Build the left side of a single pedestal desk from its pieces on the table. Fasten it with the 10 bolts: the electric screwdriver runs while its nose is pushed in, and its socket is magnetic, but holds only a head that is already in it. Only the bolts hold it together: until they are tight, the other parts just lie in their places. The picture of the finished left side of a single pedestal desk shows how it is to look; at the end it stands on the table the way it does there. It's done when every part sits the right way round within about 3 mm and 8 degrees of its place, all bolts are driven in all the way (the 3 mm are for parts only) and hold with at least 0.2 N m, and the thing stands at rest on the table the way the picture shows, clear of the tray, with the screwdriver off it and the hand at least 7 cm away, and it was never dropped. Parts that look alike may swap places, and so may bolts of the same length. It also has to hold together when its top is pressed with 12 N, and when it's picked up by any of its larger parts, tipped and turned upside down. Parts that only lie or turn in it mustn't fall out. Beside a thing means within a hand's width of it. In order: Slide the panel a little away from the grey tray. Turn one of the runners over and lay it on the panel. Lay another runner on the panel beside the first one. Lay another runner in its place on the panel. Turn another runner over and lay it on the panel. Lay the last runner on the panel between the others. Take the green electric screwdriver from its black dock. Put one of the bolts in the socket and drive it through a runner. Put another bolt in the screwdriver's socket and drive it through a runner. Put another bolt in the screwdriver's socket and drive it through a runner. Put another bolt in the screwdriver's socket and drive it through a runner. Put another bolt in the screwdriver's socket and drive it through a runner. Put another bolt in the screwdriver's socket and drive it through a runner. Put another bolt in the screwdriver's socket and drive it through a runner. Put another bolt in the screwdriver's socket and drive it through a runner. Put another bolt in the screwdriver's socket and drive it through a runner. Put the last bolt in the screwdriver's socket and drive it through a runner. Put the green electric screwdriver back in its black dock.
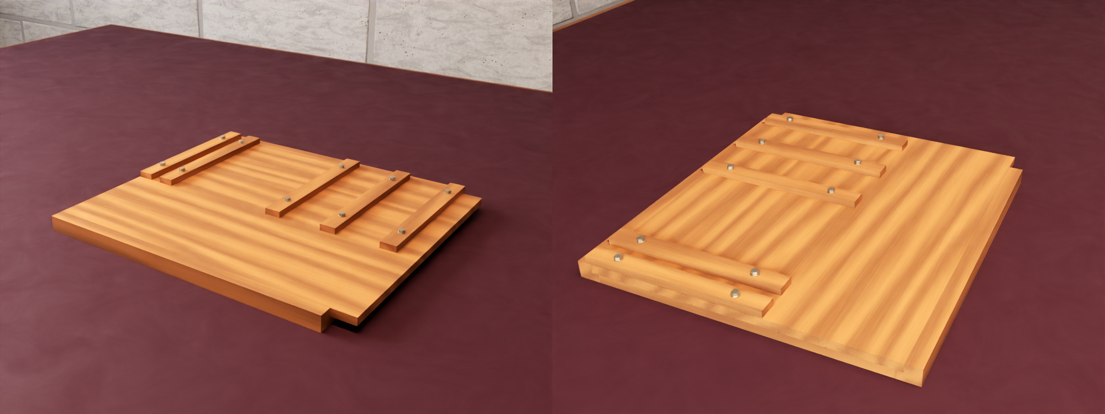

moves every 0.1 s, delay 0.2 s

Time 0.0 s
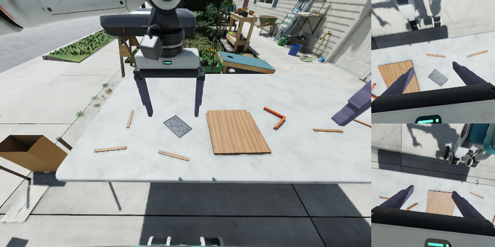C547 R594552293499600505400499500128e627507231 L490570320502600497400502500128e419509291

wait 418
L500500501
L501502505502500499500
L502506512505500497500
L502509521509501495500
L503511530512502493500
L505512536515503492500
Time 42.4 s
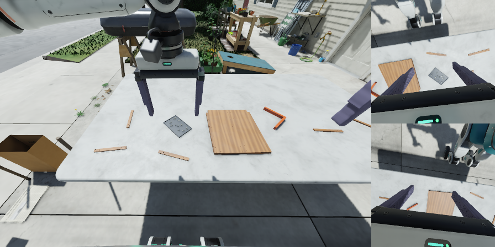C547 R594552293499600505400499500128e627507231 L490571323504600501400504501128e418510291

L507511541519504490500
L507508544522506489500e478512496
L506505545524508488500
L505501543525510488500e472517493
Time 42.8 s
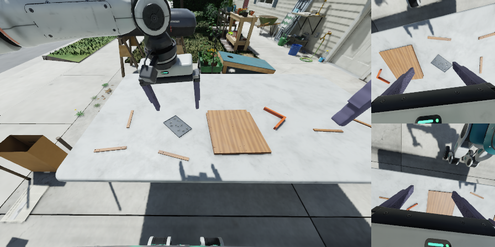C547 R594552293499600505400499500128e627507231 L492576338517596523401515507128e411515291

L500500538525511489500
L493501532525511491500e468519488
L486504525524511493500
L481508517521511495500e468520481
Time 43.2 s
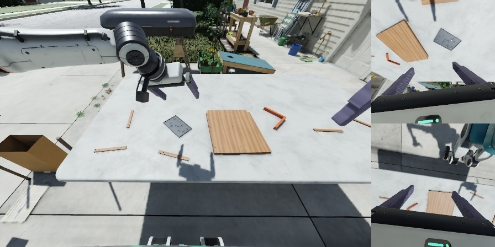C547 R594552293499600505400499500128e627507231 L493577356537578551407525529128e400522288

L477514507518511497500e470519479
L478516498516512498500e471518478
L481519488513512499500
L484522481510512501500e478515478
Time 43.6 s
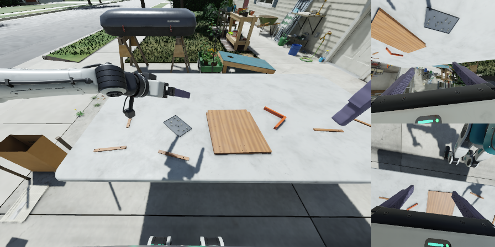C547 R594551293499600505400499500128e627506231 L485580363552556565416519551128e387530280

L486522478508512502500
L490519476506511501500e485508482
L492516477504510501500
L495515480502508501500
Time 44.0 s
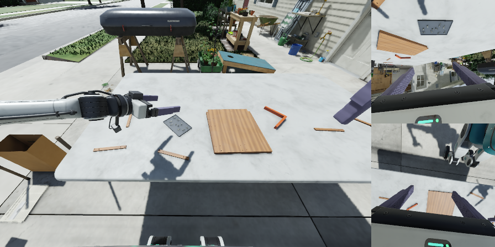C547 R594550293499600505400499500128e627506231 L478588355564546562427508568128e377536271

L497511487501505501500
L499504493
L499501498
hold
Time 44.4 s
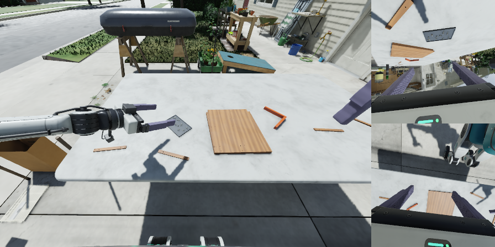C547 R594551293499600505400499500128e627506231 L475595346570544556436504577128e373539265

L500500501
hold
hold
L501499500500501500500
L504496498502503500500
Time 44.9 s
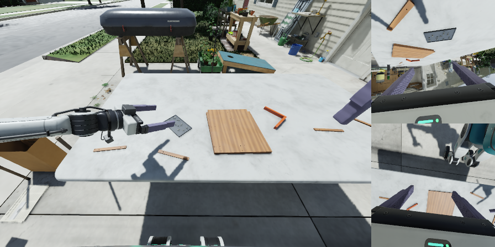C547 R594551293499600505400499500128e627506231 L475595346570544556436504577128e372539265

L510491495505506500500
L517486490508510500500
L524481485511515500500
L529478478513520501500
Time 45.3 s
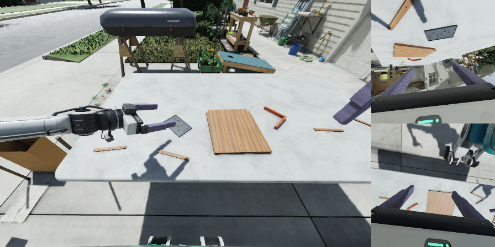C547 R594551293499600505400499500128e627506231 L477594345573542554440501580128e373539265

L531477470515524503500e504495505
L530481461517527504500
L526488453518530506500
L521495448518533509500e505493507
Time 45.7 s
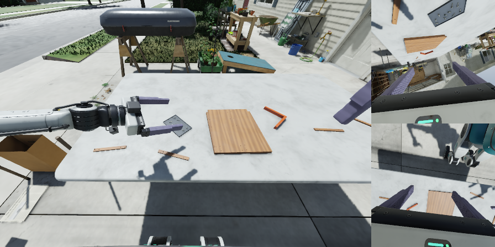C547 R594550293499600505400499500128e627506231 L489584335585535539465483592128e374536267

L512506446518534513500e506495508
L500517448518535516500e506495507
L487526454518534519500e506494507
L474532464518532523500e506494507
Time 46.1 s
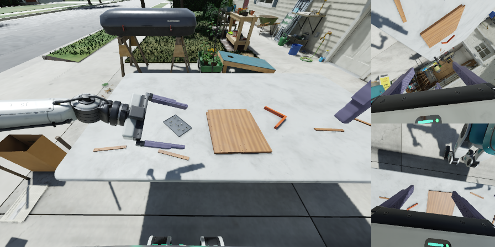C547 R594550293499600505400499500128e627506231 L497583313591542505515456589128e376535270

L464534475518529525500e507493507
L456535489517526527500e507494507
L451529502516522527500e507493507
L449522512516518527500e507492506
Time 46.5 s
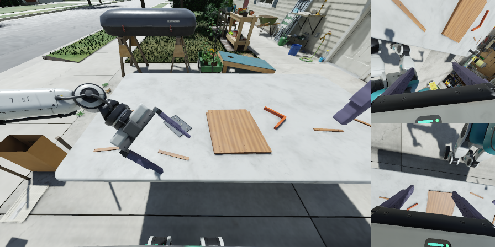C547 R594551293499600505400499500128e627506231 L485596297567571481568451554128e379532273

L450516518515514526500e507493506
L454509522513511524500e506495506
L460503523512508521500
L467499521510505517500e505496503
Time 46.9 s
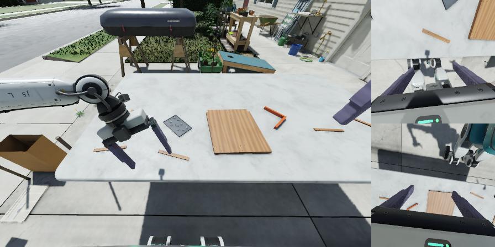C547 R594551293499600505400499500128e627506231 L463606301528595486594475522128e381530275

L476496517508503513500
L484496512506502509500
L492498506
hold
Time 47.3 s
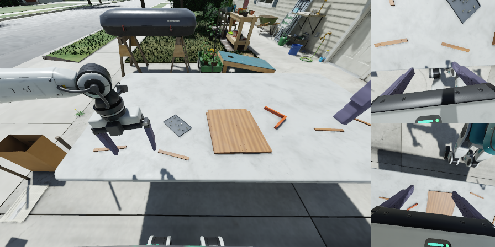C547 R594550293499600505400499500128e627506231 L448605310502600500599498511128e383527276

L499501500500500501500
hold
hold
hold
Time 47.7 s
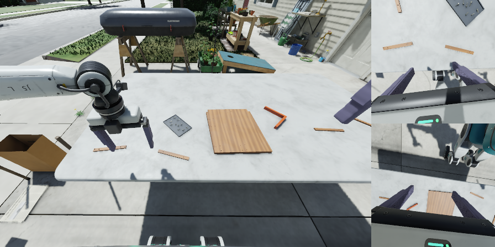C547 R594550293499600505400499500128e627506231 L446605312497600502599502510128e383526276

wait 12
R501500500
R503501499500502500500
R506503498500503501500e503503495
R508504497501504501500 Le499504500
R510505497501505502500e505508491 L500500500
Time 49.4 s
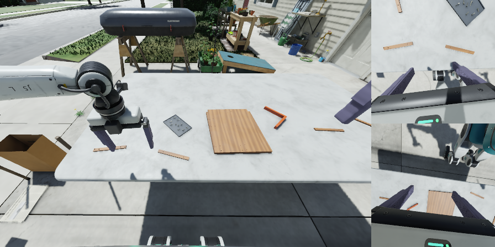C547 R594550293499600505400499501128e627506231 L446605312497600502599503510128e383526276

R511507496501505502500e505508489
R512509495501506502500e506511489
R513511495500507503500e506515490
R512513496500507504500e506516490
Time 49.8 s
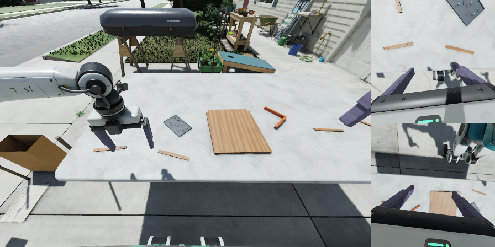C547 R598553291497600507400496508128e629510227 L446605312497600502599503510128e383528277

R510515496500506504500e506519491
R508517496500505504500e506521493
R505520498499505505500e506522495
R502521500499505505500e506523498
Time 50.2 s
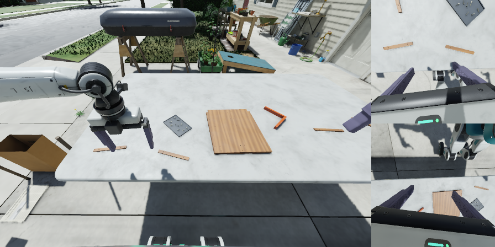C547 R603559289492599508402490518128e632518223 L446605312497600502599503510128e383527277

R498522501499503505500
R494522503499502504500e504524505
R490522506499501504500e503525510
R487520508499499503500
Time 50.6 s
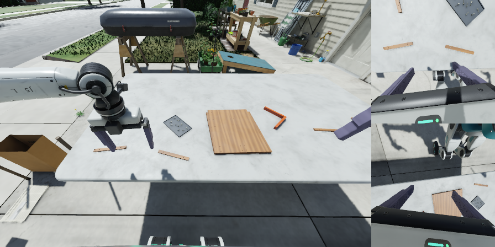C547 R604568289484598508405483524128e635529222 L446606312497600502599503510128e383528277

R484519509499498503500
R481517510499496502500e500519519
R479515512499495501500e498514522 Le499501500
R479512512500495499500e497509523
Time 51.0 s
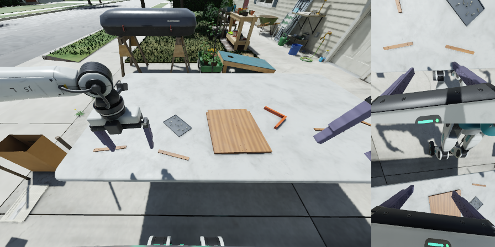C547 R599577292479598506405478524128e636538227 L446605312497600502599503510128e383527277

R478510513500495498500e496507524
R479508512500494497500e496503524
R482506511501494496500e496499522
R484504510501495495500e495498521
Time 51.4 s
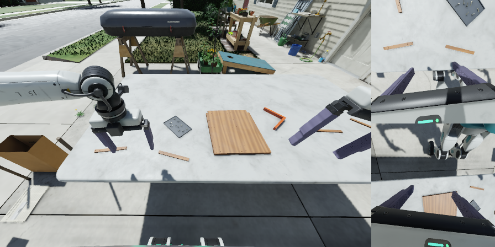C547 R589585297479598503404479517128e634546237 L446608312497600502599503510128e383530277

R486502509501495495500e495495520
R487501508501495495500e495492518
R490500508501496494500e495492516
R492500507502496494500
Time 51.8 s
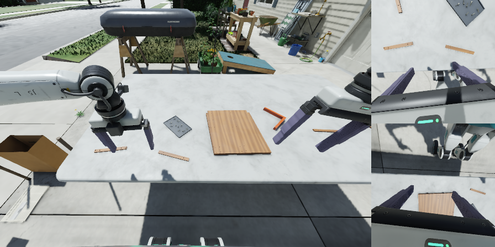C547 R582586302486599502401486508128e632544247 L446607312497600502599503510128e383529277

R494500505502497495500e496492511
R496499504501497496500
R497498504501498497500e497492507
R498499503501499497500 L500500500e500504498
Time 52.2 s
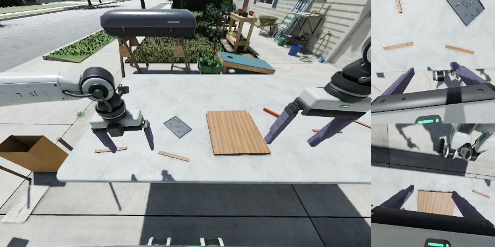C547 R579587305495600504400495502128e629542254 L446608312497600502599503510128e383530277

Re498495503
R499500501500499499500 Le500503498
Re500495499
hold
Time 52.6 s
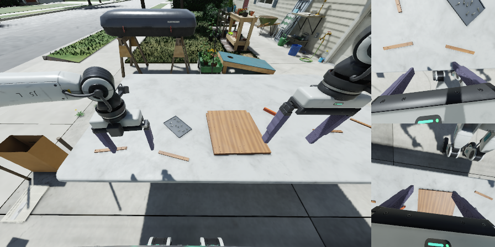C547 R578587306499600505400499500128e628541256 L446608312497600502599503510128e383530277

hold
hold
hold
hold
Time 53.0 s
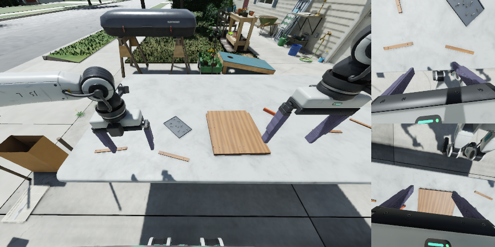C547 R577587306500600505400500499128e628539257 L446608312497600502599503510128e383530277

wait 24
B506500500
B518500500
B533500500
B546500500
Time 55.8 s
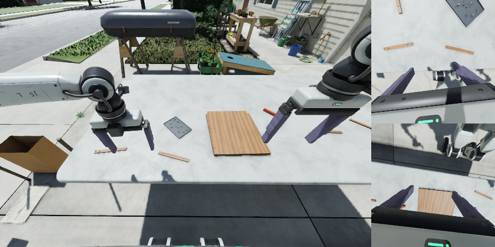C547 R577586307499600506400499499128e628539256 L446608312497600503599503510128e383530277

B553500500
B554500499
R501500499 B548500499
R500500499 B537500500
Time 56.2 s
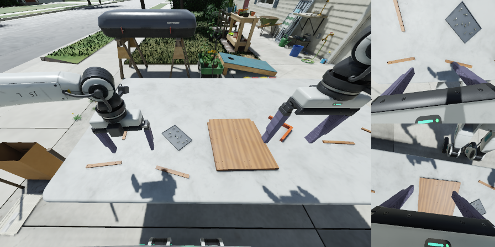C547 R577587306499600505400499500128e628539253 L446608312497600502599503510128e383530274

B523500500
hold
hold
hold
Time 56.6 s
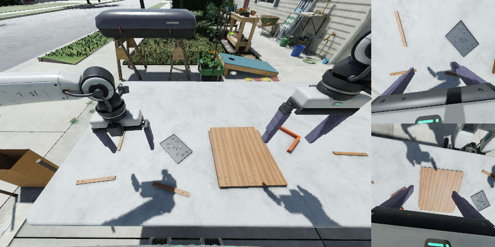C548 R577587306500600505400500499128e628539256 L446608312497600502599503510128e383530276

hold
hold
hold
hold
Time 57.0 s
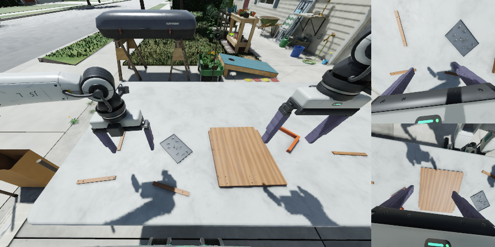C547 R577587306500600505400500499128e628539256 L446608312497600502599503510128e383530277

hold
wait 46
R498502502500503500500
R496504505500506500500
R492508509500512500500
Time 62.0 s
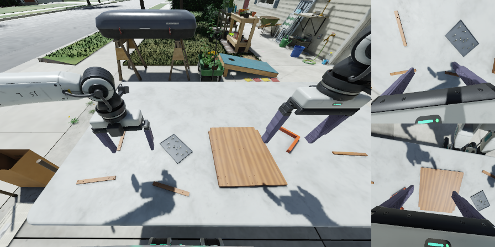C547 R577587306500600505400500499128e628539256 L446608312497600502599503510128e383530277

R488511514500517500500
R486513517500522500500
R484515519500525500500
R484516521501526500500
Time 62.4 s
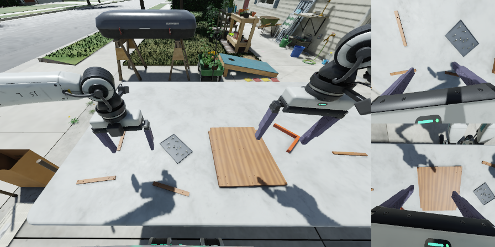C547 R574590310500600505401500517128e626540261 L446608312497600502599503510128e383530277

R484515521501525500500
R484516521500526500500
R483517521500526501500
R483516521501526500500
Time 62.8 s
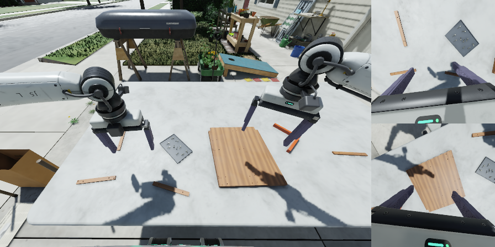C547 R566596319503600505415500553128e620543270 L446608312497600502599503510128e383530277

R483516521501526500500
R483516522501525500500
R483515523501525500500e482503516
R483515522501526500500
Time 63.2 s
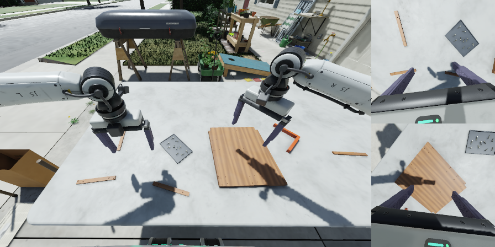C547 R558604328504600503443500582128e612546278 L446608312497600502599503510128e383530277

R484516521501526500500
R484516520501526500500
R484515521501526500500
R483515521501526501500
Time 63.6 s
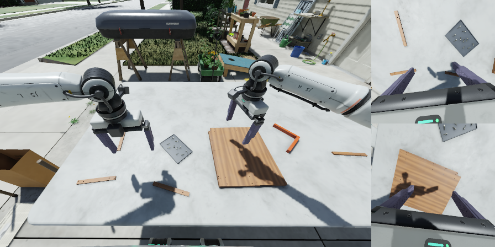C547 R551611338505600501479500598128e603548286 L446608312497600502599503510128e383530277

R483516521501525501500
R484517521501525500500
R484516521501526500500
R484516521501525500500
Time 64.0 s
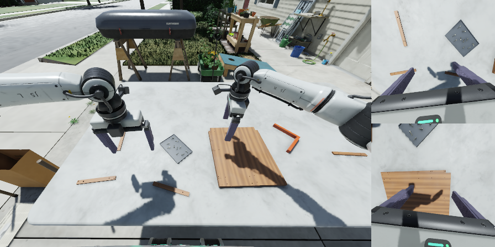C547 R543618348505600499519500598128e593552291 L446608312497600502599503510128e383530277

R484517521501524500500
R486518517500520500500
R490518512501515500500
R494520507501509500500
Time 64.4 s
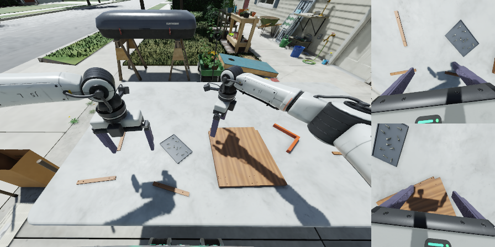C547 R536626357504600497555500584128e580555296 L446608312497600502599503510128e383530277

R497521504501504500500
R499520502
R500517501
R500513500
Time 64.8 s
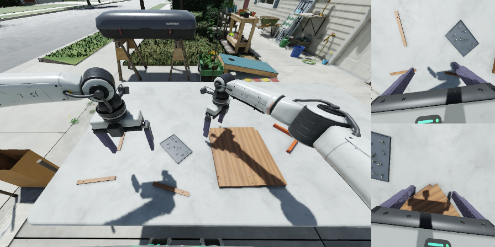C547 R533635361504600496567500574128e572558297 L446608312497600502599503510128e383530277

R500508500
R500504500
hold
hold
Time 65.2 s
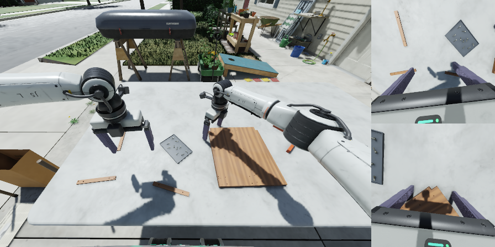C547 R533640361504600497567500574128e571561297 L446608312497600502599503510128e383530277

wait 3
R501500499
R503500497
R505500495
R507500493
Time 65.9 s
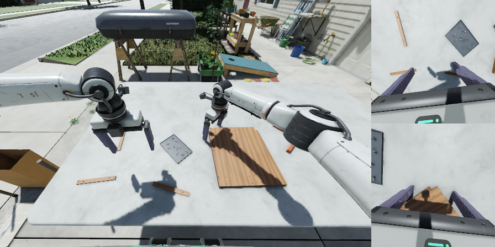C547 R533641361504600497567500574128e571561297 L446608312497600502599503510128e383530277

R509500491
R512500488
R515500485
R519500483
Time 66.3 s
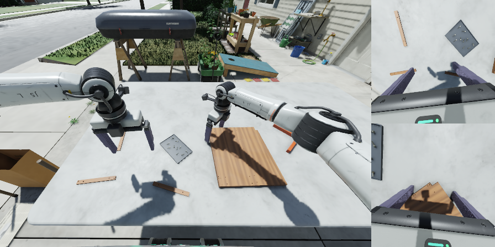C547 R536641358504600497567499574128e577562295 L446608312497600502599503510128e383530277

R521500481
R522500480
R520500481
R518500483
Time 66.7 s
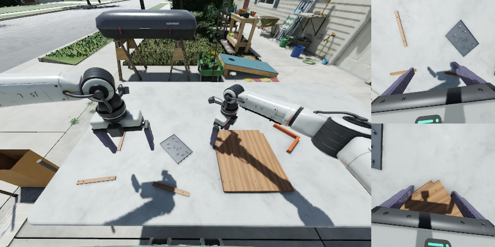C547 R543640352504600498567499574128e588562291 L446608312497600502599503510128e383530277

R513501487
R509501491
R504500497
R500497500
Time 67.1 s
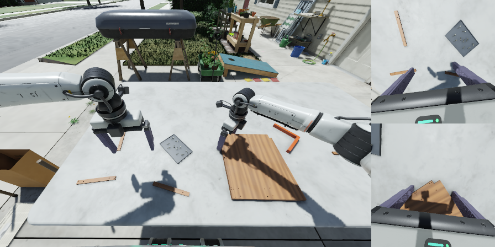C547 R549640346504600498567499574128e597562286 L446608312497600502599503510128e383530277

R497491503
R494483505
R495474505
R497468503
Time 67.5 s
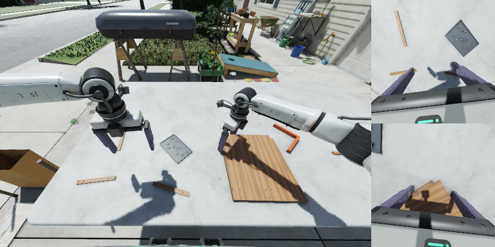C547 R549639345504600497567499574128e597561287 L446608312497600502599503510128e383530277

R497467502
R498471501
R499479501
R500487501
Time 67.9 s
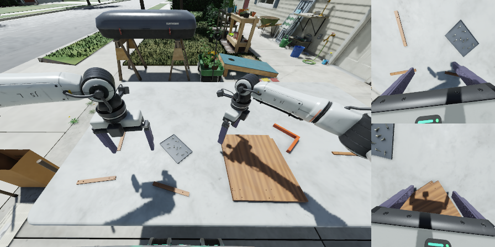C547 R548626347504600497567499574128e597556288 L446608312497600502599503510128e383530277

R500494501
hold
hold
hold
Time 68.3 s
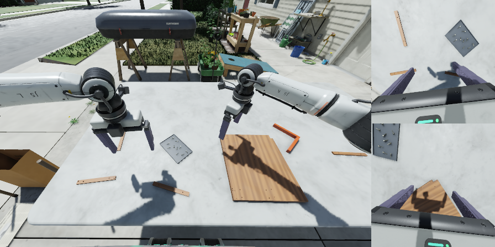C547 R547619347504600497567499574128e597553289 L446608312497600502599503510128e383530277

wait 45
L498501499500503500500
L495502498500506500460
L491505496500511500460
L487506494500516500460
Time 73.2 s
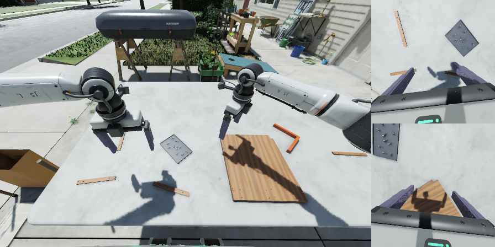C547 R547619347504600497567500574128e597553289 L446608312497600502600503508128e383530277

L483508492500520500460
L480509491500523500460
L480509491500524500460
L480509491500525500460
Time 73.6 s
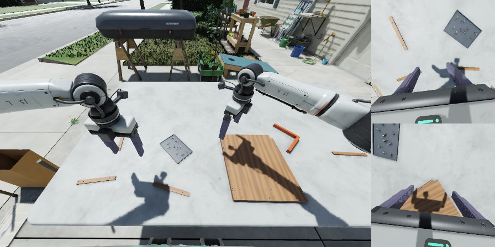C547 R547619347504600497567500574128e597553289 L440611310498600503599503485088e378532272

L480510492500525500465
L480510491499525500500
L480509491500525500500
L480509492500524500500
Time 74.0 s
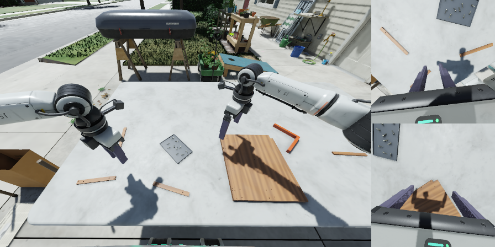C547 R547619347504600497567500574128e597553289 L432615307499600504586502450034e372535264

L480509492500524501500
L479509491500525501500
L479509491499525500500
L480509491499525500500
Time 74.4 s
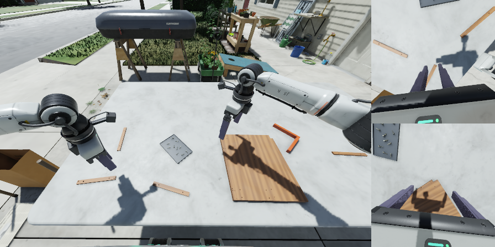C547 R548619347504600497567500574128e597553289 L423619303501600504562502422035e367538256

L482511492500523500500
L485513494500519500500
L489515496500514500500
L493515497500509500500
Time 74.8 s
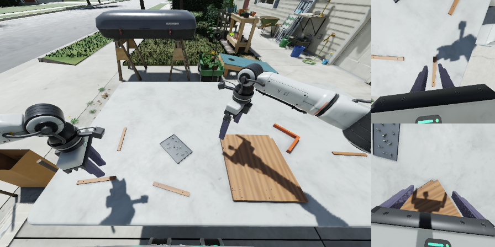C547 R547619347504600497567500574128e597553289 L415623300502600503529502404035e364540247

L496512498500504500500
L499509499
L500505500
hold
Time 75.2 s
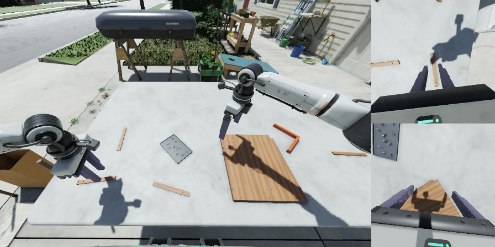C547 R548619347504600497567500574128e597553289 L412630298503600502514502401035e363542244

hold
hold
L500500500500501500500
hold
hold
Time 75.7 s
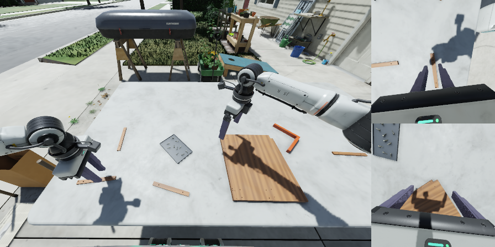C547 R547619347504600497567500574128e597553289 L412631298503600502514502401035e363542244

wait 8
L500502500
L501506499
L502511499e502499505
L503515500501501501500
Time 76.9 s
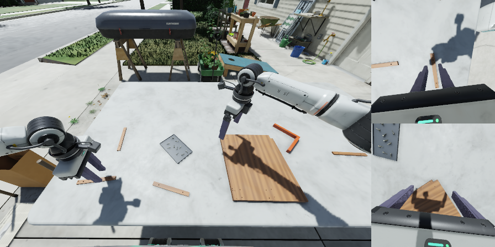C547 R547619347504600497567500574128e597553289 L412632298503600502513502401035e363542245

L502516500
L501514499
L500509500
L500506500
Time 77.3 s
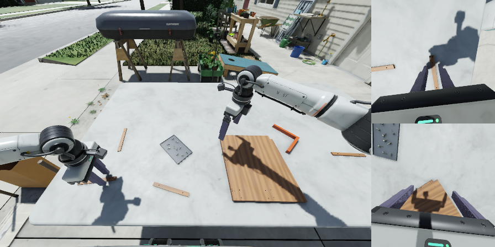C547 R548621347504600497567500574128e597554289 L413639298502600503512502401035e364544247

L500503500
hold
hold
L500500500500500500466
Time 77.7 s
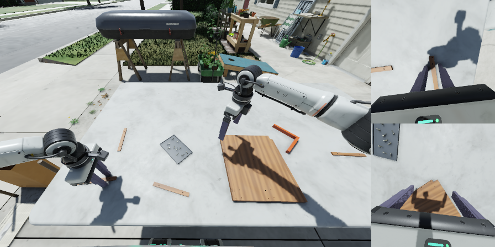C547 R547621347504600497567500574128e597554289 L413642298502600503513503401035e364545248

hold
hold
hold
hold
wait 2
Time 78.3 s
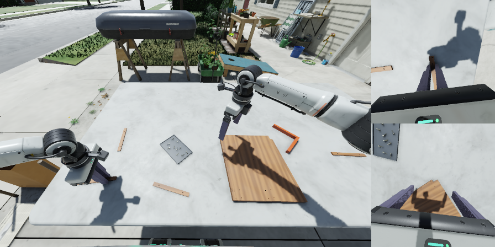C547 R548621347504600497567500574128e597553289 L413642298502600503513503401014e364545248

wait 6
R499500499500501501500 L500498500
R497499498500503504500 L500494500
R494497496500505508460 L501487500500500499500
R491496492499506513460 L502479500
R489495489498509517460 L507475502499497497500
R487493487497511521460 L516476505499494494500
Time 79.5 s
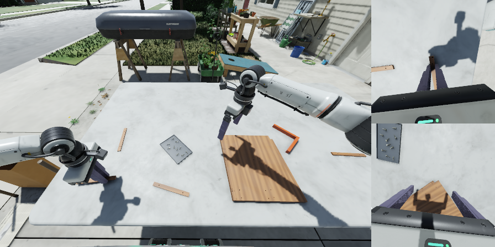C547 R546620346498600497570504571128e599554287 L413639298502600503513503401014e364544247

R486491485497511523460 L525480508499490489500
R485491485496511523460 L534484510498486485500
R485491486495510523477 L540488512496484482500
R486491486494510523500 L543490514495483481500
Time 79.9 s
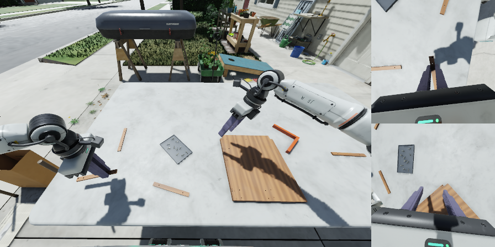C547 R541616341468595496575528559055e609558279 L419628300512599503522500402014e363542246

R487490486493509523500 L544489514495483480500
R486489486492509523500 L545488513494484480500e504501510
R487489486491508523500 L545488514493484480500
R487488486490507523500 L546488514491484480500
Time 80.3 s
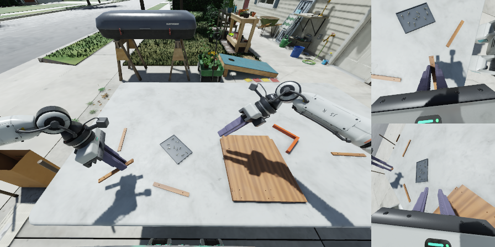C547 R535612335437578495568558544032e616564269 L437624306538592502543484411014e365543250

R487488486490506523500 L546488514490485480500
R489488486490506523500 L544487514489486481500
R489487486489505523500 L543486514488487481500e509511516
R489486486489503523500 L543485515487488480500
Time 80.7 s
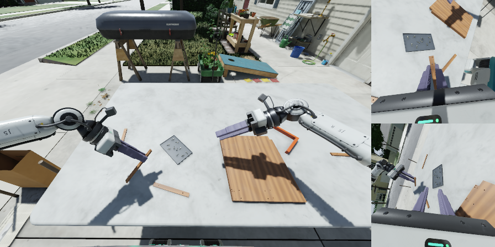C547 R529607329414551494548584527032e620570260 L457620311563578502554458427014e368547257

R490487487490502522500 L542485516487489480500
R492489488491502520500 L541485515486490480500
R494492490492501515500 L540486513485491481500
R496495493494500510500 L540486513484492481500
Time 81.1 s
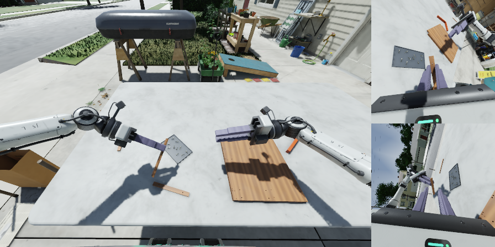C547 R525600323402518494518598509032e620577253 L476613318583556503549430448014e373552265

R497497496497500506500 L541485513483493480500
R499499499 L541485513483495480500
L539486512484496482500
L535487512485497484500
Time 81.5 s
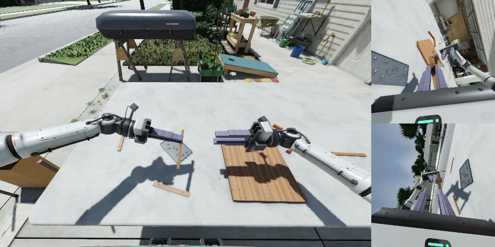C547 R523598320400501495501600500032e618582250 L495607323595530502530408474014e382564272

L527489510488498487500e523519508
L517493506492498491500
L508496504496499495500
hold
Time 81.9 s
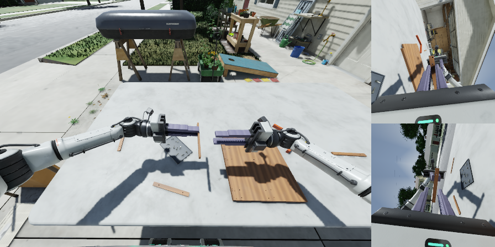C547 R523598320400500495500600500032e618582251 L510601328600506502507400496014e394575277

L501499500
hold
L500500500
hold
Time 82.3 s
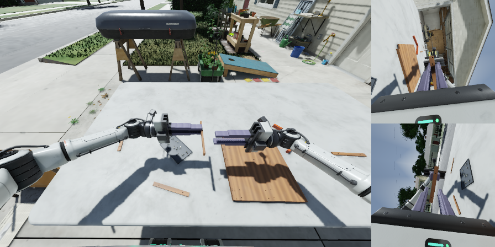C547 R523598320400501495500600500032e618582251 L513600329600502503502400500014e396577277

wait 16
R497500500
R493500499
R488500499
R483500500499500500500
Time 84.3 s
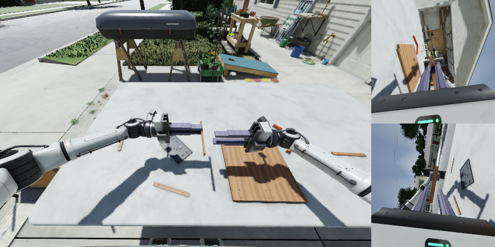C547 R522598320400501495501600500032e618582251 L513600329600502503502400499014e396577277

R482500501
R484500501
R488500501
R492500500
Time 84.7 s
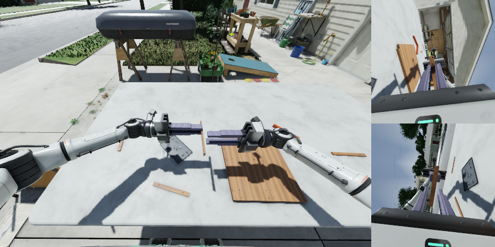C547 R516598320400501495501600500032e616584252 L513600329600502503502400500014e396577277

R496500500
hold
hold
R500500500500500500468
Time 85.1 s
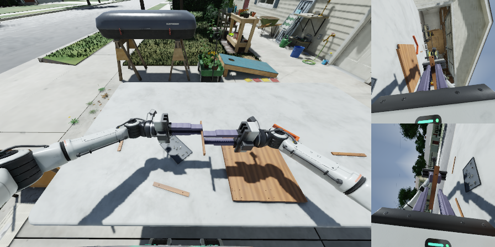C547 R512598320400500495500600499032e614585253 L513600329600502503502400499014e396577277

hold
hold
hold
hold
hold
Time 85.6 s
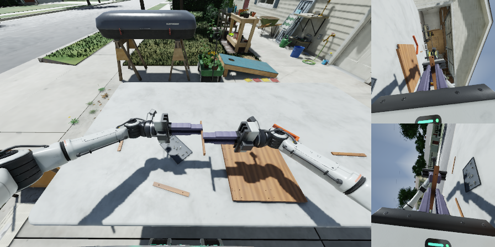C547 R512598320400501495501600499014e614585253 L513600329600502502502400500014e396577277

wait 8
L500500500500500500517
hold
hold
hold
hold
hold
L499500500
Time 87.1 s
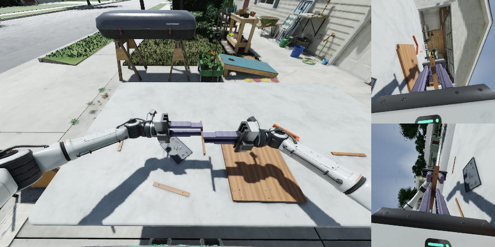C547 R512598320400501495501600500014e614585253 L513600329600502503502400500031e396577277

L495500500
L488500500
L479499499
L471499499
L468499500
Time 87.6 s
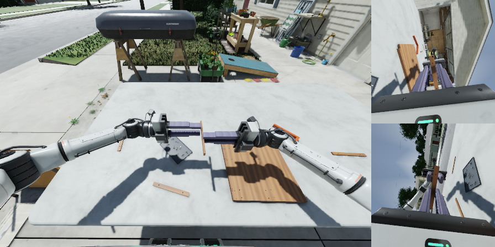C547 R512598320400500495500600499014e614585253 L510600329600502502502400500031e394577276

L470500501
L478501500
L487501499
hold
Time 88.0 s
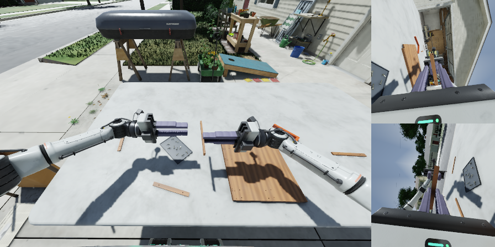C547 R512598320400500495500600499014e614585253 L497600329600502503502400500031e388575272

hold
hold
hold
L500500500
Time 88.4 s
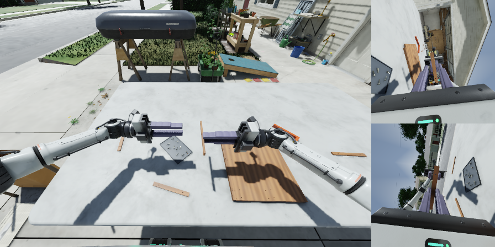C547 R512598320400500495500600499014e614585253 L494600328600502503502400500031e386574270

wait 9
R500500501
R502502502502500498500 L498501500502500503500
R505504503505500495500 L495502499503500506500
R509507506510499490500 L490504497504500510500
R512510509513498487500 L485506496507501515500
R516513511516497484500 L481506496509502519500e484466498
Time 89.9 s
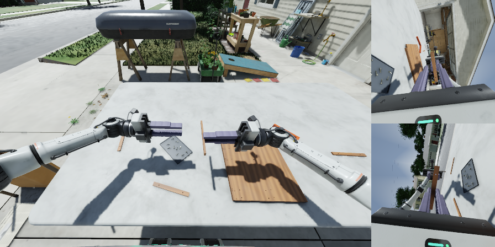C547 R513599321400504495504600503014e615584254 L493601328600506503506400497031e385572270

R519514511518496481500 L478507494509503522500
R520514512518495480500 L476507494509504523500
R520514513518494481500 L475507494509504523500
R521514513517492481500 L475506494509505523500
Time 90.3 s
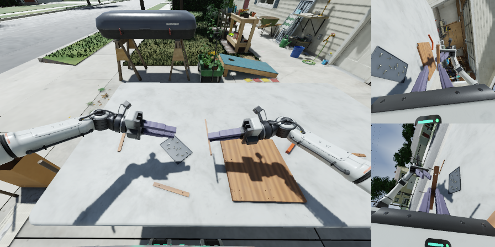C547 R520604325404529494526593527014e617578257 L484604326594533503533407485031e378560269

R521514513516491480500 L475506493508506523500
R521514513516490480500 L474506494508507523500
R522513512515488481500 L473506495507508523500
R522513511514487481500 L472506496506508523500
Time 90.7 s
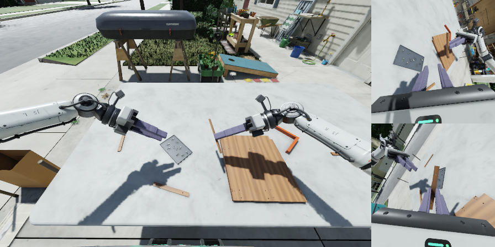C547 R529611331418556495546571554014e618572262 L473606324578563503561426470031e374547267

R521512512513487481500 L473505495506508523500
R521512512512486481500 L473504494505509523500
R522512513511485480500 L473503494504510523500e509479509
R522511513510484480500 L472503494504510523500
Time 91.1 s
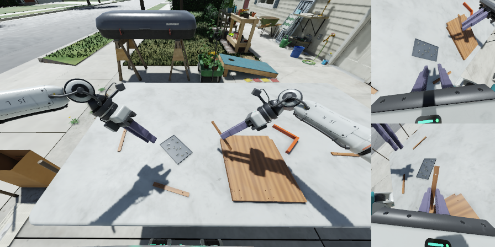C547 R538616336438578496549543576014e616567268 L460608322552585503577454456031e375538268

R522511513509483481500 L472502495503509523500
R523510513507482481500 L475501495502509521500
R524510513506482481500 L479500496501508517500
R523510512505482481500 L485500497500505512500
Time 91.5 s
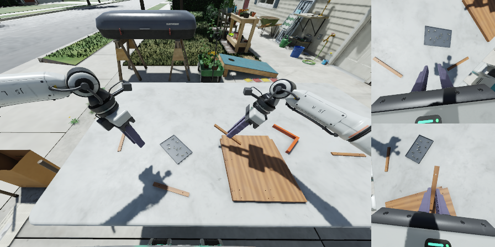C547 R547622341464593498537516591014e611563275 L448608320520598503581485443031e379530272

R522511511504483481500 L491500499500503508500
R519512510503485484500 L496500500
R515514508501488488500
R509516505501493492500
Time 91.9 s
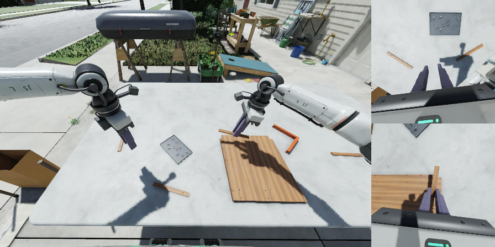C547 R558627346492600499513502599014e605560282 L441608319501600503577501436031e382526275

R504516503501497496500 L500501500
R502513501
R500509501
hold
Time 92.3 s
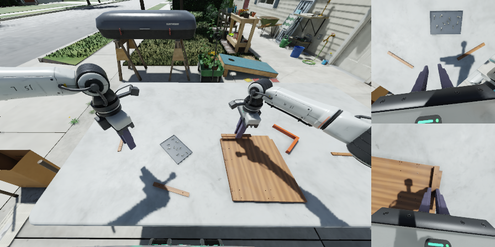C547 R562634348505600501501499600014e601561284 L441608319500600503576502436031e382526275

hold
hold
hold
hold
hold
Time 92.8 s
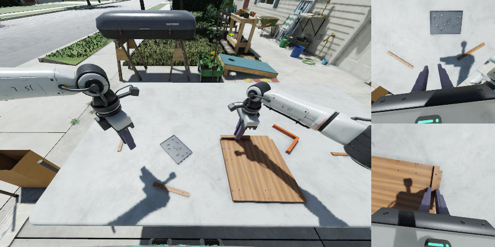C547 R562636349505600501501499600014e601561284 L441608319500600503576502436031e382526275

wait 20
R501501499
R502501498
R503501498
R503500498
R503500498
R503501498
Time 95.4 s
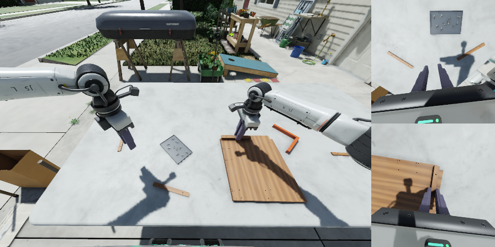C547 R563636348505600501501499600014e602562284 L441608319500600503576502436031e382526275

R502501498
hold
hold
hold
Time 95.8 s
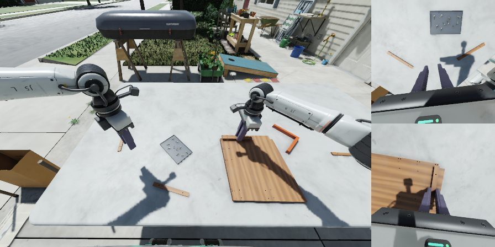C547 R564636347505600501501499600014e603562283 L441608319500600503576502436031e382526275

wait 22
R500501500
R500503500
hold
R500502500
R500503500
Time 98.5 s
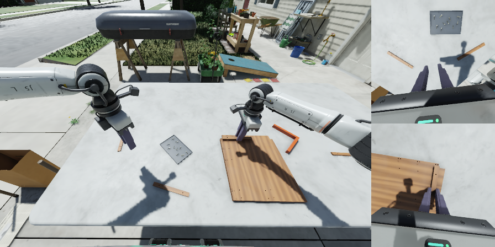C547 R564637347505600501501499600014e603562283 L441608319500600503576502436031e382526275

R500504499
R500504500
R501503500
R500503500
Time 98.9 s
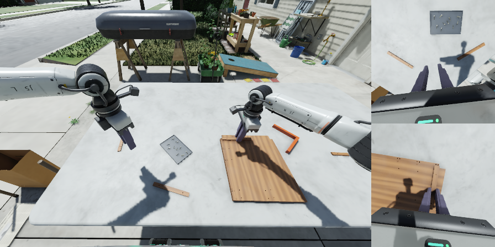C547 R564638347505600501501499600014e603562283 L441608319500600503576502436031e382526275

hold
R501503499 L500500500
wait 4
R500502499
R500501499499500500515
R500500499499500500509
hold
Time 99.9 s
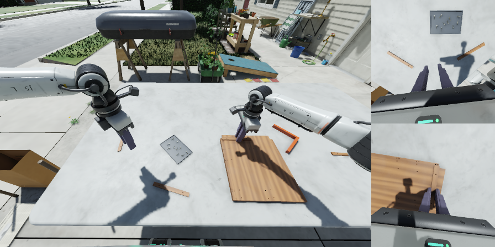C547 R564639347505600501501499600014e603563283 L441608319500600503576502436031e382526275

hold
hold
hold
hold
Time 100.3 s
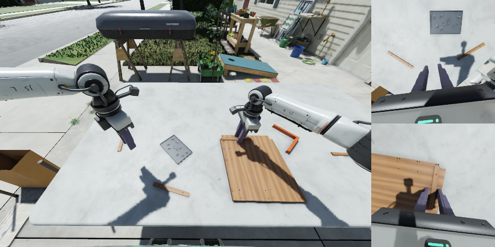C547 R564639347505600500501500600029e602563283 L441608319500600503576502436031e382526275

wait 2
R500499501
R501497501
R500491501
R500484501
R500477500
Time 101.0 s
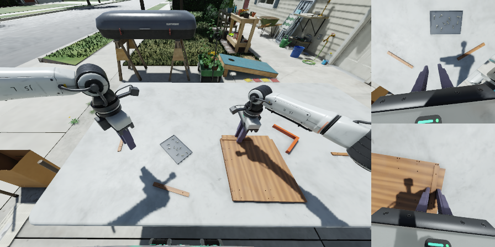C547 R564638347505600500501500600023e602562283 L441608319500600503576502436031e382526275

R499473499
R499476500
R499484500
R500491500
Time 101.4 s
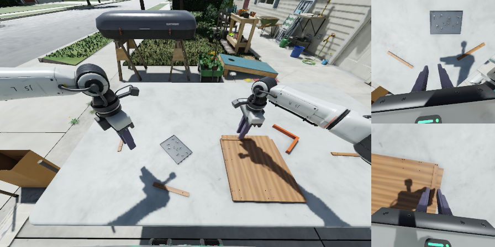C547 R564629347505600500501499600023e604559283 L441608319500600503576502436031e382526275

R500497500
hold
hold
hold
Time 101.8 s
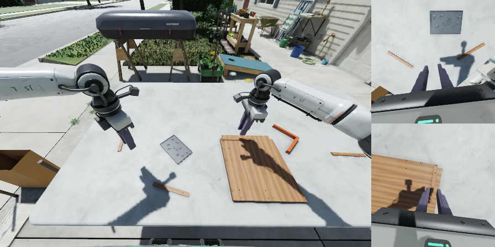C547 R564624347505600500501500600023e604557283 L441608319500600503576502436031e382526275

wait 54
R499500499 L499500500
R495500497 L495500500
R490500493500501500511 L489500500
R481500486500502500500 L480500499
R473501479500503500500 L471500499
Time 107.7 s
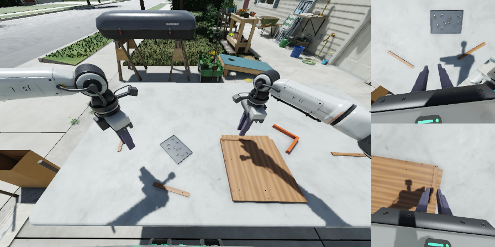C547 R562624346505600500501500600023e604557283 L439608319500600503576502436031e382526274

R466501473500503500500 L468500500
R461501471500503500500 L469500501
R459501470500503500500 L476500500500500501500e491500487
R459502470499504500500 L484500500
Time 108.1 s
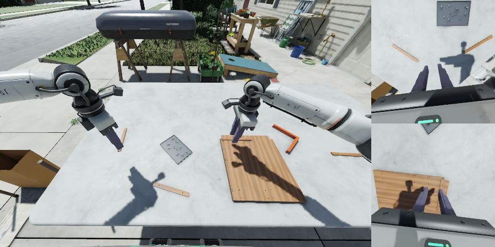C547 R550624336505600501505499600034e604558283 L427608319501600503576502436031e375528267

R461502470499504500500e487503508 L493500500
R461501470500503501500
R458501471500503501500
R457501471499504500500 L500500500
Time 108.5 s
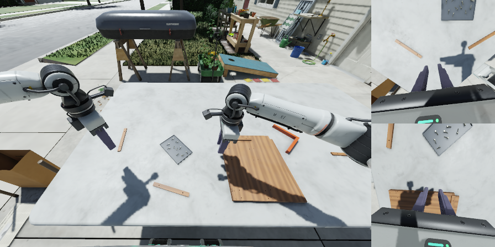C547 R532625323506600501511499599034e599561286 L421608318500600503576502435031e372529263

R456501471499504500500
R457502471499504500500
R459502471500504501500
R461501472500503501500
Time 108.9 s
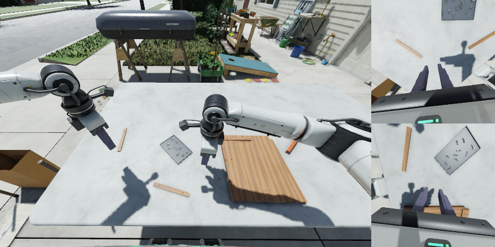C547 R513626310506600500516499599034e588564291 L421608318500600503576502436031e372529263

R461501472500503500500
R460503472500503500500
R462504474500503501500
R467506477500503501500
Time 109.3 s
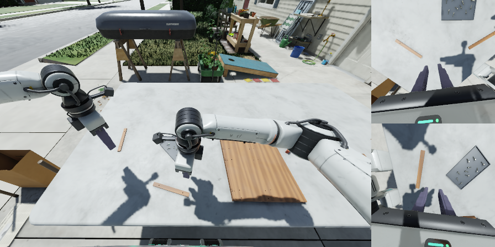C547 R496627297506600500522499598034e573567294 L421608318500600503576502436031e372529263

R475510483500502500500
R484512489500501500500
R493511494
R498508498
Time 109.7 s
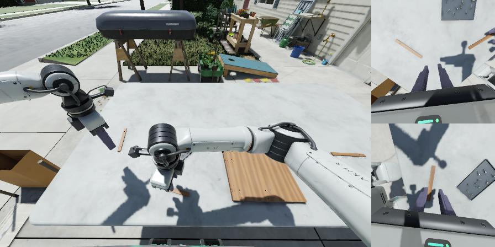C547 R483630289506600500525499597034e559570295 L421608318500600503576502436031e373529263

R500505500
hold
hold
hold
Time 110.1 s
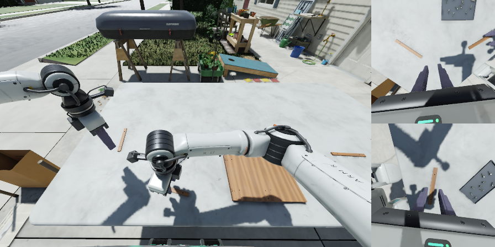C547 R482633287505600500525499597034e557572294 L421608318500600503576502436031e372529263

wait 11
R500501500
R501505499
R502509498499501500500
R501514498
R501516498
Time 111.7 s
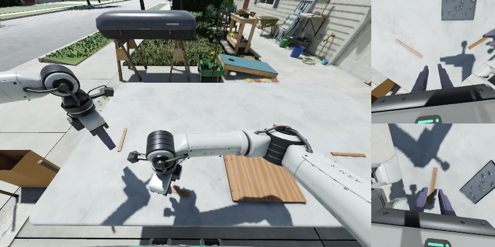C547 R482634287505600500525499597034e558573294 L421608318500600503576502436031e372529263

R501514498
R501510499
R500506500
R500504500
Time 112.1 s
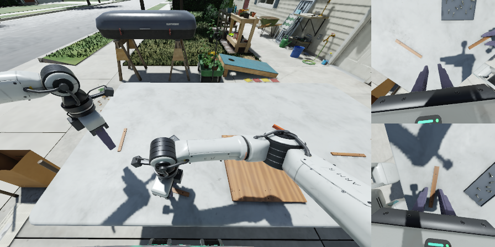C547 R483640286505600499526500596034e559576292 L421608318500600503576502436031e372529263

hold
hold
R500500500500500500466
hold
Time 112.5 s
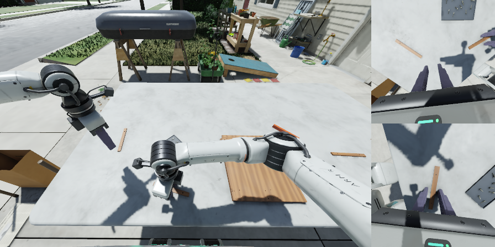C547 R483642286505600499526500596034e559576292 L421608318500600503576502436031e372529263

hold
hold
hold
hold
hold
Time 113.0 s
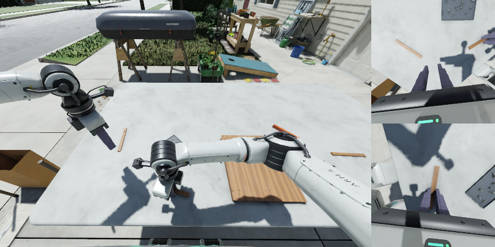C547 R483642286505600499526500596014e559576292 L421608318500600503576502436031e372529263

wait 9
R500499500
R501495500
R501490501
R503485502
R507481504
R516481509500499500500
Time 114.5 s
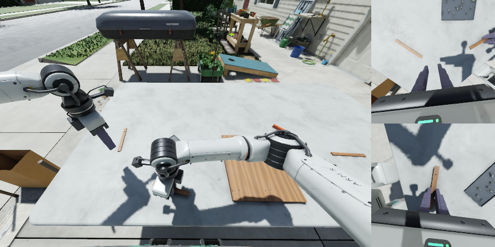C547 R483639287505600499526500597014e559575292 L421608318500600503576502436031e372529263

R526485513500498500500
R535491519500497500500
R541497523500496500500
R544499525499496500500
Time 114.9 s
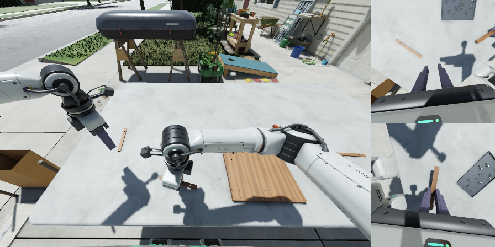C547 R492632291505600499524499597014e566571294 L421608318500600503576502436031e372529263

R544498526500496499500
R543497524500496499500
R542497523500496499500
R543498524500496500500
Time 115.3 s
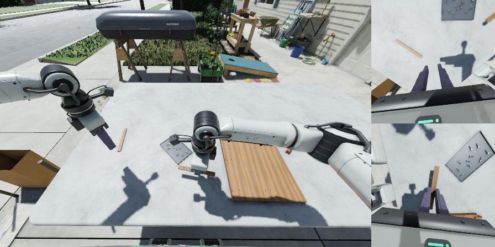C547 R511631302505600499518500598014e584567291 L421608318500600503576502436031e372529263

R544498525500496500500
R544498525500496499500
R543498525501496499500
R543498526501496500500
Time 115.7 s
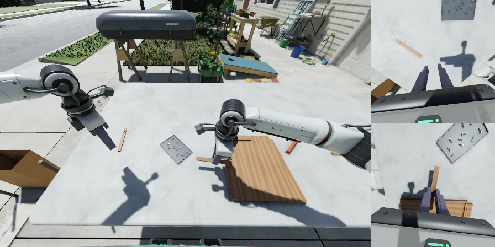C547 R530630313505600499512500599014e599563285 L421608318500600503576502436031e372529263

R544498526500496500500
R545498526500496499500
R543500525501496499500
R535505519501497500500
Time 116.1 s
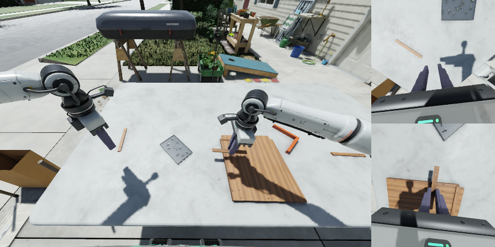C547 R549629324505600500506500600014e608559279 L421608318500600503576502436031e372529263

R526510513500498500500
R516513508
R508514504501499499500
R502512501
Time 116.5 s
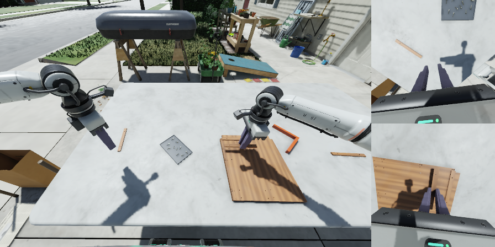C547 R563632332505600500502500600014e612558276 L421608318500600503576502436031e372529263

R500508500
R499504500
hold
hold
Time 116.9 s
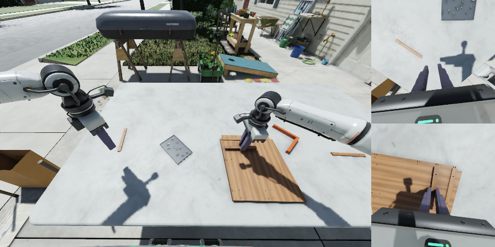C547 R564636333506600501501499600014e612559275 L421608318500600503576502436031e372529263

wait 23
R500501500
R500502500
R500502499
R500502499
R500502500
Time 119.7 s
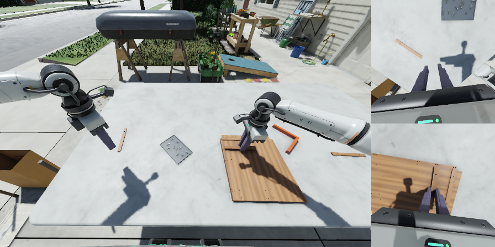C547 R564637333506600501501499600014e612560275 L421608318500600503576502436031e372529263

R500503500
R500504500
R500504500
R500503500
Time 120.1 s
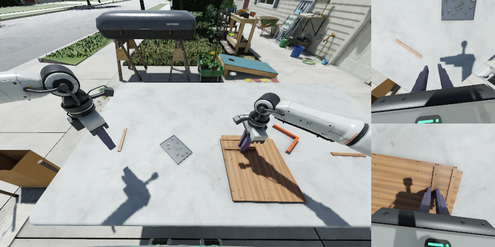C547 R564638332506600501501499600014e612560275 L421608318500600503576502436031e372529263

R500503499
hold
hold
hold
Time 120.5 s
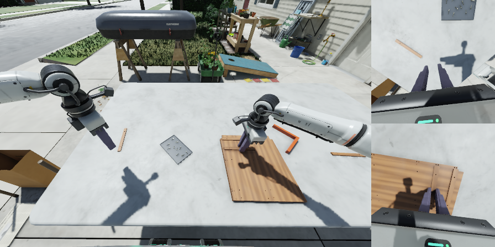C547 R564639333505600501501499600014e612561275 L421608318500600503576502436031e372529263

hold
hold
hold
R501501499
R501500499499500500514
R501500499499500500509
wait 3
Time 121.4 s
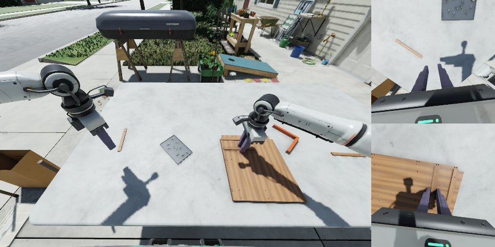C547 R564639332506600500501499600025e612561275 L421608318500600503576502436031e372529263

hold
R500499501
R500498501
R499495501
R499488500
R499480500
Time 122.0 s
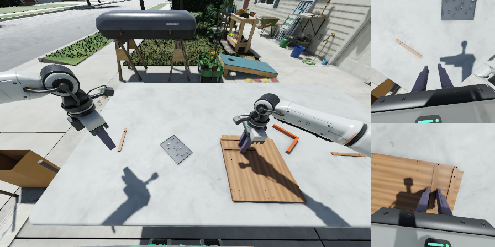C547 R564638332505600500501500600023e612560275 L421608318500600503576502436031e372529263

R500475500
R500474500
R500479500
R500487500
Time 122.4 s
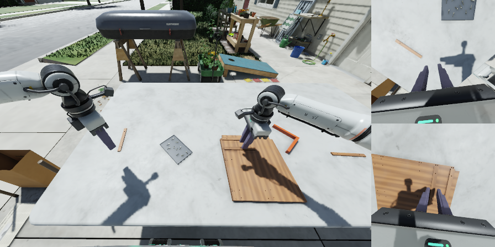C547 R564629332505600501501499600023e613558275 L421608318500600503576502436031e372529263

R499494500
hold
hold
hold
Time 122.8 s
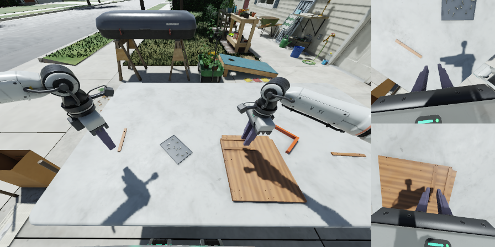C547 R564624332505600501501499600023e613555276 L421608318500600503576502436031e372529263

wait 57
L499501502500499500500
L498503506500496500500
L495507513500491500503
L492512520500485500500
L490516526500480500500
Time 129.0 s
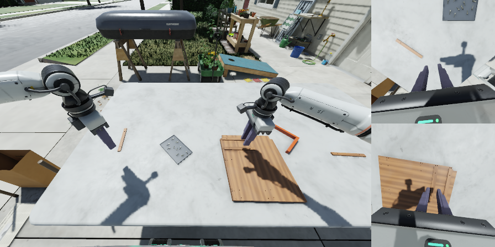C547 R564624332505600500501500600023e613555276 L421609320500600503578502438031e373529264

L489517531500476500500
L489518532500475500500
L488519532501475500500
L488520531501475500500
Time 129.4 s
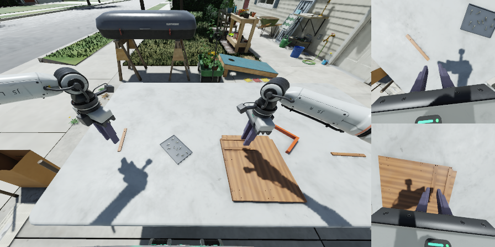C547 R564624332505600500501499600023e613555276 L416615330499600502593502463034e377531270

L489522530501477501500
L491522525501482501500e516509516
L494521517501488500500
L496517509501493500500
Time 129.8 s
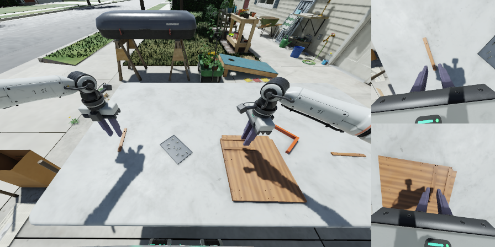C547 R564624332506600500501499600023e613555276 L411624343498600502600502499034e383536278

L499512504
L499507501
L500503500
hold
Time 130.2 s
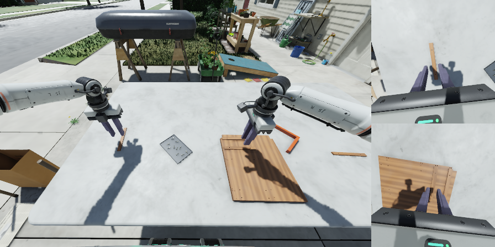C547 R564623332505600500501499600023e613555276 L409631347498600502599502512034e387538282

hold
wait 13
L500501500
L500505500
L501510500
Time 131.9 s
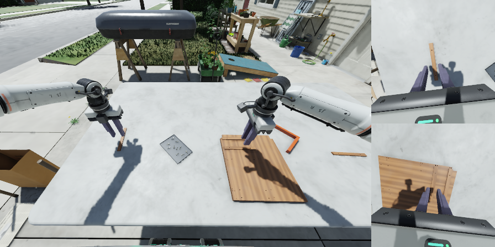C547 R564623332505600500501500600023e613555276 L409632347498600502599502511034e387539282

L502515499
L502517500
L501514500
L501510500
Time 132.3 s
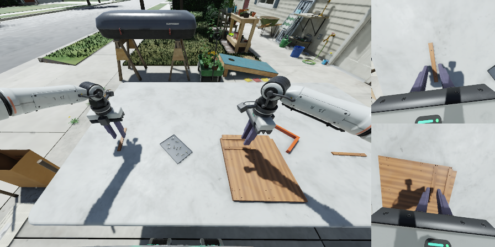C547 R564623332505600500501500600023e613555276 L410636347498600502599502511034e388541282

L500506500
L500504500
hold
hold
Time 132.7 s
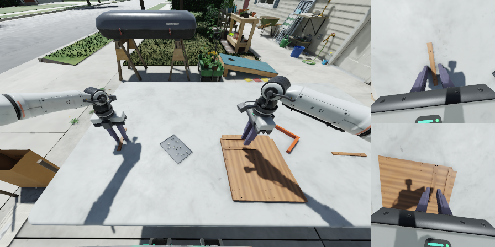C547 R564623332505600500501500600023e613555276 L410640347498600502599502511034e389543283

L500499500500500500466
hold
L500500500
hold
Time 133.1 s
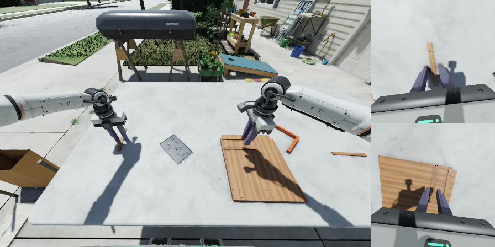C547 R564623332505600500501500600023e613555276 L410641347498600502599502511034e389543283

hold
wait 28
L500499500
L500495500
L500488500
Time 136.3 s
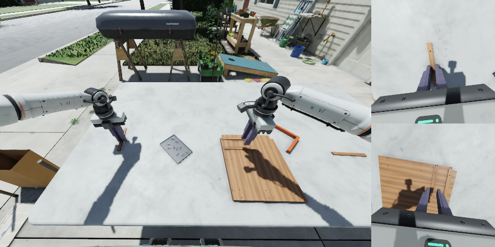C547 R564623332505600500501500600023e613555276 L410641347498600502599502511014e389543283

L500480500
L501472500
L501464500
L501458499e496478495
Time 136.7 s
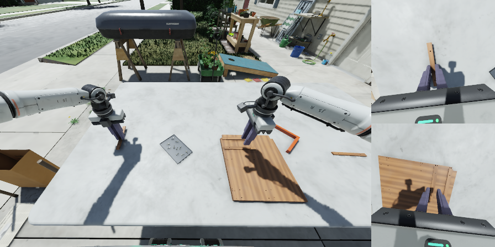C547 R564623332505600500501500600023e613555276 L410636347498600502599502511014e388541282

L499453499
L498451499
L499451500
L500450500
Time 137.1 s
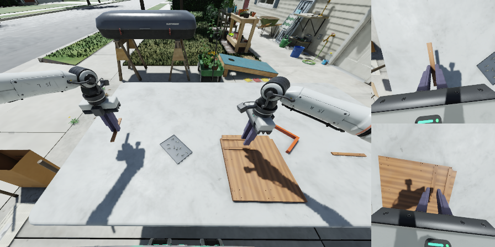C547 R564624332505600500501500600023e613555276 L410618347498600503599502511014e385533280

L500449499
L500450499
L500449501
L500451502
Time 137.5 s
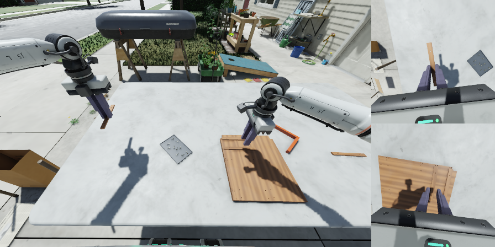C547 R564624332505600500501500600023e613555276 L410596347498600503599502511014e385524277

L501457501e509480500
L501466500
L501476500
L501486500
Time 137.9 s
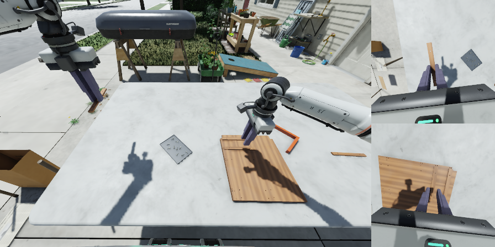C547 R564624332505600500501500600023e613555276 L410575347498600502599502511014e388516277

L500494500
hold
hold
hold
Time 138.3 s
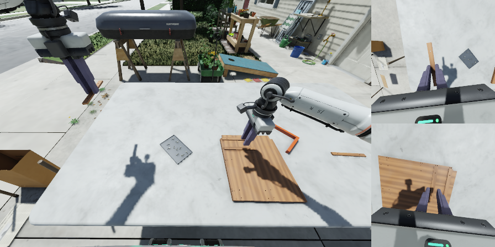C547 R564624332505600500501500600023e613555276 L410568347498600502599502511014e389513277

hold
R501500500 B499500498
R503500499 L503500502 B499500493
R507500496500502500500 L508500504500501500500 B498500485
R511500494500503501500 L513500507500502500500 B497500478
R513500493500503501500 L515500508500503501500 B495500472
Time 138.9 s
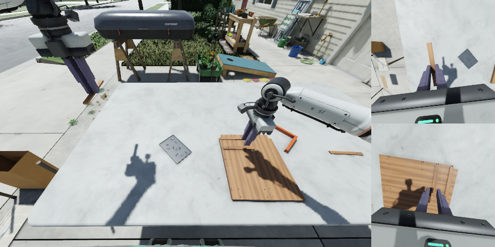C547 R565624332506600500501499600023e613555276 L411568348498600502599502511014e390513277

R512500493500503500500 L515500508501503500500 B494500466
R512500492500503500500 L514500508501503500500 B494500459
R512500492500503500500 L514500508500503500500 B493501453
R512501493500502500500 L515500507500503500500 B492501448
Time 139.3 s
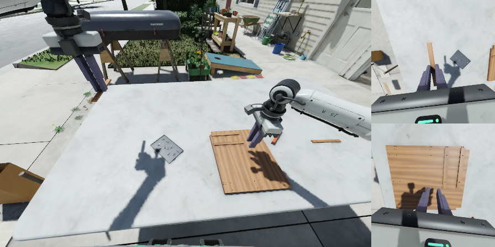C547 R570624329505600500506499600023e616555274 L417568351498600503600502507014e393513280

R511500493500502500500 L513500506501503500500 B491500443
R510499493500503500500 L512499506501502500500 B490500438
R510500493 L513500506500502500500 B490501433
R509500494500502500500 L512500505500502500500 B489501429
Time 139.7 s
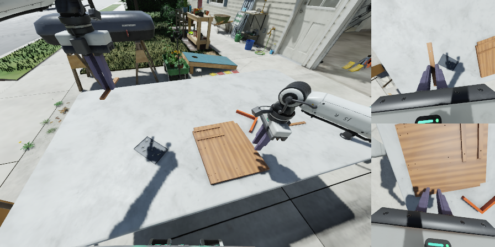C547 R575624326505600500510499600023e619554270 L423568354498600503600502502014e398513283

R507500495500502500500 L510500505500502500500 B488501426
R507500495500502500500 L508499504501502500500 B488501423
R506500495 L508499503501502500500 B488501421
R505500496499501500500 L506500503 B488501419
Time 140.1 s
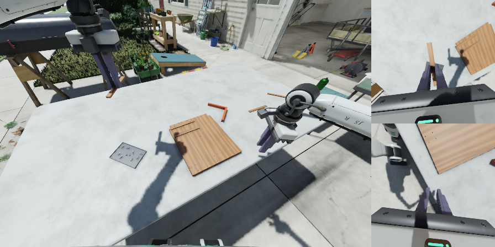C547 R578624323505600500513499599023e622553267 L428568357498600502600502499014e402513285

R504500497 L505500502500501500500 B487501417
R503500498500501500500 L505500501 B487501417
R502500498 B487501417
B487501417
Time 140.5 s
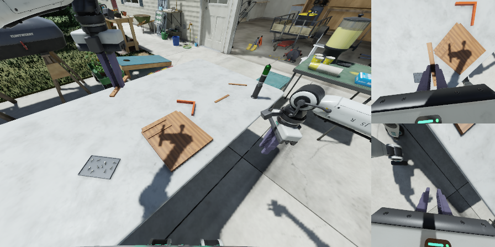C547 R580624322505600500514500599023e623553266 L431568358498600502600502497014e405514286

B487501418
R499500500 L499500500 B488501420
R497500501 L497500499 B488501422
R496500503500499499500 L495500498 B489501425
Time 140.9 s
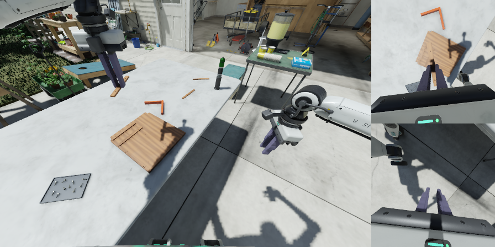C547 R581624322505600500515499599023e623553265 L431568358498600502600502497014e405514287

R496499503 L494499498501499500500 B489500428
R495499504500499500500 L493500497500498500500 B490500432
R494500505500498500500 L492500496500498500500 B490501436
R492500506 L490500496500498499500 B491501441
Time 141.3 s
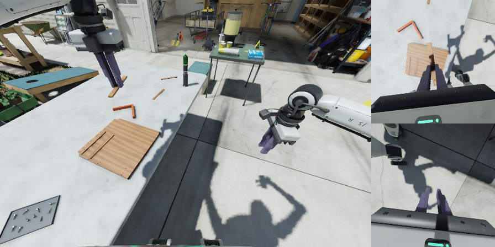C547 R579624323505600500514499599023e623553266 L429568357498600503600502498014e404513286

R491500505500498500500 L489500496500498499500 B491500446
R492500506500498500500 L489500495500498500500 B492500451
R491500507500498500500 L489500494500498500500 B493500457
R490499507500497500500 L487500494500498500500 B495500463
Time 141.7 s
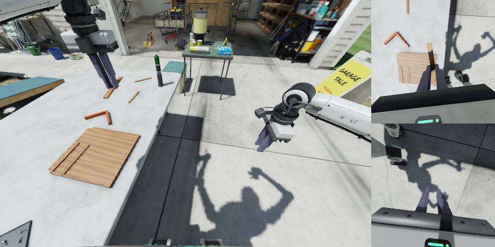C547 R576624325505600500511499599023e621554267 L425568355498600502600502502014e401514285

R488500507500497500500 L485500494500497500500 B496500470
R488501508500497500500 L485500493500497500500 B496500476
R488500507500497499500 L485500492500497500500 B497500483
R488499507500497499500 L485500492500497500500 B498500490
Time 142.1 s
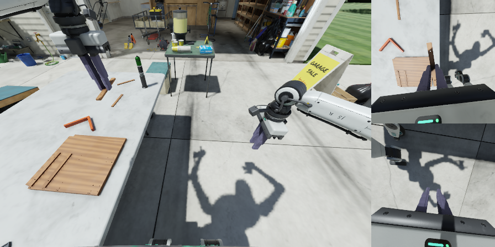C547 R571624328505600500507499600023e619555270 L419568352498600503600502505014e396514282

R487500508500497500500 L485501492499497500500
R488501507 L486501492499497500500 B503500499
R491500505500498500500 L490500493500498500500 B508500500
R495500503 L494500497 B513500500
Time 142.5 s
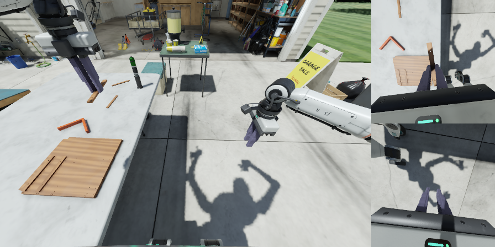C547 R566624331505600501502499600023e615555273 L413568349498600502599502510014e392514279

R498501502 L497501499 B519500500
B524500500
B528500500
B533500500
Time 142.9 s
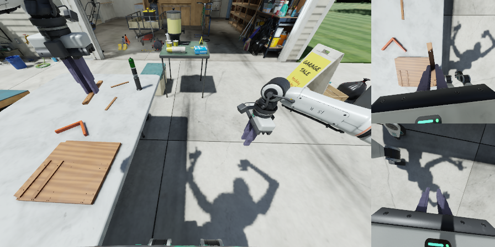C547 R564624333505600501501499600023e613556274 L410568347498600503599502511014e389514276

B538500500
B542500501
B546500501
B550500500
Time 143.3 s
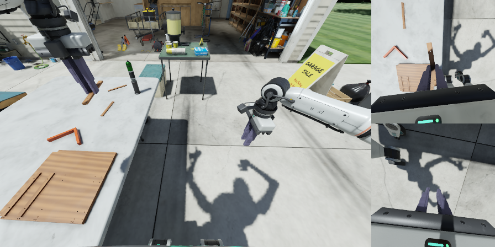C547 R564624332505600501501499600023e613556273 L410568347497600502599502511014e389514275

B553500500
B557500500
B560500501
B563500501
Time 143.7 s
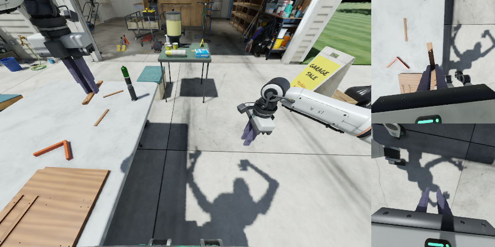C547 R564624332505600501501499600023e613556272 L410568347497600502599502511014e389514274

R499500501 L499500500500499500500 B566500501
L500500500 B568500500
R500500500 B570500500
B571500500
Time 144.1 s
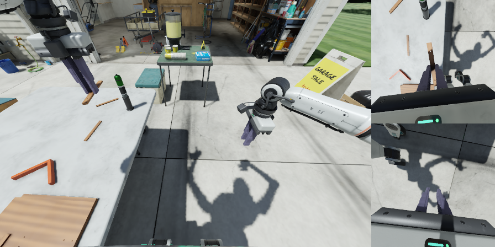C547 R564624333505600501501499600023e613556272 L410568347497600502599502512014e389514273

B572501501
R499500501 L499500500 B573501501
B574500501
R500500500 L500500500 B574499500
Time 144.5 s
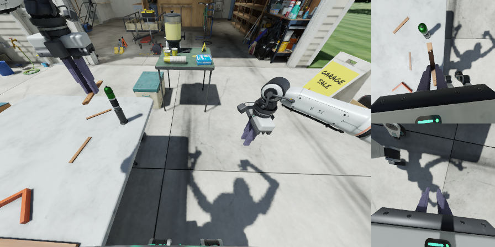C547 R564624332505600501501499600023e613556271 L410568347497600502599502512014e389514273

L502500500 B573500500
R501500499 L501500500 B572500501
R499500500 L499500500 B571500501
B570500501
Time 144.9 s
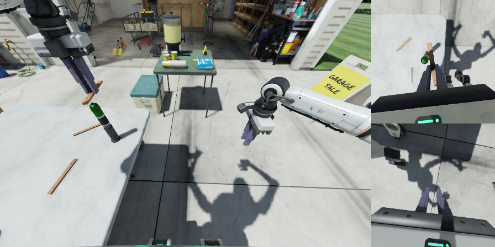C547 R563624332505600501501499600023e613556272 L410568347497600502599502512014e389514273

B569500500
R501500499 L500500500 B566500500
B564500501
R500500500 L500500499 B561500501
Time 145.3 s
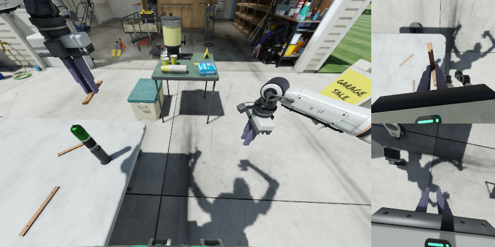C547 R563624332505600500501499600023e613556272 L410568347498600502599502512014e389514273

B558500500
R500500500 L500500500 B554500500
B551500501
B547500501
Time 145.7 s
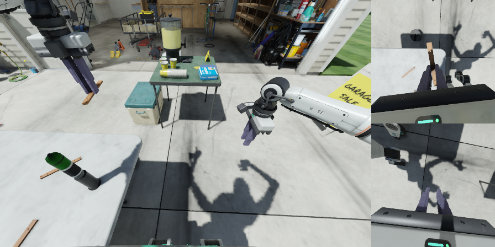C547 R564624332505600500501500600023e613556272 L410568347497600502599502512014e389514274

B543500500
B539500500
B534500500
B529500500
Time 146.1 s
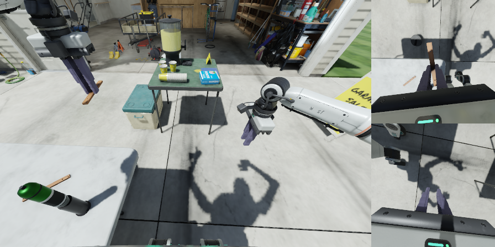C547 R564624332505600500501500600023e613556273 L410568347497600502599502512014e389514275

B524500500
B520500500
B515500500
B509500500
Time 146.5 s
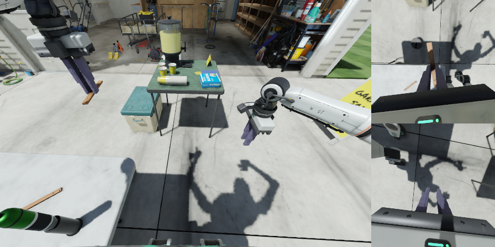C547 R564624332505600500501500600023e613556274 L410568347497600502599502512014e389514276

B504500501
R499499500 L499499498 B501500503
R496499501500499500500 L496499497 B500500508
R493500504500498500500 L492500495500499500500e495497494 B500500515
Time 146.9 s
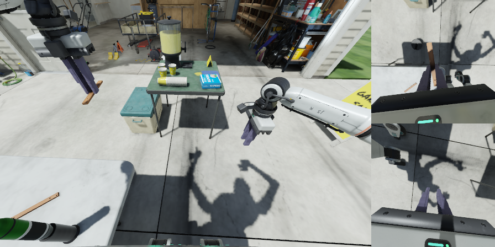C547 R564624333505600500501499600023e613556275 L410568347497600502599502512014e389514277

R489500506500497500500 L488500493500497500500 B501500523
R487500507500497500500 L486500491500497499500 B502500530
R486500507500497500500 L485500491500497499500 B502500536
R487500506500497500500 L486500491500497500500 B502500542
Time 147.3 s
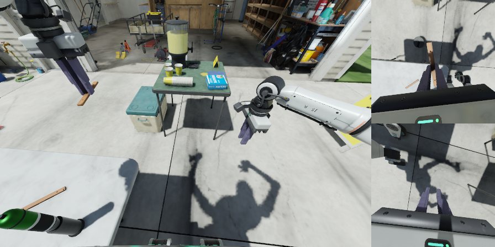C547 R560624334505600501498500600023e612556276 L406568344497600502599502515014e387513276

R488500505500497500500 L487500491499497501500 B502500548
R489500505500497500500 L488500491499497500500 B503500553
R489500505 L488500491500498500500 B503501558
R488500505501498500500 L488500491500498500500 B503501564
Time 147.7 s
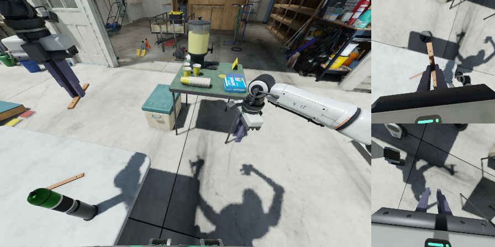C547 R554624337505600500493500600023e608556279 L400568340497600502598502519014e383514273

R489499505501497500500 L489500492500497500500 B503500568
R491499504 L491500493 B503500572
R493500503500498500500 L493499494500498500500 B503500575
R493500503 L493500494 B503500578
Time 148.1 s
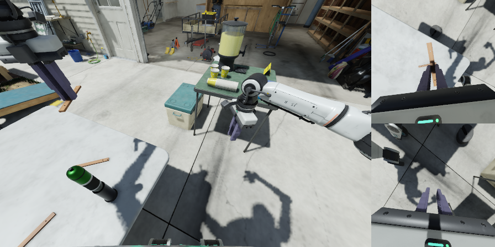C547 R550624339505600501489500599023e605557281 L396568336498600502597502523014e380516269

R493499503 L494500494499499500500 B504500580
R495500502501499500500 L495500495 B504500581
R496500502 L496500497500499500500 B504500582
R496500501500499500500 L497500497 B504501583
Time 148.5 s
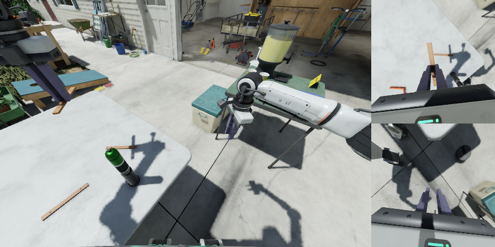C547 R547624340505600501488500599023e602557283 L393568334498600502597502525014e378516267

L497499498500499501500 B504501584
R499500500 B503500583
R501500500 L501500500500500500500 B503500581
R503500499 L503500501 B503500578
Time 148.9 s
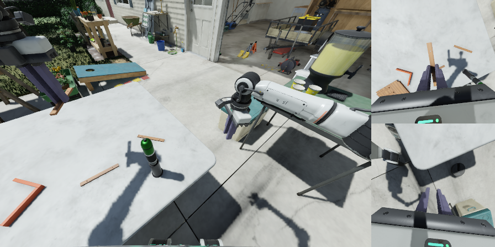C547 R545624341505600501486500599023e601557284 L391568333497600502597502526014e377517266

R504500499 L504500503500501500500 B504500576
R505500498501501500500 L505500504 B504500573
R505500498 L505500504500501500500 B503501570
R505500497500502500500 L506500505500502500500 B503501566
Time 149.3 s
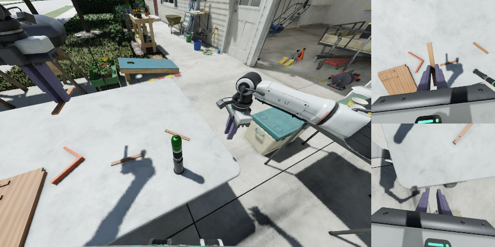C547 R547624340505600501487500599023e601557284 L393568334497600502597502525014e377517266

R507499497 L507500505500502500500 B503500561
R510500497500502500500 L509500507500502500500 B502500556
R511501496500502500500 L511499508500502501500 B502500551
R510500495500502500500 L510499507500502500500 B502500545
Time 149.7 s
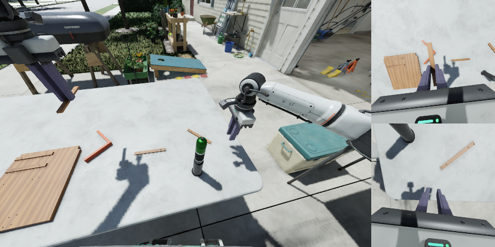C547 R550624339505600501489500599023e603557283 L395568336498600502597502523014e379516268

R511500495500503500500 L511500508500502500500 B502500538
R512500495500503500500 L513500509500503500500 B501500532
R512500494500503500500 L513500510500503500500 B501500526
R512500493500503500500 L513500509500503500500 B501500519
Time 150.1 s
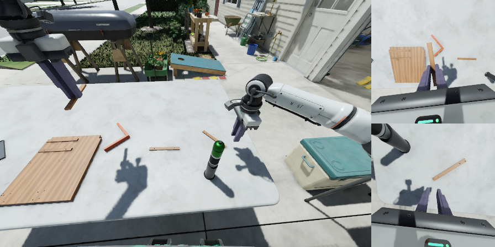C547 R554624337505600501493499600023e606557281 L400568340497600502598502519014e382515270

R513500494500503500500 L514500509500503500500 B501500512
R514501494500503500500 L515500510500503500500
R513500493500503500500 L514500509500503500500
R510500494 L512499507
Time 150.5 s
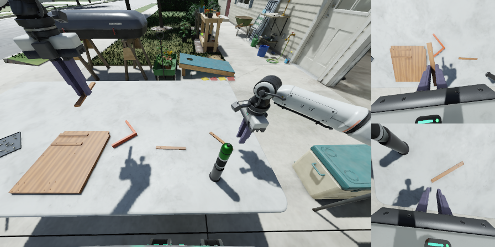C547 R560624335505600501498499600023e610556279 L406568344498600502599502515014e385515274

R506500497500501500500 L507500504501501500500
L502500502
hold
R500500500 L500500500
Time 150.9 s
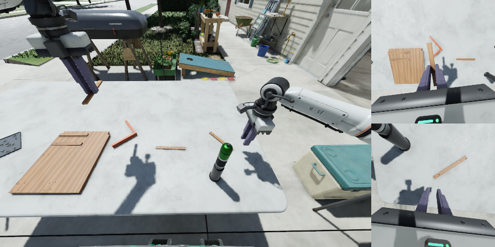C547 R563624333505600501500499600023e613556276 L410568347498600503599502512014e389514277

R501500499
hold
R500500500 L500500500
R500500500
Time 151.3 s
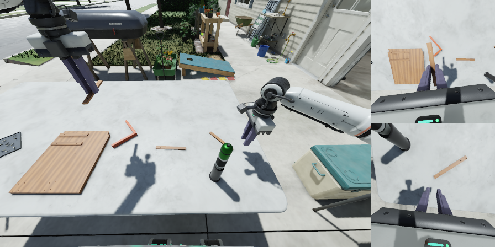C547 R564624332505600501500499600023e613556275 L410568347498600503599502512014e389514277

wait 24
L498502498500502500500
L494506494500504500500
L488511489500508500500
L482516485500514500500
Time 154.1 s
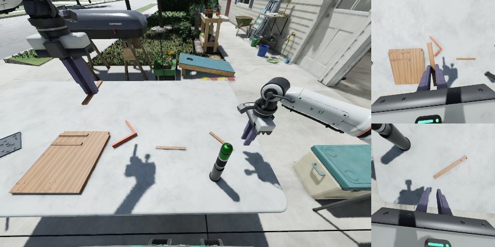C547 R564624332505600501500499600023e613556275 L410568346498600503599502510014e388514277

L476521480500518500500
L471525476500521500500
L469528474499522500500
L469529473499522500500
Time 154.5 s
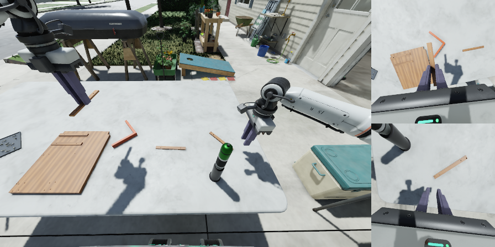C547 R564624332505600501500499600023e613556275 L401576339498600504599502487014e380519270

L468529473500523500500
L467529473500523500500
L467528473499523500500
L468527473499523500500
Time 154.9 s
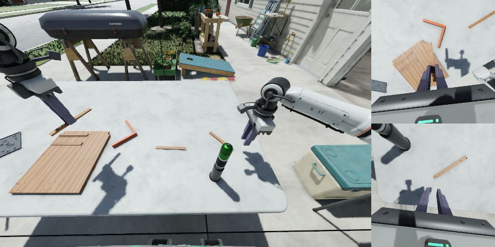C547 R564624332505600501500499600023e613556275 L387589328499600504589502454014e369527257

L468528473500522500500
L468529473500522500500
L468529472500523500500
L468528472500523501500
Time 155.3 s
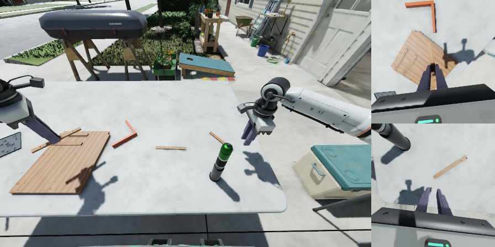C547 R564624332505600501500499600023e613556275 L373602316501600504568502427014e363535243

L468528472500523501500
L468529472500523500500
L469529472500523500500
L470528472500522501500
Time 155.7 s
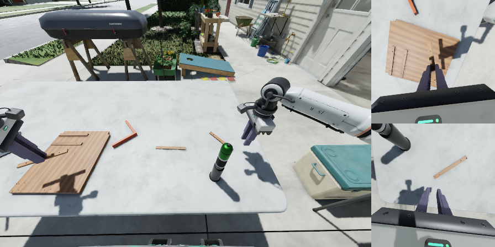C547 R564624332505600501500499600023e613556275 L360614304502600503539502408014e360541229

L473526476500519501500
L479525482500515500500e501506489
L486523488499510500500
L493520494500505500500
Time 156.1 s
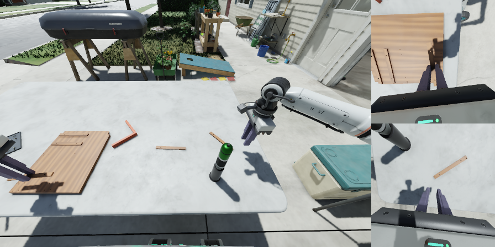C547 R564624332505600501500499600023e613556275 L348627293503600503509502400014e360544219

L498515498500502501500
L500510500500501501500
L500505501
L500502500
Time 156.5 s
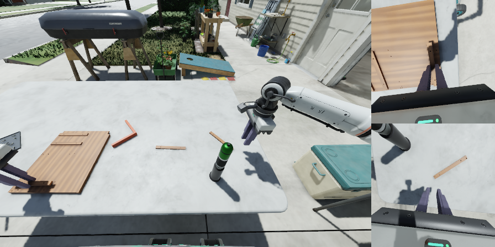C547 R564623332505600501500499600023e613556275 L345634291502600502501502400014e360544219

hold
hold
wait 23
L499501503
L498502507500501500500
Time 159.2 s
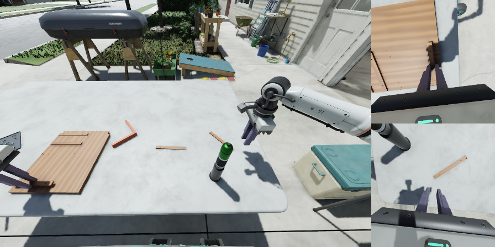C547 R564623332505600501500499600023e613556275 L345635291502600502501502400014e360544219

L498503506
hold
L500502500
L501503499
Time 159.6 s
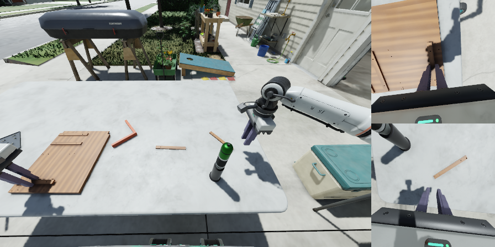C547 R564623332505600501500499600023e613556275 L345636293502600502500502400014e360543222

L501504500
L500503500
L500502500
L500502500
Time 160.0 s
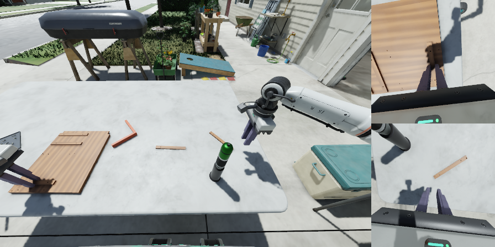C547 R564623332505600501500499600023e613556275 L345637293502600502500502400014e360543222

L500502500
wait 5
L500501500
L500500500500500500514
L500500500500500500509
hold
hold
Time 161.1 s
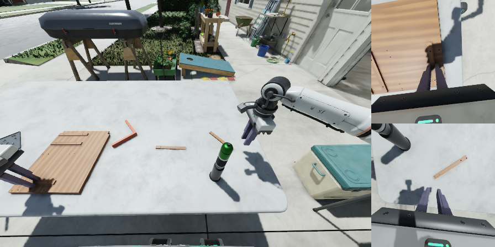C547 R564623332505600501500499600023e613556275 L345637293502600502500502400014e360543223

hold
hold
L500499500
L500497500
L500494500
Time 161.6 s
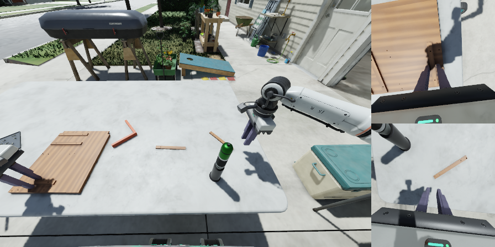C547 R564623332505600501500499600023e613556275 L345637293502600502500502400023e360543223

L500488500
L500482500
L499476500
L499474500
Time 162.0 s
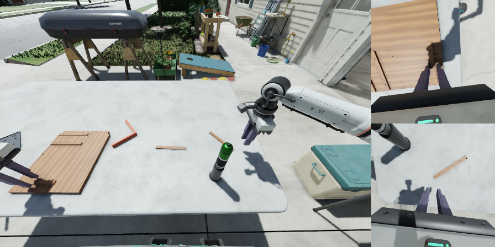C547 R564623332505600501500499600023e613556275 L345633293502600502500502400023e360544221

L499479500
L500487499
L500494500
hold
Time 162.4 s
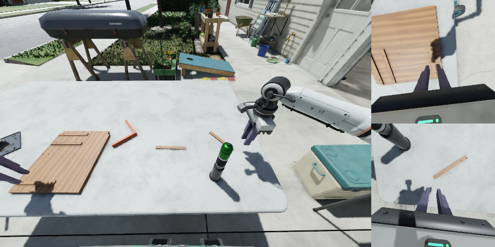C547 R564623332505600501500499600023e613556275 L344623293502600502500502400023e360544219

hold
hold
hold
hold
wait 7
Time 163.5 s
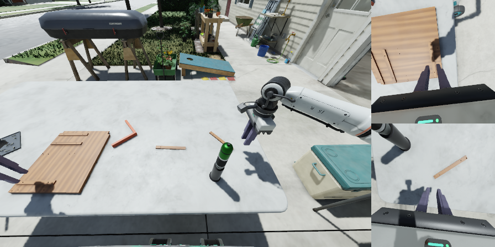C547 R564623332505600501500499600023e613556275 L344623293502600502500502400023e360544219

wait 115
R498500502500502500500
R494501504500505500511
R488501509500510500500
R483502514500516500500
R477503518500521500500
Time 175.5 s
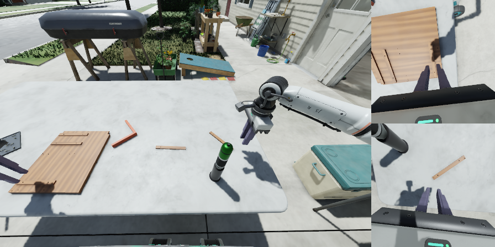C547 R562624334505600500506499600023e612556276 L344623293502600502500502400023e360544219

R473503521500524500500
R471503522501526500500
R472503522501526500500
R473504520501525500500
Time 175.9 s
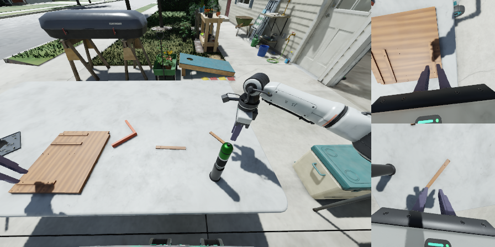C547 R551625342505600498538500592034e602558284 L344623293502600502500502400023e360544219

R474506519501523500500
R479510516500518500500
R486513511500513500500
R493513506501507500500
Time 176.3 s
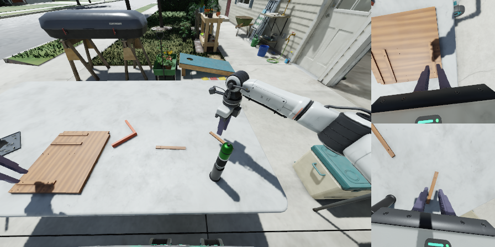C547 R539627351504600496569500573034e589559292 L344623293502600502500502400023e360544219

R497511503
R500507501
hold
hold
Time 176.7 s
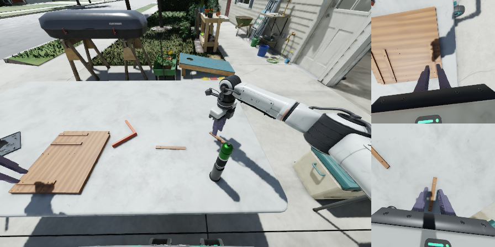C547 R537632354504600496575500566034e583561294 L344623293502600502500502400023e360544219

hold
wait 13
R500503501
R500507501500501501500
R500513501
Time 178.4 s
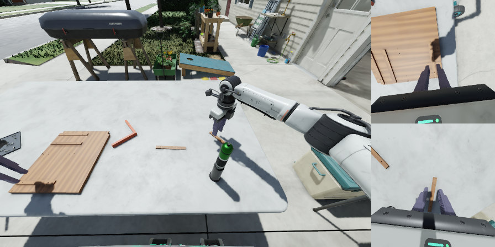C547 R537633354504600496575499566034e583561293 L344623293502600502500502400023e360544219

R500517500
R499516500
R500512500
R500508500
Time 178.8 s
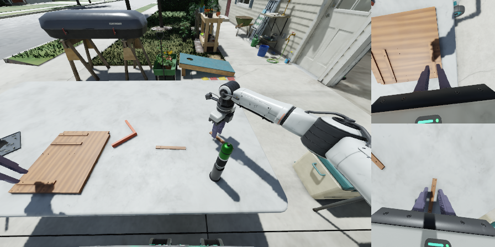C547 R537639354503600496576500565034e582564293 L344623293502600502500502400023e360544219

R499505500
hold
hold
R501500500500500500466
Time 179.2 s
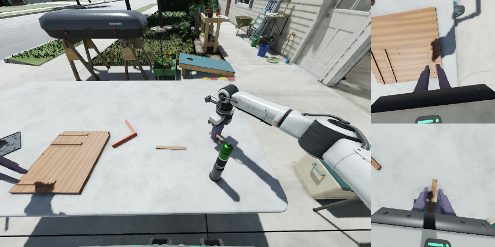C547 R537642354503600496575500566034e581565293 L344623293502600502500502400023e360544219

hold
R500500500
hold
hold
hold
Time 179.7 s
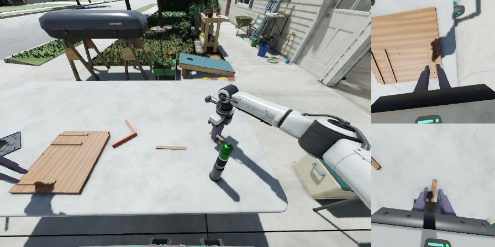C547 R537642354503600496575500566034e581565293 L344623293502600502500502400023e360544219

hold
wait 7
R500497500 L505499501500499498500
R500493501 L512498502500496496509
R499486501 L523497504499492493500
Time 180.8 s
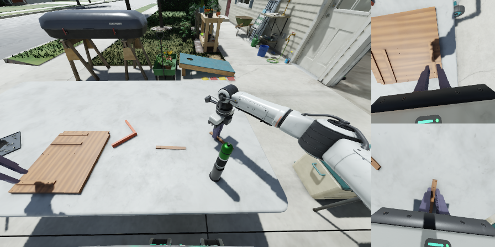C547 R537642354503600496575500566014e581565293 L344623293502600502500502400023e360544219

R497479499500501501500 L534496506499489488500
R493475497500502505500 L544495509498486485500
R489475495500504509500 L550493511497483483500
R481479492499506515500 L553492511495482482500
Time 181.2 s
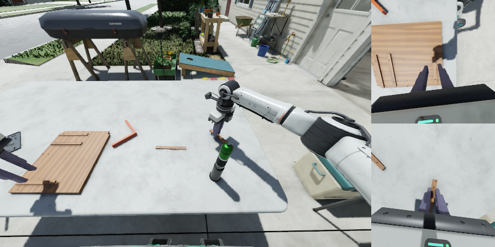C547 R536636354503600496576500565014e582563293 L354621295513599502511501401032e360543220

R473483489498509520500 L553492510494482481500
R469485487497510522500 L554491511493483481500
R469486487496510524500 L554491512492484481500
R469486488495510525500 L554490512491484481500
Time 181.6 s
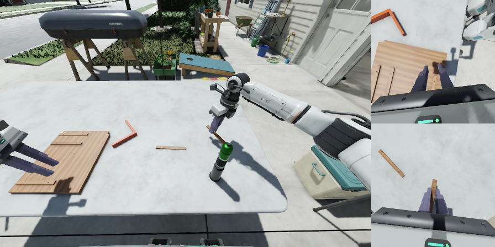C547 R528626351481598496580517558014e589563290 L376619299538592502536488407032e360542225

R469485487495509525500 L553489512490485481500e502495516
R469484487494509524500 L552489512489486481500
R470483487493508524500 L552489512488486481500
R470484487492507524500 L552490511487487481500e503500519
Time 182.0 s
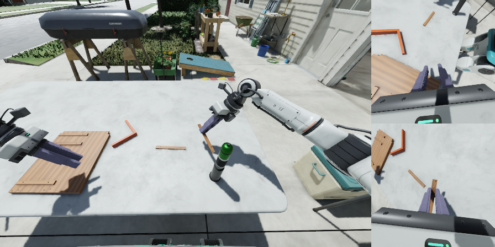C547 R514620345447585495575550543014e596571284 L399615304562578502550463422032e360542231

R470483487492507525500e502527483 L552489511486488481500
R470483487492506525500 L551489511485489481500e506501523
R472482487491505524500e495528483 L551489510484490481500
R472480487490504524500 L551488510484492482500e508503527
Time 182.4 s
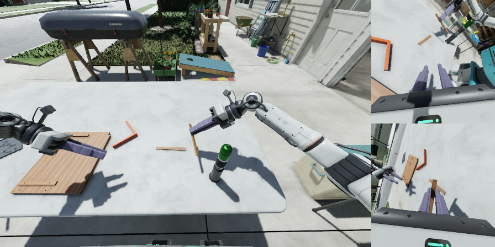C547 R501613340420559495556578528014e598580276 L422612309581558503549435442032e362543240

R473483487489503524500 L550490508483493482500
R476482489490503523500 L549488511484493482500
R479486489491502520500 L549491509483495481500
R484489491494501515500 L545490509483496483500e516515528
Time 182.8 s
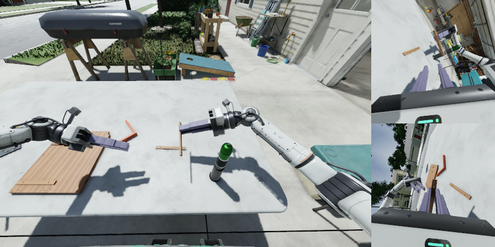C547 R490604334404526494525596511014e594592269 L445606313594534502533411467032e365544251

R490493495496501510500 L539490509485497485500
R495496497498500505500 L529492507489498488500
L520495504493499492500
R500500500500500500500 L511497503497499496500
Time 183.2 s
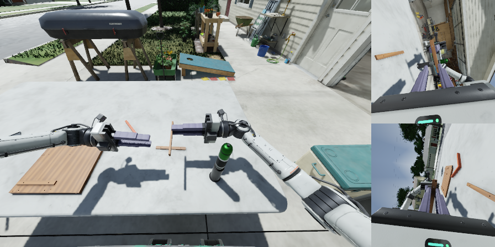C547 R483599330400502495502600501014e588600264 L465603317600510502510401493032e372551263

L504499501499500499500
L500500500
hold
hold
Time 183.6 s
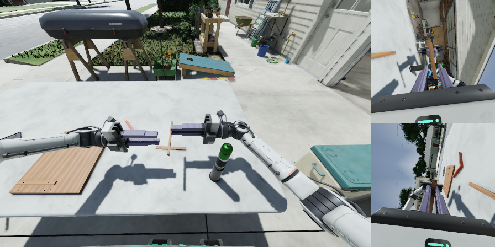C547 R482598330400500495500600500014e587600264 L471601318600502503502400500032e375554267

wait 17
L504500500
L509500500
L515499500
L518500501
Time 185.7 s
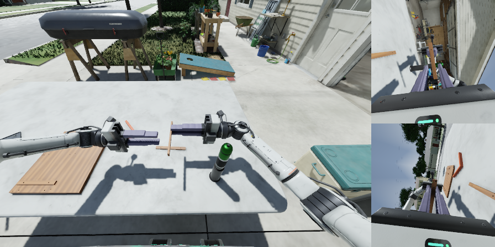C547 R482599330400500495500600500014e587600264 L472601318600502502502400499032e375554267

L517500500
L514500500
L510499500e503498505
L507499500
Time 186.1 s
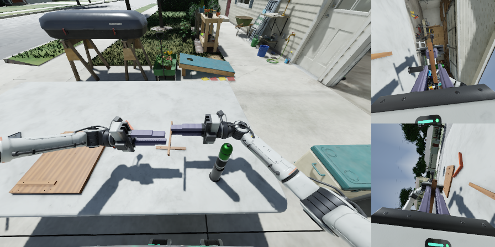C547 R482599330400500495500600500014e587600264 L479601318600502502502400500032e377555269

hold
L501500500
L500501500500500500468
hold
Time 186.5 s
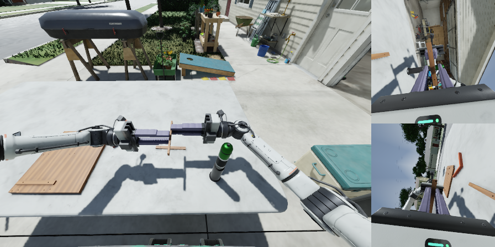C547 R482598330400500495500600500014e588600264 L482600318600502502502400499032e378554271

L500500500
hold
hold
hold
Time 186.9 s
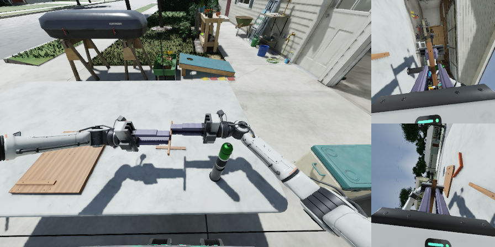C547 R482598330400500495500600500014e588600264 L482600318600502502502400499032e378555271

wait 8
R500500500500500500517
hold
hold
hold
hold
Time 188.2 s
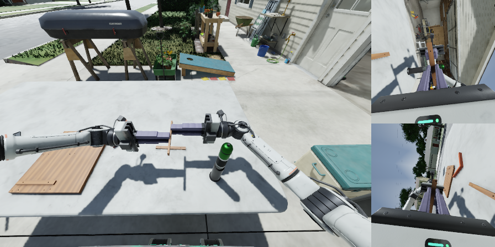C547 R482598330400500495500600500020e588600264 L482600318600502502502400500014e378554271

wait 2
R504500500
R509500499
R519500500
R527500501
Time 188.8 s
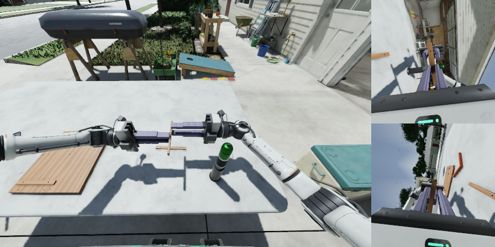C547 R484598330400500495500600500031e588600264 L482600318600502502502400499014e378555271

R532501501
R530501500
R522500499
R514499500
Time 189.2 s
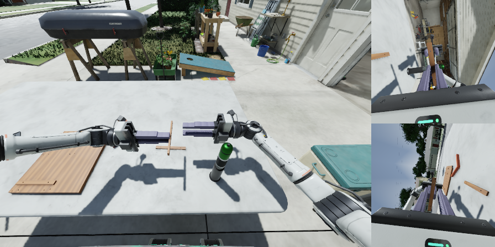C547 R495598331400500495500600500031e594598261 L482600318600502502502400499014e378555271

R507500500
hold
hold
hold
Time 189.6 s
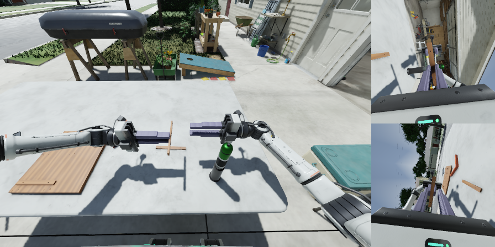C547 R501598330400500495500600500031e597597260 L482600318600502502502400499014e378555271

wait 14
R503500502501500498500 L496501499502499501500
R507501504502500496500 L491502498504499503500
R514502507504499492500 L481505495508499507500
R522505511505499487500 L470508493512499511500
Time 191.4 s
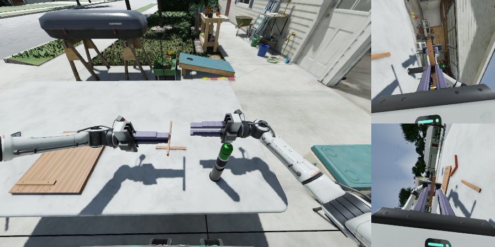C547 R502598331400502495502600501031e597597260 L481601318600503503503400498014e377554270

R529505513507499482500 L459510490515500514500
R534506512509498479500 L452510488518501516500
R536506506510497477500 L449512487519501518500e480481463
R536506497509496477500 L448513487519503518500
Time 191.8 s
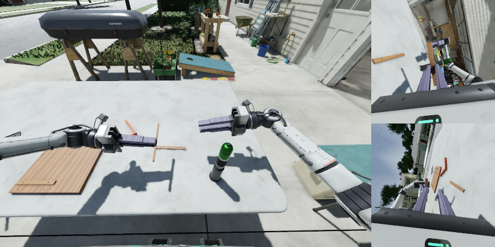C547 R512600336403524495524597511031e603589264 L466604315598520507521405478014e370549260

R535506486509495477500 L448513487518505518500
R534506478508495477500 L448514487517505519500
R534506472508494477500 L448513487517506519500
R534505470507493477500 L448512488517507520500
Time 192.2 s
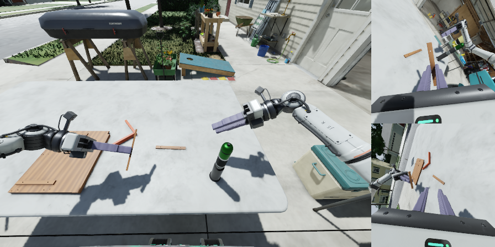C547 R527602333418557495554580526031e613577264 L443609310589544512544424452014e363542243

R534505470506492477500 L448512488516508520500
R534505471505491477500 L448513487514510520500
R535505471505491477500 L447513486513511520500
R535505471504491477500 L447513486513511520500
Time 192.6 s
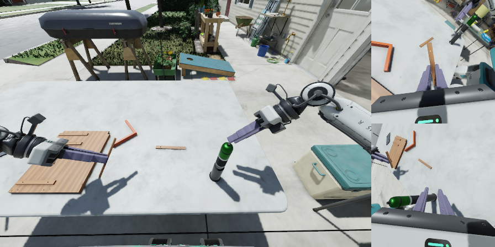C547 R542605320443582496574553541031e623567258 L419614304575564518556454431014e360543226

R535504470503490477500 L446513486512512521500
R537503469502490477500 L444512486511512521500
R535502471501490479500 L444511487510513521500
R530501475500491482500 L444511488508514521500e503504484
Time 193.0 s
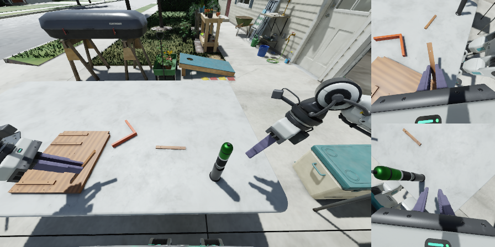C547 R558607307476597497581522554031e627559253 L396618299555581521552486416014e360544214

R522501482500494486500 L444511488507515522500
R514500488499496490500 L443509487506515522500
R508500493499498495500 L444507486505515521500
L446508487504515521500e503502488
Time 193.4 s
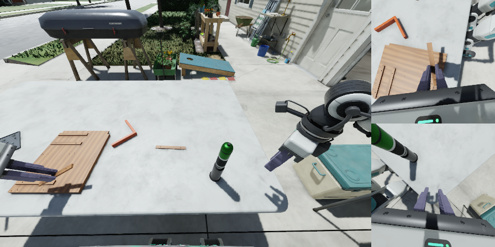C547 R570608297501600497577501563031e630555249 L372622293532592522533511406014e362545206

Re500499500 L453511489503513519500
L461513491501510516500e502501495
L473515494500507511500
L486517497500504506500
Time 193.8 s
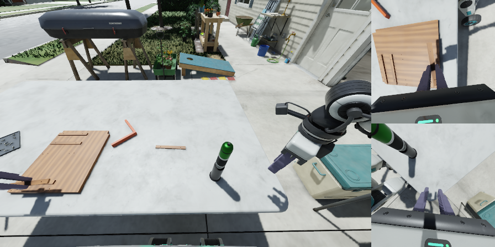C547 R571607296503600496577500564031e630555249 L350626287509597523507522403014e363545200

L495515498
L499510500
L500505500
hold
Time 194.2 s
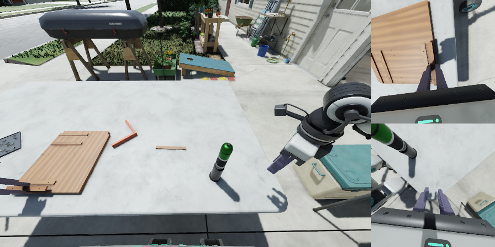C547 R571608296503600496577500564031e630555249 L345633286503597522500522403014e363546201

hold
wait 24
L500501500
L500502500
L500502499
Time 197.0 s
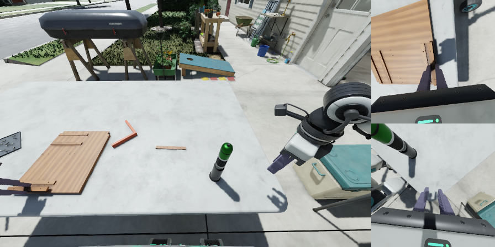C547 R571608296503600496577500564031e630555249 L345634286503597523500523403014e363546201

L500502499
L500502500
L500503500
L500503500
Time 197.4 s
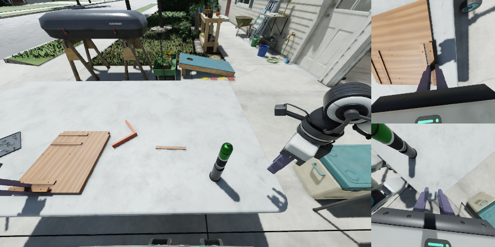C547 R571608296503600496577500564031e630555249 L345635286503597522500522403014e363545201

L500503500
L500503500
L500503500
hold
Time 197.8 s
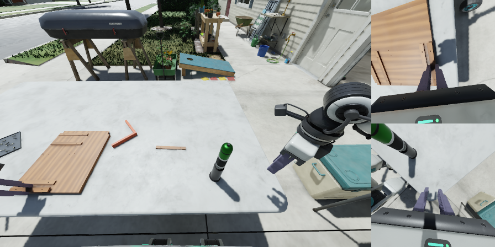C547 R571608296503600496577500564031e630555249 L345636286503597522500522403014e363545202

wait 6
L500500500500500500515
L500499500500500500509
hold
L501500500
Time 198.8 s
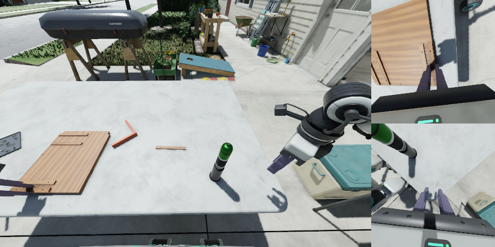C547 R571608296503600496577500564031e630555249 L345636286502597522500522403014e363545202

hold
hold
hold
hold
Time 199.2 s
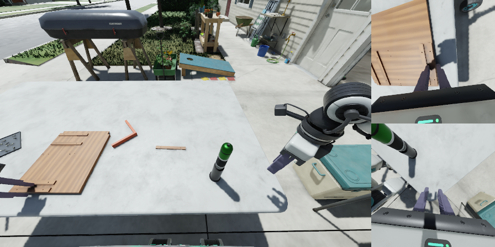C547 R571608296503600496577500564031e630555249 L345636286502597522500522403023e363545202

hold
L499498500
L499496500
L500490499
L500483499
L500476500e503503492
Re499501500 L500474500
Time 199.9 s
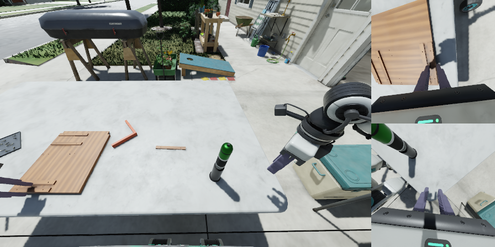C547 R571608296503600496577500564031e630555249 L345634286502597523500523403023e363545201

L500478500
L500486500
L500493501
L500498500
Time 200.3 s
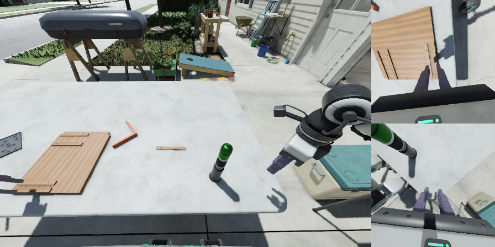C547 R571609296503600496577500564031e630556249 L345624286502597523500523403023e364547198

hold
L500500500
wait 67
L505500502
L511500504500500500511
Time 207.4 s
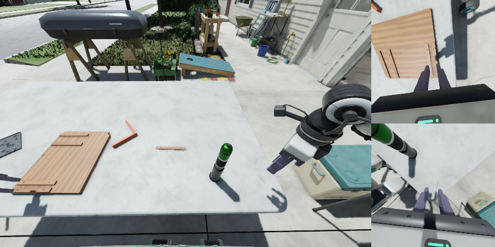C547 R571609296503600496577500564031e630556249 L345623286502597523500523403023e364547198

L521501508499501500500
L531501512
L541501516498500500500
L547500517498500500500
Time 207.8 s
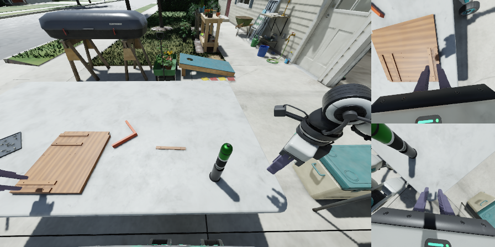C547 R571609296503600496577500564031e630556249 L352623289503598522500522402023e364546199

L548501519498501500500
L548502520498500499500
L548502521497500499500
L549502520
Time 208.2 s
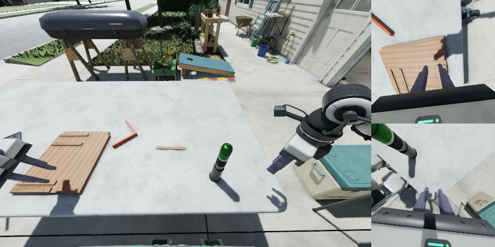C547 R571609296503600496577500564031e630556249 L372623297502598519499519402034e361544209

L549501519498501500500
L549501518498501500500
L549501518498500499500
L549501518498500499500e511495549
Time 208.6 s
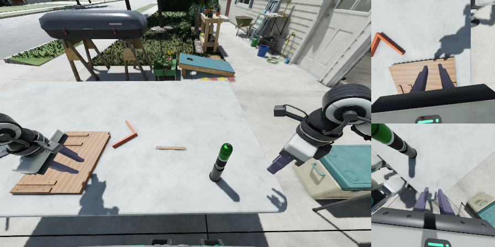C547 R571609296503600496577500564031e630556249 L393624305502599515499515401034e360542227

L548502519498501500500
L547503519498501500500e519495550
Re500504501 L548502520
L549502520498500499500e528497548
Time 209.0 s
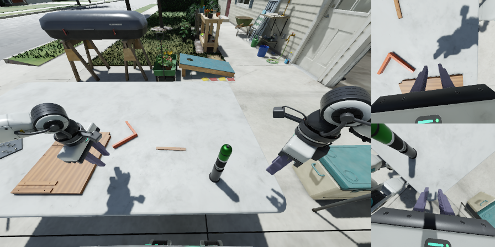C547 R571610296503600496577500564031e630556249 L415627314502599511498511401034e365542249

Re500504502 L550501519
L550499520499501500500e535495543
Re500504501 L548501518498501500500
L548499521498500499500e540498535
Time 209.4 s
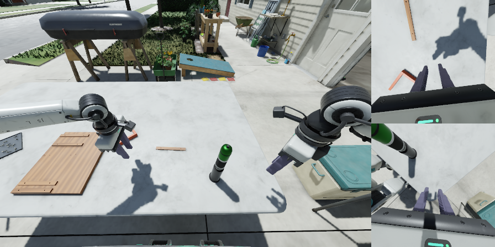C547 R571610296503600496577500564031e630555249 L436627322502600508498508400034e376540271

Re500502501 L548502519498500499500
L549499519499500500500
L546502516499501500500
L541506515498501499500
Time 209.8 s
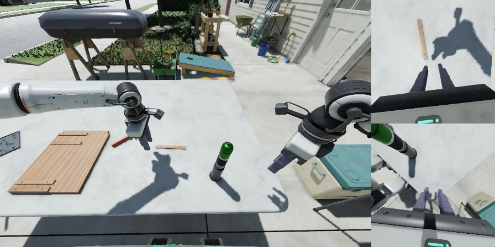C547 R571608296503600496577500564031e630556249 L458625331502600505498505400034e394538287

L531509513
L521513508500500500500
L511513504
L503510502
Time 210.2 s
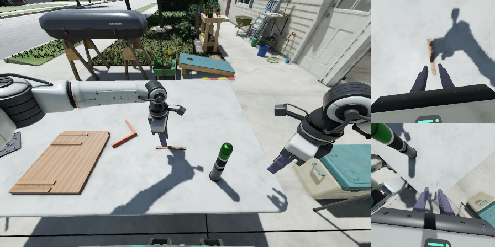C547 R571608296503600496577500564031e630555249 L474628337502600502497502400034e412541296

L500505501
hold
hold
hold
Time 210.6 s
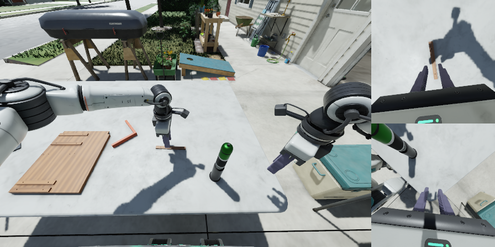C547 R571608296503600496577500564031e630555249 L476632338502600502497502400034e415544297

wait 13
L501503500
L502506500
L502511499
L502515498500501499500
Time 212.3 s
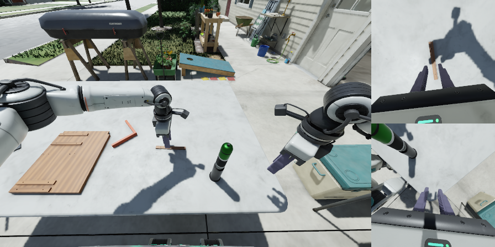C547 R571608296503600496577500564031e630555249 L476633338502600502497502400034e415544297

L502516498
L501514499
L500509500
L500505501
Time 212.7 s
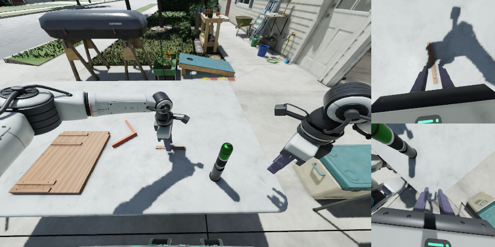C547 R571608296503600496577500564031e630555249 L477639337503600502496502400034e416548297

hold
L500501500
L500500500500500500466
hold
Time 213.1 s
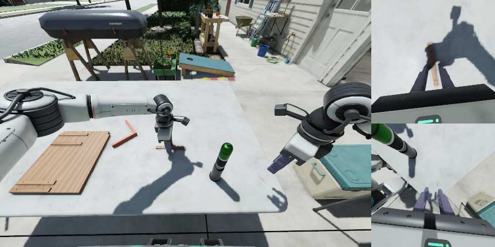C547 R571608296503600496577500564031e630555249 L477641338503600502496502400034e417549297

hold
hold
hold
hold
hold
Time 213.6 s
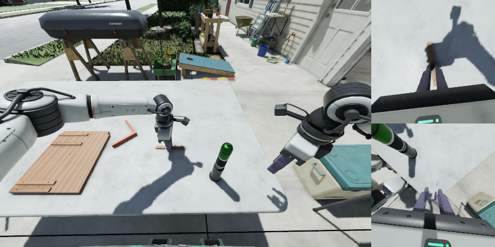C547 R571608296503600496577500564031e630555249 L477641338503600502496502400015e417549297

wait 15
L500499500
L500495499
L499490499
L496483500
L490479500
L479481498
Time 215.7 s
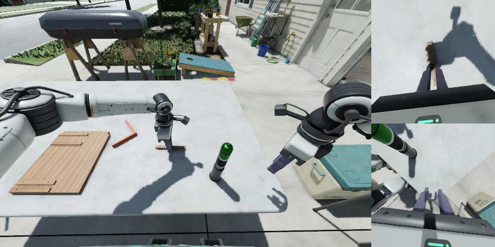C547 R571608296503600496577500564031e630555249 L476639337503600502496502400014e416548297

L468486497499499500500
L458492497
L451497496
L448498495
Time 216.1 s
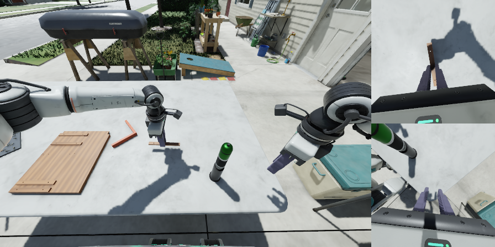C547 R571608296503600496577500564031e630555249 L468631337503600502497503400014e407543294

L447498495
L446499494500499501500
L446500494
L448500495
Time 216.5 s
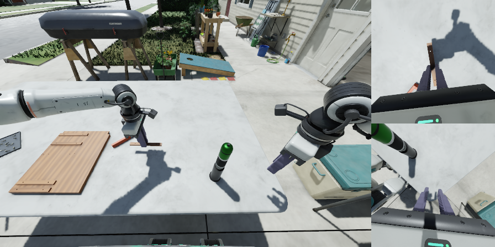C547 R571608296503600496577500564031e630555249 L445629335504600502497502400014e391542285

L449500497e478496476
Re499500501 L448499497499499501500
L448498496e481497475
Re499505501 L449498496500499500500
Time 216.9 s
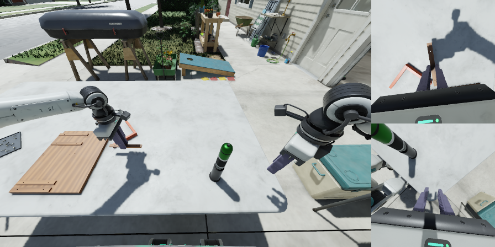C547 R571609296503600496577500564031e630555249 L422631332503600502498502400015e378543273

L449496497e485496477
L448498496
L449497497
L448500494500499501500
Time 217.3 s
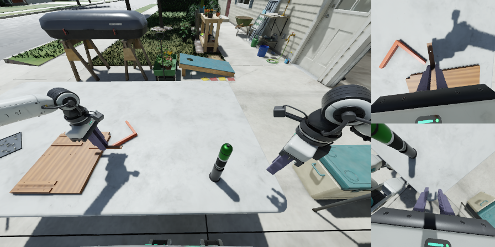C547 R571610296503600496577500564031e630556249 L399630330503600502499502400014e371542262

L448499494
L448499494
L448500495
L448500496500499501500
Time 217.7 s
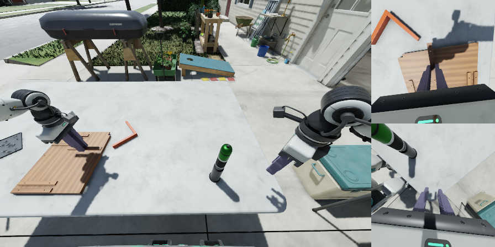C547 R571610296503600496577500564031e630556249 L376629328503600502500502400014e367543254

L451501497
L458504497
L469509497
L481512499
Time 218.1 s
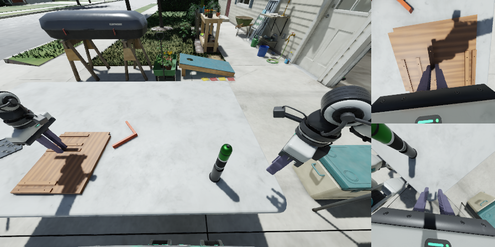C547 R571610296503600496577500564031e630556249 L354629326503600502501502400014e366544252

L491514501
L497512501
L499508500
L500504500
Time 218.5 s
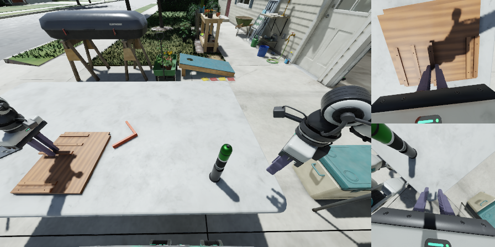C547 R571610296503600496577500564031e630556249 L344634325503600502501502400014e367546255

hold
hold
hold
hold
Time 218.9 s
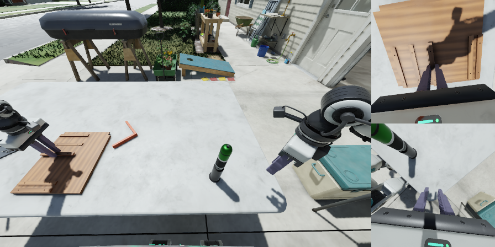C547 R571610296503600496577500564031e630556249 L344637325502600502501502400014e367547255

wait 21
L501500501
L501502502
L501503502
L501503501
L500503501
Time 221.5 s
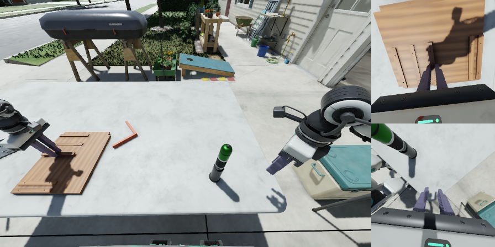C547 R571610296503600496577500564031e630556249 L344637326502600502501502400014e367547256

L500503500
L500503500
L500503500
L500503500
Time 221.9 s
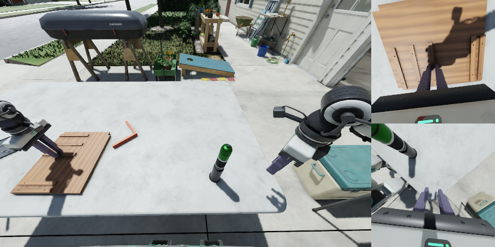C547 R571610296503600496577500564031e630556249 L345638326503600502501502400014e368548256

L500504500
hold
hold
hold
hold
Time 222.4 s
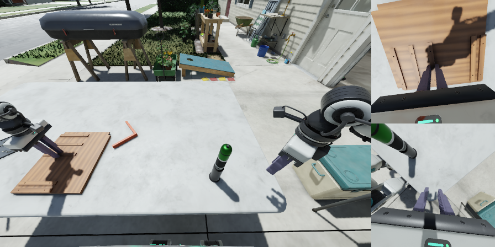C547 R571610296503600496577500564031e630556249 L345639326503600502501502400014e368548257

hold
hold
L501501500
L501500500500499500514
L500500500500499500509
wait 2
L500500500500500500500
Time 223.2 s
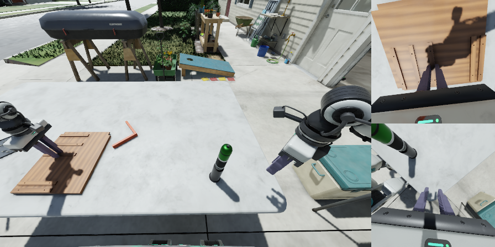C547 R571610296503600496577500564031e630556249 L345639326503600502501502400020e368548256

hold
L500499500
L500498500
L500496501
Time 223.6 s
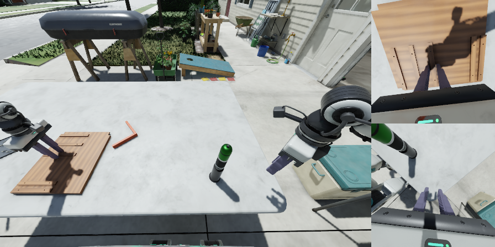C547 R571610296503600496577500564031e630556249 L345639326503600502501502400023e368548256

L500490501
L500483501
L500476501
L501473500
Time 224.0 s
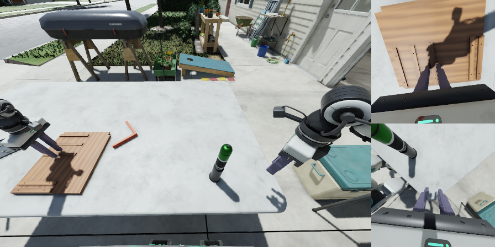C547 R571610296503600496577500564031e630556249 L345636326503600502501502400023e368547256

L501477500
L500485500
L500493500
hold
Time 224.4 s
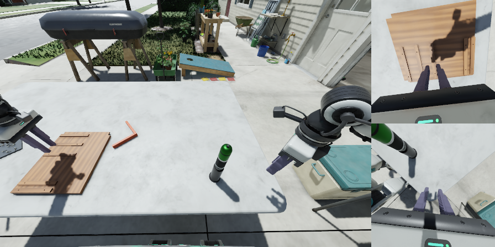C547 R571610296503600496577500564031e630556249 L345625326502600503501503400023e366544253

hold
hold
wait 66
R498499500500498500500
R494495500500496499500
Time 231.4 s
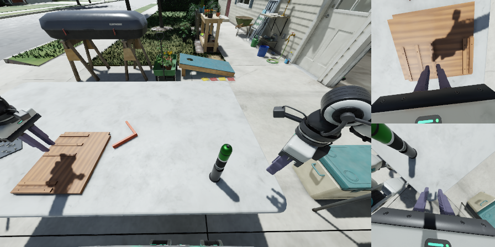C547 R571610296503600496577500564031e630556249 L345624326503600502501502400023e366543253

R487490501500494499531
R479484503500490500500
R472477505500486501500e486497532
R467472505500483500500e483484538
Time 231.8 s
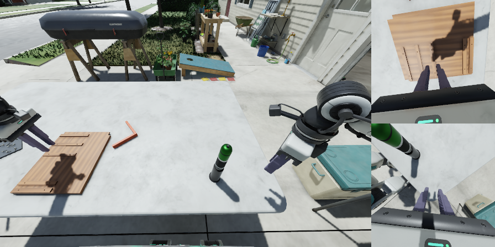C547 R567607296504600497572499570031e628557252 L345624326502600502501502400023e366543253

R464469505500482500500e479476540
R463468505500481500500e477470537
R463469506500481500500e476465534
R463469507500481501500e475461529
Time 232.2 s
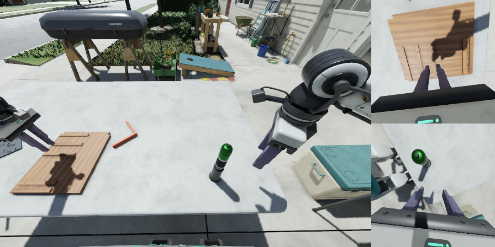C547 R552594298505600498551499586062e620551268 L345624326502600502501502400023e366543253

R465470506499481501500e474462524
R466473506500481501500e474462519 L501499501
R470481505500483500500e476470514
R475488504500485501500e481477509
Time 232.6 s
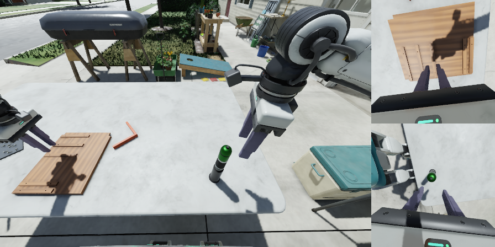C547 R536582300505600499524500597062e609536282 L345626326503600502501502400023e366543254

R484496503500487501500
R492503502500491501500e495496503
R497507501500496500500
R499504501501498500500
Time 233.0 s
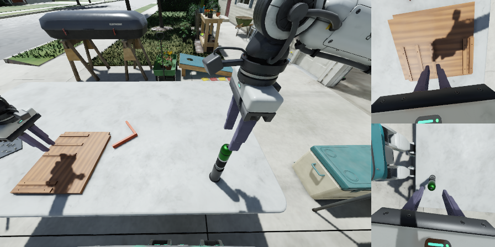C547 R527577302505600500502500600062e600525286 L345624326503600502501502400023e366543253

R500501500
hold
hold
hold
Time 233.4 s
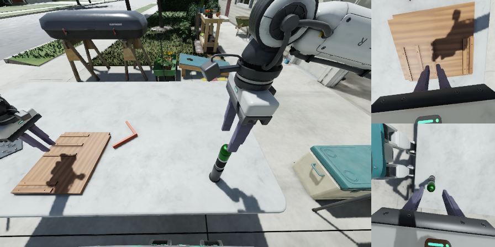C547 R527578302505600501499499600062e600526287 L345625326503600502501502400023e366543253

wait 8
R500501500
R501504499
R501509497
R501518496
R502525496
R501532498
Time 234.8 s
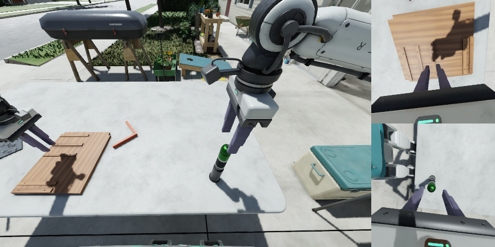C547 R527580301505600501499499600062e600527286 L345625326503600502501502400023e366543253

R499537500
R499541500
R500541500
R501536500
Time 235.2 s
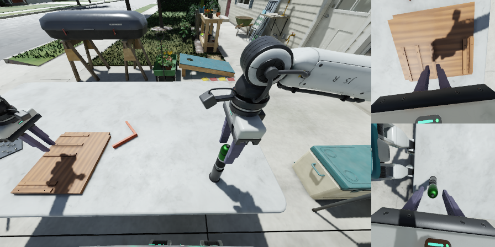C547 R527594300505600501499499600062e602534287 L345625326503600502501502400023e366543253

R501529500
R501520499
R500512499
R500505500
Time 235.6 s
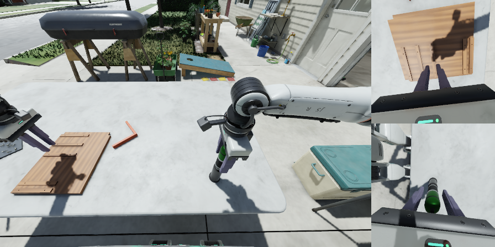C547 R527610300505600500499500600062e602542287 L345625326503600502501502400023e366543253

hold
hold
R500499500500500500460
R500500500500500500460
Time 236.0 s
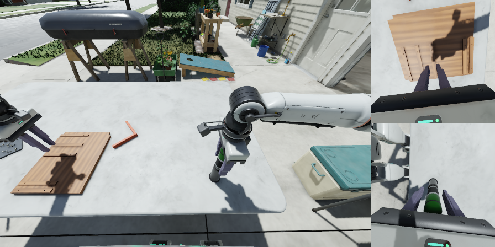C547 R528613300505600501499499600062e602544287 L345625326503600502501502400023e366543253

R500500500500500500460
hold
R500500500500500500460
R500500500500500500490
R500500500500500500490
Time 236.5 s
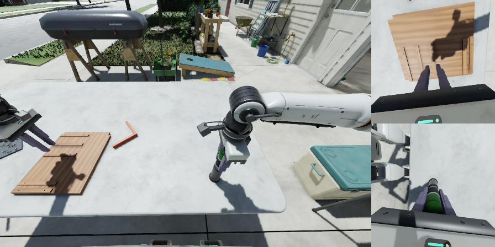C547 R528613300505600500499500600035e602544287 L345625326503600502501502400023e366543253

R500500500500500500490
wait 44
R500497501
R499494501
R499487500e500490500
R500480499 Le500500501
R500473500e500486500
R500467501
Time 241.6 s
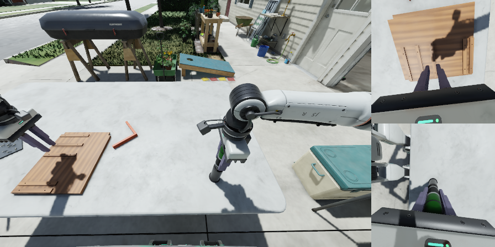C547 R527612300505600500499500600035e602543287 L345626326503600502501502400023e366544253

R500461502
R500461500
R500460500
R500462499
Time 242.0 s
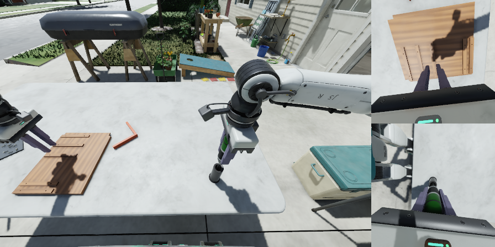C547 R527599300505600500499500600035e602536287 L345626326503600502501502400023e366544254

R500469499
R500478500
R500487501e499492497
R500494500 Le500503500
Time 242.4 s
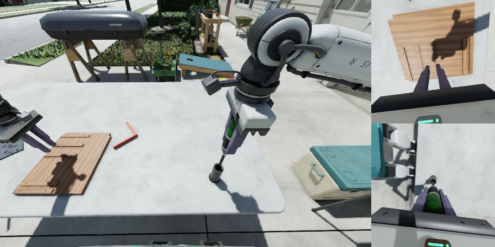C547 R528583300505600501499499600035e601529286 L345626326503600502501502400023e366544254

hold
hold
hold
R500499501
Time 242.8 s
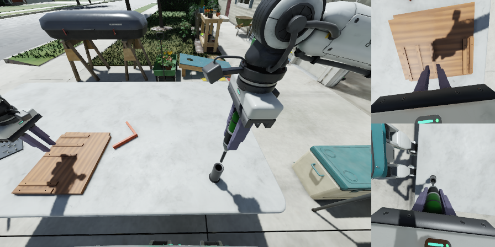C547 R527579300505600501499499600035e601526286 L345626326503600502501502400023e366545253

hold
B500500501
R499499500 L498500498 B500500505
R496499501500499500500 L495500493500499500500 B499500512
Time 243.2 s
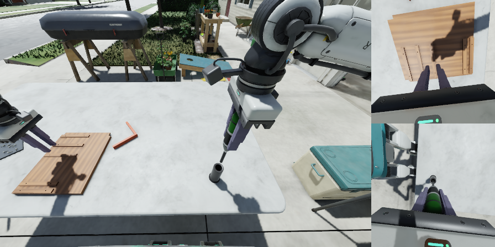C547 R528579300505600500499500600035e601526286 L345626326503600502501502400023e366545253

R493498502500498500500 L491500488500498500500 B499500519
R491498502500497500500 L489500485500497500500 B498500525
R490499503500497500500 L489501485500497500500 B498500531
R491499502500498500500 L489500485500497500500 B498500537
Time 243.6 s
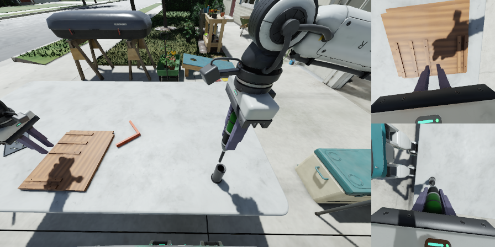C547 R526579300505600500498500600035e599526287 L343626324502600502502502400023e365544251

R491499502500498500500 L489500485500497499500 B497500543
R491499502501497500500 L490500485500497499500 B497500549
R491499502501497500500 L491500485500497500500 B497500554
R492498502500497500500 L491500485 B496500559
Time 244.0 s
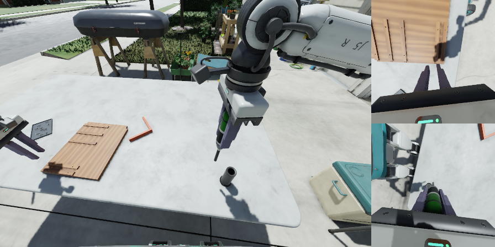C547 R522579302505600500494500600035e595525289 L338626317502600502507502400023e363544245

R493499502 L492500487500498500500 B496500563
R493499501500498501500 L493500488500498500500 B496499567
R494499501501498501500 L493500489500498500500 B495499571
R494498501501498500500 L494500489500498500500 B495500575
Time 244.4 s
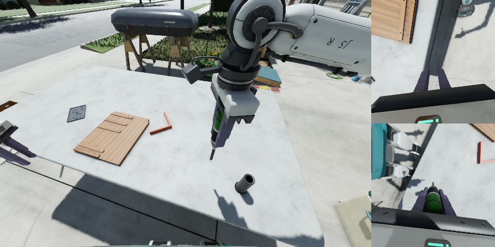C547 R519579302505600501490500600035e592525291 L334626311502600503511502401023e362544240

R493498500 L494500489500498500500 B495500577
R494499501500499500500 L494501491 B495500579
R497499501500498500500 L496500493500499500500 B495499581
R498498500 L497499494 B495499583
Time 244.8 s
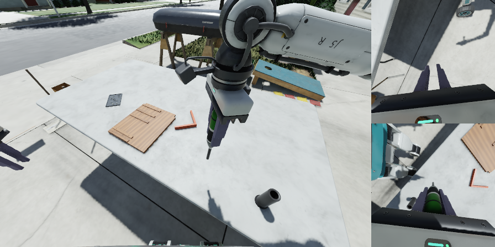C547 R516579303505600501487499599035e590525292 L332626306502600503514503401023e361543236

R498498500 L498500495500499500500 B495500584
R498499500 L499500497 B495500584
R498499500 L499500499 B495500583
R500499500 B495499582
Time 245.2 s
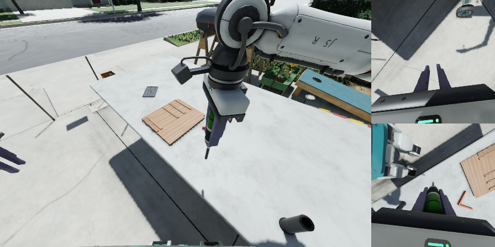C547 R514579303505600501485499599035e588525292 L330626303502600503515503401023e361543234

R501499500 L501499501 B495499581
R502499500 L502500502 B495500580
R502499499 L502500503 B495500577
R502498499500501500500 L502500505499501500500 B495500574
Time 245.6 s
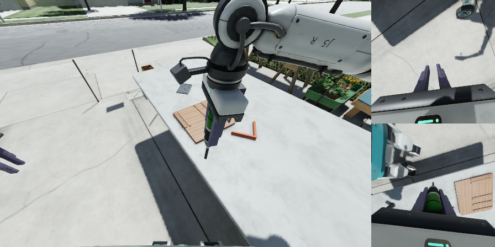C547 R514579303505600501486499599035e588525293 L330626303502600503515503401023e361543234

R504498499 L504499507 B495500571
R505499499500501501500 L505500508500502500500 B496500567
R505499499500502501500 L505500508 B496499563
R506499499500502500500 L506500510500502500500 B496499559
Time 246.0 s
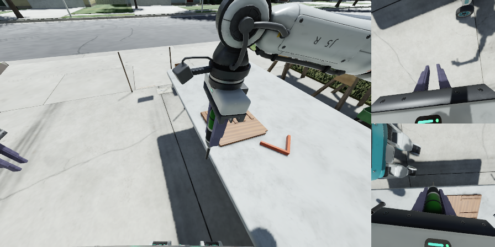C547 R515579303505600501487500599035e589525292 L331626305502600502514502401023e361543236

R507499498500502500500 L507499511500502500500 B497500554
R507499498500502500500 L507500511500502500500 B497500548
R507499498500502500500 L508500513500502500500 B497500543
R508499498500502500500 L509500514500502500500 B498500537
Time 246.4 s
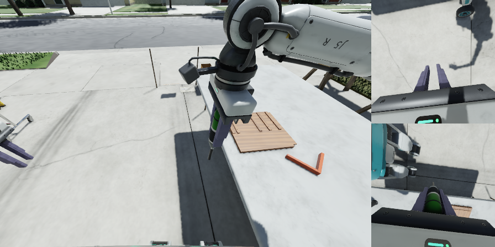C547 R518579303505600501489499599035e592526291 L334626310503600502511502401023e362544239

R508498498500503500500 L509500514500502500500 B498500531
R509499498500503500500 L509500515500503500500 B498500525
R509499497500502500500 L510499515500503500500 B499500519
R509499497500503500500 L511499515500503501500 B500500512
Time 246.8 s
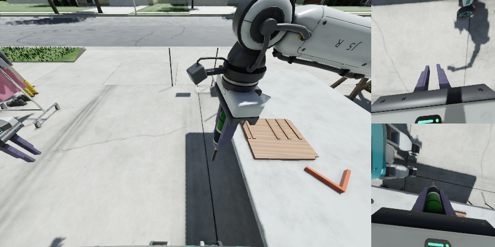C547 R521579302505600501493499600035e595526289 L337626316503600502508502400023e363544244

R510499498499503500500 L512500516500503501500
R509499497500503500500 L512500516500503500500 B502500501
R507499497500502500500 L509500512500502500500 B507500500
R504498499 L505501507500501500500 B513500500
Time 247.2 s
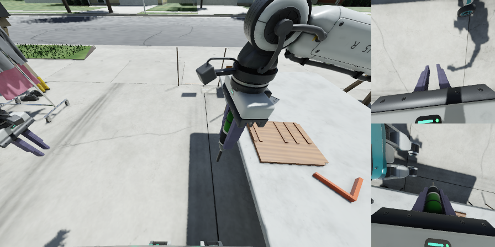C547 R525579301505600500497500600035e599526287 L342626322502600502503502400023e365545250

R503499500499501499500 L503501504500501500500 B519500500
B525500500
R500499500500500500500 L500500501 B531500500
B537500500
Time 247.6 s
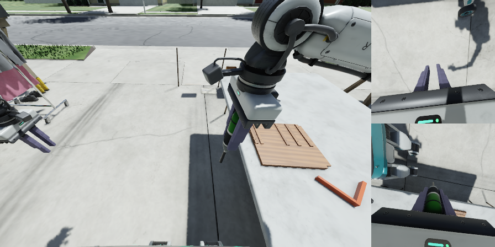C547 R528579300505600500500500600035e601526286 L345626326502600502501502400023e366545253

B542500500
B546500500
B551500499
B555500499
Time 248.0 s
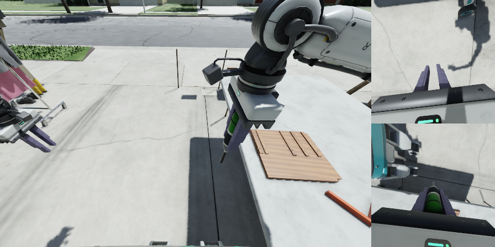C547 R528579300505600500499500600035e601526286 L345626326502600502501502400023e366545253

B559500500
B562500500
B565500500
B567500500
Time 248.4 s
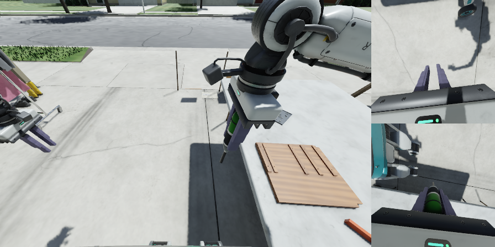C547 R528579300505600500500500600035e601526286 L345626326502600502501502400023e366545253

B569500500
B571500499
B572500499
B572500500
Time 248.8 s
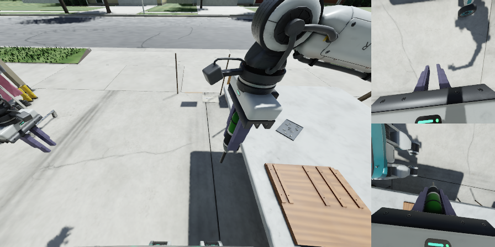C547 R528579300505600500500500600035e601526286 L345626326502600502501502400023e366545253

B572500500
B572500500
B571500500
B570500500
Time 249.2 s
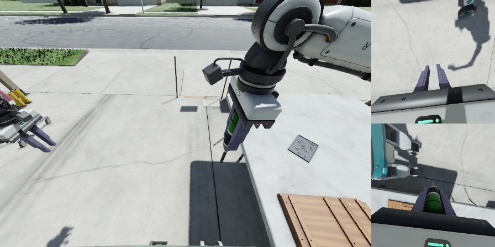C547 R528579300505600500500500600035e601526286 L345626326502600502501502400023e366545253

B567500499
L501500500 B565500499
B562500500
L500500499 B558500500
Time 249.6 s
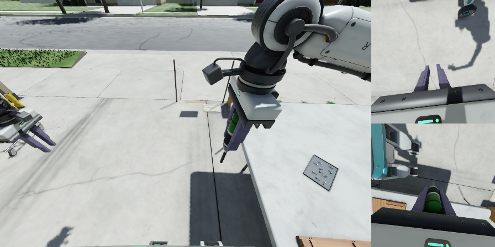C547 R528579300505600500500500600035e601526286 L345626326502600502501502400023e366545253

L499500499 B554500500
B551500500
B546500500
B541500499
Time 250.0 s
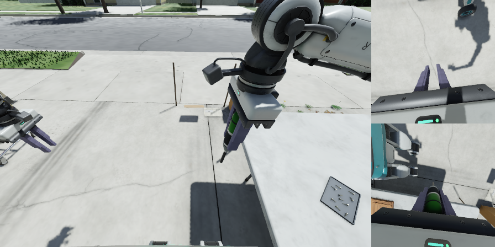C547 R528579300505600500500500600035e601526286 L345626326502600502501502400023e366545253

B536500499
B531500500
B525500500
B519500500
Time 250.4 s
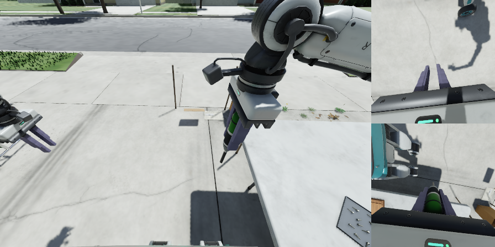C547 R528579300505600500500500600035e601526286 L345626326502600502501502400023e366545253

B513500500
B507500500
B502500499
R501498499 L502499501 B501500495
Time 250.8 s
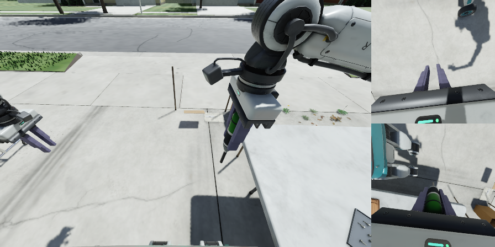C547 R528579300505600500500500600035e601526286 L345626326502600502501502400023e366545253

R504499498501501500500 L505499505500501500500 B501500489
R506499499500502500500 L508500511500502500500 B502500483
R508499498500503500500 L510500513500502500500 B503500477
R508499497500503500500 L510500513500503500500e506497513 B505500472
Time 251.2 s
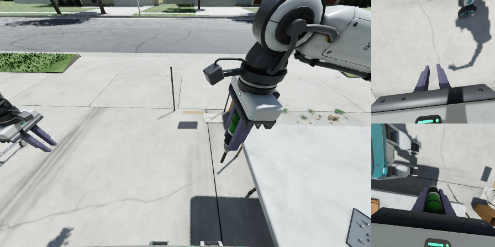C547 R528579300505600501500499600035e602527286 L346626327503600502500502400023e367546254

R508499497500502500500 L511500513500503500500 B505500466
R508499497500502500500 L511499514500502500500 B506500460
R508498496500503500500 L511500513500502500500 B506499455
R507499496500503500500 L511500512500503500500 B507499450
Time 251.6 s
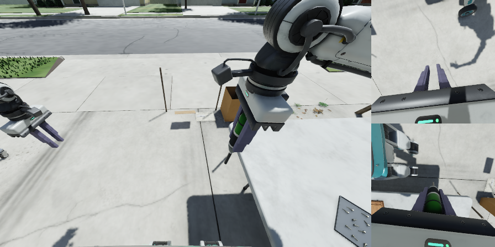C547 R532579299505600500504499600035e605527283 L351626333503600502496502400023e369545259

R507499497499502500500e507497494 L510500511 B507500446
R507499497499502500500 L509500511500502501500 B508500441
R506499497500502500500 L509500510500502501500 B508500437
R506499497500502500500 L510500510500502500500 B509499433
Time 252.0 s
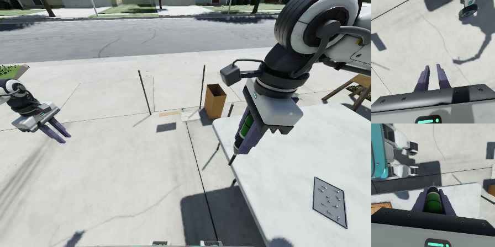C547 R535579297505600500508500600035e608527281 L355626339503600502493502400023e372545265

R506498497500502500500 L508499509501502500500 B510499429
R505499497500502500500 L508500508501502500500 B510499426
R504499498 L507500507500502500500 B510499424
R504499498500501500500 L506500506 B510499422
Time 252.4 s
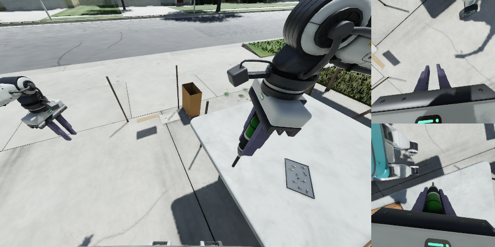C547 R538579296505600500511500599035e610527279 L359626343503600502490502401023e375546269

R503499498 L505500506 B511500419
R503499498500501500500 L504500505501501501500 B511500417
R502498498 L504499504 B511499417
R502498499500501500500 L503499503 B511499416
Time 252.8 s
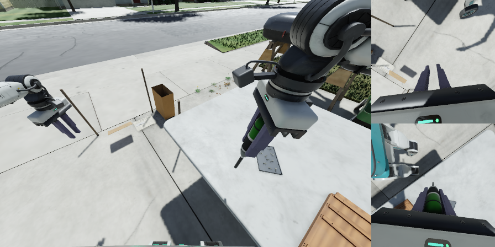C547 R539579295505600500513500599035e612527277 L362626346503600501488502401023e378546272

R502499499 L502499502500501500500 B512499416
L501500501 B512499416
B511499417
L500500499 B510499418
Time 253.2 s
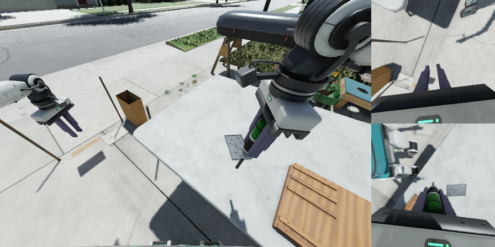C547 R540579295505600500514500599035e613527276 L363626347503600502486502401023e378546273

R499498500 L498500498 B511499419
R498498501 L497500498501499500500 B511499421
R498499502500499499500 L496500497 B510500423
R497499501 L495499495500499500500 B510500426
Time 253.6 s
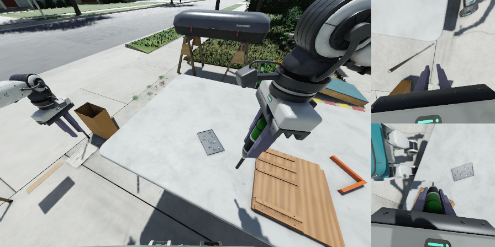C547 R540579295505600500514500599035e612527277 L363626347503600501486502401023e378546273

R496498500500499500500 L495499494500499500500 B510499429
R496499502 L494500494500499500500 B509499433
R497499502500498500500 L494500493500498500500 B508499437
R495499502 L492500492 B508500441
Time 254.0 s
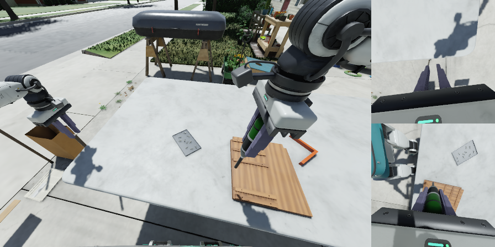C547 R539579295506600500513500599035e611527278 L361626345503600502488502401023e377546271

R494499502500498500500 L491500492501498500500 B507500445
R494499503500498500500 L491500492 B507500449
R494498502500498500500 L492500490500498500500 B506500454
R494498503500498500500 L491500489500498500500 B505500460
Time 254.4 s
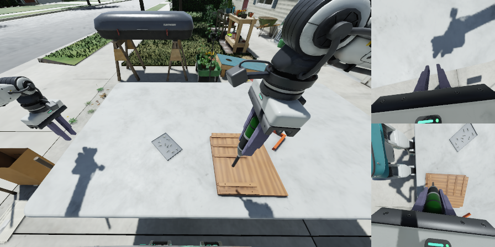C547 R537579296505600500510500599035e609527279 L358626342503600502491502400023e374546267

R493499503500498500500 L489500488500498500500 B505499466
R492499502500497500500 L488500487500497500500 B504500471
R492499503 L490500487500497500500 B503500477
R492499503501498500500 L489500487500497500500 B502500483
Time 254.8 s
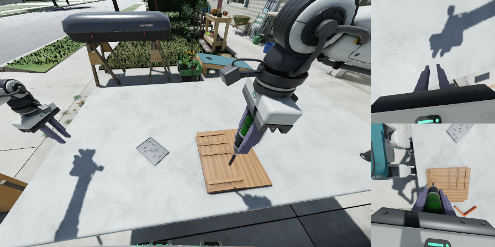C547 R534579298505600500507500600035e607527282 L354626337503600502493502400023e371545263

R492499503501497500500 L488500486500498500500 B502500489
R492499503500497500500 L489500487500498500500 B501500494
R492498503500498500500 L489500487500497500500
R493498502500498500500 L492500489
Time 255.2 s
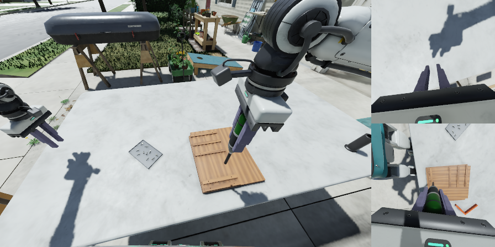C547 R531579299505600501503499600035e604526284 L349626331503600502497502400023e368545258

R495499501 L494500492500499500500
R498499501500499500500 L497500496500499500500
hold
hold
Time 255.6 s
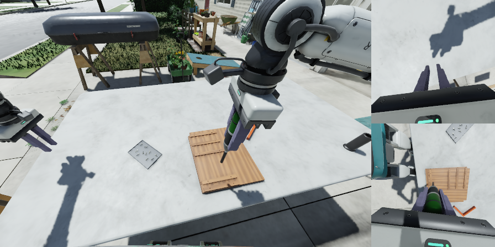C547 R528579300505600500500500600035e601526286 L345626327502600502500502400023e366545254

hold
hold
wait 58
R500498502500500502500 L503500500500499500500
R500498506500500505500 L509501500500498500486
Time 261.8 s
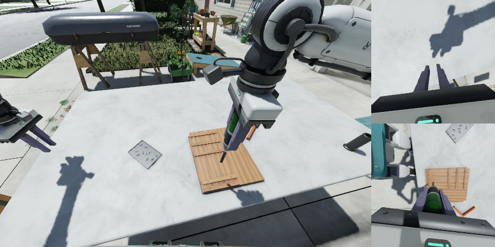C547 R528579300505600500500500600035e601526286 L345626326502600502501502400023e366545253

R502497513500500509500 L518502501500497500500
R504497520500500514500 L528503502500495500500
R504496523501500518500 L538505503500492500500
R504494524501500519500 L546506504500491500500
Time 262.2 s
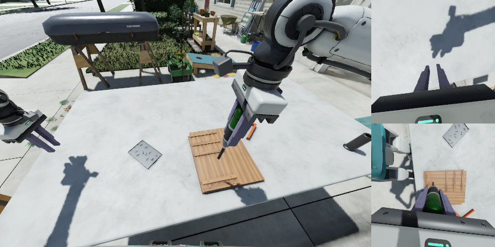C547 R528578304495600500500500600035e604528284 L351627327502600502505502400020e366545253

R503494520501500515500 L550506503500490499500
R502496514500501510500 L550505502500490499500
R500497507500501505500 L549505501500490499500
R500498502501500502500 L548506501500490500500
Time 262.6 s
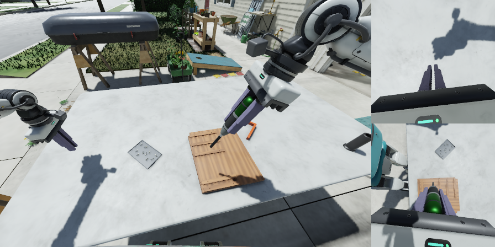C547 R529577314470596501500499600035e614536276 L371629328502600503519502402009e366545253

L548506502500490499500e507500515
L550505503500491499500
L550504504500491500500
L549505503500490500500
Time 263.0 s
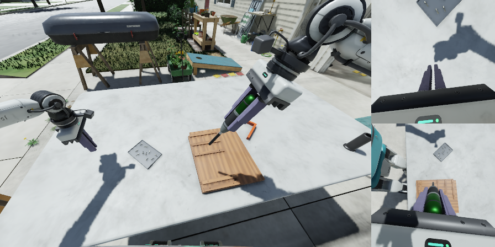C547 R530576315467595501500499600035e615537275 L392631329501600503533502406009e368545258

R500499500 L548506504500490499500
L548506504500490499500
L546506503500491499500
L542507502500492500500
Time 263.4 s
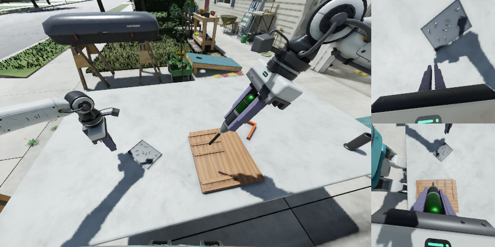C547 R530576315467595501500499600035e615537275 L413633331501600503547502412009e374547267

L533510502500494500500
L523512502501496499500
L513511501501497499500
L504508500
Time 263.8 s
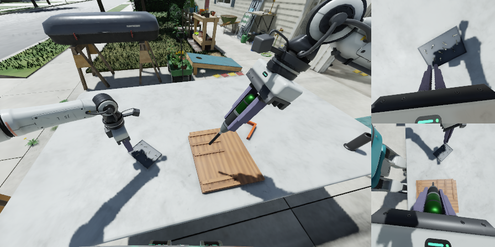C547 R530576315468595501500499600035e615537275 L430637332500600503556502417009e382550276

L500505500
L500502500
hold
hold
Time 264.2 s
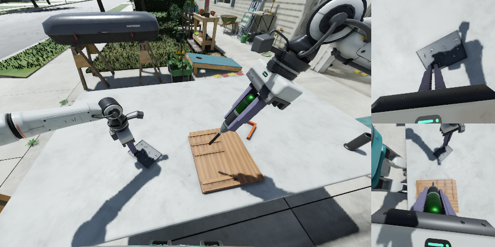C547 R530576315467595501500499600035e615537275 L432640332501600503558502419009e384552278

L500500500
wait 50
L501501499
L501503499
L500504499
L499504500
L500504500
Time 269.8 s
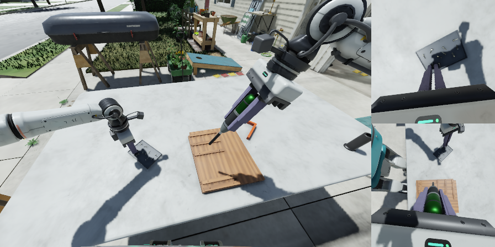C547 R530576315467595501500499600035e615537275 L432641332501600504558502418009e384553278

L501504500
L500503500
L500502500500500500503
L500502500500500500503
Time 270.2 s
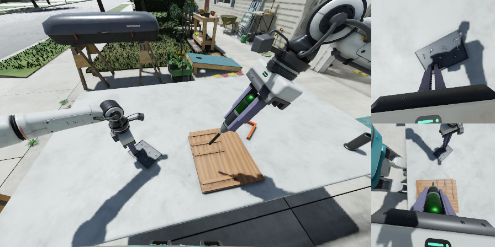C547 R530576315467595501500499600035e615537275 L432643332501600504558502418009e384553278

L500502500500500500503
L499501500500500500503
L499500500500500500496
hold
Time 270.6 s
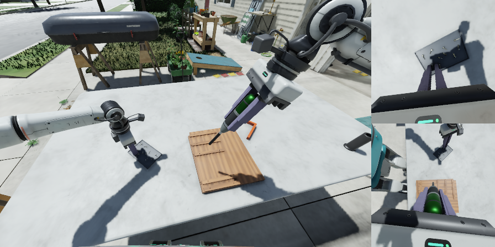C547 R530576315467595501500499600035e615537275 L432644332501600503558502418012e385554278

hold
hold
hold
hold
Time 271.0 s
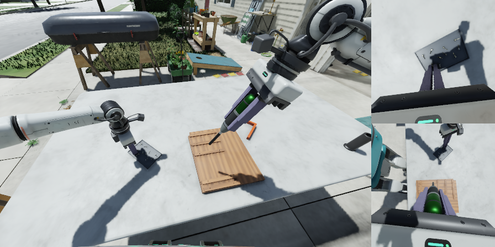C547 R530576315467595501500499600035e615537275 L432644332501600503558502418005e385554278

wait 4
L501500500
L502500501
L502500502
L502500502500500500497
hold
L501501500
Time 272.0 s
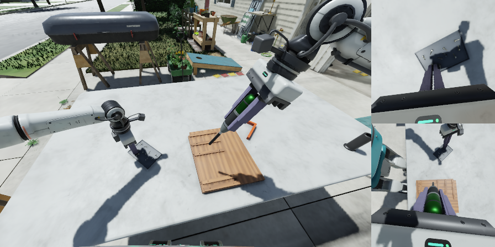C547 R530576315467595501500499600035e615537275 L432644332501600503558502418005e385554278

L501501500500500500504
L500501500500500500504
hold
hold
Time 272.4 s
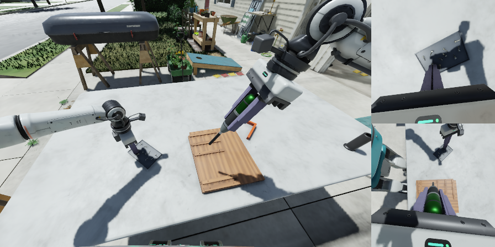C547 R530576315467595501500499600035e615537275 L433644333501600503558502418002e385554279

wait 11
L500499500
L500497499e500495501
L501492499
L503488499500501498500
L508487498500503495500
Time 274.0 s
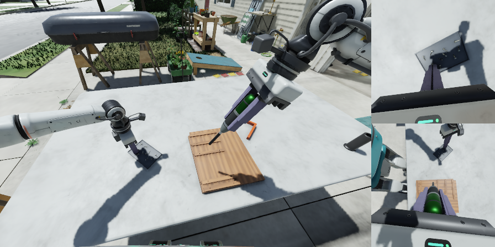C547 R530576315467595501500499600035e615537275 L433643332501600503558502418002e385553279

L514487495500506491500
L523488492501508486500
L529490490502510482500
L533492488502512479500
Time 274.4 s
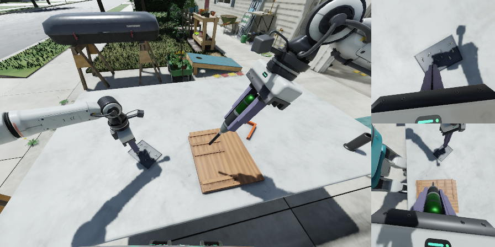C547 R530576315467595501500499600035e615537275 L436638331508600504554499416002e383551277

L535493487503512478500
L535492489504512478500
L535491489506511478500
L535490489507510478500
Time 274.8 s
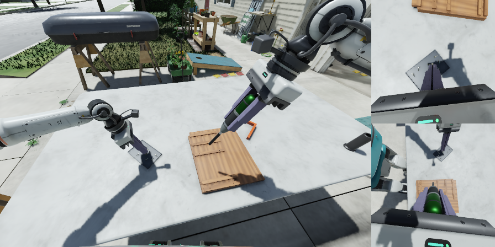C547 R530576315467595501500499600035e615537275 L451634327538593503537488408002e378554271

L534490488507510478500
L534491489508510478500
L532491489509509478500
L529491490508507480500
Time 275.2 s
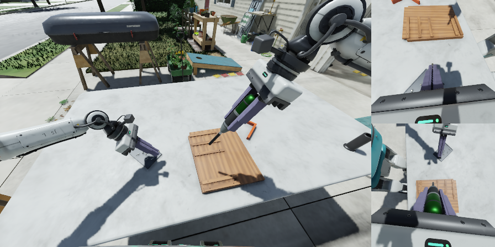C547 R530576315467595501500499600035e615537275 L466630322566575503517489402002e376560265

L524493492507505484500
L518495494506504489500
L511496496504502493500
hold
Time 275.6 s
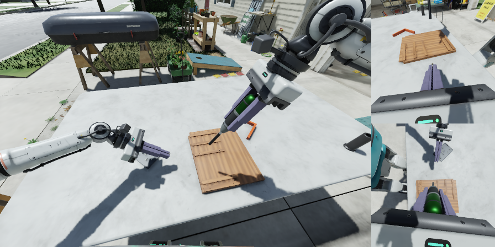C547 R530576315467595501500499600035e615537275 L479627318585553503504498400002e376569261

L501500500500501499500
L500500500
L500500500500500500500
hold
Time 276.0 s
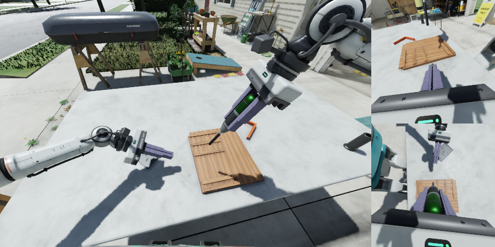C547 R530576315467595501500499600035e615537275 L482626317588547502502502400002e377572261

hold
R500499500
R496500500
R490501500
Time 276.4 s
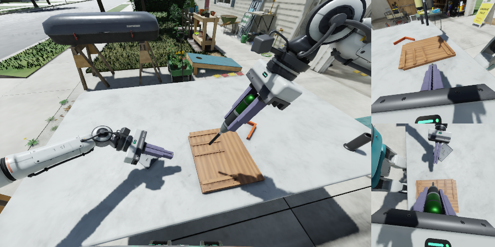C547 R530576315467595501500499600035e615537275 L482626317588547502502502400002e377572260

R481504499
R471507499
R461510499e477498521
R455512500
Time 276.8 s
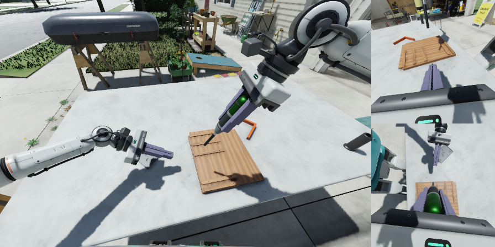C547 R523578315468595501500499600035e613537278 L482626317588547502502501400002e377572260

R456513500
R460514500
R469513500500500501500
R479512500
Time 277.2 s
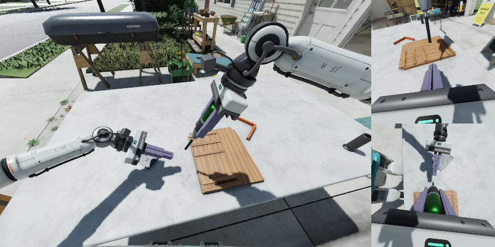C547 R505584314468595501500499600035e601538287 L482627317588547502502501400002e377572260

R488510501
R495507500
R499503500
hold
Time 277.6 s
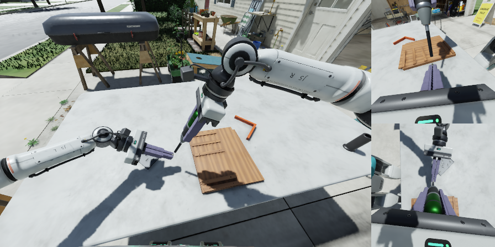C547 R496590314467595501500499600035e593540292 L482627317588547502502501400002e377572260

R500499500
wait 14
R499500500
R497503500
R496506500
R497506501
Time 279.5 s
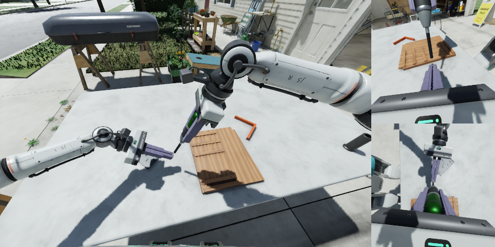C547 R496591315467594501500499600035e593541292 L482627317588547502502501400002e377572260

R498505501
R499504500 L500499500
R499503500
R499502500
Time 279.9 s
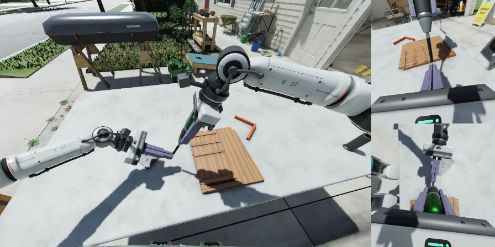C547 R494594315467594501500499600035e592542293 L482627317588547502502501400002e377572260

R499502500
hold
R500501499
hold
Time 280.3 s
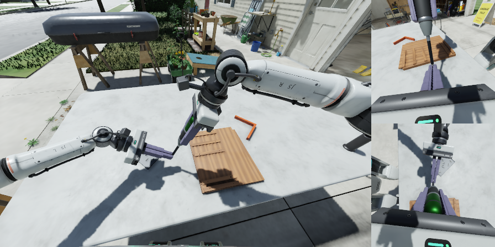C547 R494595315467594501500499600035e591543293 L482627317588547502502501400002e377572260

hold
hold
hold
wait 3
R499502500
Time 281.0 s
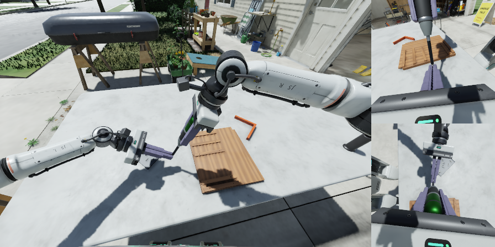C547 R494595315467594501500499600035e592543293 L482627317588548502502501400002e377572261

R499504500
R498505500
R498505500
hold
hold
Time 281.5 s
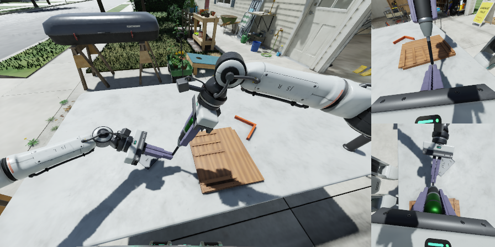C547 R494596315467594501500499600035e591544293 L482627317588548502502501400002e377572261

R501499499
R502497499
R501497500
hold
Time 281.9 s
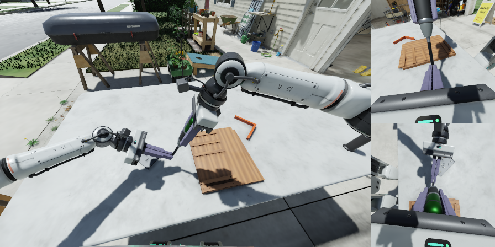C547 R494596315467594501500499600035e591544293 L482627317588548502502501400002e377572261

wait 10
L500500499500500500514
L500500499500500500510
hold
L500500500
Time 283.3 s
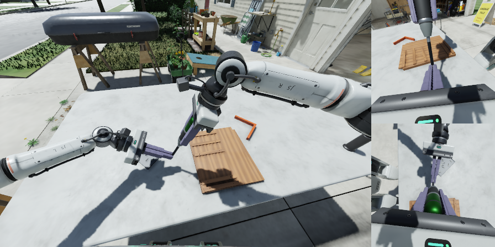C547 R494596315467594501500499600035e592543293 L482627317588547503502502400002e377572260

hold
hold
hold
hold
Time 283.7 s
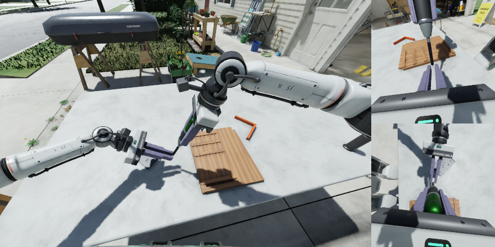C547 R494596315467595501500499600035e591543293 L482627317588547502502502400012e377572260

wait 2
R501498500
R502496500 L498499500
R504493498 L495497500
R509491494500500498500 L491495501499500501500
R515492489500500495500 L486495502498499503497
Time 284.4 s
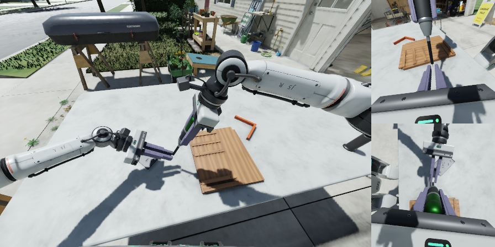C547 R494595315467594501500499600035e592543293 L482626317588547502502501400012e377572260

R523498481500500491500e509487495 L481498506496497507506
R530505473500500488500 L478502510493495511500e495482506
R535510466499500486500e510490494 L476506513490492516500
R537513462499500485500 L475509513489491519500e500484513
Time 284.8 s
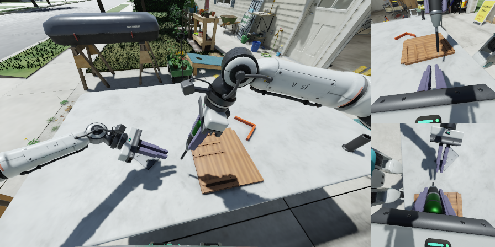C547 R503595308477597502500498600035e595542291 L475627319585553503505497400012e375570260

R534512465500500486500e506491496 L474509516490490521500
R530515469499500487500 L474511515490488521500e506488517
R522514479499500491500e502498498 L473508517491487520500
R514515486498500494500 L472512515491486520500
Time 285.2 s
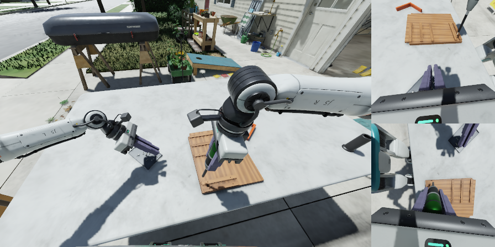C547 R518601293498600502500498600035e599539289 L463631326565576503522485404008e376561265

R506508494 L473508518493486521500
R502506497 L474509517494486521500
L474507517495485521500
R500500500 L473507515496485520500
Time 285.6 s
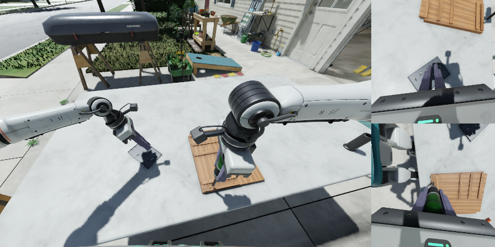C547 R523605288505600501500499600035e599537288 L451632332539592504547484413008e380554273

L475508514498486518500
L478510512499488516500
L483512508499491512500
L490512505500495508500
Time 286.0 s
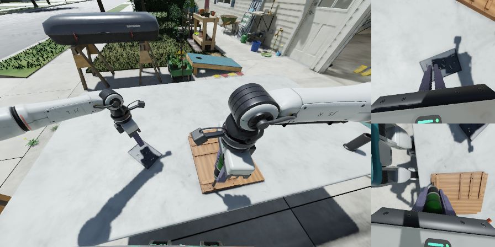C547 R523605288505600500500500600035e599537288 L439636339510599504567496426008e387551280

L495510502500498504500e506500505
L499507501
hold
hold
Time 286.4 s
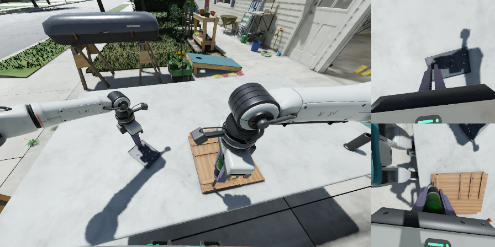C547 R523605288505600500500500600035e599537288 L435640340500600503573502431008e391551284

hold
hold
hold
hold
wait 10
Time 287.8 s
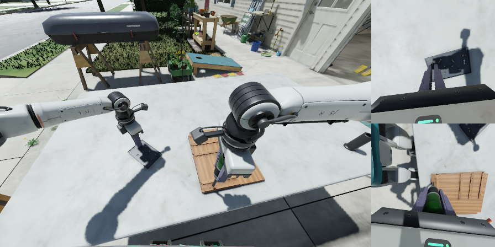C547 R523605288505600500500500600035e599537288 L435640340500600503573502431008e391551284

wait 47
R499499500 L500501500500498500500
R495500498 L499502499500493500500
R491501496 L499503499500490500500
R493501497 L500503500501493500500
R498501500 L500503500
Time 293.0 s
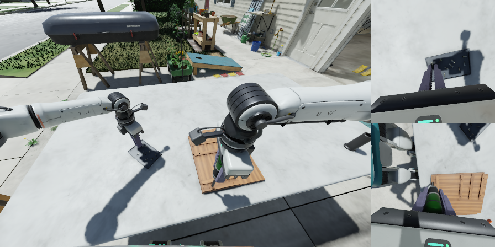C547 R522605288505600500500500600035e598537289 L435641340500600503577502436008e391551284

R500501501 L500504500
R500502500 L499504500
R499502500 L499503500
R500502500 L500503500500500500503
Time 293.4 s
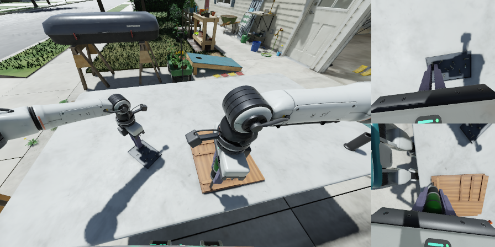C547 R520606287505600500500500600035e597538290 L435642340500600504580503440008e391552284

R500501500 L500503500500500500503
R500501500 L500502500500500500503
L500501500500500500503
L500501500500500500503
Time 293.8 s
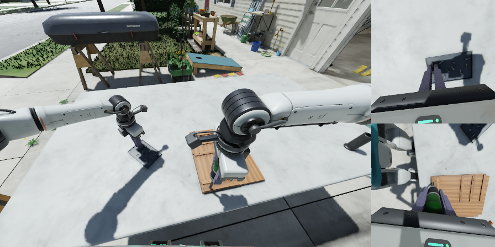C547 R520607287505600500500500600035e597538290 L435643340500600504580503439008e391553284

L500501500500500500496
hold
hold
hold
hold
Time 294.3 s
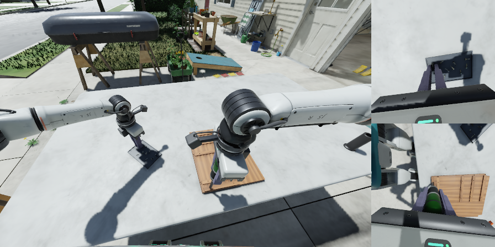C547 R520608287505600500500500600035e597539290 L435643340500600504580503440004e391553284

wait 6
R500500500
L501500502
R499501500 L502499503
R499501500
R500501500 L501500501500500500497
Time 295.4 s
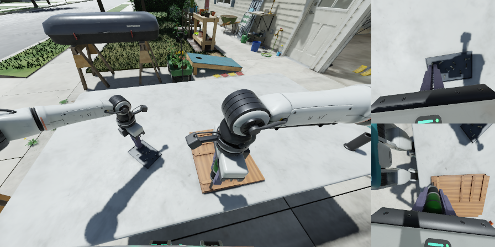C547 R521608287505600500500500600035e597539290 L435643340500600504580503440004e392553284

L501501501
hold
L500501500500500500504
L500501500
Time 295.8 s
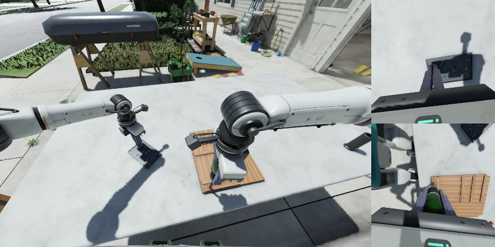C547 R520609287505600500500500600035e597539290 L436643341500600504580503440003e392553285

hold
hold
hold
hold
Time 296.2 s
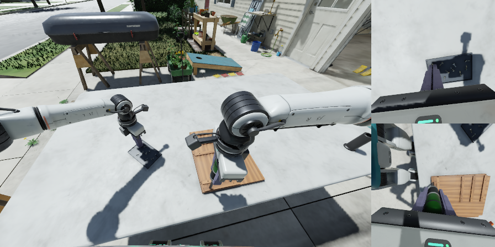C547 R520609287505600500500500600035e597539290 L436643341500600504580503440002e393553285

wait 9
R500500500
R500502500 L500499499
R500504500 L500496499
R500505500 L501491500500500499500
R500505500 L504487499500502497500
L508485496500505495500
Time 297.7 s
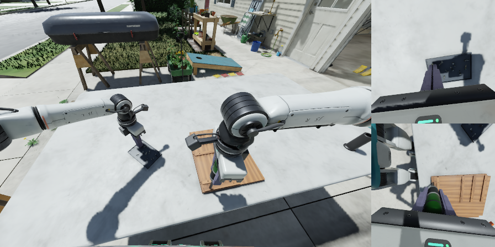C547 R521609287505600500500500600035e597539290 L436642341500600504580503440002e392553285

R500504500 L514486493501508491500
R500504500 L520489490501511487500
R500505500 L524492486502514484500
L527493485503515482500
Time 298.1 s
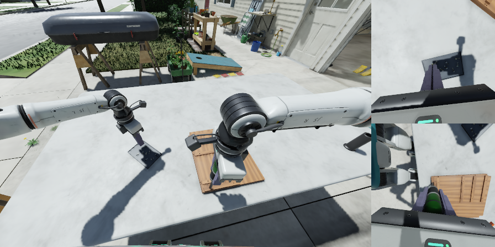C547 R520610287505600500500500600035e597540290 L441636339511599505574495432002e389551282

R500505500 L529493484504516481500
L530493483505516481500
L530493484506515481500
L528493485507514481500
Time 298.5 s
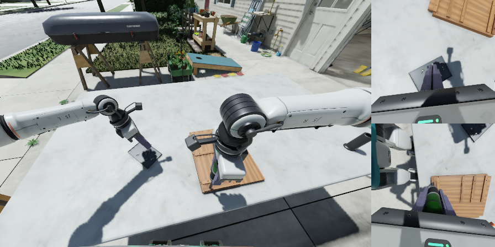C547 R521610288505600500500500600035e597540290 L453634332537593504552483417002e382554276

L527493485508514481500
R500505500 L528492485509513481500
L528492485511512481500
L528492484512512481500
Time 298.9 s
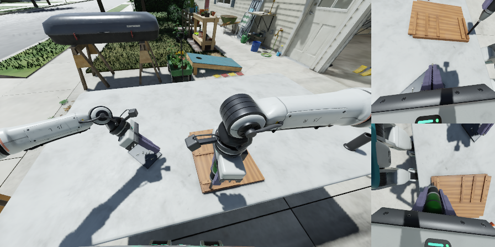C547 R521610288505600500500500600035e597540290 L466630326563578504528482406002e378559269

L526493485511511482500e499515488
R500505501 L522493487510509484500
L517495491509507487500
L511497494506504491500
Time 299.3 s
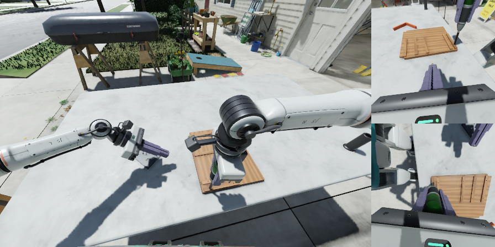C547 R521611288506600500500500600035e596541290 L478628319582557503508494401002e377567263

L506498497503502495500
L503499499
R500505500
L500500500500500500500
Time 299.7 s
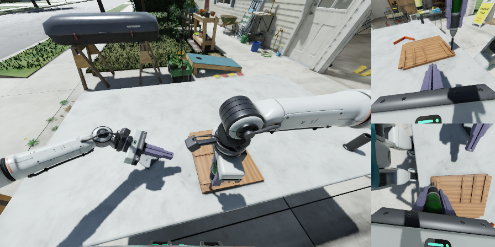C547 R520611288506600500500500600035e596541290 L482626317588547503502501400002e377572261

hold
hold
hold
hold
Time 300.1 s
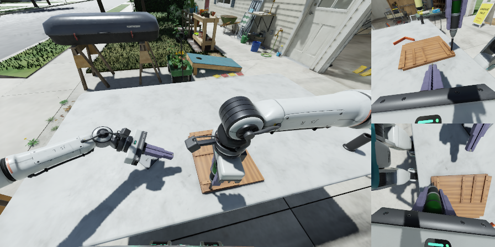C547 R520612288506600500500500600035e596541290 L483626317588547503502501400002e377572261

hold
R500505500
hold
hold
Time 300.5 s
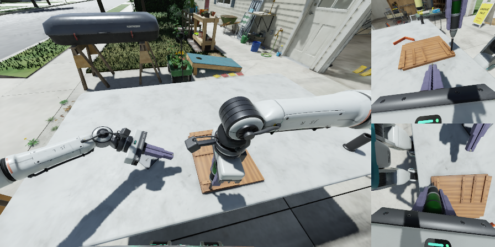C547 R520612288506600500500500600035e596541290 L483626317588547503502501400002e377572261

hold
hold
hold
hold
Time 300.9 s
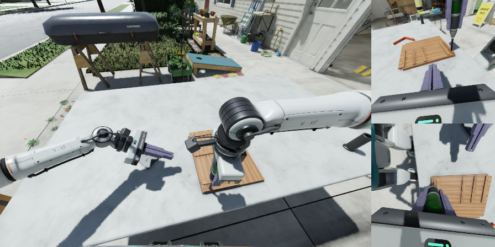C547 R520612288506600500500500600035e596541290 L483626317588547503502501400002e377572261

hold
hold
R500503500
R500501500
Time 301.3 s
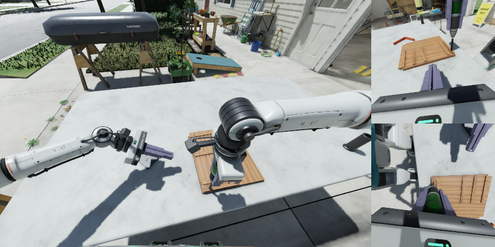C547 R520612288506600500499500600035e596541291 L483626317588547503502501400002e377572261

R500499500
R500498500
R500498500
hold
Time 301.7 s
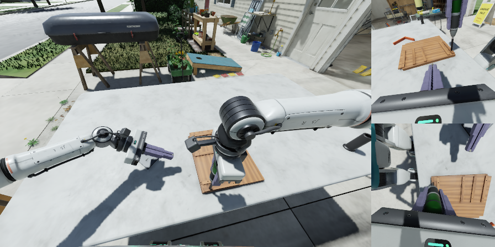C547 R520611287505600500500500600035e596541290 L483626317588547503502501400002e377572260

hold
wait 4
R501500500501500501500
R502500500501500502500
R505500501500500505500
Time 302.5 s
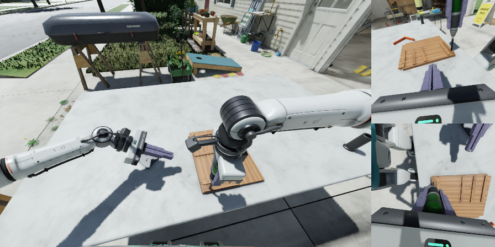C547 R521611287505600500500500600035e597540290 L483626317588547503502501400002e377572260

R508500501500500508500
R510501501501500510500
R512502500501500512500
R513503500500500513500
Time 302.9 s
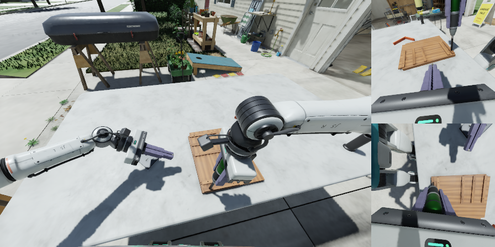C547 R523611287496600500500500600035e604542285 L482626317588547502502501400002e377572260

R513504500500500513500
R511504500501500512500
R509503500501500510500
R505502500500501506500
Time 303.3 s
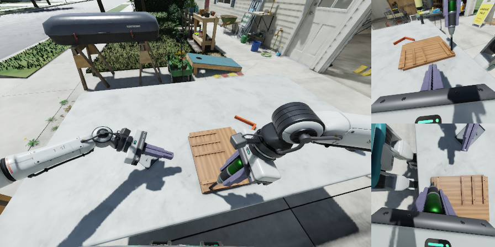C547 R529612287476597500500500600035e620546269 L482626317588547502502501400002e377572260

R502501501500501503500
R501498501
R500495500501500501500
R500489501
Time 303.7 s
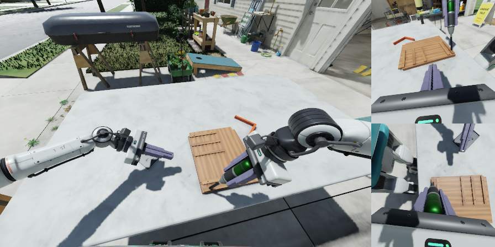C547 R532612287468595500500500600035e627547259 L483626317588547502502501400002e377572260

R499483501
R495479505
R488477511
R480477517
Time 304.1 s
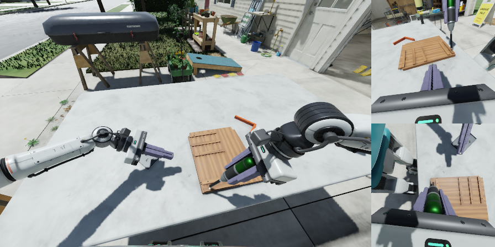C547 R531607288467594501500499600035e627545258 L482626317588547502502501400002e377572260

R473479522e477490535
R468480526
R466481529
R465481531
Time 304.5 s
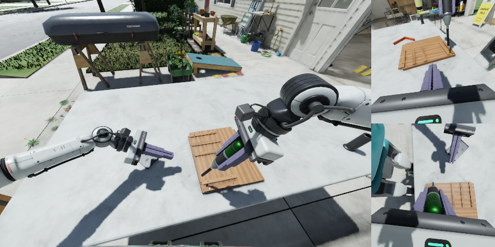C547 R521598296468595501500499600035e620542270 L483626317588547502502501400002e377572260

R465482531
R468485528
R472489524 L500500500
R478496517
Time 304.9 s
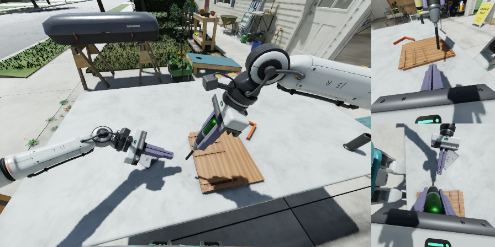C547 R506590309468595500500500600035e605538285 L483626317588547503502501400002e377572260

R485502509e486498508
R492506504
R496505501
R499503499
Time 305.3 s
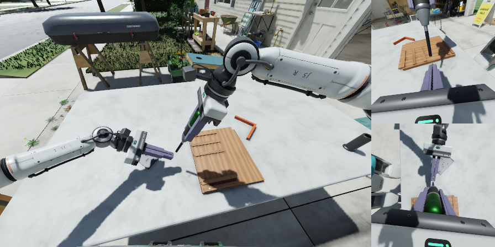C547 R497590315468595501500499600035e594538291 L483627317588547502502501400002e377572260

R500500499
hold
hold
hold
hold
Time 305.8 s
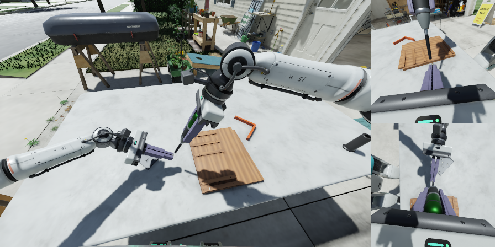C547 R497592315467594501500499600035e594538292 L483627317588547502502501400002e377572260

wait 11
R498501498
R495503497
R495504497
R497504499
R498504500 L500499500
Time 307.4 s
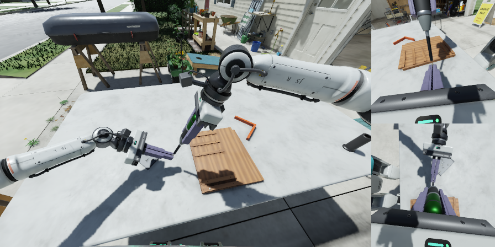C547 R495593314467595501500499600035e593539292 L483627317588547502502501400002e377572260

R498503500
R498502499
R499502500
R500502500
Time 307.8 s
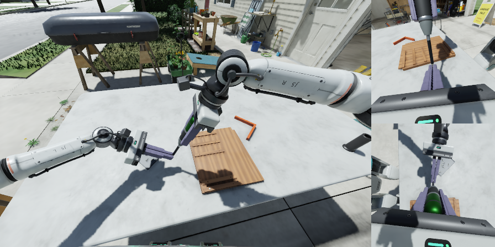C547 R494595314467594501500499600035e592540292 L483627317588547502502501400002e377572260

R499501500
hold
R500500500
hold
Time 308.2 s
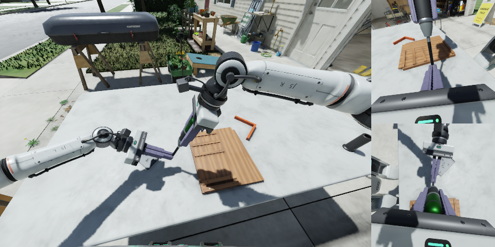C547 R494596314467595501500499600035e592540293 L482627317588547502502501400002e377572260

hold
hold
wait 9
L500500500500500499515
R499499499 L500500500500500499510
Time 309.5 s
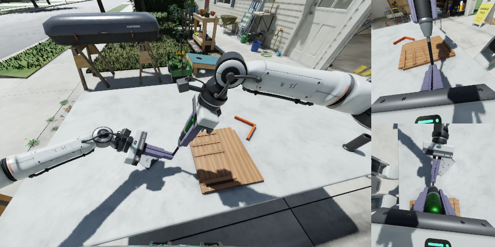C547 R494596314467594501500499600035e592540293 L482627317588547502502501400002e377572260

hold
hold
hold
hold
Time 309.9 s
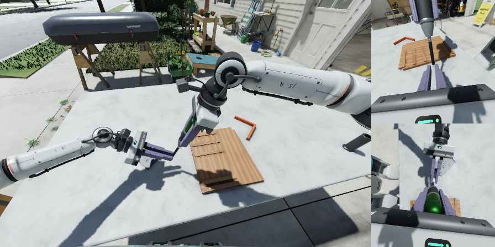C547 R494596314467595501500499600035e592540293 L482627317588547503502501400012e377572260

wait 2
R501497500
R502495501 L498499500
R505492500 L494497500500500501500
R511491497500500498500 L490496501500500502500
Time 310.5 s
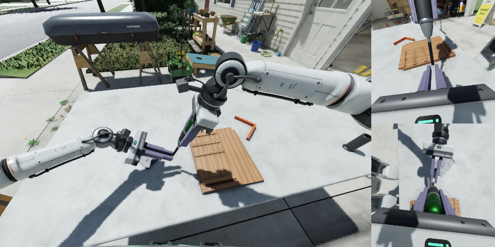C547 R494596314467594501500499600035e592540293 L482627317588547502502501400012e377572260

R519492493500500497500 L485498503500500505497
R528495489500500495500 L481500506500500509500
R536500485500500493500 L478503510499500514500
R542505482499500491500 L475508514499500519506
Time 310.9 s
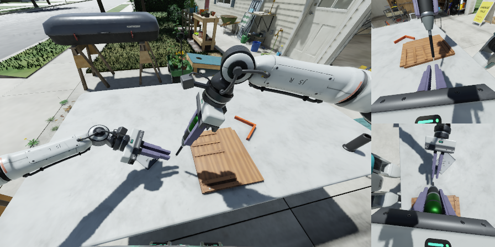C547 R499593313470595501500499600035e595538291 L478626318587550503502501400012e376570260

R546508481499500489500 L473510518499499523500
R548508479499500489500 L472511518499498524500
R549508478500500489500e525495478 L471512518499498525500
R549509478500500489500 L471512518499499525500e514485523
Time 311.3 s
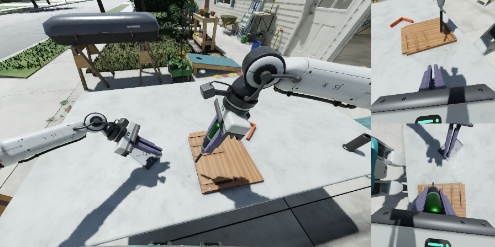C547 R517595306482598501500499600035e605537285 L467629324570571502503500400008e376563265

R546509480499500490500 L472510519500499525500
R539510483499500491500 L472509519500498525500
R530513485499500493500 L472510518500498524500
R520512491499500495500 L475510517500499521500
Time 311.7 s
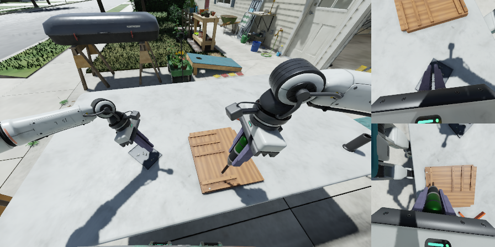C547 R538599297497600502500498600035e616535274 L455633332539592502505501400008e382556274

R511511495 L480511513500499517500
R504508498 L487513509500499512500
R501504499 L493512504500499507500
L497509501
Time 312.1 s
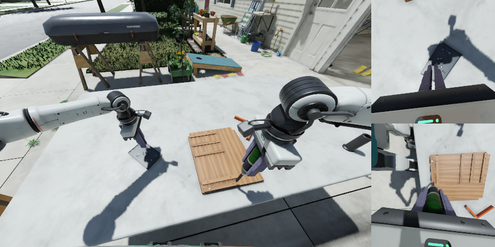C547 R547605292505600500500500600035e620537270 L444638339509600502507502400008e390554283

L498506500501500501500
hold
L500501500
hold
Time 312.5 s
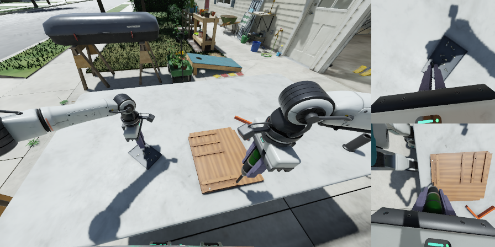C547 R548606292505600500500500600035e620538269 L442642340502600503508502400008e393555285

hold
hold
hold
hold
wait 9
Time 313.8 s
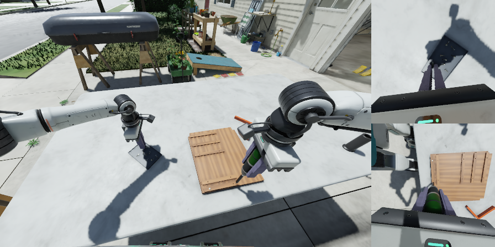C547 R548606292505600500500500600035e620538269 L442642340502600503508503400008e393555285

hold
hold
hold
hold
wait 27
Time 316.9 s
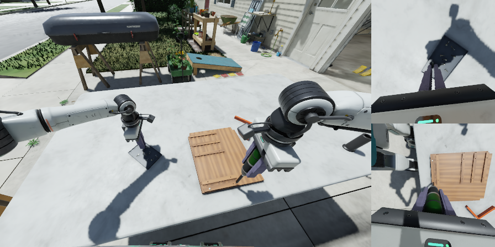C547 R548606292505600500500500600035e620538269 L442642340502600503508503400008e393555285

hold
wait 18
R497499500
R493500500 L500502499
R492501500 L500503499
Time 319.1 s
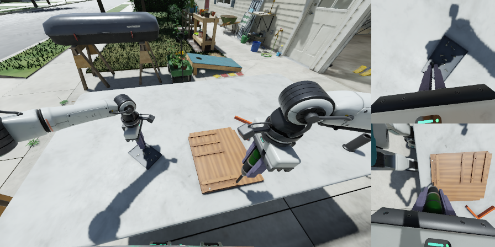C547 R548606292505600500500500600035e620538269 L442642340502600503508503400008e393555285

R496502500 L499504499
R499502500 L500504500
R500502499 L500504500
R500501500 L500503500
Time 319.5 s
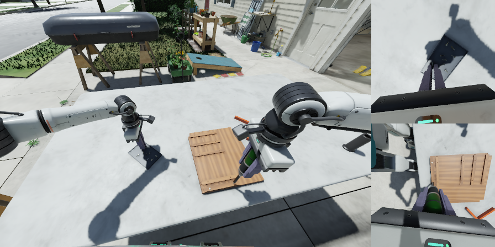C547 R545607292505600500500500600035e618538272 L442643340502600503508503400008e393556284

R500501500 L500503500
R500501500 L500503500500500500503
R500501500 L500502500500500500503
R500502500 L500502500500500500503
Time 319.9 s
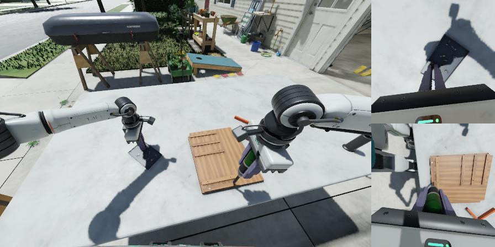C547 R545608292505600500500500600035e618539272 L442645340502600503508503400008e393556285

L500501500500500500496
hold
hold
L500501500500500500504
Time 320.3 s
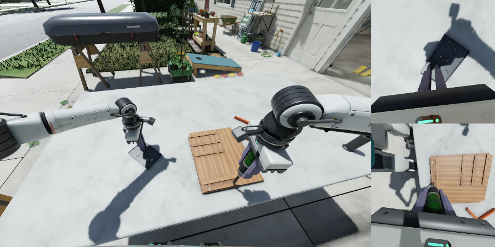C547 R545609292505600500500500600035e618539272 L442645340502600503508503400011e393557285

hold
hold
hold
hold
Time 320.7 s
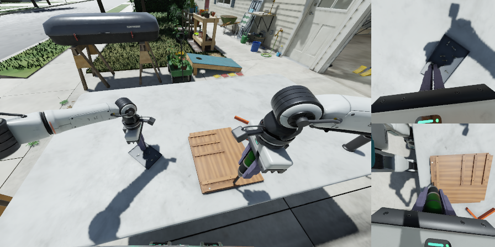C547 R545609292505600500500500600035e618539272 L442645340502600503508503400005e393557285

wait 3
R500501500
R500499500
R500497500
hold
hold
R501500500
R501501500
R500501500
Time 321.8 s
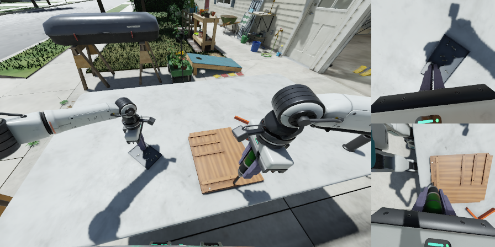C547 R545608292505600500500500600035e618539272 L442645340502600503508503400005e393557285

R499501500
hold
hold
hold
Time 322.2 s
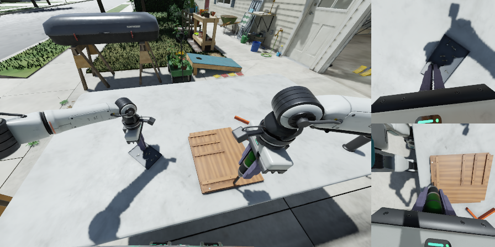C547 R545609292505600500500500600035e619539272 L442645340502600503508503400005e393557285

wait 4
R500500500 L501501500
R500501500 L502500500
R500501499 L503500500
R500501499 L503500500500500500497
R500501500 L502500500
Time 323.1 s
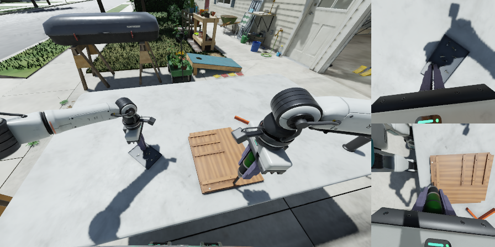C547 R545610292505600500500500600035e619540271 L442645340502600503508503400005e394557285

L501501500
L500501500500500500504
L500501500500500500504
hold
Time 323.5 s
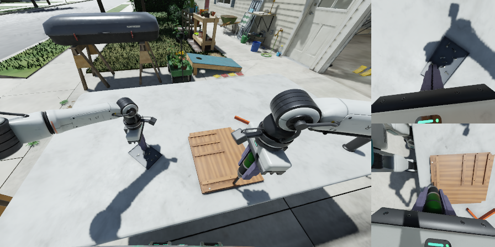C547 R545610292505600501500499600035e619540271 L443645340502600503508503400002e394557285

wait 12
R500500500
R500501500 L500500500
R499503500 L501497500
R499505500 L502492500
R500506500 L504487500500500498500
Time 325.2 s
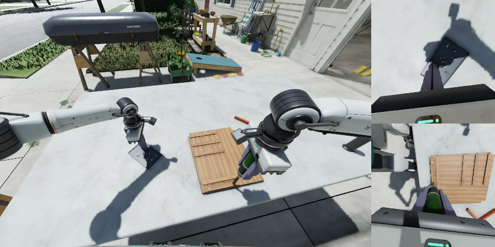C547 R545611292505600500500500600035e619540272 L443645340502600503508502400002e394557285

L512485497500501494500
R500504500 L523485492500501489500
L536487487500501483500
L546490483500502478500
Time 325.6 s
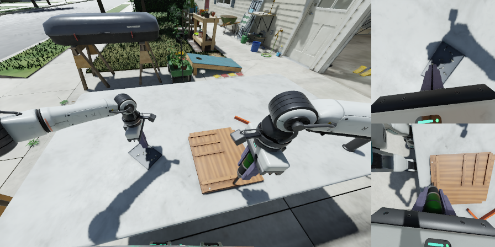C547 R545611292505600500500500600035e618541272 L447640339508600503507502400002e393555285

R500504499 L551491482500502476500
L552491482500502475500
L552491482500502474500e492515488
R500504500 L552490481501502474500
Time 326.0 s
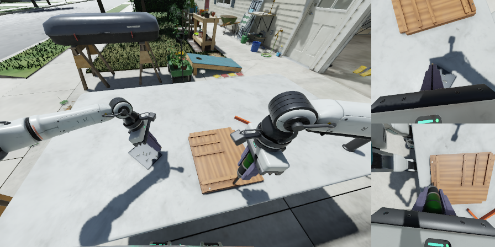C547 R545612292505600500500500600035e618541272 L467635332540592503505501400002e388559280

L552490480501501474500
R500504499 L551490481501501474500
L546490483501501477500
R500505499 L539491486501501480500
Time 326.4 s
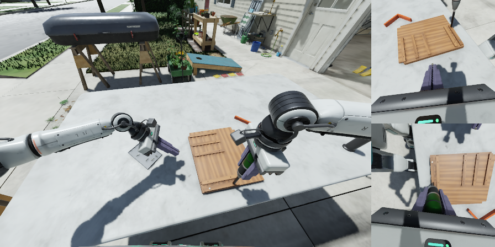C547 R545611292505600500500500600035e618541272 L490631323571570502503501400002e386567275

L528493490501501485500
L517496494500500491500
L507498497500500496500
L502500499
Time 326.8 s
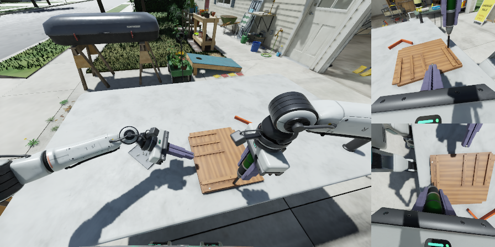C547 R545612292505600501500499600035e618541272 L505627318587549502502502400002e389578271

hold
R500505499
hold
hold
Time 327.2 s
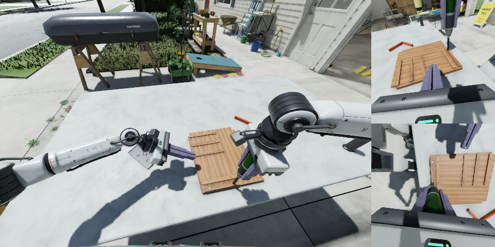C547 R545612292505600501500499600035e618541272 L506627317588547502502502400002e390579270

hold
hold
hold
hold
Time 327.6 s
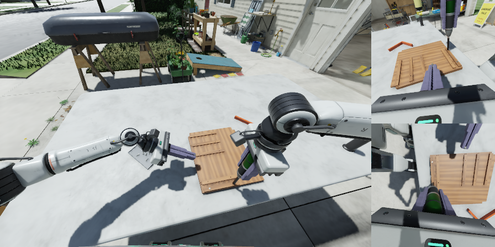C547 R545612292505600501500499600035e618541272 L506627317588547502502502400002e390579270

R500505500
hold
hold
hold
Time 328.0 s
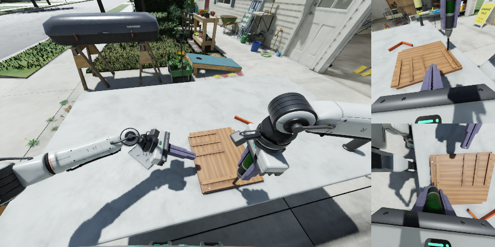C547 R545612292505600500500500600035e618541272 L506627317588547502502502400002e390579270

hold
hold
hold
hold
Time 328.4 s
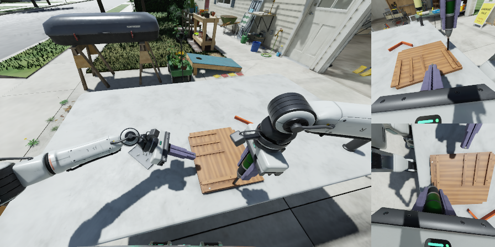C547 R545612292505600500500500600035e618541272 L506627317588547502502502400002e390579270

hold
hold
hold
hold
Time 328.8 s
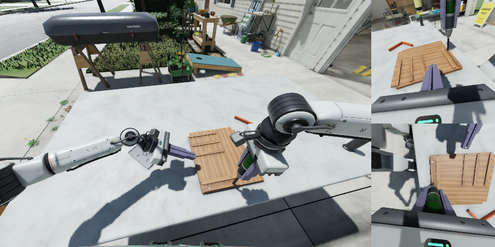C547 R545612292505600501499499600035e618541272 L506627317588547502502502400002e390579270

R500502499
R500500499
R500498499
R500498500
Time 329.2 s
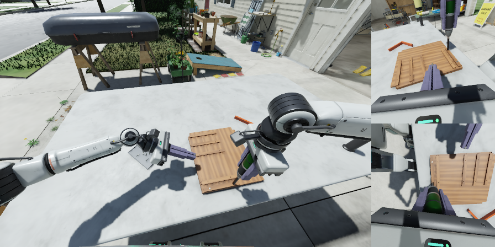C547 R545612292505600501500499600035e618541272 L506627317588547502502502400002e390579270

R500499500
hold
hold
hold
hold
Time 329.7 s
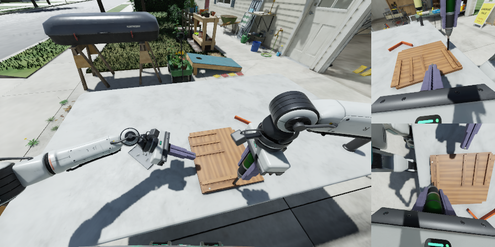C547 R545611292505600500500500600035e619541271 L506627317588547502502502400002e389579270

L500500500
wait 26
R501499500500500501500
R502499500500500503500
R505499499500500506500
R508499499500500508500
R511500500500500511500
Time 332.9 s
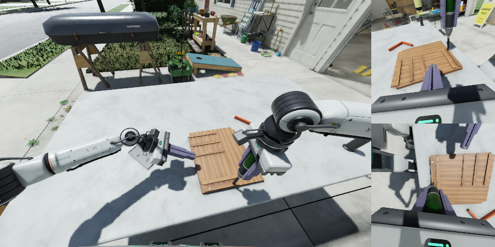C547 R546611292503600500500500600035e620541270 L506627317588547502502502400002e390579270

R513501501500500513500
R513501500500500513500
R512501499500500512500
R511501499500500511500
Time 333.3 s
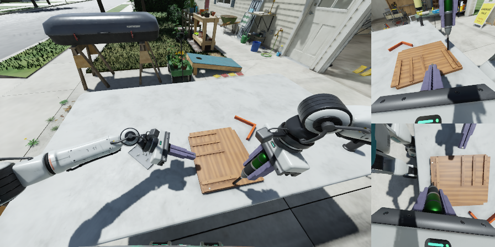C547 R551612292487599500500500600035e629542255 L506627317588547502502502400002e389579270

R509501499500500509500
R506500500500500506500
R504499500500500503500
R502496500
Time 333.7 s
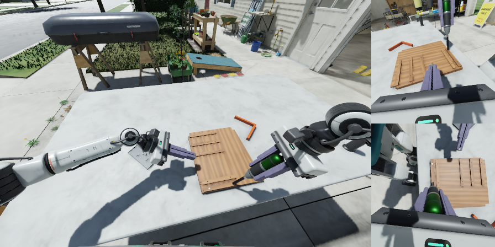C547 R555613292470595501500499600035e634543240 L506627317588547502502502400002e389579270

R501493500
R500488500
R498483501
R493478505
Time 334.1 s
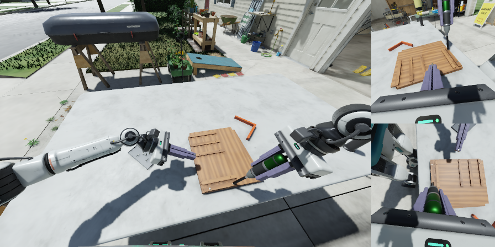C547 R556611292467595501500499600035e634543238 L506627317588547502502502400002e389579270

R485476509
R476477516e492494531
R469478520
R464479523
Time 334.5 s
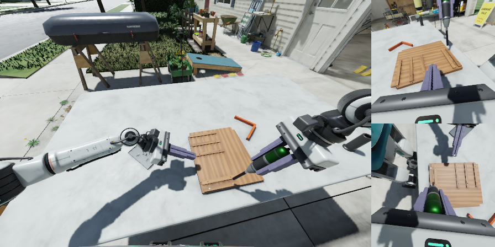C547 R553603294468595501500499600035e633542242 L506627317588547502502502400002e389579270

R461481524e478492545
R460480525
R462481525
R467486522
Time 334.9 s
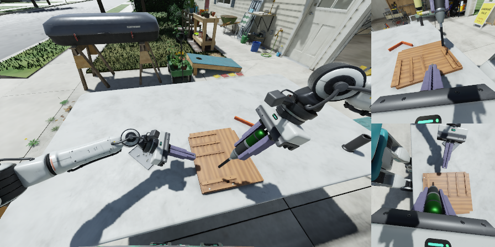C547 R538596304468595500500500600035e625540262 L506629317588547502502502400002e390580270

R473492517
R481499511e486496514
R487504506
R493505503
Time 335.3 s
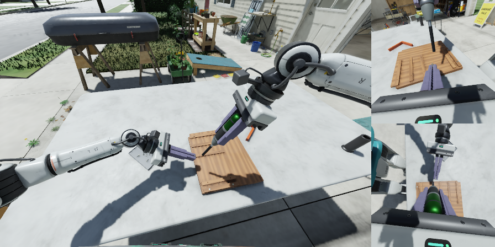C547 R523590313468595500500500600035e614538277 L506629317588547502502502400002e390580270

R497504501
hold
R500500499
hold
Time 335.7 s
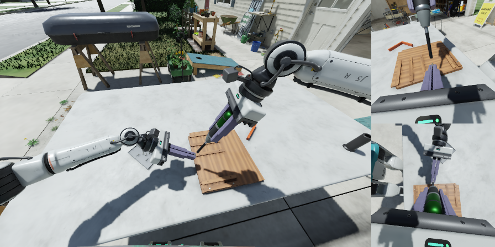C547 R519591315467595500500499600035e611536279 L506627317588547502502502400002e389579270

hold
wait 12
R500501500
R499504500
R498506499
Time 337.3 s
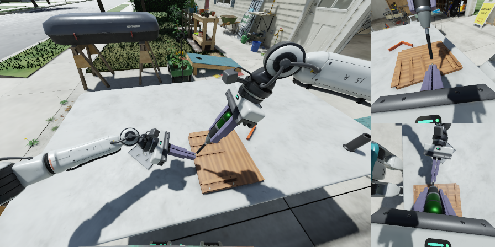C547 R519591315467595500500499600035e611536279 L506627317588547502502502400002e389579270

R497506499
R497505500
R498503501 L500499500
R499502501
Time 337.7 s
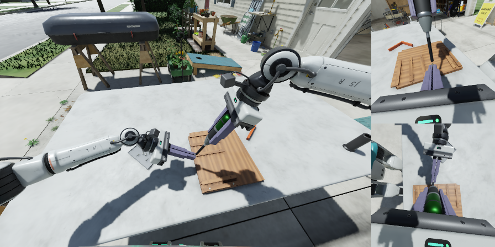C547 R518594314468595500500499600035e611537280 L506627317588547502502502400002e389579270

R499502500
hold
R499501500
hold
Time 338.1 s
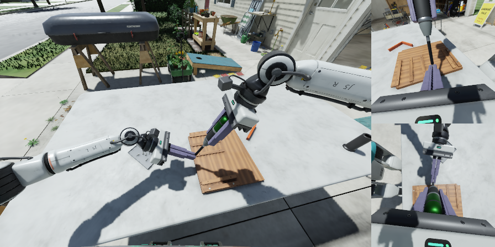C547 R517595315468595501500499600035e610538280 L506627317588547502502502400002e389579270

hold
hold
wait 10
L500500500500500499514
L500500500500500499510
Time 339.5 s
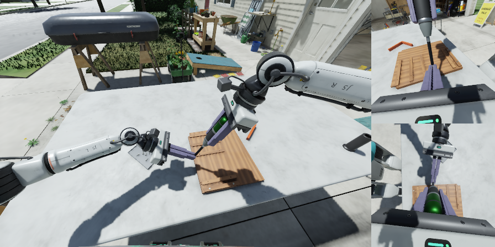C547 R517596315468595500500499600035e610538280 L506627317588547502502502400002e389579270

hold
hold
hold
hold
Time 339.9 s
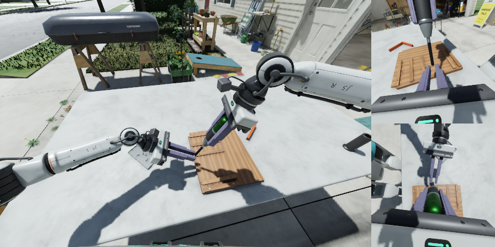C547 R517596315468595500500499600035e610538280 L506627317588547502502502400016e389579270

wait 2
R501498500
R502496500 L498499500
R504493499 L494497500500500501500
R508492497500500498500 L490495500501501501500
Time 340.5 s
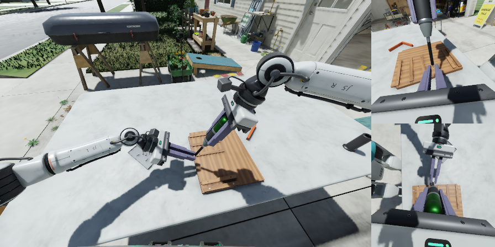C547 R517596315468595500500499600035e610538280 L506627317588547502502502400012e389579270

R514493493500500495500 L486495501503502503497
R522498488500500492500 L481497502506504506506
R531503483500500488500 L476501504509506509500
R537508477500500485500 L473504507513509512500
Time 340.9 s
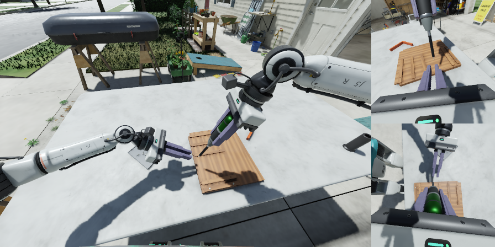C547 R522593313472596501500499600035e611536279 L501625318587550502500505400012e387577269

R538512475500500484500e509493490 L472506509515512514500
R536514478499500485500 L471507510515514515500
R530515482499500488500 L470508510514514516500
R519515488499500492500 L470509509513515516500
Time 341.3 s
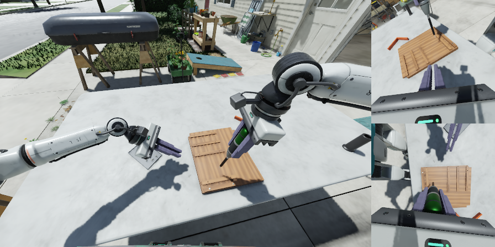C547 R538599303494600502500498600035e616535275 L489627321576565501482523404008e384572270

R510513493500500495500 L470508509512516516500
R504510497 L470508509512516516500
R501506498 L470507508511517516500
L470506508509518516500
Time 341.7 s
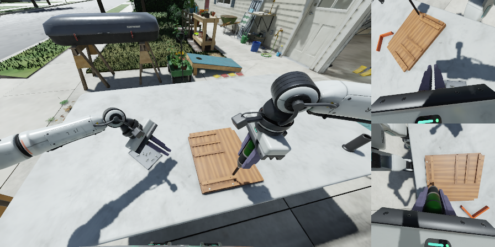C547 R546606299505600501500499600035e617536273 L476631325559581500454533418008e383566272

R500499500 L470506509508518516500
L470506509508518516500
L470506508507519516500
R500499500 L470506509505519516500
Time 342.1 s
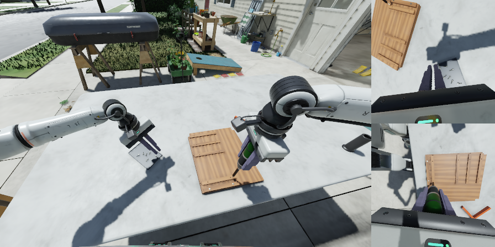C547 R546607298505600501500499600035e617536273 L464633328538593499427529439008e385561276

L471506509503519516500
L474507509503517514500
L478509507502515512500
L484511505501511509500
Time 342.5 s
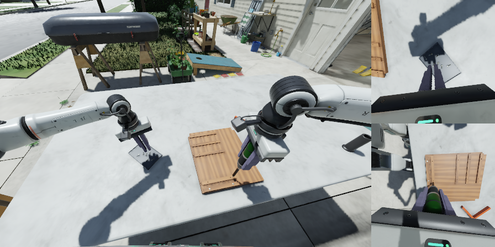C547 R546607299505600501500499600035e617537273 L451636331514599498407513465008e387558279

L490511503501506505500
L495510500500503502500
L499507499500501501500
hold
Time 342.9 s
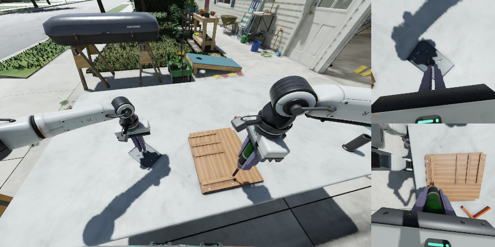C547 R546607299505600501500499600035e617537273 L445641333503600498402503479008e390558281

L500501500
hold
hold
hold
hold
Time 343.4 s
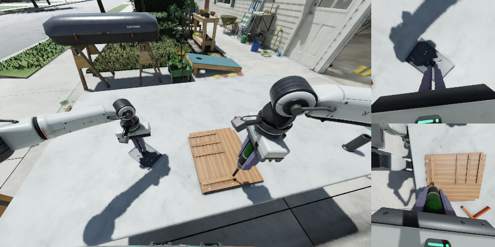C547 R546607299505600501500499600035e617537273 L445643333503600498402502479008e390559282

hold
hold
hold
hold
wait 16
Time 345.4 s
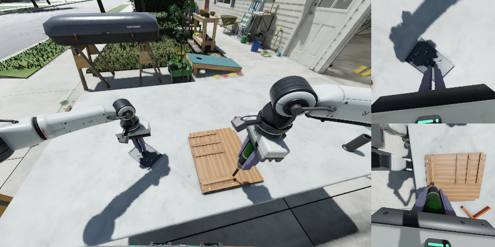C547 R546607299505600501500499600035e617537273 L445643333503600498402502479008e390559282

hold
hold
hold
hold
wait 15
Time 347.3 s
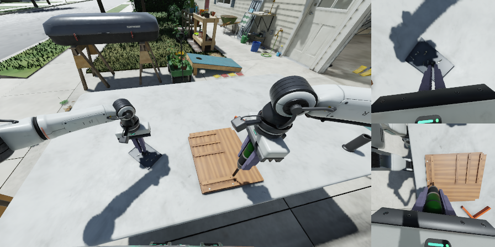C547 R546607299505600501500499600035e617537273 L445643333503600498402502479008e390559282

hold
hold
hold
hold
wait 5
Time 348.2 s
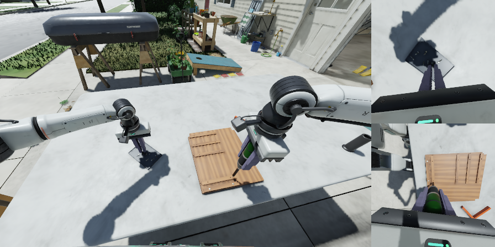C547 R546607299505600501500499600035e617537273 L445643333503600498402502479008e390559282

hold
hold
hold
hold
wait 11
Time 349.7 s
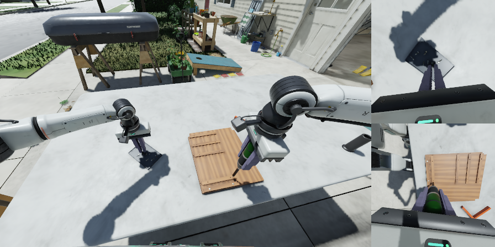C547 R546607299505600501500499600035e617537273 L445643333503600498402502479008e390559282

hold
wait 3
R498499500
R495500500 L500501501
R495501500 L500503501
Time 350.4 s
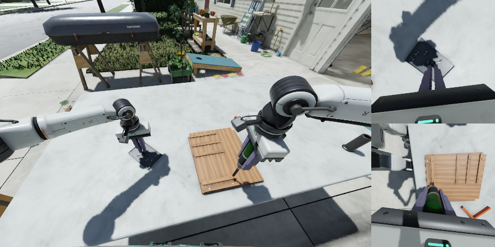C547 R546607299505600501500499600035e617537273 L445643333503600498402502479008e390559282

R497502500 L500504500
R499502500 L500504500
R500502500 L500504500
R501501500 L499504499
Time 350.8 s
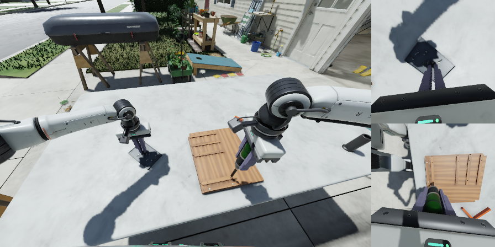C547 R544608299505600501500499600035e616537274 L445644333503600498402502479008e391559282

R500501499 L500504499500500500503e500498501
R500501499 L500503500500500500503
R500501500 L500502500500500500503
R500501500 L500501500500500500503
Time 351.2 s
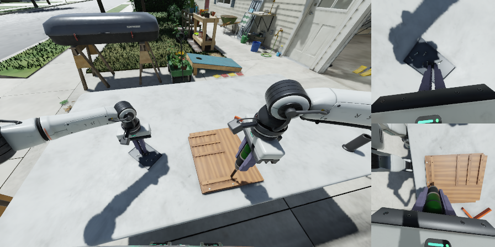C547 R544609298505600501500499600035e616537274 L445645333503600498402502479008e391559282

L500501500500500500503
L501501500500500500496
hold
hold
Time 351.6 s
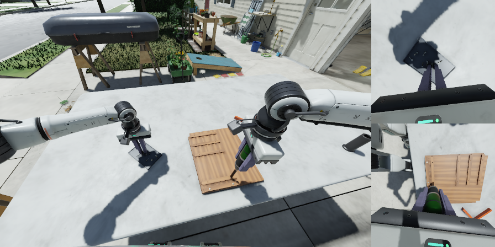C547 R544610298505600501500499600035e616538274 L445645333503600498402502479004e391559282

hold
hold
hold
hold
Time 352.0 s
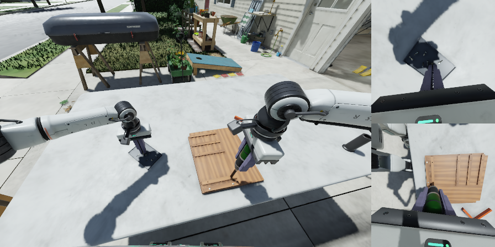C547 R544610298505600501500499600035e616538274 L445645333502600498402502479003e391559282

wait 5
L500501499
R500500500 L500500498
R500501500 L500500497
R500501500 L500500498
R500501500 L500500498500500500497
R499501500e499497501 L501501499
hold
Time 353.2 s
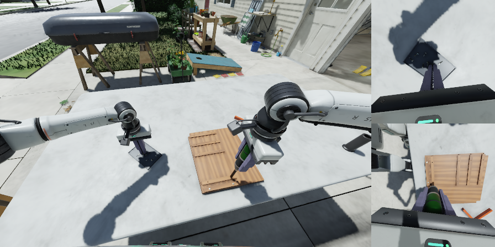C547 R544610298505600501500499600035e616538274 L445645332502600498402502479004e391559282

L501501500500500500504
L500501500500500500504
hold
hold
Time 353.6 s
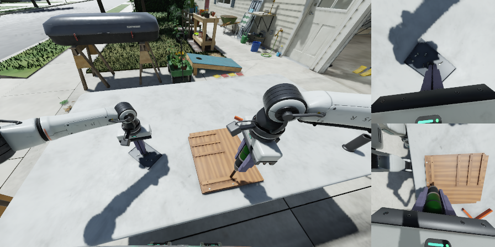C547 R544611299505600501500499600035e616537274 L446646332502600498402502479002e391559282

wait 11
R500501500 L500500500
R500502500 L499498500
R500504500 L499494500
R500505500 L501489499500499499500
R500505500 L504486498500496497500
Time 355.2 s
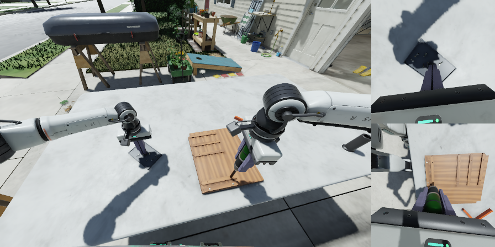C547 R544611299505600501500499600035e616538274 L446645332502600498402502479002e391559282

L508486497499493494500
R500504500 L512488496498489491500
L516491494498484488500
R500504500 L520494492497481485500
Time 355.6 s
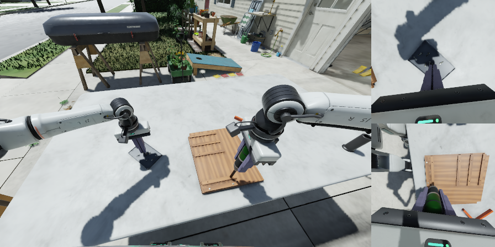C547 R544612299505600501500499600035e616538275 L447640331507600498404506473002e388557281

L521494492496481484500
R500504500 L520494492494481484500
L520495492493481483500
R500504500 L520495492492481483500
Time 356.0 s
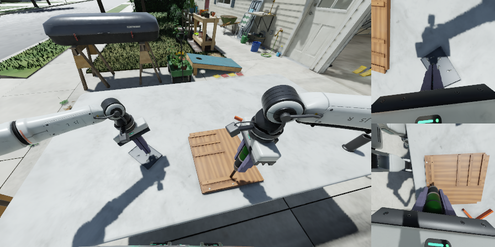C547 R544612299505600501500499600035e616538275 L455636329528596499418523448002e384559276

L521494491491481484500
R500504500 L521493491490482484500
L520493492489483484500
R500504500 L520493492487484484500
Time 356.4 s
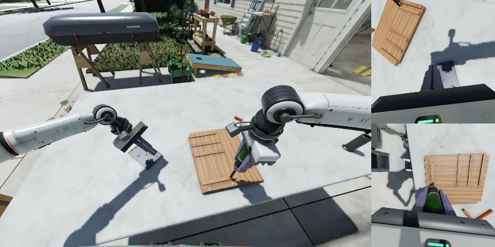C547 R544612299505600501500499600035e616538275 L463634325551586499444533424002e380562270

L519494491486484484500
R500505500 L519493491486485484500
L520493491485486484500
L519493492485487484500
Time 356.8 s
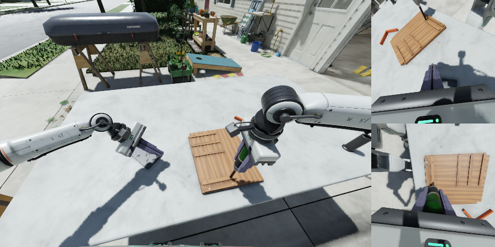C547 R544612299505600501500499600035e616538275 L471631322570571500473527407002e377566265

L516494493486489486500
L512495495489492489500
L509497497493495493500
R500505500 L505498499496498496500
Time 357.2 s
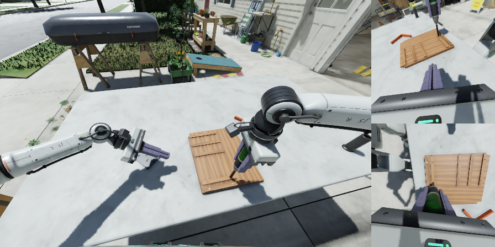C547 R544612299505600501500499600035e616538275 L479628318585553502497509400002e377571260

L502499500498499498500
hold
hold
hold
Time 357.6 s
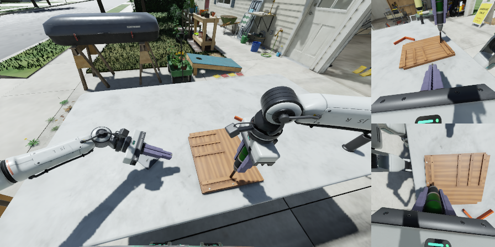C547 R544613299505600501500499600035e616538275 L481627318588547502502501400002e377573259

hold
hold
R500505500
hold
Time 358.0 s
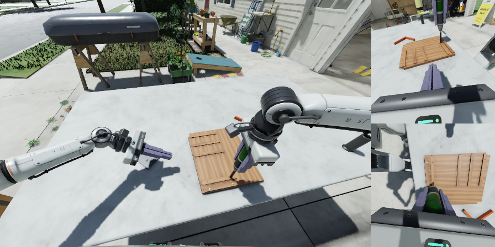C547 R544613299505600501500499600035e616538275 L481627318588547503502501400002e377573259

hold
R501505500
hold
hold
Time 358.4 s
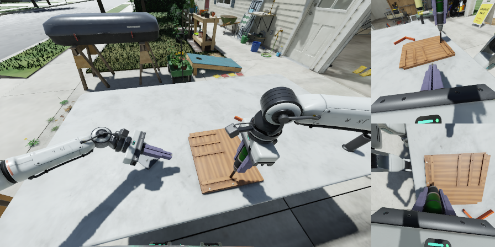C547 R544613299505600501500499600035e616539275 L481627318588547503502502400002e377573259

hold
hold
R500504500500501500500
R500503500
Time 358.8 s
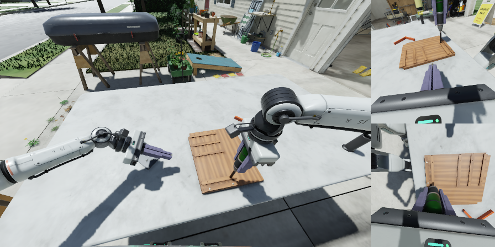C547 R544613299505600501499499600035e616539275 L481627318588547503502502400002e377573259

R500501500
R500499500
R500498500
R500498500
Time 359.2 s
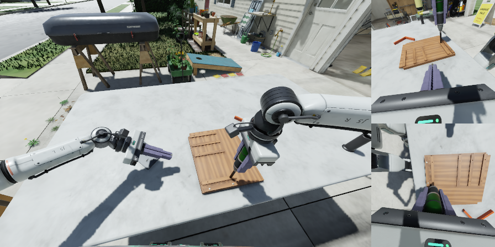C547 R544613299505600501499499600035e616538275 L481627317588547503502502400002e377573259

hold
hold
hold
hold
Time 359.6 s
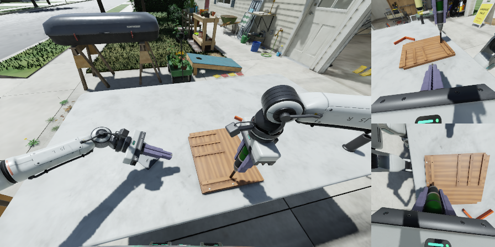C547 R544612299505600501499499600035e616538275 L481627317588547503502501400002e377573259

hold
hold
R500499500500500501500
R502499500500500502500
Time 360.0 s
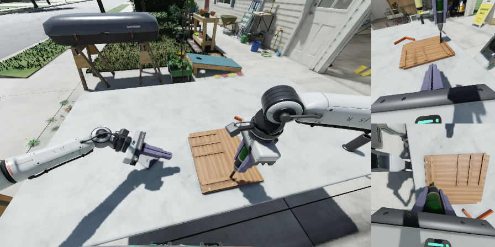C547 R544612299505600501500499600035e616538275 L481627317588547503502501400002e377573259

R504499500500500504500
R507500500500501507500
R511500500500500510500
R513501499500500512500
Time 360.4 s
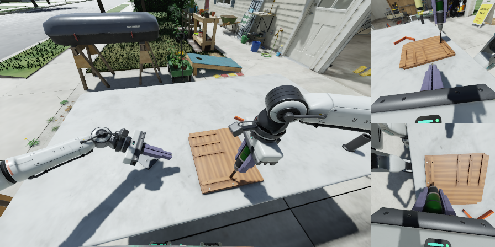C547 R545612299502600501499499600035e618539272 L481627317588547503502501400002e377573259

R513502499500500513500
R513503499500500513500
R511503499500500512500
R509503499500500510500
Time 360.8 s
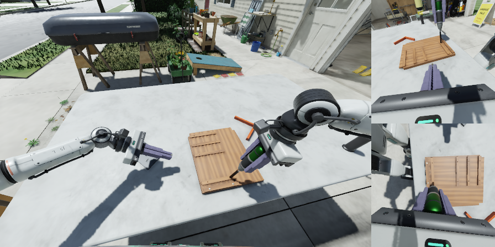C547 R550612299484599501500499600035e628541257 L481627317588547503502501400002e377573259

R506501500500500507500
R503500500500500504500
R501497500
R500493500500500501500
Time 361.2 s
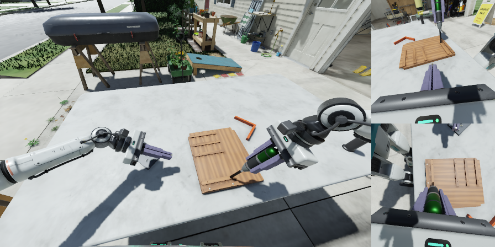C547 R555613299469595501500499600035e632543245 L481627317588547503502501400002e377573259

R499488500
R498483500
R492479502
R481477505
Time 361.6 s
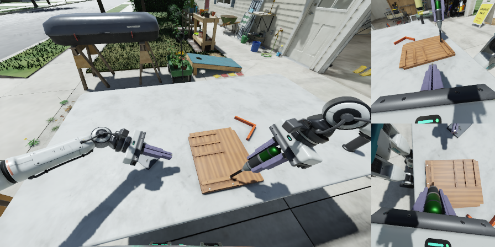C547 R555611299467594501500499600035e633542244 L481627317588547503502501400002e377573259

R470479509
R460482511e484492539
R455484512
R454485513
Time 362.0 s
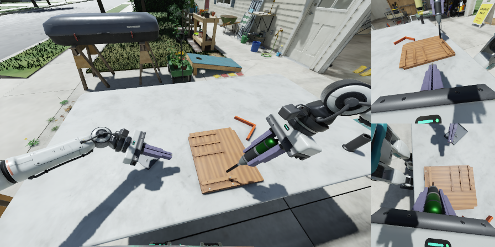C547 R547602301467595501500499600035e630541252 L481627317588547503502501400002e377573259

R454486513e472490541
R453485514 Le497500502
R452485514e464489537
R452485514
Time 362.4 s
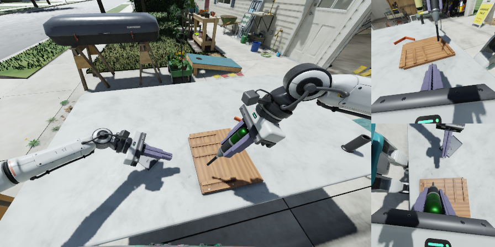C547 R527598306468595500500500600035e619539271 L481630317588547502502501400002e378574259

R454485514
R459492510
R468498508
R478503506
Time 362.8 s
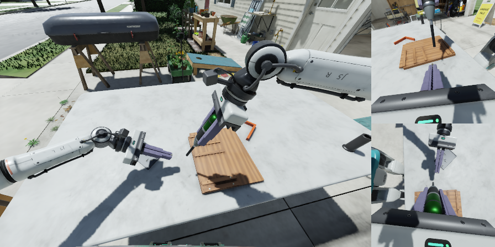C547 R506590312468595500500500600035e602533286 L481627317588547503502501400002e377573259

R487506504
R495506502e495500502
R499504500
hold
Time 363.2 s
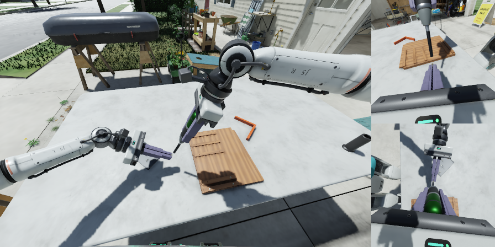C547 R495591315467595501500499600035e593533292 L481627317588547503502501400002e377573259

R500499500
hold
hold
hold
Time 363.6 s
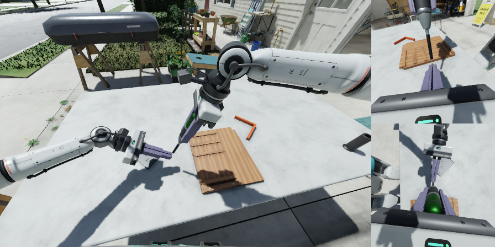C547 R495591315467594501500499600035e593532292 L481626317588547503502501400002e377572259

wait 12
R499500500
R497502500
R497504500
R497505500
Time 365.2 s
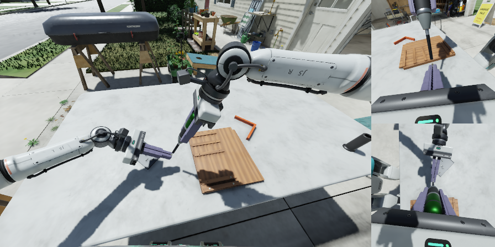C547 R494592315467594501500499600035e592532292 L481627317588547503502501400002e377572259

R498504500
R498503500 L500499500
R498502500
R499501500
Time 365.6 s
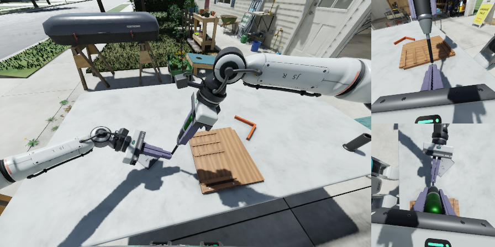C547 R493594315467594501500499600035e591533292 L481627317588547503502501400002e377572259

R500501500
L500500499
hold
R500500500
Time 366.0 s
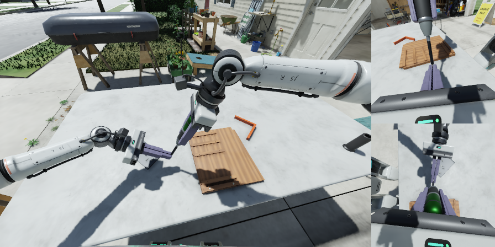C547 R493595315467594501500499600035e591533293 L481627317588547503502501400002e377572259

hold
L500499500
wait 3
R499501500
R498502500
R498503500
R498504500
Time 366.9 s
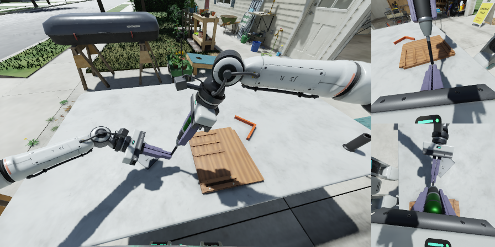C547 R492595315467594500500500600035e591534293 L481627317588547503502501400002e377572259

R498504500
hold
R500501499
R501498499
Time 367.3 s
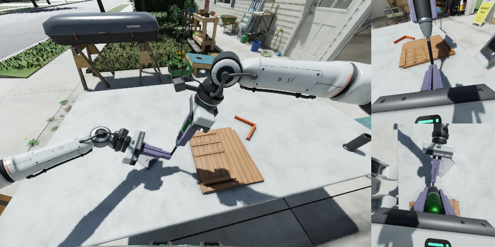C547 R492596315467595500500500600035e590534293 L480627317588548503502501400002e377572259

R501496500
hold
hold
hold
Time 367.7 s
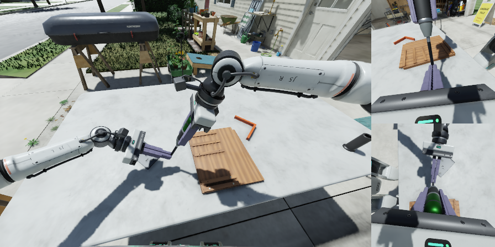C547 R492595315467595501500499600035e591534293 L481626317588547503502502400002e377572259

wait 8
L501500500500500500514
L501500500500500500510
hold
hold
hold
hold
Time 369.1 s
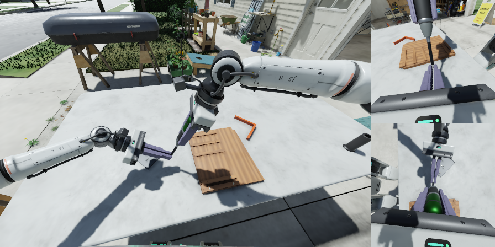C547 R492595315467595501500499600035e590533293 L481626317588547503502501400012e377572259

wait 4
R501498499 L499500500
R502496500 L497499500
R504493499500500499500 L494498500
R509492496500500498500 L490496499499500501500
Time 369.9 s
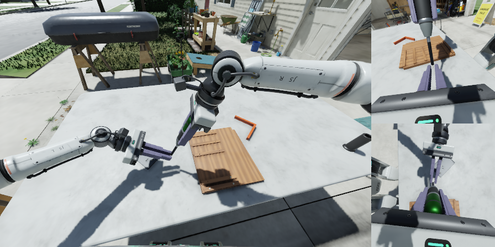C547 R492595315467594501500499600035e591534293 L481626317588547503502501400012e377572259

R516493491500500495500 L486496500498500504497
R525498484500500492500 L483498502495499508506
R531504477500500488500 L481502503492497512500
R536509471500500485500 L480505503490496517500
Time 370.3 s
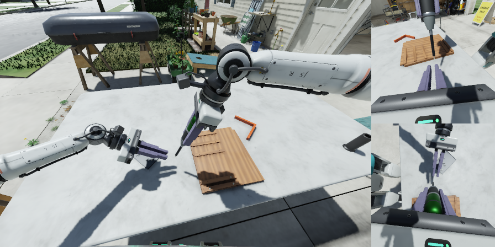C547 R498593312472596501500499600035e593531292 L476625318586551502503499400010e375570258

R538512469499500484500e506488495 L479507504489495520500e503479516
R535515471499500486500 L478508505489494522500
R530516477499500488500 L477509505489493522500
R521516484499500491500 L477509505490493523500
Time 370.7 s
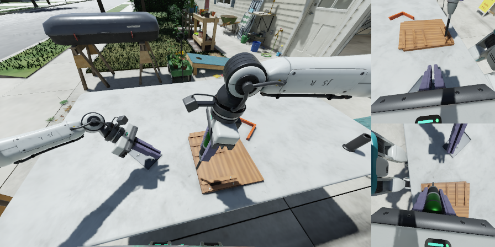C547 R513598300494600501500499600035e596527289 L466628319570571498512485402008e375563263

R512513491499500495500 L476509506491492523500
R505510496500500498500 L476508506492491523500
R502506499500500499500 L476507506493491523500
L476506507494490523500
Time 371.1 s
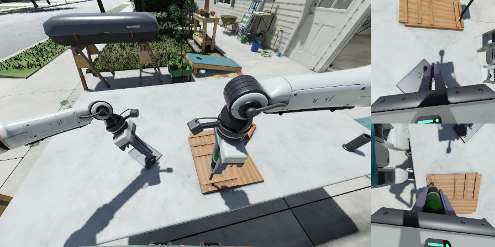C547 R522605294505600501500499600035e597528289 L456632321543590492530478407008e379557271

L476506506496490523500
L476505505497490523500
L477506505498490523500
L479508505499491521500
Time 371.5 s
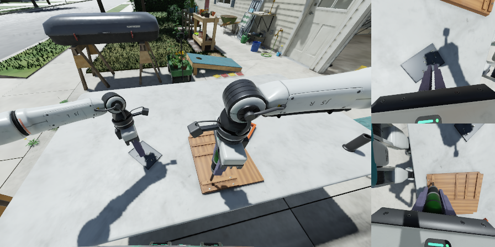C547 R522607294505600501500499600035e597529289 L445635324512599488550484415008e386553279

L482509505499493518500
L487510504500495513500
L492511502500497508500
L495510501500499504500
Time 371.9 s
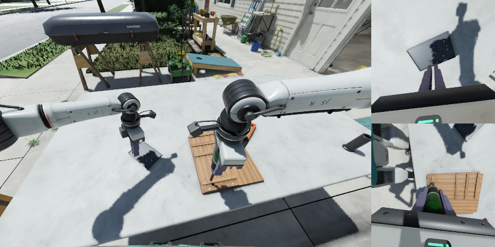C547 R522607294505600501500499600035e597529289 L436638326484598486563499422008e395552286

L498507501
hold
hold
hold
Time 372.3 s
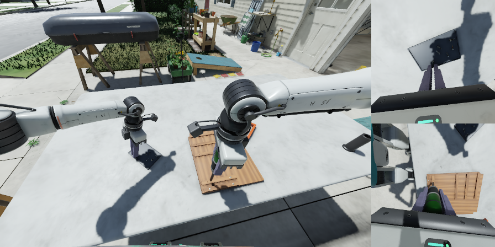C547 R522607294505600501500499600035e597529289 L434641326479597485564502424008e398554288

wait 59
R498499500 L500501500
R494501500 L500502499
R492502500 L500504498
R495502500 L499504499
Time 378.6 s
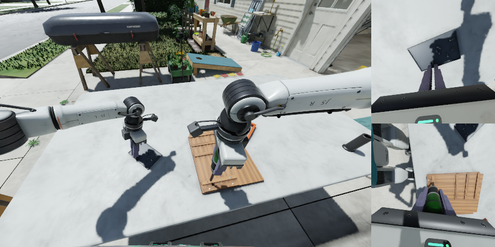C547 R521607294505600501500499600035e597529289 L434641326479597486564502423008e398554288

R498502500 L499504500
R500502500 L500504500
R500501500 L501504500
R500501500 L500503500
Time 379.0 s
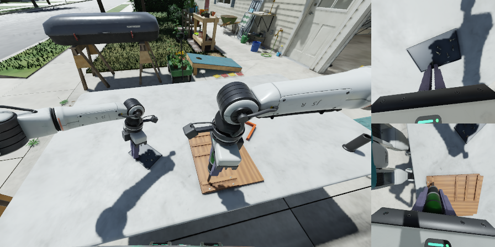C547 R519608294505600501500499600035e594529290 L434643326479597485564502423008e398555288

R500501500 L500502500500500500503
R500501500 L500502500500500500503e501497501
L500502500500500500503
R500500500 L500501500500500500503
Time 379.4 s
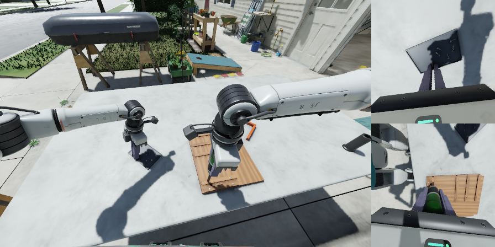C547 R519609294505600501500499600035e594530290 L434644326479597485564502423008e398556288

L500501499500500500496
hold
hold
L500501499500500500504
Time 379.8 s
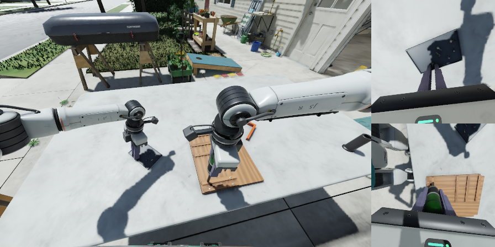C547 R519610294505600501500499600035e594530291 L434645326479597486564503423011e398555288

hold
L499501500500500500503
hold
hold
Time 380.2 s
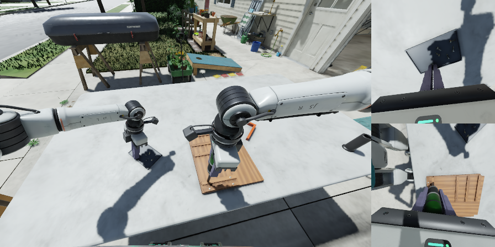C547 R519610294505600501500499600035e594530291 L434645326479597486564503423004e398555288

hold
hold
hold
hold
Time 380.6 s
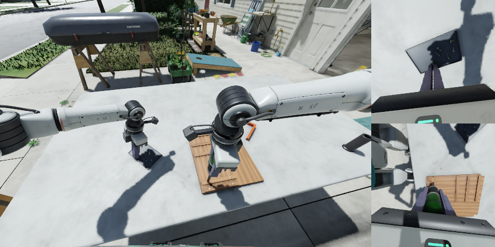C547 R519610294505600501500499600035e594530291 L434645326479597486564502423004e398555288

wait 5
L500501500
R500500501 L501501502
R500501501 L503500503
L504500504
R499501500 L503501503502500498500
L503502502506500492500
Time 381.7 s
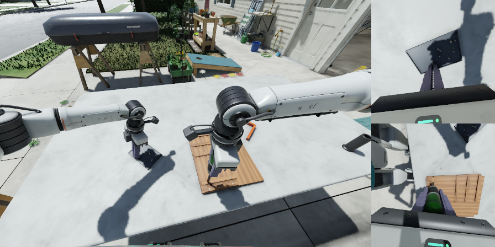C547 R519610294505600500500500600035e594531291 L435645326479597486564502423004e399555289

R500500500 L502502501510500487500
L501503501512500486500
L501502501510500488497
L501502500
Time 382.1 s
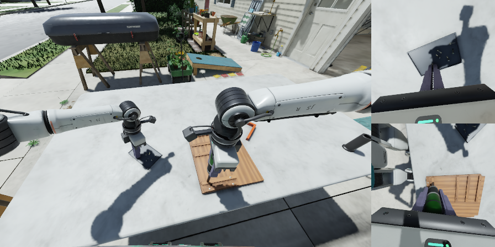C547 R519611294505600500500500600035e594531291 L436645327490599494564502423004e392555284

L501502500501500498500
L500502501500500500504
L500502501
hold
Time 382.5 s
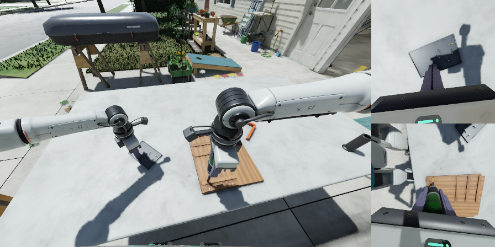C547 R519611294505600500500500600035e594531291 L436646328501600503565502424002e385555278

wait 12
R500500500 L500501500
R500502500 L499500500
R500504500 L500496500
R499506500 L501491500
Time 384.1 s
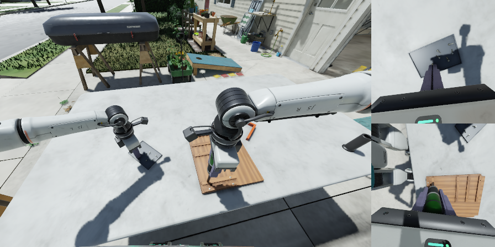C547 R519611294505600500500500600035e594531291 L436646328500600504565502424002e385555278

L504487499500502497500
R500504500 L508485497500504493500
R500504500 L514486495500507489500
L520489494501510485500
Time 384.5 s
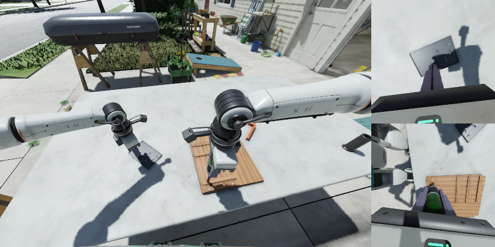C547 R519612294506600500500500600035e594531291 L437641327504600504563501422002e384554278

L524492493502513481500
R500504500 L526493492503514479500
L526493492504513478500
R500504500 L526492493505513478500
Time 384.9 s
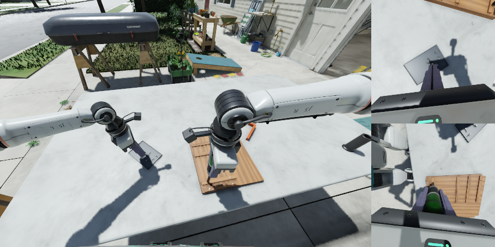C547 R519612294506600500500500600035e594531291 L447637325528596504548489413002e379554272

R500504500 L526492493507513478500
L527491492508512478500
R500504500 L527490491509511478500
R499504500 L526490491510510478500
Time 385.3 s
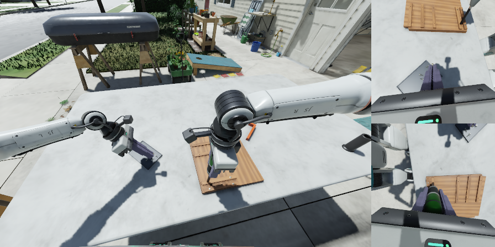C547 R519612294506600500500500600035e594532291 L459634322558581503525486404002e375558265

L523491493510509480500
R499504500 L521492495509508482500
L518494496508506485500
R500505500 L511496497506504490500
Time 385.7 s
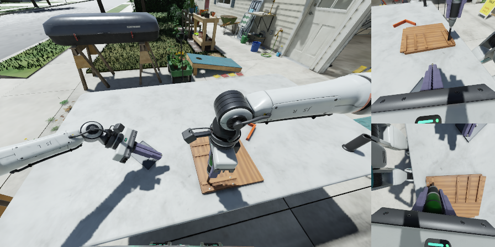C547 R519612294506600501500499600035e594532291 L470629318581559503508495400002e373565259

L506497498503502494500
hold
hold
hold
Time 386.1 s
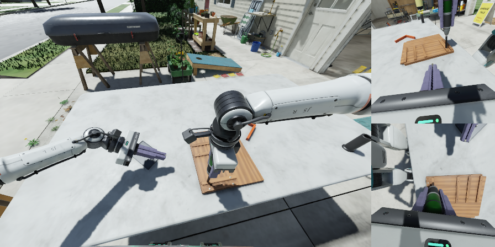C547 R519612294506600501500499600035e594532291 L475628317588547503503501400002e374570257

hold
hold
R500504500
hold
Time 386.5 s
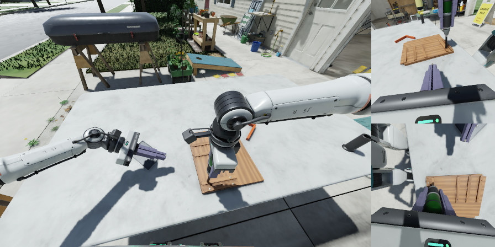C547 R519613294506600500500500600035e594532291 L475628317588547503503501400002e374570257

R500505499
hold
hold
R500505500
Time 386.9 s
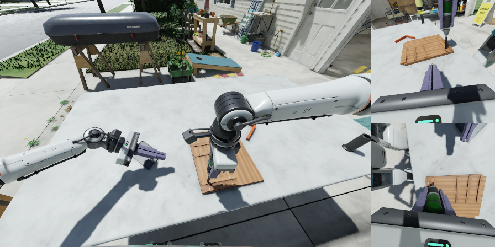C547 R519613294506600501500499600035e594532291 L475628317588547503503501400002e374570257

hold
hold
hold
hold
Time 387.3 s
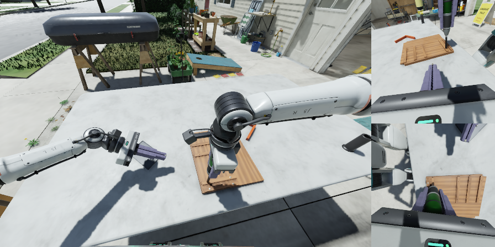C547 R519613294506600501500499600035e594532291 L475628317588547503503501400002e374570257

hold
R499504500
hold
hold
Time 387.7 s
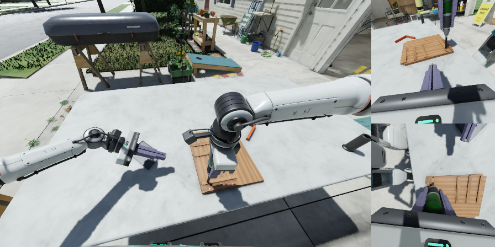C547 R519613294506600501500499600035e594532291 L475628317588547503503501400002e374570257

R500503500
R500501500
R500499500
R499498500
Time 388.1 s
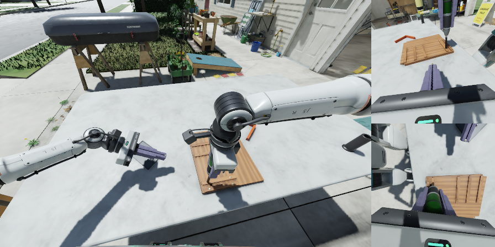C547 R519613294506600501500499600035e594532291 L475628317588547503503501400002e375570257

R499498500
Re500496499
Le499498502
hold
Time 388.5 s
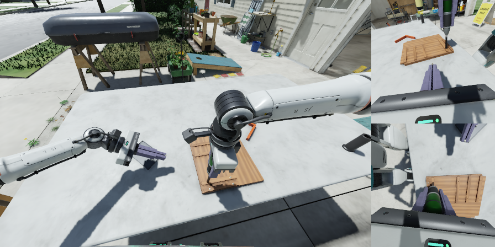C547 R519612294506600500500500600035e594531291 L475627317588547503503501400002e374570257

hold
hold
hold
hold
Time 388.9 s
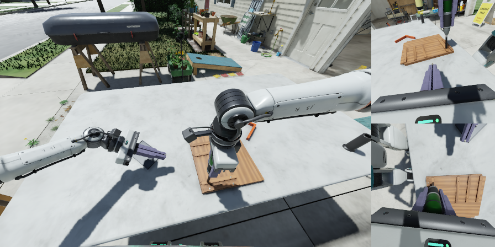C547 R519611294506600501500499600035e593530291 L475627317588547503503501400002e374569258

R500499500
R502499500501500503500
R504499500501500505500
R507499501500500508500
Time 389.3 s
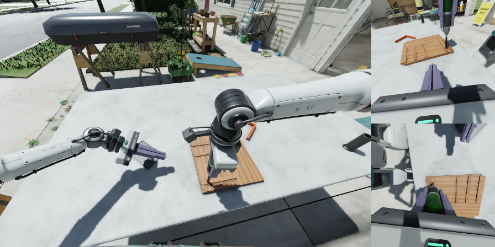C547 R519611294505600501500499600035e594530291 L475627317588547503503501400002e374569257

R510499501500500510500
R512500500500500512500
R513501499501500513500
R514502499501500513500
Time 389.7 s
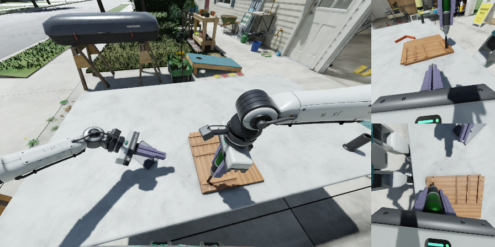C547 R523611294492600501500499600035e604533285 L475627317588547503503501400002e374569257

R512503500500500512500
R510503500499500510500
R507502500500500507500
R504500500500500504500
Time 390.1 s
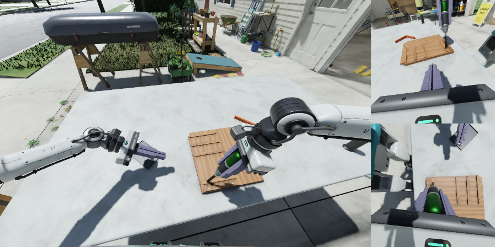C547 R528612294473596501500499600035e620538270 L475627317588547503503501400002e374569258

R502498500
R501495500
R500489500
R499484500
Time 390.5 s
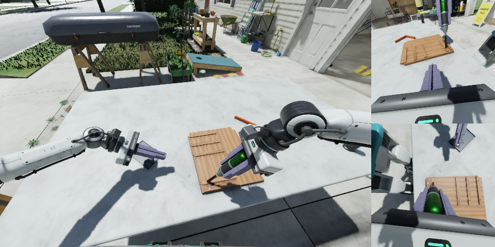C547 R530612294468595500500499600035e624540263 L475627317588547503503501400002e374569257

R495480503
R488478506
R478477512e484487522
R469478516
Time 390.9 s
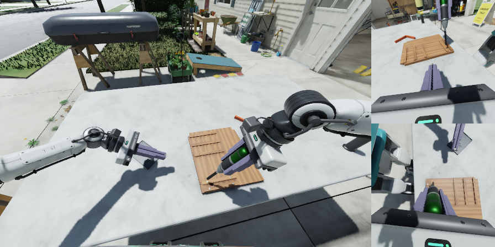C547 R529605295468595501500499600035e624538264 L475627317588547503503501400002e374569258

R463479519
R459480521
R459481522
R460481522
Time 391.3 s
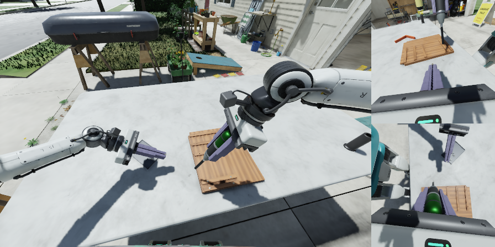C547 R514595302468595500500500600035e613532276 L475626317588547503503501400002e374569257

R462484521e466489522
R465488519
R472495515
R480502510
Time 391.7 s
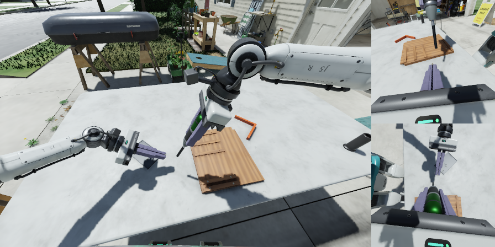C547 R497589311468595500500500600035e597528289 L475627317588547503503501400002e374569257

R488505505
R494505502
R498503501
R500501500
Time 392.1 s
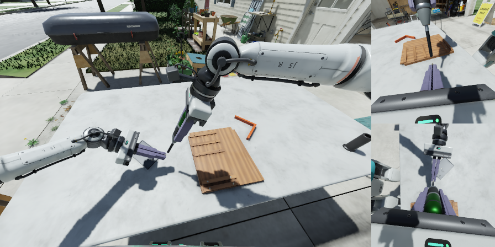C547 R489590315468595500500500600035e587528293 L475627317588547503503501400002e374569257

hold
hold
hold
hold
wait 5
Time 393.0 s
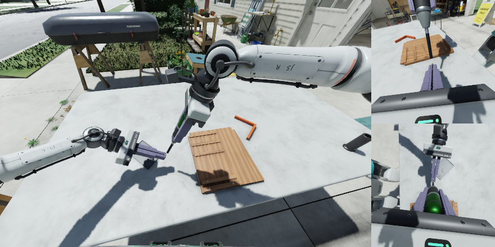C547 R489591315468595500500500600035e587528294 L475627317588547503503501400002e374569257

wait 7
R498501500
R495504500
R495506499
R497505499
R498504500 L500499500
R498504500
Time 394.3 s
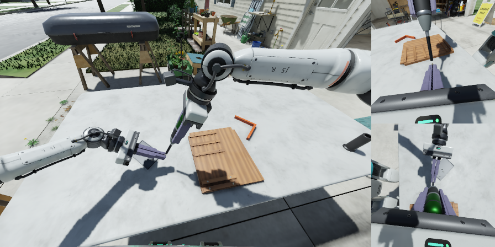C547 R487593315468595500500500600035e585529294 L475627317588547503503501400002e374569257

R499503500
R500502500
R500501500
R499501500
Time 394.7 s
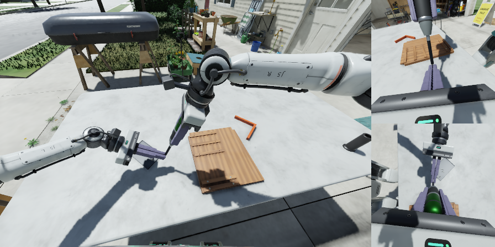C547 R486595315468595500500499600035e585530295 L475627317588547503503501400002e374569257

hold
hold
hold
hold
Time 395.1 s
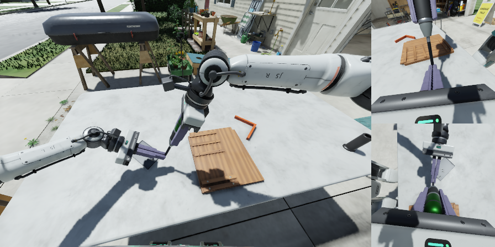C547 R486596315468595500500500600035e584530295 L474627317588547503503501400002e374569257

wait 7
L501500500500501500514
L501500499500501500510
L500500499
hold
hold
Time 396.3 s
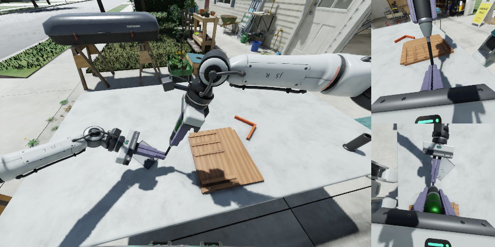C547 R486596315468595500500500600035e584530295 L475627317588547502502501400002e374569258

hold
hold
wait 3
R501497499 L499500500
R502496499 L497499500
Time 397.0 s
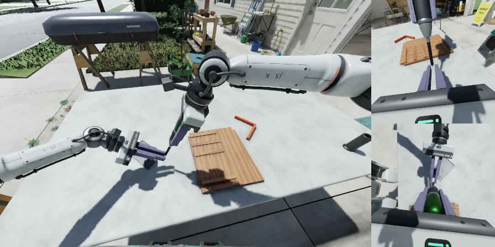C547 R486596315468595500500500600035e584530295 L475627317588547502502501400012e374569258

R505494501 L494497500501500500500
R510492503500500498500 L491494500502501501500
R517494505500500494500 L489494501505503502497
R524499509500500491500 L488497502509505505506
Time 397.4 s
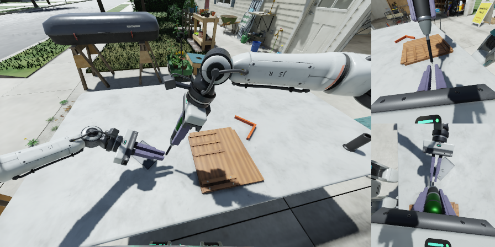C547 R488594315468595500500500600035e585530295 L473626317588547502501502400012e374569257

R533504513500500487500 L489501502512508507500
R541509515500500484500e498489499 L492504503515511510500
R541513515500500484500 L494505503518513511500
R536515513501500486500 L495506503518515512500
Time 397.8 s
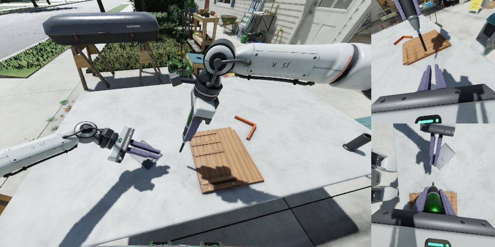C547 R500595320484599500500500600035e586527294 L468625318584554502491517402012e372566256

R527515510501500489500 L494506503517516512500
R516513507500500493500 L493506503517516511500
R508511504500500496500 L493506503516517511500
R503508502 L494505503515517512500
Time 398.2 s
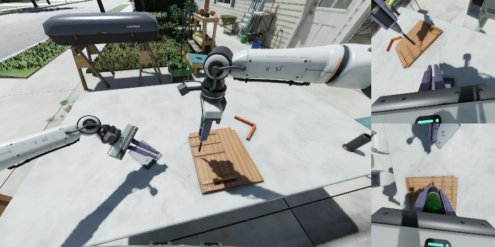C547 R514602325503600501500499600035e585526294 L466627319573568500465538415008e373564259

R500504501 L493505502514518512500
R500501500 L492505502513519512500
L493505503513519512500
L493505503512520511500
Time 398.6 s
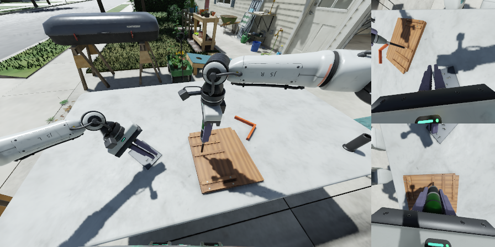C547 R515606326505600501500499600035e584527295 L463630320560580499437546438008e375562263

L493505503511521511500e508494513
L493506503510521512500
L493505502509521512500
L493504502508521512500
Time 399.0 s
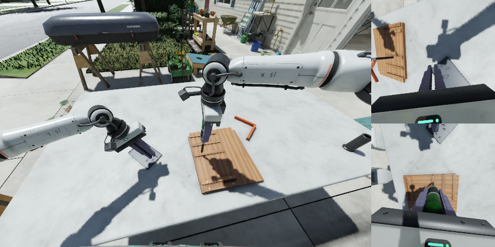C547 R515606326505600501500499600035e584528295 L461632321544590498414542470008e377561268

L493504503507522512500
L493504503506522511500
L493504503505522511500
L492504503504522512500
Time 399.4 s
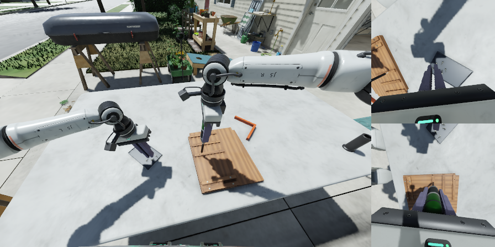C547 R515606326505600501500499600035e584528295 L458634321527596497404527505008e382559273

L492505503503522512500
L493507503502520510500
L495509501501516508500
L497511501501511506500
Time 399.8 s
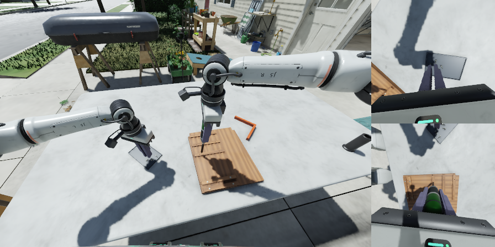C547 R515606326505600501500499600035e584528295 L455637322509600496408510538008e387558279

L498511500501506503500
L499509500
L499505500
L500502500
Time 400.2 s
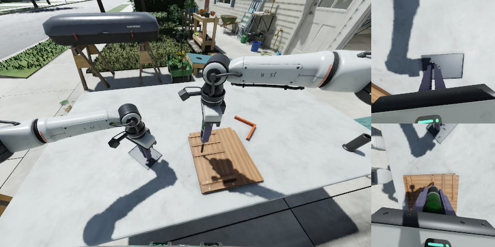C547 R515606326505600501500499600035e584528295 L454641322501600496414503551008e391559282

hold
hold
hold
hold
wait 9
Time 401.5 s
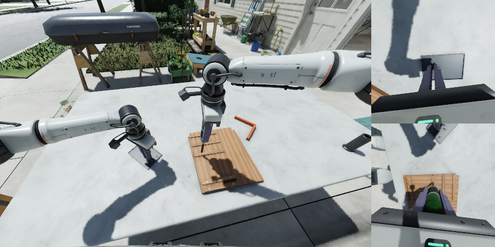C547 R515606326505600501500499600035e584528295 L454642322501600497414503551008e391559282

hold
hold
hold
hold
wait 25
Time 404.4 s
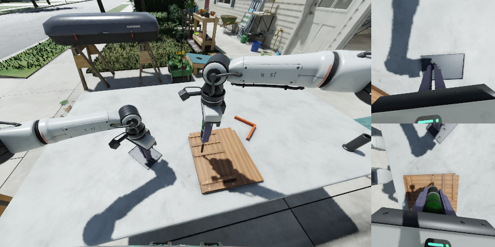C547 R515606326505600501500499600035e584528295 L454642322501600497414503551008e391559282

hold
hold
hold
hold
hold
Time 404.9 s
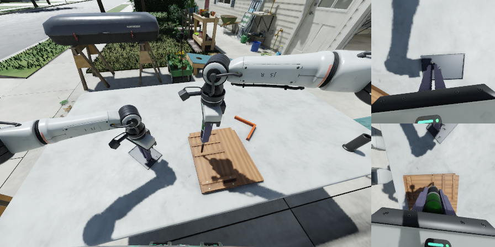C547 R515606326505600501500499600035e584528295 L454642322501600497414503551008e391559282

R498500500 L500500500500497501500
R494501499 L500502501500490501500
R493502499 L500503501500489501500
R496502500 L500503500500494500500
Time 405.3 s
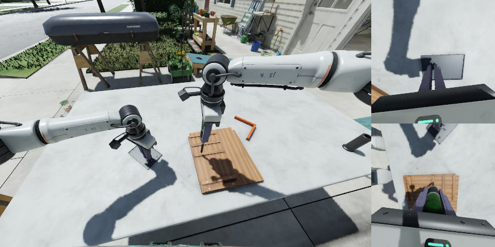C547 R514607326505600501500499600035e584528295 L454642322500600497412502548008e391560282

R500502500 L501504500
R500502500 L500504501
R500502500 L500504500
R500501500 L500503500
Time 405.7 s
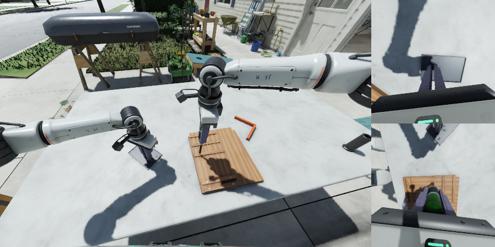C547 R513608326505600501499499600035e582528296 L454644323501600497408502540008e391561282

R500501500 L500503500500500500503
R500501500 L500502500500500500503
L500502500500500500503
L500502500500500500503
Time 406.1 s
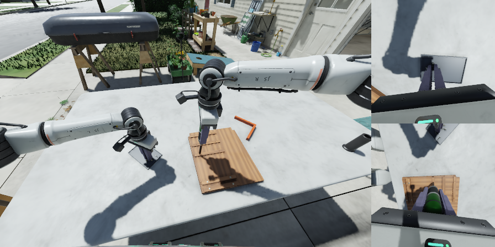C547 R513609326505600501500499600035e582529296 L454645323501600497408502540008e392561282

L501502500500500500496
hold
hold
hold
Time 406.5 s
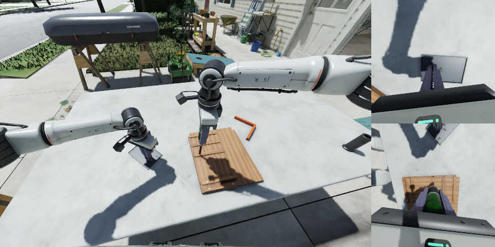C547 R513609326505600501500499600035e582529296 L454645323501600497409502540004e392561282

hold
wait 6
R499500500 L499501499
R499501500 L498500498
R499502500 L498500497
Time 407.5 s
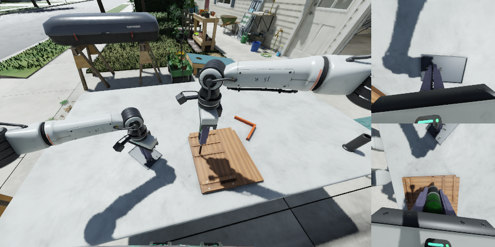C547 R513609326505600501500499600035e582529296 L454645323501600497409502540004e392561282

R500501500 L498500497500500500497
R500501500 L499500498
L499501499
hold
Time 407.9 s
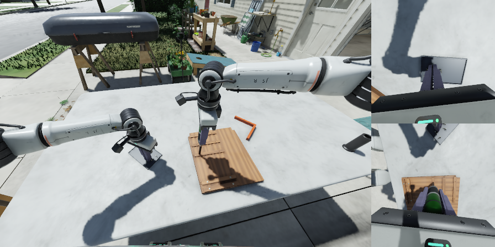C547 R513610326505600501500499600035e582530296 L453645322501600497408502540003e391561281

hold
hold
L500501499499500500504
hold
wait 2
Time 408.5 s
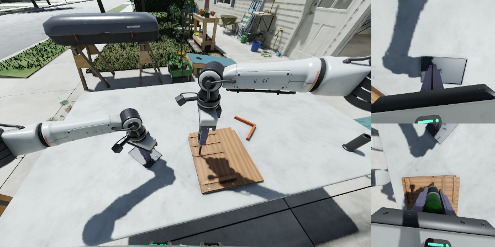C547 R513611326505600501500499600035e582530296 L453645322501600496408502540002e391561281

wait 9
R500500500
R500503500 L500499500
R500505500 L500496500
R500506501 L501491500
R500506501 L501488500500498499500
R500505500 L503487501500493497500
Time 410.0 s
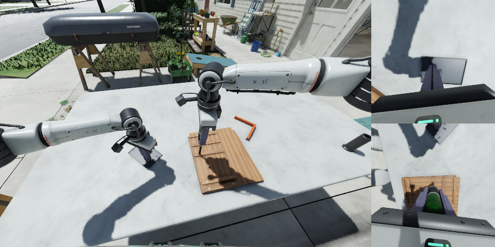C547 R513611326505600501500499600035e582530296 L453645321501600496408502540002e391561282

L505488502499489494500
L508490502499484491500
L509494502498481490500
R500505500 L509496503497479489500
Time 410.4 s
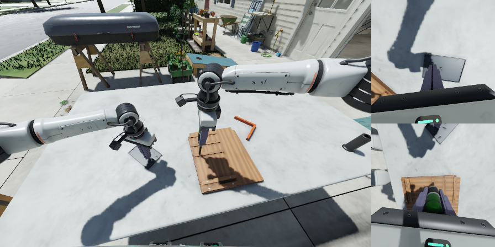C547 R513612326505600501500499600035e581531296 L455639322506600496405507531002e389559281

L509497504496478488500
L510497503495478488500
L510496503494478488500
R500505500 L510496502493479488500e492502491
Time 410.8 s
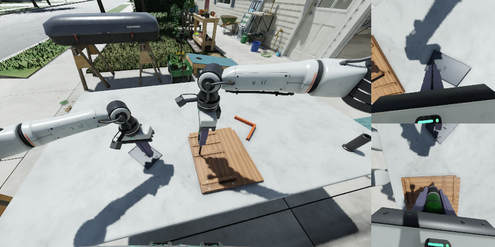C547 R513612326505600501500499600035e581531296 L459637324523597497403523500002e385561277

L509496502492479487500
L509496503491479487500
L510495503490480488500
L510495503489481488500
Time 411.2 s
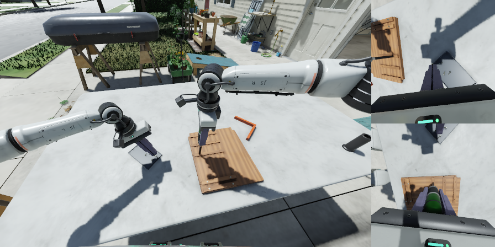C547 R513612326505600501500499600035e581531296 L463635325542591498414539466002e382562273

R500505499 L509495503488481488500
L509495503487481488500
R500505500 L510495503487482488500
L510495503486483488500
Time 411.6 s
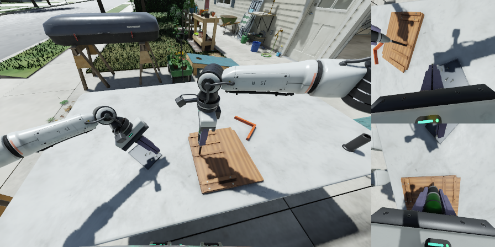C547 R513612326505600501500499600035e581531296 L466632327558581499437544436002e380565269

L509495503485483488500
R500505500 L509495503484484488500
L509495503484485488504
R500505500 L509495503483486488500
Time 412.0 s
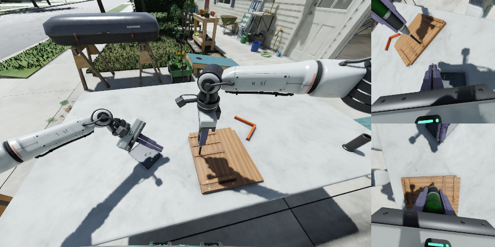C547 R513612326505600501500499600035e581531296 L470630329572569500465537414003e380568267

L508495502483487489500
R500505500 L508495502484489490500
L507497502487491492500
R500506500 L504498502491494494500
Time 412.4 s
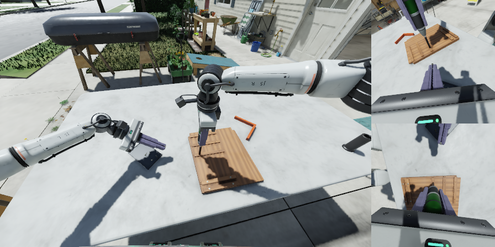C547 R513612326505600501500499600035e581531296 L473628330583555501491516402002e381572266

L502499501495496496500
L501499501
hold
hold
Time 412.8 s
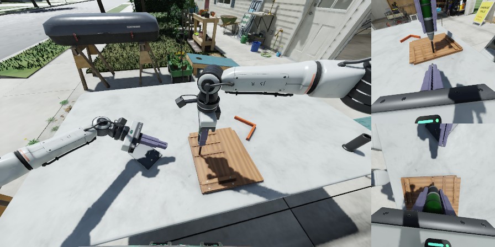C547 R513613326505600501500499600035e581531297 L475627331588547503502502400002e382575265

hold
hold
hold
hold
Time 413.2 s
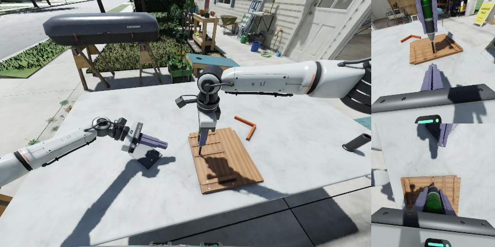C547 R513613326506600501500499600035e581531297 L475627331588547503502502400002e382575265

hold
R500505500
hold
R500502500
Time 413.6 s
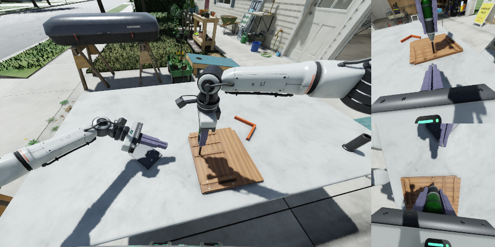C547 R513613326505600501499499600035e581531296 L475627331588547503502502400002e382575265

R501500500
R501499500
R501499500
R500499500
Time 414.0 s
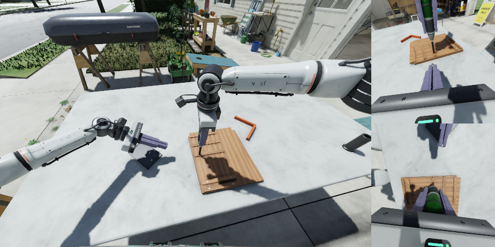C547 R513612326505600501499499600035e581531296 L475627331588547503502502400002e382575265

hold
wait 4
R501500500
R502500500500500502500
R505500500500500504500
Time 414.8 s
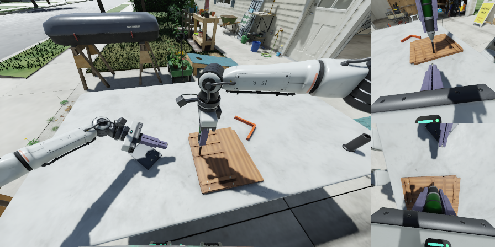C547 R513612326505600501499499600035e582531296 L475627331588547503502502400002e382575265

R508501500500500507500
R510501500500500510500
R512502500500501512500
R513503500500501513500
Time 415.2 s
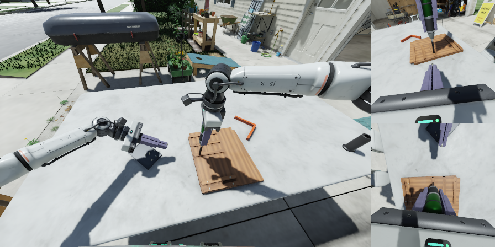C547 R515612326498600501499499600035e588532294 L475627331588547503502502400002e382575265

R513504500500500513500
R512504499500500512500
R510503499500500510500
R506503499500500506500
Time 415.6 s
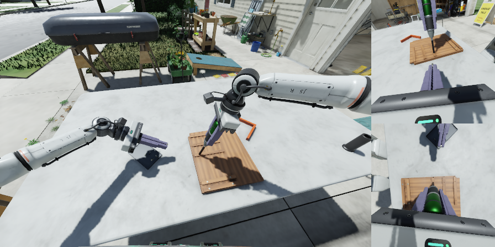C547 R521612326479598501500499600035e602537286 L475627331588547503502502400002e382575265

R503501500500500503500
R502499500
R501495500499500501500
R499489500
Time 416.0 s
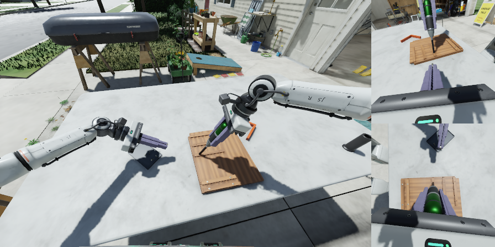C547 R524613326468595501500499600035e609541281 L475627331588547503502502400002e382575265

R497481500500499500500e498489501
R492477501 Le500497503
R485474502
R475472502
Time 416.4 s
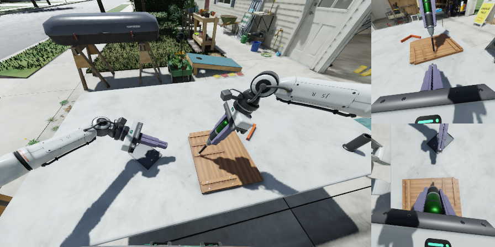C547 R523608326467594501500499600035e609538281 L475626331588547503502502400002e381574265

R465474502
R459476503
R456476504
R458479503
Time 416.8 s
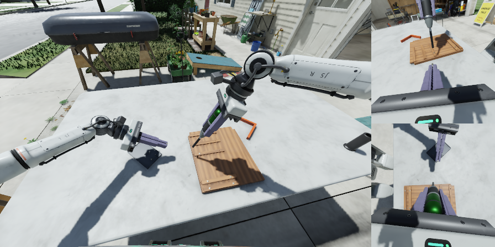C547 R513597326468595500500500600035e602532286 L475626331588547503502502400002e381573265

R463484503
R471492502 L500500500
R480500501
R488504501
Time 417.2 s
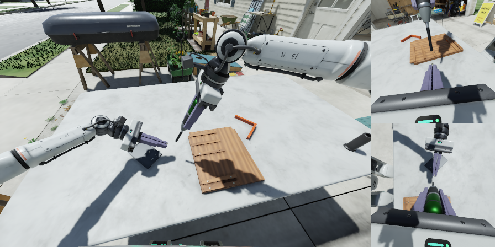C547 R495588328468595500500500600035e588527293 L475626331588547503502502400002e381573265

R494505500
R498504500e499498501
hold
hold
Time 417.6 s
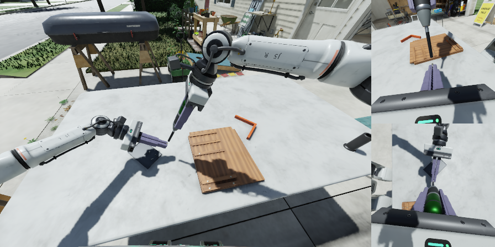C547 R489589328467595500500499600035e582528295 L475626331588547503502502400002e381573265

hold
hold
hold
hold
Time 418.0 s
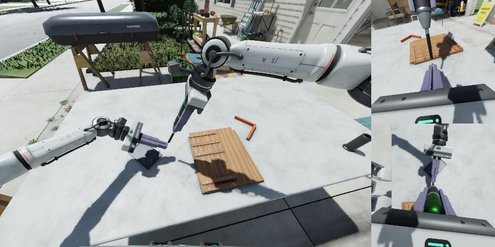C547 R488591328467595500500499600035e582529295 L475627331588547503502502400002e381574265

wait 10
R500499500
R499501500
R497504500
R497506501
R497505501
R498504500 L500499500
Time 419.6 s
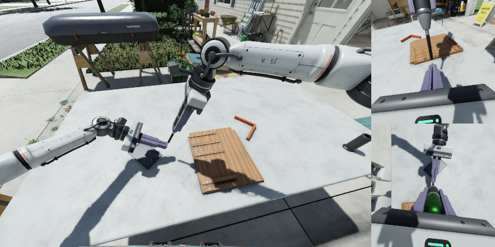C547 R488592328467595500500499600035e582529296 L475627331588547503502502400002e381574265

R499503500
R499502500
R499501500
R499501500
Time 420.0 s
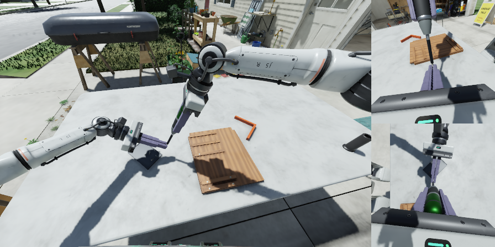C547 R487595328467595500500499600035e581530296 L475627331588547503502502400002e381574265

R499501500
hold
hold
hold
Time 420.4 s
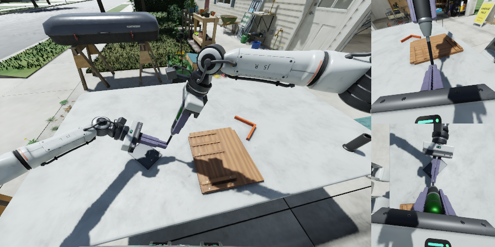C547 R486596328467595500500500600035e580531296 L475627331588547503502502400002e381574265

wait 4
R500500500
R499502499
R498504499
R498505499
R498504499
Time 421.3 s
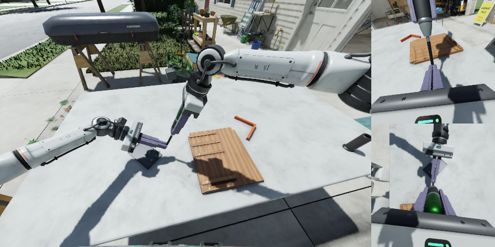C547 R486596328467595500500499600035e580531296 L474627331588547503502502400002e381574265

hold
R499501500
R501497500
R501496500
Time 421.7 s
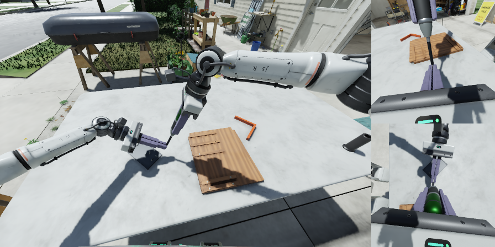C547 R486597328467595501500499600035e580531297 L474628331588548503502502400002e381574265

R501497499
hold
hold
hold
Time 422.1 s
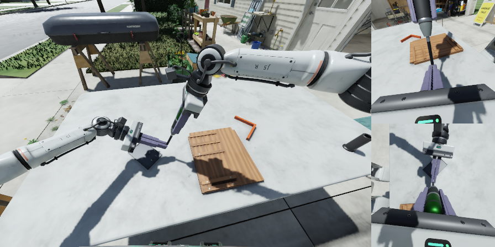C547 R486596328468595501500499600035e580531296 L475627331588547503502502400002e381574265

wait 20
L500500500500500500515
L500500500500500500510
hold
hold
hold
hold
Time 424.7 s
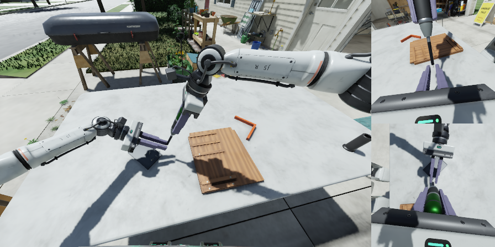C547 R486596328467595500500499600035e581531296 L475627331588547503502502400017e381574265

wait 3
R500499500
R500498500
R501496500 L498499500
R503493500 L496498500
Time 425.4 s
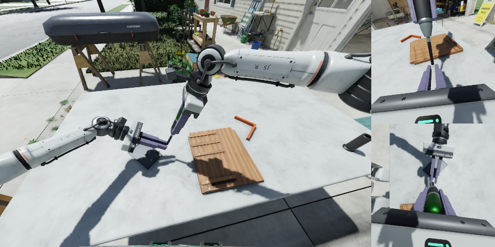C547 R486596328467595500500499600035e581531296 L475627331588547503502502400012e381574265

R508491500500500499500 L492496500500500501500
R514491501500500497500 L488496499500500504509
R524494501500500495500 L485499499500501508500
R534498501500500494500 L483503499501501512500
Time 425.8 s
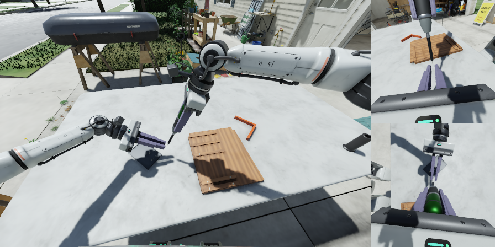C547 R489593328469595500500499600035e582530296 L472626331588548503502502400012e380573264

R542503501500500492500 L482507500501501518500
R547506501500500490500 L482510500501502522500
R549507502500500489500 L482511501502502524500
R550507502500500489500e517494490 L481511501502502525500
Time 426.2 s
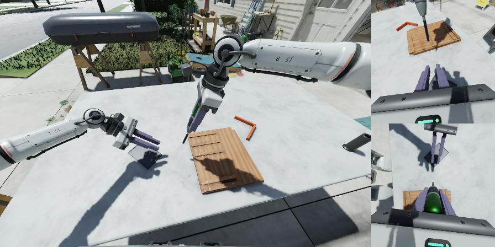C547 R504594329479598501500499600035e588528293 L465628330575566502500503400021e378567265

R550507502500500489500 L481510500501501525500
R547508502500500490500 L481510499501501524500
R540510502499500491500 L481510499501502524500
R532512502499500492500 L480510500501502525500
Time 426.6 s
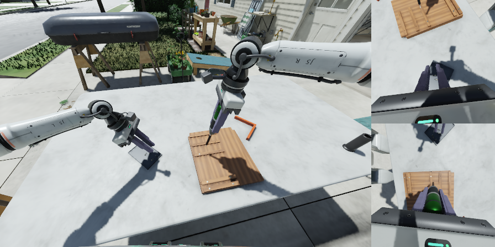C547 R526598330495600501500499600035e596526289 L456632330546589502496504400021e379559271

R521513501500500495500 L482510501500502522500
R513513500500500497500 L485511501500502518500
R506509500 L489512501500501513500e514497512
R502505500 L493512500500500508500
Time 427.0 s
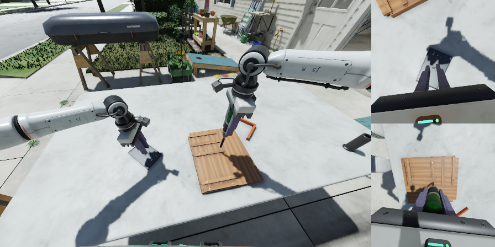C547 R539604331504600501500499600035e600527287 L448637331514599502492503400021e386556278

L497509500501500504500
L499507499
L500504499
hold
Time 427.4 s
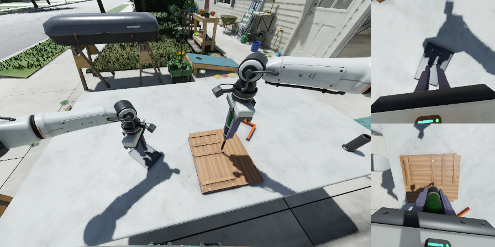C547 R540607331505600500499500600035e600529287 L446642331503600503491503400021e390556282

hold
L500499500
hold
hold
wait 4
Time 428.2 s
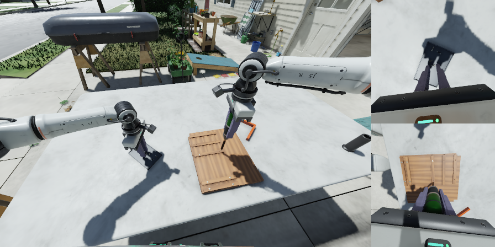C547 R540607331505600500499500600035e600529287 L446643331503600503491503400021e390557282

hold
hold
hold
hold
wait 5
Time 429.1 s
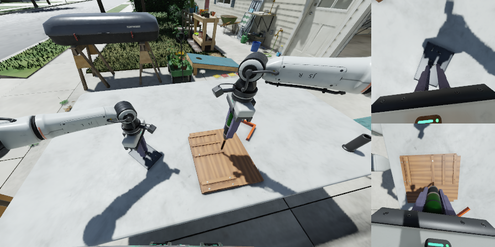C547 R540607331505600500499500600035e600529287 L446643331503600503491503400021e390557282

hold
hold
hold
hold
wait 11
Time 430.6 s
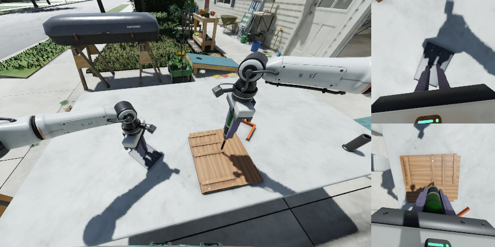C547 R540607331505600500499500600035e600529287 L446643331503600503491503400021e390557282

hold
hold
hold
hold
hold
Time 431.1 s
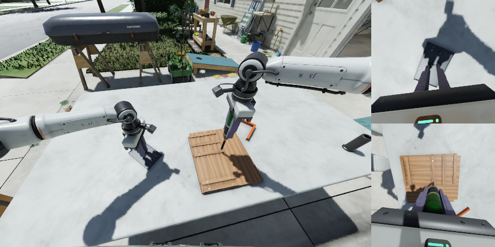C547 R540607331505600500499500600035e600529287 L446643331503600503491503400021e390557282

hold
hold
hold
hold
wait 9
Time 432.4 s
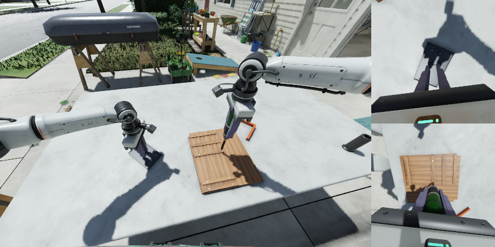C547 R540607331505600500499500600035e600529287 L446643331503600503491503400021e390557282

hold
hold
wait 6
R497500500 L499501501499507500500
R493502500 L498501501499515501500
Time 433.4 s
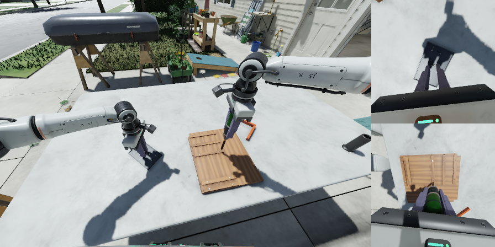C547 R540607331505600500499500600035e600529287 L446643331503600503491503400021e390557282

R494503500 L498502501500513501500
R497502500 L499503501500506500500
R500502500 L499504500
R500502500 L500504500
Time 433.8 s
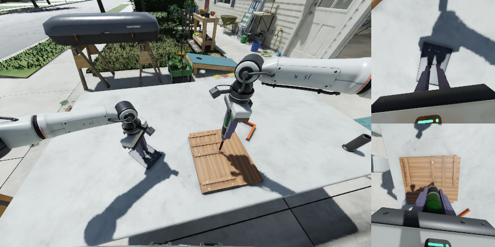C547 R538608331505600500499500600035e599529288 L446643331502600501476502403021e390557282

R500502499 L500504500
R500501499 L500504500
R501501500 L499503500
R501502500 L500502500
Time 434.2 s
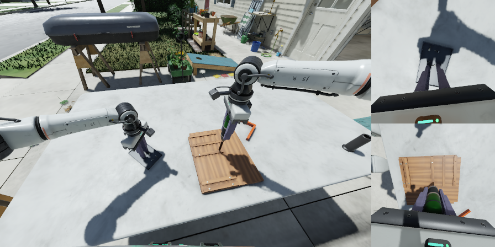C547 R537609331505600501499500600035e599530288 L446645331503600501475502403021e391557282

L500501500
hold
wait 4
R501501500
R501499500
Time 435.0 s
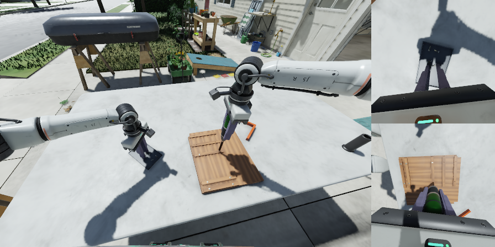C547 R538609331505600500499500600035e599530288 L446646331503600501475502403021e391558282

R501498500
hold
hold
R500499500
R500501500
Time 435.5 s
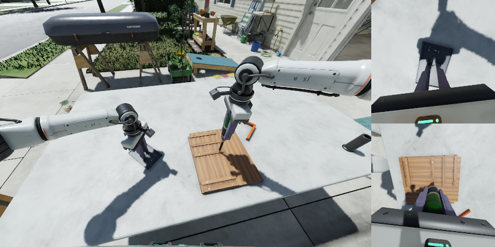C547 R538609331505600500499500600035e599530288 L446646331503600501475502403021e391558282

hold
R500502500
hold
hold
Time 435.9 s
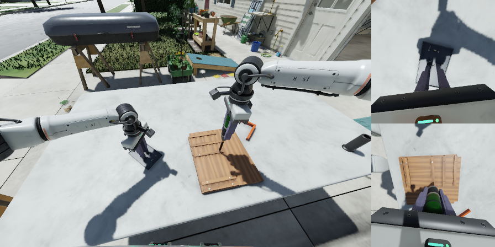C547 R538609331505600500499500600035e599530288 L446646331503600501475502403021e391558282

hold
hold
hold
hold
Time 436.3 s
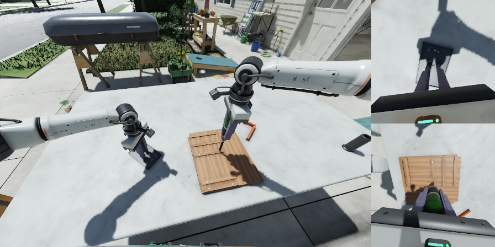C547 R538609331505600500499500600035e599530288 L446646331503600501475502403021e391558282

R499500500
R499498500
R499498500
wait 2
R500500500
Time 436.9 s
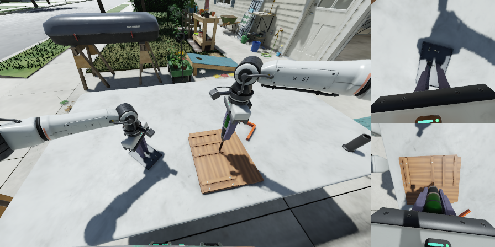C547 R538609331505600500499500600035e599530288 L446646331503600501475502403021e391558282

R500501500
R500501500
hold
hold
R500499500
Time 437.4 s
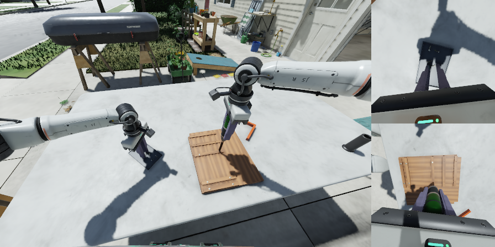C547 R538610331505600500499500600035e599530288 L446646331503600501475502403021e391558282

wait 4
L500501500500500500494
R500500500
R500501500 L500501500500500500494
R500501500
R499501499
R499501499 L500501499500500500494
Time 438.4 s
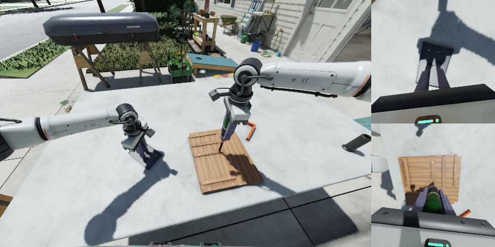C547 R538610331505600500499500600035e599531288 L446646331503600501475502403021e391558282

hold
R500500500 L500501499500500500494
hold
L499501500
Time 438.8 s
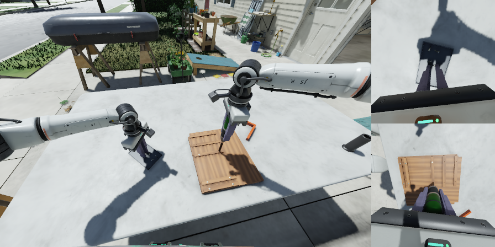C547 R538611331505600501499499600035e599531288 L446646331503600501475502403015e391558282

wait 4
R499501500 L500499500
R499503500 L500498500
R500505500 L499496501500498500500
R500506500 L498495501500496500500
L498495501500494500500
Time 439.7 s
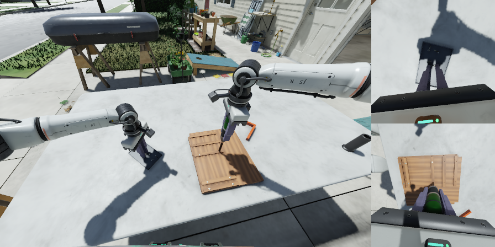C547 R538611331506600500499500600035e599531288 L446646331503600501475502403015e391558282

R500505500 L497497501500492500500
L496500501500491500500
L497503501500493500500
L498504501500496500500
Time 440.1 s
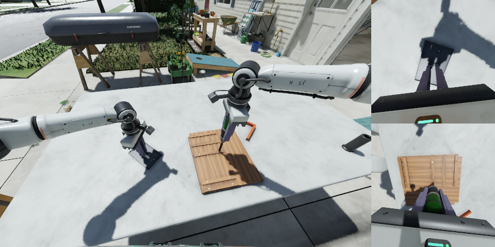C547 R538612331506600500499500600035e599531289 L444644331503600502484502401015e390557282

R500505500 L499504501500498500500
L500504500
L501503500
hold
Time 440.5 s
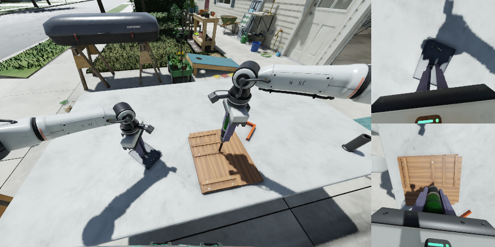C547 R538612331506600500499500600035e599532289 L443645332503600502492502400015e390558282

hold
R500505500 L500501500
hold
hold
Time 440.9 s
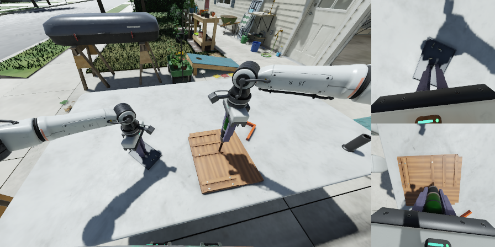C547 R538612331506600500499500600035e599532289 L443646332503600502492502400015e390558282

R500505500
hold
R500505500
hold
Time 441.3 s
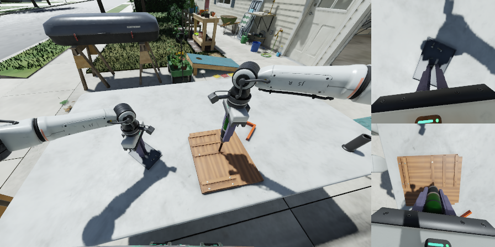C547 R538612331506600500499500600035e599532289 L443646332503600502492502400015e390558282

R500505500
hold
R500505500
hold
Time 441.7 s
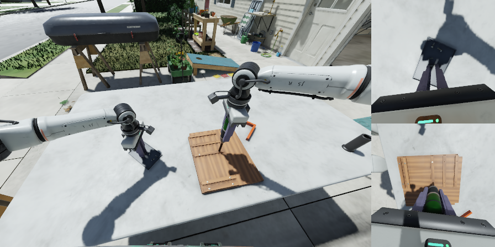C547 R538613331506600500499500600035e599532289 L443646332503600502492502400015e390558282

R500505500
hold
R500505500
hold
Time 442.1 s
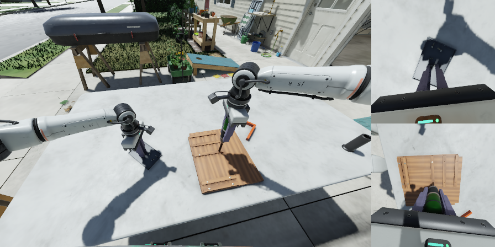C547 R538613331506600500499500600035e599532289 L443646332503600502492502400015e390558282

R500505500
hold
R500505500
hold
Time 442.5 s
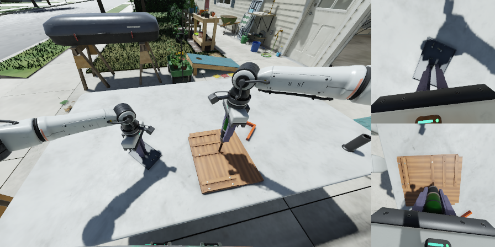C547 R538613331506600500499500600035e599532289 L443646332503600502492502400015e390558282

R500505500
hold
hold
hold
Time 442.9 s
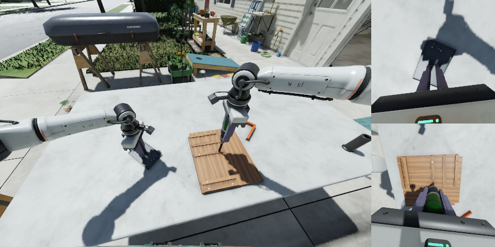C547 R538613331506600500499500600035e599532289 L443646332503600502492502400015e390558282

hold
hold
hold
R501503500
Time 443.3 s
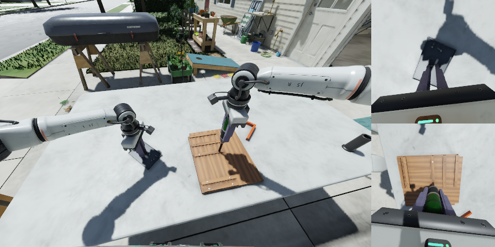C547 R538613331506600501498500600035e598532289 L443646332503600502492502400015e390558282

R501501500
R500499500
R500498500
hold
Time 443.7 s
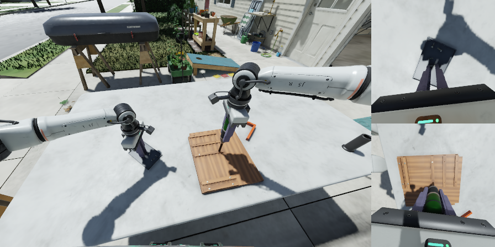C547 R538613331505600500499500600035e599532288 L443646332503600502492502400015e390558282

hold
hold
hold
hold
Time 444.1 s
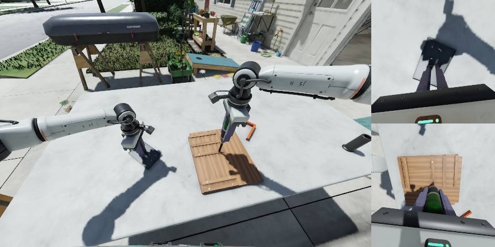C547 R538612331505600501499500600035e599532288 L443646332503600502492502400015e390558281

L500500500500500500515
L500500500500500500506
hold
hold
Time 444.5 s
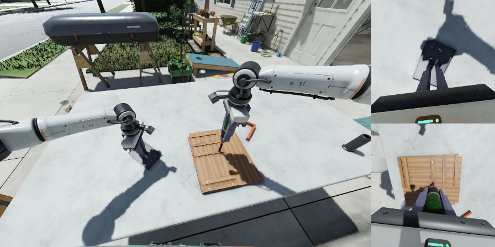C547 R538612331505600500499500600035e599532288 L443646332503600502492502400015e390558281

hold
L500500500500500500494
hold
hold
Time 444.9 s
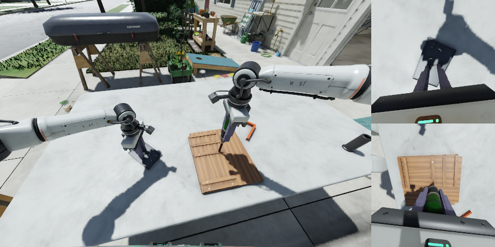C547 R538612331505600500499500600035e599532288 L443646332503600502492502400021e390558281

hold
L500500500500500500496
hold
L500498500
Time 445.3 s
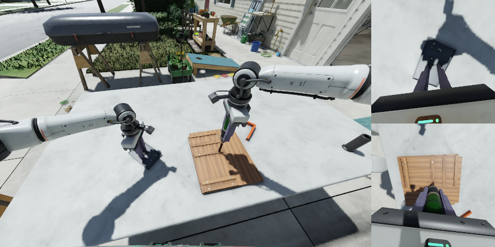C547 R538612331505600500499500600035e599532288 L443646332503600502492502400024e390558281

L500496500500501500507
L500494500500504500500
L500493500500507500494
L500493500500512500500
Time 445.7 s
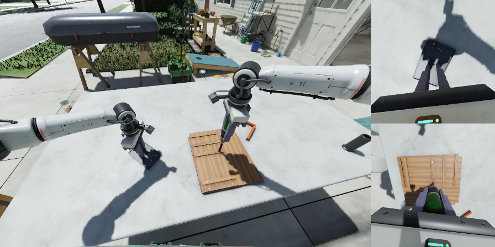C547 R538612331505600500499500600035e599532288 L443645332503600502491502400021e390558281

L501493501500518500500
L501495501500522500495
L502497501500524500500
L502497502500525500500
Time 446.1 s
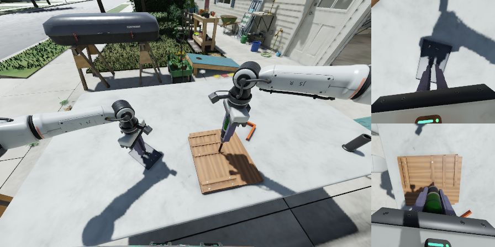C547 R538612331505600500499500600035e599532288 L444642332503600501473502404015e389556281

L501497502500525500500
L501498501500525500500
L502498501500525500500
L502497502500525500500
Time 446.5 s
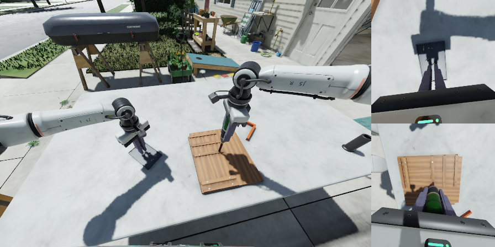C547 R538612331505600500499500600035e599532288 L445640332503600500439502421009e390555282

L501497502500525500500
L501497501500526500500
L501497501500526500500
L501497501500525500500e502494503
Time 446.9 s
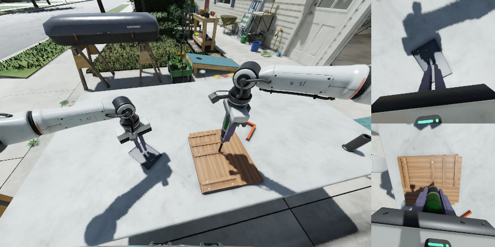C547 R538612331505600500499500600035e599532288 L446639332503600499414502449009e390554283

Re499497500 L501498502500524500500
L502501502500522500500
L501504501500519500500
L500507500500513500500
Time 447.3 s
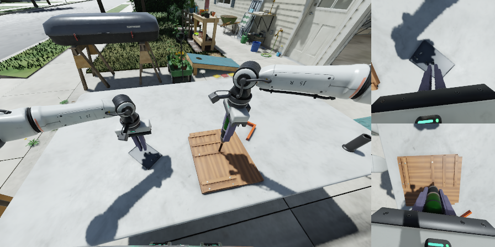C547 R538612331505600500499500600035e599531288 L447638332503600498401503486009e390552283

L500509500500508500500
L500509500500504500500
L500507500
hold
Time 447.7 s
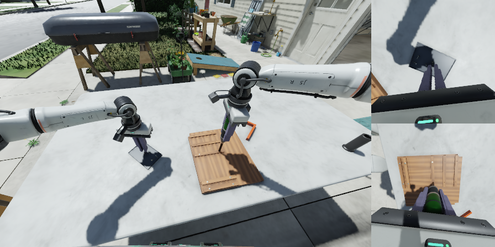C547 R538612331505600500499500600035e599531288 L448641332502600497400503507009e391553284

hold
hold
L500500500
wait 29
L501501501
L501502501
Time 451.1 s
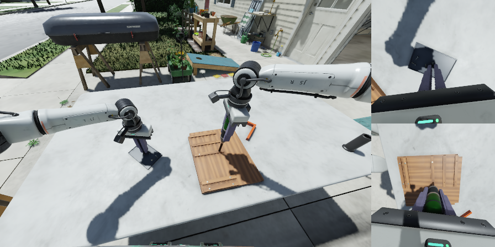C547 R538612331505600500499500600035e599531288 L448642332502600497400503508009e392554284

L500503500
L500504500
L500504500
L500504500
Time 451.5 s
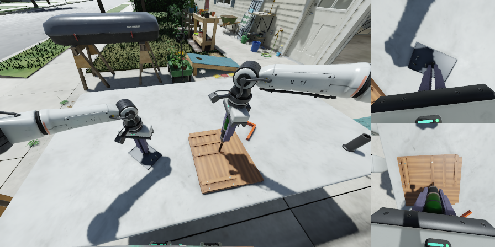C547 R538612331505600500499500600035e599531288 L448643332502600497400503508009e392554284

L499504500
L500504500500500500503
L500503500500500500503
L500502500500500500503
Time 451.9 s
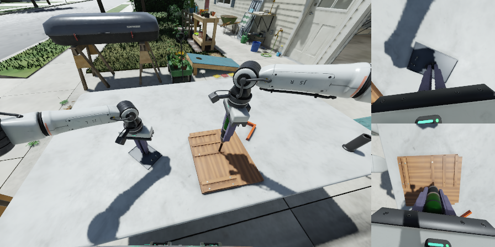C547 R538612331505600500499500600035e599531288 L448645332502600497400503508009e392555284

L499501500500500500503
L499500500500500500503
L499501500500500500496
hold
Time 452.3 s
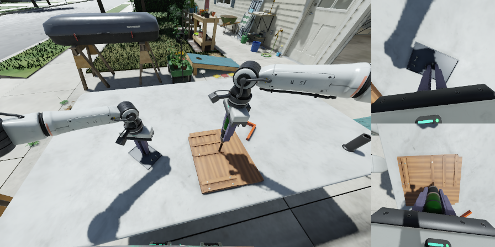C547 R538612331505600501499499600035e599531288 L448646332502600497400503508012e392555284

hold
hold
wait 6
L501500498
L501500497
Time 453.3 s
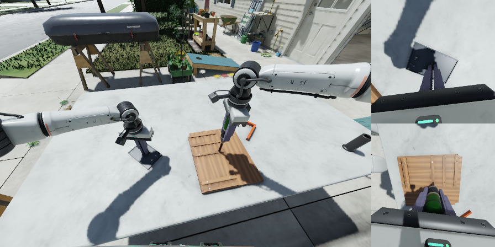C547 R538612331505600501499499600035e599531288 L448646332502600497400502508006e392555284

L500500498
L500500498500500500497
hold
L500501500
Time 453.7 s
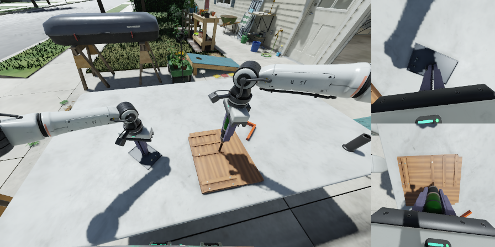C547 R538612331505600500499500600035e599531288 L448646331502600497400503508005e392555284

L500501500
hold
hold
L500501500500500500504
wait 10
L500500500
L500499500
L500495500
L501490500500499500500
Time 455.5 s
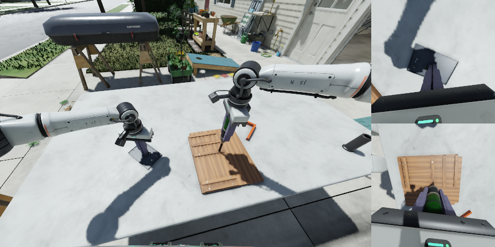C547 R538612331505600501499500600035e599531288 L448646331502600497400503508002e392555284

L503486500500497498500
L508486501499493495500
L514487501498487492500
L519491501498483489500
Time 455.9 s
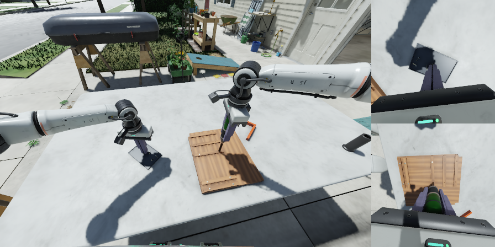C547 R538612331505600500499500600035e599531288 L448642331504600497400504506002e391554283

L523494501497480487500
L525495500496478486500
L526495501495478486500
L526495501494479485500
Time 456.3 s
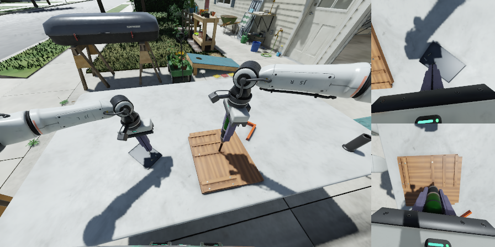C547 R538612331505600500499500600035e599531288 L456637332520598497403519482002e389555282

L525495501493479485500
L524495501491479485500
L525495501490480486500
L526495500489481486500
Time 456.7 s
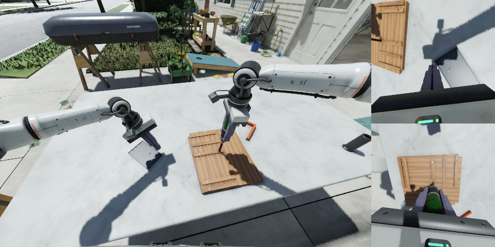C547 R538612331505600500499500600035e599531288 L467635333541591498421535449002e388559280

L526494500488481485500
L524494501488482485500e500509497
L524495501487483486500
L524495500485483486500
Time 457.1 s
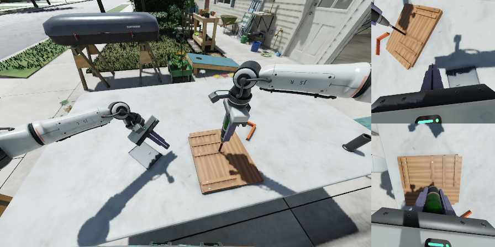C547 R538612331505600500499500600035e599531288 L477632334560580499449538423002e388563278

L524494500484484486500
L523493501484485486500
L522493501484486486500
L520494501485488487500
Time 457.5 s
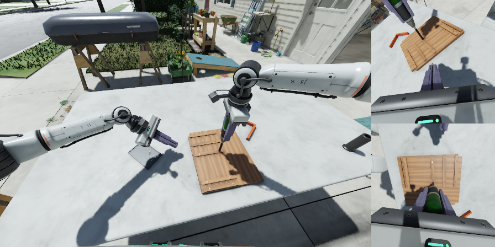C547 R538612331505600500499500600035e599530288 L487630334576565501478526406002e390568277

L516495501487491490500
L511496501491495493500
L506497501495497496500
L503499500
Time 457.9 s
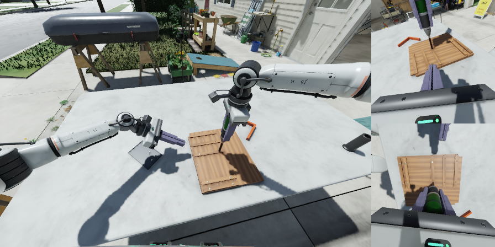C547 R538612331505600500499500600035e599530288 L495628335587550502499506400002e392574276

hold
hold
hold
hold
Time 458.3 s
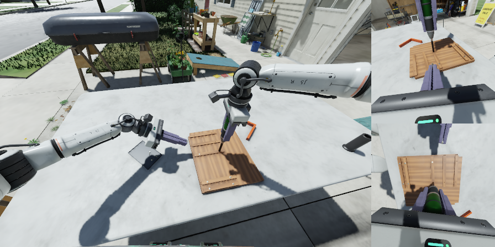C547 R538612331505600500499500600035e599530288 L497627335588547502502502400002e393576276

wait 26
R501500500500500501500
R503500501500500503500
R506500501500500506500
R509501500501501508500
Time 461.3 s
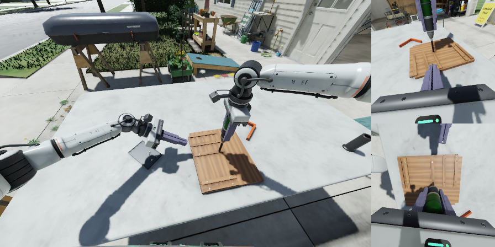C547 R538612331504600500499500600035e599531288 L497627335588547502502502400002e393575276

R511501500501501511500
R514501500501500513500
R514502500500500513500
R513503500500500513500
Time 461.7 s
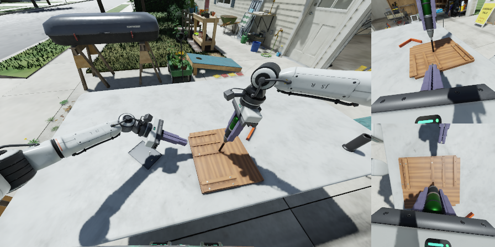C547 R542612331489599501500499600035e607533282 L497627335588547502502502400002e393576276

R510503500500500511500
R508502500500500508500
R504501500500500505500
R502499500
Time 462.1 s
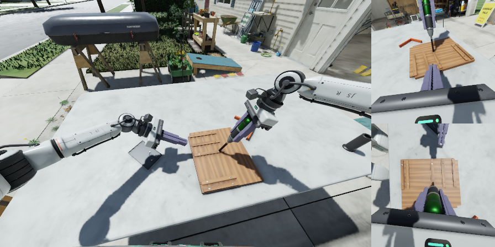C547 R548613331471596500500500600035e617539273 L497627335588547502502502400002e393576276

R500496500500500501500
R500492500
R499484500
R497479500
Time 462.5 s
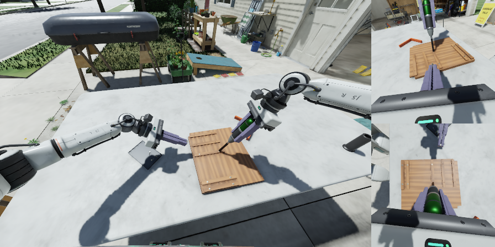C547 R549612331468595500500500600035e619540271 L497627335588547502502502400002e393575276

R488475501
R478473501e491487509
R469474501 Le499499500
R461476502
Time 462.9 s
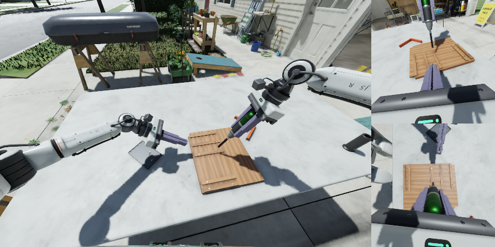C547 R545603331467594500500500600035e618537272 L497627335588547502502502400002e393575276

R457477503
R457479502
R458481502
R462486502
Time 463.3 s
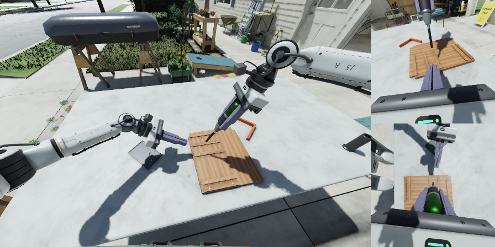C547 R528593332468595500500500600035e610531280 L497627335588547502502502400002e393575276

R471494501
R480501501
R489505501
R495505500501500500500
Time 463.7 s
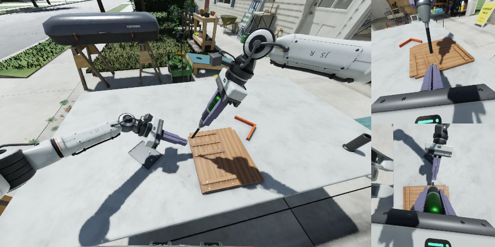C547 R513589332468595500500500600035e600527287 L497627335588547502502502400002e393575276

R498503500
hold
hold
hold
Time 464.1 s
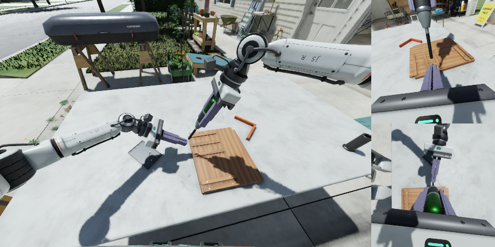C547 R511591332468595501500499600035e598528288 L497627335588547502502502400002e393575276

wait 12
R499501500
R498504500
R497505500
R497505500
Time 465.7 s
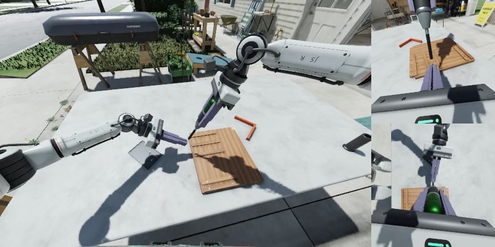C547 R510592332468595501500499600035e598528288 L497627335588547502502502400002e393575276

R498504500
R498503500 L499499500
R498502500
R499502499
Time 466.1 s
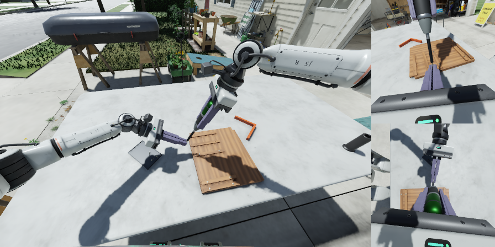C547 R509594332468595501500499600035e597530289 L497627335588547502502502400002e393575276

R500501499
R500501500
hold
hold
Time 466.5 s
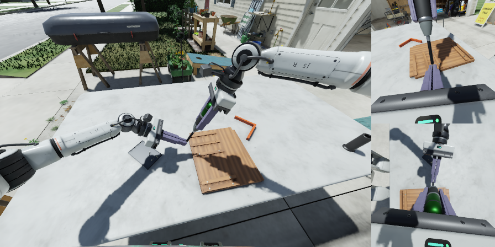C547 R509595332467595501500499600035e596530289 L497627335588547502502502400002e393575276

hold
L501499499
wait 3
R499500500
R498501499
R498503499
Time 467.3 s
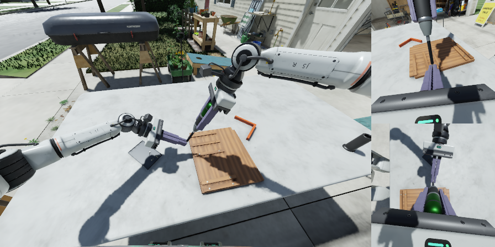C547 R509595332468595501500499600035e596530289 L497627335588547502502502400002e393575276

R498504499 L501498500
R498504500
hold
R499501500
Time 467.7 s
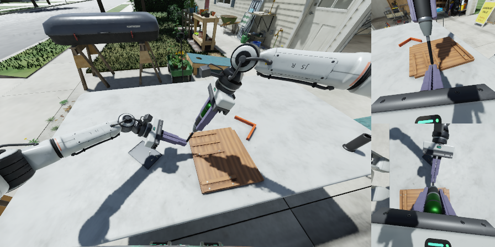C547 R508596332468595501500499600035e596530290 L497628335588548502502501400002e393575276

R500498499
R501496499
hold
hold
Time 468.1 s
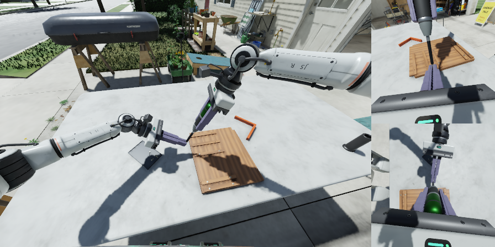C547 R508596332468595501500499600035e596530290 L496628335588548502502501400002e393575276

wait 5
R500501500
R499503500
R498504500
R498505499
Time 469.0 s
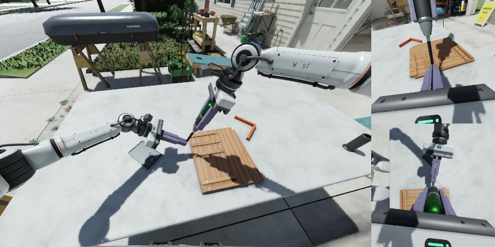C547 R509595332468595501500499600035e596530289 L497627335588547502502502400002e393575276

R498504499
hold
R500500500
R501497499
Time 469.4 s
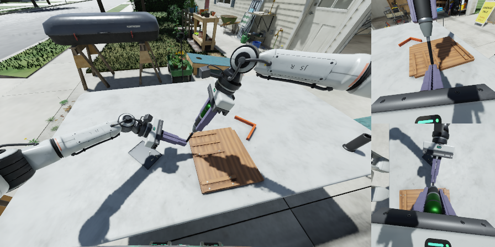C547 R508597332468595501500499600035e596531290 L497628335588548502502501400002e393575276

R501496499
hold
R500499500
hold
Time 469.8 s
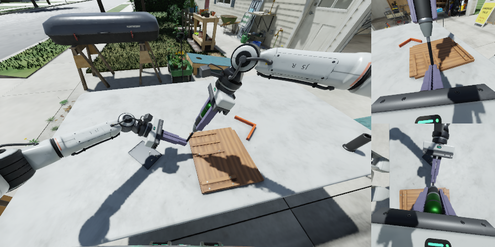C547 R508596332468595501500499600035e596530289 L497627335588547502502502400002e393575276

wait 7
L500500500500500500515
L500500500500500500510
hold
hold
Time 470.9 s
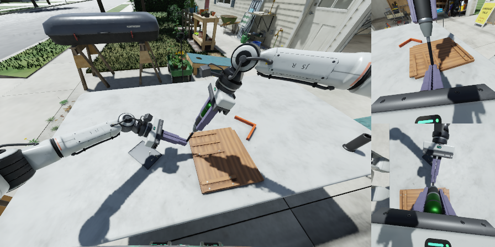C547 R508596332468595501500499600035e596530290 L497627335588547502502502400002e393575276

hold
hold
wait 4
R500498500 L499500500
R501496499 L497499500
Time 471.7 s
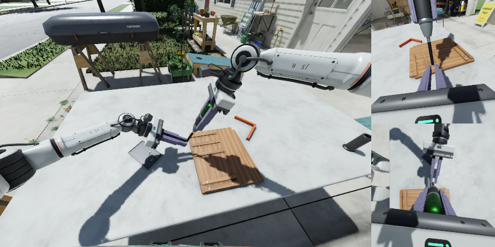C547 R508596332468595501500499600035e596531290 L497627335588547502502502400012e393575276

R503494500 L494497499
R508492502500500498500 L489495498499499501500
R515492505500500496500 L485495499496497503497
R523496508500500492500 L483498500493495506506
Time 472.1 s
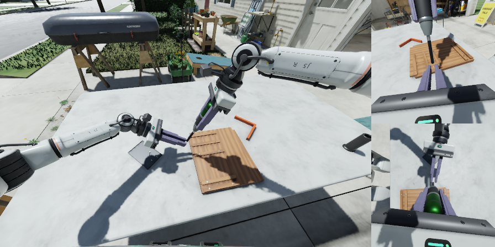C547 R509595332468595501500499600035e597530289 L496626335588547502502502400012e392575276

R531502513500500488500 L482501499489493509500
R538508517500500485500 L481504499486490513500
R540512519500500483500e489492505 L481507498484487515500
R536515517500500485500 L480508497484485515500
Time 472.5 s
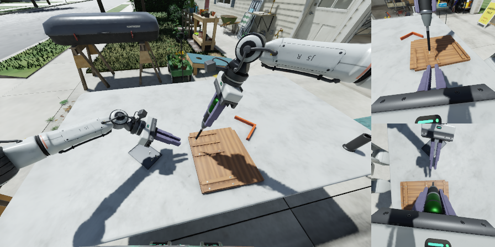C547 R519594336479598501500499600035e596528289 L488626334584555503510491401012e388569275

R529516514500500488500 L478508497484485515500
R520516509500500492500 L479507497485484516500
R511512506501500495500 L480506498486483516500
R504508502 L480507496487482516500
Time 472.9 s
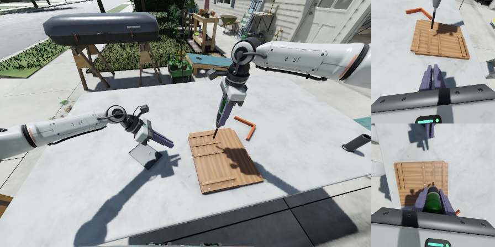C547 R534602343501600500500500600035e591527292 L479630333568573504534473410008e386560277

R500505500 L479507496489481515500
L479506498490481515500
L479506498490480516500
L480506498492480516500
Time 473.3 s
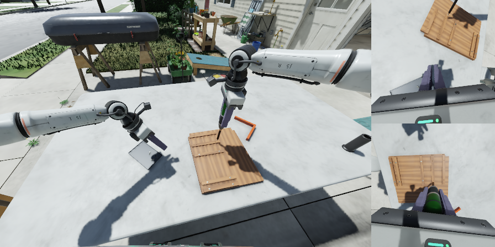C547 R537606345505600501500499600035e590529292 L469633331548587505563469429008e386551280

L479506497493479516500
L479505497494479515500
L480505497496479515500
L481507497497480514500e511490509
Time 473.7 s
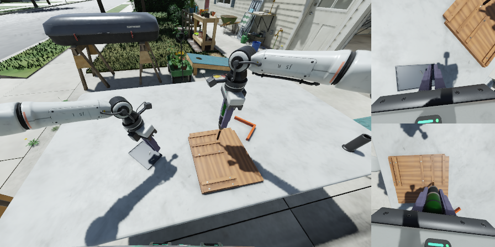C547 R537607345505600501500499600035e590529292 L460635329525597504588479457008e389546283

Re499499500 L483509497498483512500
L488511498499488509500
L492511499500492506500
L496511498500496503500
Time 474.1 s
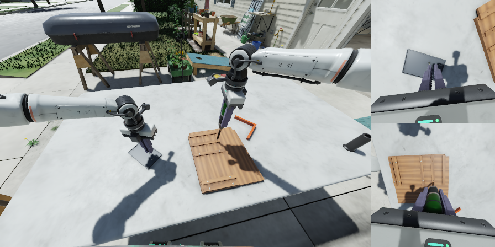C547 R537606345505600501500499600035e590528292 L451637327504600503599497485008e393541287

L499507499
L500504500
hold
hold
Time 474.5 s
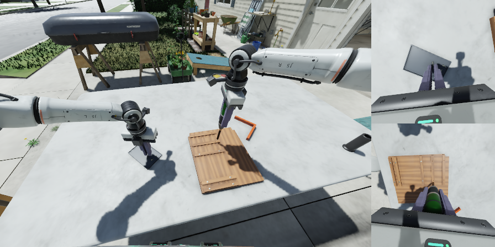C547 R537606345505600501500499600035e590528292 L449642327498600503600502492008e396543288

hold
hold
hold
hold
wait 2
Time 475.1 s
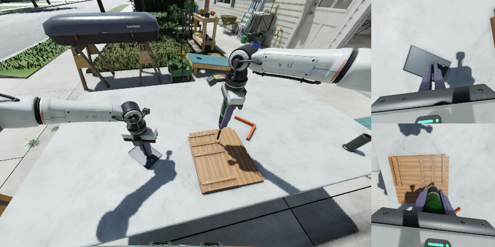C547 R537606345505600501500499600035e590528292 L449642327498600503600502492008e396543288

hold
hold
hold
hold
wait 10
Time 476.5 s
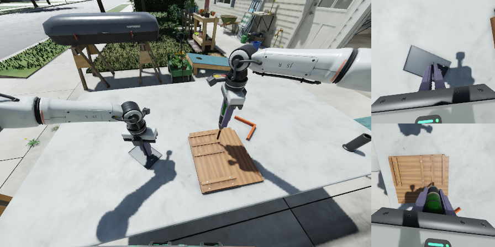C547 R537606345505600501500499600035e590528292 L449642327498600503600502492008e396543288

hold
hold
hold
hold
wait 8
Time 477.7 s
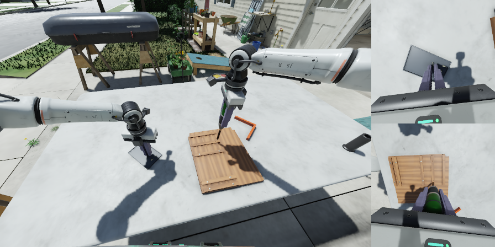C547 R537606345505600501500499600035e590528292 L449642327498600503600502492008e396543288

hold
hold
hold
hold
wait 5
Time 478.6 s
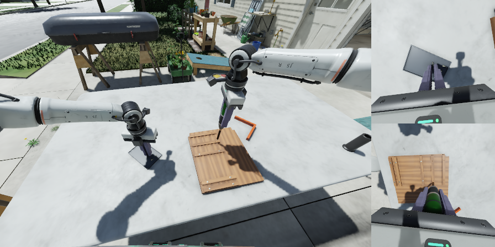C547 R537606345505600501500499600035e590528292 L449642327498600503600502492008e396543288

hold
hold
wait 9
R498500500
R495502500 L501502499
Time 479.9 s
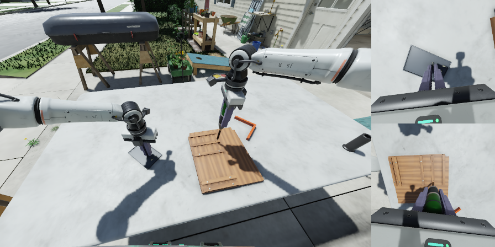C547 R537606345505600501500499600035e590528292 L449642327498600503600502492008e396543288

R494504499 L501503499
R497503499 L500504499
R500502499 L499504500
R500501500 L500504501
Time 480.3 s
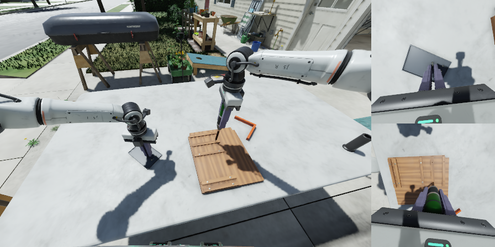C547 R535607345505600501500499600035e589529293 L449643327498600503600502492008e396543288

R500501500 L500504501
R500502500 L500503500
R500502500 L500503499500500500503
R500501500 L501502499500500500503
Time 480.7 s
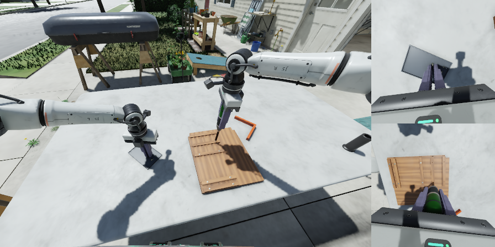C547 R535609345505600501500499600035e589529293 L449645327498600503600502492008e396544288

R500500500 L500501500500500500503
L500501500500500500503
L501501500500500500497
hold
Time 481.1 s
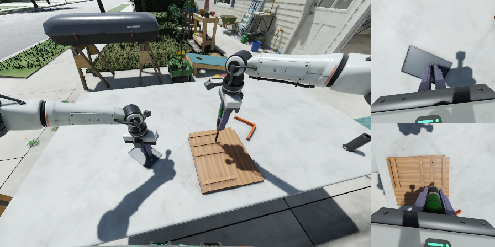C547 R535610345505600501500499600035e589530293 L449645327498600503600503492011e397545289

hold
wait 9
R499500501 L500500501
R499501501 L500500502
R499501500 L500500503500500500497
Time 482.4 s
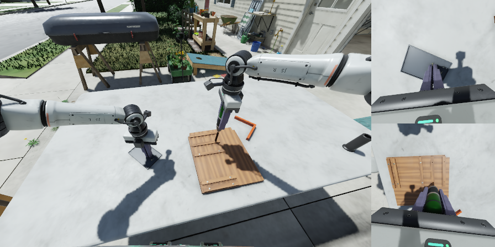C547 R535609345505600501500499600035e589530293 L450645327498600503600503492004e397545289

R500500499 L500501502
R500500499 L500501501
R500500500 L499501501500500500504
L499501500
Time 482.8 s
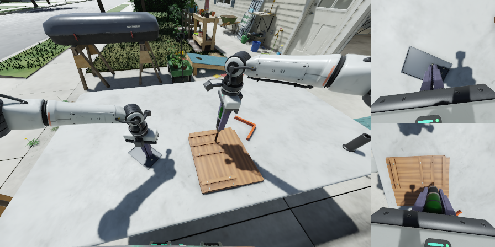C547 R535610345505600501500499600035e589530293 L450645328498600503600502492003e397545289

L499501500500500500504
hold
hold
hold
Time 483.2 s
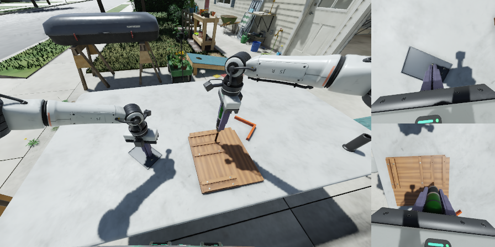C547 R535610345505600501500499600035e589530293 L449645328498600503600502492002e397545289

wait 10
R499501500 L500500500
R499503500 L500498500
R499505500 L500494500
R500506500 L500489500500501499500
R500506500 L501486500500504497500
R500505499 L503486501500507495500
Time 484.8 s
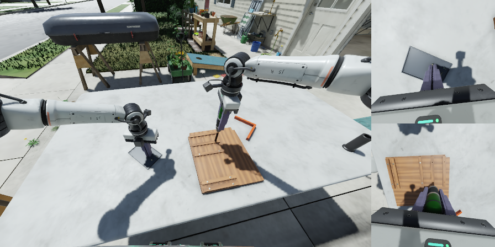C547 R535611345506600501500499600035e588531294 L449644328498600503600502492002e397544289

L507489502501512491500
L509492502502516488500
R500505500 L510494502503519487500
L511495503503520486500
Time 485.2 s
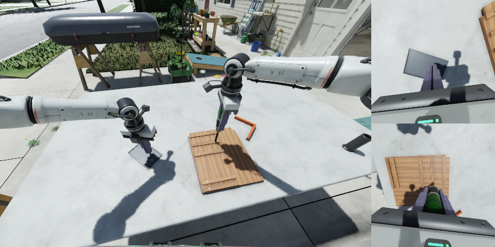C547 R535611345506600501500499600035e589531294 L451639329506600503598495481002e393543286

L511496503504520485500
R500505500 L510496503506520485500
L511495502508519485500
L511495503509519485500
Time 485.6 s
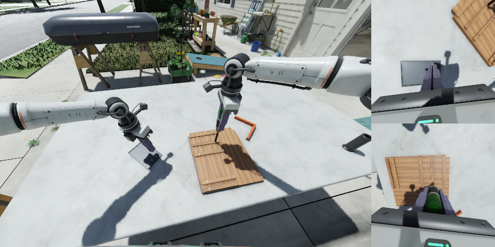C547 R535611345505600501500499600035e589531294 L456637330528596503585477453002e387546281

L510495503509519485500
R500505500 L510495502510518485500
L511494502512517485500
L510494503513517486500
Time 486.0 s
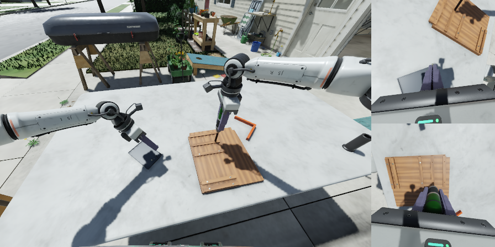C547 R535612345505600501500499600035e589531294 L461635332550587504561468427002e382552276

L510494503513516486500
R500505500 L510494502514515485500
L510494502515514485500
R501505500 L510494502516514485500
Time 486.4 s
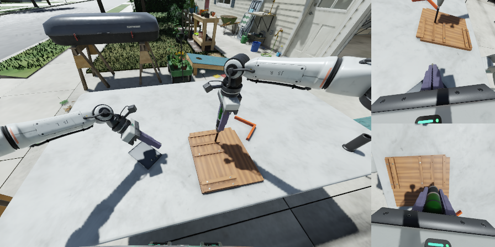C547 R535612345505600501500499600035e588531294 L466632333568573504533473410002e381559273

L509494502515512487500
R500506500 L507495502513510488500
L505496501510507491500
L503498501507504495500
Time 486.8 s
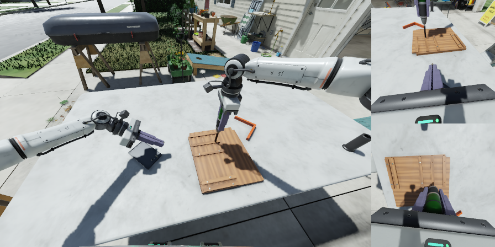C547 R535612345505600501500499600035e589531294 L470629334583555503510491401002e381567269

L502499500504502498500
hold
R500505500
hold
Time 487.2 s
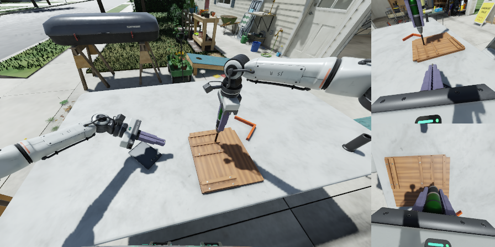C547 R535612345505600501500499600035e588531294 L472627335588547503502502400002e382571268

hold
R500505500
hold
hold
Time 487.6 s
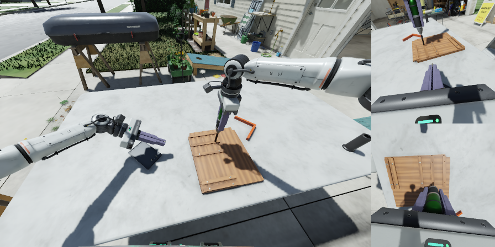C547 R535612345505600501500499600035e588531294 L472627335588547503502502400002e382571268

R500505500
hold
hold
hold
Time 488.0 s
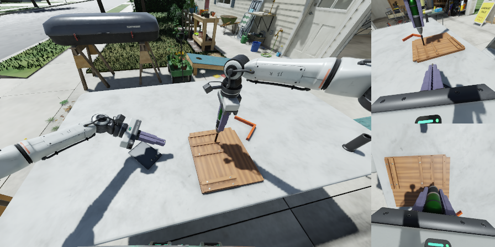C547 R535613345505600501500499600035e588531294 L472627335588547503502502400002e382571268

hold
hold
R500503499
R500501499
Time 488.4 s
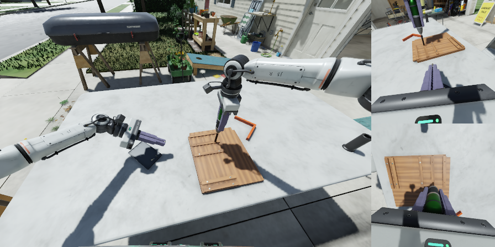C547 R535613345506600501499499600035e588531294 L472627335588547503502502400002e382571268

R500499500
R500498500
R500499500
hold
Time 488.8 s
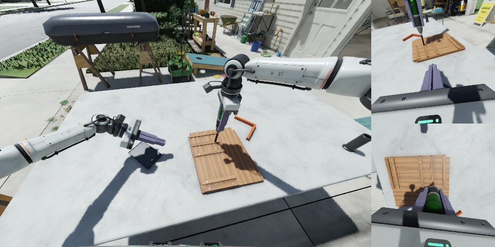C547 R535612345505600501500499600035e589531294 L472627335588547503502502400002e382571268

hold
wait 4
R501499500500500502500
R503499500500500503500
R506500500500500506500
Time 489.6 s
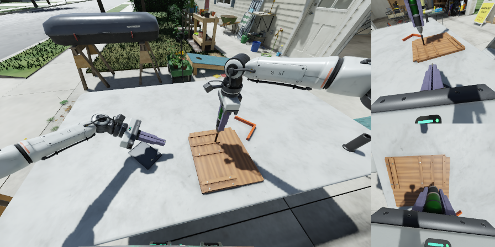C547 R535612345505600501500499600035e589531293 L472627335588547503502502400002e382571268

R510501499500500509500
R512501500500500512500
R513502500500501513500
R514503500500500513500
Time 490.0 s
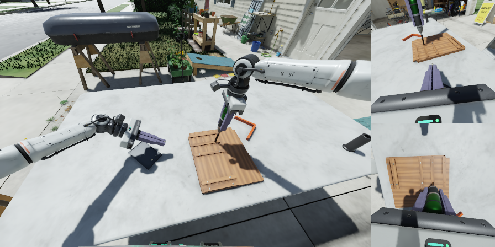C547 R538612345496600501499499600035e595533291 L472627335588547503502502400002e382571268

R513503500500500513500
R511504500500500511500
R508503500500500508500
R504501500500500504500
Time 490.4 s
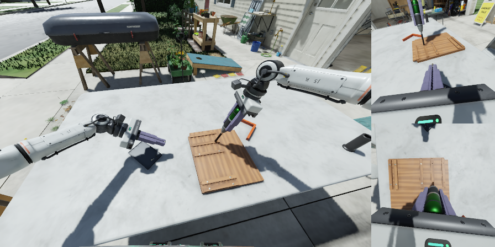C547 R544612345476597501500499600035e606538284 L472627335588547503502502400002e382571268

R502499500500500502500
R501496500
R500491500
R497483500
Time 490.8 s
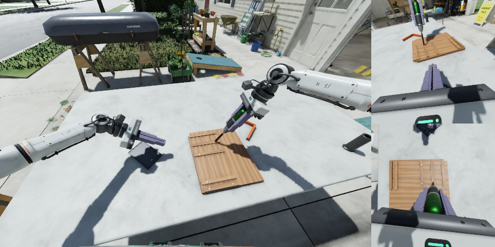C547 R546613345467595501500499600035e610541281 L472627335588547503502502400002e382571268

R494478499
R485476497e496487503
R476476495
R465480492
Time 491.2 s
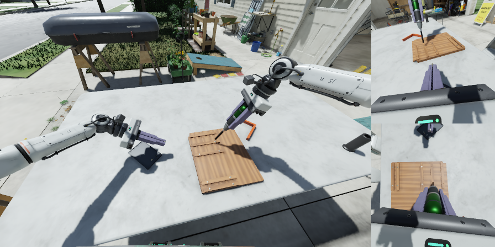C547 R545607345467594501500499600035e610538281 L472627335588547503502502400002e382571268

R458484490
R453486490
R451485491e477488514
R451484491
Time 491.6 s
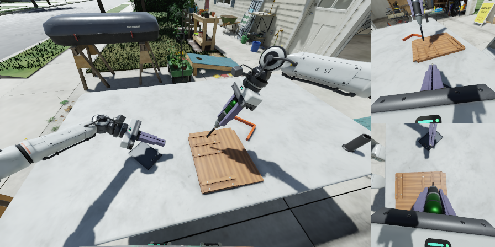C547 R531600341468595501500499600035e605534284 L472628335588547503502502400002e382571268

R451484490
R451484490
R453487490
R459490491
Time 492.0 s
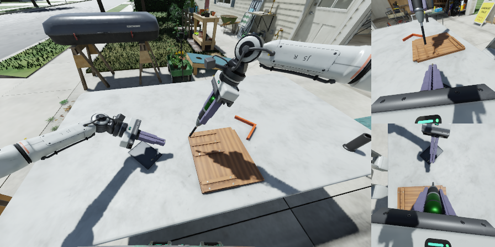C547 R509592337468595501500499600035e594528290 L472627335588547503502502400002e382571268

R465493493
R475498495
R484504497
R492506499
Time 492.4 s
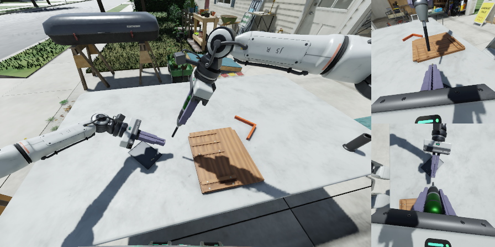C547 R491588333468595501500499600035e581526295 L472627335588547503502502400002e382571268

R496504500
R499501500e499497500
hold
hold
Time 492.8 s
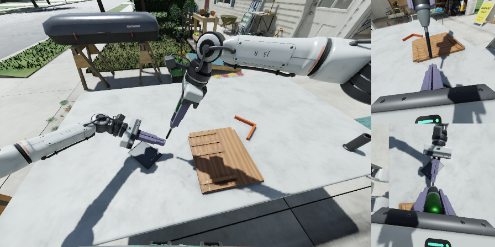C547 R486590332467595501500499600035e578526296 L472627335588547503502502400002e382571268

hold
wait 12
R500500500
R499503499
R497506499
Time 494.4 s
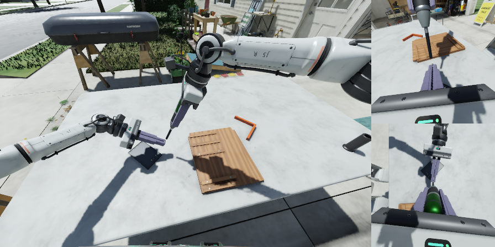C547 R486591332467595501500499600035e578526296 L472627335588547503502502400002e382571268

R496506499
R497505500
R499505500 L500499500
R499504500
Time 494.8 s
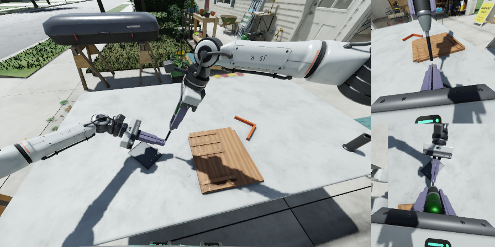C547 R485593332467595501500499600035e577527297 L472627335588547503502502400002e382571268

R499502499
R499501500
R499501500
R499502500
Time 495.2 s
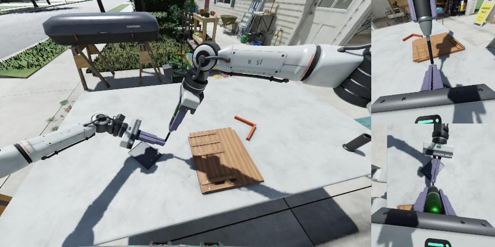C547 R484595332467595501500499600035e576528297 L472627335588547503502502400002e382571268

L500499500500500499500
L501498500
R500500499
hold
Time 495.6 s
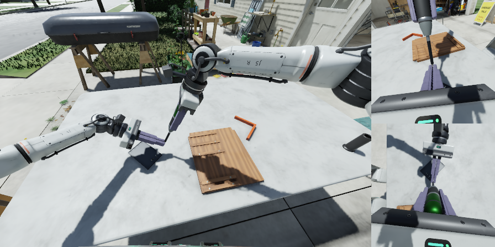C547 R484596332467594501500499600035e576528297 L472628335588547503502502400002e382571268

hold
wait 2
R499501500
R498502500
R498504500
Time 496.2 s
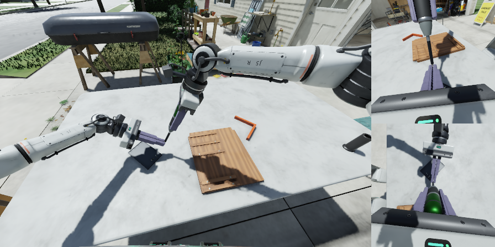C547 R484596332467595501500499600035e576528297 L472627335588547503502502400002e382571268

R498505499
R498504499
hold
R500501500
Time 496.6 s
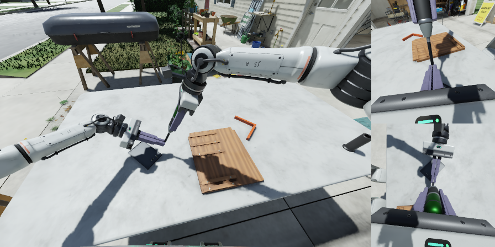C547 R483597332467595501500499600035e576529297 L472628334588548503502502400002e382571268

R501498499
R501497499
hold
hold
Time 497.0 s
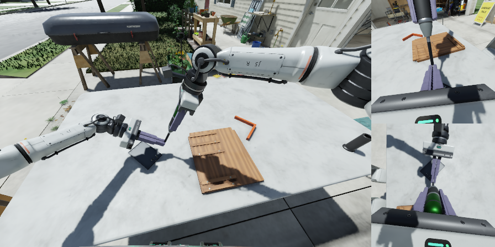C547 R483596332467594501500499600035e576529297 L472627335588547502502502400002e382571268

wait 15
L500499500
hold
hold
hold
hold
hold
hold
hold
hold
hold
hold
hold
hold
hold
hold
L500500500500500500514
L500500500500500500510
hold
R500499500
hold
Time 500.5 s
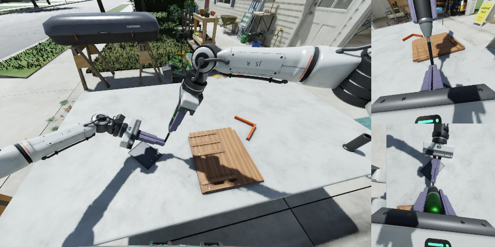C547 R483596332467594501500499600035e576528297 L472627335588547502502502400002e382571268

hold
hold
L500500500
hold
hold
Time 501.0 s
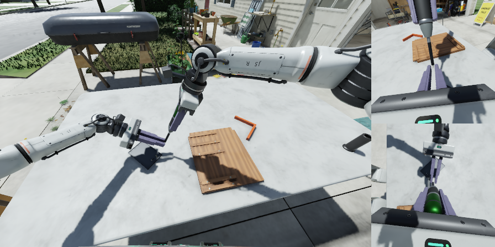C547 R483596332467595501500499600035e576529297 L472627335588547502502502400012e382571268

R501498500 L499499500
R501496500 L497498499
R504493500500500499500 L494496499499500500500
R509492502500500498500 L490495499498499500500
R517494504500500495500 L489495500494498502503
R525498506500500491500 L490497499489496504500
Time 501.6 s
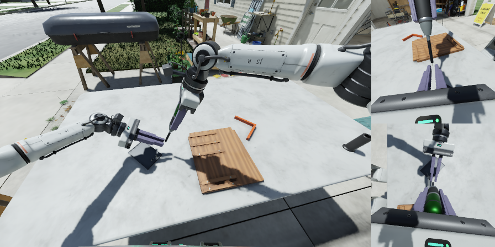C547 R485595332468595501500499600035e576528297 L470626334588547502502501400012e382570268

R533504509500500488500 L493501498484494506500e500487507
R540509511500500484500 L496503497479493508500
R541514512500500483500 L498504497477491509496
R535517510500500485500 L499505497477490510500
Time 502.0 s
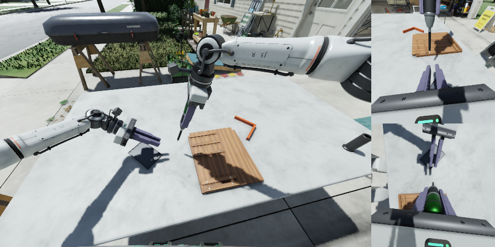C547 R497596336483598501500499600035e577525296 L466626334585553499510482402015e380567269

R527516507500500489500 L498505496477490510500
R518514505500500493500 L498504496478489511500
R510511503500500496500 L498504496478488512500
R503508501 L498504497479488512500
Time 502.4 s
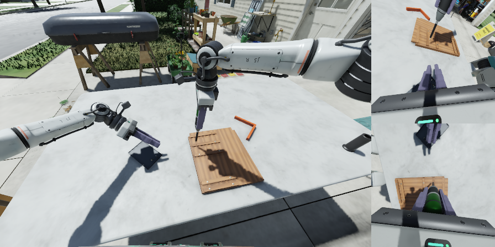C547 R511603340503600501500499600035e574525297 L465629332577563490529452417011e383562274

R500504500 L499505497479487512500
L499505497480487513500
L498505497481486514500
L498504496481486514500
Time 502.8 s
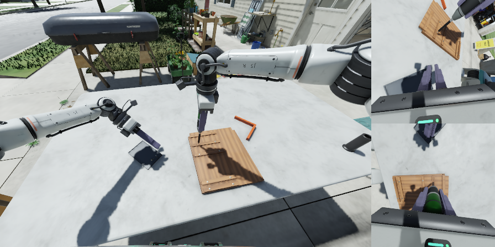C547 R512607340505600500500500600035e574527297 L464631330567572482553436444011e387559279

L497504496482486515500
L497504496483486515500
L498504497484485515500
R500499500 L497504497484484516500e514489511
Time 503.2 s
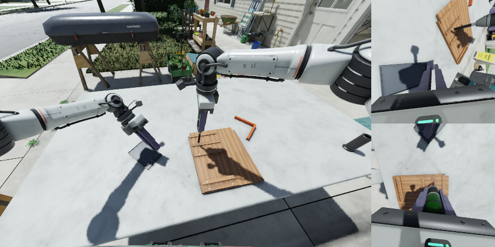C547 R512607340505600500500500600035e574527297 L462632328556579474575439476011e392555284

L497504496485484517500
L498504497486484517500
L498504497486484517500
L498504497487484518500
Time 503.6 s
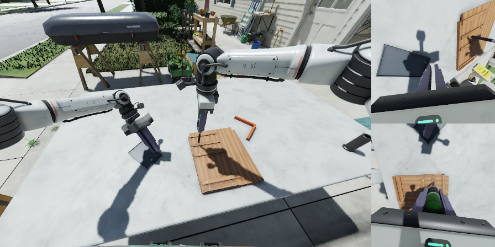C547 R512607340505600501500499600035e574527297 L461634325543584466590457509011e398551289

L498504497489485518500
L498505498490485516500
L498508498492487514500
L499511498494491510500
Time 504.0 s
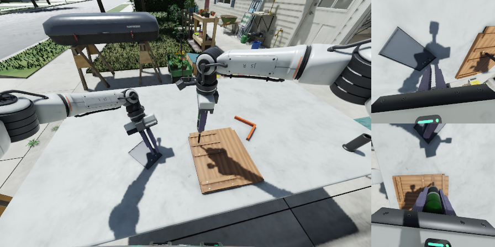C547 R512607340505600501500500600035e574527297 L460635324530586458592486537011e406549293

L499512498496495506500
L499510499
L499507500500500501500
hold
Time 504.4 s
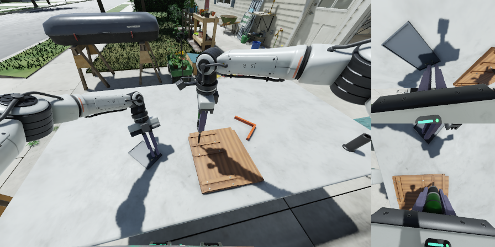C547 R512607340505600501500500600035e574527297 L460639323524586454587502548011e411551295

hold
hold
hold
hold
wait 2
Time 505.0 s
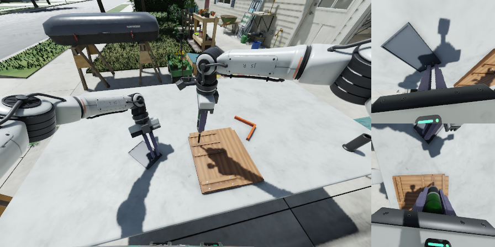C547 R512607340505600500500500600035e574527297 L460641323523586454588502548011e412552295

hold
hold
hold
hold
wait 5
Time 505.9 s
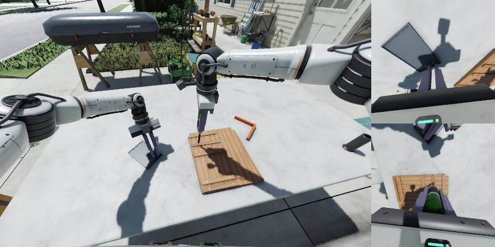C547 R512607340505600500500500600035e574527297 L460641323523586454588502548011e412551295

hold
hold
hold
hold
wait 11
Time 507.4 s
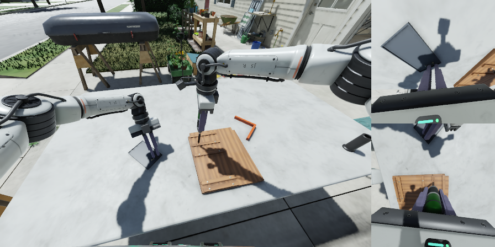C547 R512607340505600501500500600035e574527297 L460641323523586454588502548011e412552295

hold
hold
hold
hold
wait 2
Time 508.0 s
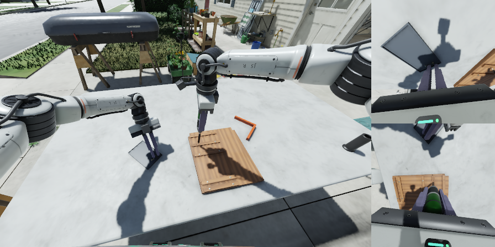C547 R512607340505600500500500600035e574527297 L460641323523586454588502548011e412552295

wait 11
R497500500
R493501500 L501501500
R493501499 L501503500
R497501499 L500504500
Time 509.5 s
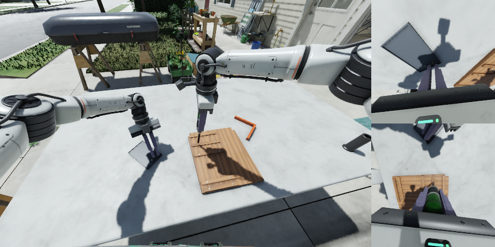C547 R512607340505600500500500600035e573527298 L460641323523586454588502548011e412552295

R500501500 L500503500
R500501500 L501503499
R500501500 L500503500
R499502500 L500503500
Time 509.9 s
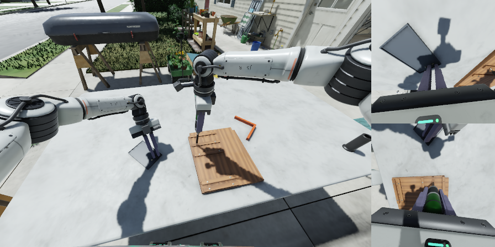C547 R510608340505600501500499600035e572527298 L460642323523586454588502548011e413552295

L500503500
R500501499 L500503500
hold
hold
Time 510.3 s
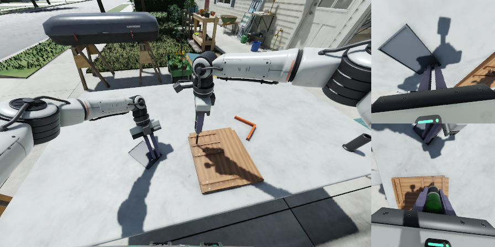C547 R510609340505600501500499600035e572528298 L460644323523586454588502548011e414553295

hold
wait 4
R500499500 L500500499500500500496
R500500500
R500501500
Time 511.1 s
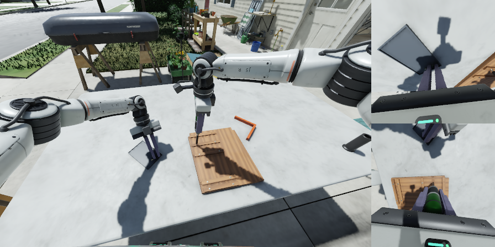C547 R510609340505600501500499600035e572528298 L460644323523586454588502548011e414554295

R500501500 L500500500500500500504
R500501500 L500500500500500500504
hold
R500500500
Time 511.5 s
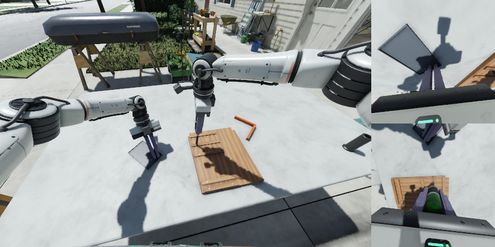C547 R510610340505600501500499600035e572528298 L460644323523586454588502548007e413554295

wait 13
R500501500
R500503500 L500498500
R500505500 L498496501
R500506500 L496494503
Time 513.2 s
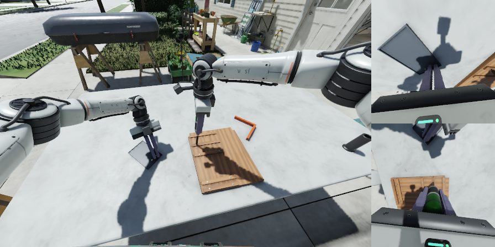C547 R510611340505600501500499600035e572529298 L460644323523586454588502548006e414554295

R500506500 L492495506
L489497509
L489500509
L491503507
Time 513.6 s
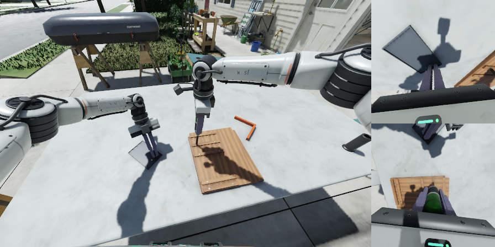C547 R510611340505600501500499600035e571529299 L458642324523586455588502548006e413553296

L494504504
L497505502
L499505501
L500503500
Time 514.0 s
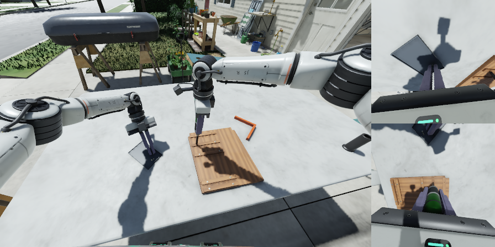C547 R510612340505600501500499600035e572529299 L454642327523586454588502548006e414554296

R500504500
R501505499
R501505499
L500501500
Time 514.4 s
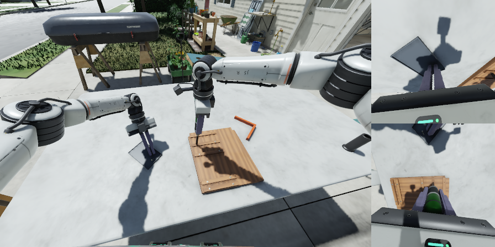C547 R510612340505600500500500600035e571529299 L454644327523586454588502548006e415555296

R500505500
hold
hold
hold
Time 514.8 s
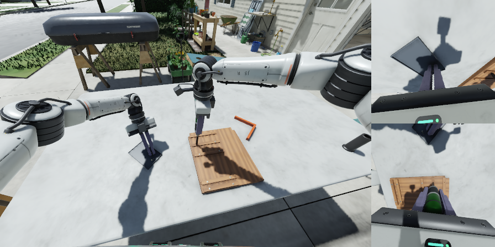C547 R510612340505600501500499600035e572529299 L454644327523586454588502548006e415555296

hold
hold
R500505499
hold
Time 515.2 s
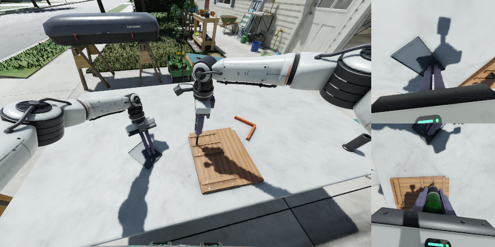C547 R510612340505600501500499600035e572530299 L454644327523586454588502548006e415555296

hold
R501505500
hold
hold
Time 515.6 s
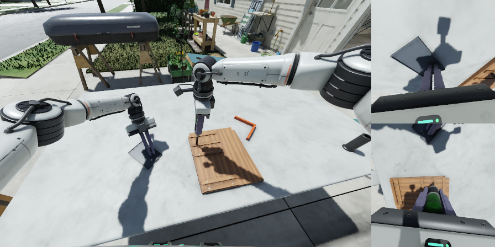C547 R510612340505600501500499600035e572530299 L454644327523586454588502548006e415555296

R500505499
hold
hold
hold
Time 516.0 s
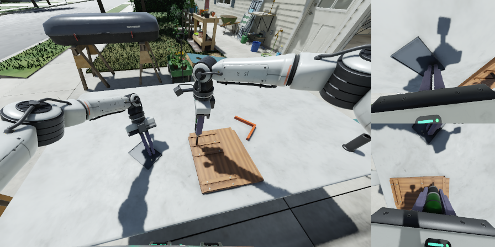C547 R510612340505600501500499600035e572530299 L454644327523586454588502548006e415555296

R500505500
hold
hold
hold
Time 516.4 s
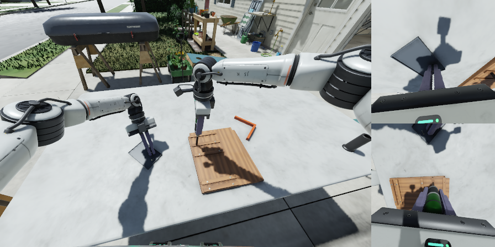C547 R510613340505600501500499600035e572530299 L454644327523586454588502548006e415555296

hold
hold
hold
hold
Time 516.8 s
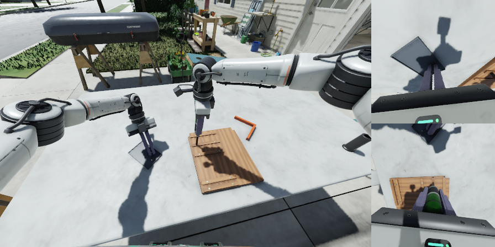C547 R510613340505600501499499600035e571530299 L454644327523586454588502548006e415555296

R500503500
R500501500
R500499500
R500498500
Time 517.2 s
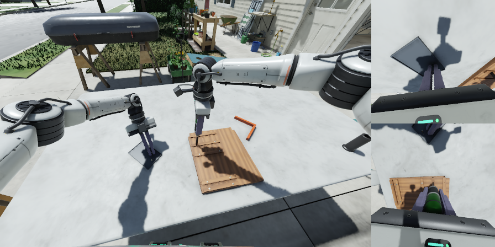C547 R510613340505600501500499600035e571530299 L454644327523586454588502548006e415555296

R500498500
hold
hold
hold
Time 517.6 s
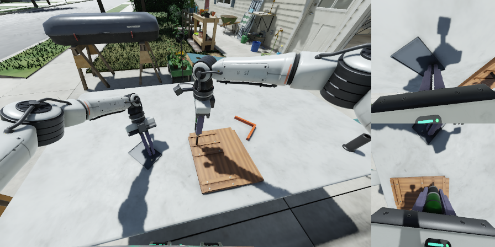C547 R510612340505600501500499600035e572529298 L454644327523586454588502548006e415555295

L500500500
L500500500500500500514
L500500500500500500505
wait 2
L500500500500500500494
L500500500500500500496
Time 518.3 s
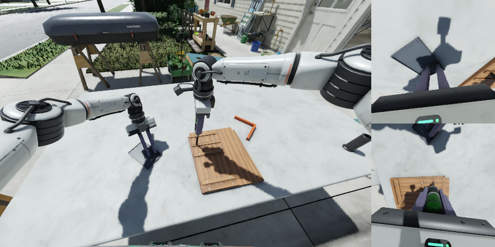C547 R510612340505600501500500600035e572529298 L454644327523586454588502548020e415555295

hold
hold
hold
L500498500
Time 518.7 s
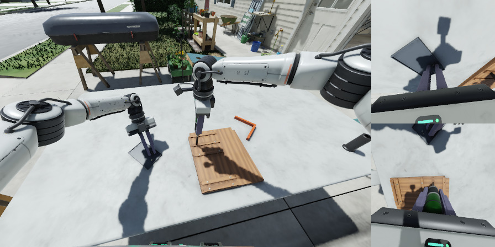C547 R510612340505600501500500600035e572529298 L454644327523586454588502548014e415555295

L500496500501499500500
L500494500503498502500
L500492500505497505500
L501492500508495508500
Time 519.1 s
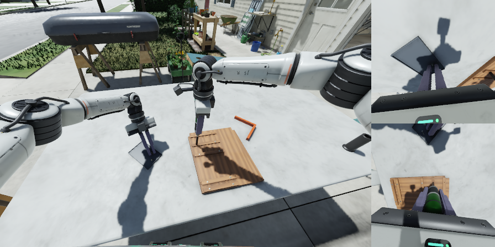C547 R510612340505600500500500600035e572529298 L454643327523587456587502549011e414554295

L502493499511492511503
L502494499515490513500e485465495
L501494500517489513500
L502497499516489512500e494475496
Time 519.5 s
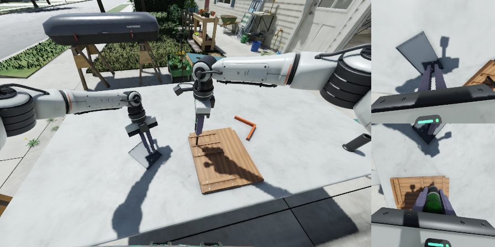C547 R510612340505600500500500600035e572530298 L455640327514595470581506558011e407545294

L501501498514489510503e495489496
Re500498499 L501503499511491508495e497497498
L501505500508494505500
L501508499
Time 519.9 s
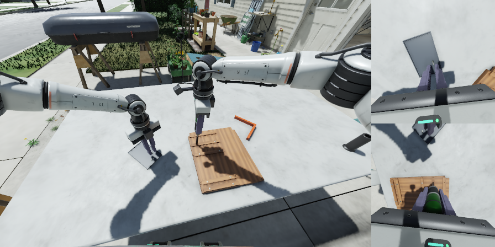C547 R510611340505600501500499600035e572529298 L455638326500600495570504571014e403533292

L500508500501500501504
hold
L500501500
hold
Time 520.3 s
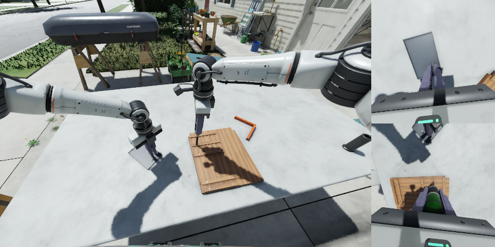C547 R510612340505600501500499600035e571529298 L456642326496600500568503574008e404535292

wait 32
L500502500500502500500
L501503499501504500500
L501504499
L500504500
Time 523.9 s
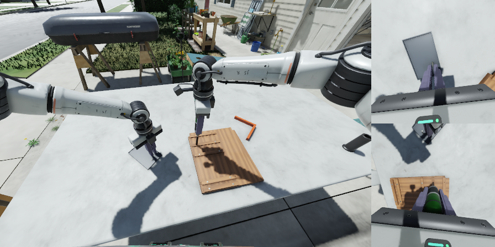C547 R510612340505600501500499600035e571529298 L456643326496600500569503572008e405535293

L500504501
L501503500
L500503499
L500503499500500500503
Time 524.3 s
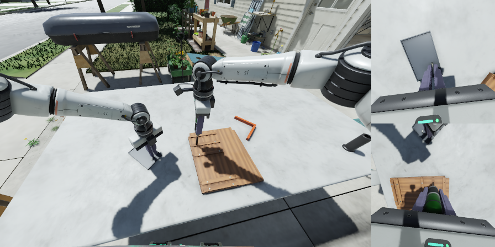C547 R510612340505600501500499600035e571529298 L456644326496600501570502571008e405536293

L500503500500500500503
L500502500500500500503
L499501500500500500503
L499501500500500500503
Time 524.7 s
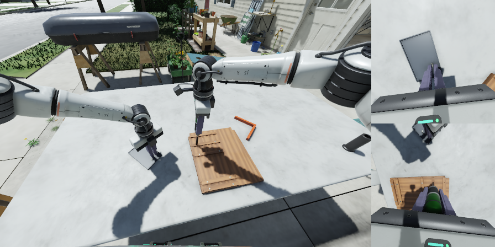C547 R510612340505600501500499600035e571529298 L456646326496600501570502571008e405537293

L499501500500500500503
L499501500500500500497
hold
hold
hold
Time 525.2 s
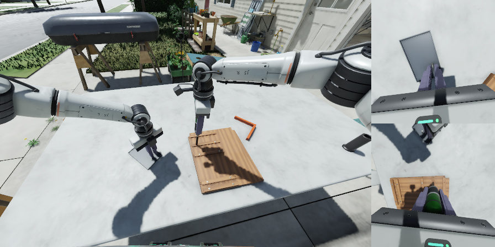C547 R510612340505600501500499600035e571529298 L456646326497600501570502571011e405537293

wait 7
L499500501
L498500502
L498500503
L499500502500500500497
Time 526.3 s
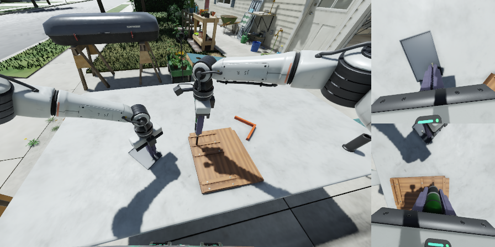C547 R510612340505600501500499600035e571529298 L456646326496600500570502571004e405537293

hold
L500501500
L500501500500500500504
L500501500500500500504
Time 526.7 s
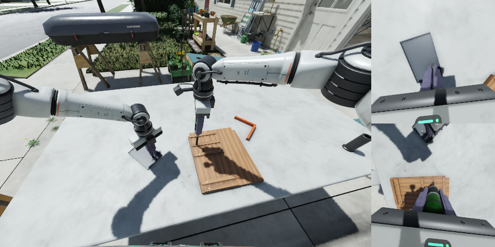C547 R510612340505600501500499600035e571529298 L455646327496600500570502571004e405537293

hold
hold
hold
hold
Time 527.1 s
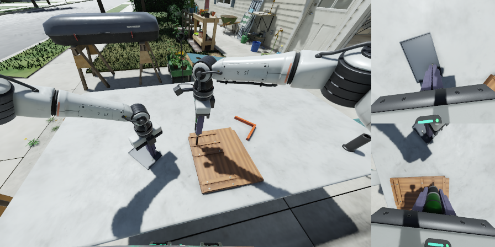C547 R510612340505600501500499600035e571529298 L455646327496600500570502571002e405537293

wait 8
L500500500
L500499500
L500494500
L499489500500501499500
L500486500500505498500
L502486500500510496500
L504488500501515494500
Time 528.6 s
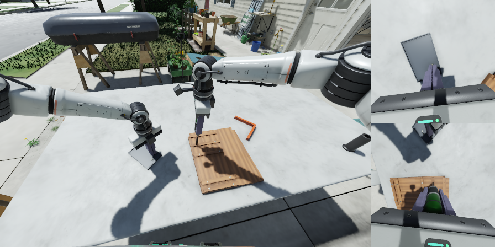C547 R510612340505600501500499600035e571529298 L455643327497600501571502571002e404536292

L504492501502519491500
L505496501502522490500
L506497501503524489500
L507497502505524489500
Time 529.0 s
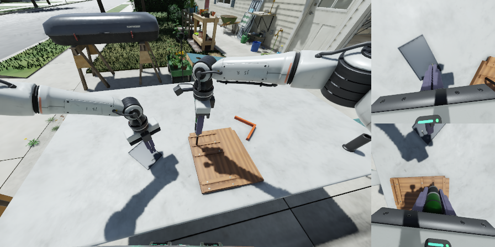C547 R510612340505600501500499600035e571529298 L456638328506600502584494554002e398535289

L506497501506524489500
L506496501507524489500
L505496501507523489500
L505496501508523489500
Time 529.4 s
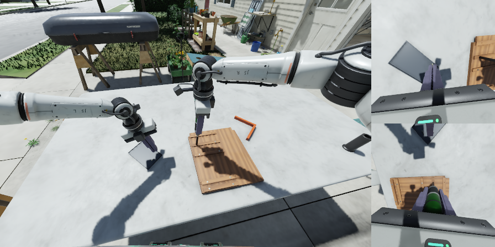C547 R510612340505600501500499600035e571529298 L458637329523597503595477519002e391539285

L505496501509523489500
L505496502511522489500
L505496502512522489500
L505496501512522489500
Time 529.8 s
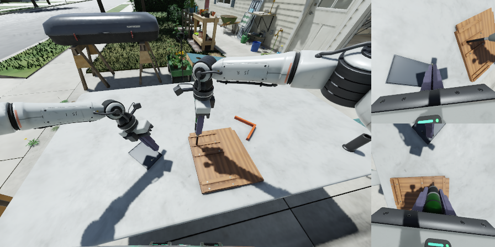C547 R510612340505600501500499600035e571529298 L461636330540592503590461482002e386545280

L505496501513521489500
L504496502514520489500
L505495502515519489500
L505495501516519489500
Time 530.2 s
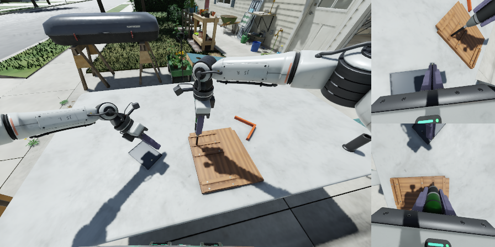C547 R510612340505600501500499600035e571529298 L463634332556583504572454447002e382551276

L505495500517519489500
L505495501517518489500
L504494501518517489500
L504494501519516489500
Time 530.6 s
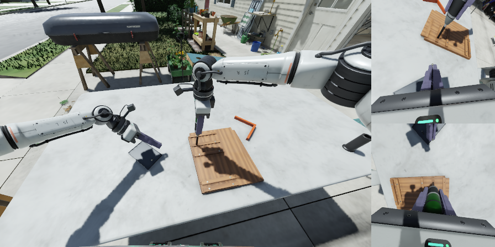C547 R510612340505600501500499600035e571529298 L466632333570571504545461420002e380558272

L504495500519515489500
L504495500518514490500
L504495501517512491500
L503496501514509492500
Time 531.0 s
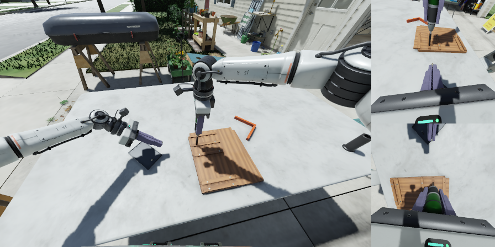C547 R510612340505600501500499600035e571529298 L468629334582558503518480404002e380565269

L502498501509506495500
L501499501505503498500
L500500500502501499500
hold
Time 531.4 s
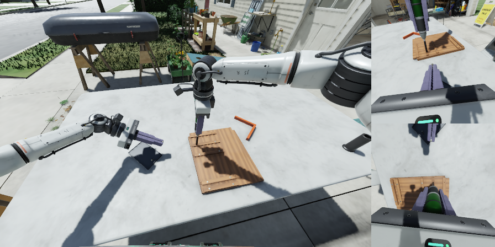C547 R510612340505600501500499600035e571529298 L469628335588548502503500400002e382570268

hold
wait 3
R501499499500500501500
R503499499500500503500
R507499499500500506500
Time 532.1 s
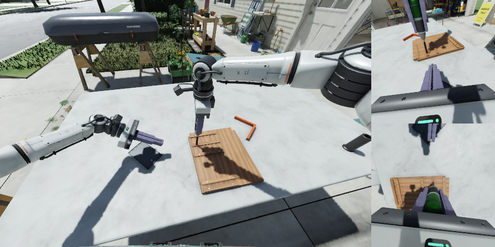C547 R510612340505600501500499600035e571529298 L469628335588547502502501400002e382570268

R510500500500500508500
R512501500499500511500
R513502499499501512500
R514502499500500513500
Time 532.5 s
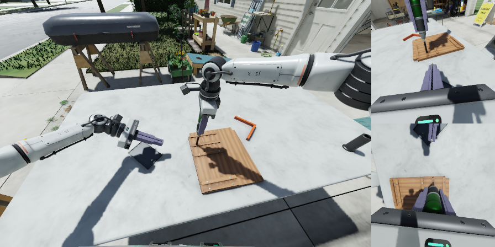C547 R513612340496600501499499600035e579530297 L469628335588547502502501400002e382570268

R513503499500500513500
R511503500499500511500
R508503500500500508500
R505502500500500505500
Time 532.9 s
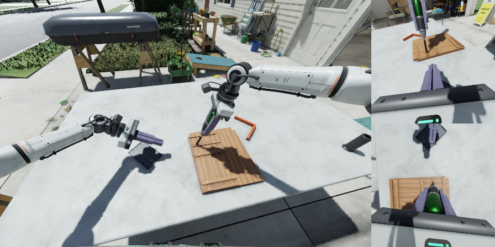C547 R519613340476597501500499600035e595535291 L469628335588547502502501400002e382571268

R502500500
R501496500
R500491500500500500500
R499484499
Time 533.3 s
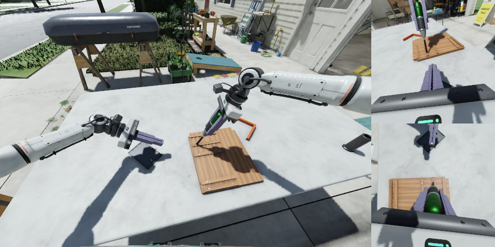C547 R521613340467595501500499600035e600538288 L469628335588547502502501400002e382571268

R496479499
R488475498
R478473496
R468474492
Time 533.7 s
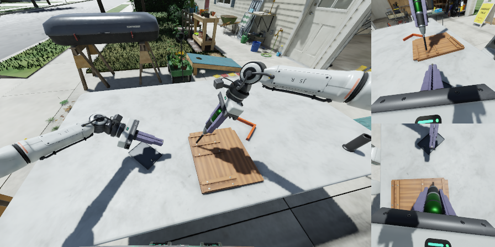C547 R520608340467595501500499600035e600536288 L469628335588547502502501400002e382570268

R460476489e478484510
R457477489
R457477491
R460480492
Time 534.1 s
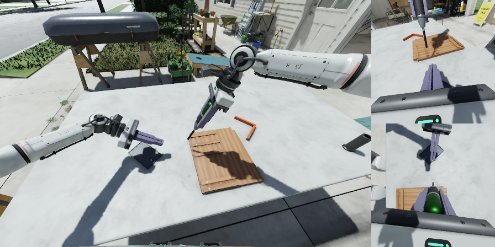C547 R507597337468595501500499600035e593530291 L469628335588547502502501400002e382570268

R464487493
R472495495
R480502496
R489504498
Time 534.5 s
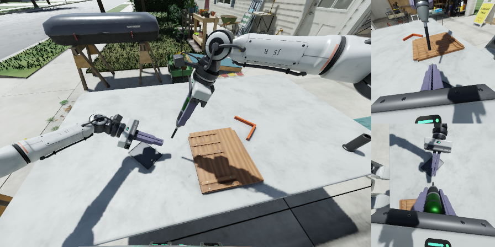C547 R490589333468595500500500600035e581525295 L469628335588547502502501400002e382570268

R495504500
R498502500
hold
hold
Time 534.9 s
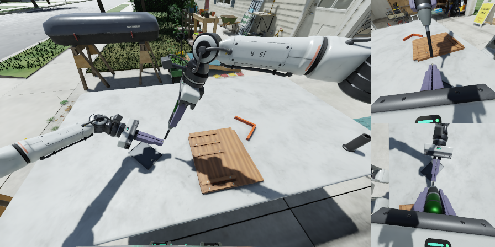C547 R484591332468595501500499600035e576526297 L469628335588547502502501400002e382570268

hold
hold
R500499500
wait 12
R500500500
R498503501
R496506501
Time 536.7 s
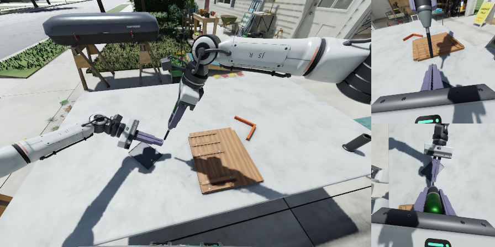C547 R483591332468595501500499600035e576526297 L469628335588547502502501400002e382570268

R495507501
R496506501
R498504500 L500499500
R499502500
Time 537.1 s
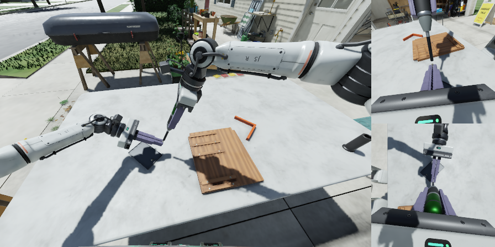C547 R482594332468595501500500600035e575527297 L469628335588547502502501400002e382570268

R499502500e498498500
R499502500 Le499497501
R499501500
R499500500
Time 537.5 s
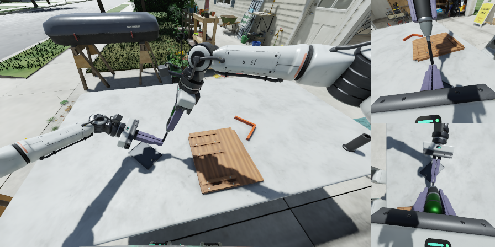C547 R481596332467595501500500600035e574528298 L469627335588547502502501400002e382570268

hold
hold
R500500500
hold
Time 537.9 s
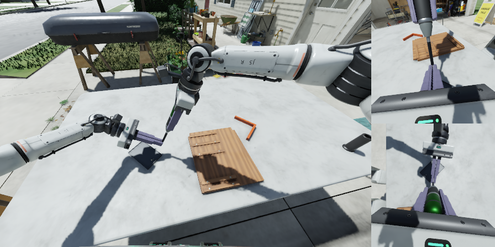C547 R481596332468595500500500600035e573528298 L469627335588547502502501400002e381569268

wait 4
R499502500
R498503500
R497505500
R497505500
hold
R500500500
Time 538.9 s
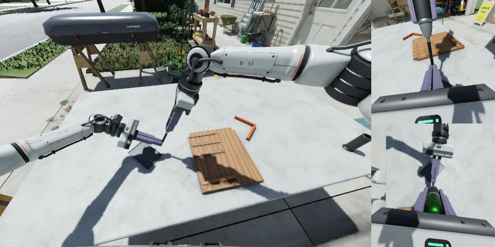C547 R480597332468595500500500600035e573528298 L469628335588548502502501400002e381569268

R502497499
R502496499
hold
hold
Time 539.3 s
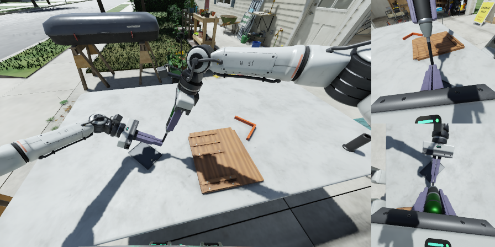C547 R481597332468595500500500600035e573528298 L469628335588548502502501400002e382569268

hold
hold
R499500500
hold
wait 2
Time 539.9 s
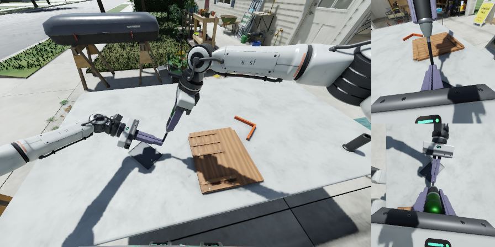C547 R481596332468595501500499600035e573528298 L469627335588547502502501400002e381569268

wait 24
L501499500500500500514
L501499500500500500511
hold
hold
hold
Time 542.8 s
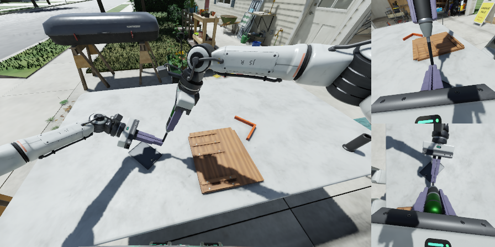C547 R481596332468595501500499600035e573528298 L469627335588547502502501400002e381569268

L499501499
hold
hold
hold
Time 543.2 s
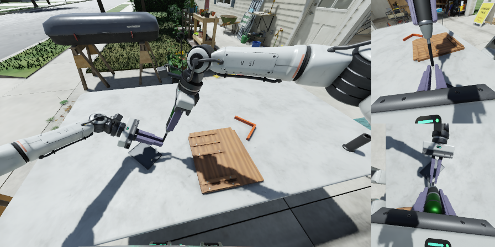C547 R481597332468595501500499600035e573528298 L470627335588547502502501400013e381569268

hold
R501497500 L499500500
R502494500 L496499500
R506492502500500499500 L493497500501500500500
R511491505500500497500 L490495499502501502500
R518494511500500495500 L489497498503503505508
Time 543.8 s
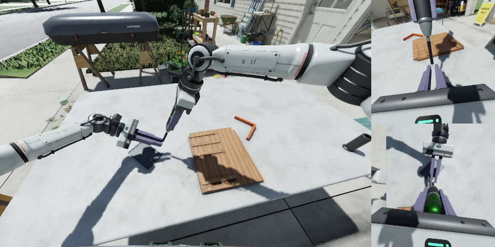C547 R481595332468595501500499600035e573527298 L468627335588547502502501400013e381569268

R526499518500500491500 L489500497506504509500
R533505525500500487500 L491503495509506513500
R537509531500500485500 L493506494510509517500
R538513532500500485500 L494510493511511519500
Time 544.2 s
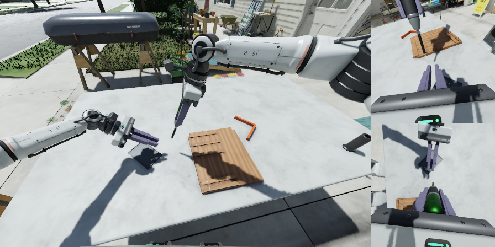C547 R491594339478598500500500600035e573525297 L464626334583556502497509400013e379566267

R534515528501500486500 L496510493511512520500
R526515522501500488500 L495509493511513520500
R517514514501500492500 L494509493510513520500
R510512507501500496500 L494509494508514520500
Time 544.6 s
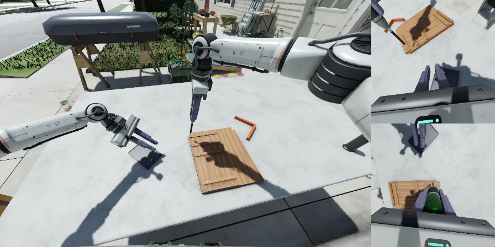C547 R506601352499600500500500600035e564527299 L462629331564577501476521405021e378559269

R503508503 L495508494507515520500e513487518
R500504501 L494508493506515520500
L493507493505515520500
L494507493503515520500
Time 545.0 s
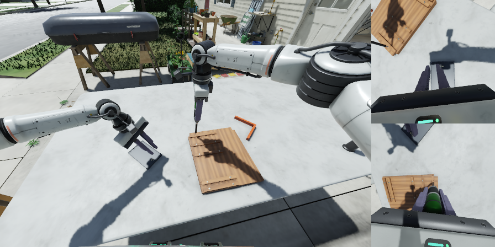C547 R509606355505600501500499600035e561530299 L460633328538592500449521416021e382554275

R500499499 L495508494502514518500
L495511495502512514500
L496512496501508510500
L498512497500504506500
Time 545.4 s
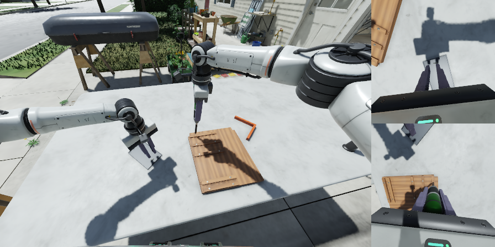C547 R509606354505600501500499600035e561530299 L458637325511599499428507431021e390551283

L500510498500502502500
L500507499
hold
hold
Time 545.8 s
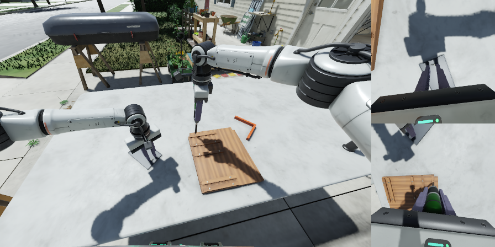C547 R509606355505600501500499600035e561530299 L457642324503600499424502435021e394552286

hold
hold
hold
hold
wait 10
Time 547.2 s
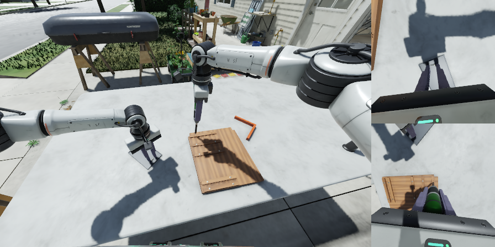C547 R509606355505600501500499600035e561530300 L457642324504600500424503435021e394552286

hold
hold
hold
hold
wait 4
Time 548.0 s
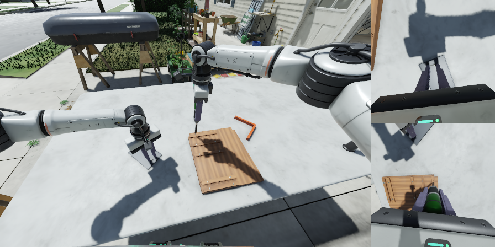C547 R509606355505600501500499600035e561530300 L457642324504600500424503435021e394552286

hold
hold
hold
hold
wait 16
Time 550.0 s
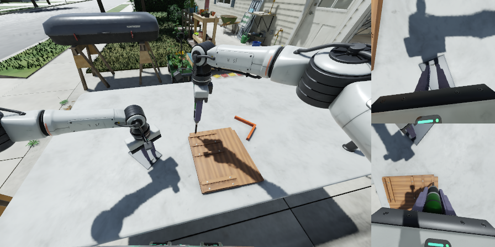C547 R509606355505600501500499600035e561530300 L457642324504600500424503435021e394552286

hold
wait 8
R498500500 L500501500
R494502500 L500502501
R494503499 L499503501
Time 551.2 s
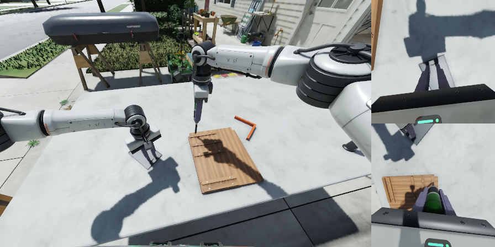C547 R509606355505600501500499600035e561530300 L457642324504600500424503435021e394552286

R497502499 L499503501
R500501500 L500503500
R500501500 L501504499
R500501500 L500504499
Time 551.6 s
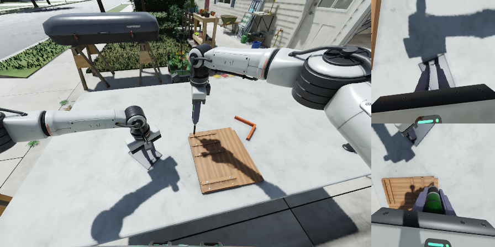C547 R507608354505600501500499600035e559531300 L457643324504600500424503435021e394553286

R500501500 L499503500
L500502500
R500501500 L500502500
L500502501
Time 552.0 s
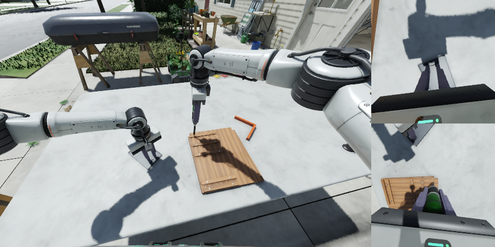C547 R507609354505600501500499600035e559531300 L457645324504600499424503435021e395554286

hold
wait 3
R500501501
hold
R500499501
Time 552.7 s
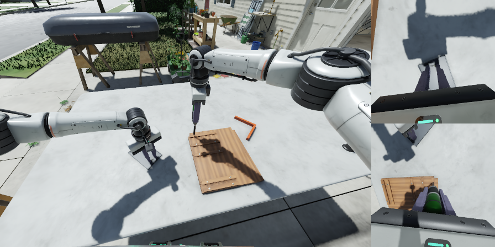C547 R507609355505600501500499600035e559532300 L457645325504600499424502435021e395554286

R500497500
hold
R501498501
R501500501
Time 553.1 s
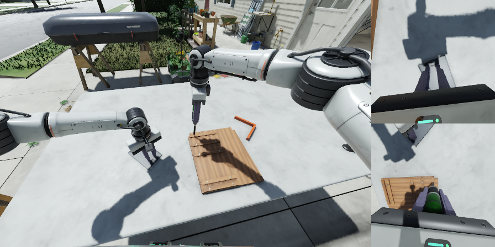C547 R507608354505600501500499600035e559531300 L457645324504600499424502435021e395554286

R500501500
R500501500
R500502500
hold
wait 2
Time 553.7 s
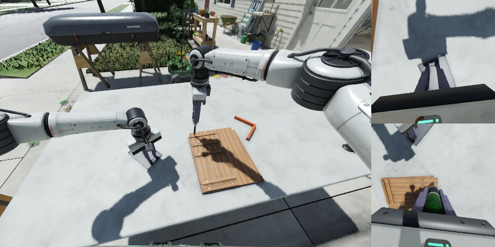C547 R508609355505600501500499600035e559532300 L457645325504600500424502435021e395554286

hold
hold
hold
R500500500
R500498500
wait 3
R499500500
R499501500
R499502500
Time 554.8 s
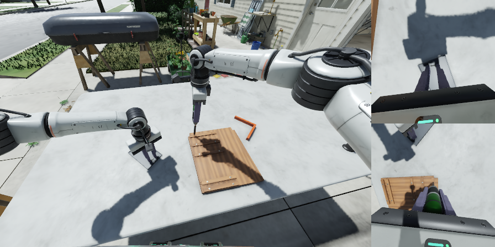C547 R508608355505600501500499600035e559531300 L457645325504600499424502435021e395554286

hold
hold
R500502500
hold
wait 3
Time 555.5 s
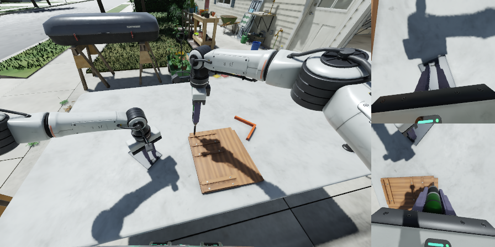C547 R508609355505600501500499600035e559532300 L457645325504600500424502435021e395554286

R500501500
R500500500
R500498500
R501496500
R502494500
R503494500
R503495500
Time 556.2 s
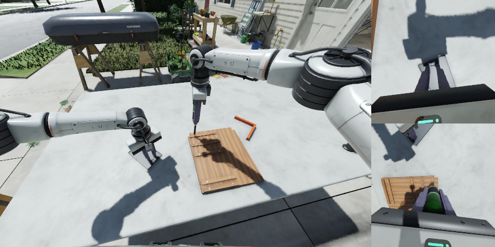C547 R508608354505600501500499600035e560531300 L457645324504600499424502435021e395554286

hold
hold
R500499500
hold
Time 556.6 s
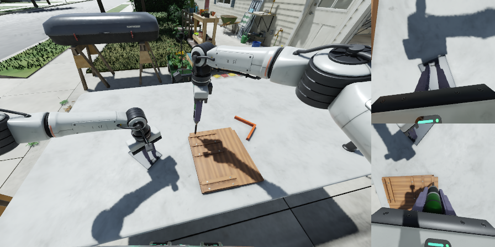C547 R509607354505600501500499600035e561530300 L457645325504600499424502435021e395554286

hold
hold
hold
hold
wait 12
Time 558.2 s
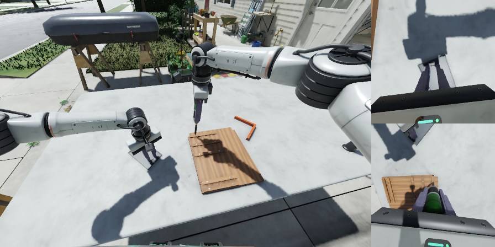C547 R509607354505600501500499600035e561530300 L457645325504600499424502435021e395554286

hold
hold
hold
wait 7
R497500500
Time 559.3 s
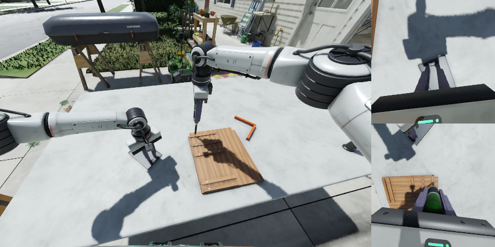C547 R509607354505600501500499600035e561530300 L457645325504600499424502435021e395554286

R494501500
R495502500
hold
R501501501
R501501501
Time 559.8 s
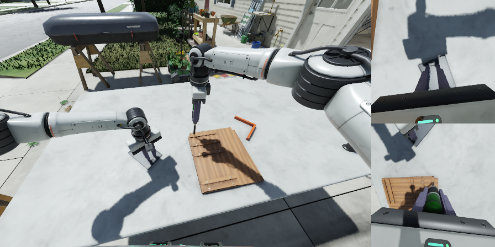C547 R507608354505600501500499600035e559531300 L457645325504600499424502435021e395554286

R500502500
R500502500
R500502500
R500501500
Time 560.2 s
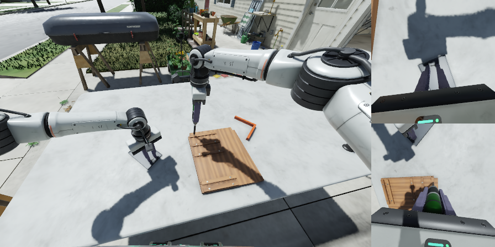C547 R508609355505600501500499600035e559532300 L457645325504600499424502435021e395554286

hold
hold
R500499500
hold
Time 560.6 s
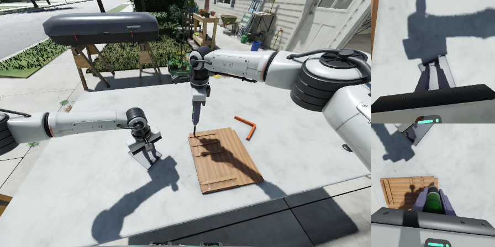C547 R508610355505600501500499600035e559532300 L457645325504600499424502435021e395554286

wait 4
L500501500500500500494
R500500500
R499500499
R499501499 L500501499500500500494
hold
R500500500 L500501499500500500494
R499500500
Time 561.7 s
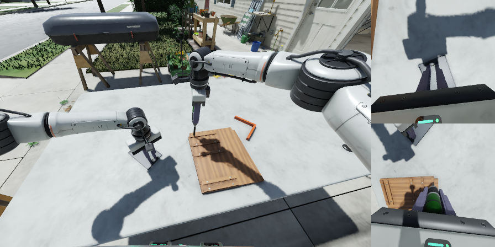C547 R507610354505600501500499600035e559532300 L457645325503600500424502435016e395554286

hold
hold
hold
hold
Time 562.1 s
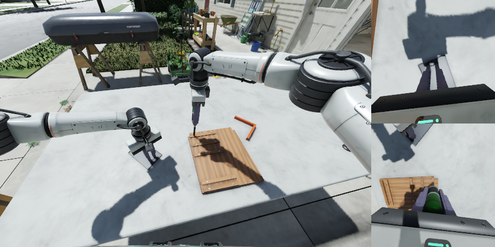C547 R507610354505600501500499600035e559533300 L457645324503600500424502435015e395554286

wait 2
R500500500 L500500499
R500502500 L500498499
R500504500 L500496500500498500500
R500506500 L500495500500496500500
R500506500 L499495500500492500500
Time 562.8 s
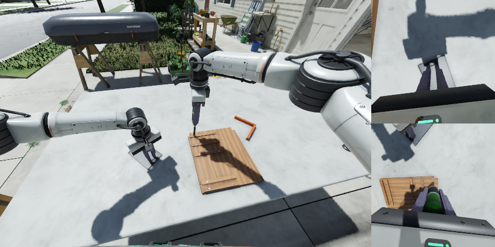C547 R507611355505600501500499600035e559533300 L457645324503600500424502435015e395554286

L499495500500486500500
L498497500500482500500
R500505499 L498500500500480500500
L498502500500481500500
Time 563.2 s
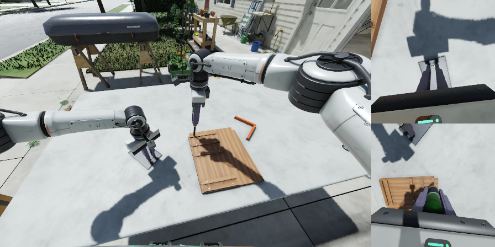C547 R507611355505600501500499600035e559533300 L457643324503600500436502423015e394553286

L498503500500486500500e500499500
L499504500500492500500
R500505500499500500500 L500505501500496500500
L500505500
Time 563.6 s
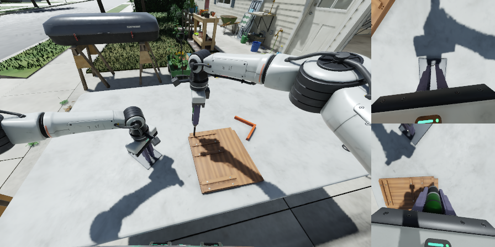C547 R507612355505600501500499600035e559533300 L455644324503600501456502410015e393554285

L500503500
R500504500 L500502501
hold
R500505500 L500500500
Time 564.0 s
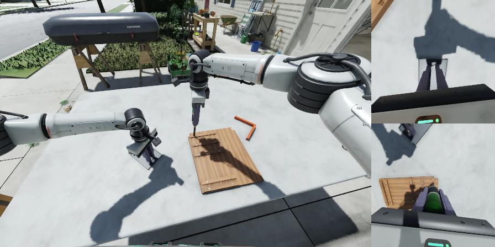C547 R507612355505600501500499600035e559533300 L455645325503600501458502409015e394554286

R500505499
R500505499
hold
hold
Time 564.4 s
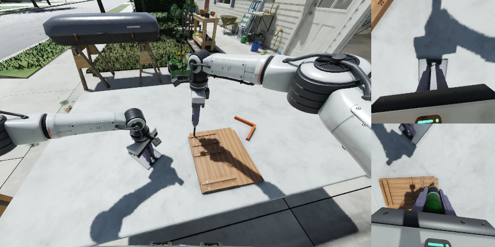C547 R507612355505600501500499600035e558534300 L455645325503600501458502409015e394555286

R500505499
hold
hold
R500505500
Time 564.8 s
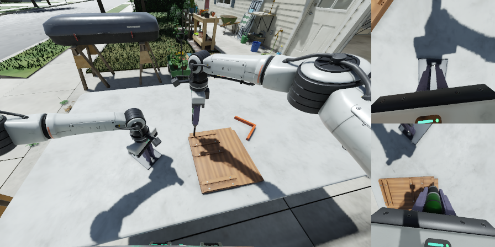C547 R507612355505600501500499600035e559534300 L455645325503600501458502409015e394555286

hold
hold
R500505499
hold
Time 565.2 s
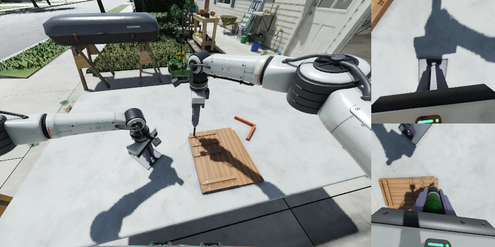C547 R507612355505600501500499600035e558534300 L455645325503600501458502409015e394555286

R500505500
hold
hold
R500505500
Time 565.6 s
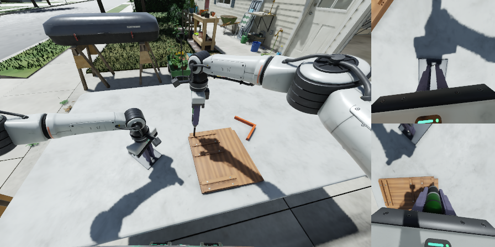C547 R507613355505600501500499600035e558534300 L455645325503600501458502409015e394555286

hold
hold
hold
hold
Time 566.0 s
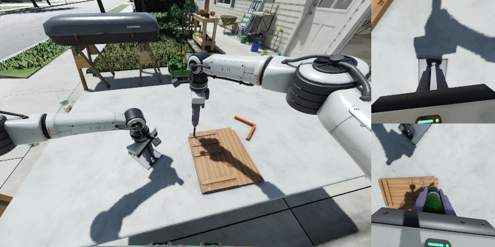C547 R507613355505600501500499600035e558534300 L455645325503600501458502409015e394555286

hold
hold
hold
R500504500
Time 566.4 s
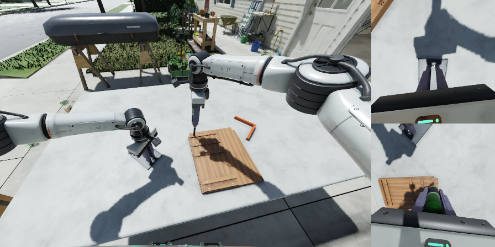C547 R507613355505600501500499600035e558534300 L455645325503600501458502409015e394555286

R500502500
R500499500
R500498500
R500499500
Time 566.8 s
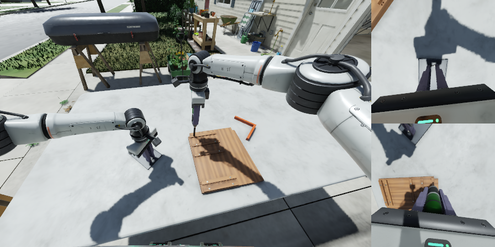C547 R507612355505600501500499600035e558534300 L455645325503600501458502409015e394555286

R500499500
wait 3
L500500500500500500515
L500500500500500500506
hold
hold
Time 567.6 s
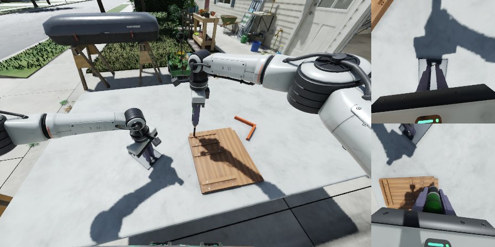C547 R507612355505600500500500600035e558534300 L455645325503600501458502409015e394554285

hold
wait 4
L500499500
L500497500500500500494
L500495500500502500500
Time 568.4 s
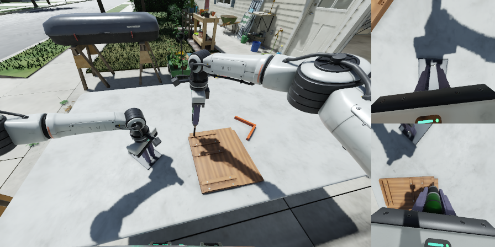C547 R507612355505600500500500600035e558534300 L455645325503600501458502409021e394554285

L500493500500505500500
L501492501500510500494
L501493501500515500500
L501495501500520500500
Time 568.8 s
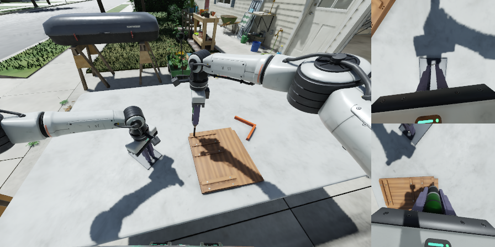C547 R507612355505600500500500600035e558534300 L455643325503600501453502412010e394553285

L501496500500523500500
L502497500500525500500
L502497501500525500500
L501497501500525500503
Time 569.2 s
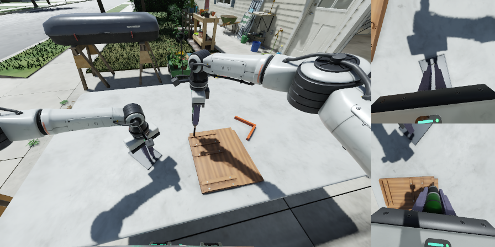C547 R507612355505600500500500600035e558534300 L456641325503600500428502431010e394552286

L501498500500525500500
L501498500500525500500
L502497501500525500500
L502497501500525500496
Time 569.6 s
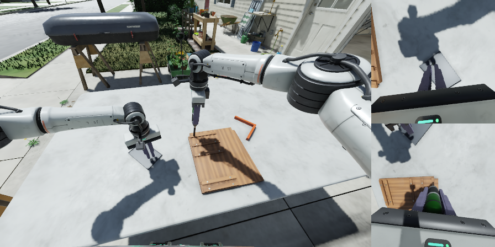C547 R507612355505600500500500600035e558534300 L458640324503600499407503463011e394551286

L502497501500525500500
L501497501500525500500
L501497501500525500500
L502499500500524500500
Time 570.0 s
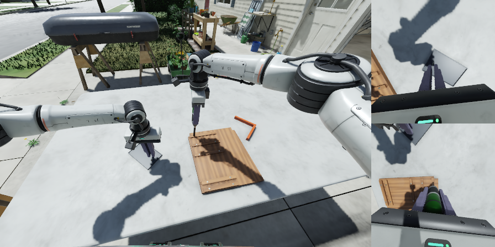C547 R507612355505600500500500600035e558534300 L459638324503600498400503501009e394550287

L502502500500521501500
L501505501500516501500
L501508501500511500500e503500502
L501509500500506500500
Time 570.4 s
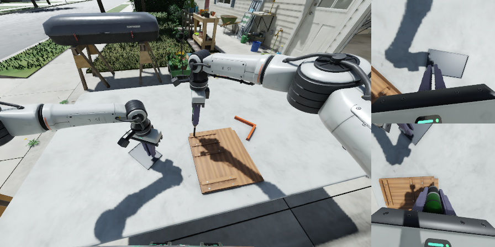C547 R507612355505600500500500600035e558534300 L459638324501600497406502534009e395549287

L500507499500502500500
L500505499
hold
hold
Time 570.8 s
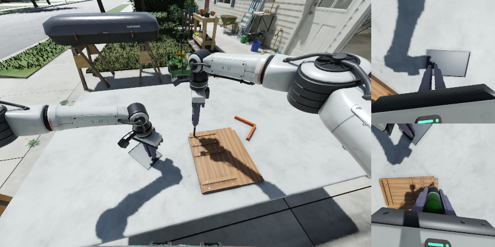C547 R507612355505600500500500600035e558533300 L460642323501600496409502542009e396550288

hold
hold
hold
hold
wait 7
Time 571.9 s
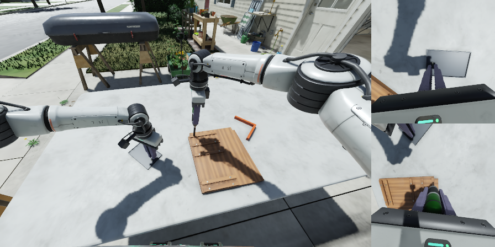C547 R507612355505600500500500600035e558533300 L460642323501600497409502541009e397550288

hold
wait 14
L500501500
L500503500
L500504500
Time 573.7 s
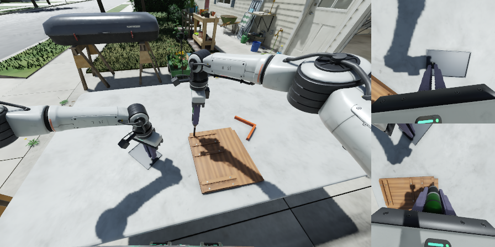C547 R507612355505600500500500600035e558533300 L460642323501600497409502541009e397550288

L500503500
L500503500
L500504500
L500504500
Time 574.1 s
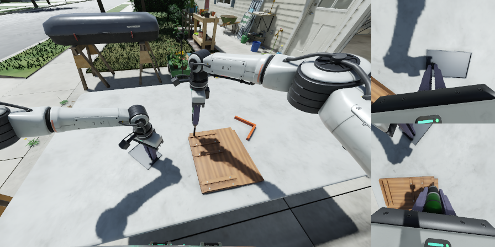C547 R507612355505600500500500600035e558533300 L460643323501600496409502541009e397551288

L500503500500500500503
L500502500500500500503
L500502499500500500503
L500501499500500500503
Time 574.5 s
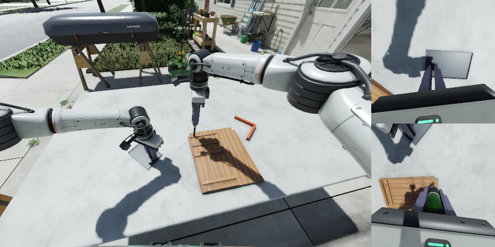C547 R507612355505600500500500600035e558533300 L460645324501600496409502541009e397552288

L500500500500500500496
hold
L500500500
hold
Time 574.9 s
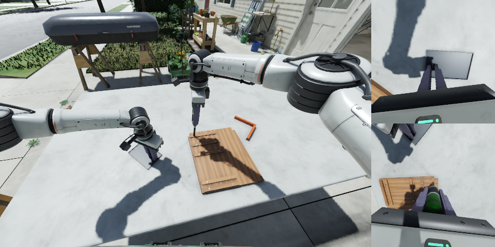C547 R507612355505600500500500600035e558533300 L460645323501600496409502541012e397552288

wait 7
L499500499
L499500498
L499500498
L499500498500500500497
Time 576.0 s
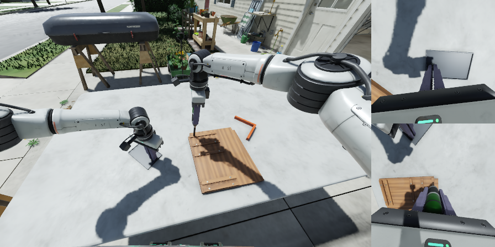C547 R507612355505600500500500600035e558533300 L459645323501600496409502541005e397552288

L499500498
L499501498
L499501499500500500504
hold
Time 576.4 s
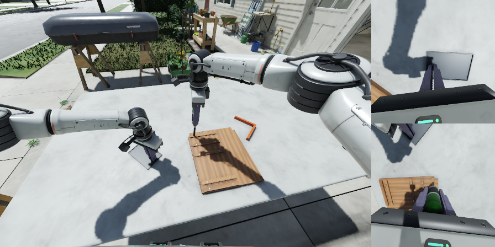C547 R507612355505600500500500600035e558533300 L459645322501600497409502541005e396552288

L500501500500500500504
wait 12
L500500500
L500498500
L501493501
L501488501500499499500
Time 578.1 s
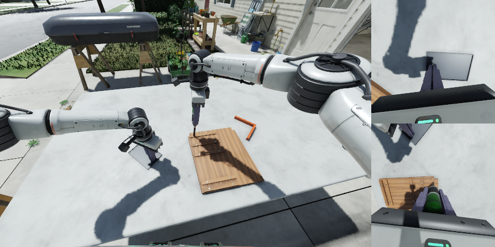C547 R507612355505600500500500600035e558533300 L459645322501600496409502541002e396552287

L501486501500495497500
L503486502499491495500
L504489503499486493500
L505492503498482490500
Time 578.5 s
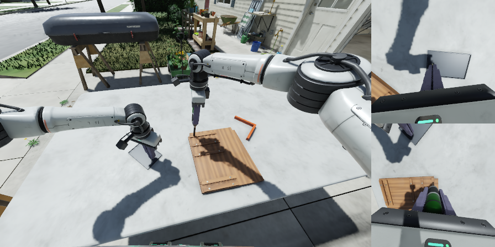C547 R507612355505600500500500600035e558533300 L459640323504600497407505536002e395550287

L505495503497479489500
L506496504496478488500
L506496504495478488500
L505496504495478488500
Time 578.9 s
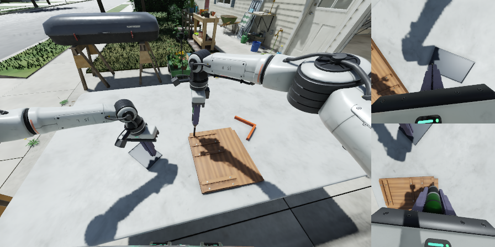C547 R507612355505600500500500600035e558533300 L462637325520598497402520508002e390551283

L505496504494478488500
L505496503492479488500
L505496503491480488500
L505496504491480488500
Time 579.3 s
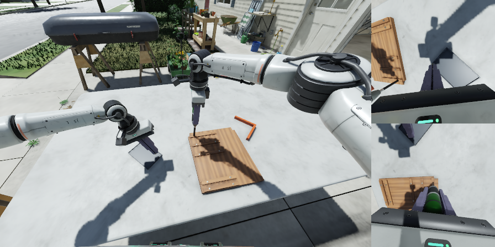C547 R507612355505600500500500600035e558533300 L464635327538592498411536474002e385554278

L505496504490480488500e494504493
L506495504488480488500
L505495503487481488500
L505495503487482488500
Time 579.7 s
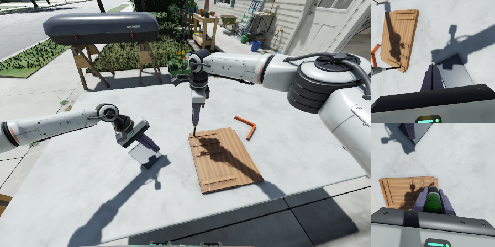C547 R507612355505600500500500600035e558533300 L465633330555583499431545443002e382556274

L505495503486483488500
L505494504486483488500
L504495504485483488500
L504495504484484488500
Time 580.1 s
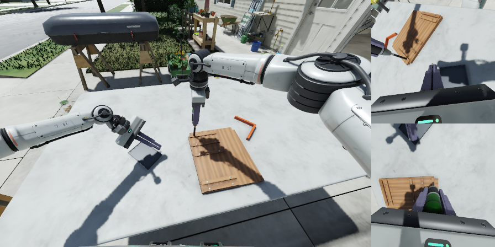C547 R507612355505600500500500600035e558533300 L467631332570572499459540418002e380559272

L504495503483486488500
L505494503483487488500
L504494504484488490500
L503495503485490491500
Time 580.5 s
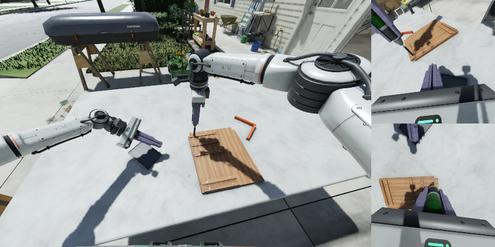C547 R507612355505600500500500600035e558533300 L468629333581558501486522403002e380563270

L503496502489493493500
L502498501494495496500
L501499500497498498500
hold
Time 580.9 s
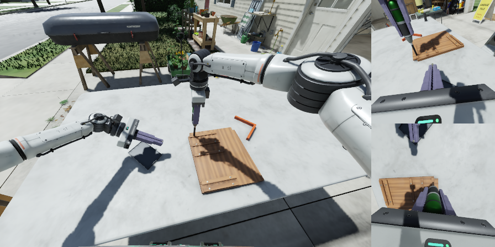C547 R507612355505600500500500600035e558533300 L469627335588548502501504400002e381567269

hold
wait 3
R500499499 L500500500
R501499498502500501500
R502500497503500502500e514492499
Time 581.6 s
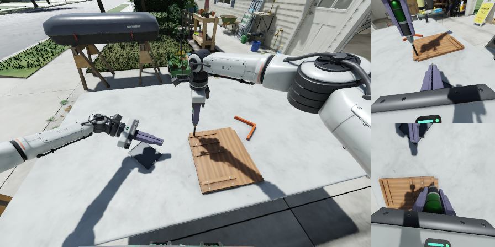C547 R507612355505600500500500600035e558533300 L469627335588547502502502400002e381567269

R503500494506500503500
R503500491509500504500
R505501490511500505500
R506502489512500506500
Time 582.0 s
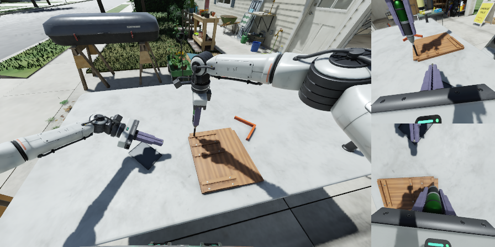C547 R508612353503600506500494600035e565531300 L469628335588547502501502400002e381568269

R506503488512500506500
R505503489511500505500
R504503491509500504500
R503502493506500503500
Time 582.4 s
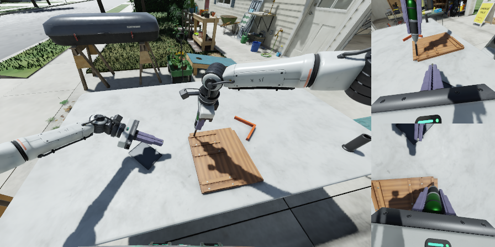C547 R510613348495597525501475597035e581526296 L469628335588547502501502400002e381568269

R502500496503500502500
R501498498
R500493499
R499487499
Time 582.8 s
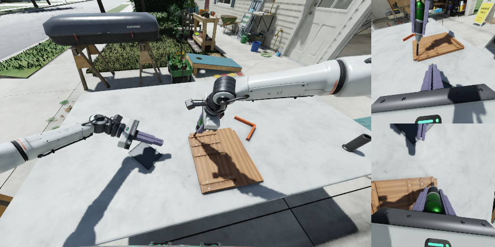C547 R512614345490593535503465594035e588525293 L469628335588547502502502400002e381568269

R498479499500500501500
R493474496498499502500e500487496
R484472492494499504500
R474471488491498506500
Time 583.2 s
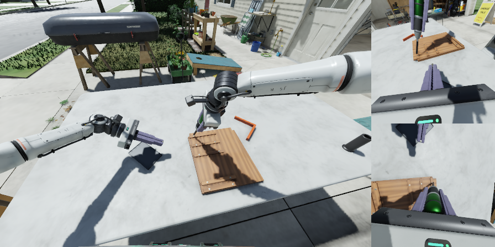C547 R511609344489593534503466594035e588523292 L469628335588547502502502400002e381568269

R465471485488497508500
R460474483486497510500
R459478483486498509500
R464483485488498508500
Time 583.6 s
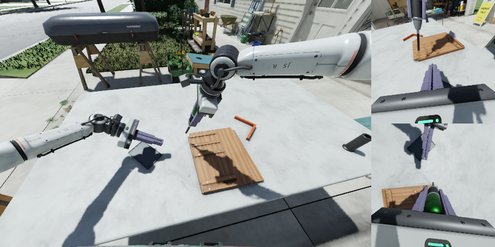C547 R501596339480596521502479598035e585520293 L469627335588547502502502400002e381567269

R473493490492498506500
R483501495496499504500
R491504497
R496504499
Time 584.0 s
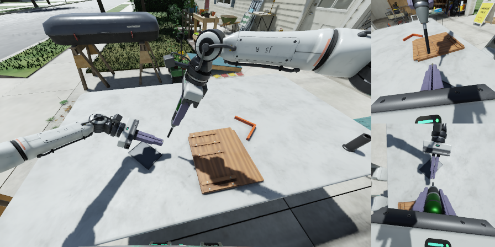C547 R486589333469595502500498600035e577523296 L469627335588547502502502400002e381567269

R499503500500500500500
hold
hold
hold
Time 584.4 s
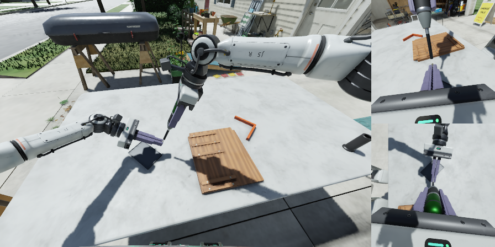C547 R483592332467594501500499600035e575525297 L469627335588547502502502400002e381567269

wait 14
R499501500
R497503500
R496505500
R497505500
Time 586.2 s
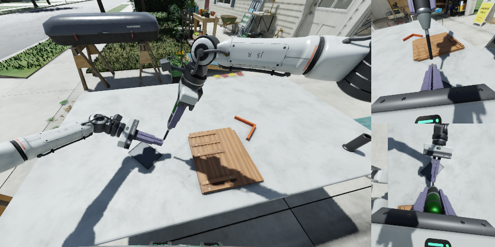C547 R483592332467594501500499600035e575525297 L469627335588547502502502400002e381567269

R498504500 L500499500
R498502501
R499502500
R499502500
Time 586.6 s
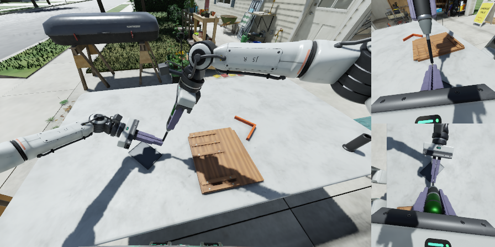C547 R481595332467594501500499600035e574526297 L469627335588547502502502400002e381567269

R500501500
R500500500
R500500500
hold
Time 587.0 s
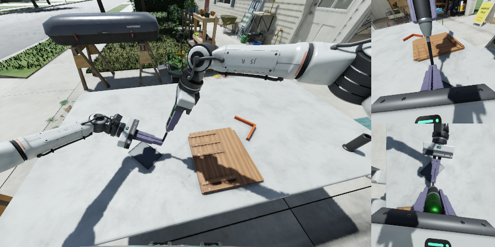C547 R481596332467594501500499600035e573527298 L469627335588547502502502400002e381567269

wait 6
L500500500500500500515
L500500500500500500510
hold
hold
L500500499
hold
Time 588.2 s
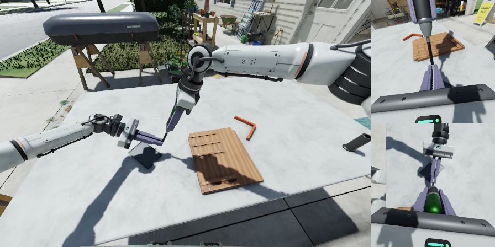C547 R481596332467594501500499600035e573527298 L469627335588547502502502400012e381567269

hold
L500500500
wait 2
R501497500 L499499500
R502495499 L497498500
R506492500500500499500 L493495500
R512490504500500498500 L488491500
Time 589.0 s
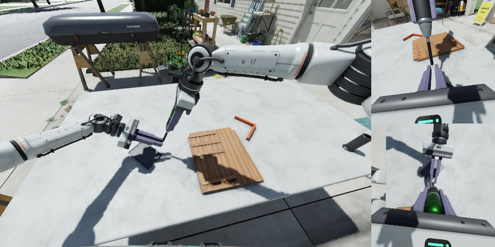C547 R481596332467595501500499600035e573527298 L469627335588547502502502400012e381567269

R520492509500500497500 L482485500500500500518
R529497514500500495500 L477480500
R538501519500500492500e505495497 L475477500
R544504523500500491500 L476476501e490485493
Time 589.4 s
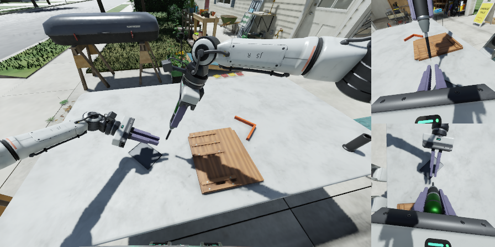C547 R486593334470595501500499600035e576525297 L464623335588547502502502400012e379565267

R546507523500500490500 L480479501
R547508523500500490500 L487485501
R547508523500500490500 L493492500
R547507524500500490500
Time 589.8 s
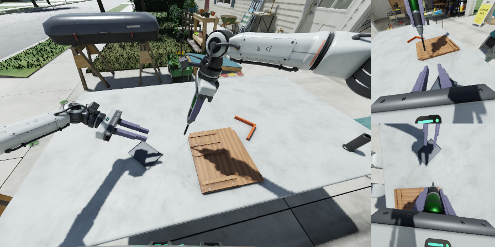C547 R504595344482598501500499600035e578524296 L454613335588547503502502400030e374559264

R545508522500500490500
R539509520501500491500
R530510515501500493500
R520512510500500495500
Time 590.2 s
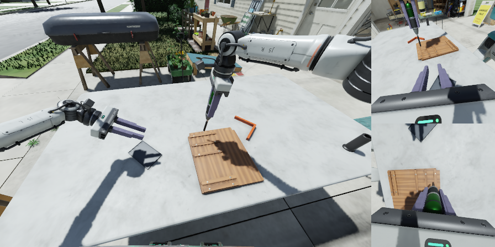C547 R525599354497600500500500600035e578526296 L452611335588547502502502400030e374558263

R511511506
R503508503
R500504501
hold
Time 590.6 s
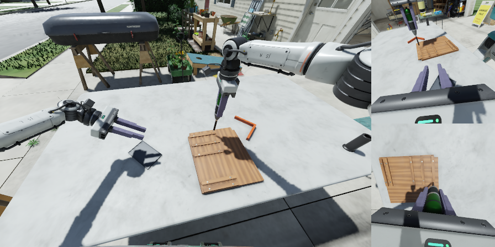C547 R534605359505600500500500600035e576529297 L452611335588547502502502400030e374558263

hold
hold
hold
hold
hold
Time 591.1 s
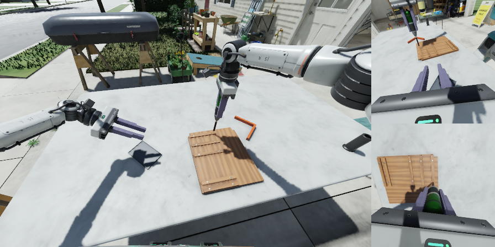C547 R534606359505600500500500600035e576530297 L452611335588547502502502400030e374558263

hold
hold
hold
hold
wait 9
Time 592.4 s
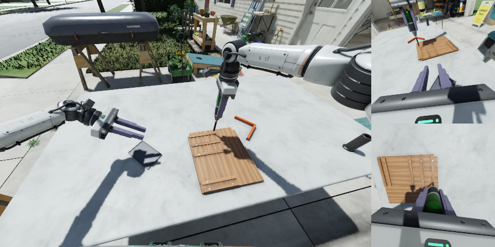C547 R534606359505600500500500600035e576529297 L452611335588547502502502400030e374558263

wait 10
R499499500
R494501500
R492503499
R495503499
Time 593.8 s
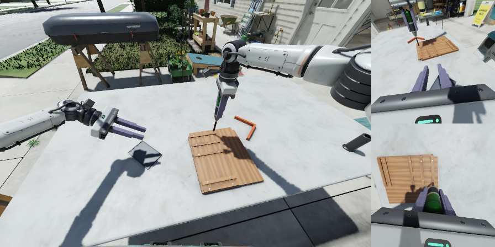C547 R534606359505600500500500600035e576530297 L452611335588547502502502400030e374558263

R498502500
R499502500
R500502500
R500501500
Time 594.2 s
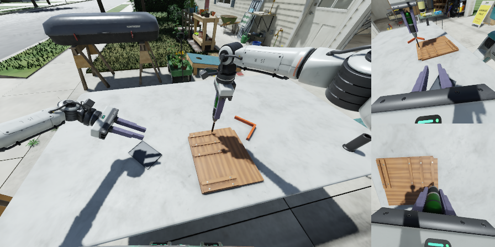C547 R532608359505600500500500600035e575530298 L452611335588547502502502400030e374558263

R500501500
R500501500
hold
R500499500
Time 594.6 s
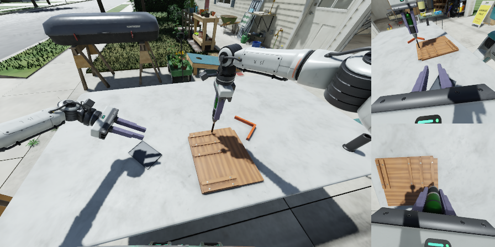C547 R532609359505600500500500600035e575531298 L452611335588547502502502400030e374558263

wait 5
R500499500
R500500500
R500501500
R500501500
R500501500
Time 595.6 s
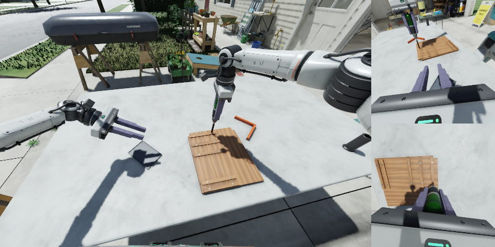C547 R532610359505600500500500600035e575531298 L452611335588547502502502400030e374558263

hold
R500500500501500499500
hold
hold
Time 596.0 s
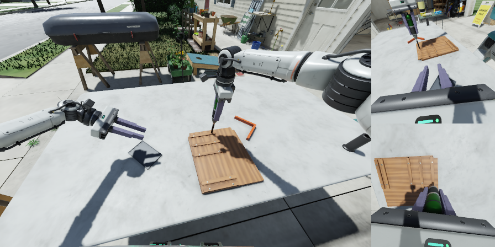C547 R532610359505600500500500600035e574532298 L452611335588547502502502400030e374558263

hold
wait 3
R500503500
R500505500
R500506501
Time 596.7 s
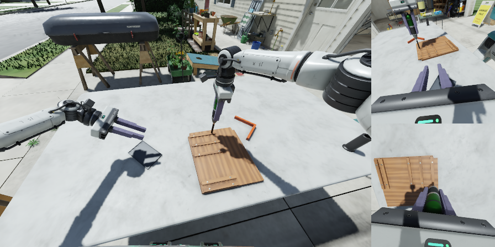C547 R532610359505600500500500600035e574532298 L452611335588547502502502400030e374558263

R500505501500500500500
R501505501
hold
hold
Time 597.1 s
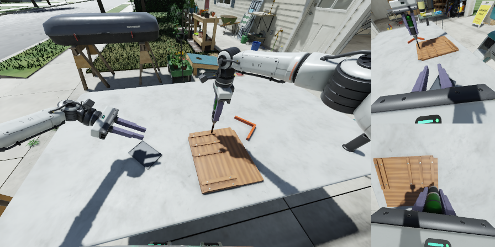C547 R532611360505600500500500600035e574532299 L452611335588547502502502400030e374558263

hold
R500505500
hold
hold
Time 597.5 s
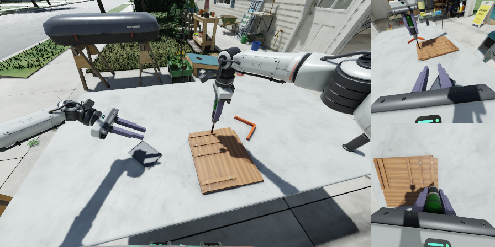C547 R532611360505600500500500600035e574532298 L452611335588547502502502400030e374558263

hold
R500505501
hold
hold
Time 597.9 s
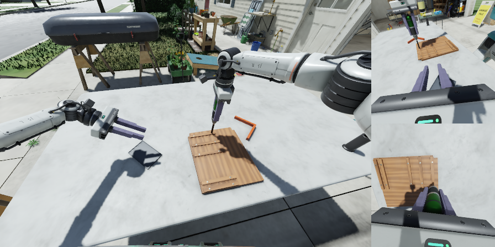C547 R532611359505600500500500600035e574532298 L452611335588547502502502400030e374558263

hold
R500505500
hold
hold
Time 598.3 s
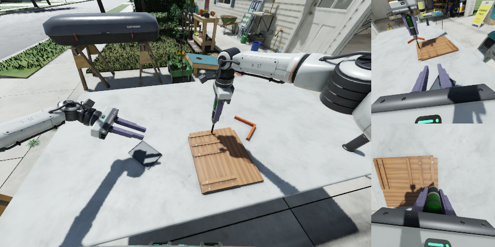C547 R532612360505600500500500600035e574533299 L452611335588547502502502400030e374558263

R500505500
hold
hold
R500505500
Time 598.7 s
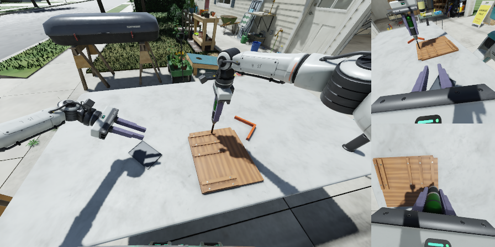C547 R532612359505600500500500600035e574533299 L452611335588547502502502400030e374558263

hold
hold
R500505500
hold
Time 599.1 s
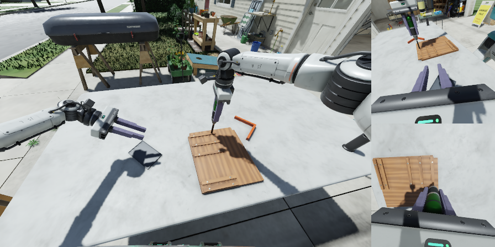C547 R532612359505600500500500600035e574533299 L452611335588547502502502400030e374558263

R500505500
R500506500
hold
hold
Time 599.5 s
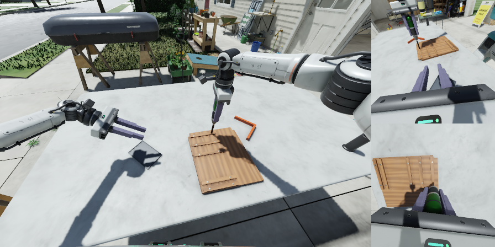C547 R532612359505600501500500600035e574533299 L452611335588547502502502400030e374558263

hold
hold
R500506501
hold
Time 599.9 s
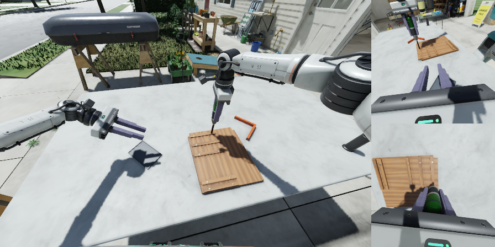C547 R532612359505600501500499600035e574533299 L452611335588547502502502400030e374558263

hold
hold
hold
hold
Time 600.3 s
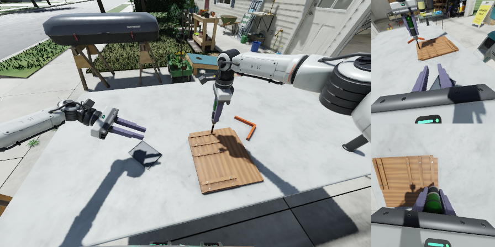C547 R532613360505600500500500600035e574533299 L452611335588547502502502400030e374558263

R500504501
R500502500
R500500500
R501499501
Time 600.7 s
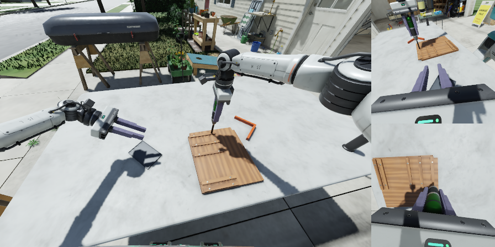C547 R532613360505600500500500600035e574533299 L452611335588547502502502400030e374558263

R501498501
hold
hold
hold
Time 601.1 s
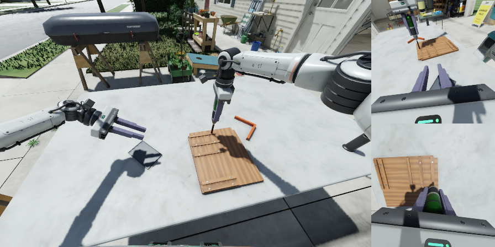C547 R532612359505600500500500600035e574533298 L452611335588547502502502400030e374558263

hold
hold
hold
hold
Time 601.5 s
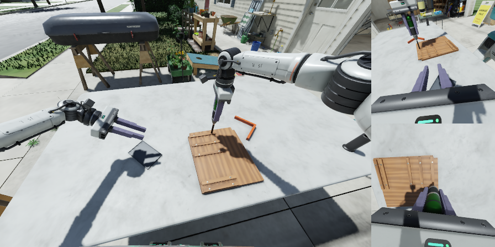C547 R532612359505600500500500600035e574533298 L452611335588547502502502400030e374558263

hold
hold
hold
hold
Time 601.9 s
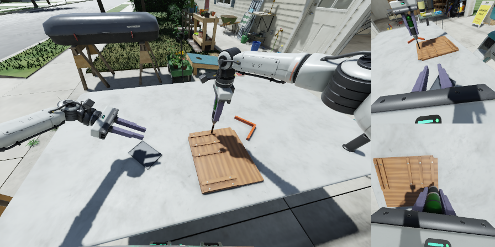C547 R532612359505600500500500600035e574533298 L452611335588547502502502400030e374558263

hold
hold
hold
hold
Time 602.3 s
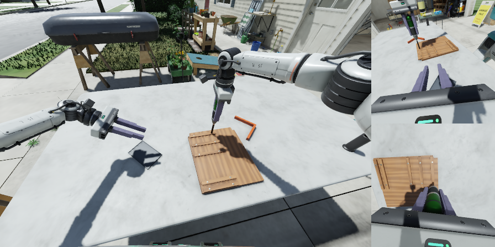C547 R532612359505600500500500600035e574533298 L452611335588547502502502400030e374558263

hold
hold
hold
hold
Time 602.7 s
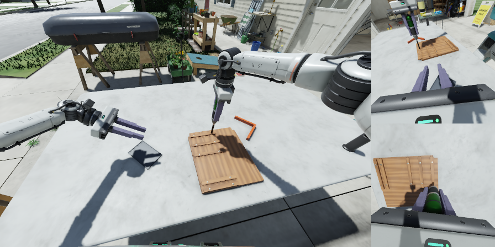C547 R532612359505600500500500600035e574533298 L452611335588547502502502400030e374558263

hold
hold
hold
hold
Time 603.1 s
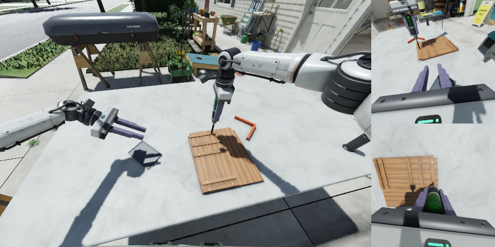C547 R532612359505600500500500600035e574533298 L452611335588547502502502400030e374558263

hold
hold
hold
hold
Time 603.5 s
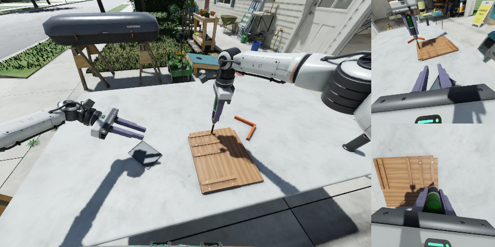C547 R532612359505600500500500600035e574533298 L452611335588547502502502400030e374558263

hold
hold
hold
hold
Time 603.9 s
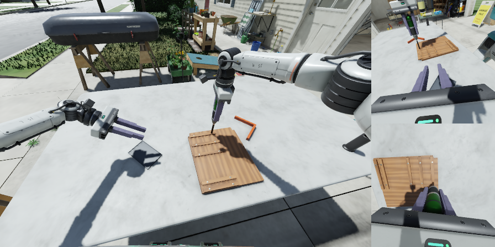C547 R532612359505600500500500600035e574533298 L452611335588547502502502400030e374558263

hold
hold
hold
hold
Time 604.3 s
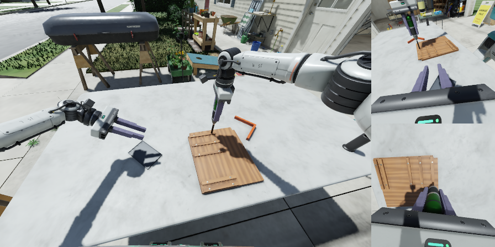C547 R532612359505600500500500600035e574533298 L452611335588547502502502400030e374558263

hold
hold
hold
hold
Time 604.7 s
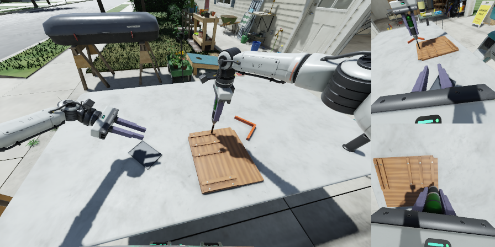C547 R532612359505600500500500600035e574533298 L452611335588547502502502400030e374558263

hold
hold
hold
hold
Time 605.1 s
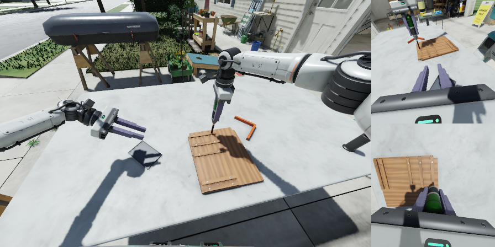C547 R532612359505600500500500600035e574533298 L452611335588547502502502400030e374558263

hold
hold
hold
hold
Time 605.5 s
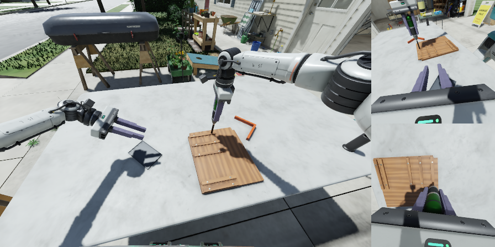C547 R532612359505600500500500600035e574533298 L452611335588547502502502400030e374558263

hold
hold
hold
hold
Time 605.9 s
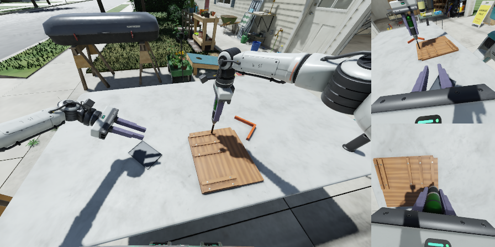C547 R532612359505600500500500600035e574533298 L452611335588547502502502400030e374558263

hold
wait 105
R500499500
R500499499502500500500
R501499497504500500500
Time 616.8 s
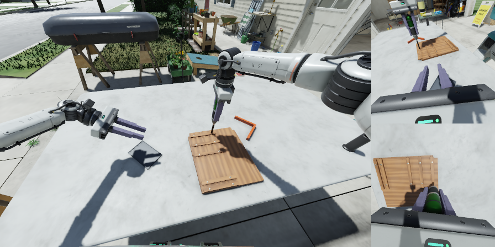C547 R532612359505600500500500600035e574533298 L452611335588547502502502400030e374558263

R502500494507500501500e521489493
R503500492510500502500
R504501489512500503500
R504502488513500503500
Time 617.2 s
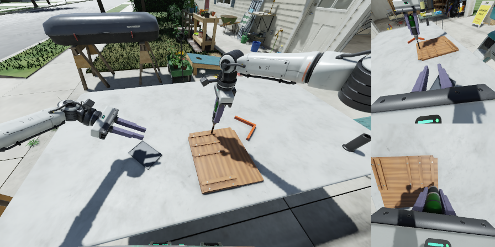C547 R532612357503600508500492600035e580530297 L452611335588547502502502400030e374559263

R504503488514501503500
R504504488513501503500
R504503491510500502500
R502503494507500502500
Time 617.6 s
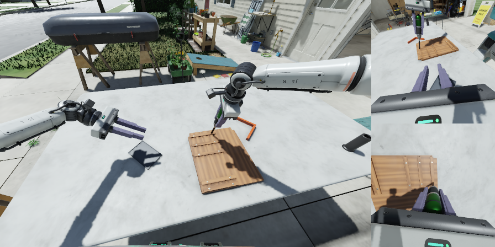C547 R534613351499596528501472596035e594526290 L452611335588547502502502400030e374559263

R501500496504500501500
R501498498
R500493500
R500488500
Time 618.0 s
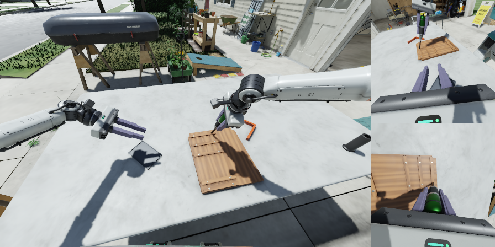C547 R535614348496593537502463593035e601526285 L452611335588547502502502400030e374558263

R500481499499500499500
R501477499496500499500
R501475498490500498500
R501475496485500496500 L500500500
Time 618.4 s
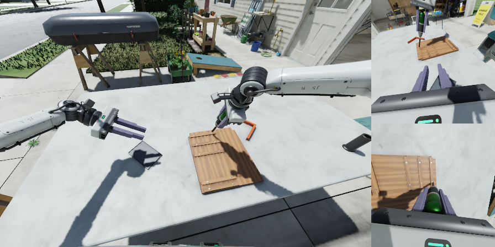C547 R535608348497594535501465594035e601524285 L452611335588547502502502400030e374558263

R500478495482500495500
R500482495482500495500e472493513
R501487495487500497500
R501491497492500498500
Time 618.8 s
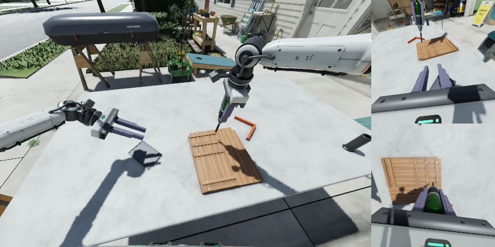C547 R535598347502599511500489599035e594520288 L452611335588547502502502400030e374558263

hold
hold
hold
hold
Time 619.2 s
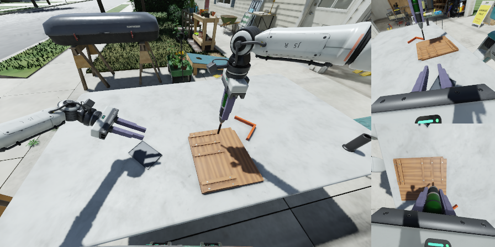C547 R535596345505600501500499600035e588519291 L452611335588547502502502400030e374558263

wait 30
B500500499
R502498499 L502500500 B497500494
R506498497500501500500 L506500502500501500500 B493500486
R513498495500503500500 L512499503500503500500 B489500477
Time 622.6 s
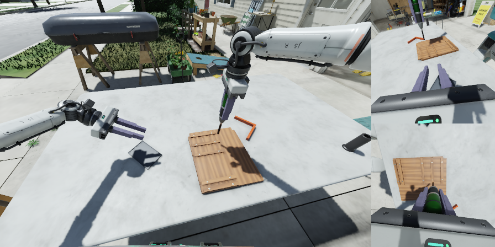C547 R536596345505600501500499600035e588519291 L452611335588547502502502400030e374558263

R517499494500504500500 L516499504500504500500 B486500468
R519499494500504500500 L517500505500504500500 B482501459
R518499493500504500500 L517499505500503500500 B479501452
R517498493500503500500 L516499504500503500500 B476501445
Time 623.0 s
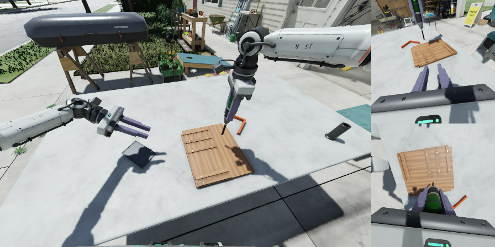C547 R541596344505600501504499600035e591519291 L457611337588547498497501400030e376560266

R516498494499503500500 L515500503500503500500 B473502439
R514499494499503500500 L514500503501503500500 B470502433
R512498493500503500500 L512499502501503500500 B468502429
R512498494 L511499502 B466502425
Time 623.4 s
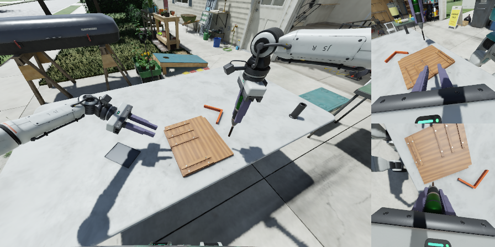C547 R549596341505600500509500600035e596519290 L464611339588547494492501400030e380561271

R509498496500502500500 L510500501500501501500 B465503422
R507498497500502499500 L507500501500501501500 B465503420
R505498497 L504500501500501500500 B464503420
R503499498 L503500501 B464502420
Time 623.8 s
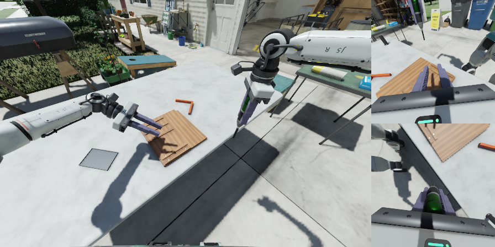C547 R553596339505600500513499599035e600519288 L469611340588547491489502401030e383562275

B465502421
R499499500 L499499499 B466503423
R496499501 L496500499 B467503426
R493498502500499500500 L493500499500499500500 B469502430
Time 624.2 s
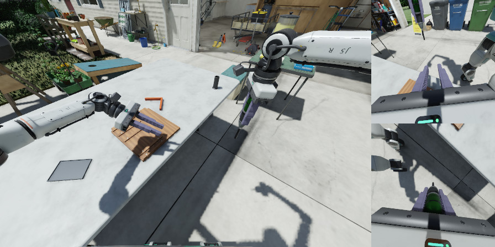C547 R554596339505600500513499599035e601519287 L470611340588547490488501401030e384562276

R492498503500498500500e492496504 L492500498500498500500 B472501436
R490499504500498500500 L491500498500498500500e491496493 B475501442
R487498505500498500500 L488500498500497500500 B477501448
R486498506500497500500 L487500498500497500500 B480501455
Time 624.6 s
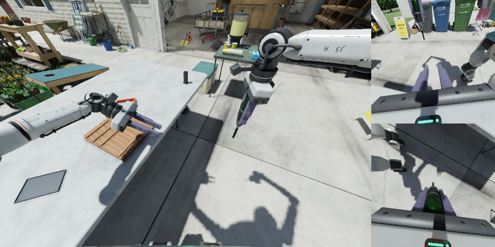C547 R552595340505600500511499599035e600518287 L468611339588547492490501401030e383561275

R486499506500497500500 L485500497500497500500 B483501463
R484500506500497499500 L484500496500497500500 B487500472
R482499506500496499500 L483501495500496500500 B492500481
R481498507500496500500 L483500495500496499500 B496500489
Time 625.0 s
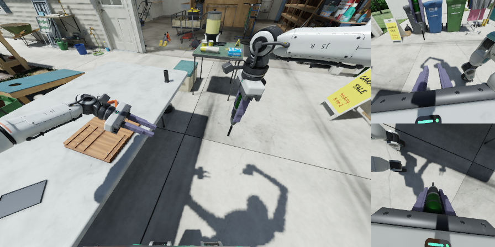C547 R546595342505600500508499600035e596518288 L462611338588547496494501400030e380560272

R481499507500496500500 L483500496500496499500 B500500496
R484499505500497500500 L485500495500497500500 B507500500
R489499503500498500500 L489500496500498500500 B516500501
R494500503 L494501499 B526500500
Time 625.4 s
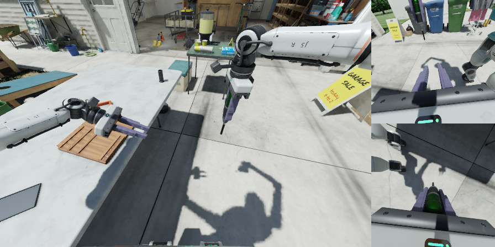C547 R538595345506600500501500600035e590519290 L454611336588547501500502400030e375559266

R498500502 B535500499
R500499501500500501500 B542500499
L500500501500500500500 B549500500
B555500500
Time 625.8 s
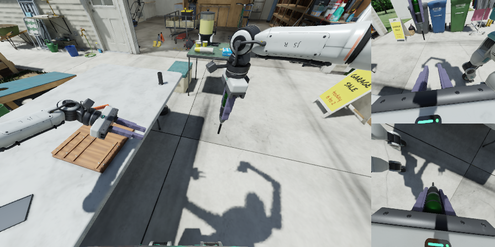C547 R536595345505600500500499600035e587519289 L452611335588547502502502400030e374558261

B560500500
B563500500
B566500499
B568500499
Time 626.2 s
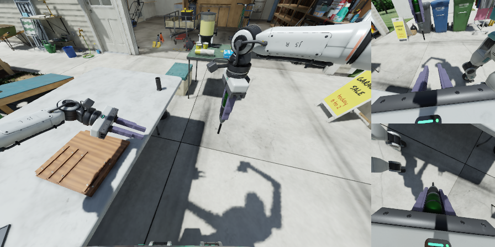C547 R536595345505600501500499600035e588519287 L452611335588547502502502400030e374558260

L501500500 B569500500
L500500500 B568500500
B565500499
B562500499
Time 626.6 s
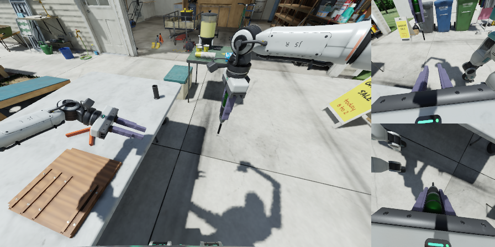C547 R536595345505600500500500600035e588519287 L452611335588547502502502400030e374558259

B557500500
B552500500
B546500500
B538500500
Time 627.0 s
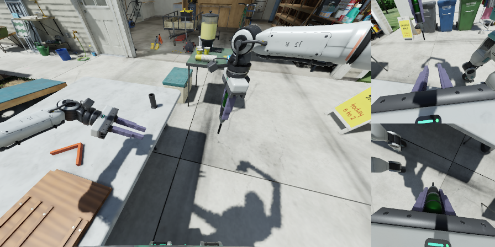C547 R536595345505600500500500600035e588519288 L452611335588547502502502400030e374558260

B530500500
B521500500
B513500500
B505500501
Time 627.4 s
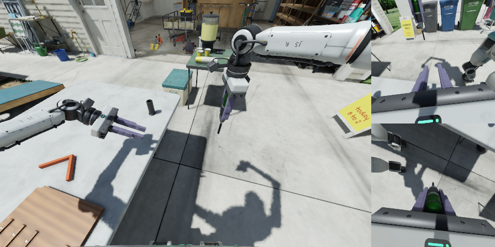C547 R536595345505600500500500600035e588519290 L452611335588547502502502400030e374558262

R498498500501499500500 L498499498 B502500506
R492498502501498500500 L493500496500498500500 B504500516
R484499504500497499500 L486500495500496500500 B508500528
R479499506499496499500 L482501494500496500500 B511500538
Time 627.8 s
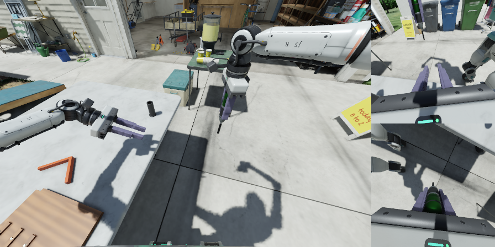C547 R535595346505600501499499600035e588519291 L451610335588547503502502400030e374558264

R478499505500495500500 L481501492500496500500 B513501547
R480499504501496500500 L483500492500496500500 B516501554
R482499504501496500500 L484499493500496500500 B518501562
R483499504500496500500 L486500493500497499500 B519501568
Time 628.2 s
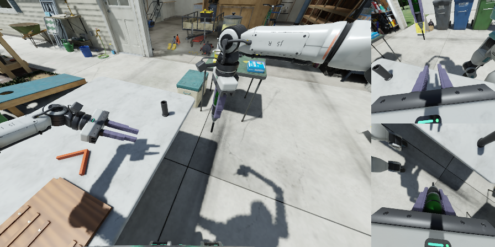C547 R526595347505600501493500600035e582520291 L444611332588547509509502400030e370557258

R485499503500497500500 L488500494500497499500 B520501573
R488498501501498500500e489497502 L490500494500498500500 B521501576
R491498501501498500500 L492500496500498500500 B522502578
R494498501 L495500497 B522502578
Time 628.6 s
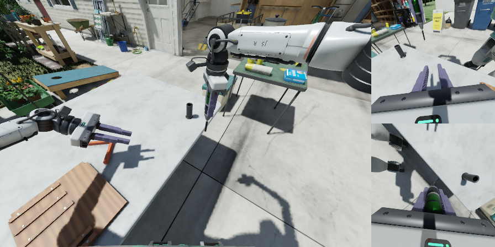C547 R520595349505600501488500599035e576521293 L438611329587547513514502401030e367555253

R496499500 L497500498 B521502577
R500499500 L500499499 B520501575
R503498499 L503499501 B520501571
R506498499500501500500 L506500503500501500500 B518501566
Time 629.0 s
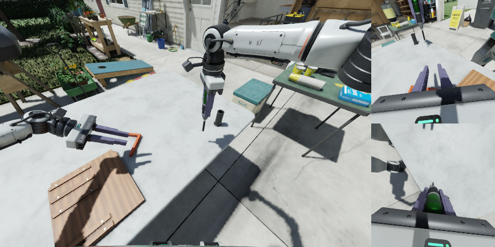C547 R517595349505600501486499599035e573520293 L436611328587547514515502401030e366554250

R509499499500502500500 L508500504500502500500e504499510 B516501559
R512498497500503500500 L509500504500503500500 B514501552
R515498496500503501500 L511499505500503500500 B513501543
R517499497500503501500 L514500506500504501500 B510500534
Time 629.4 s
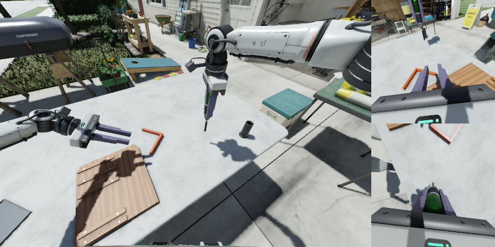C547 R520596349505600501489499599035e575520294 L439611329588547513513502401030e367555251

R519499496500504500500 L517500508500504501500 B507500524
R521498495500505500500 L518500507500504500500 B503500514
R521498494500504500500 L518499507500504500500
R519499494500504500500 L517499506500504500500
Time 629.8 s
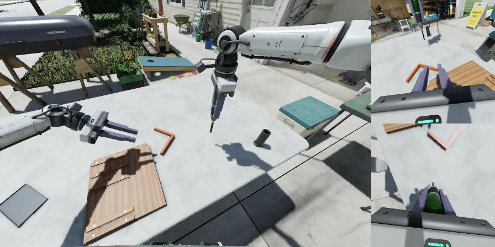C547 R528596347505600501494499600035e580520293 L445611332588547507507502400030e369556256

R514499496500503500500 L513500504500503500500
R507498498 L507500503
R502498499
L500500500
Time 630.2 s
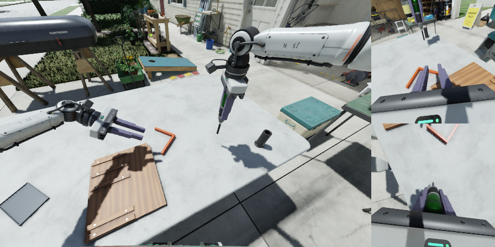C547 R535596346505600501499499600035e587519291 L451611335588547502502501400030e373558262

hold
R500499500500501500500
L500500500
hold
hold
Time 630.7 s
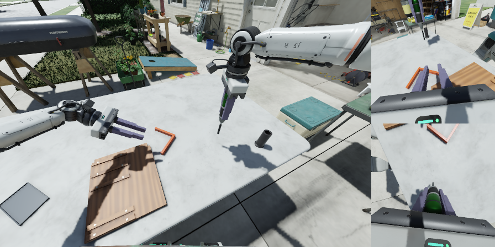C547 R535596345505600501500499600035e588519291 L452611335588547503502502400030e373558263

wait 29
R501498500
R505497500
R512496500
R521494499
R530491499
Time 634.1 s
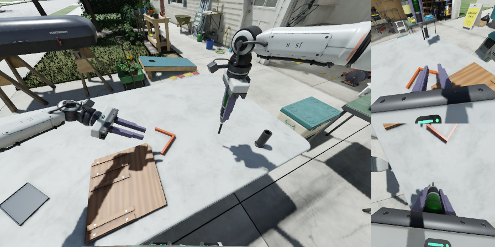C547 R537595346505600501500499600035e588519291 L452611335588547503502502400030e374558263

R539488500
R545486501
R547485500
R546485499
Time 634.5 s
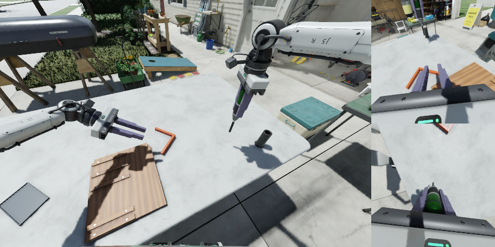C547 R552591346505600501500499600035e596519287 L452611335588547503502502400030e374558263

R545485498e518497484
R545486499
R546487500
R545488501
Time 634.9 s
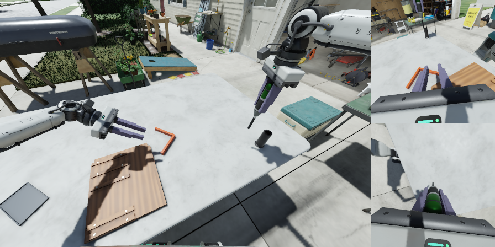C547 R572585345505600501500499600035e606518279 L452611335588547503502501400030e373558263

R539491501
R531496500
R522502500
R514506500
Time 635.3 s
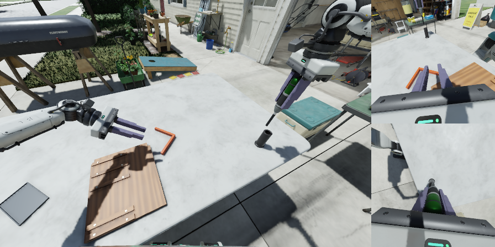C547 R590581346504600501500499600035e612519274 L452611335588547503502502400030e373558263

R506507500
R501505499e500499499
R499502499
hold
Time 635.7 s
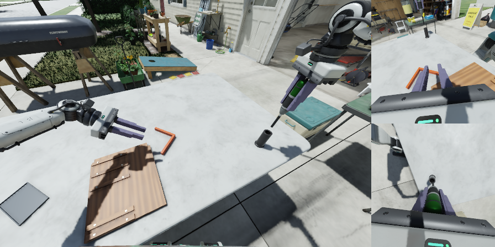C547 R596584346505600501500499600035e613520273 L452611335588547503502502400030e373558263

hold
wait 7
R499501499
R499504498
R499511498
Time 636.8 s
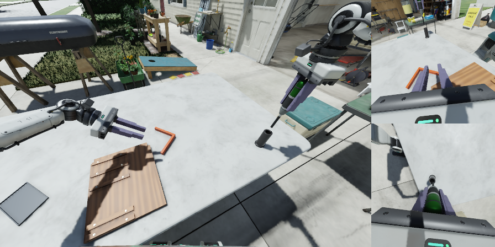C547 R595584346505600501500499600035e613519273 L452610335588547503502502400030e373558263

R498517497
R499523497
R500528498
R500531499
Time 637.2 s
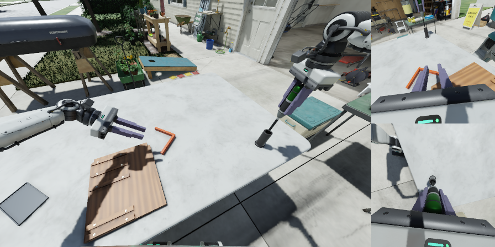C547 R595589345505600501500499600035e614521272 L452610335588547503502502400030e373558263

R500532500
R500530500
R500527500e500507503
R500520500
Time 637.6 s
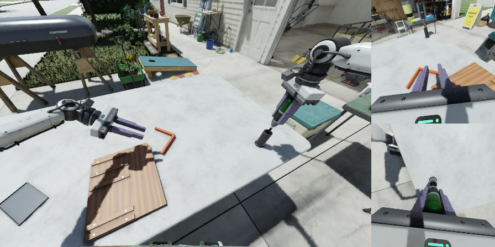C547 R595603345505600501500499600035e616527273 L452610335588547503502502400030e373558263

R499513500
R499508499
R499503500
R500501499
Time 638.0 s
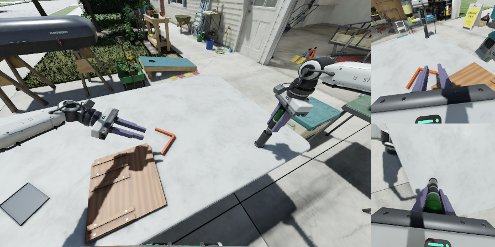C547 R595614345505600501500499600035e615531274 L452612335588547503502502400030e374559263

hold
hold
hold
hold
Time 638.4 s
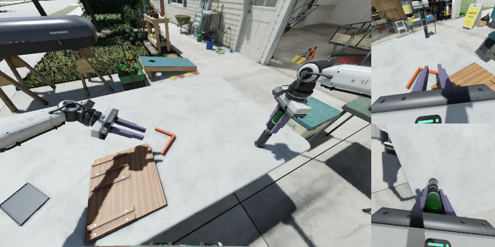C547 R595615344505600501500499600035e616531274 L452612335588547503502502400030e374559263

R500500500500500500528
hold
hold
hold
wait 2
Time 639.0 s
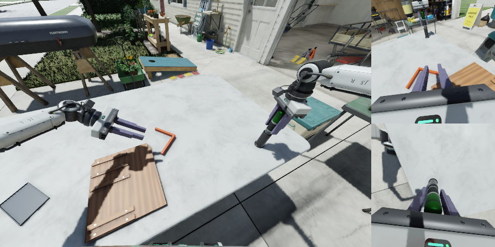C547 R595615345505600501500499600057e616532274 L452612335588547503502502400030e374559263

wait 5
R500496500
R501490500
R501481501
R500473501
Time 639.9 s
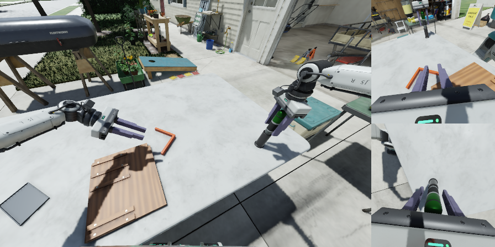C547 R595615344505600501500499600063e616531274 L452612335588547503502502400030e374559263

R500465501
R500460500
R500458499
R501459499
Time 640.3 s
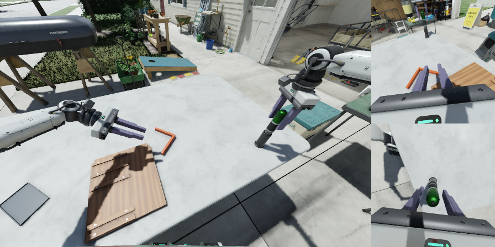C547 R595604345505600501500499600063e616527273 L452612335588547503502502400030e374559263

R500463499e495484500
R499468500
R500476501
R500485500
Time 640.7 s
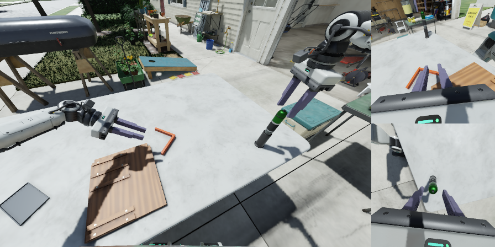C547 R595586344505600501500499600063e615521272 L452611335588547503502502400030e374559263

R501493500
hold
hold
hold
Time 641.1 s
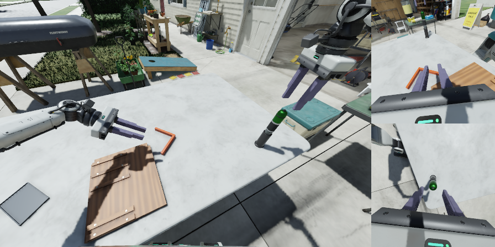C547 R595578344505600501500499600063e614518272 L452611335588547503502502400030e374558263

hold
hold
hold
hold
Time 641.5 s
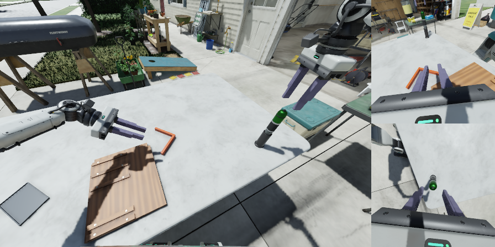C547 R595578345505600501500499600063e613518272 L452611335588547503502502400030e374558263

hold
hold
hold
hold
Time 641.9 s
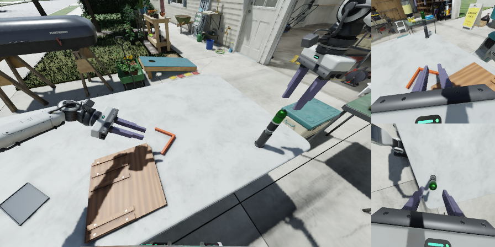C547 R595578345505600501500499600063e613518272 L452611335588547503502502400030e374558263

done
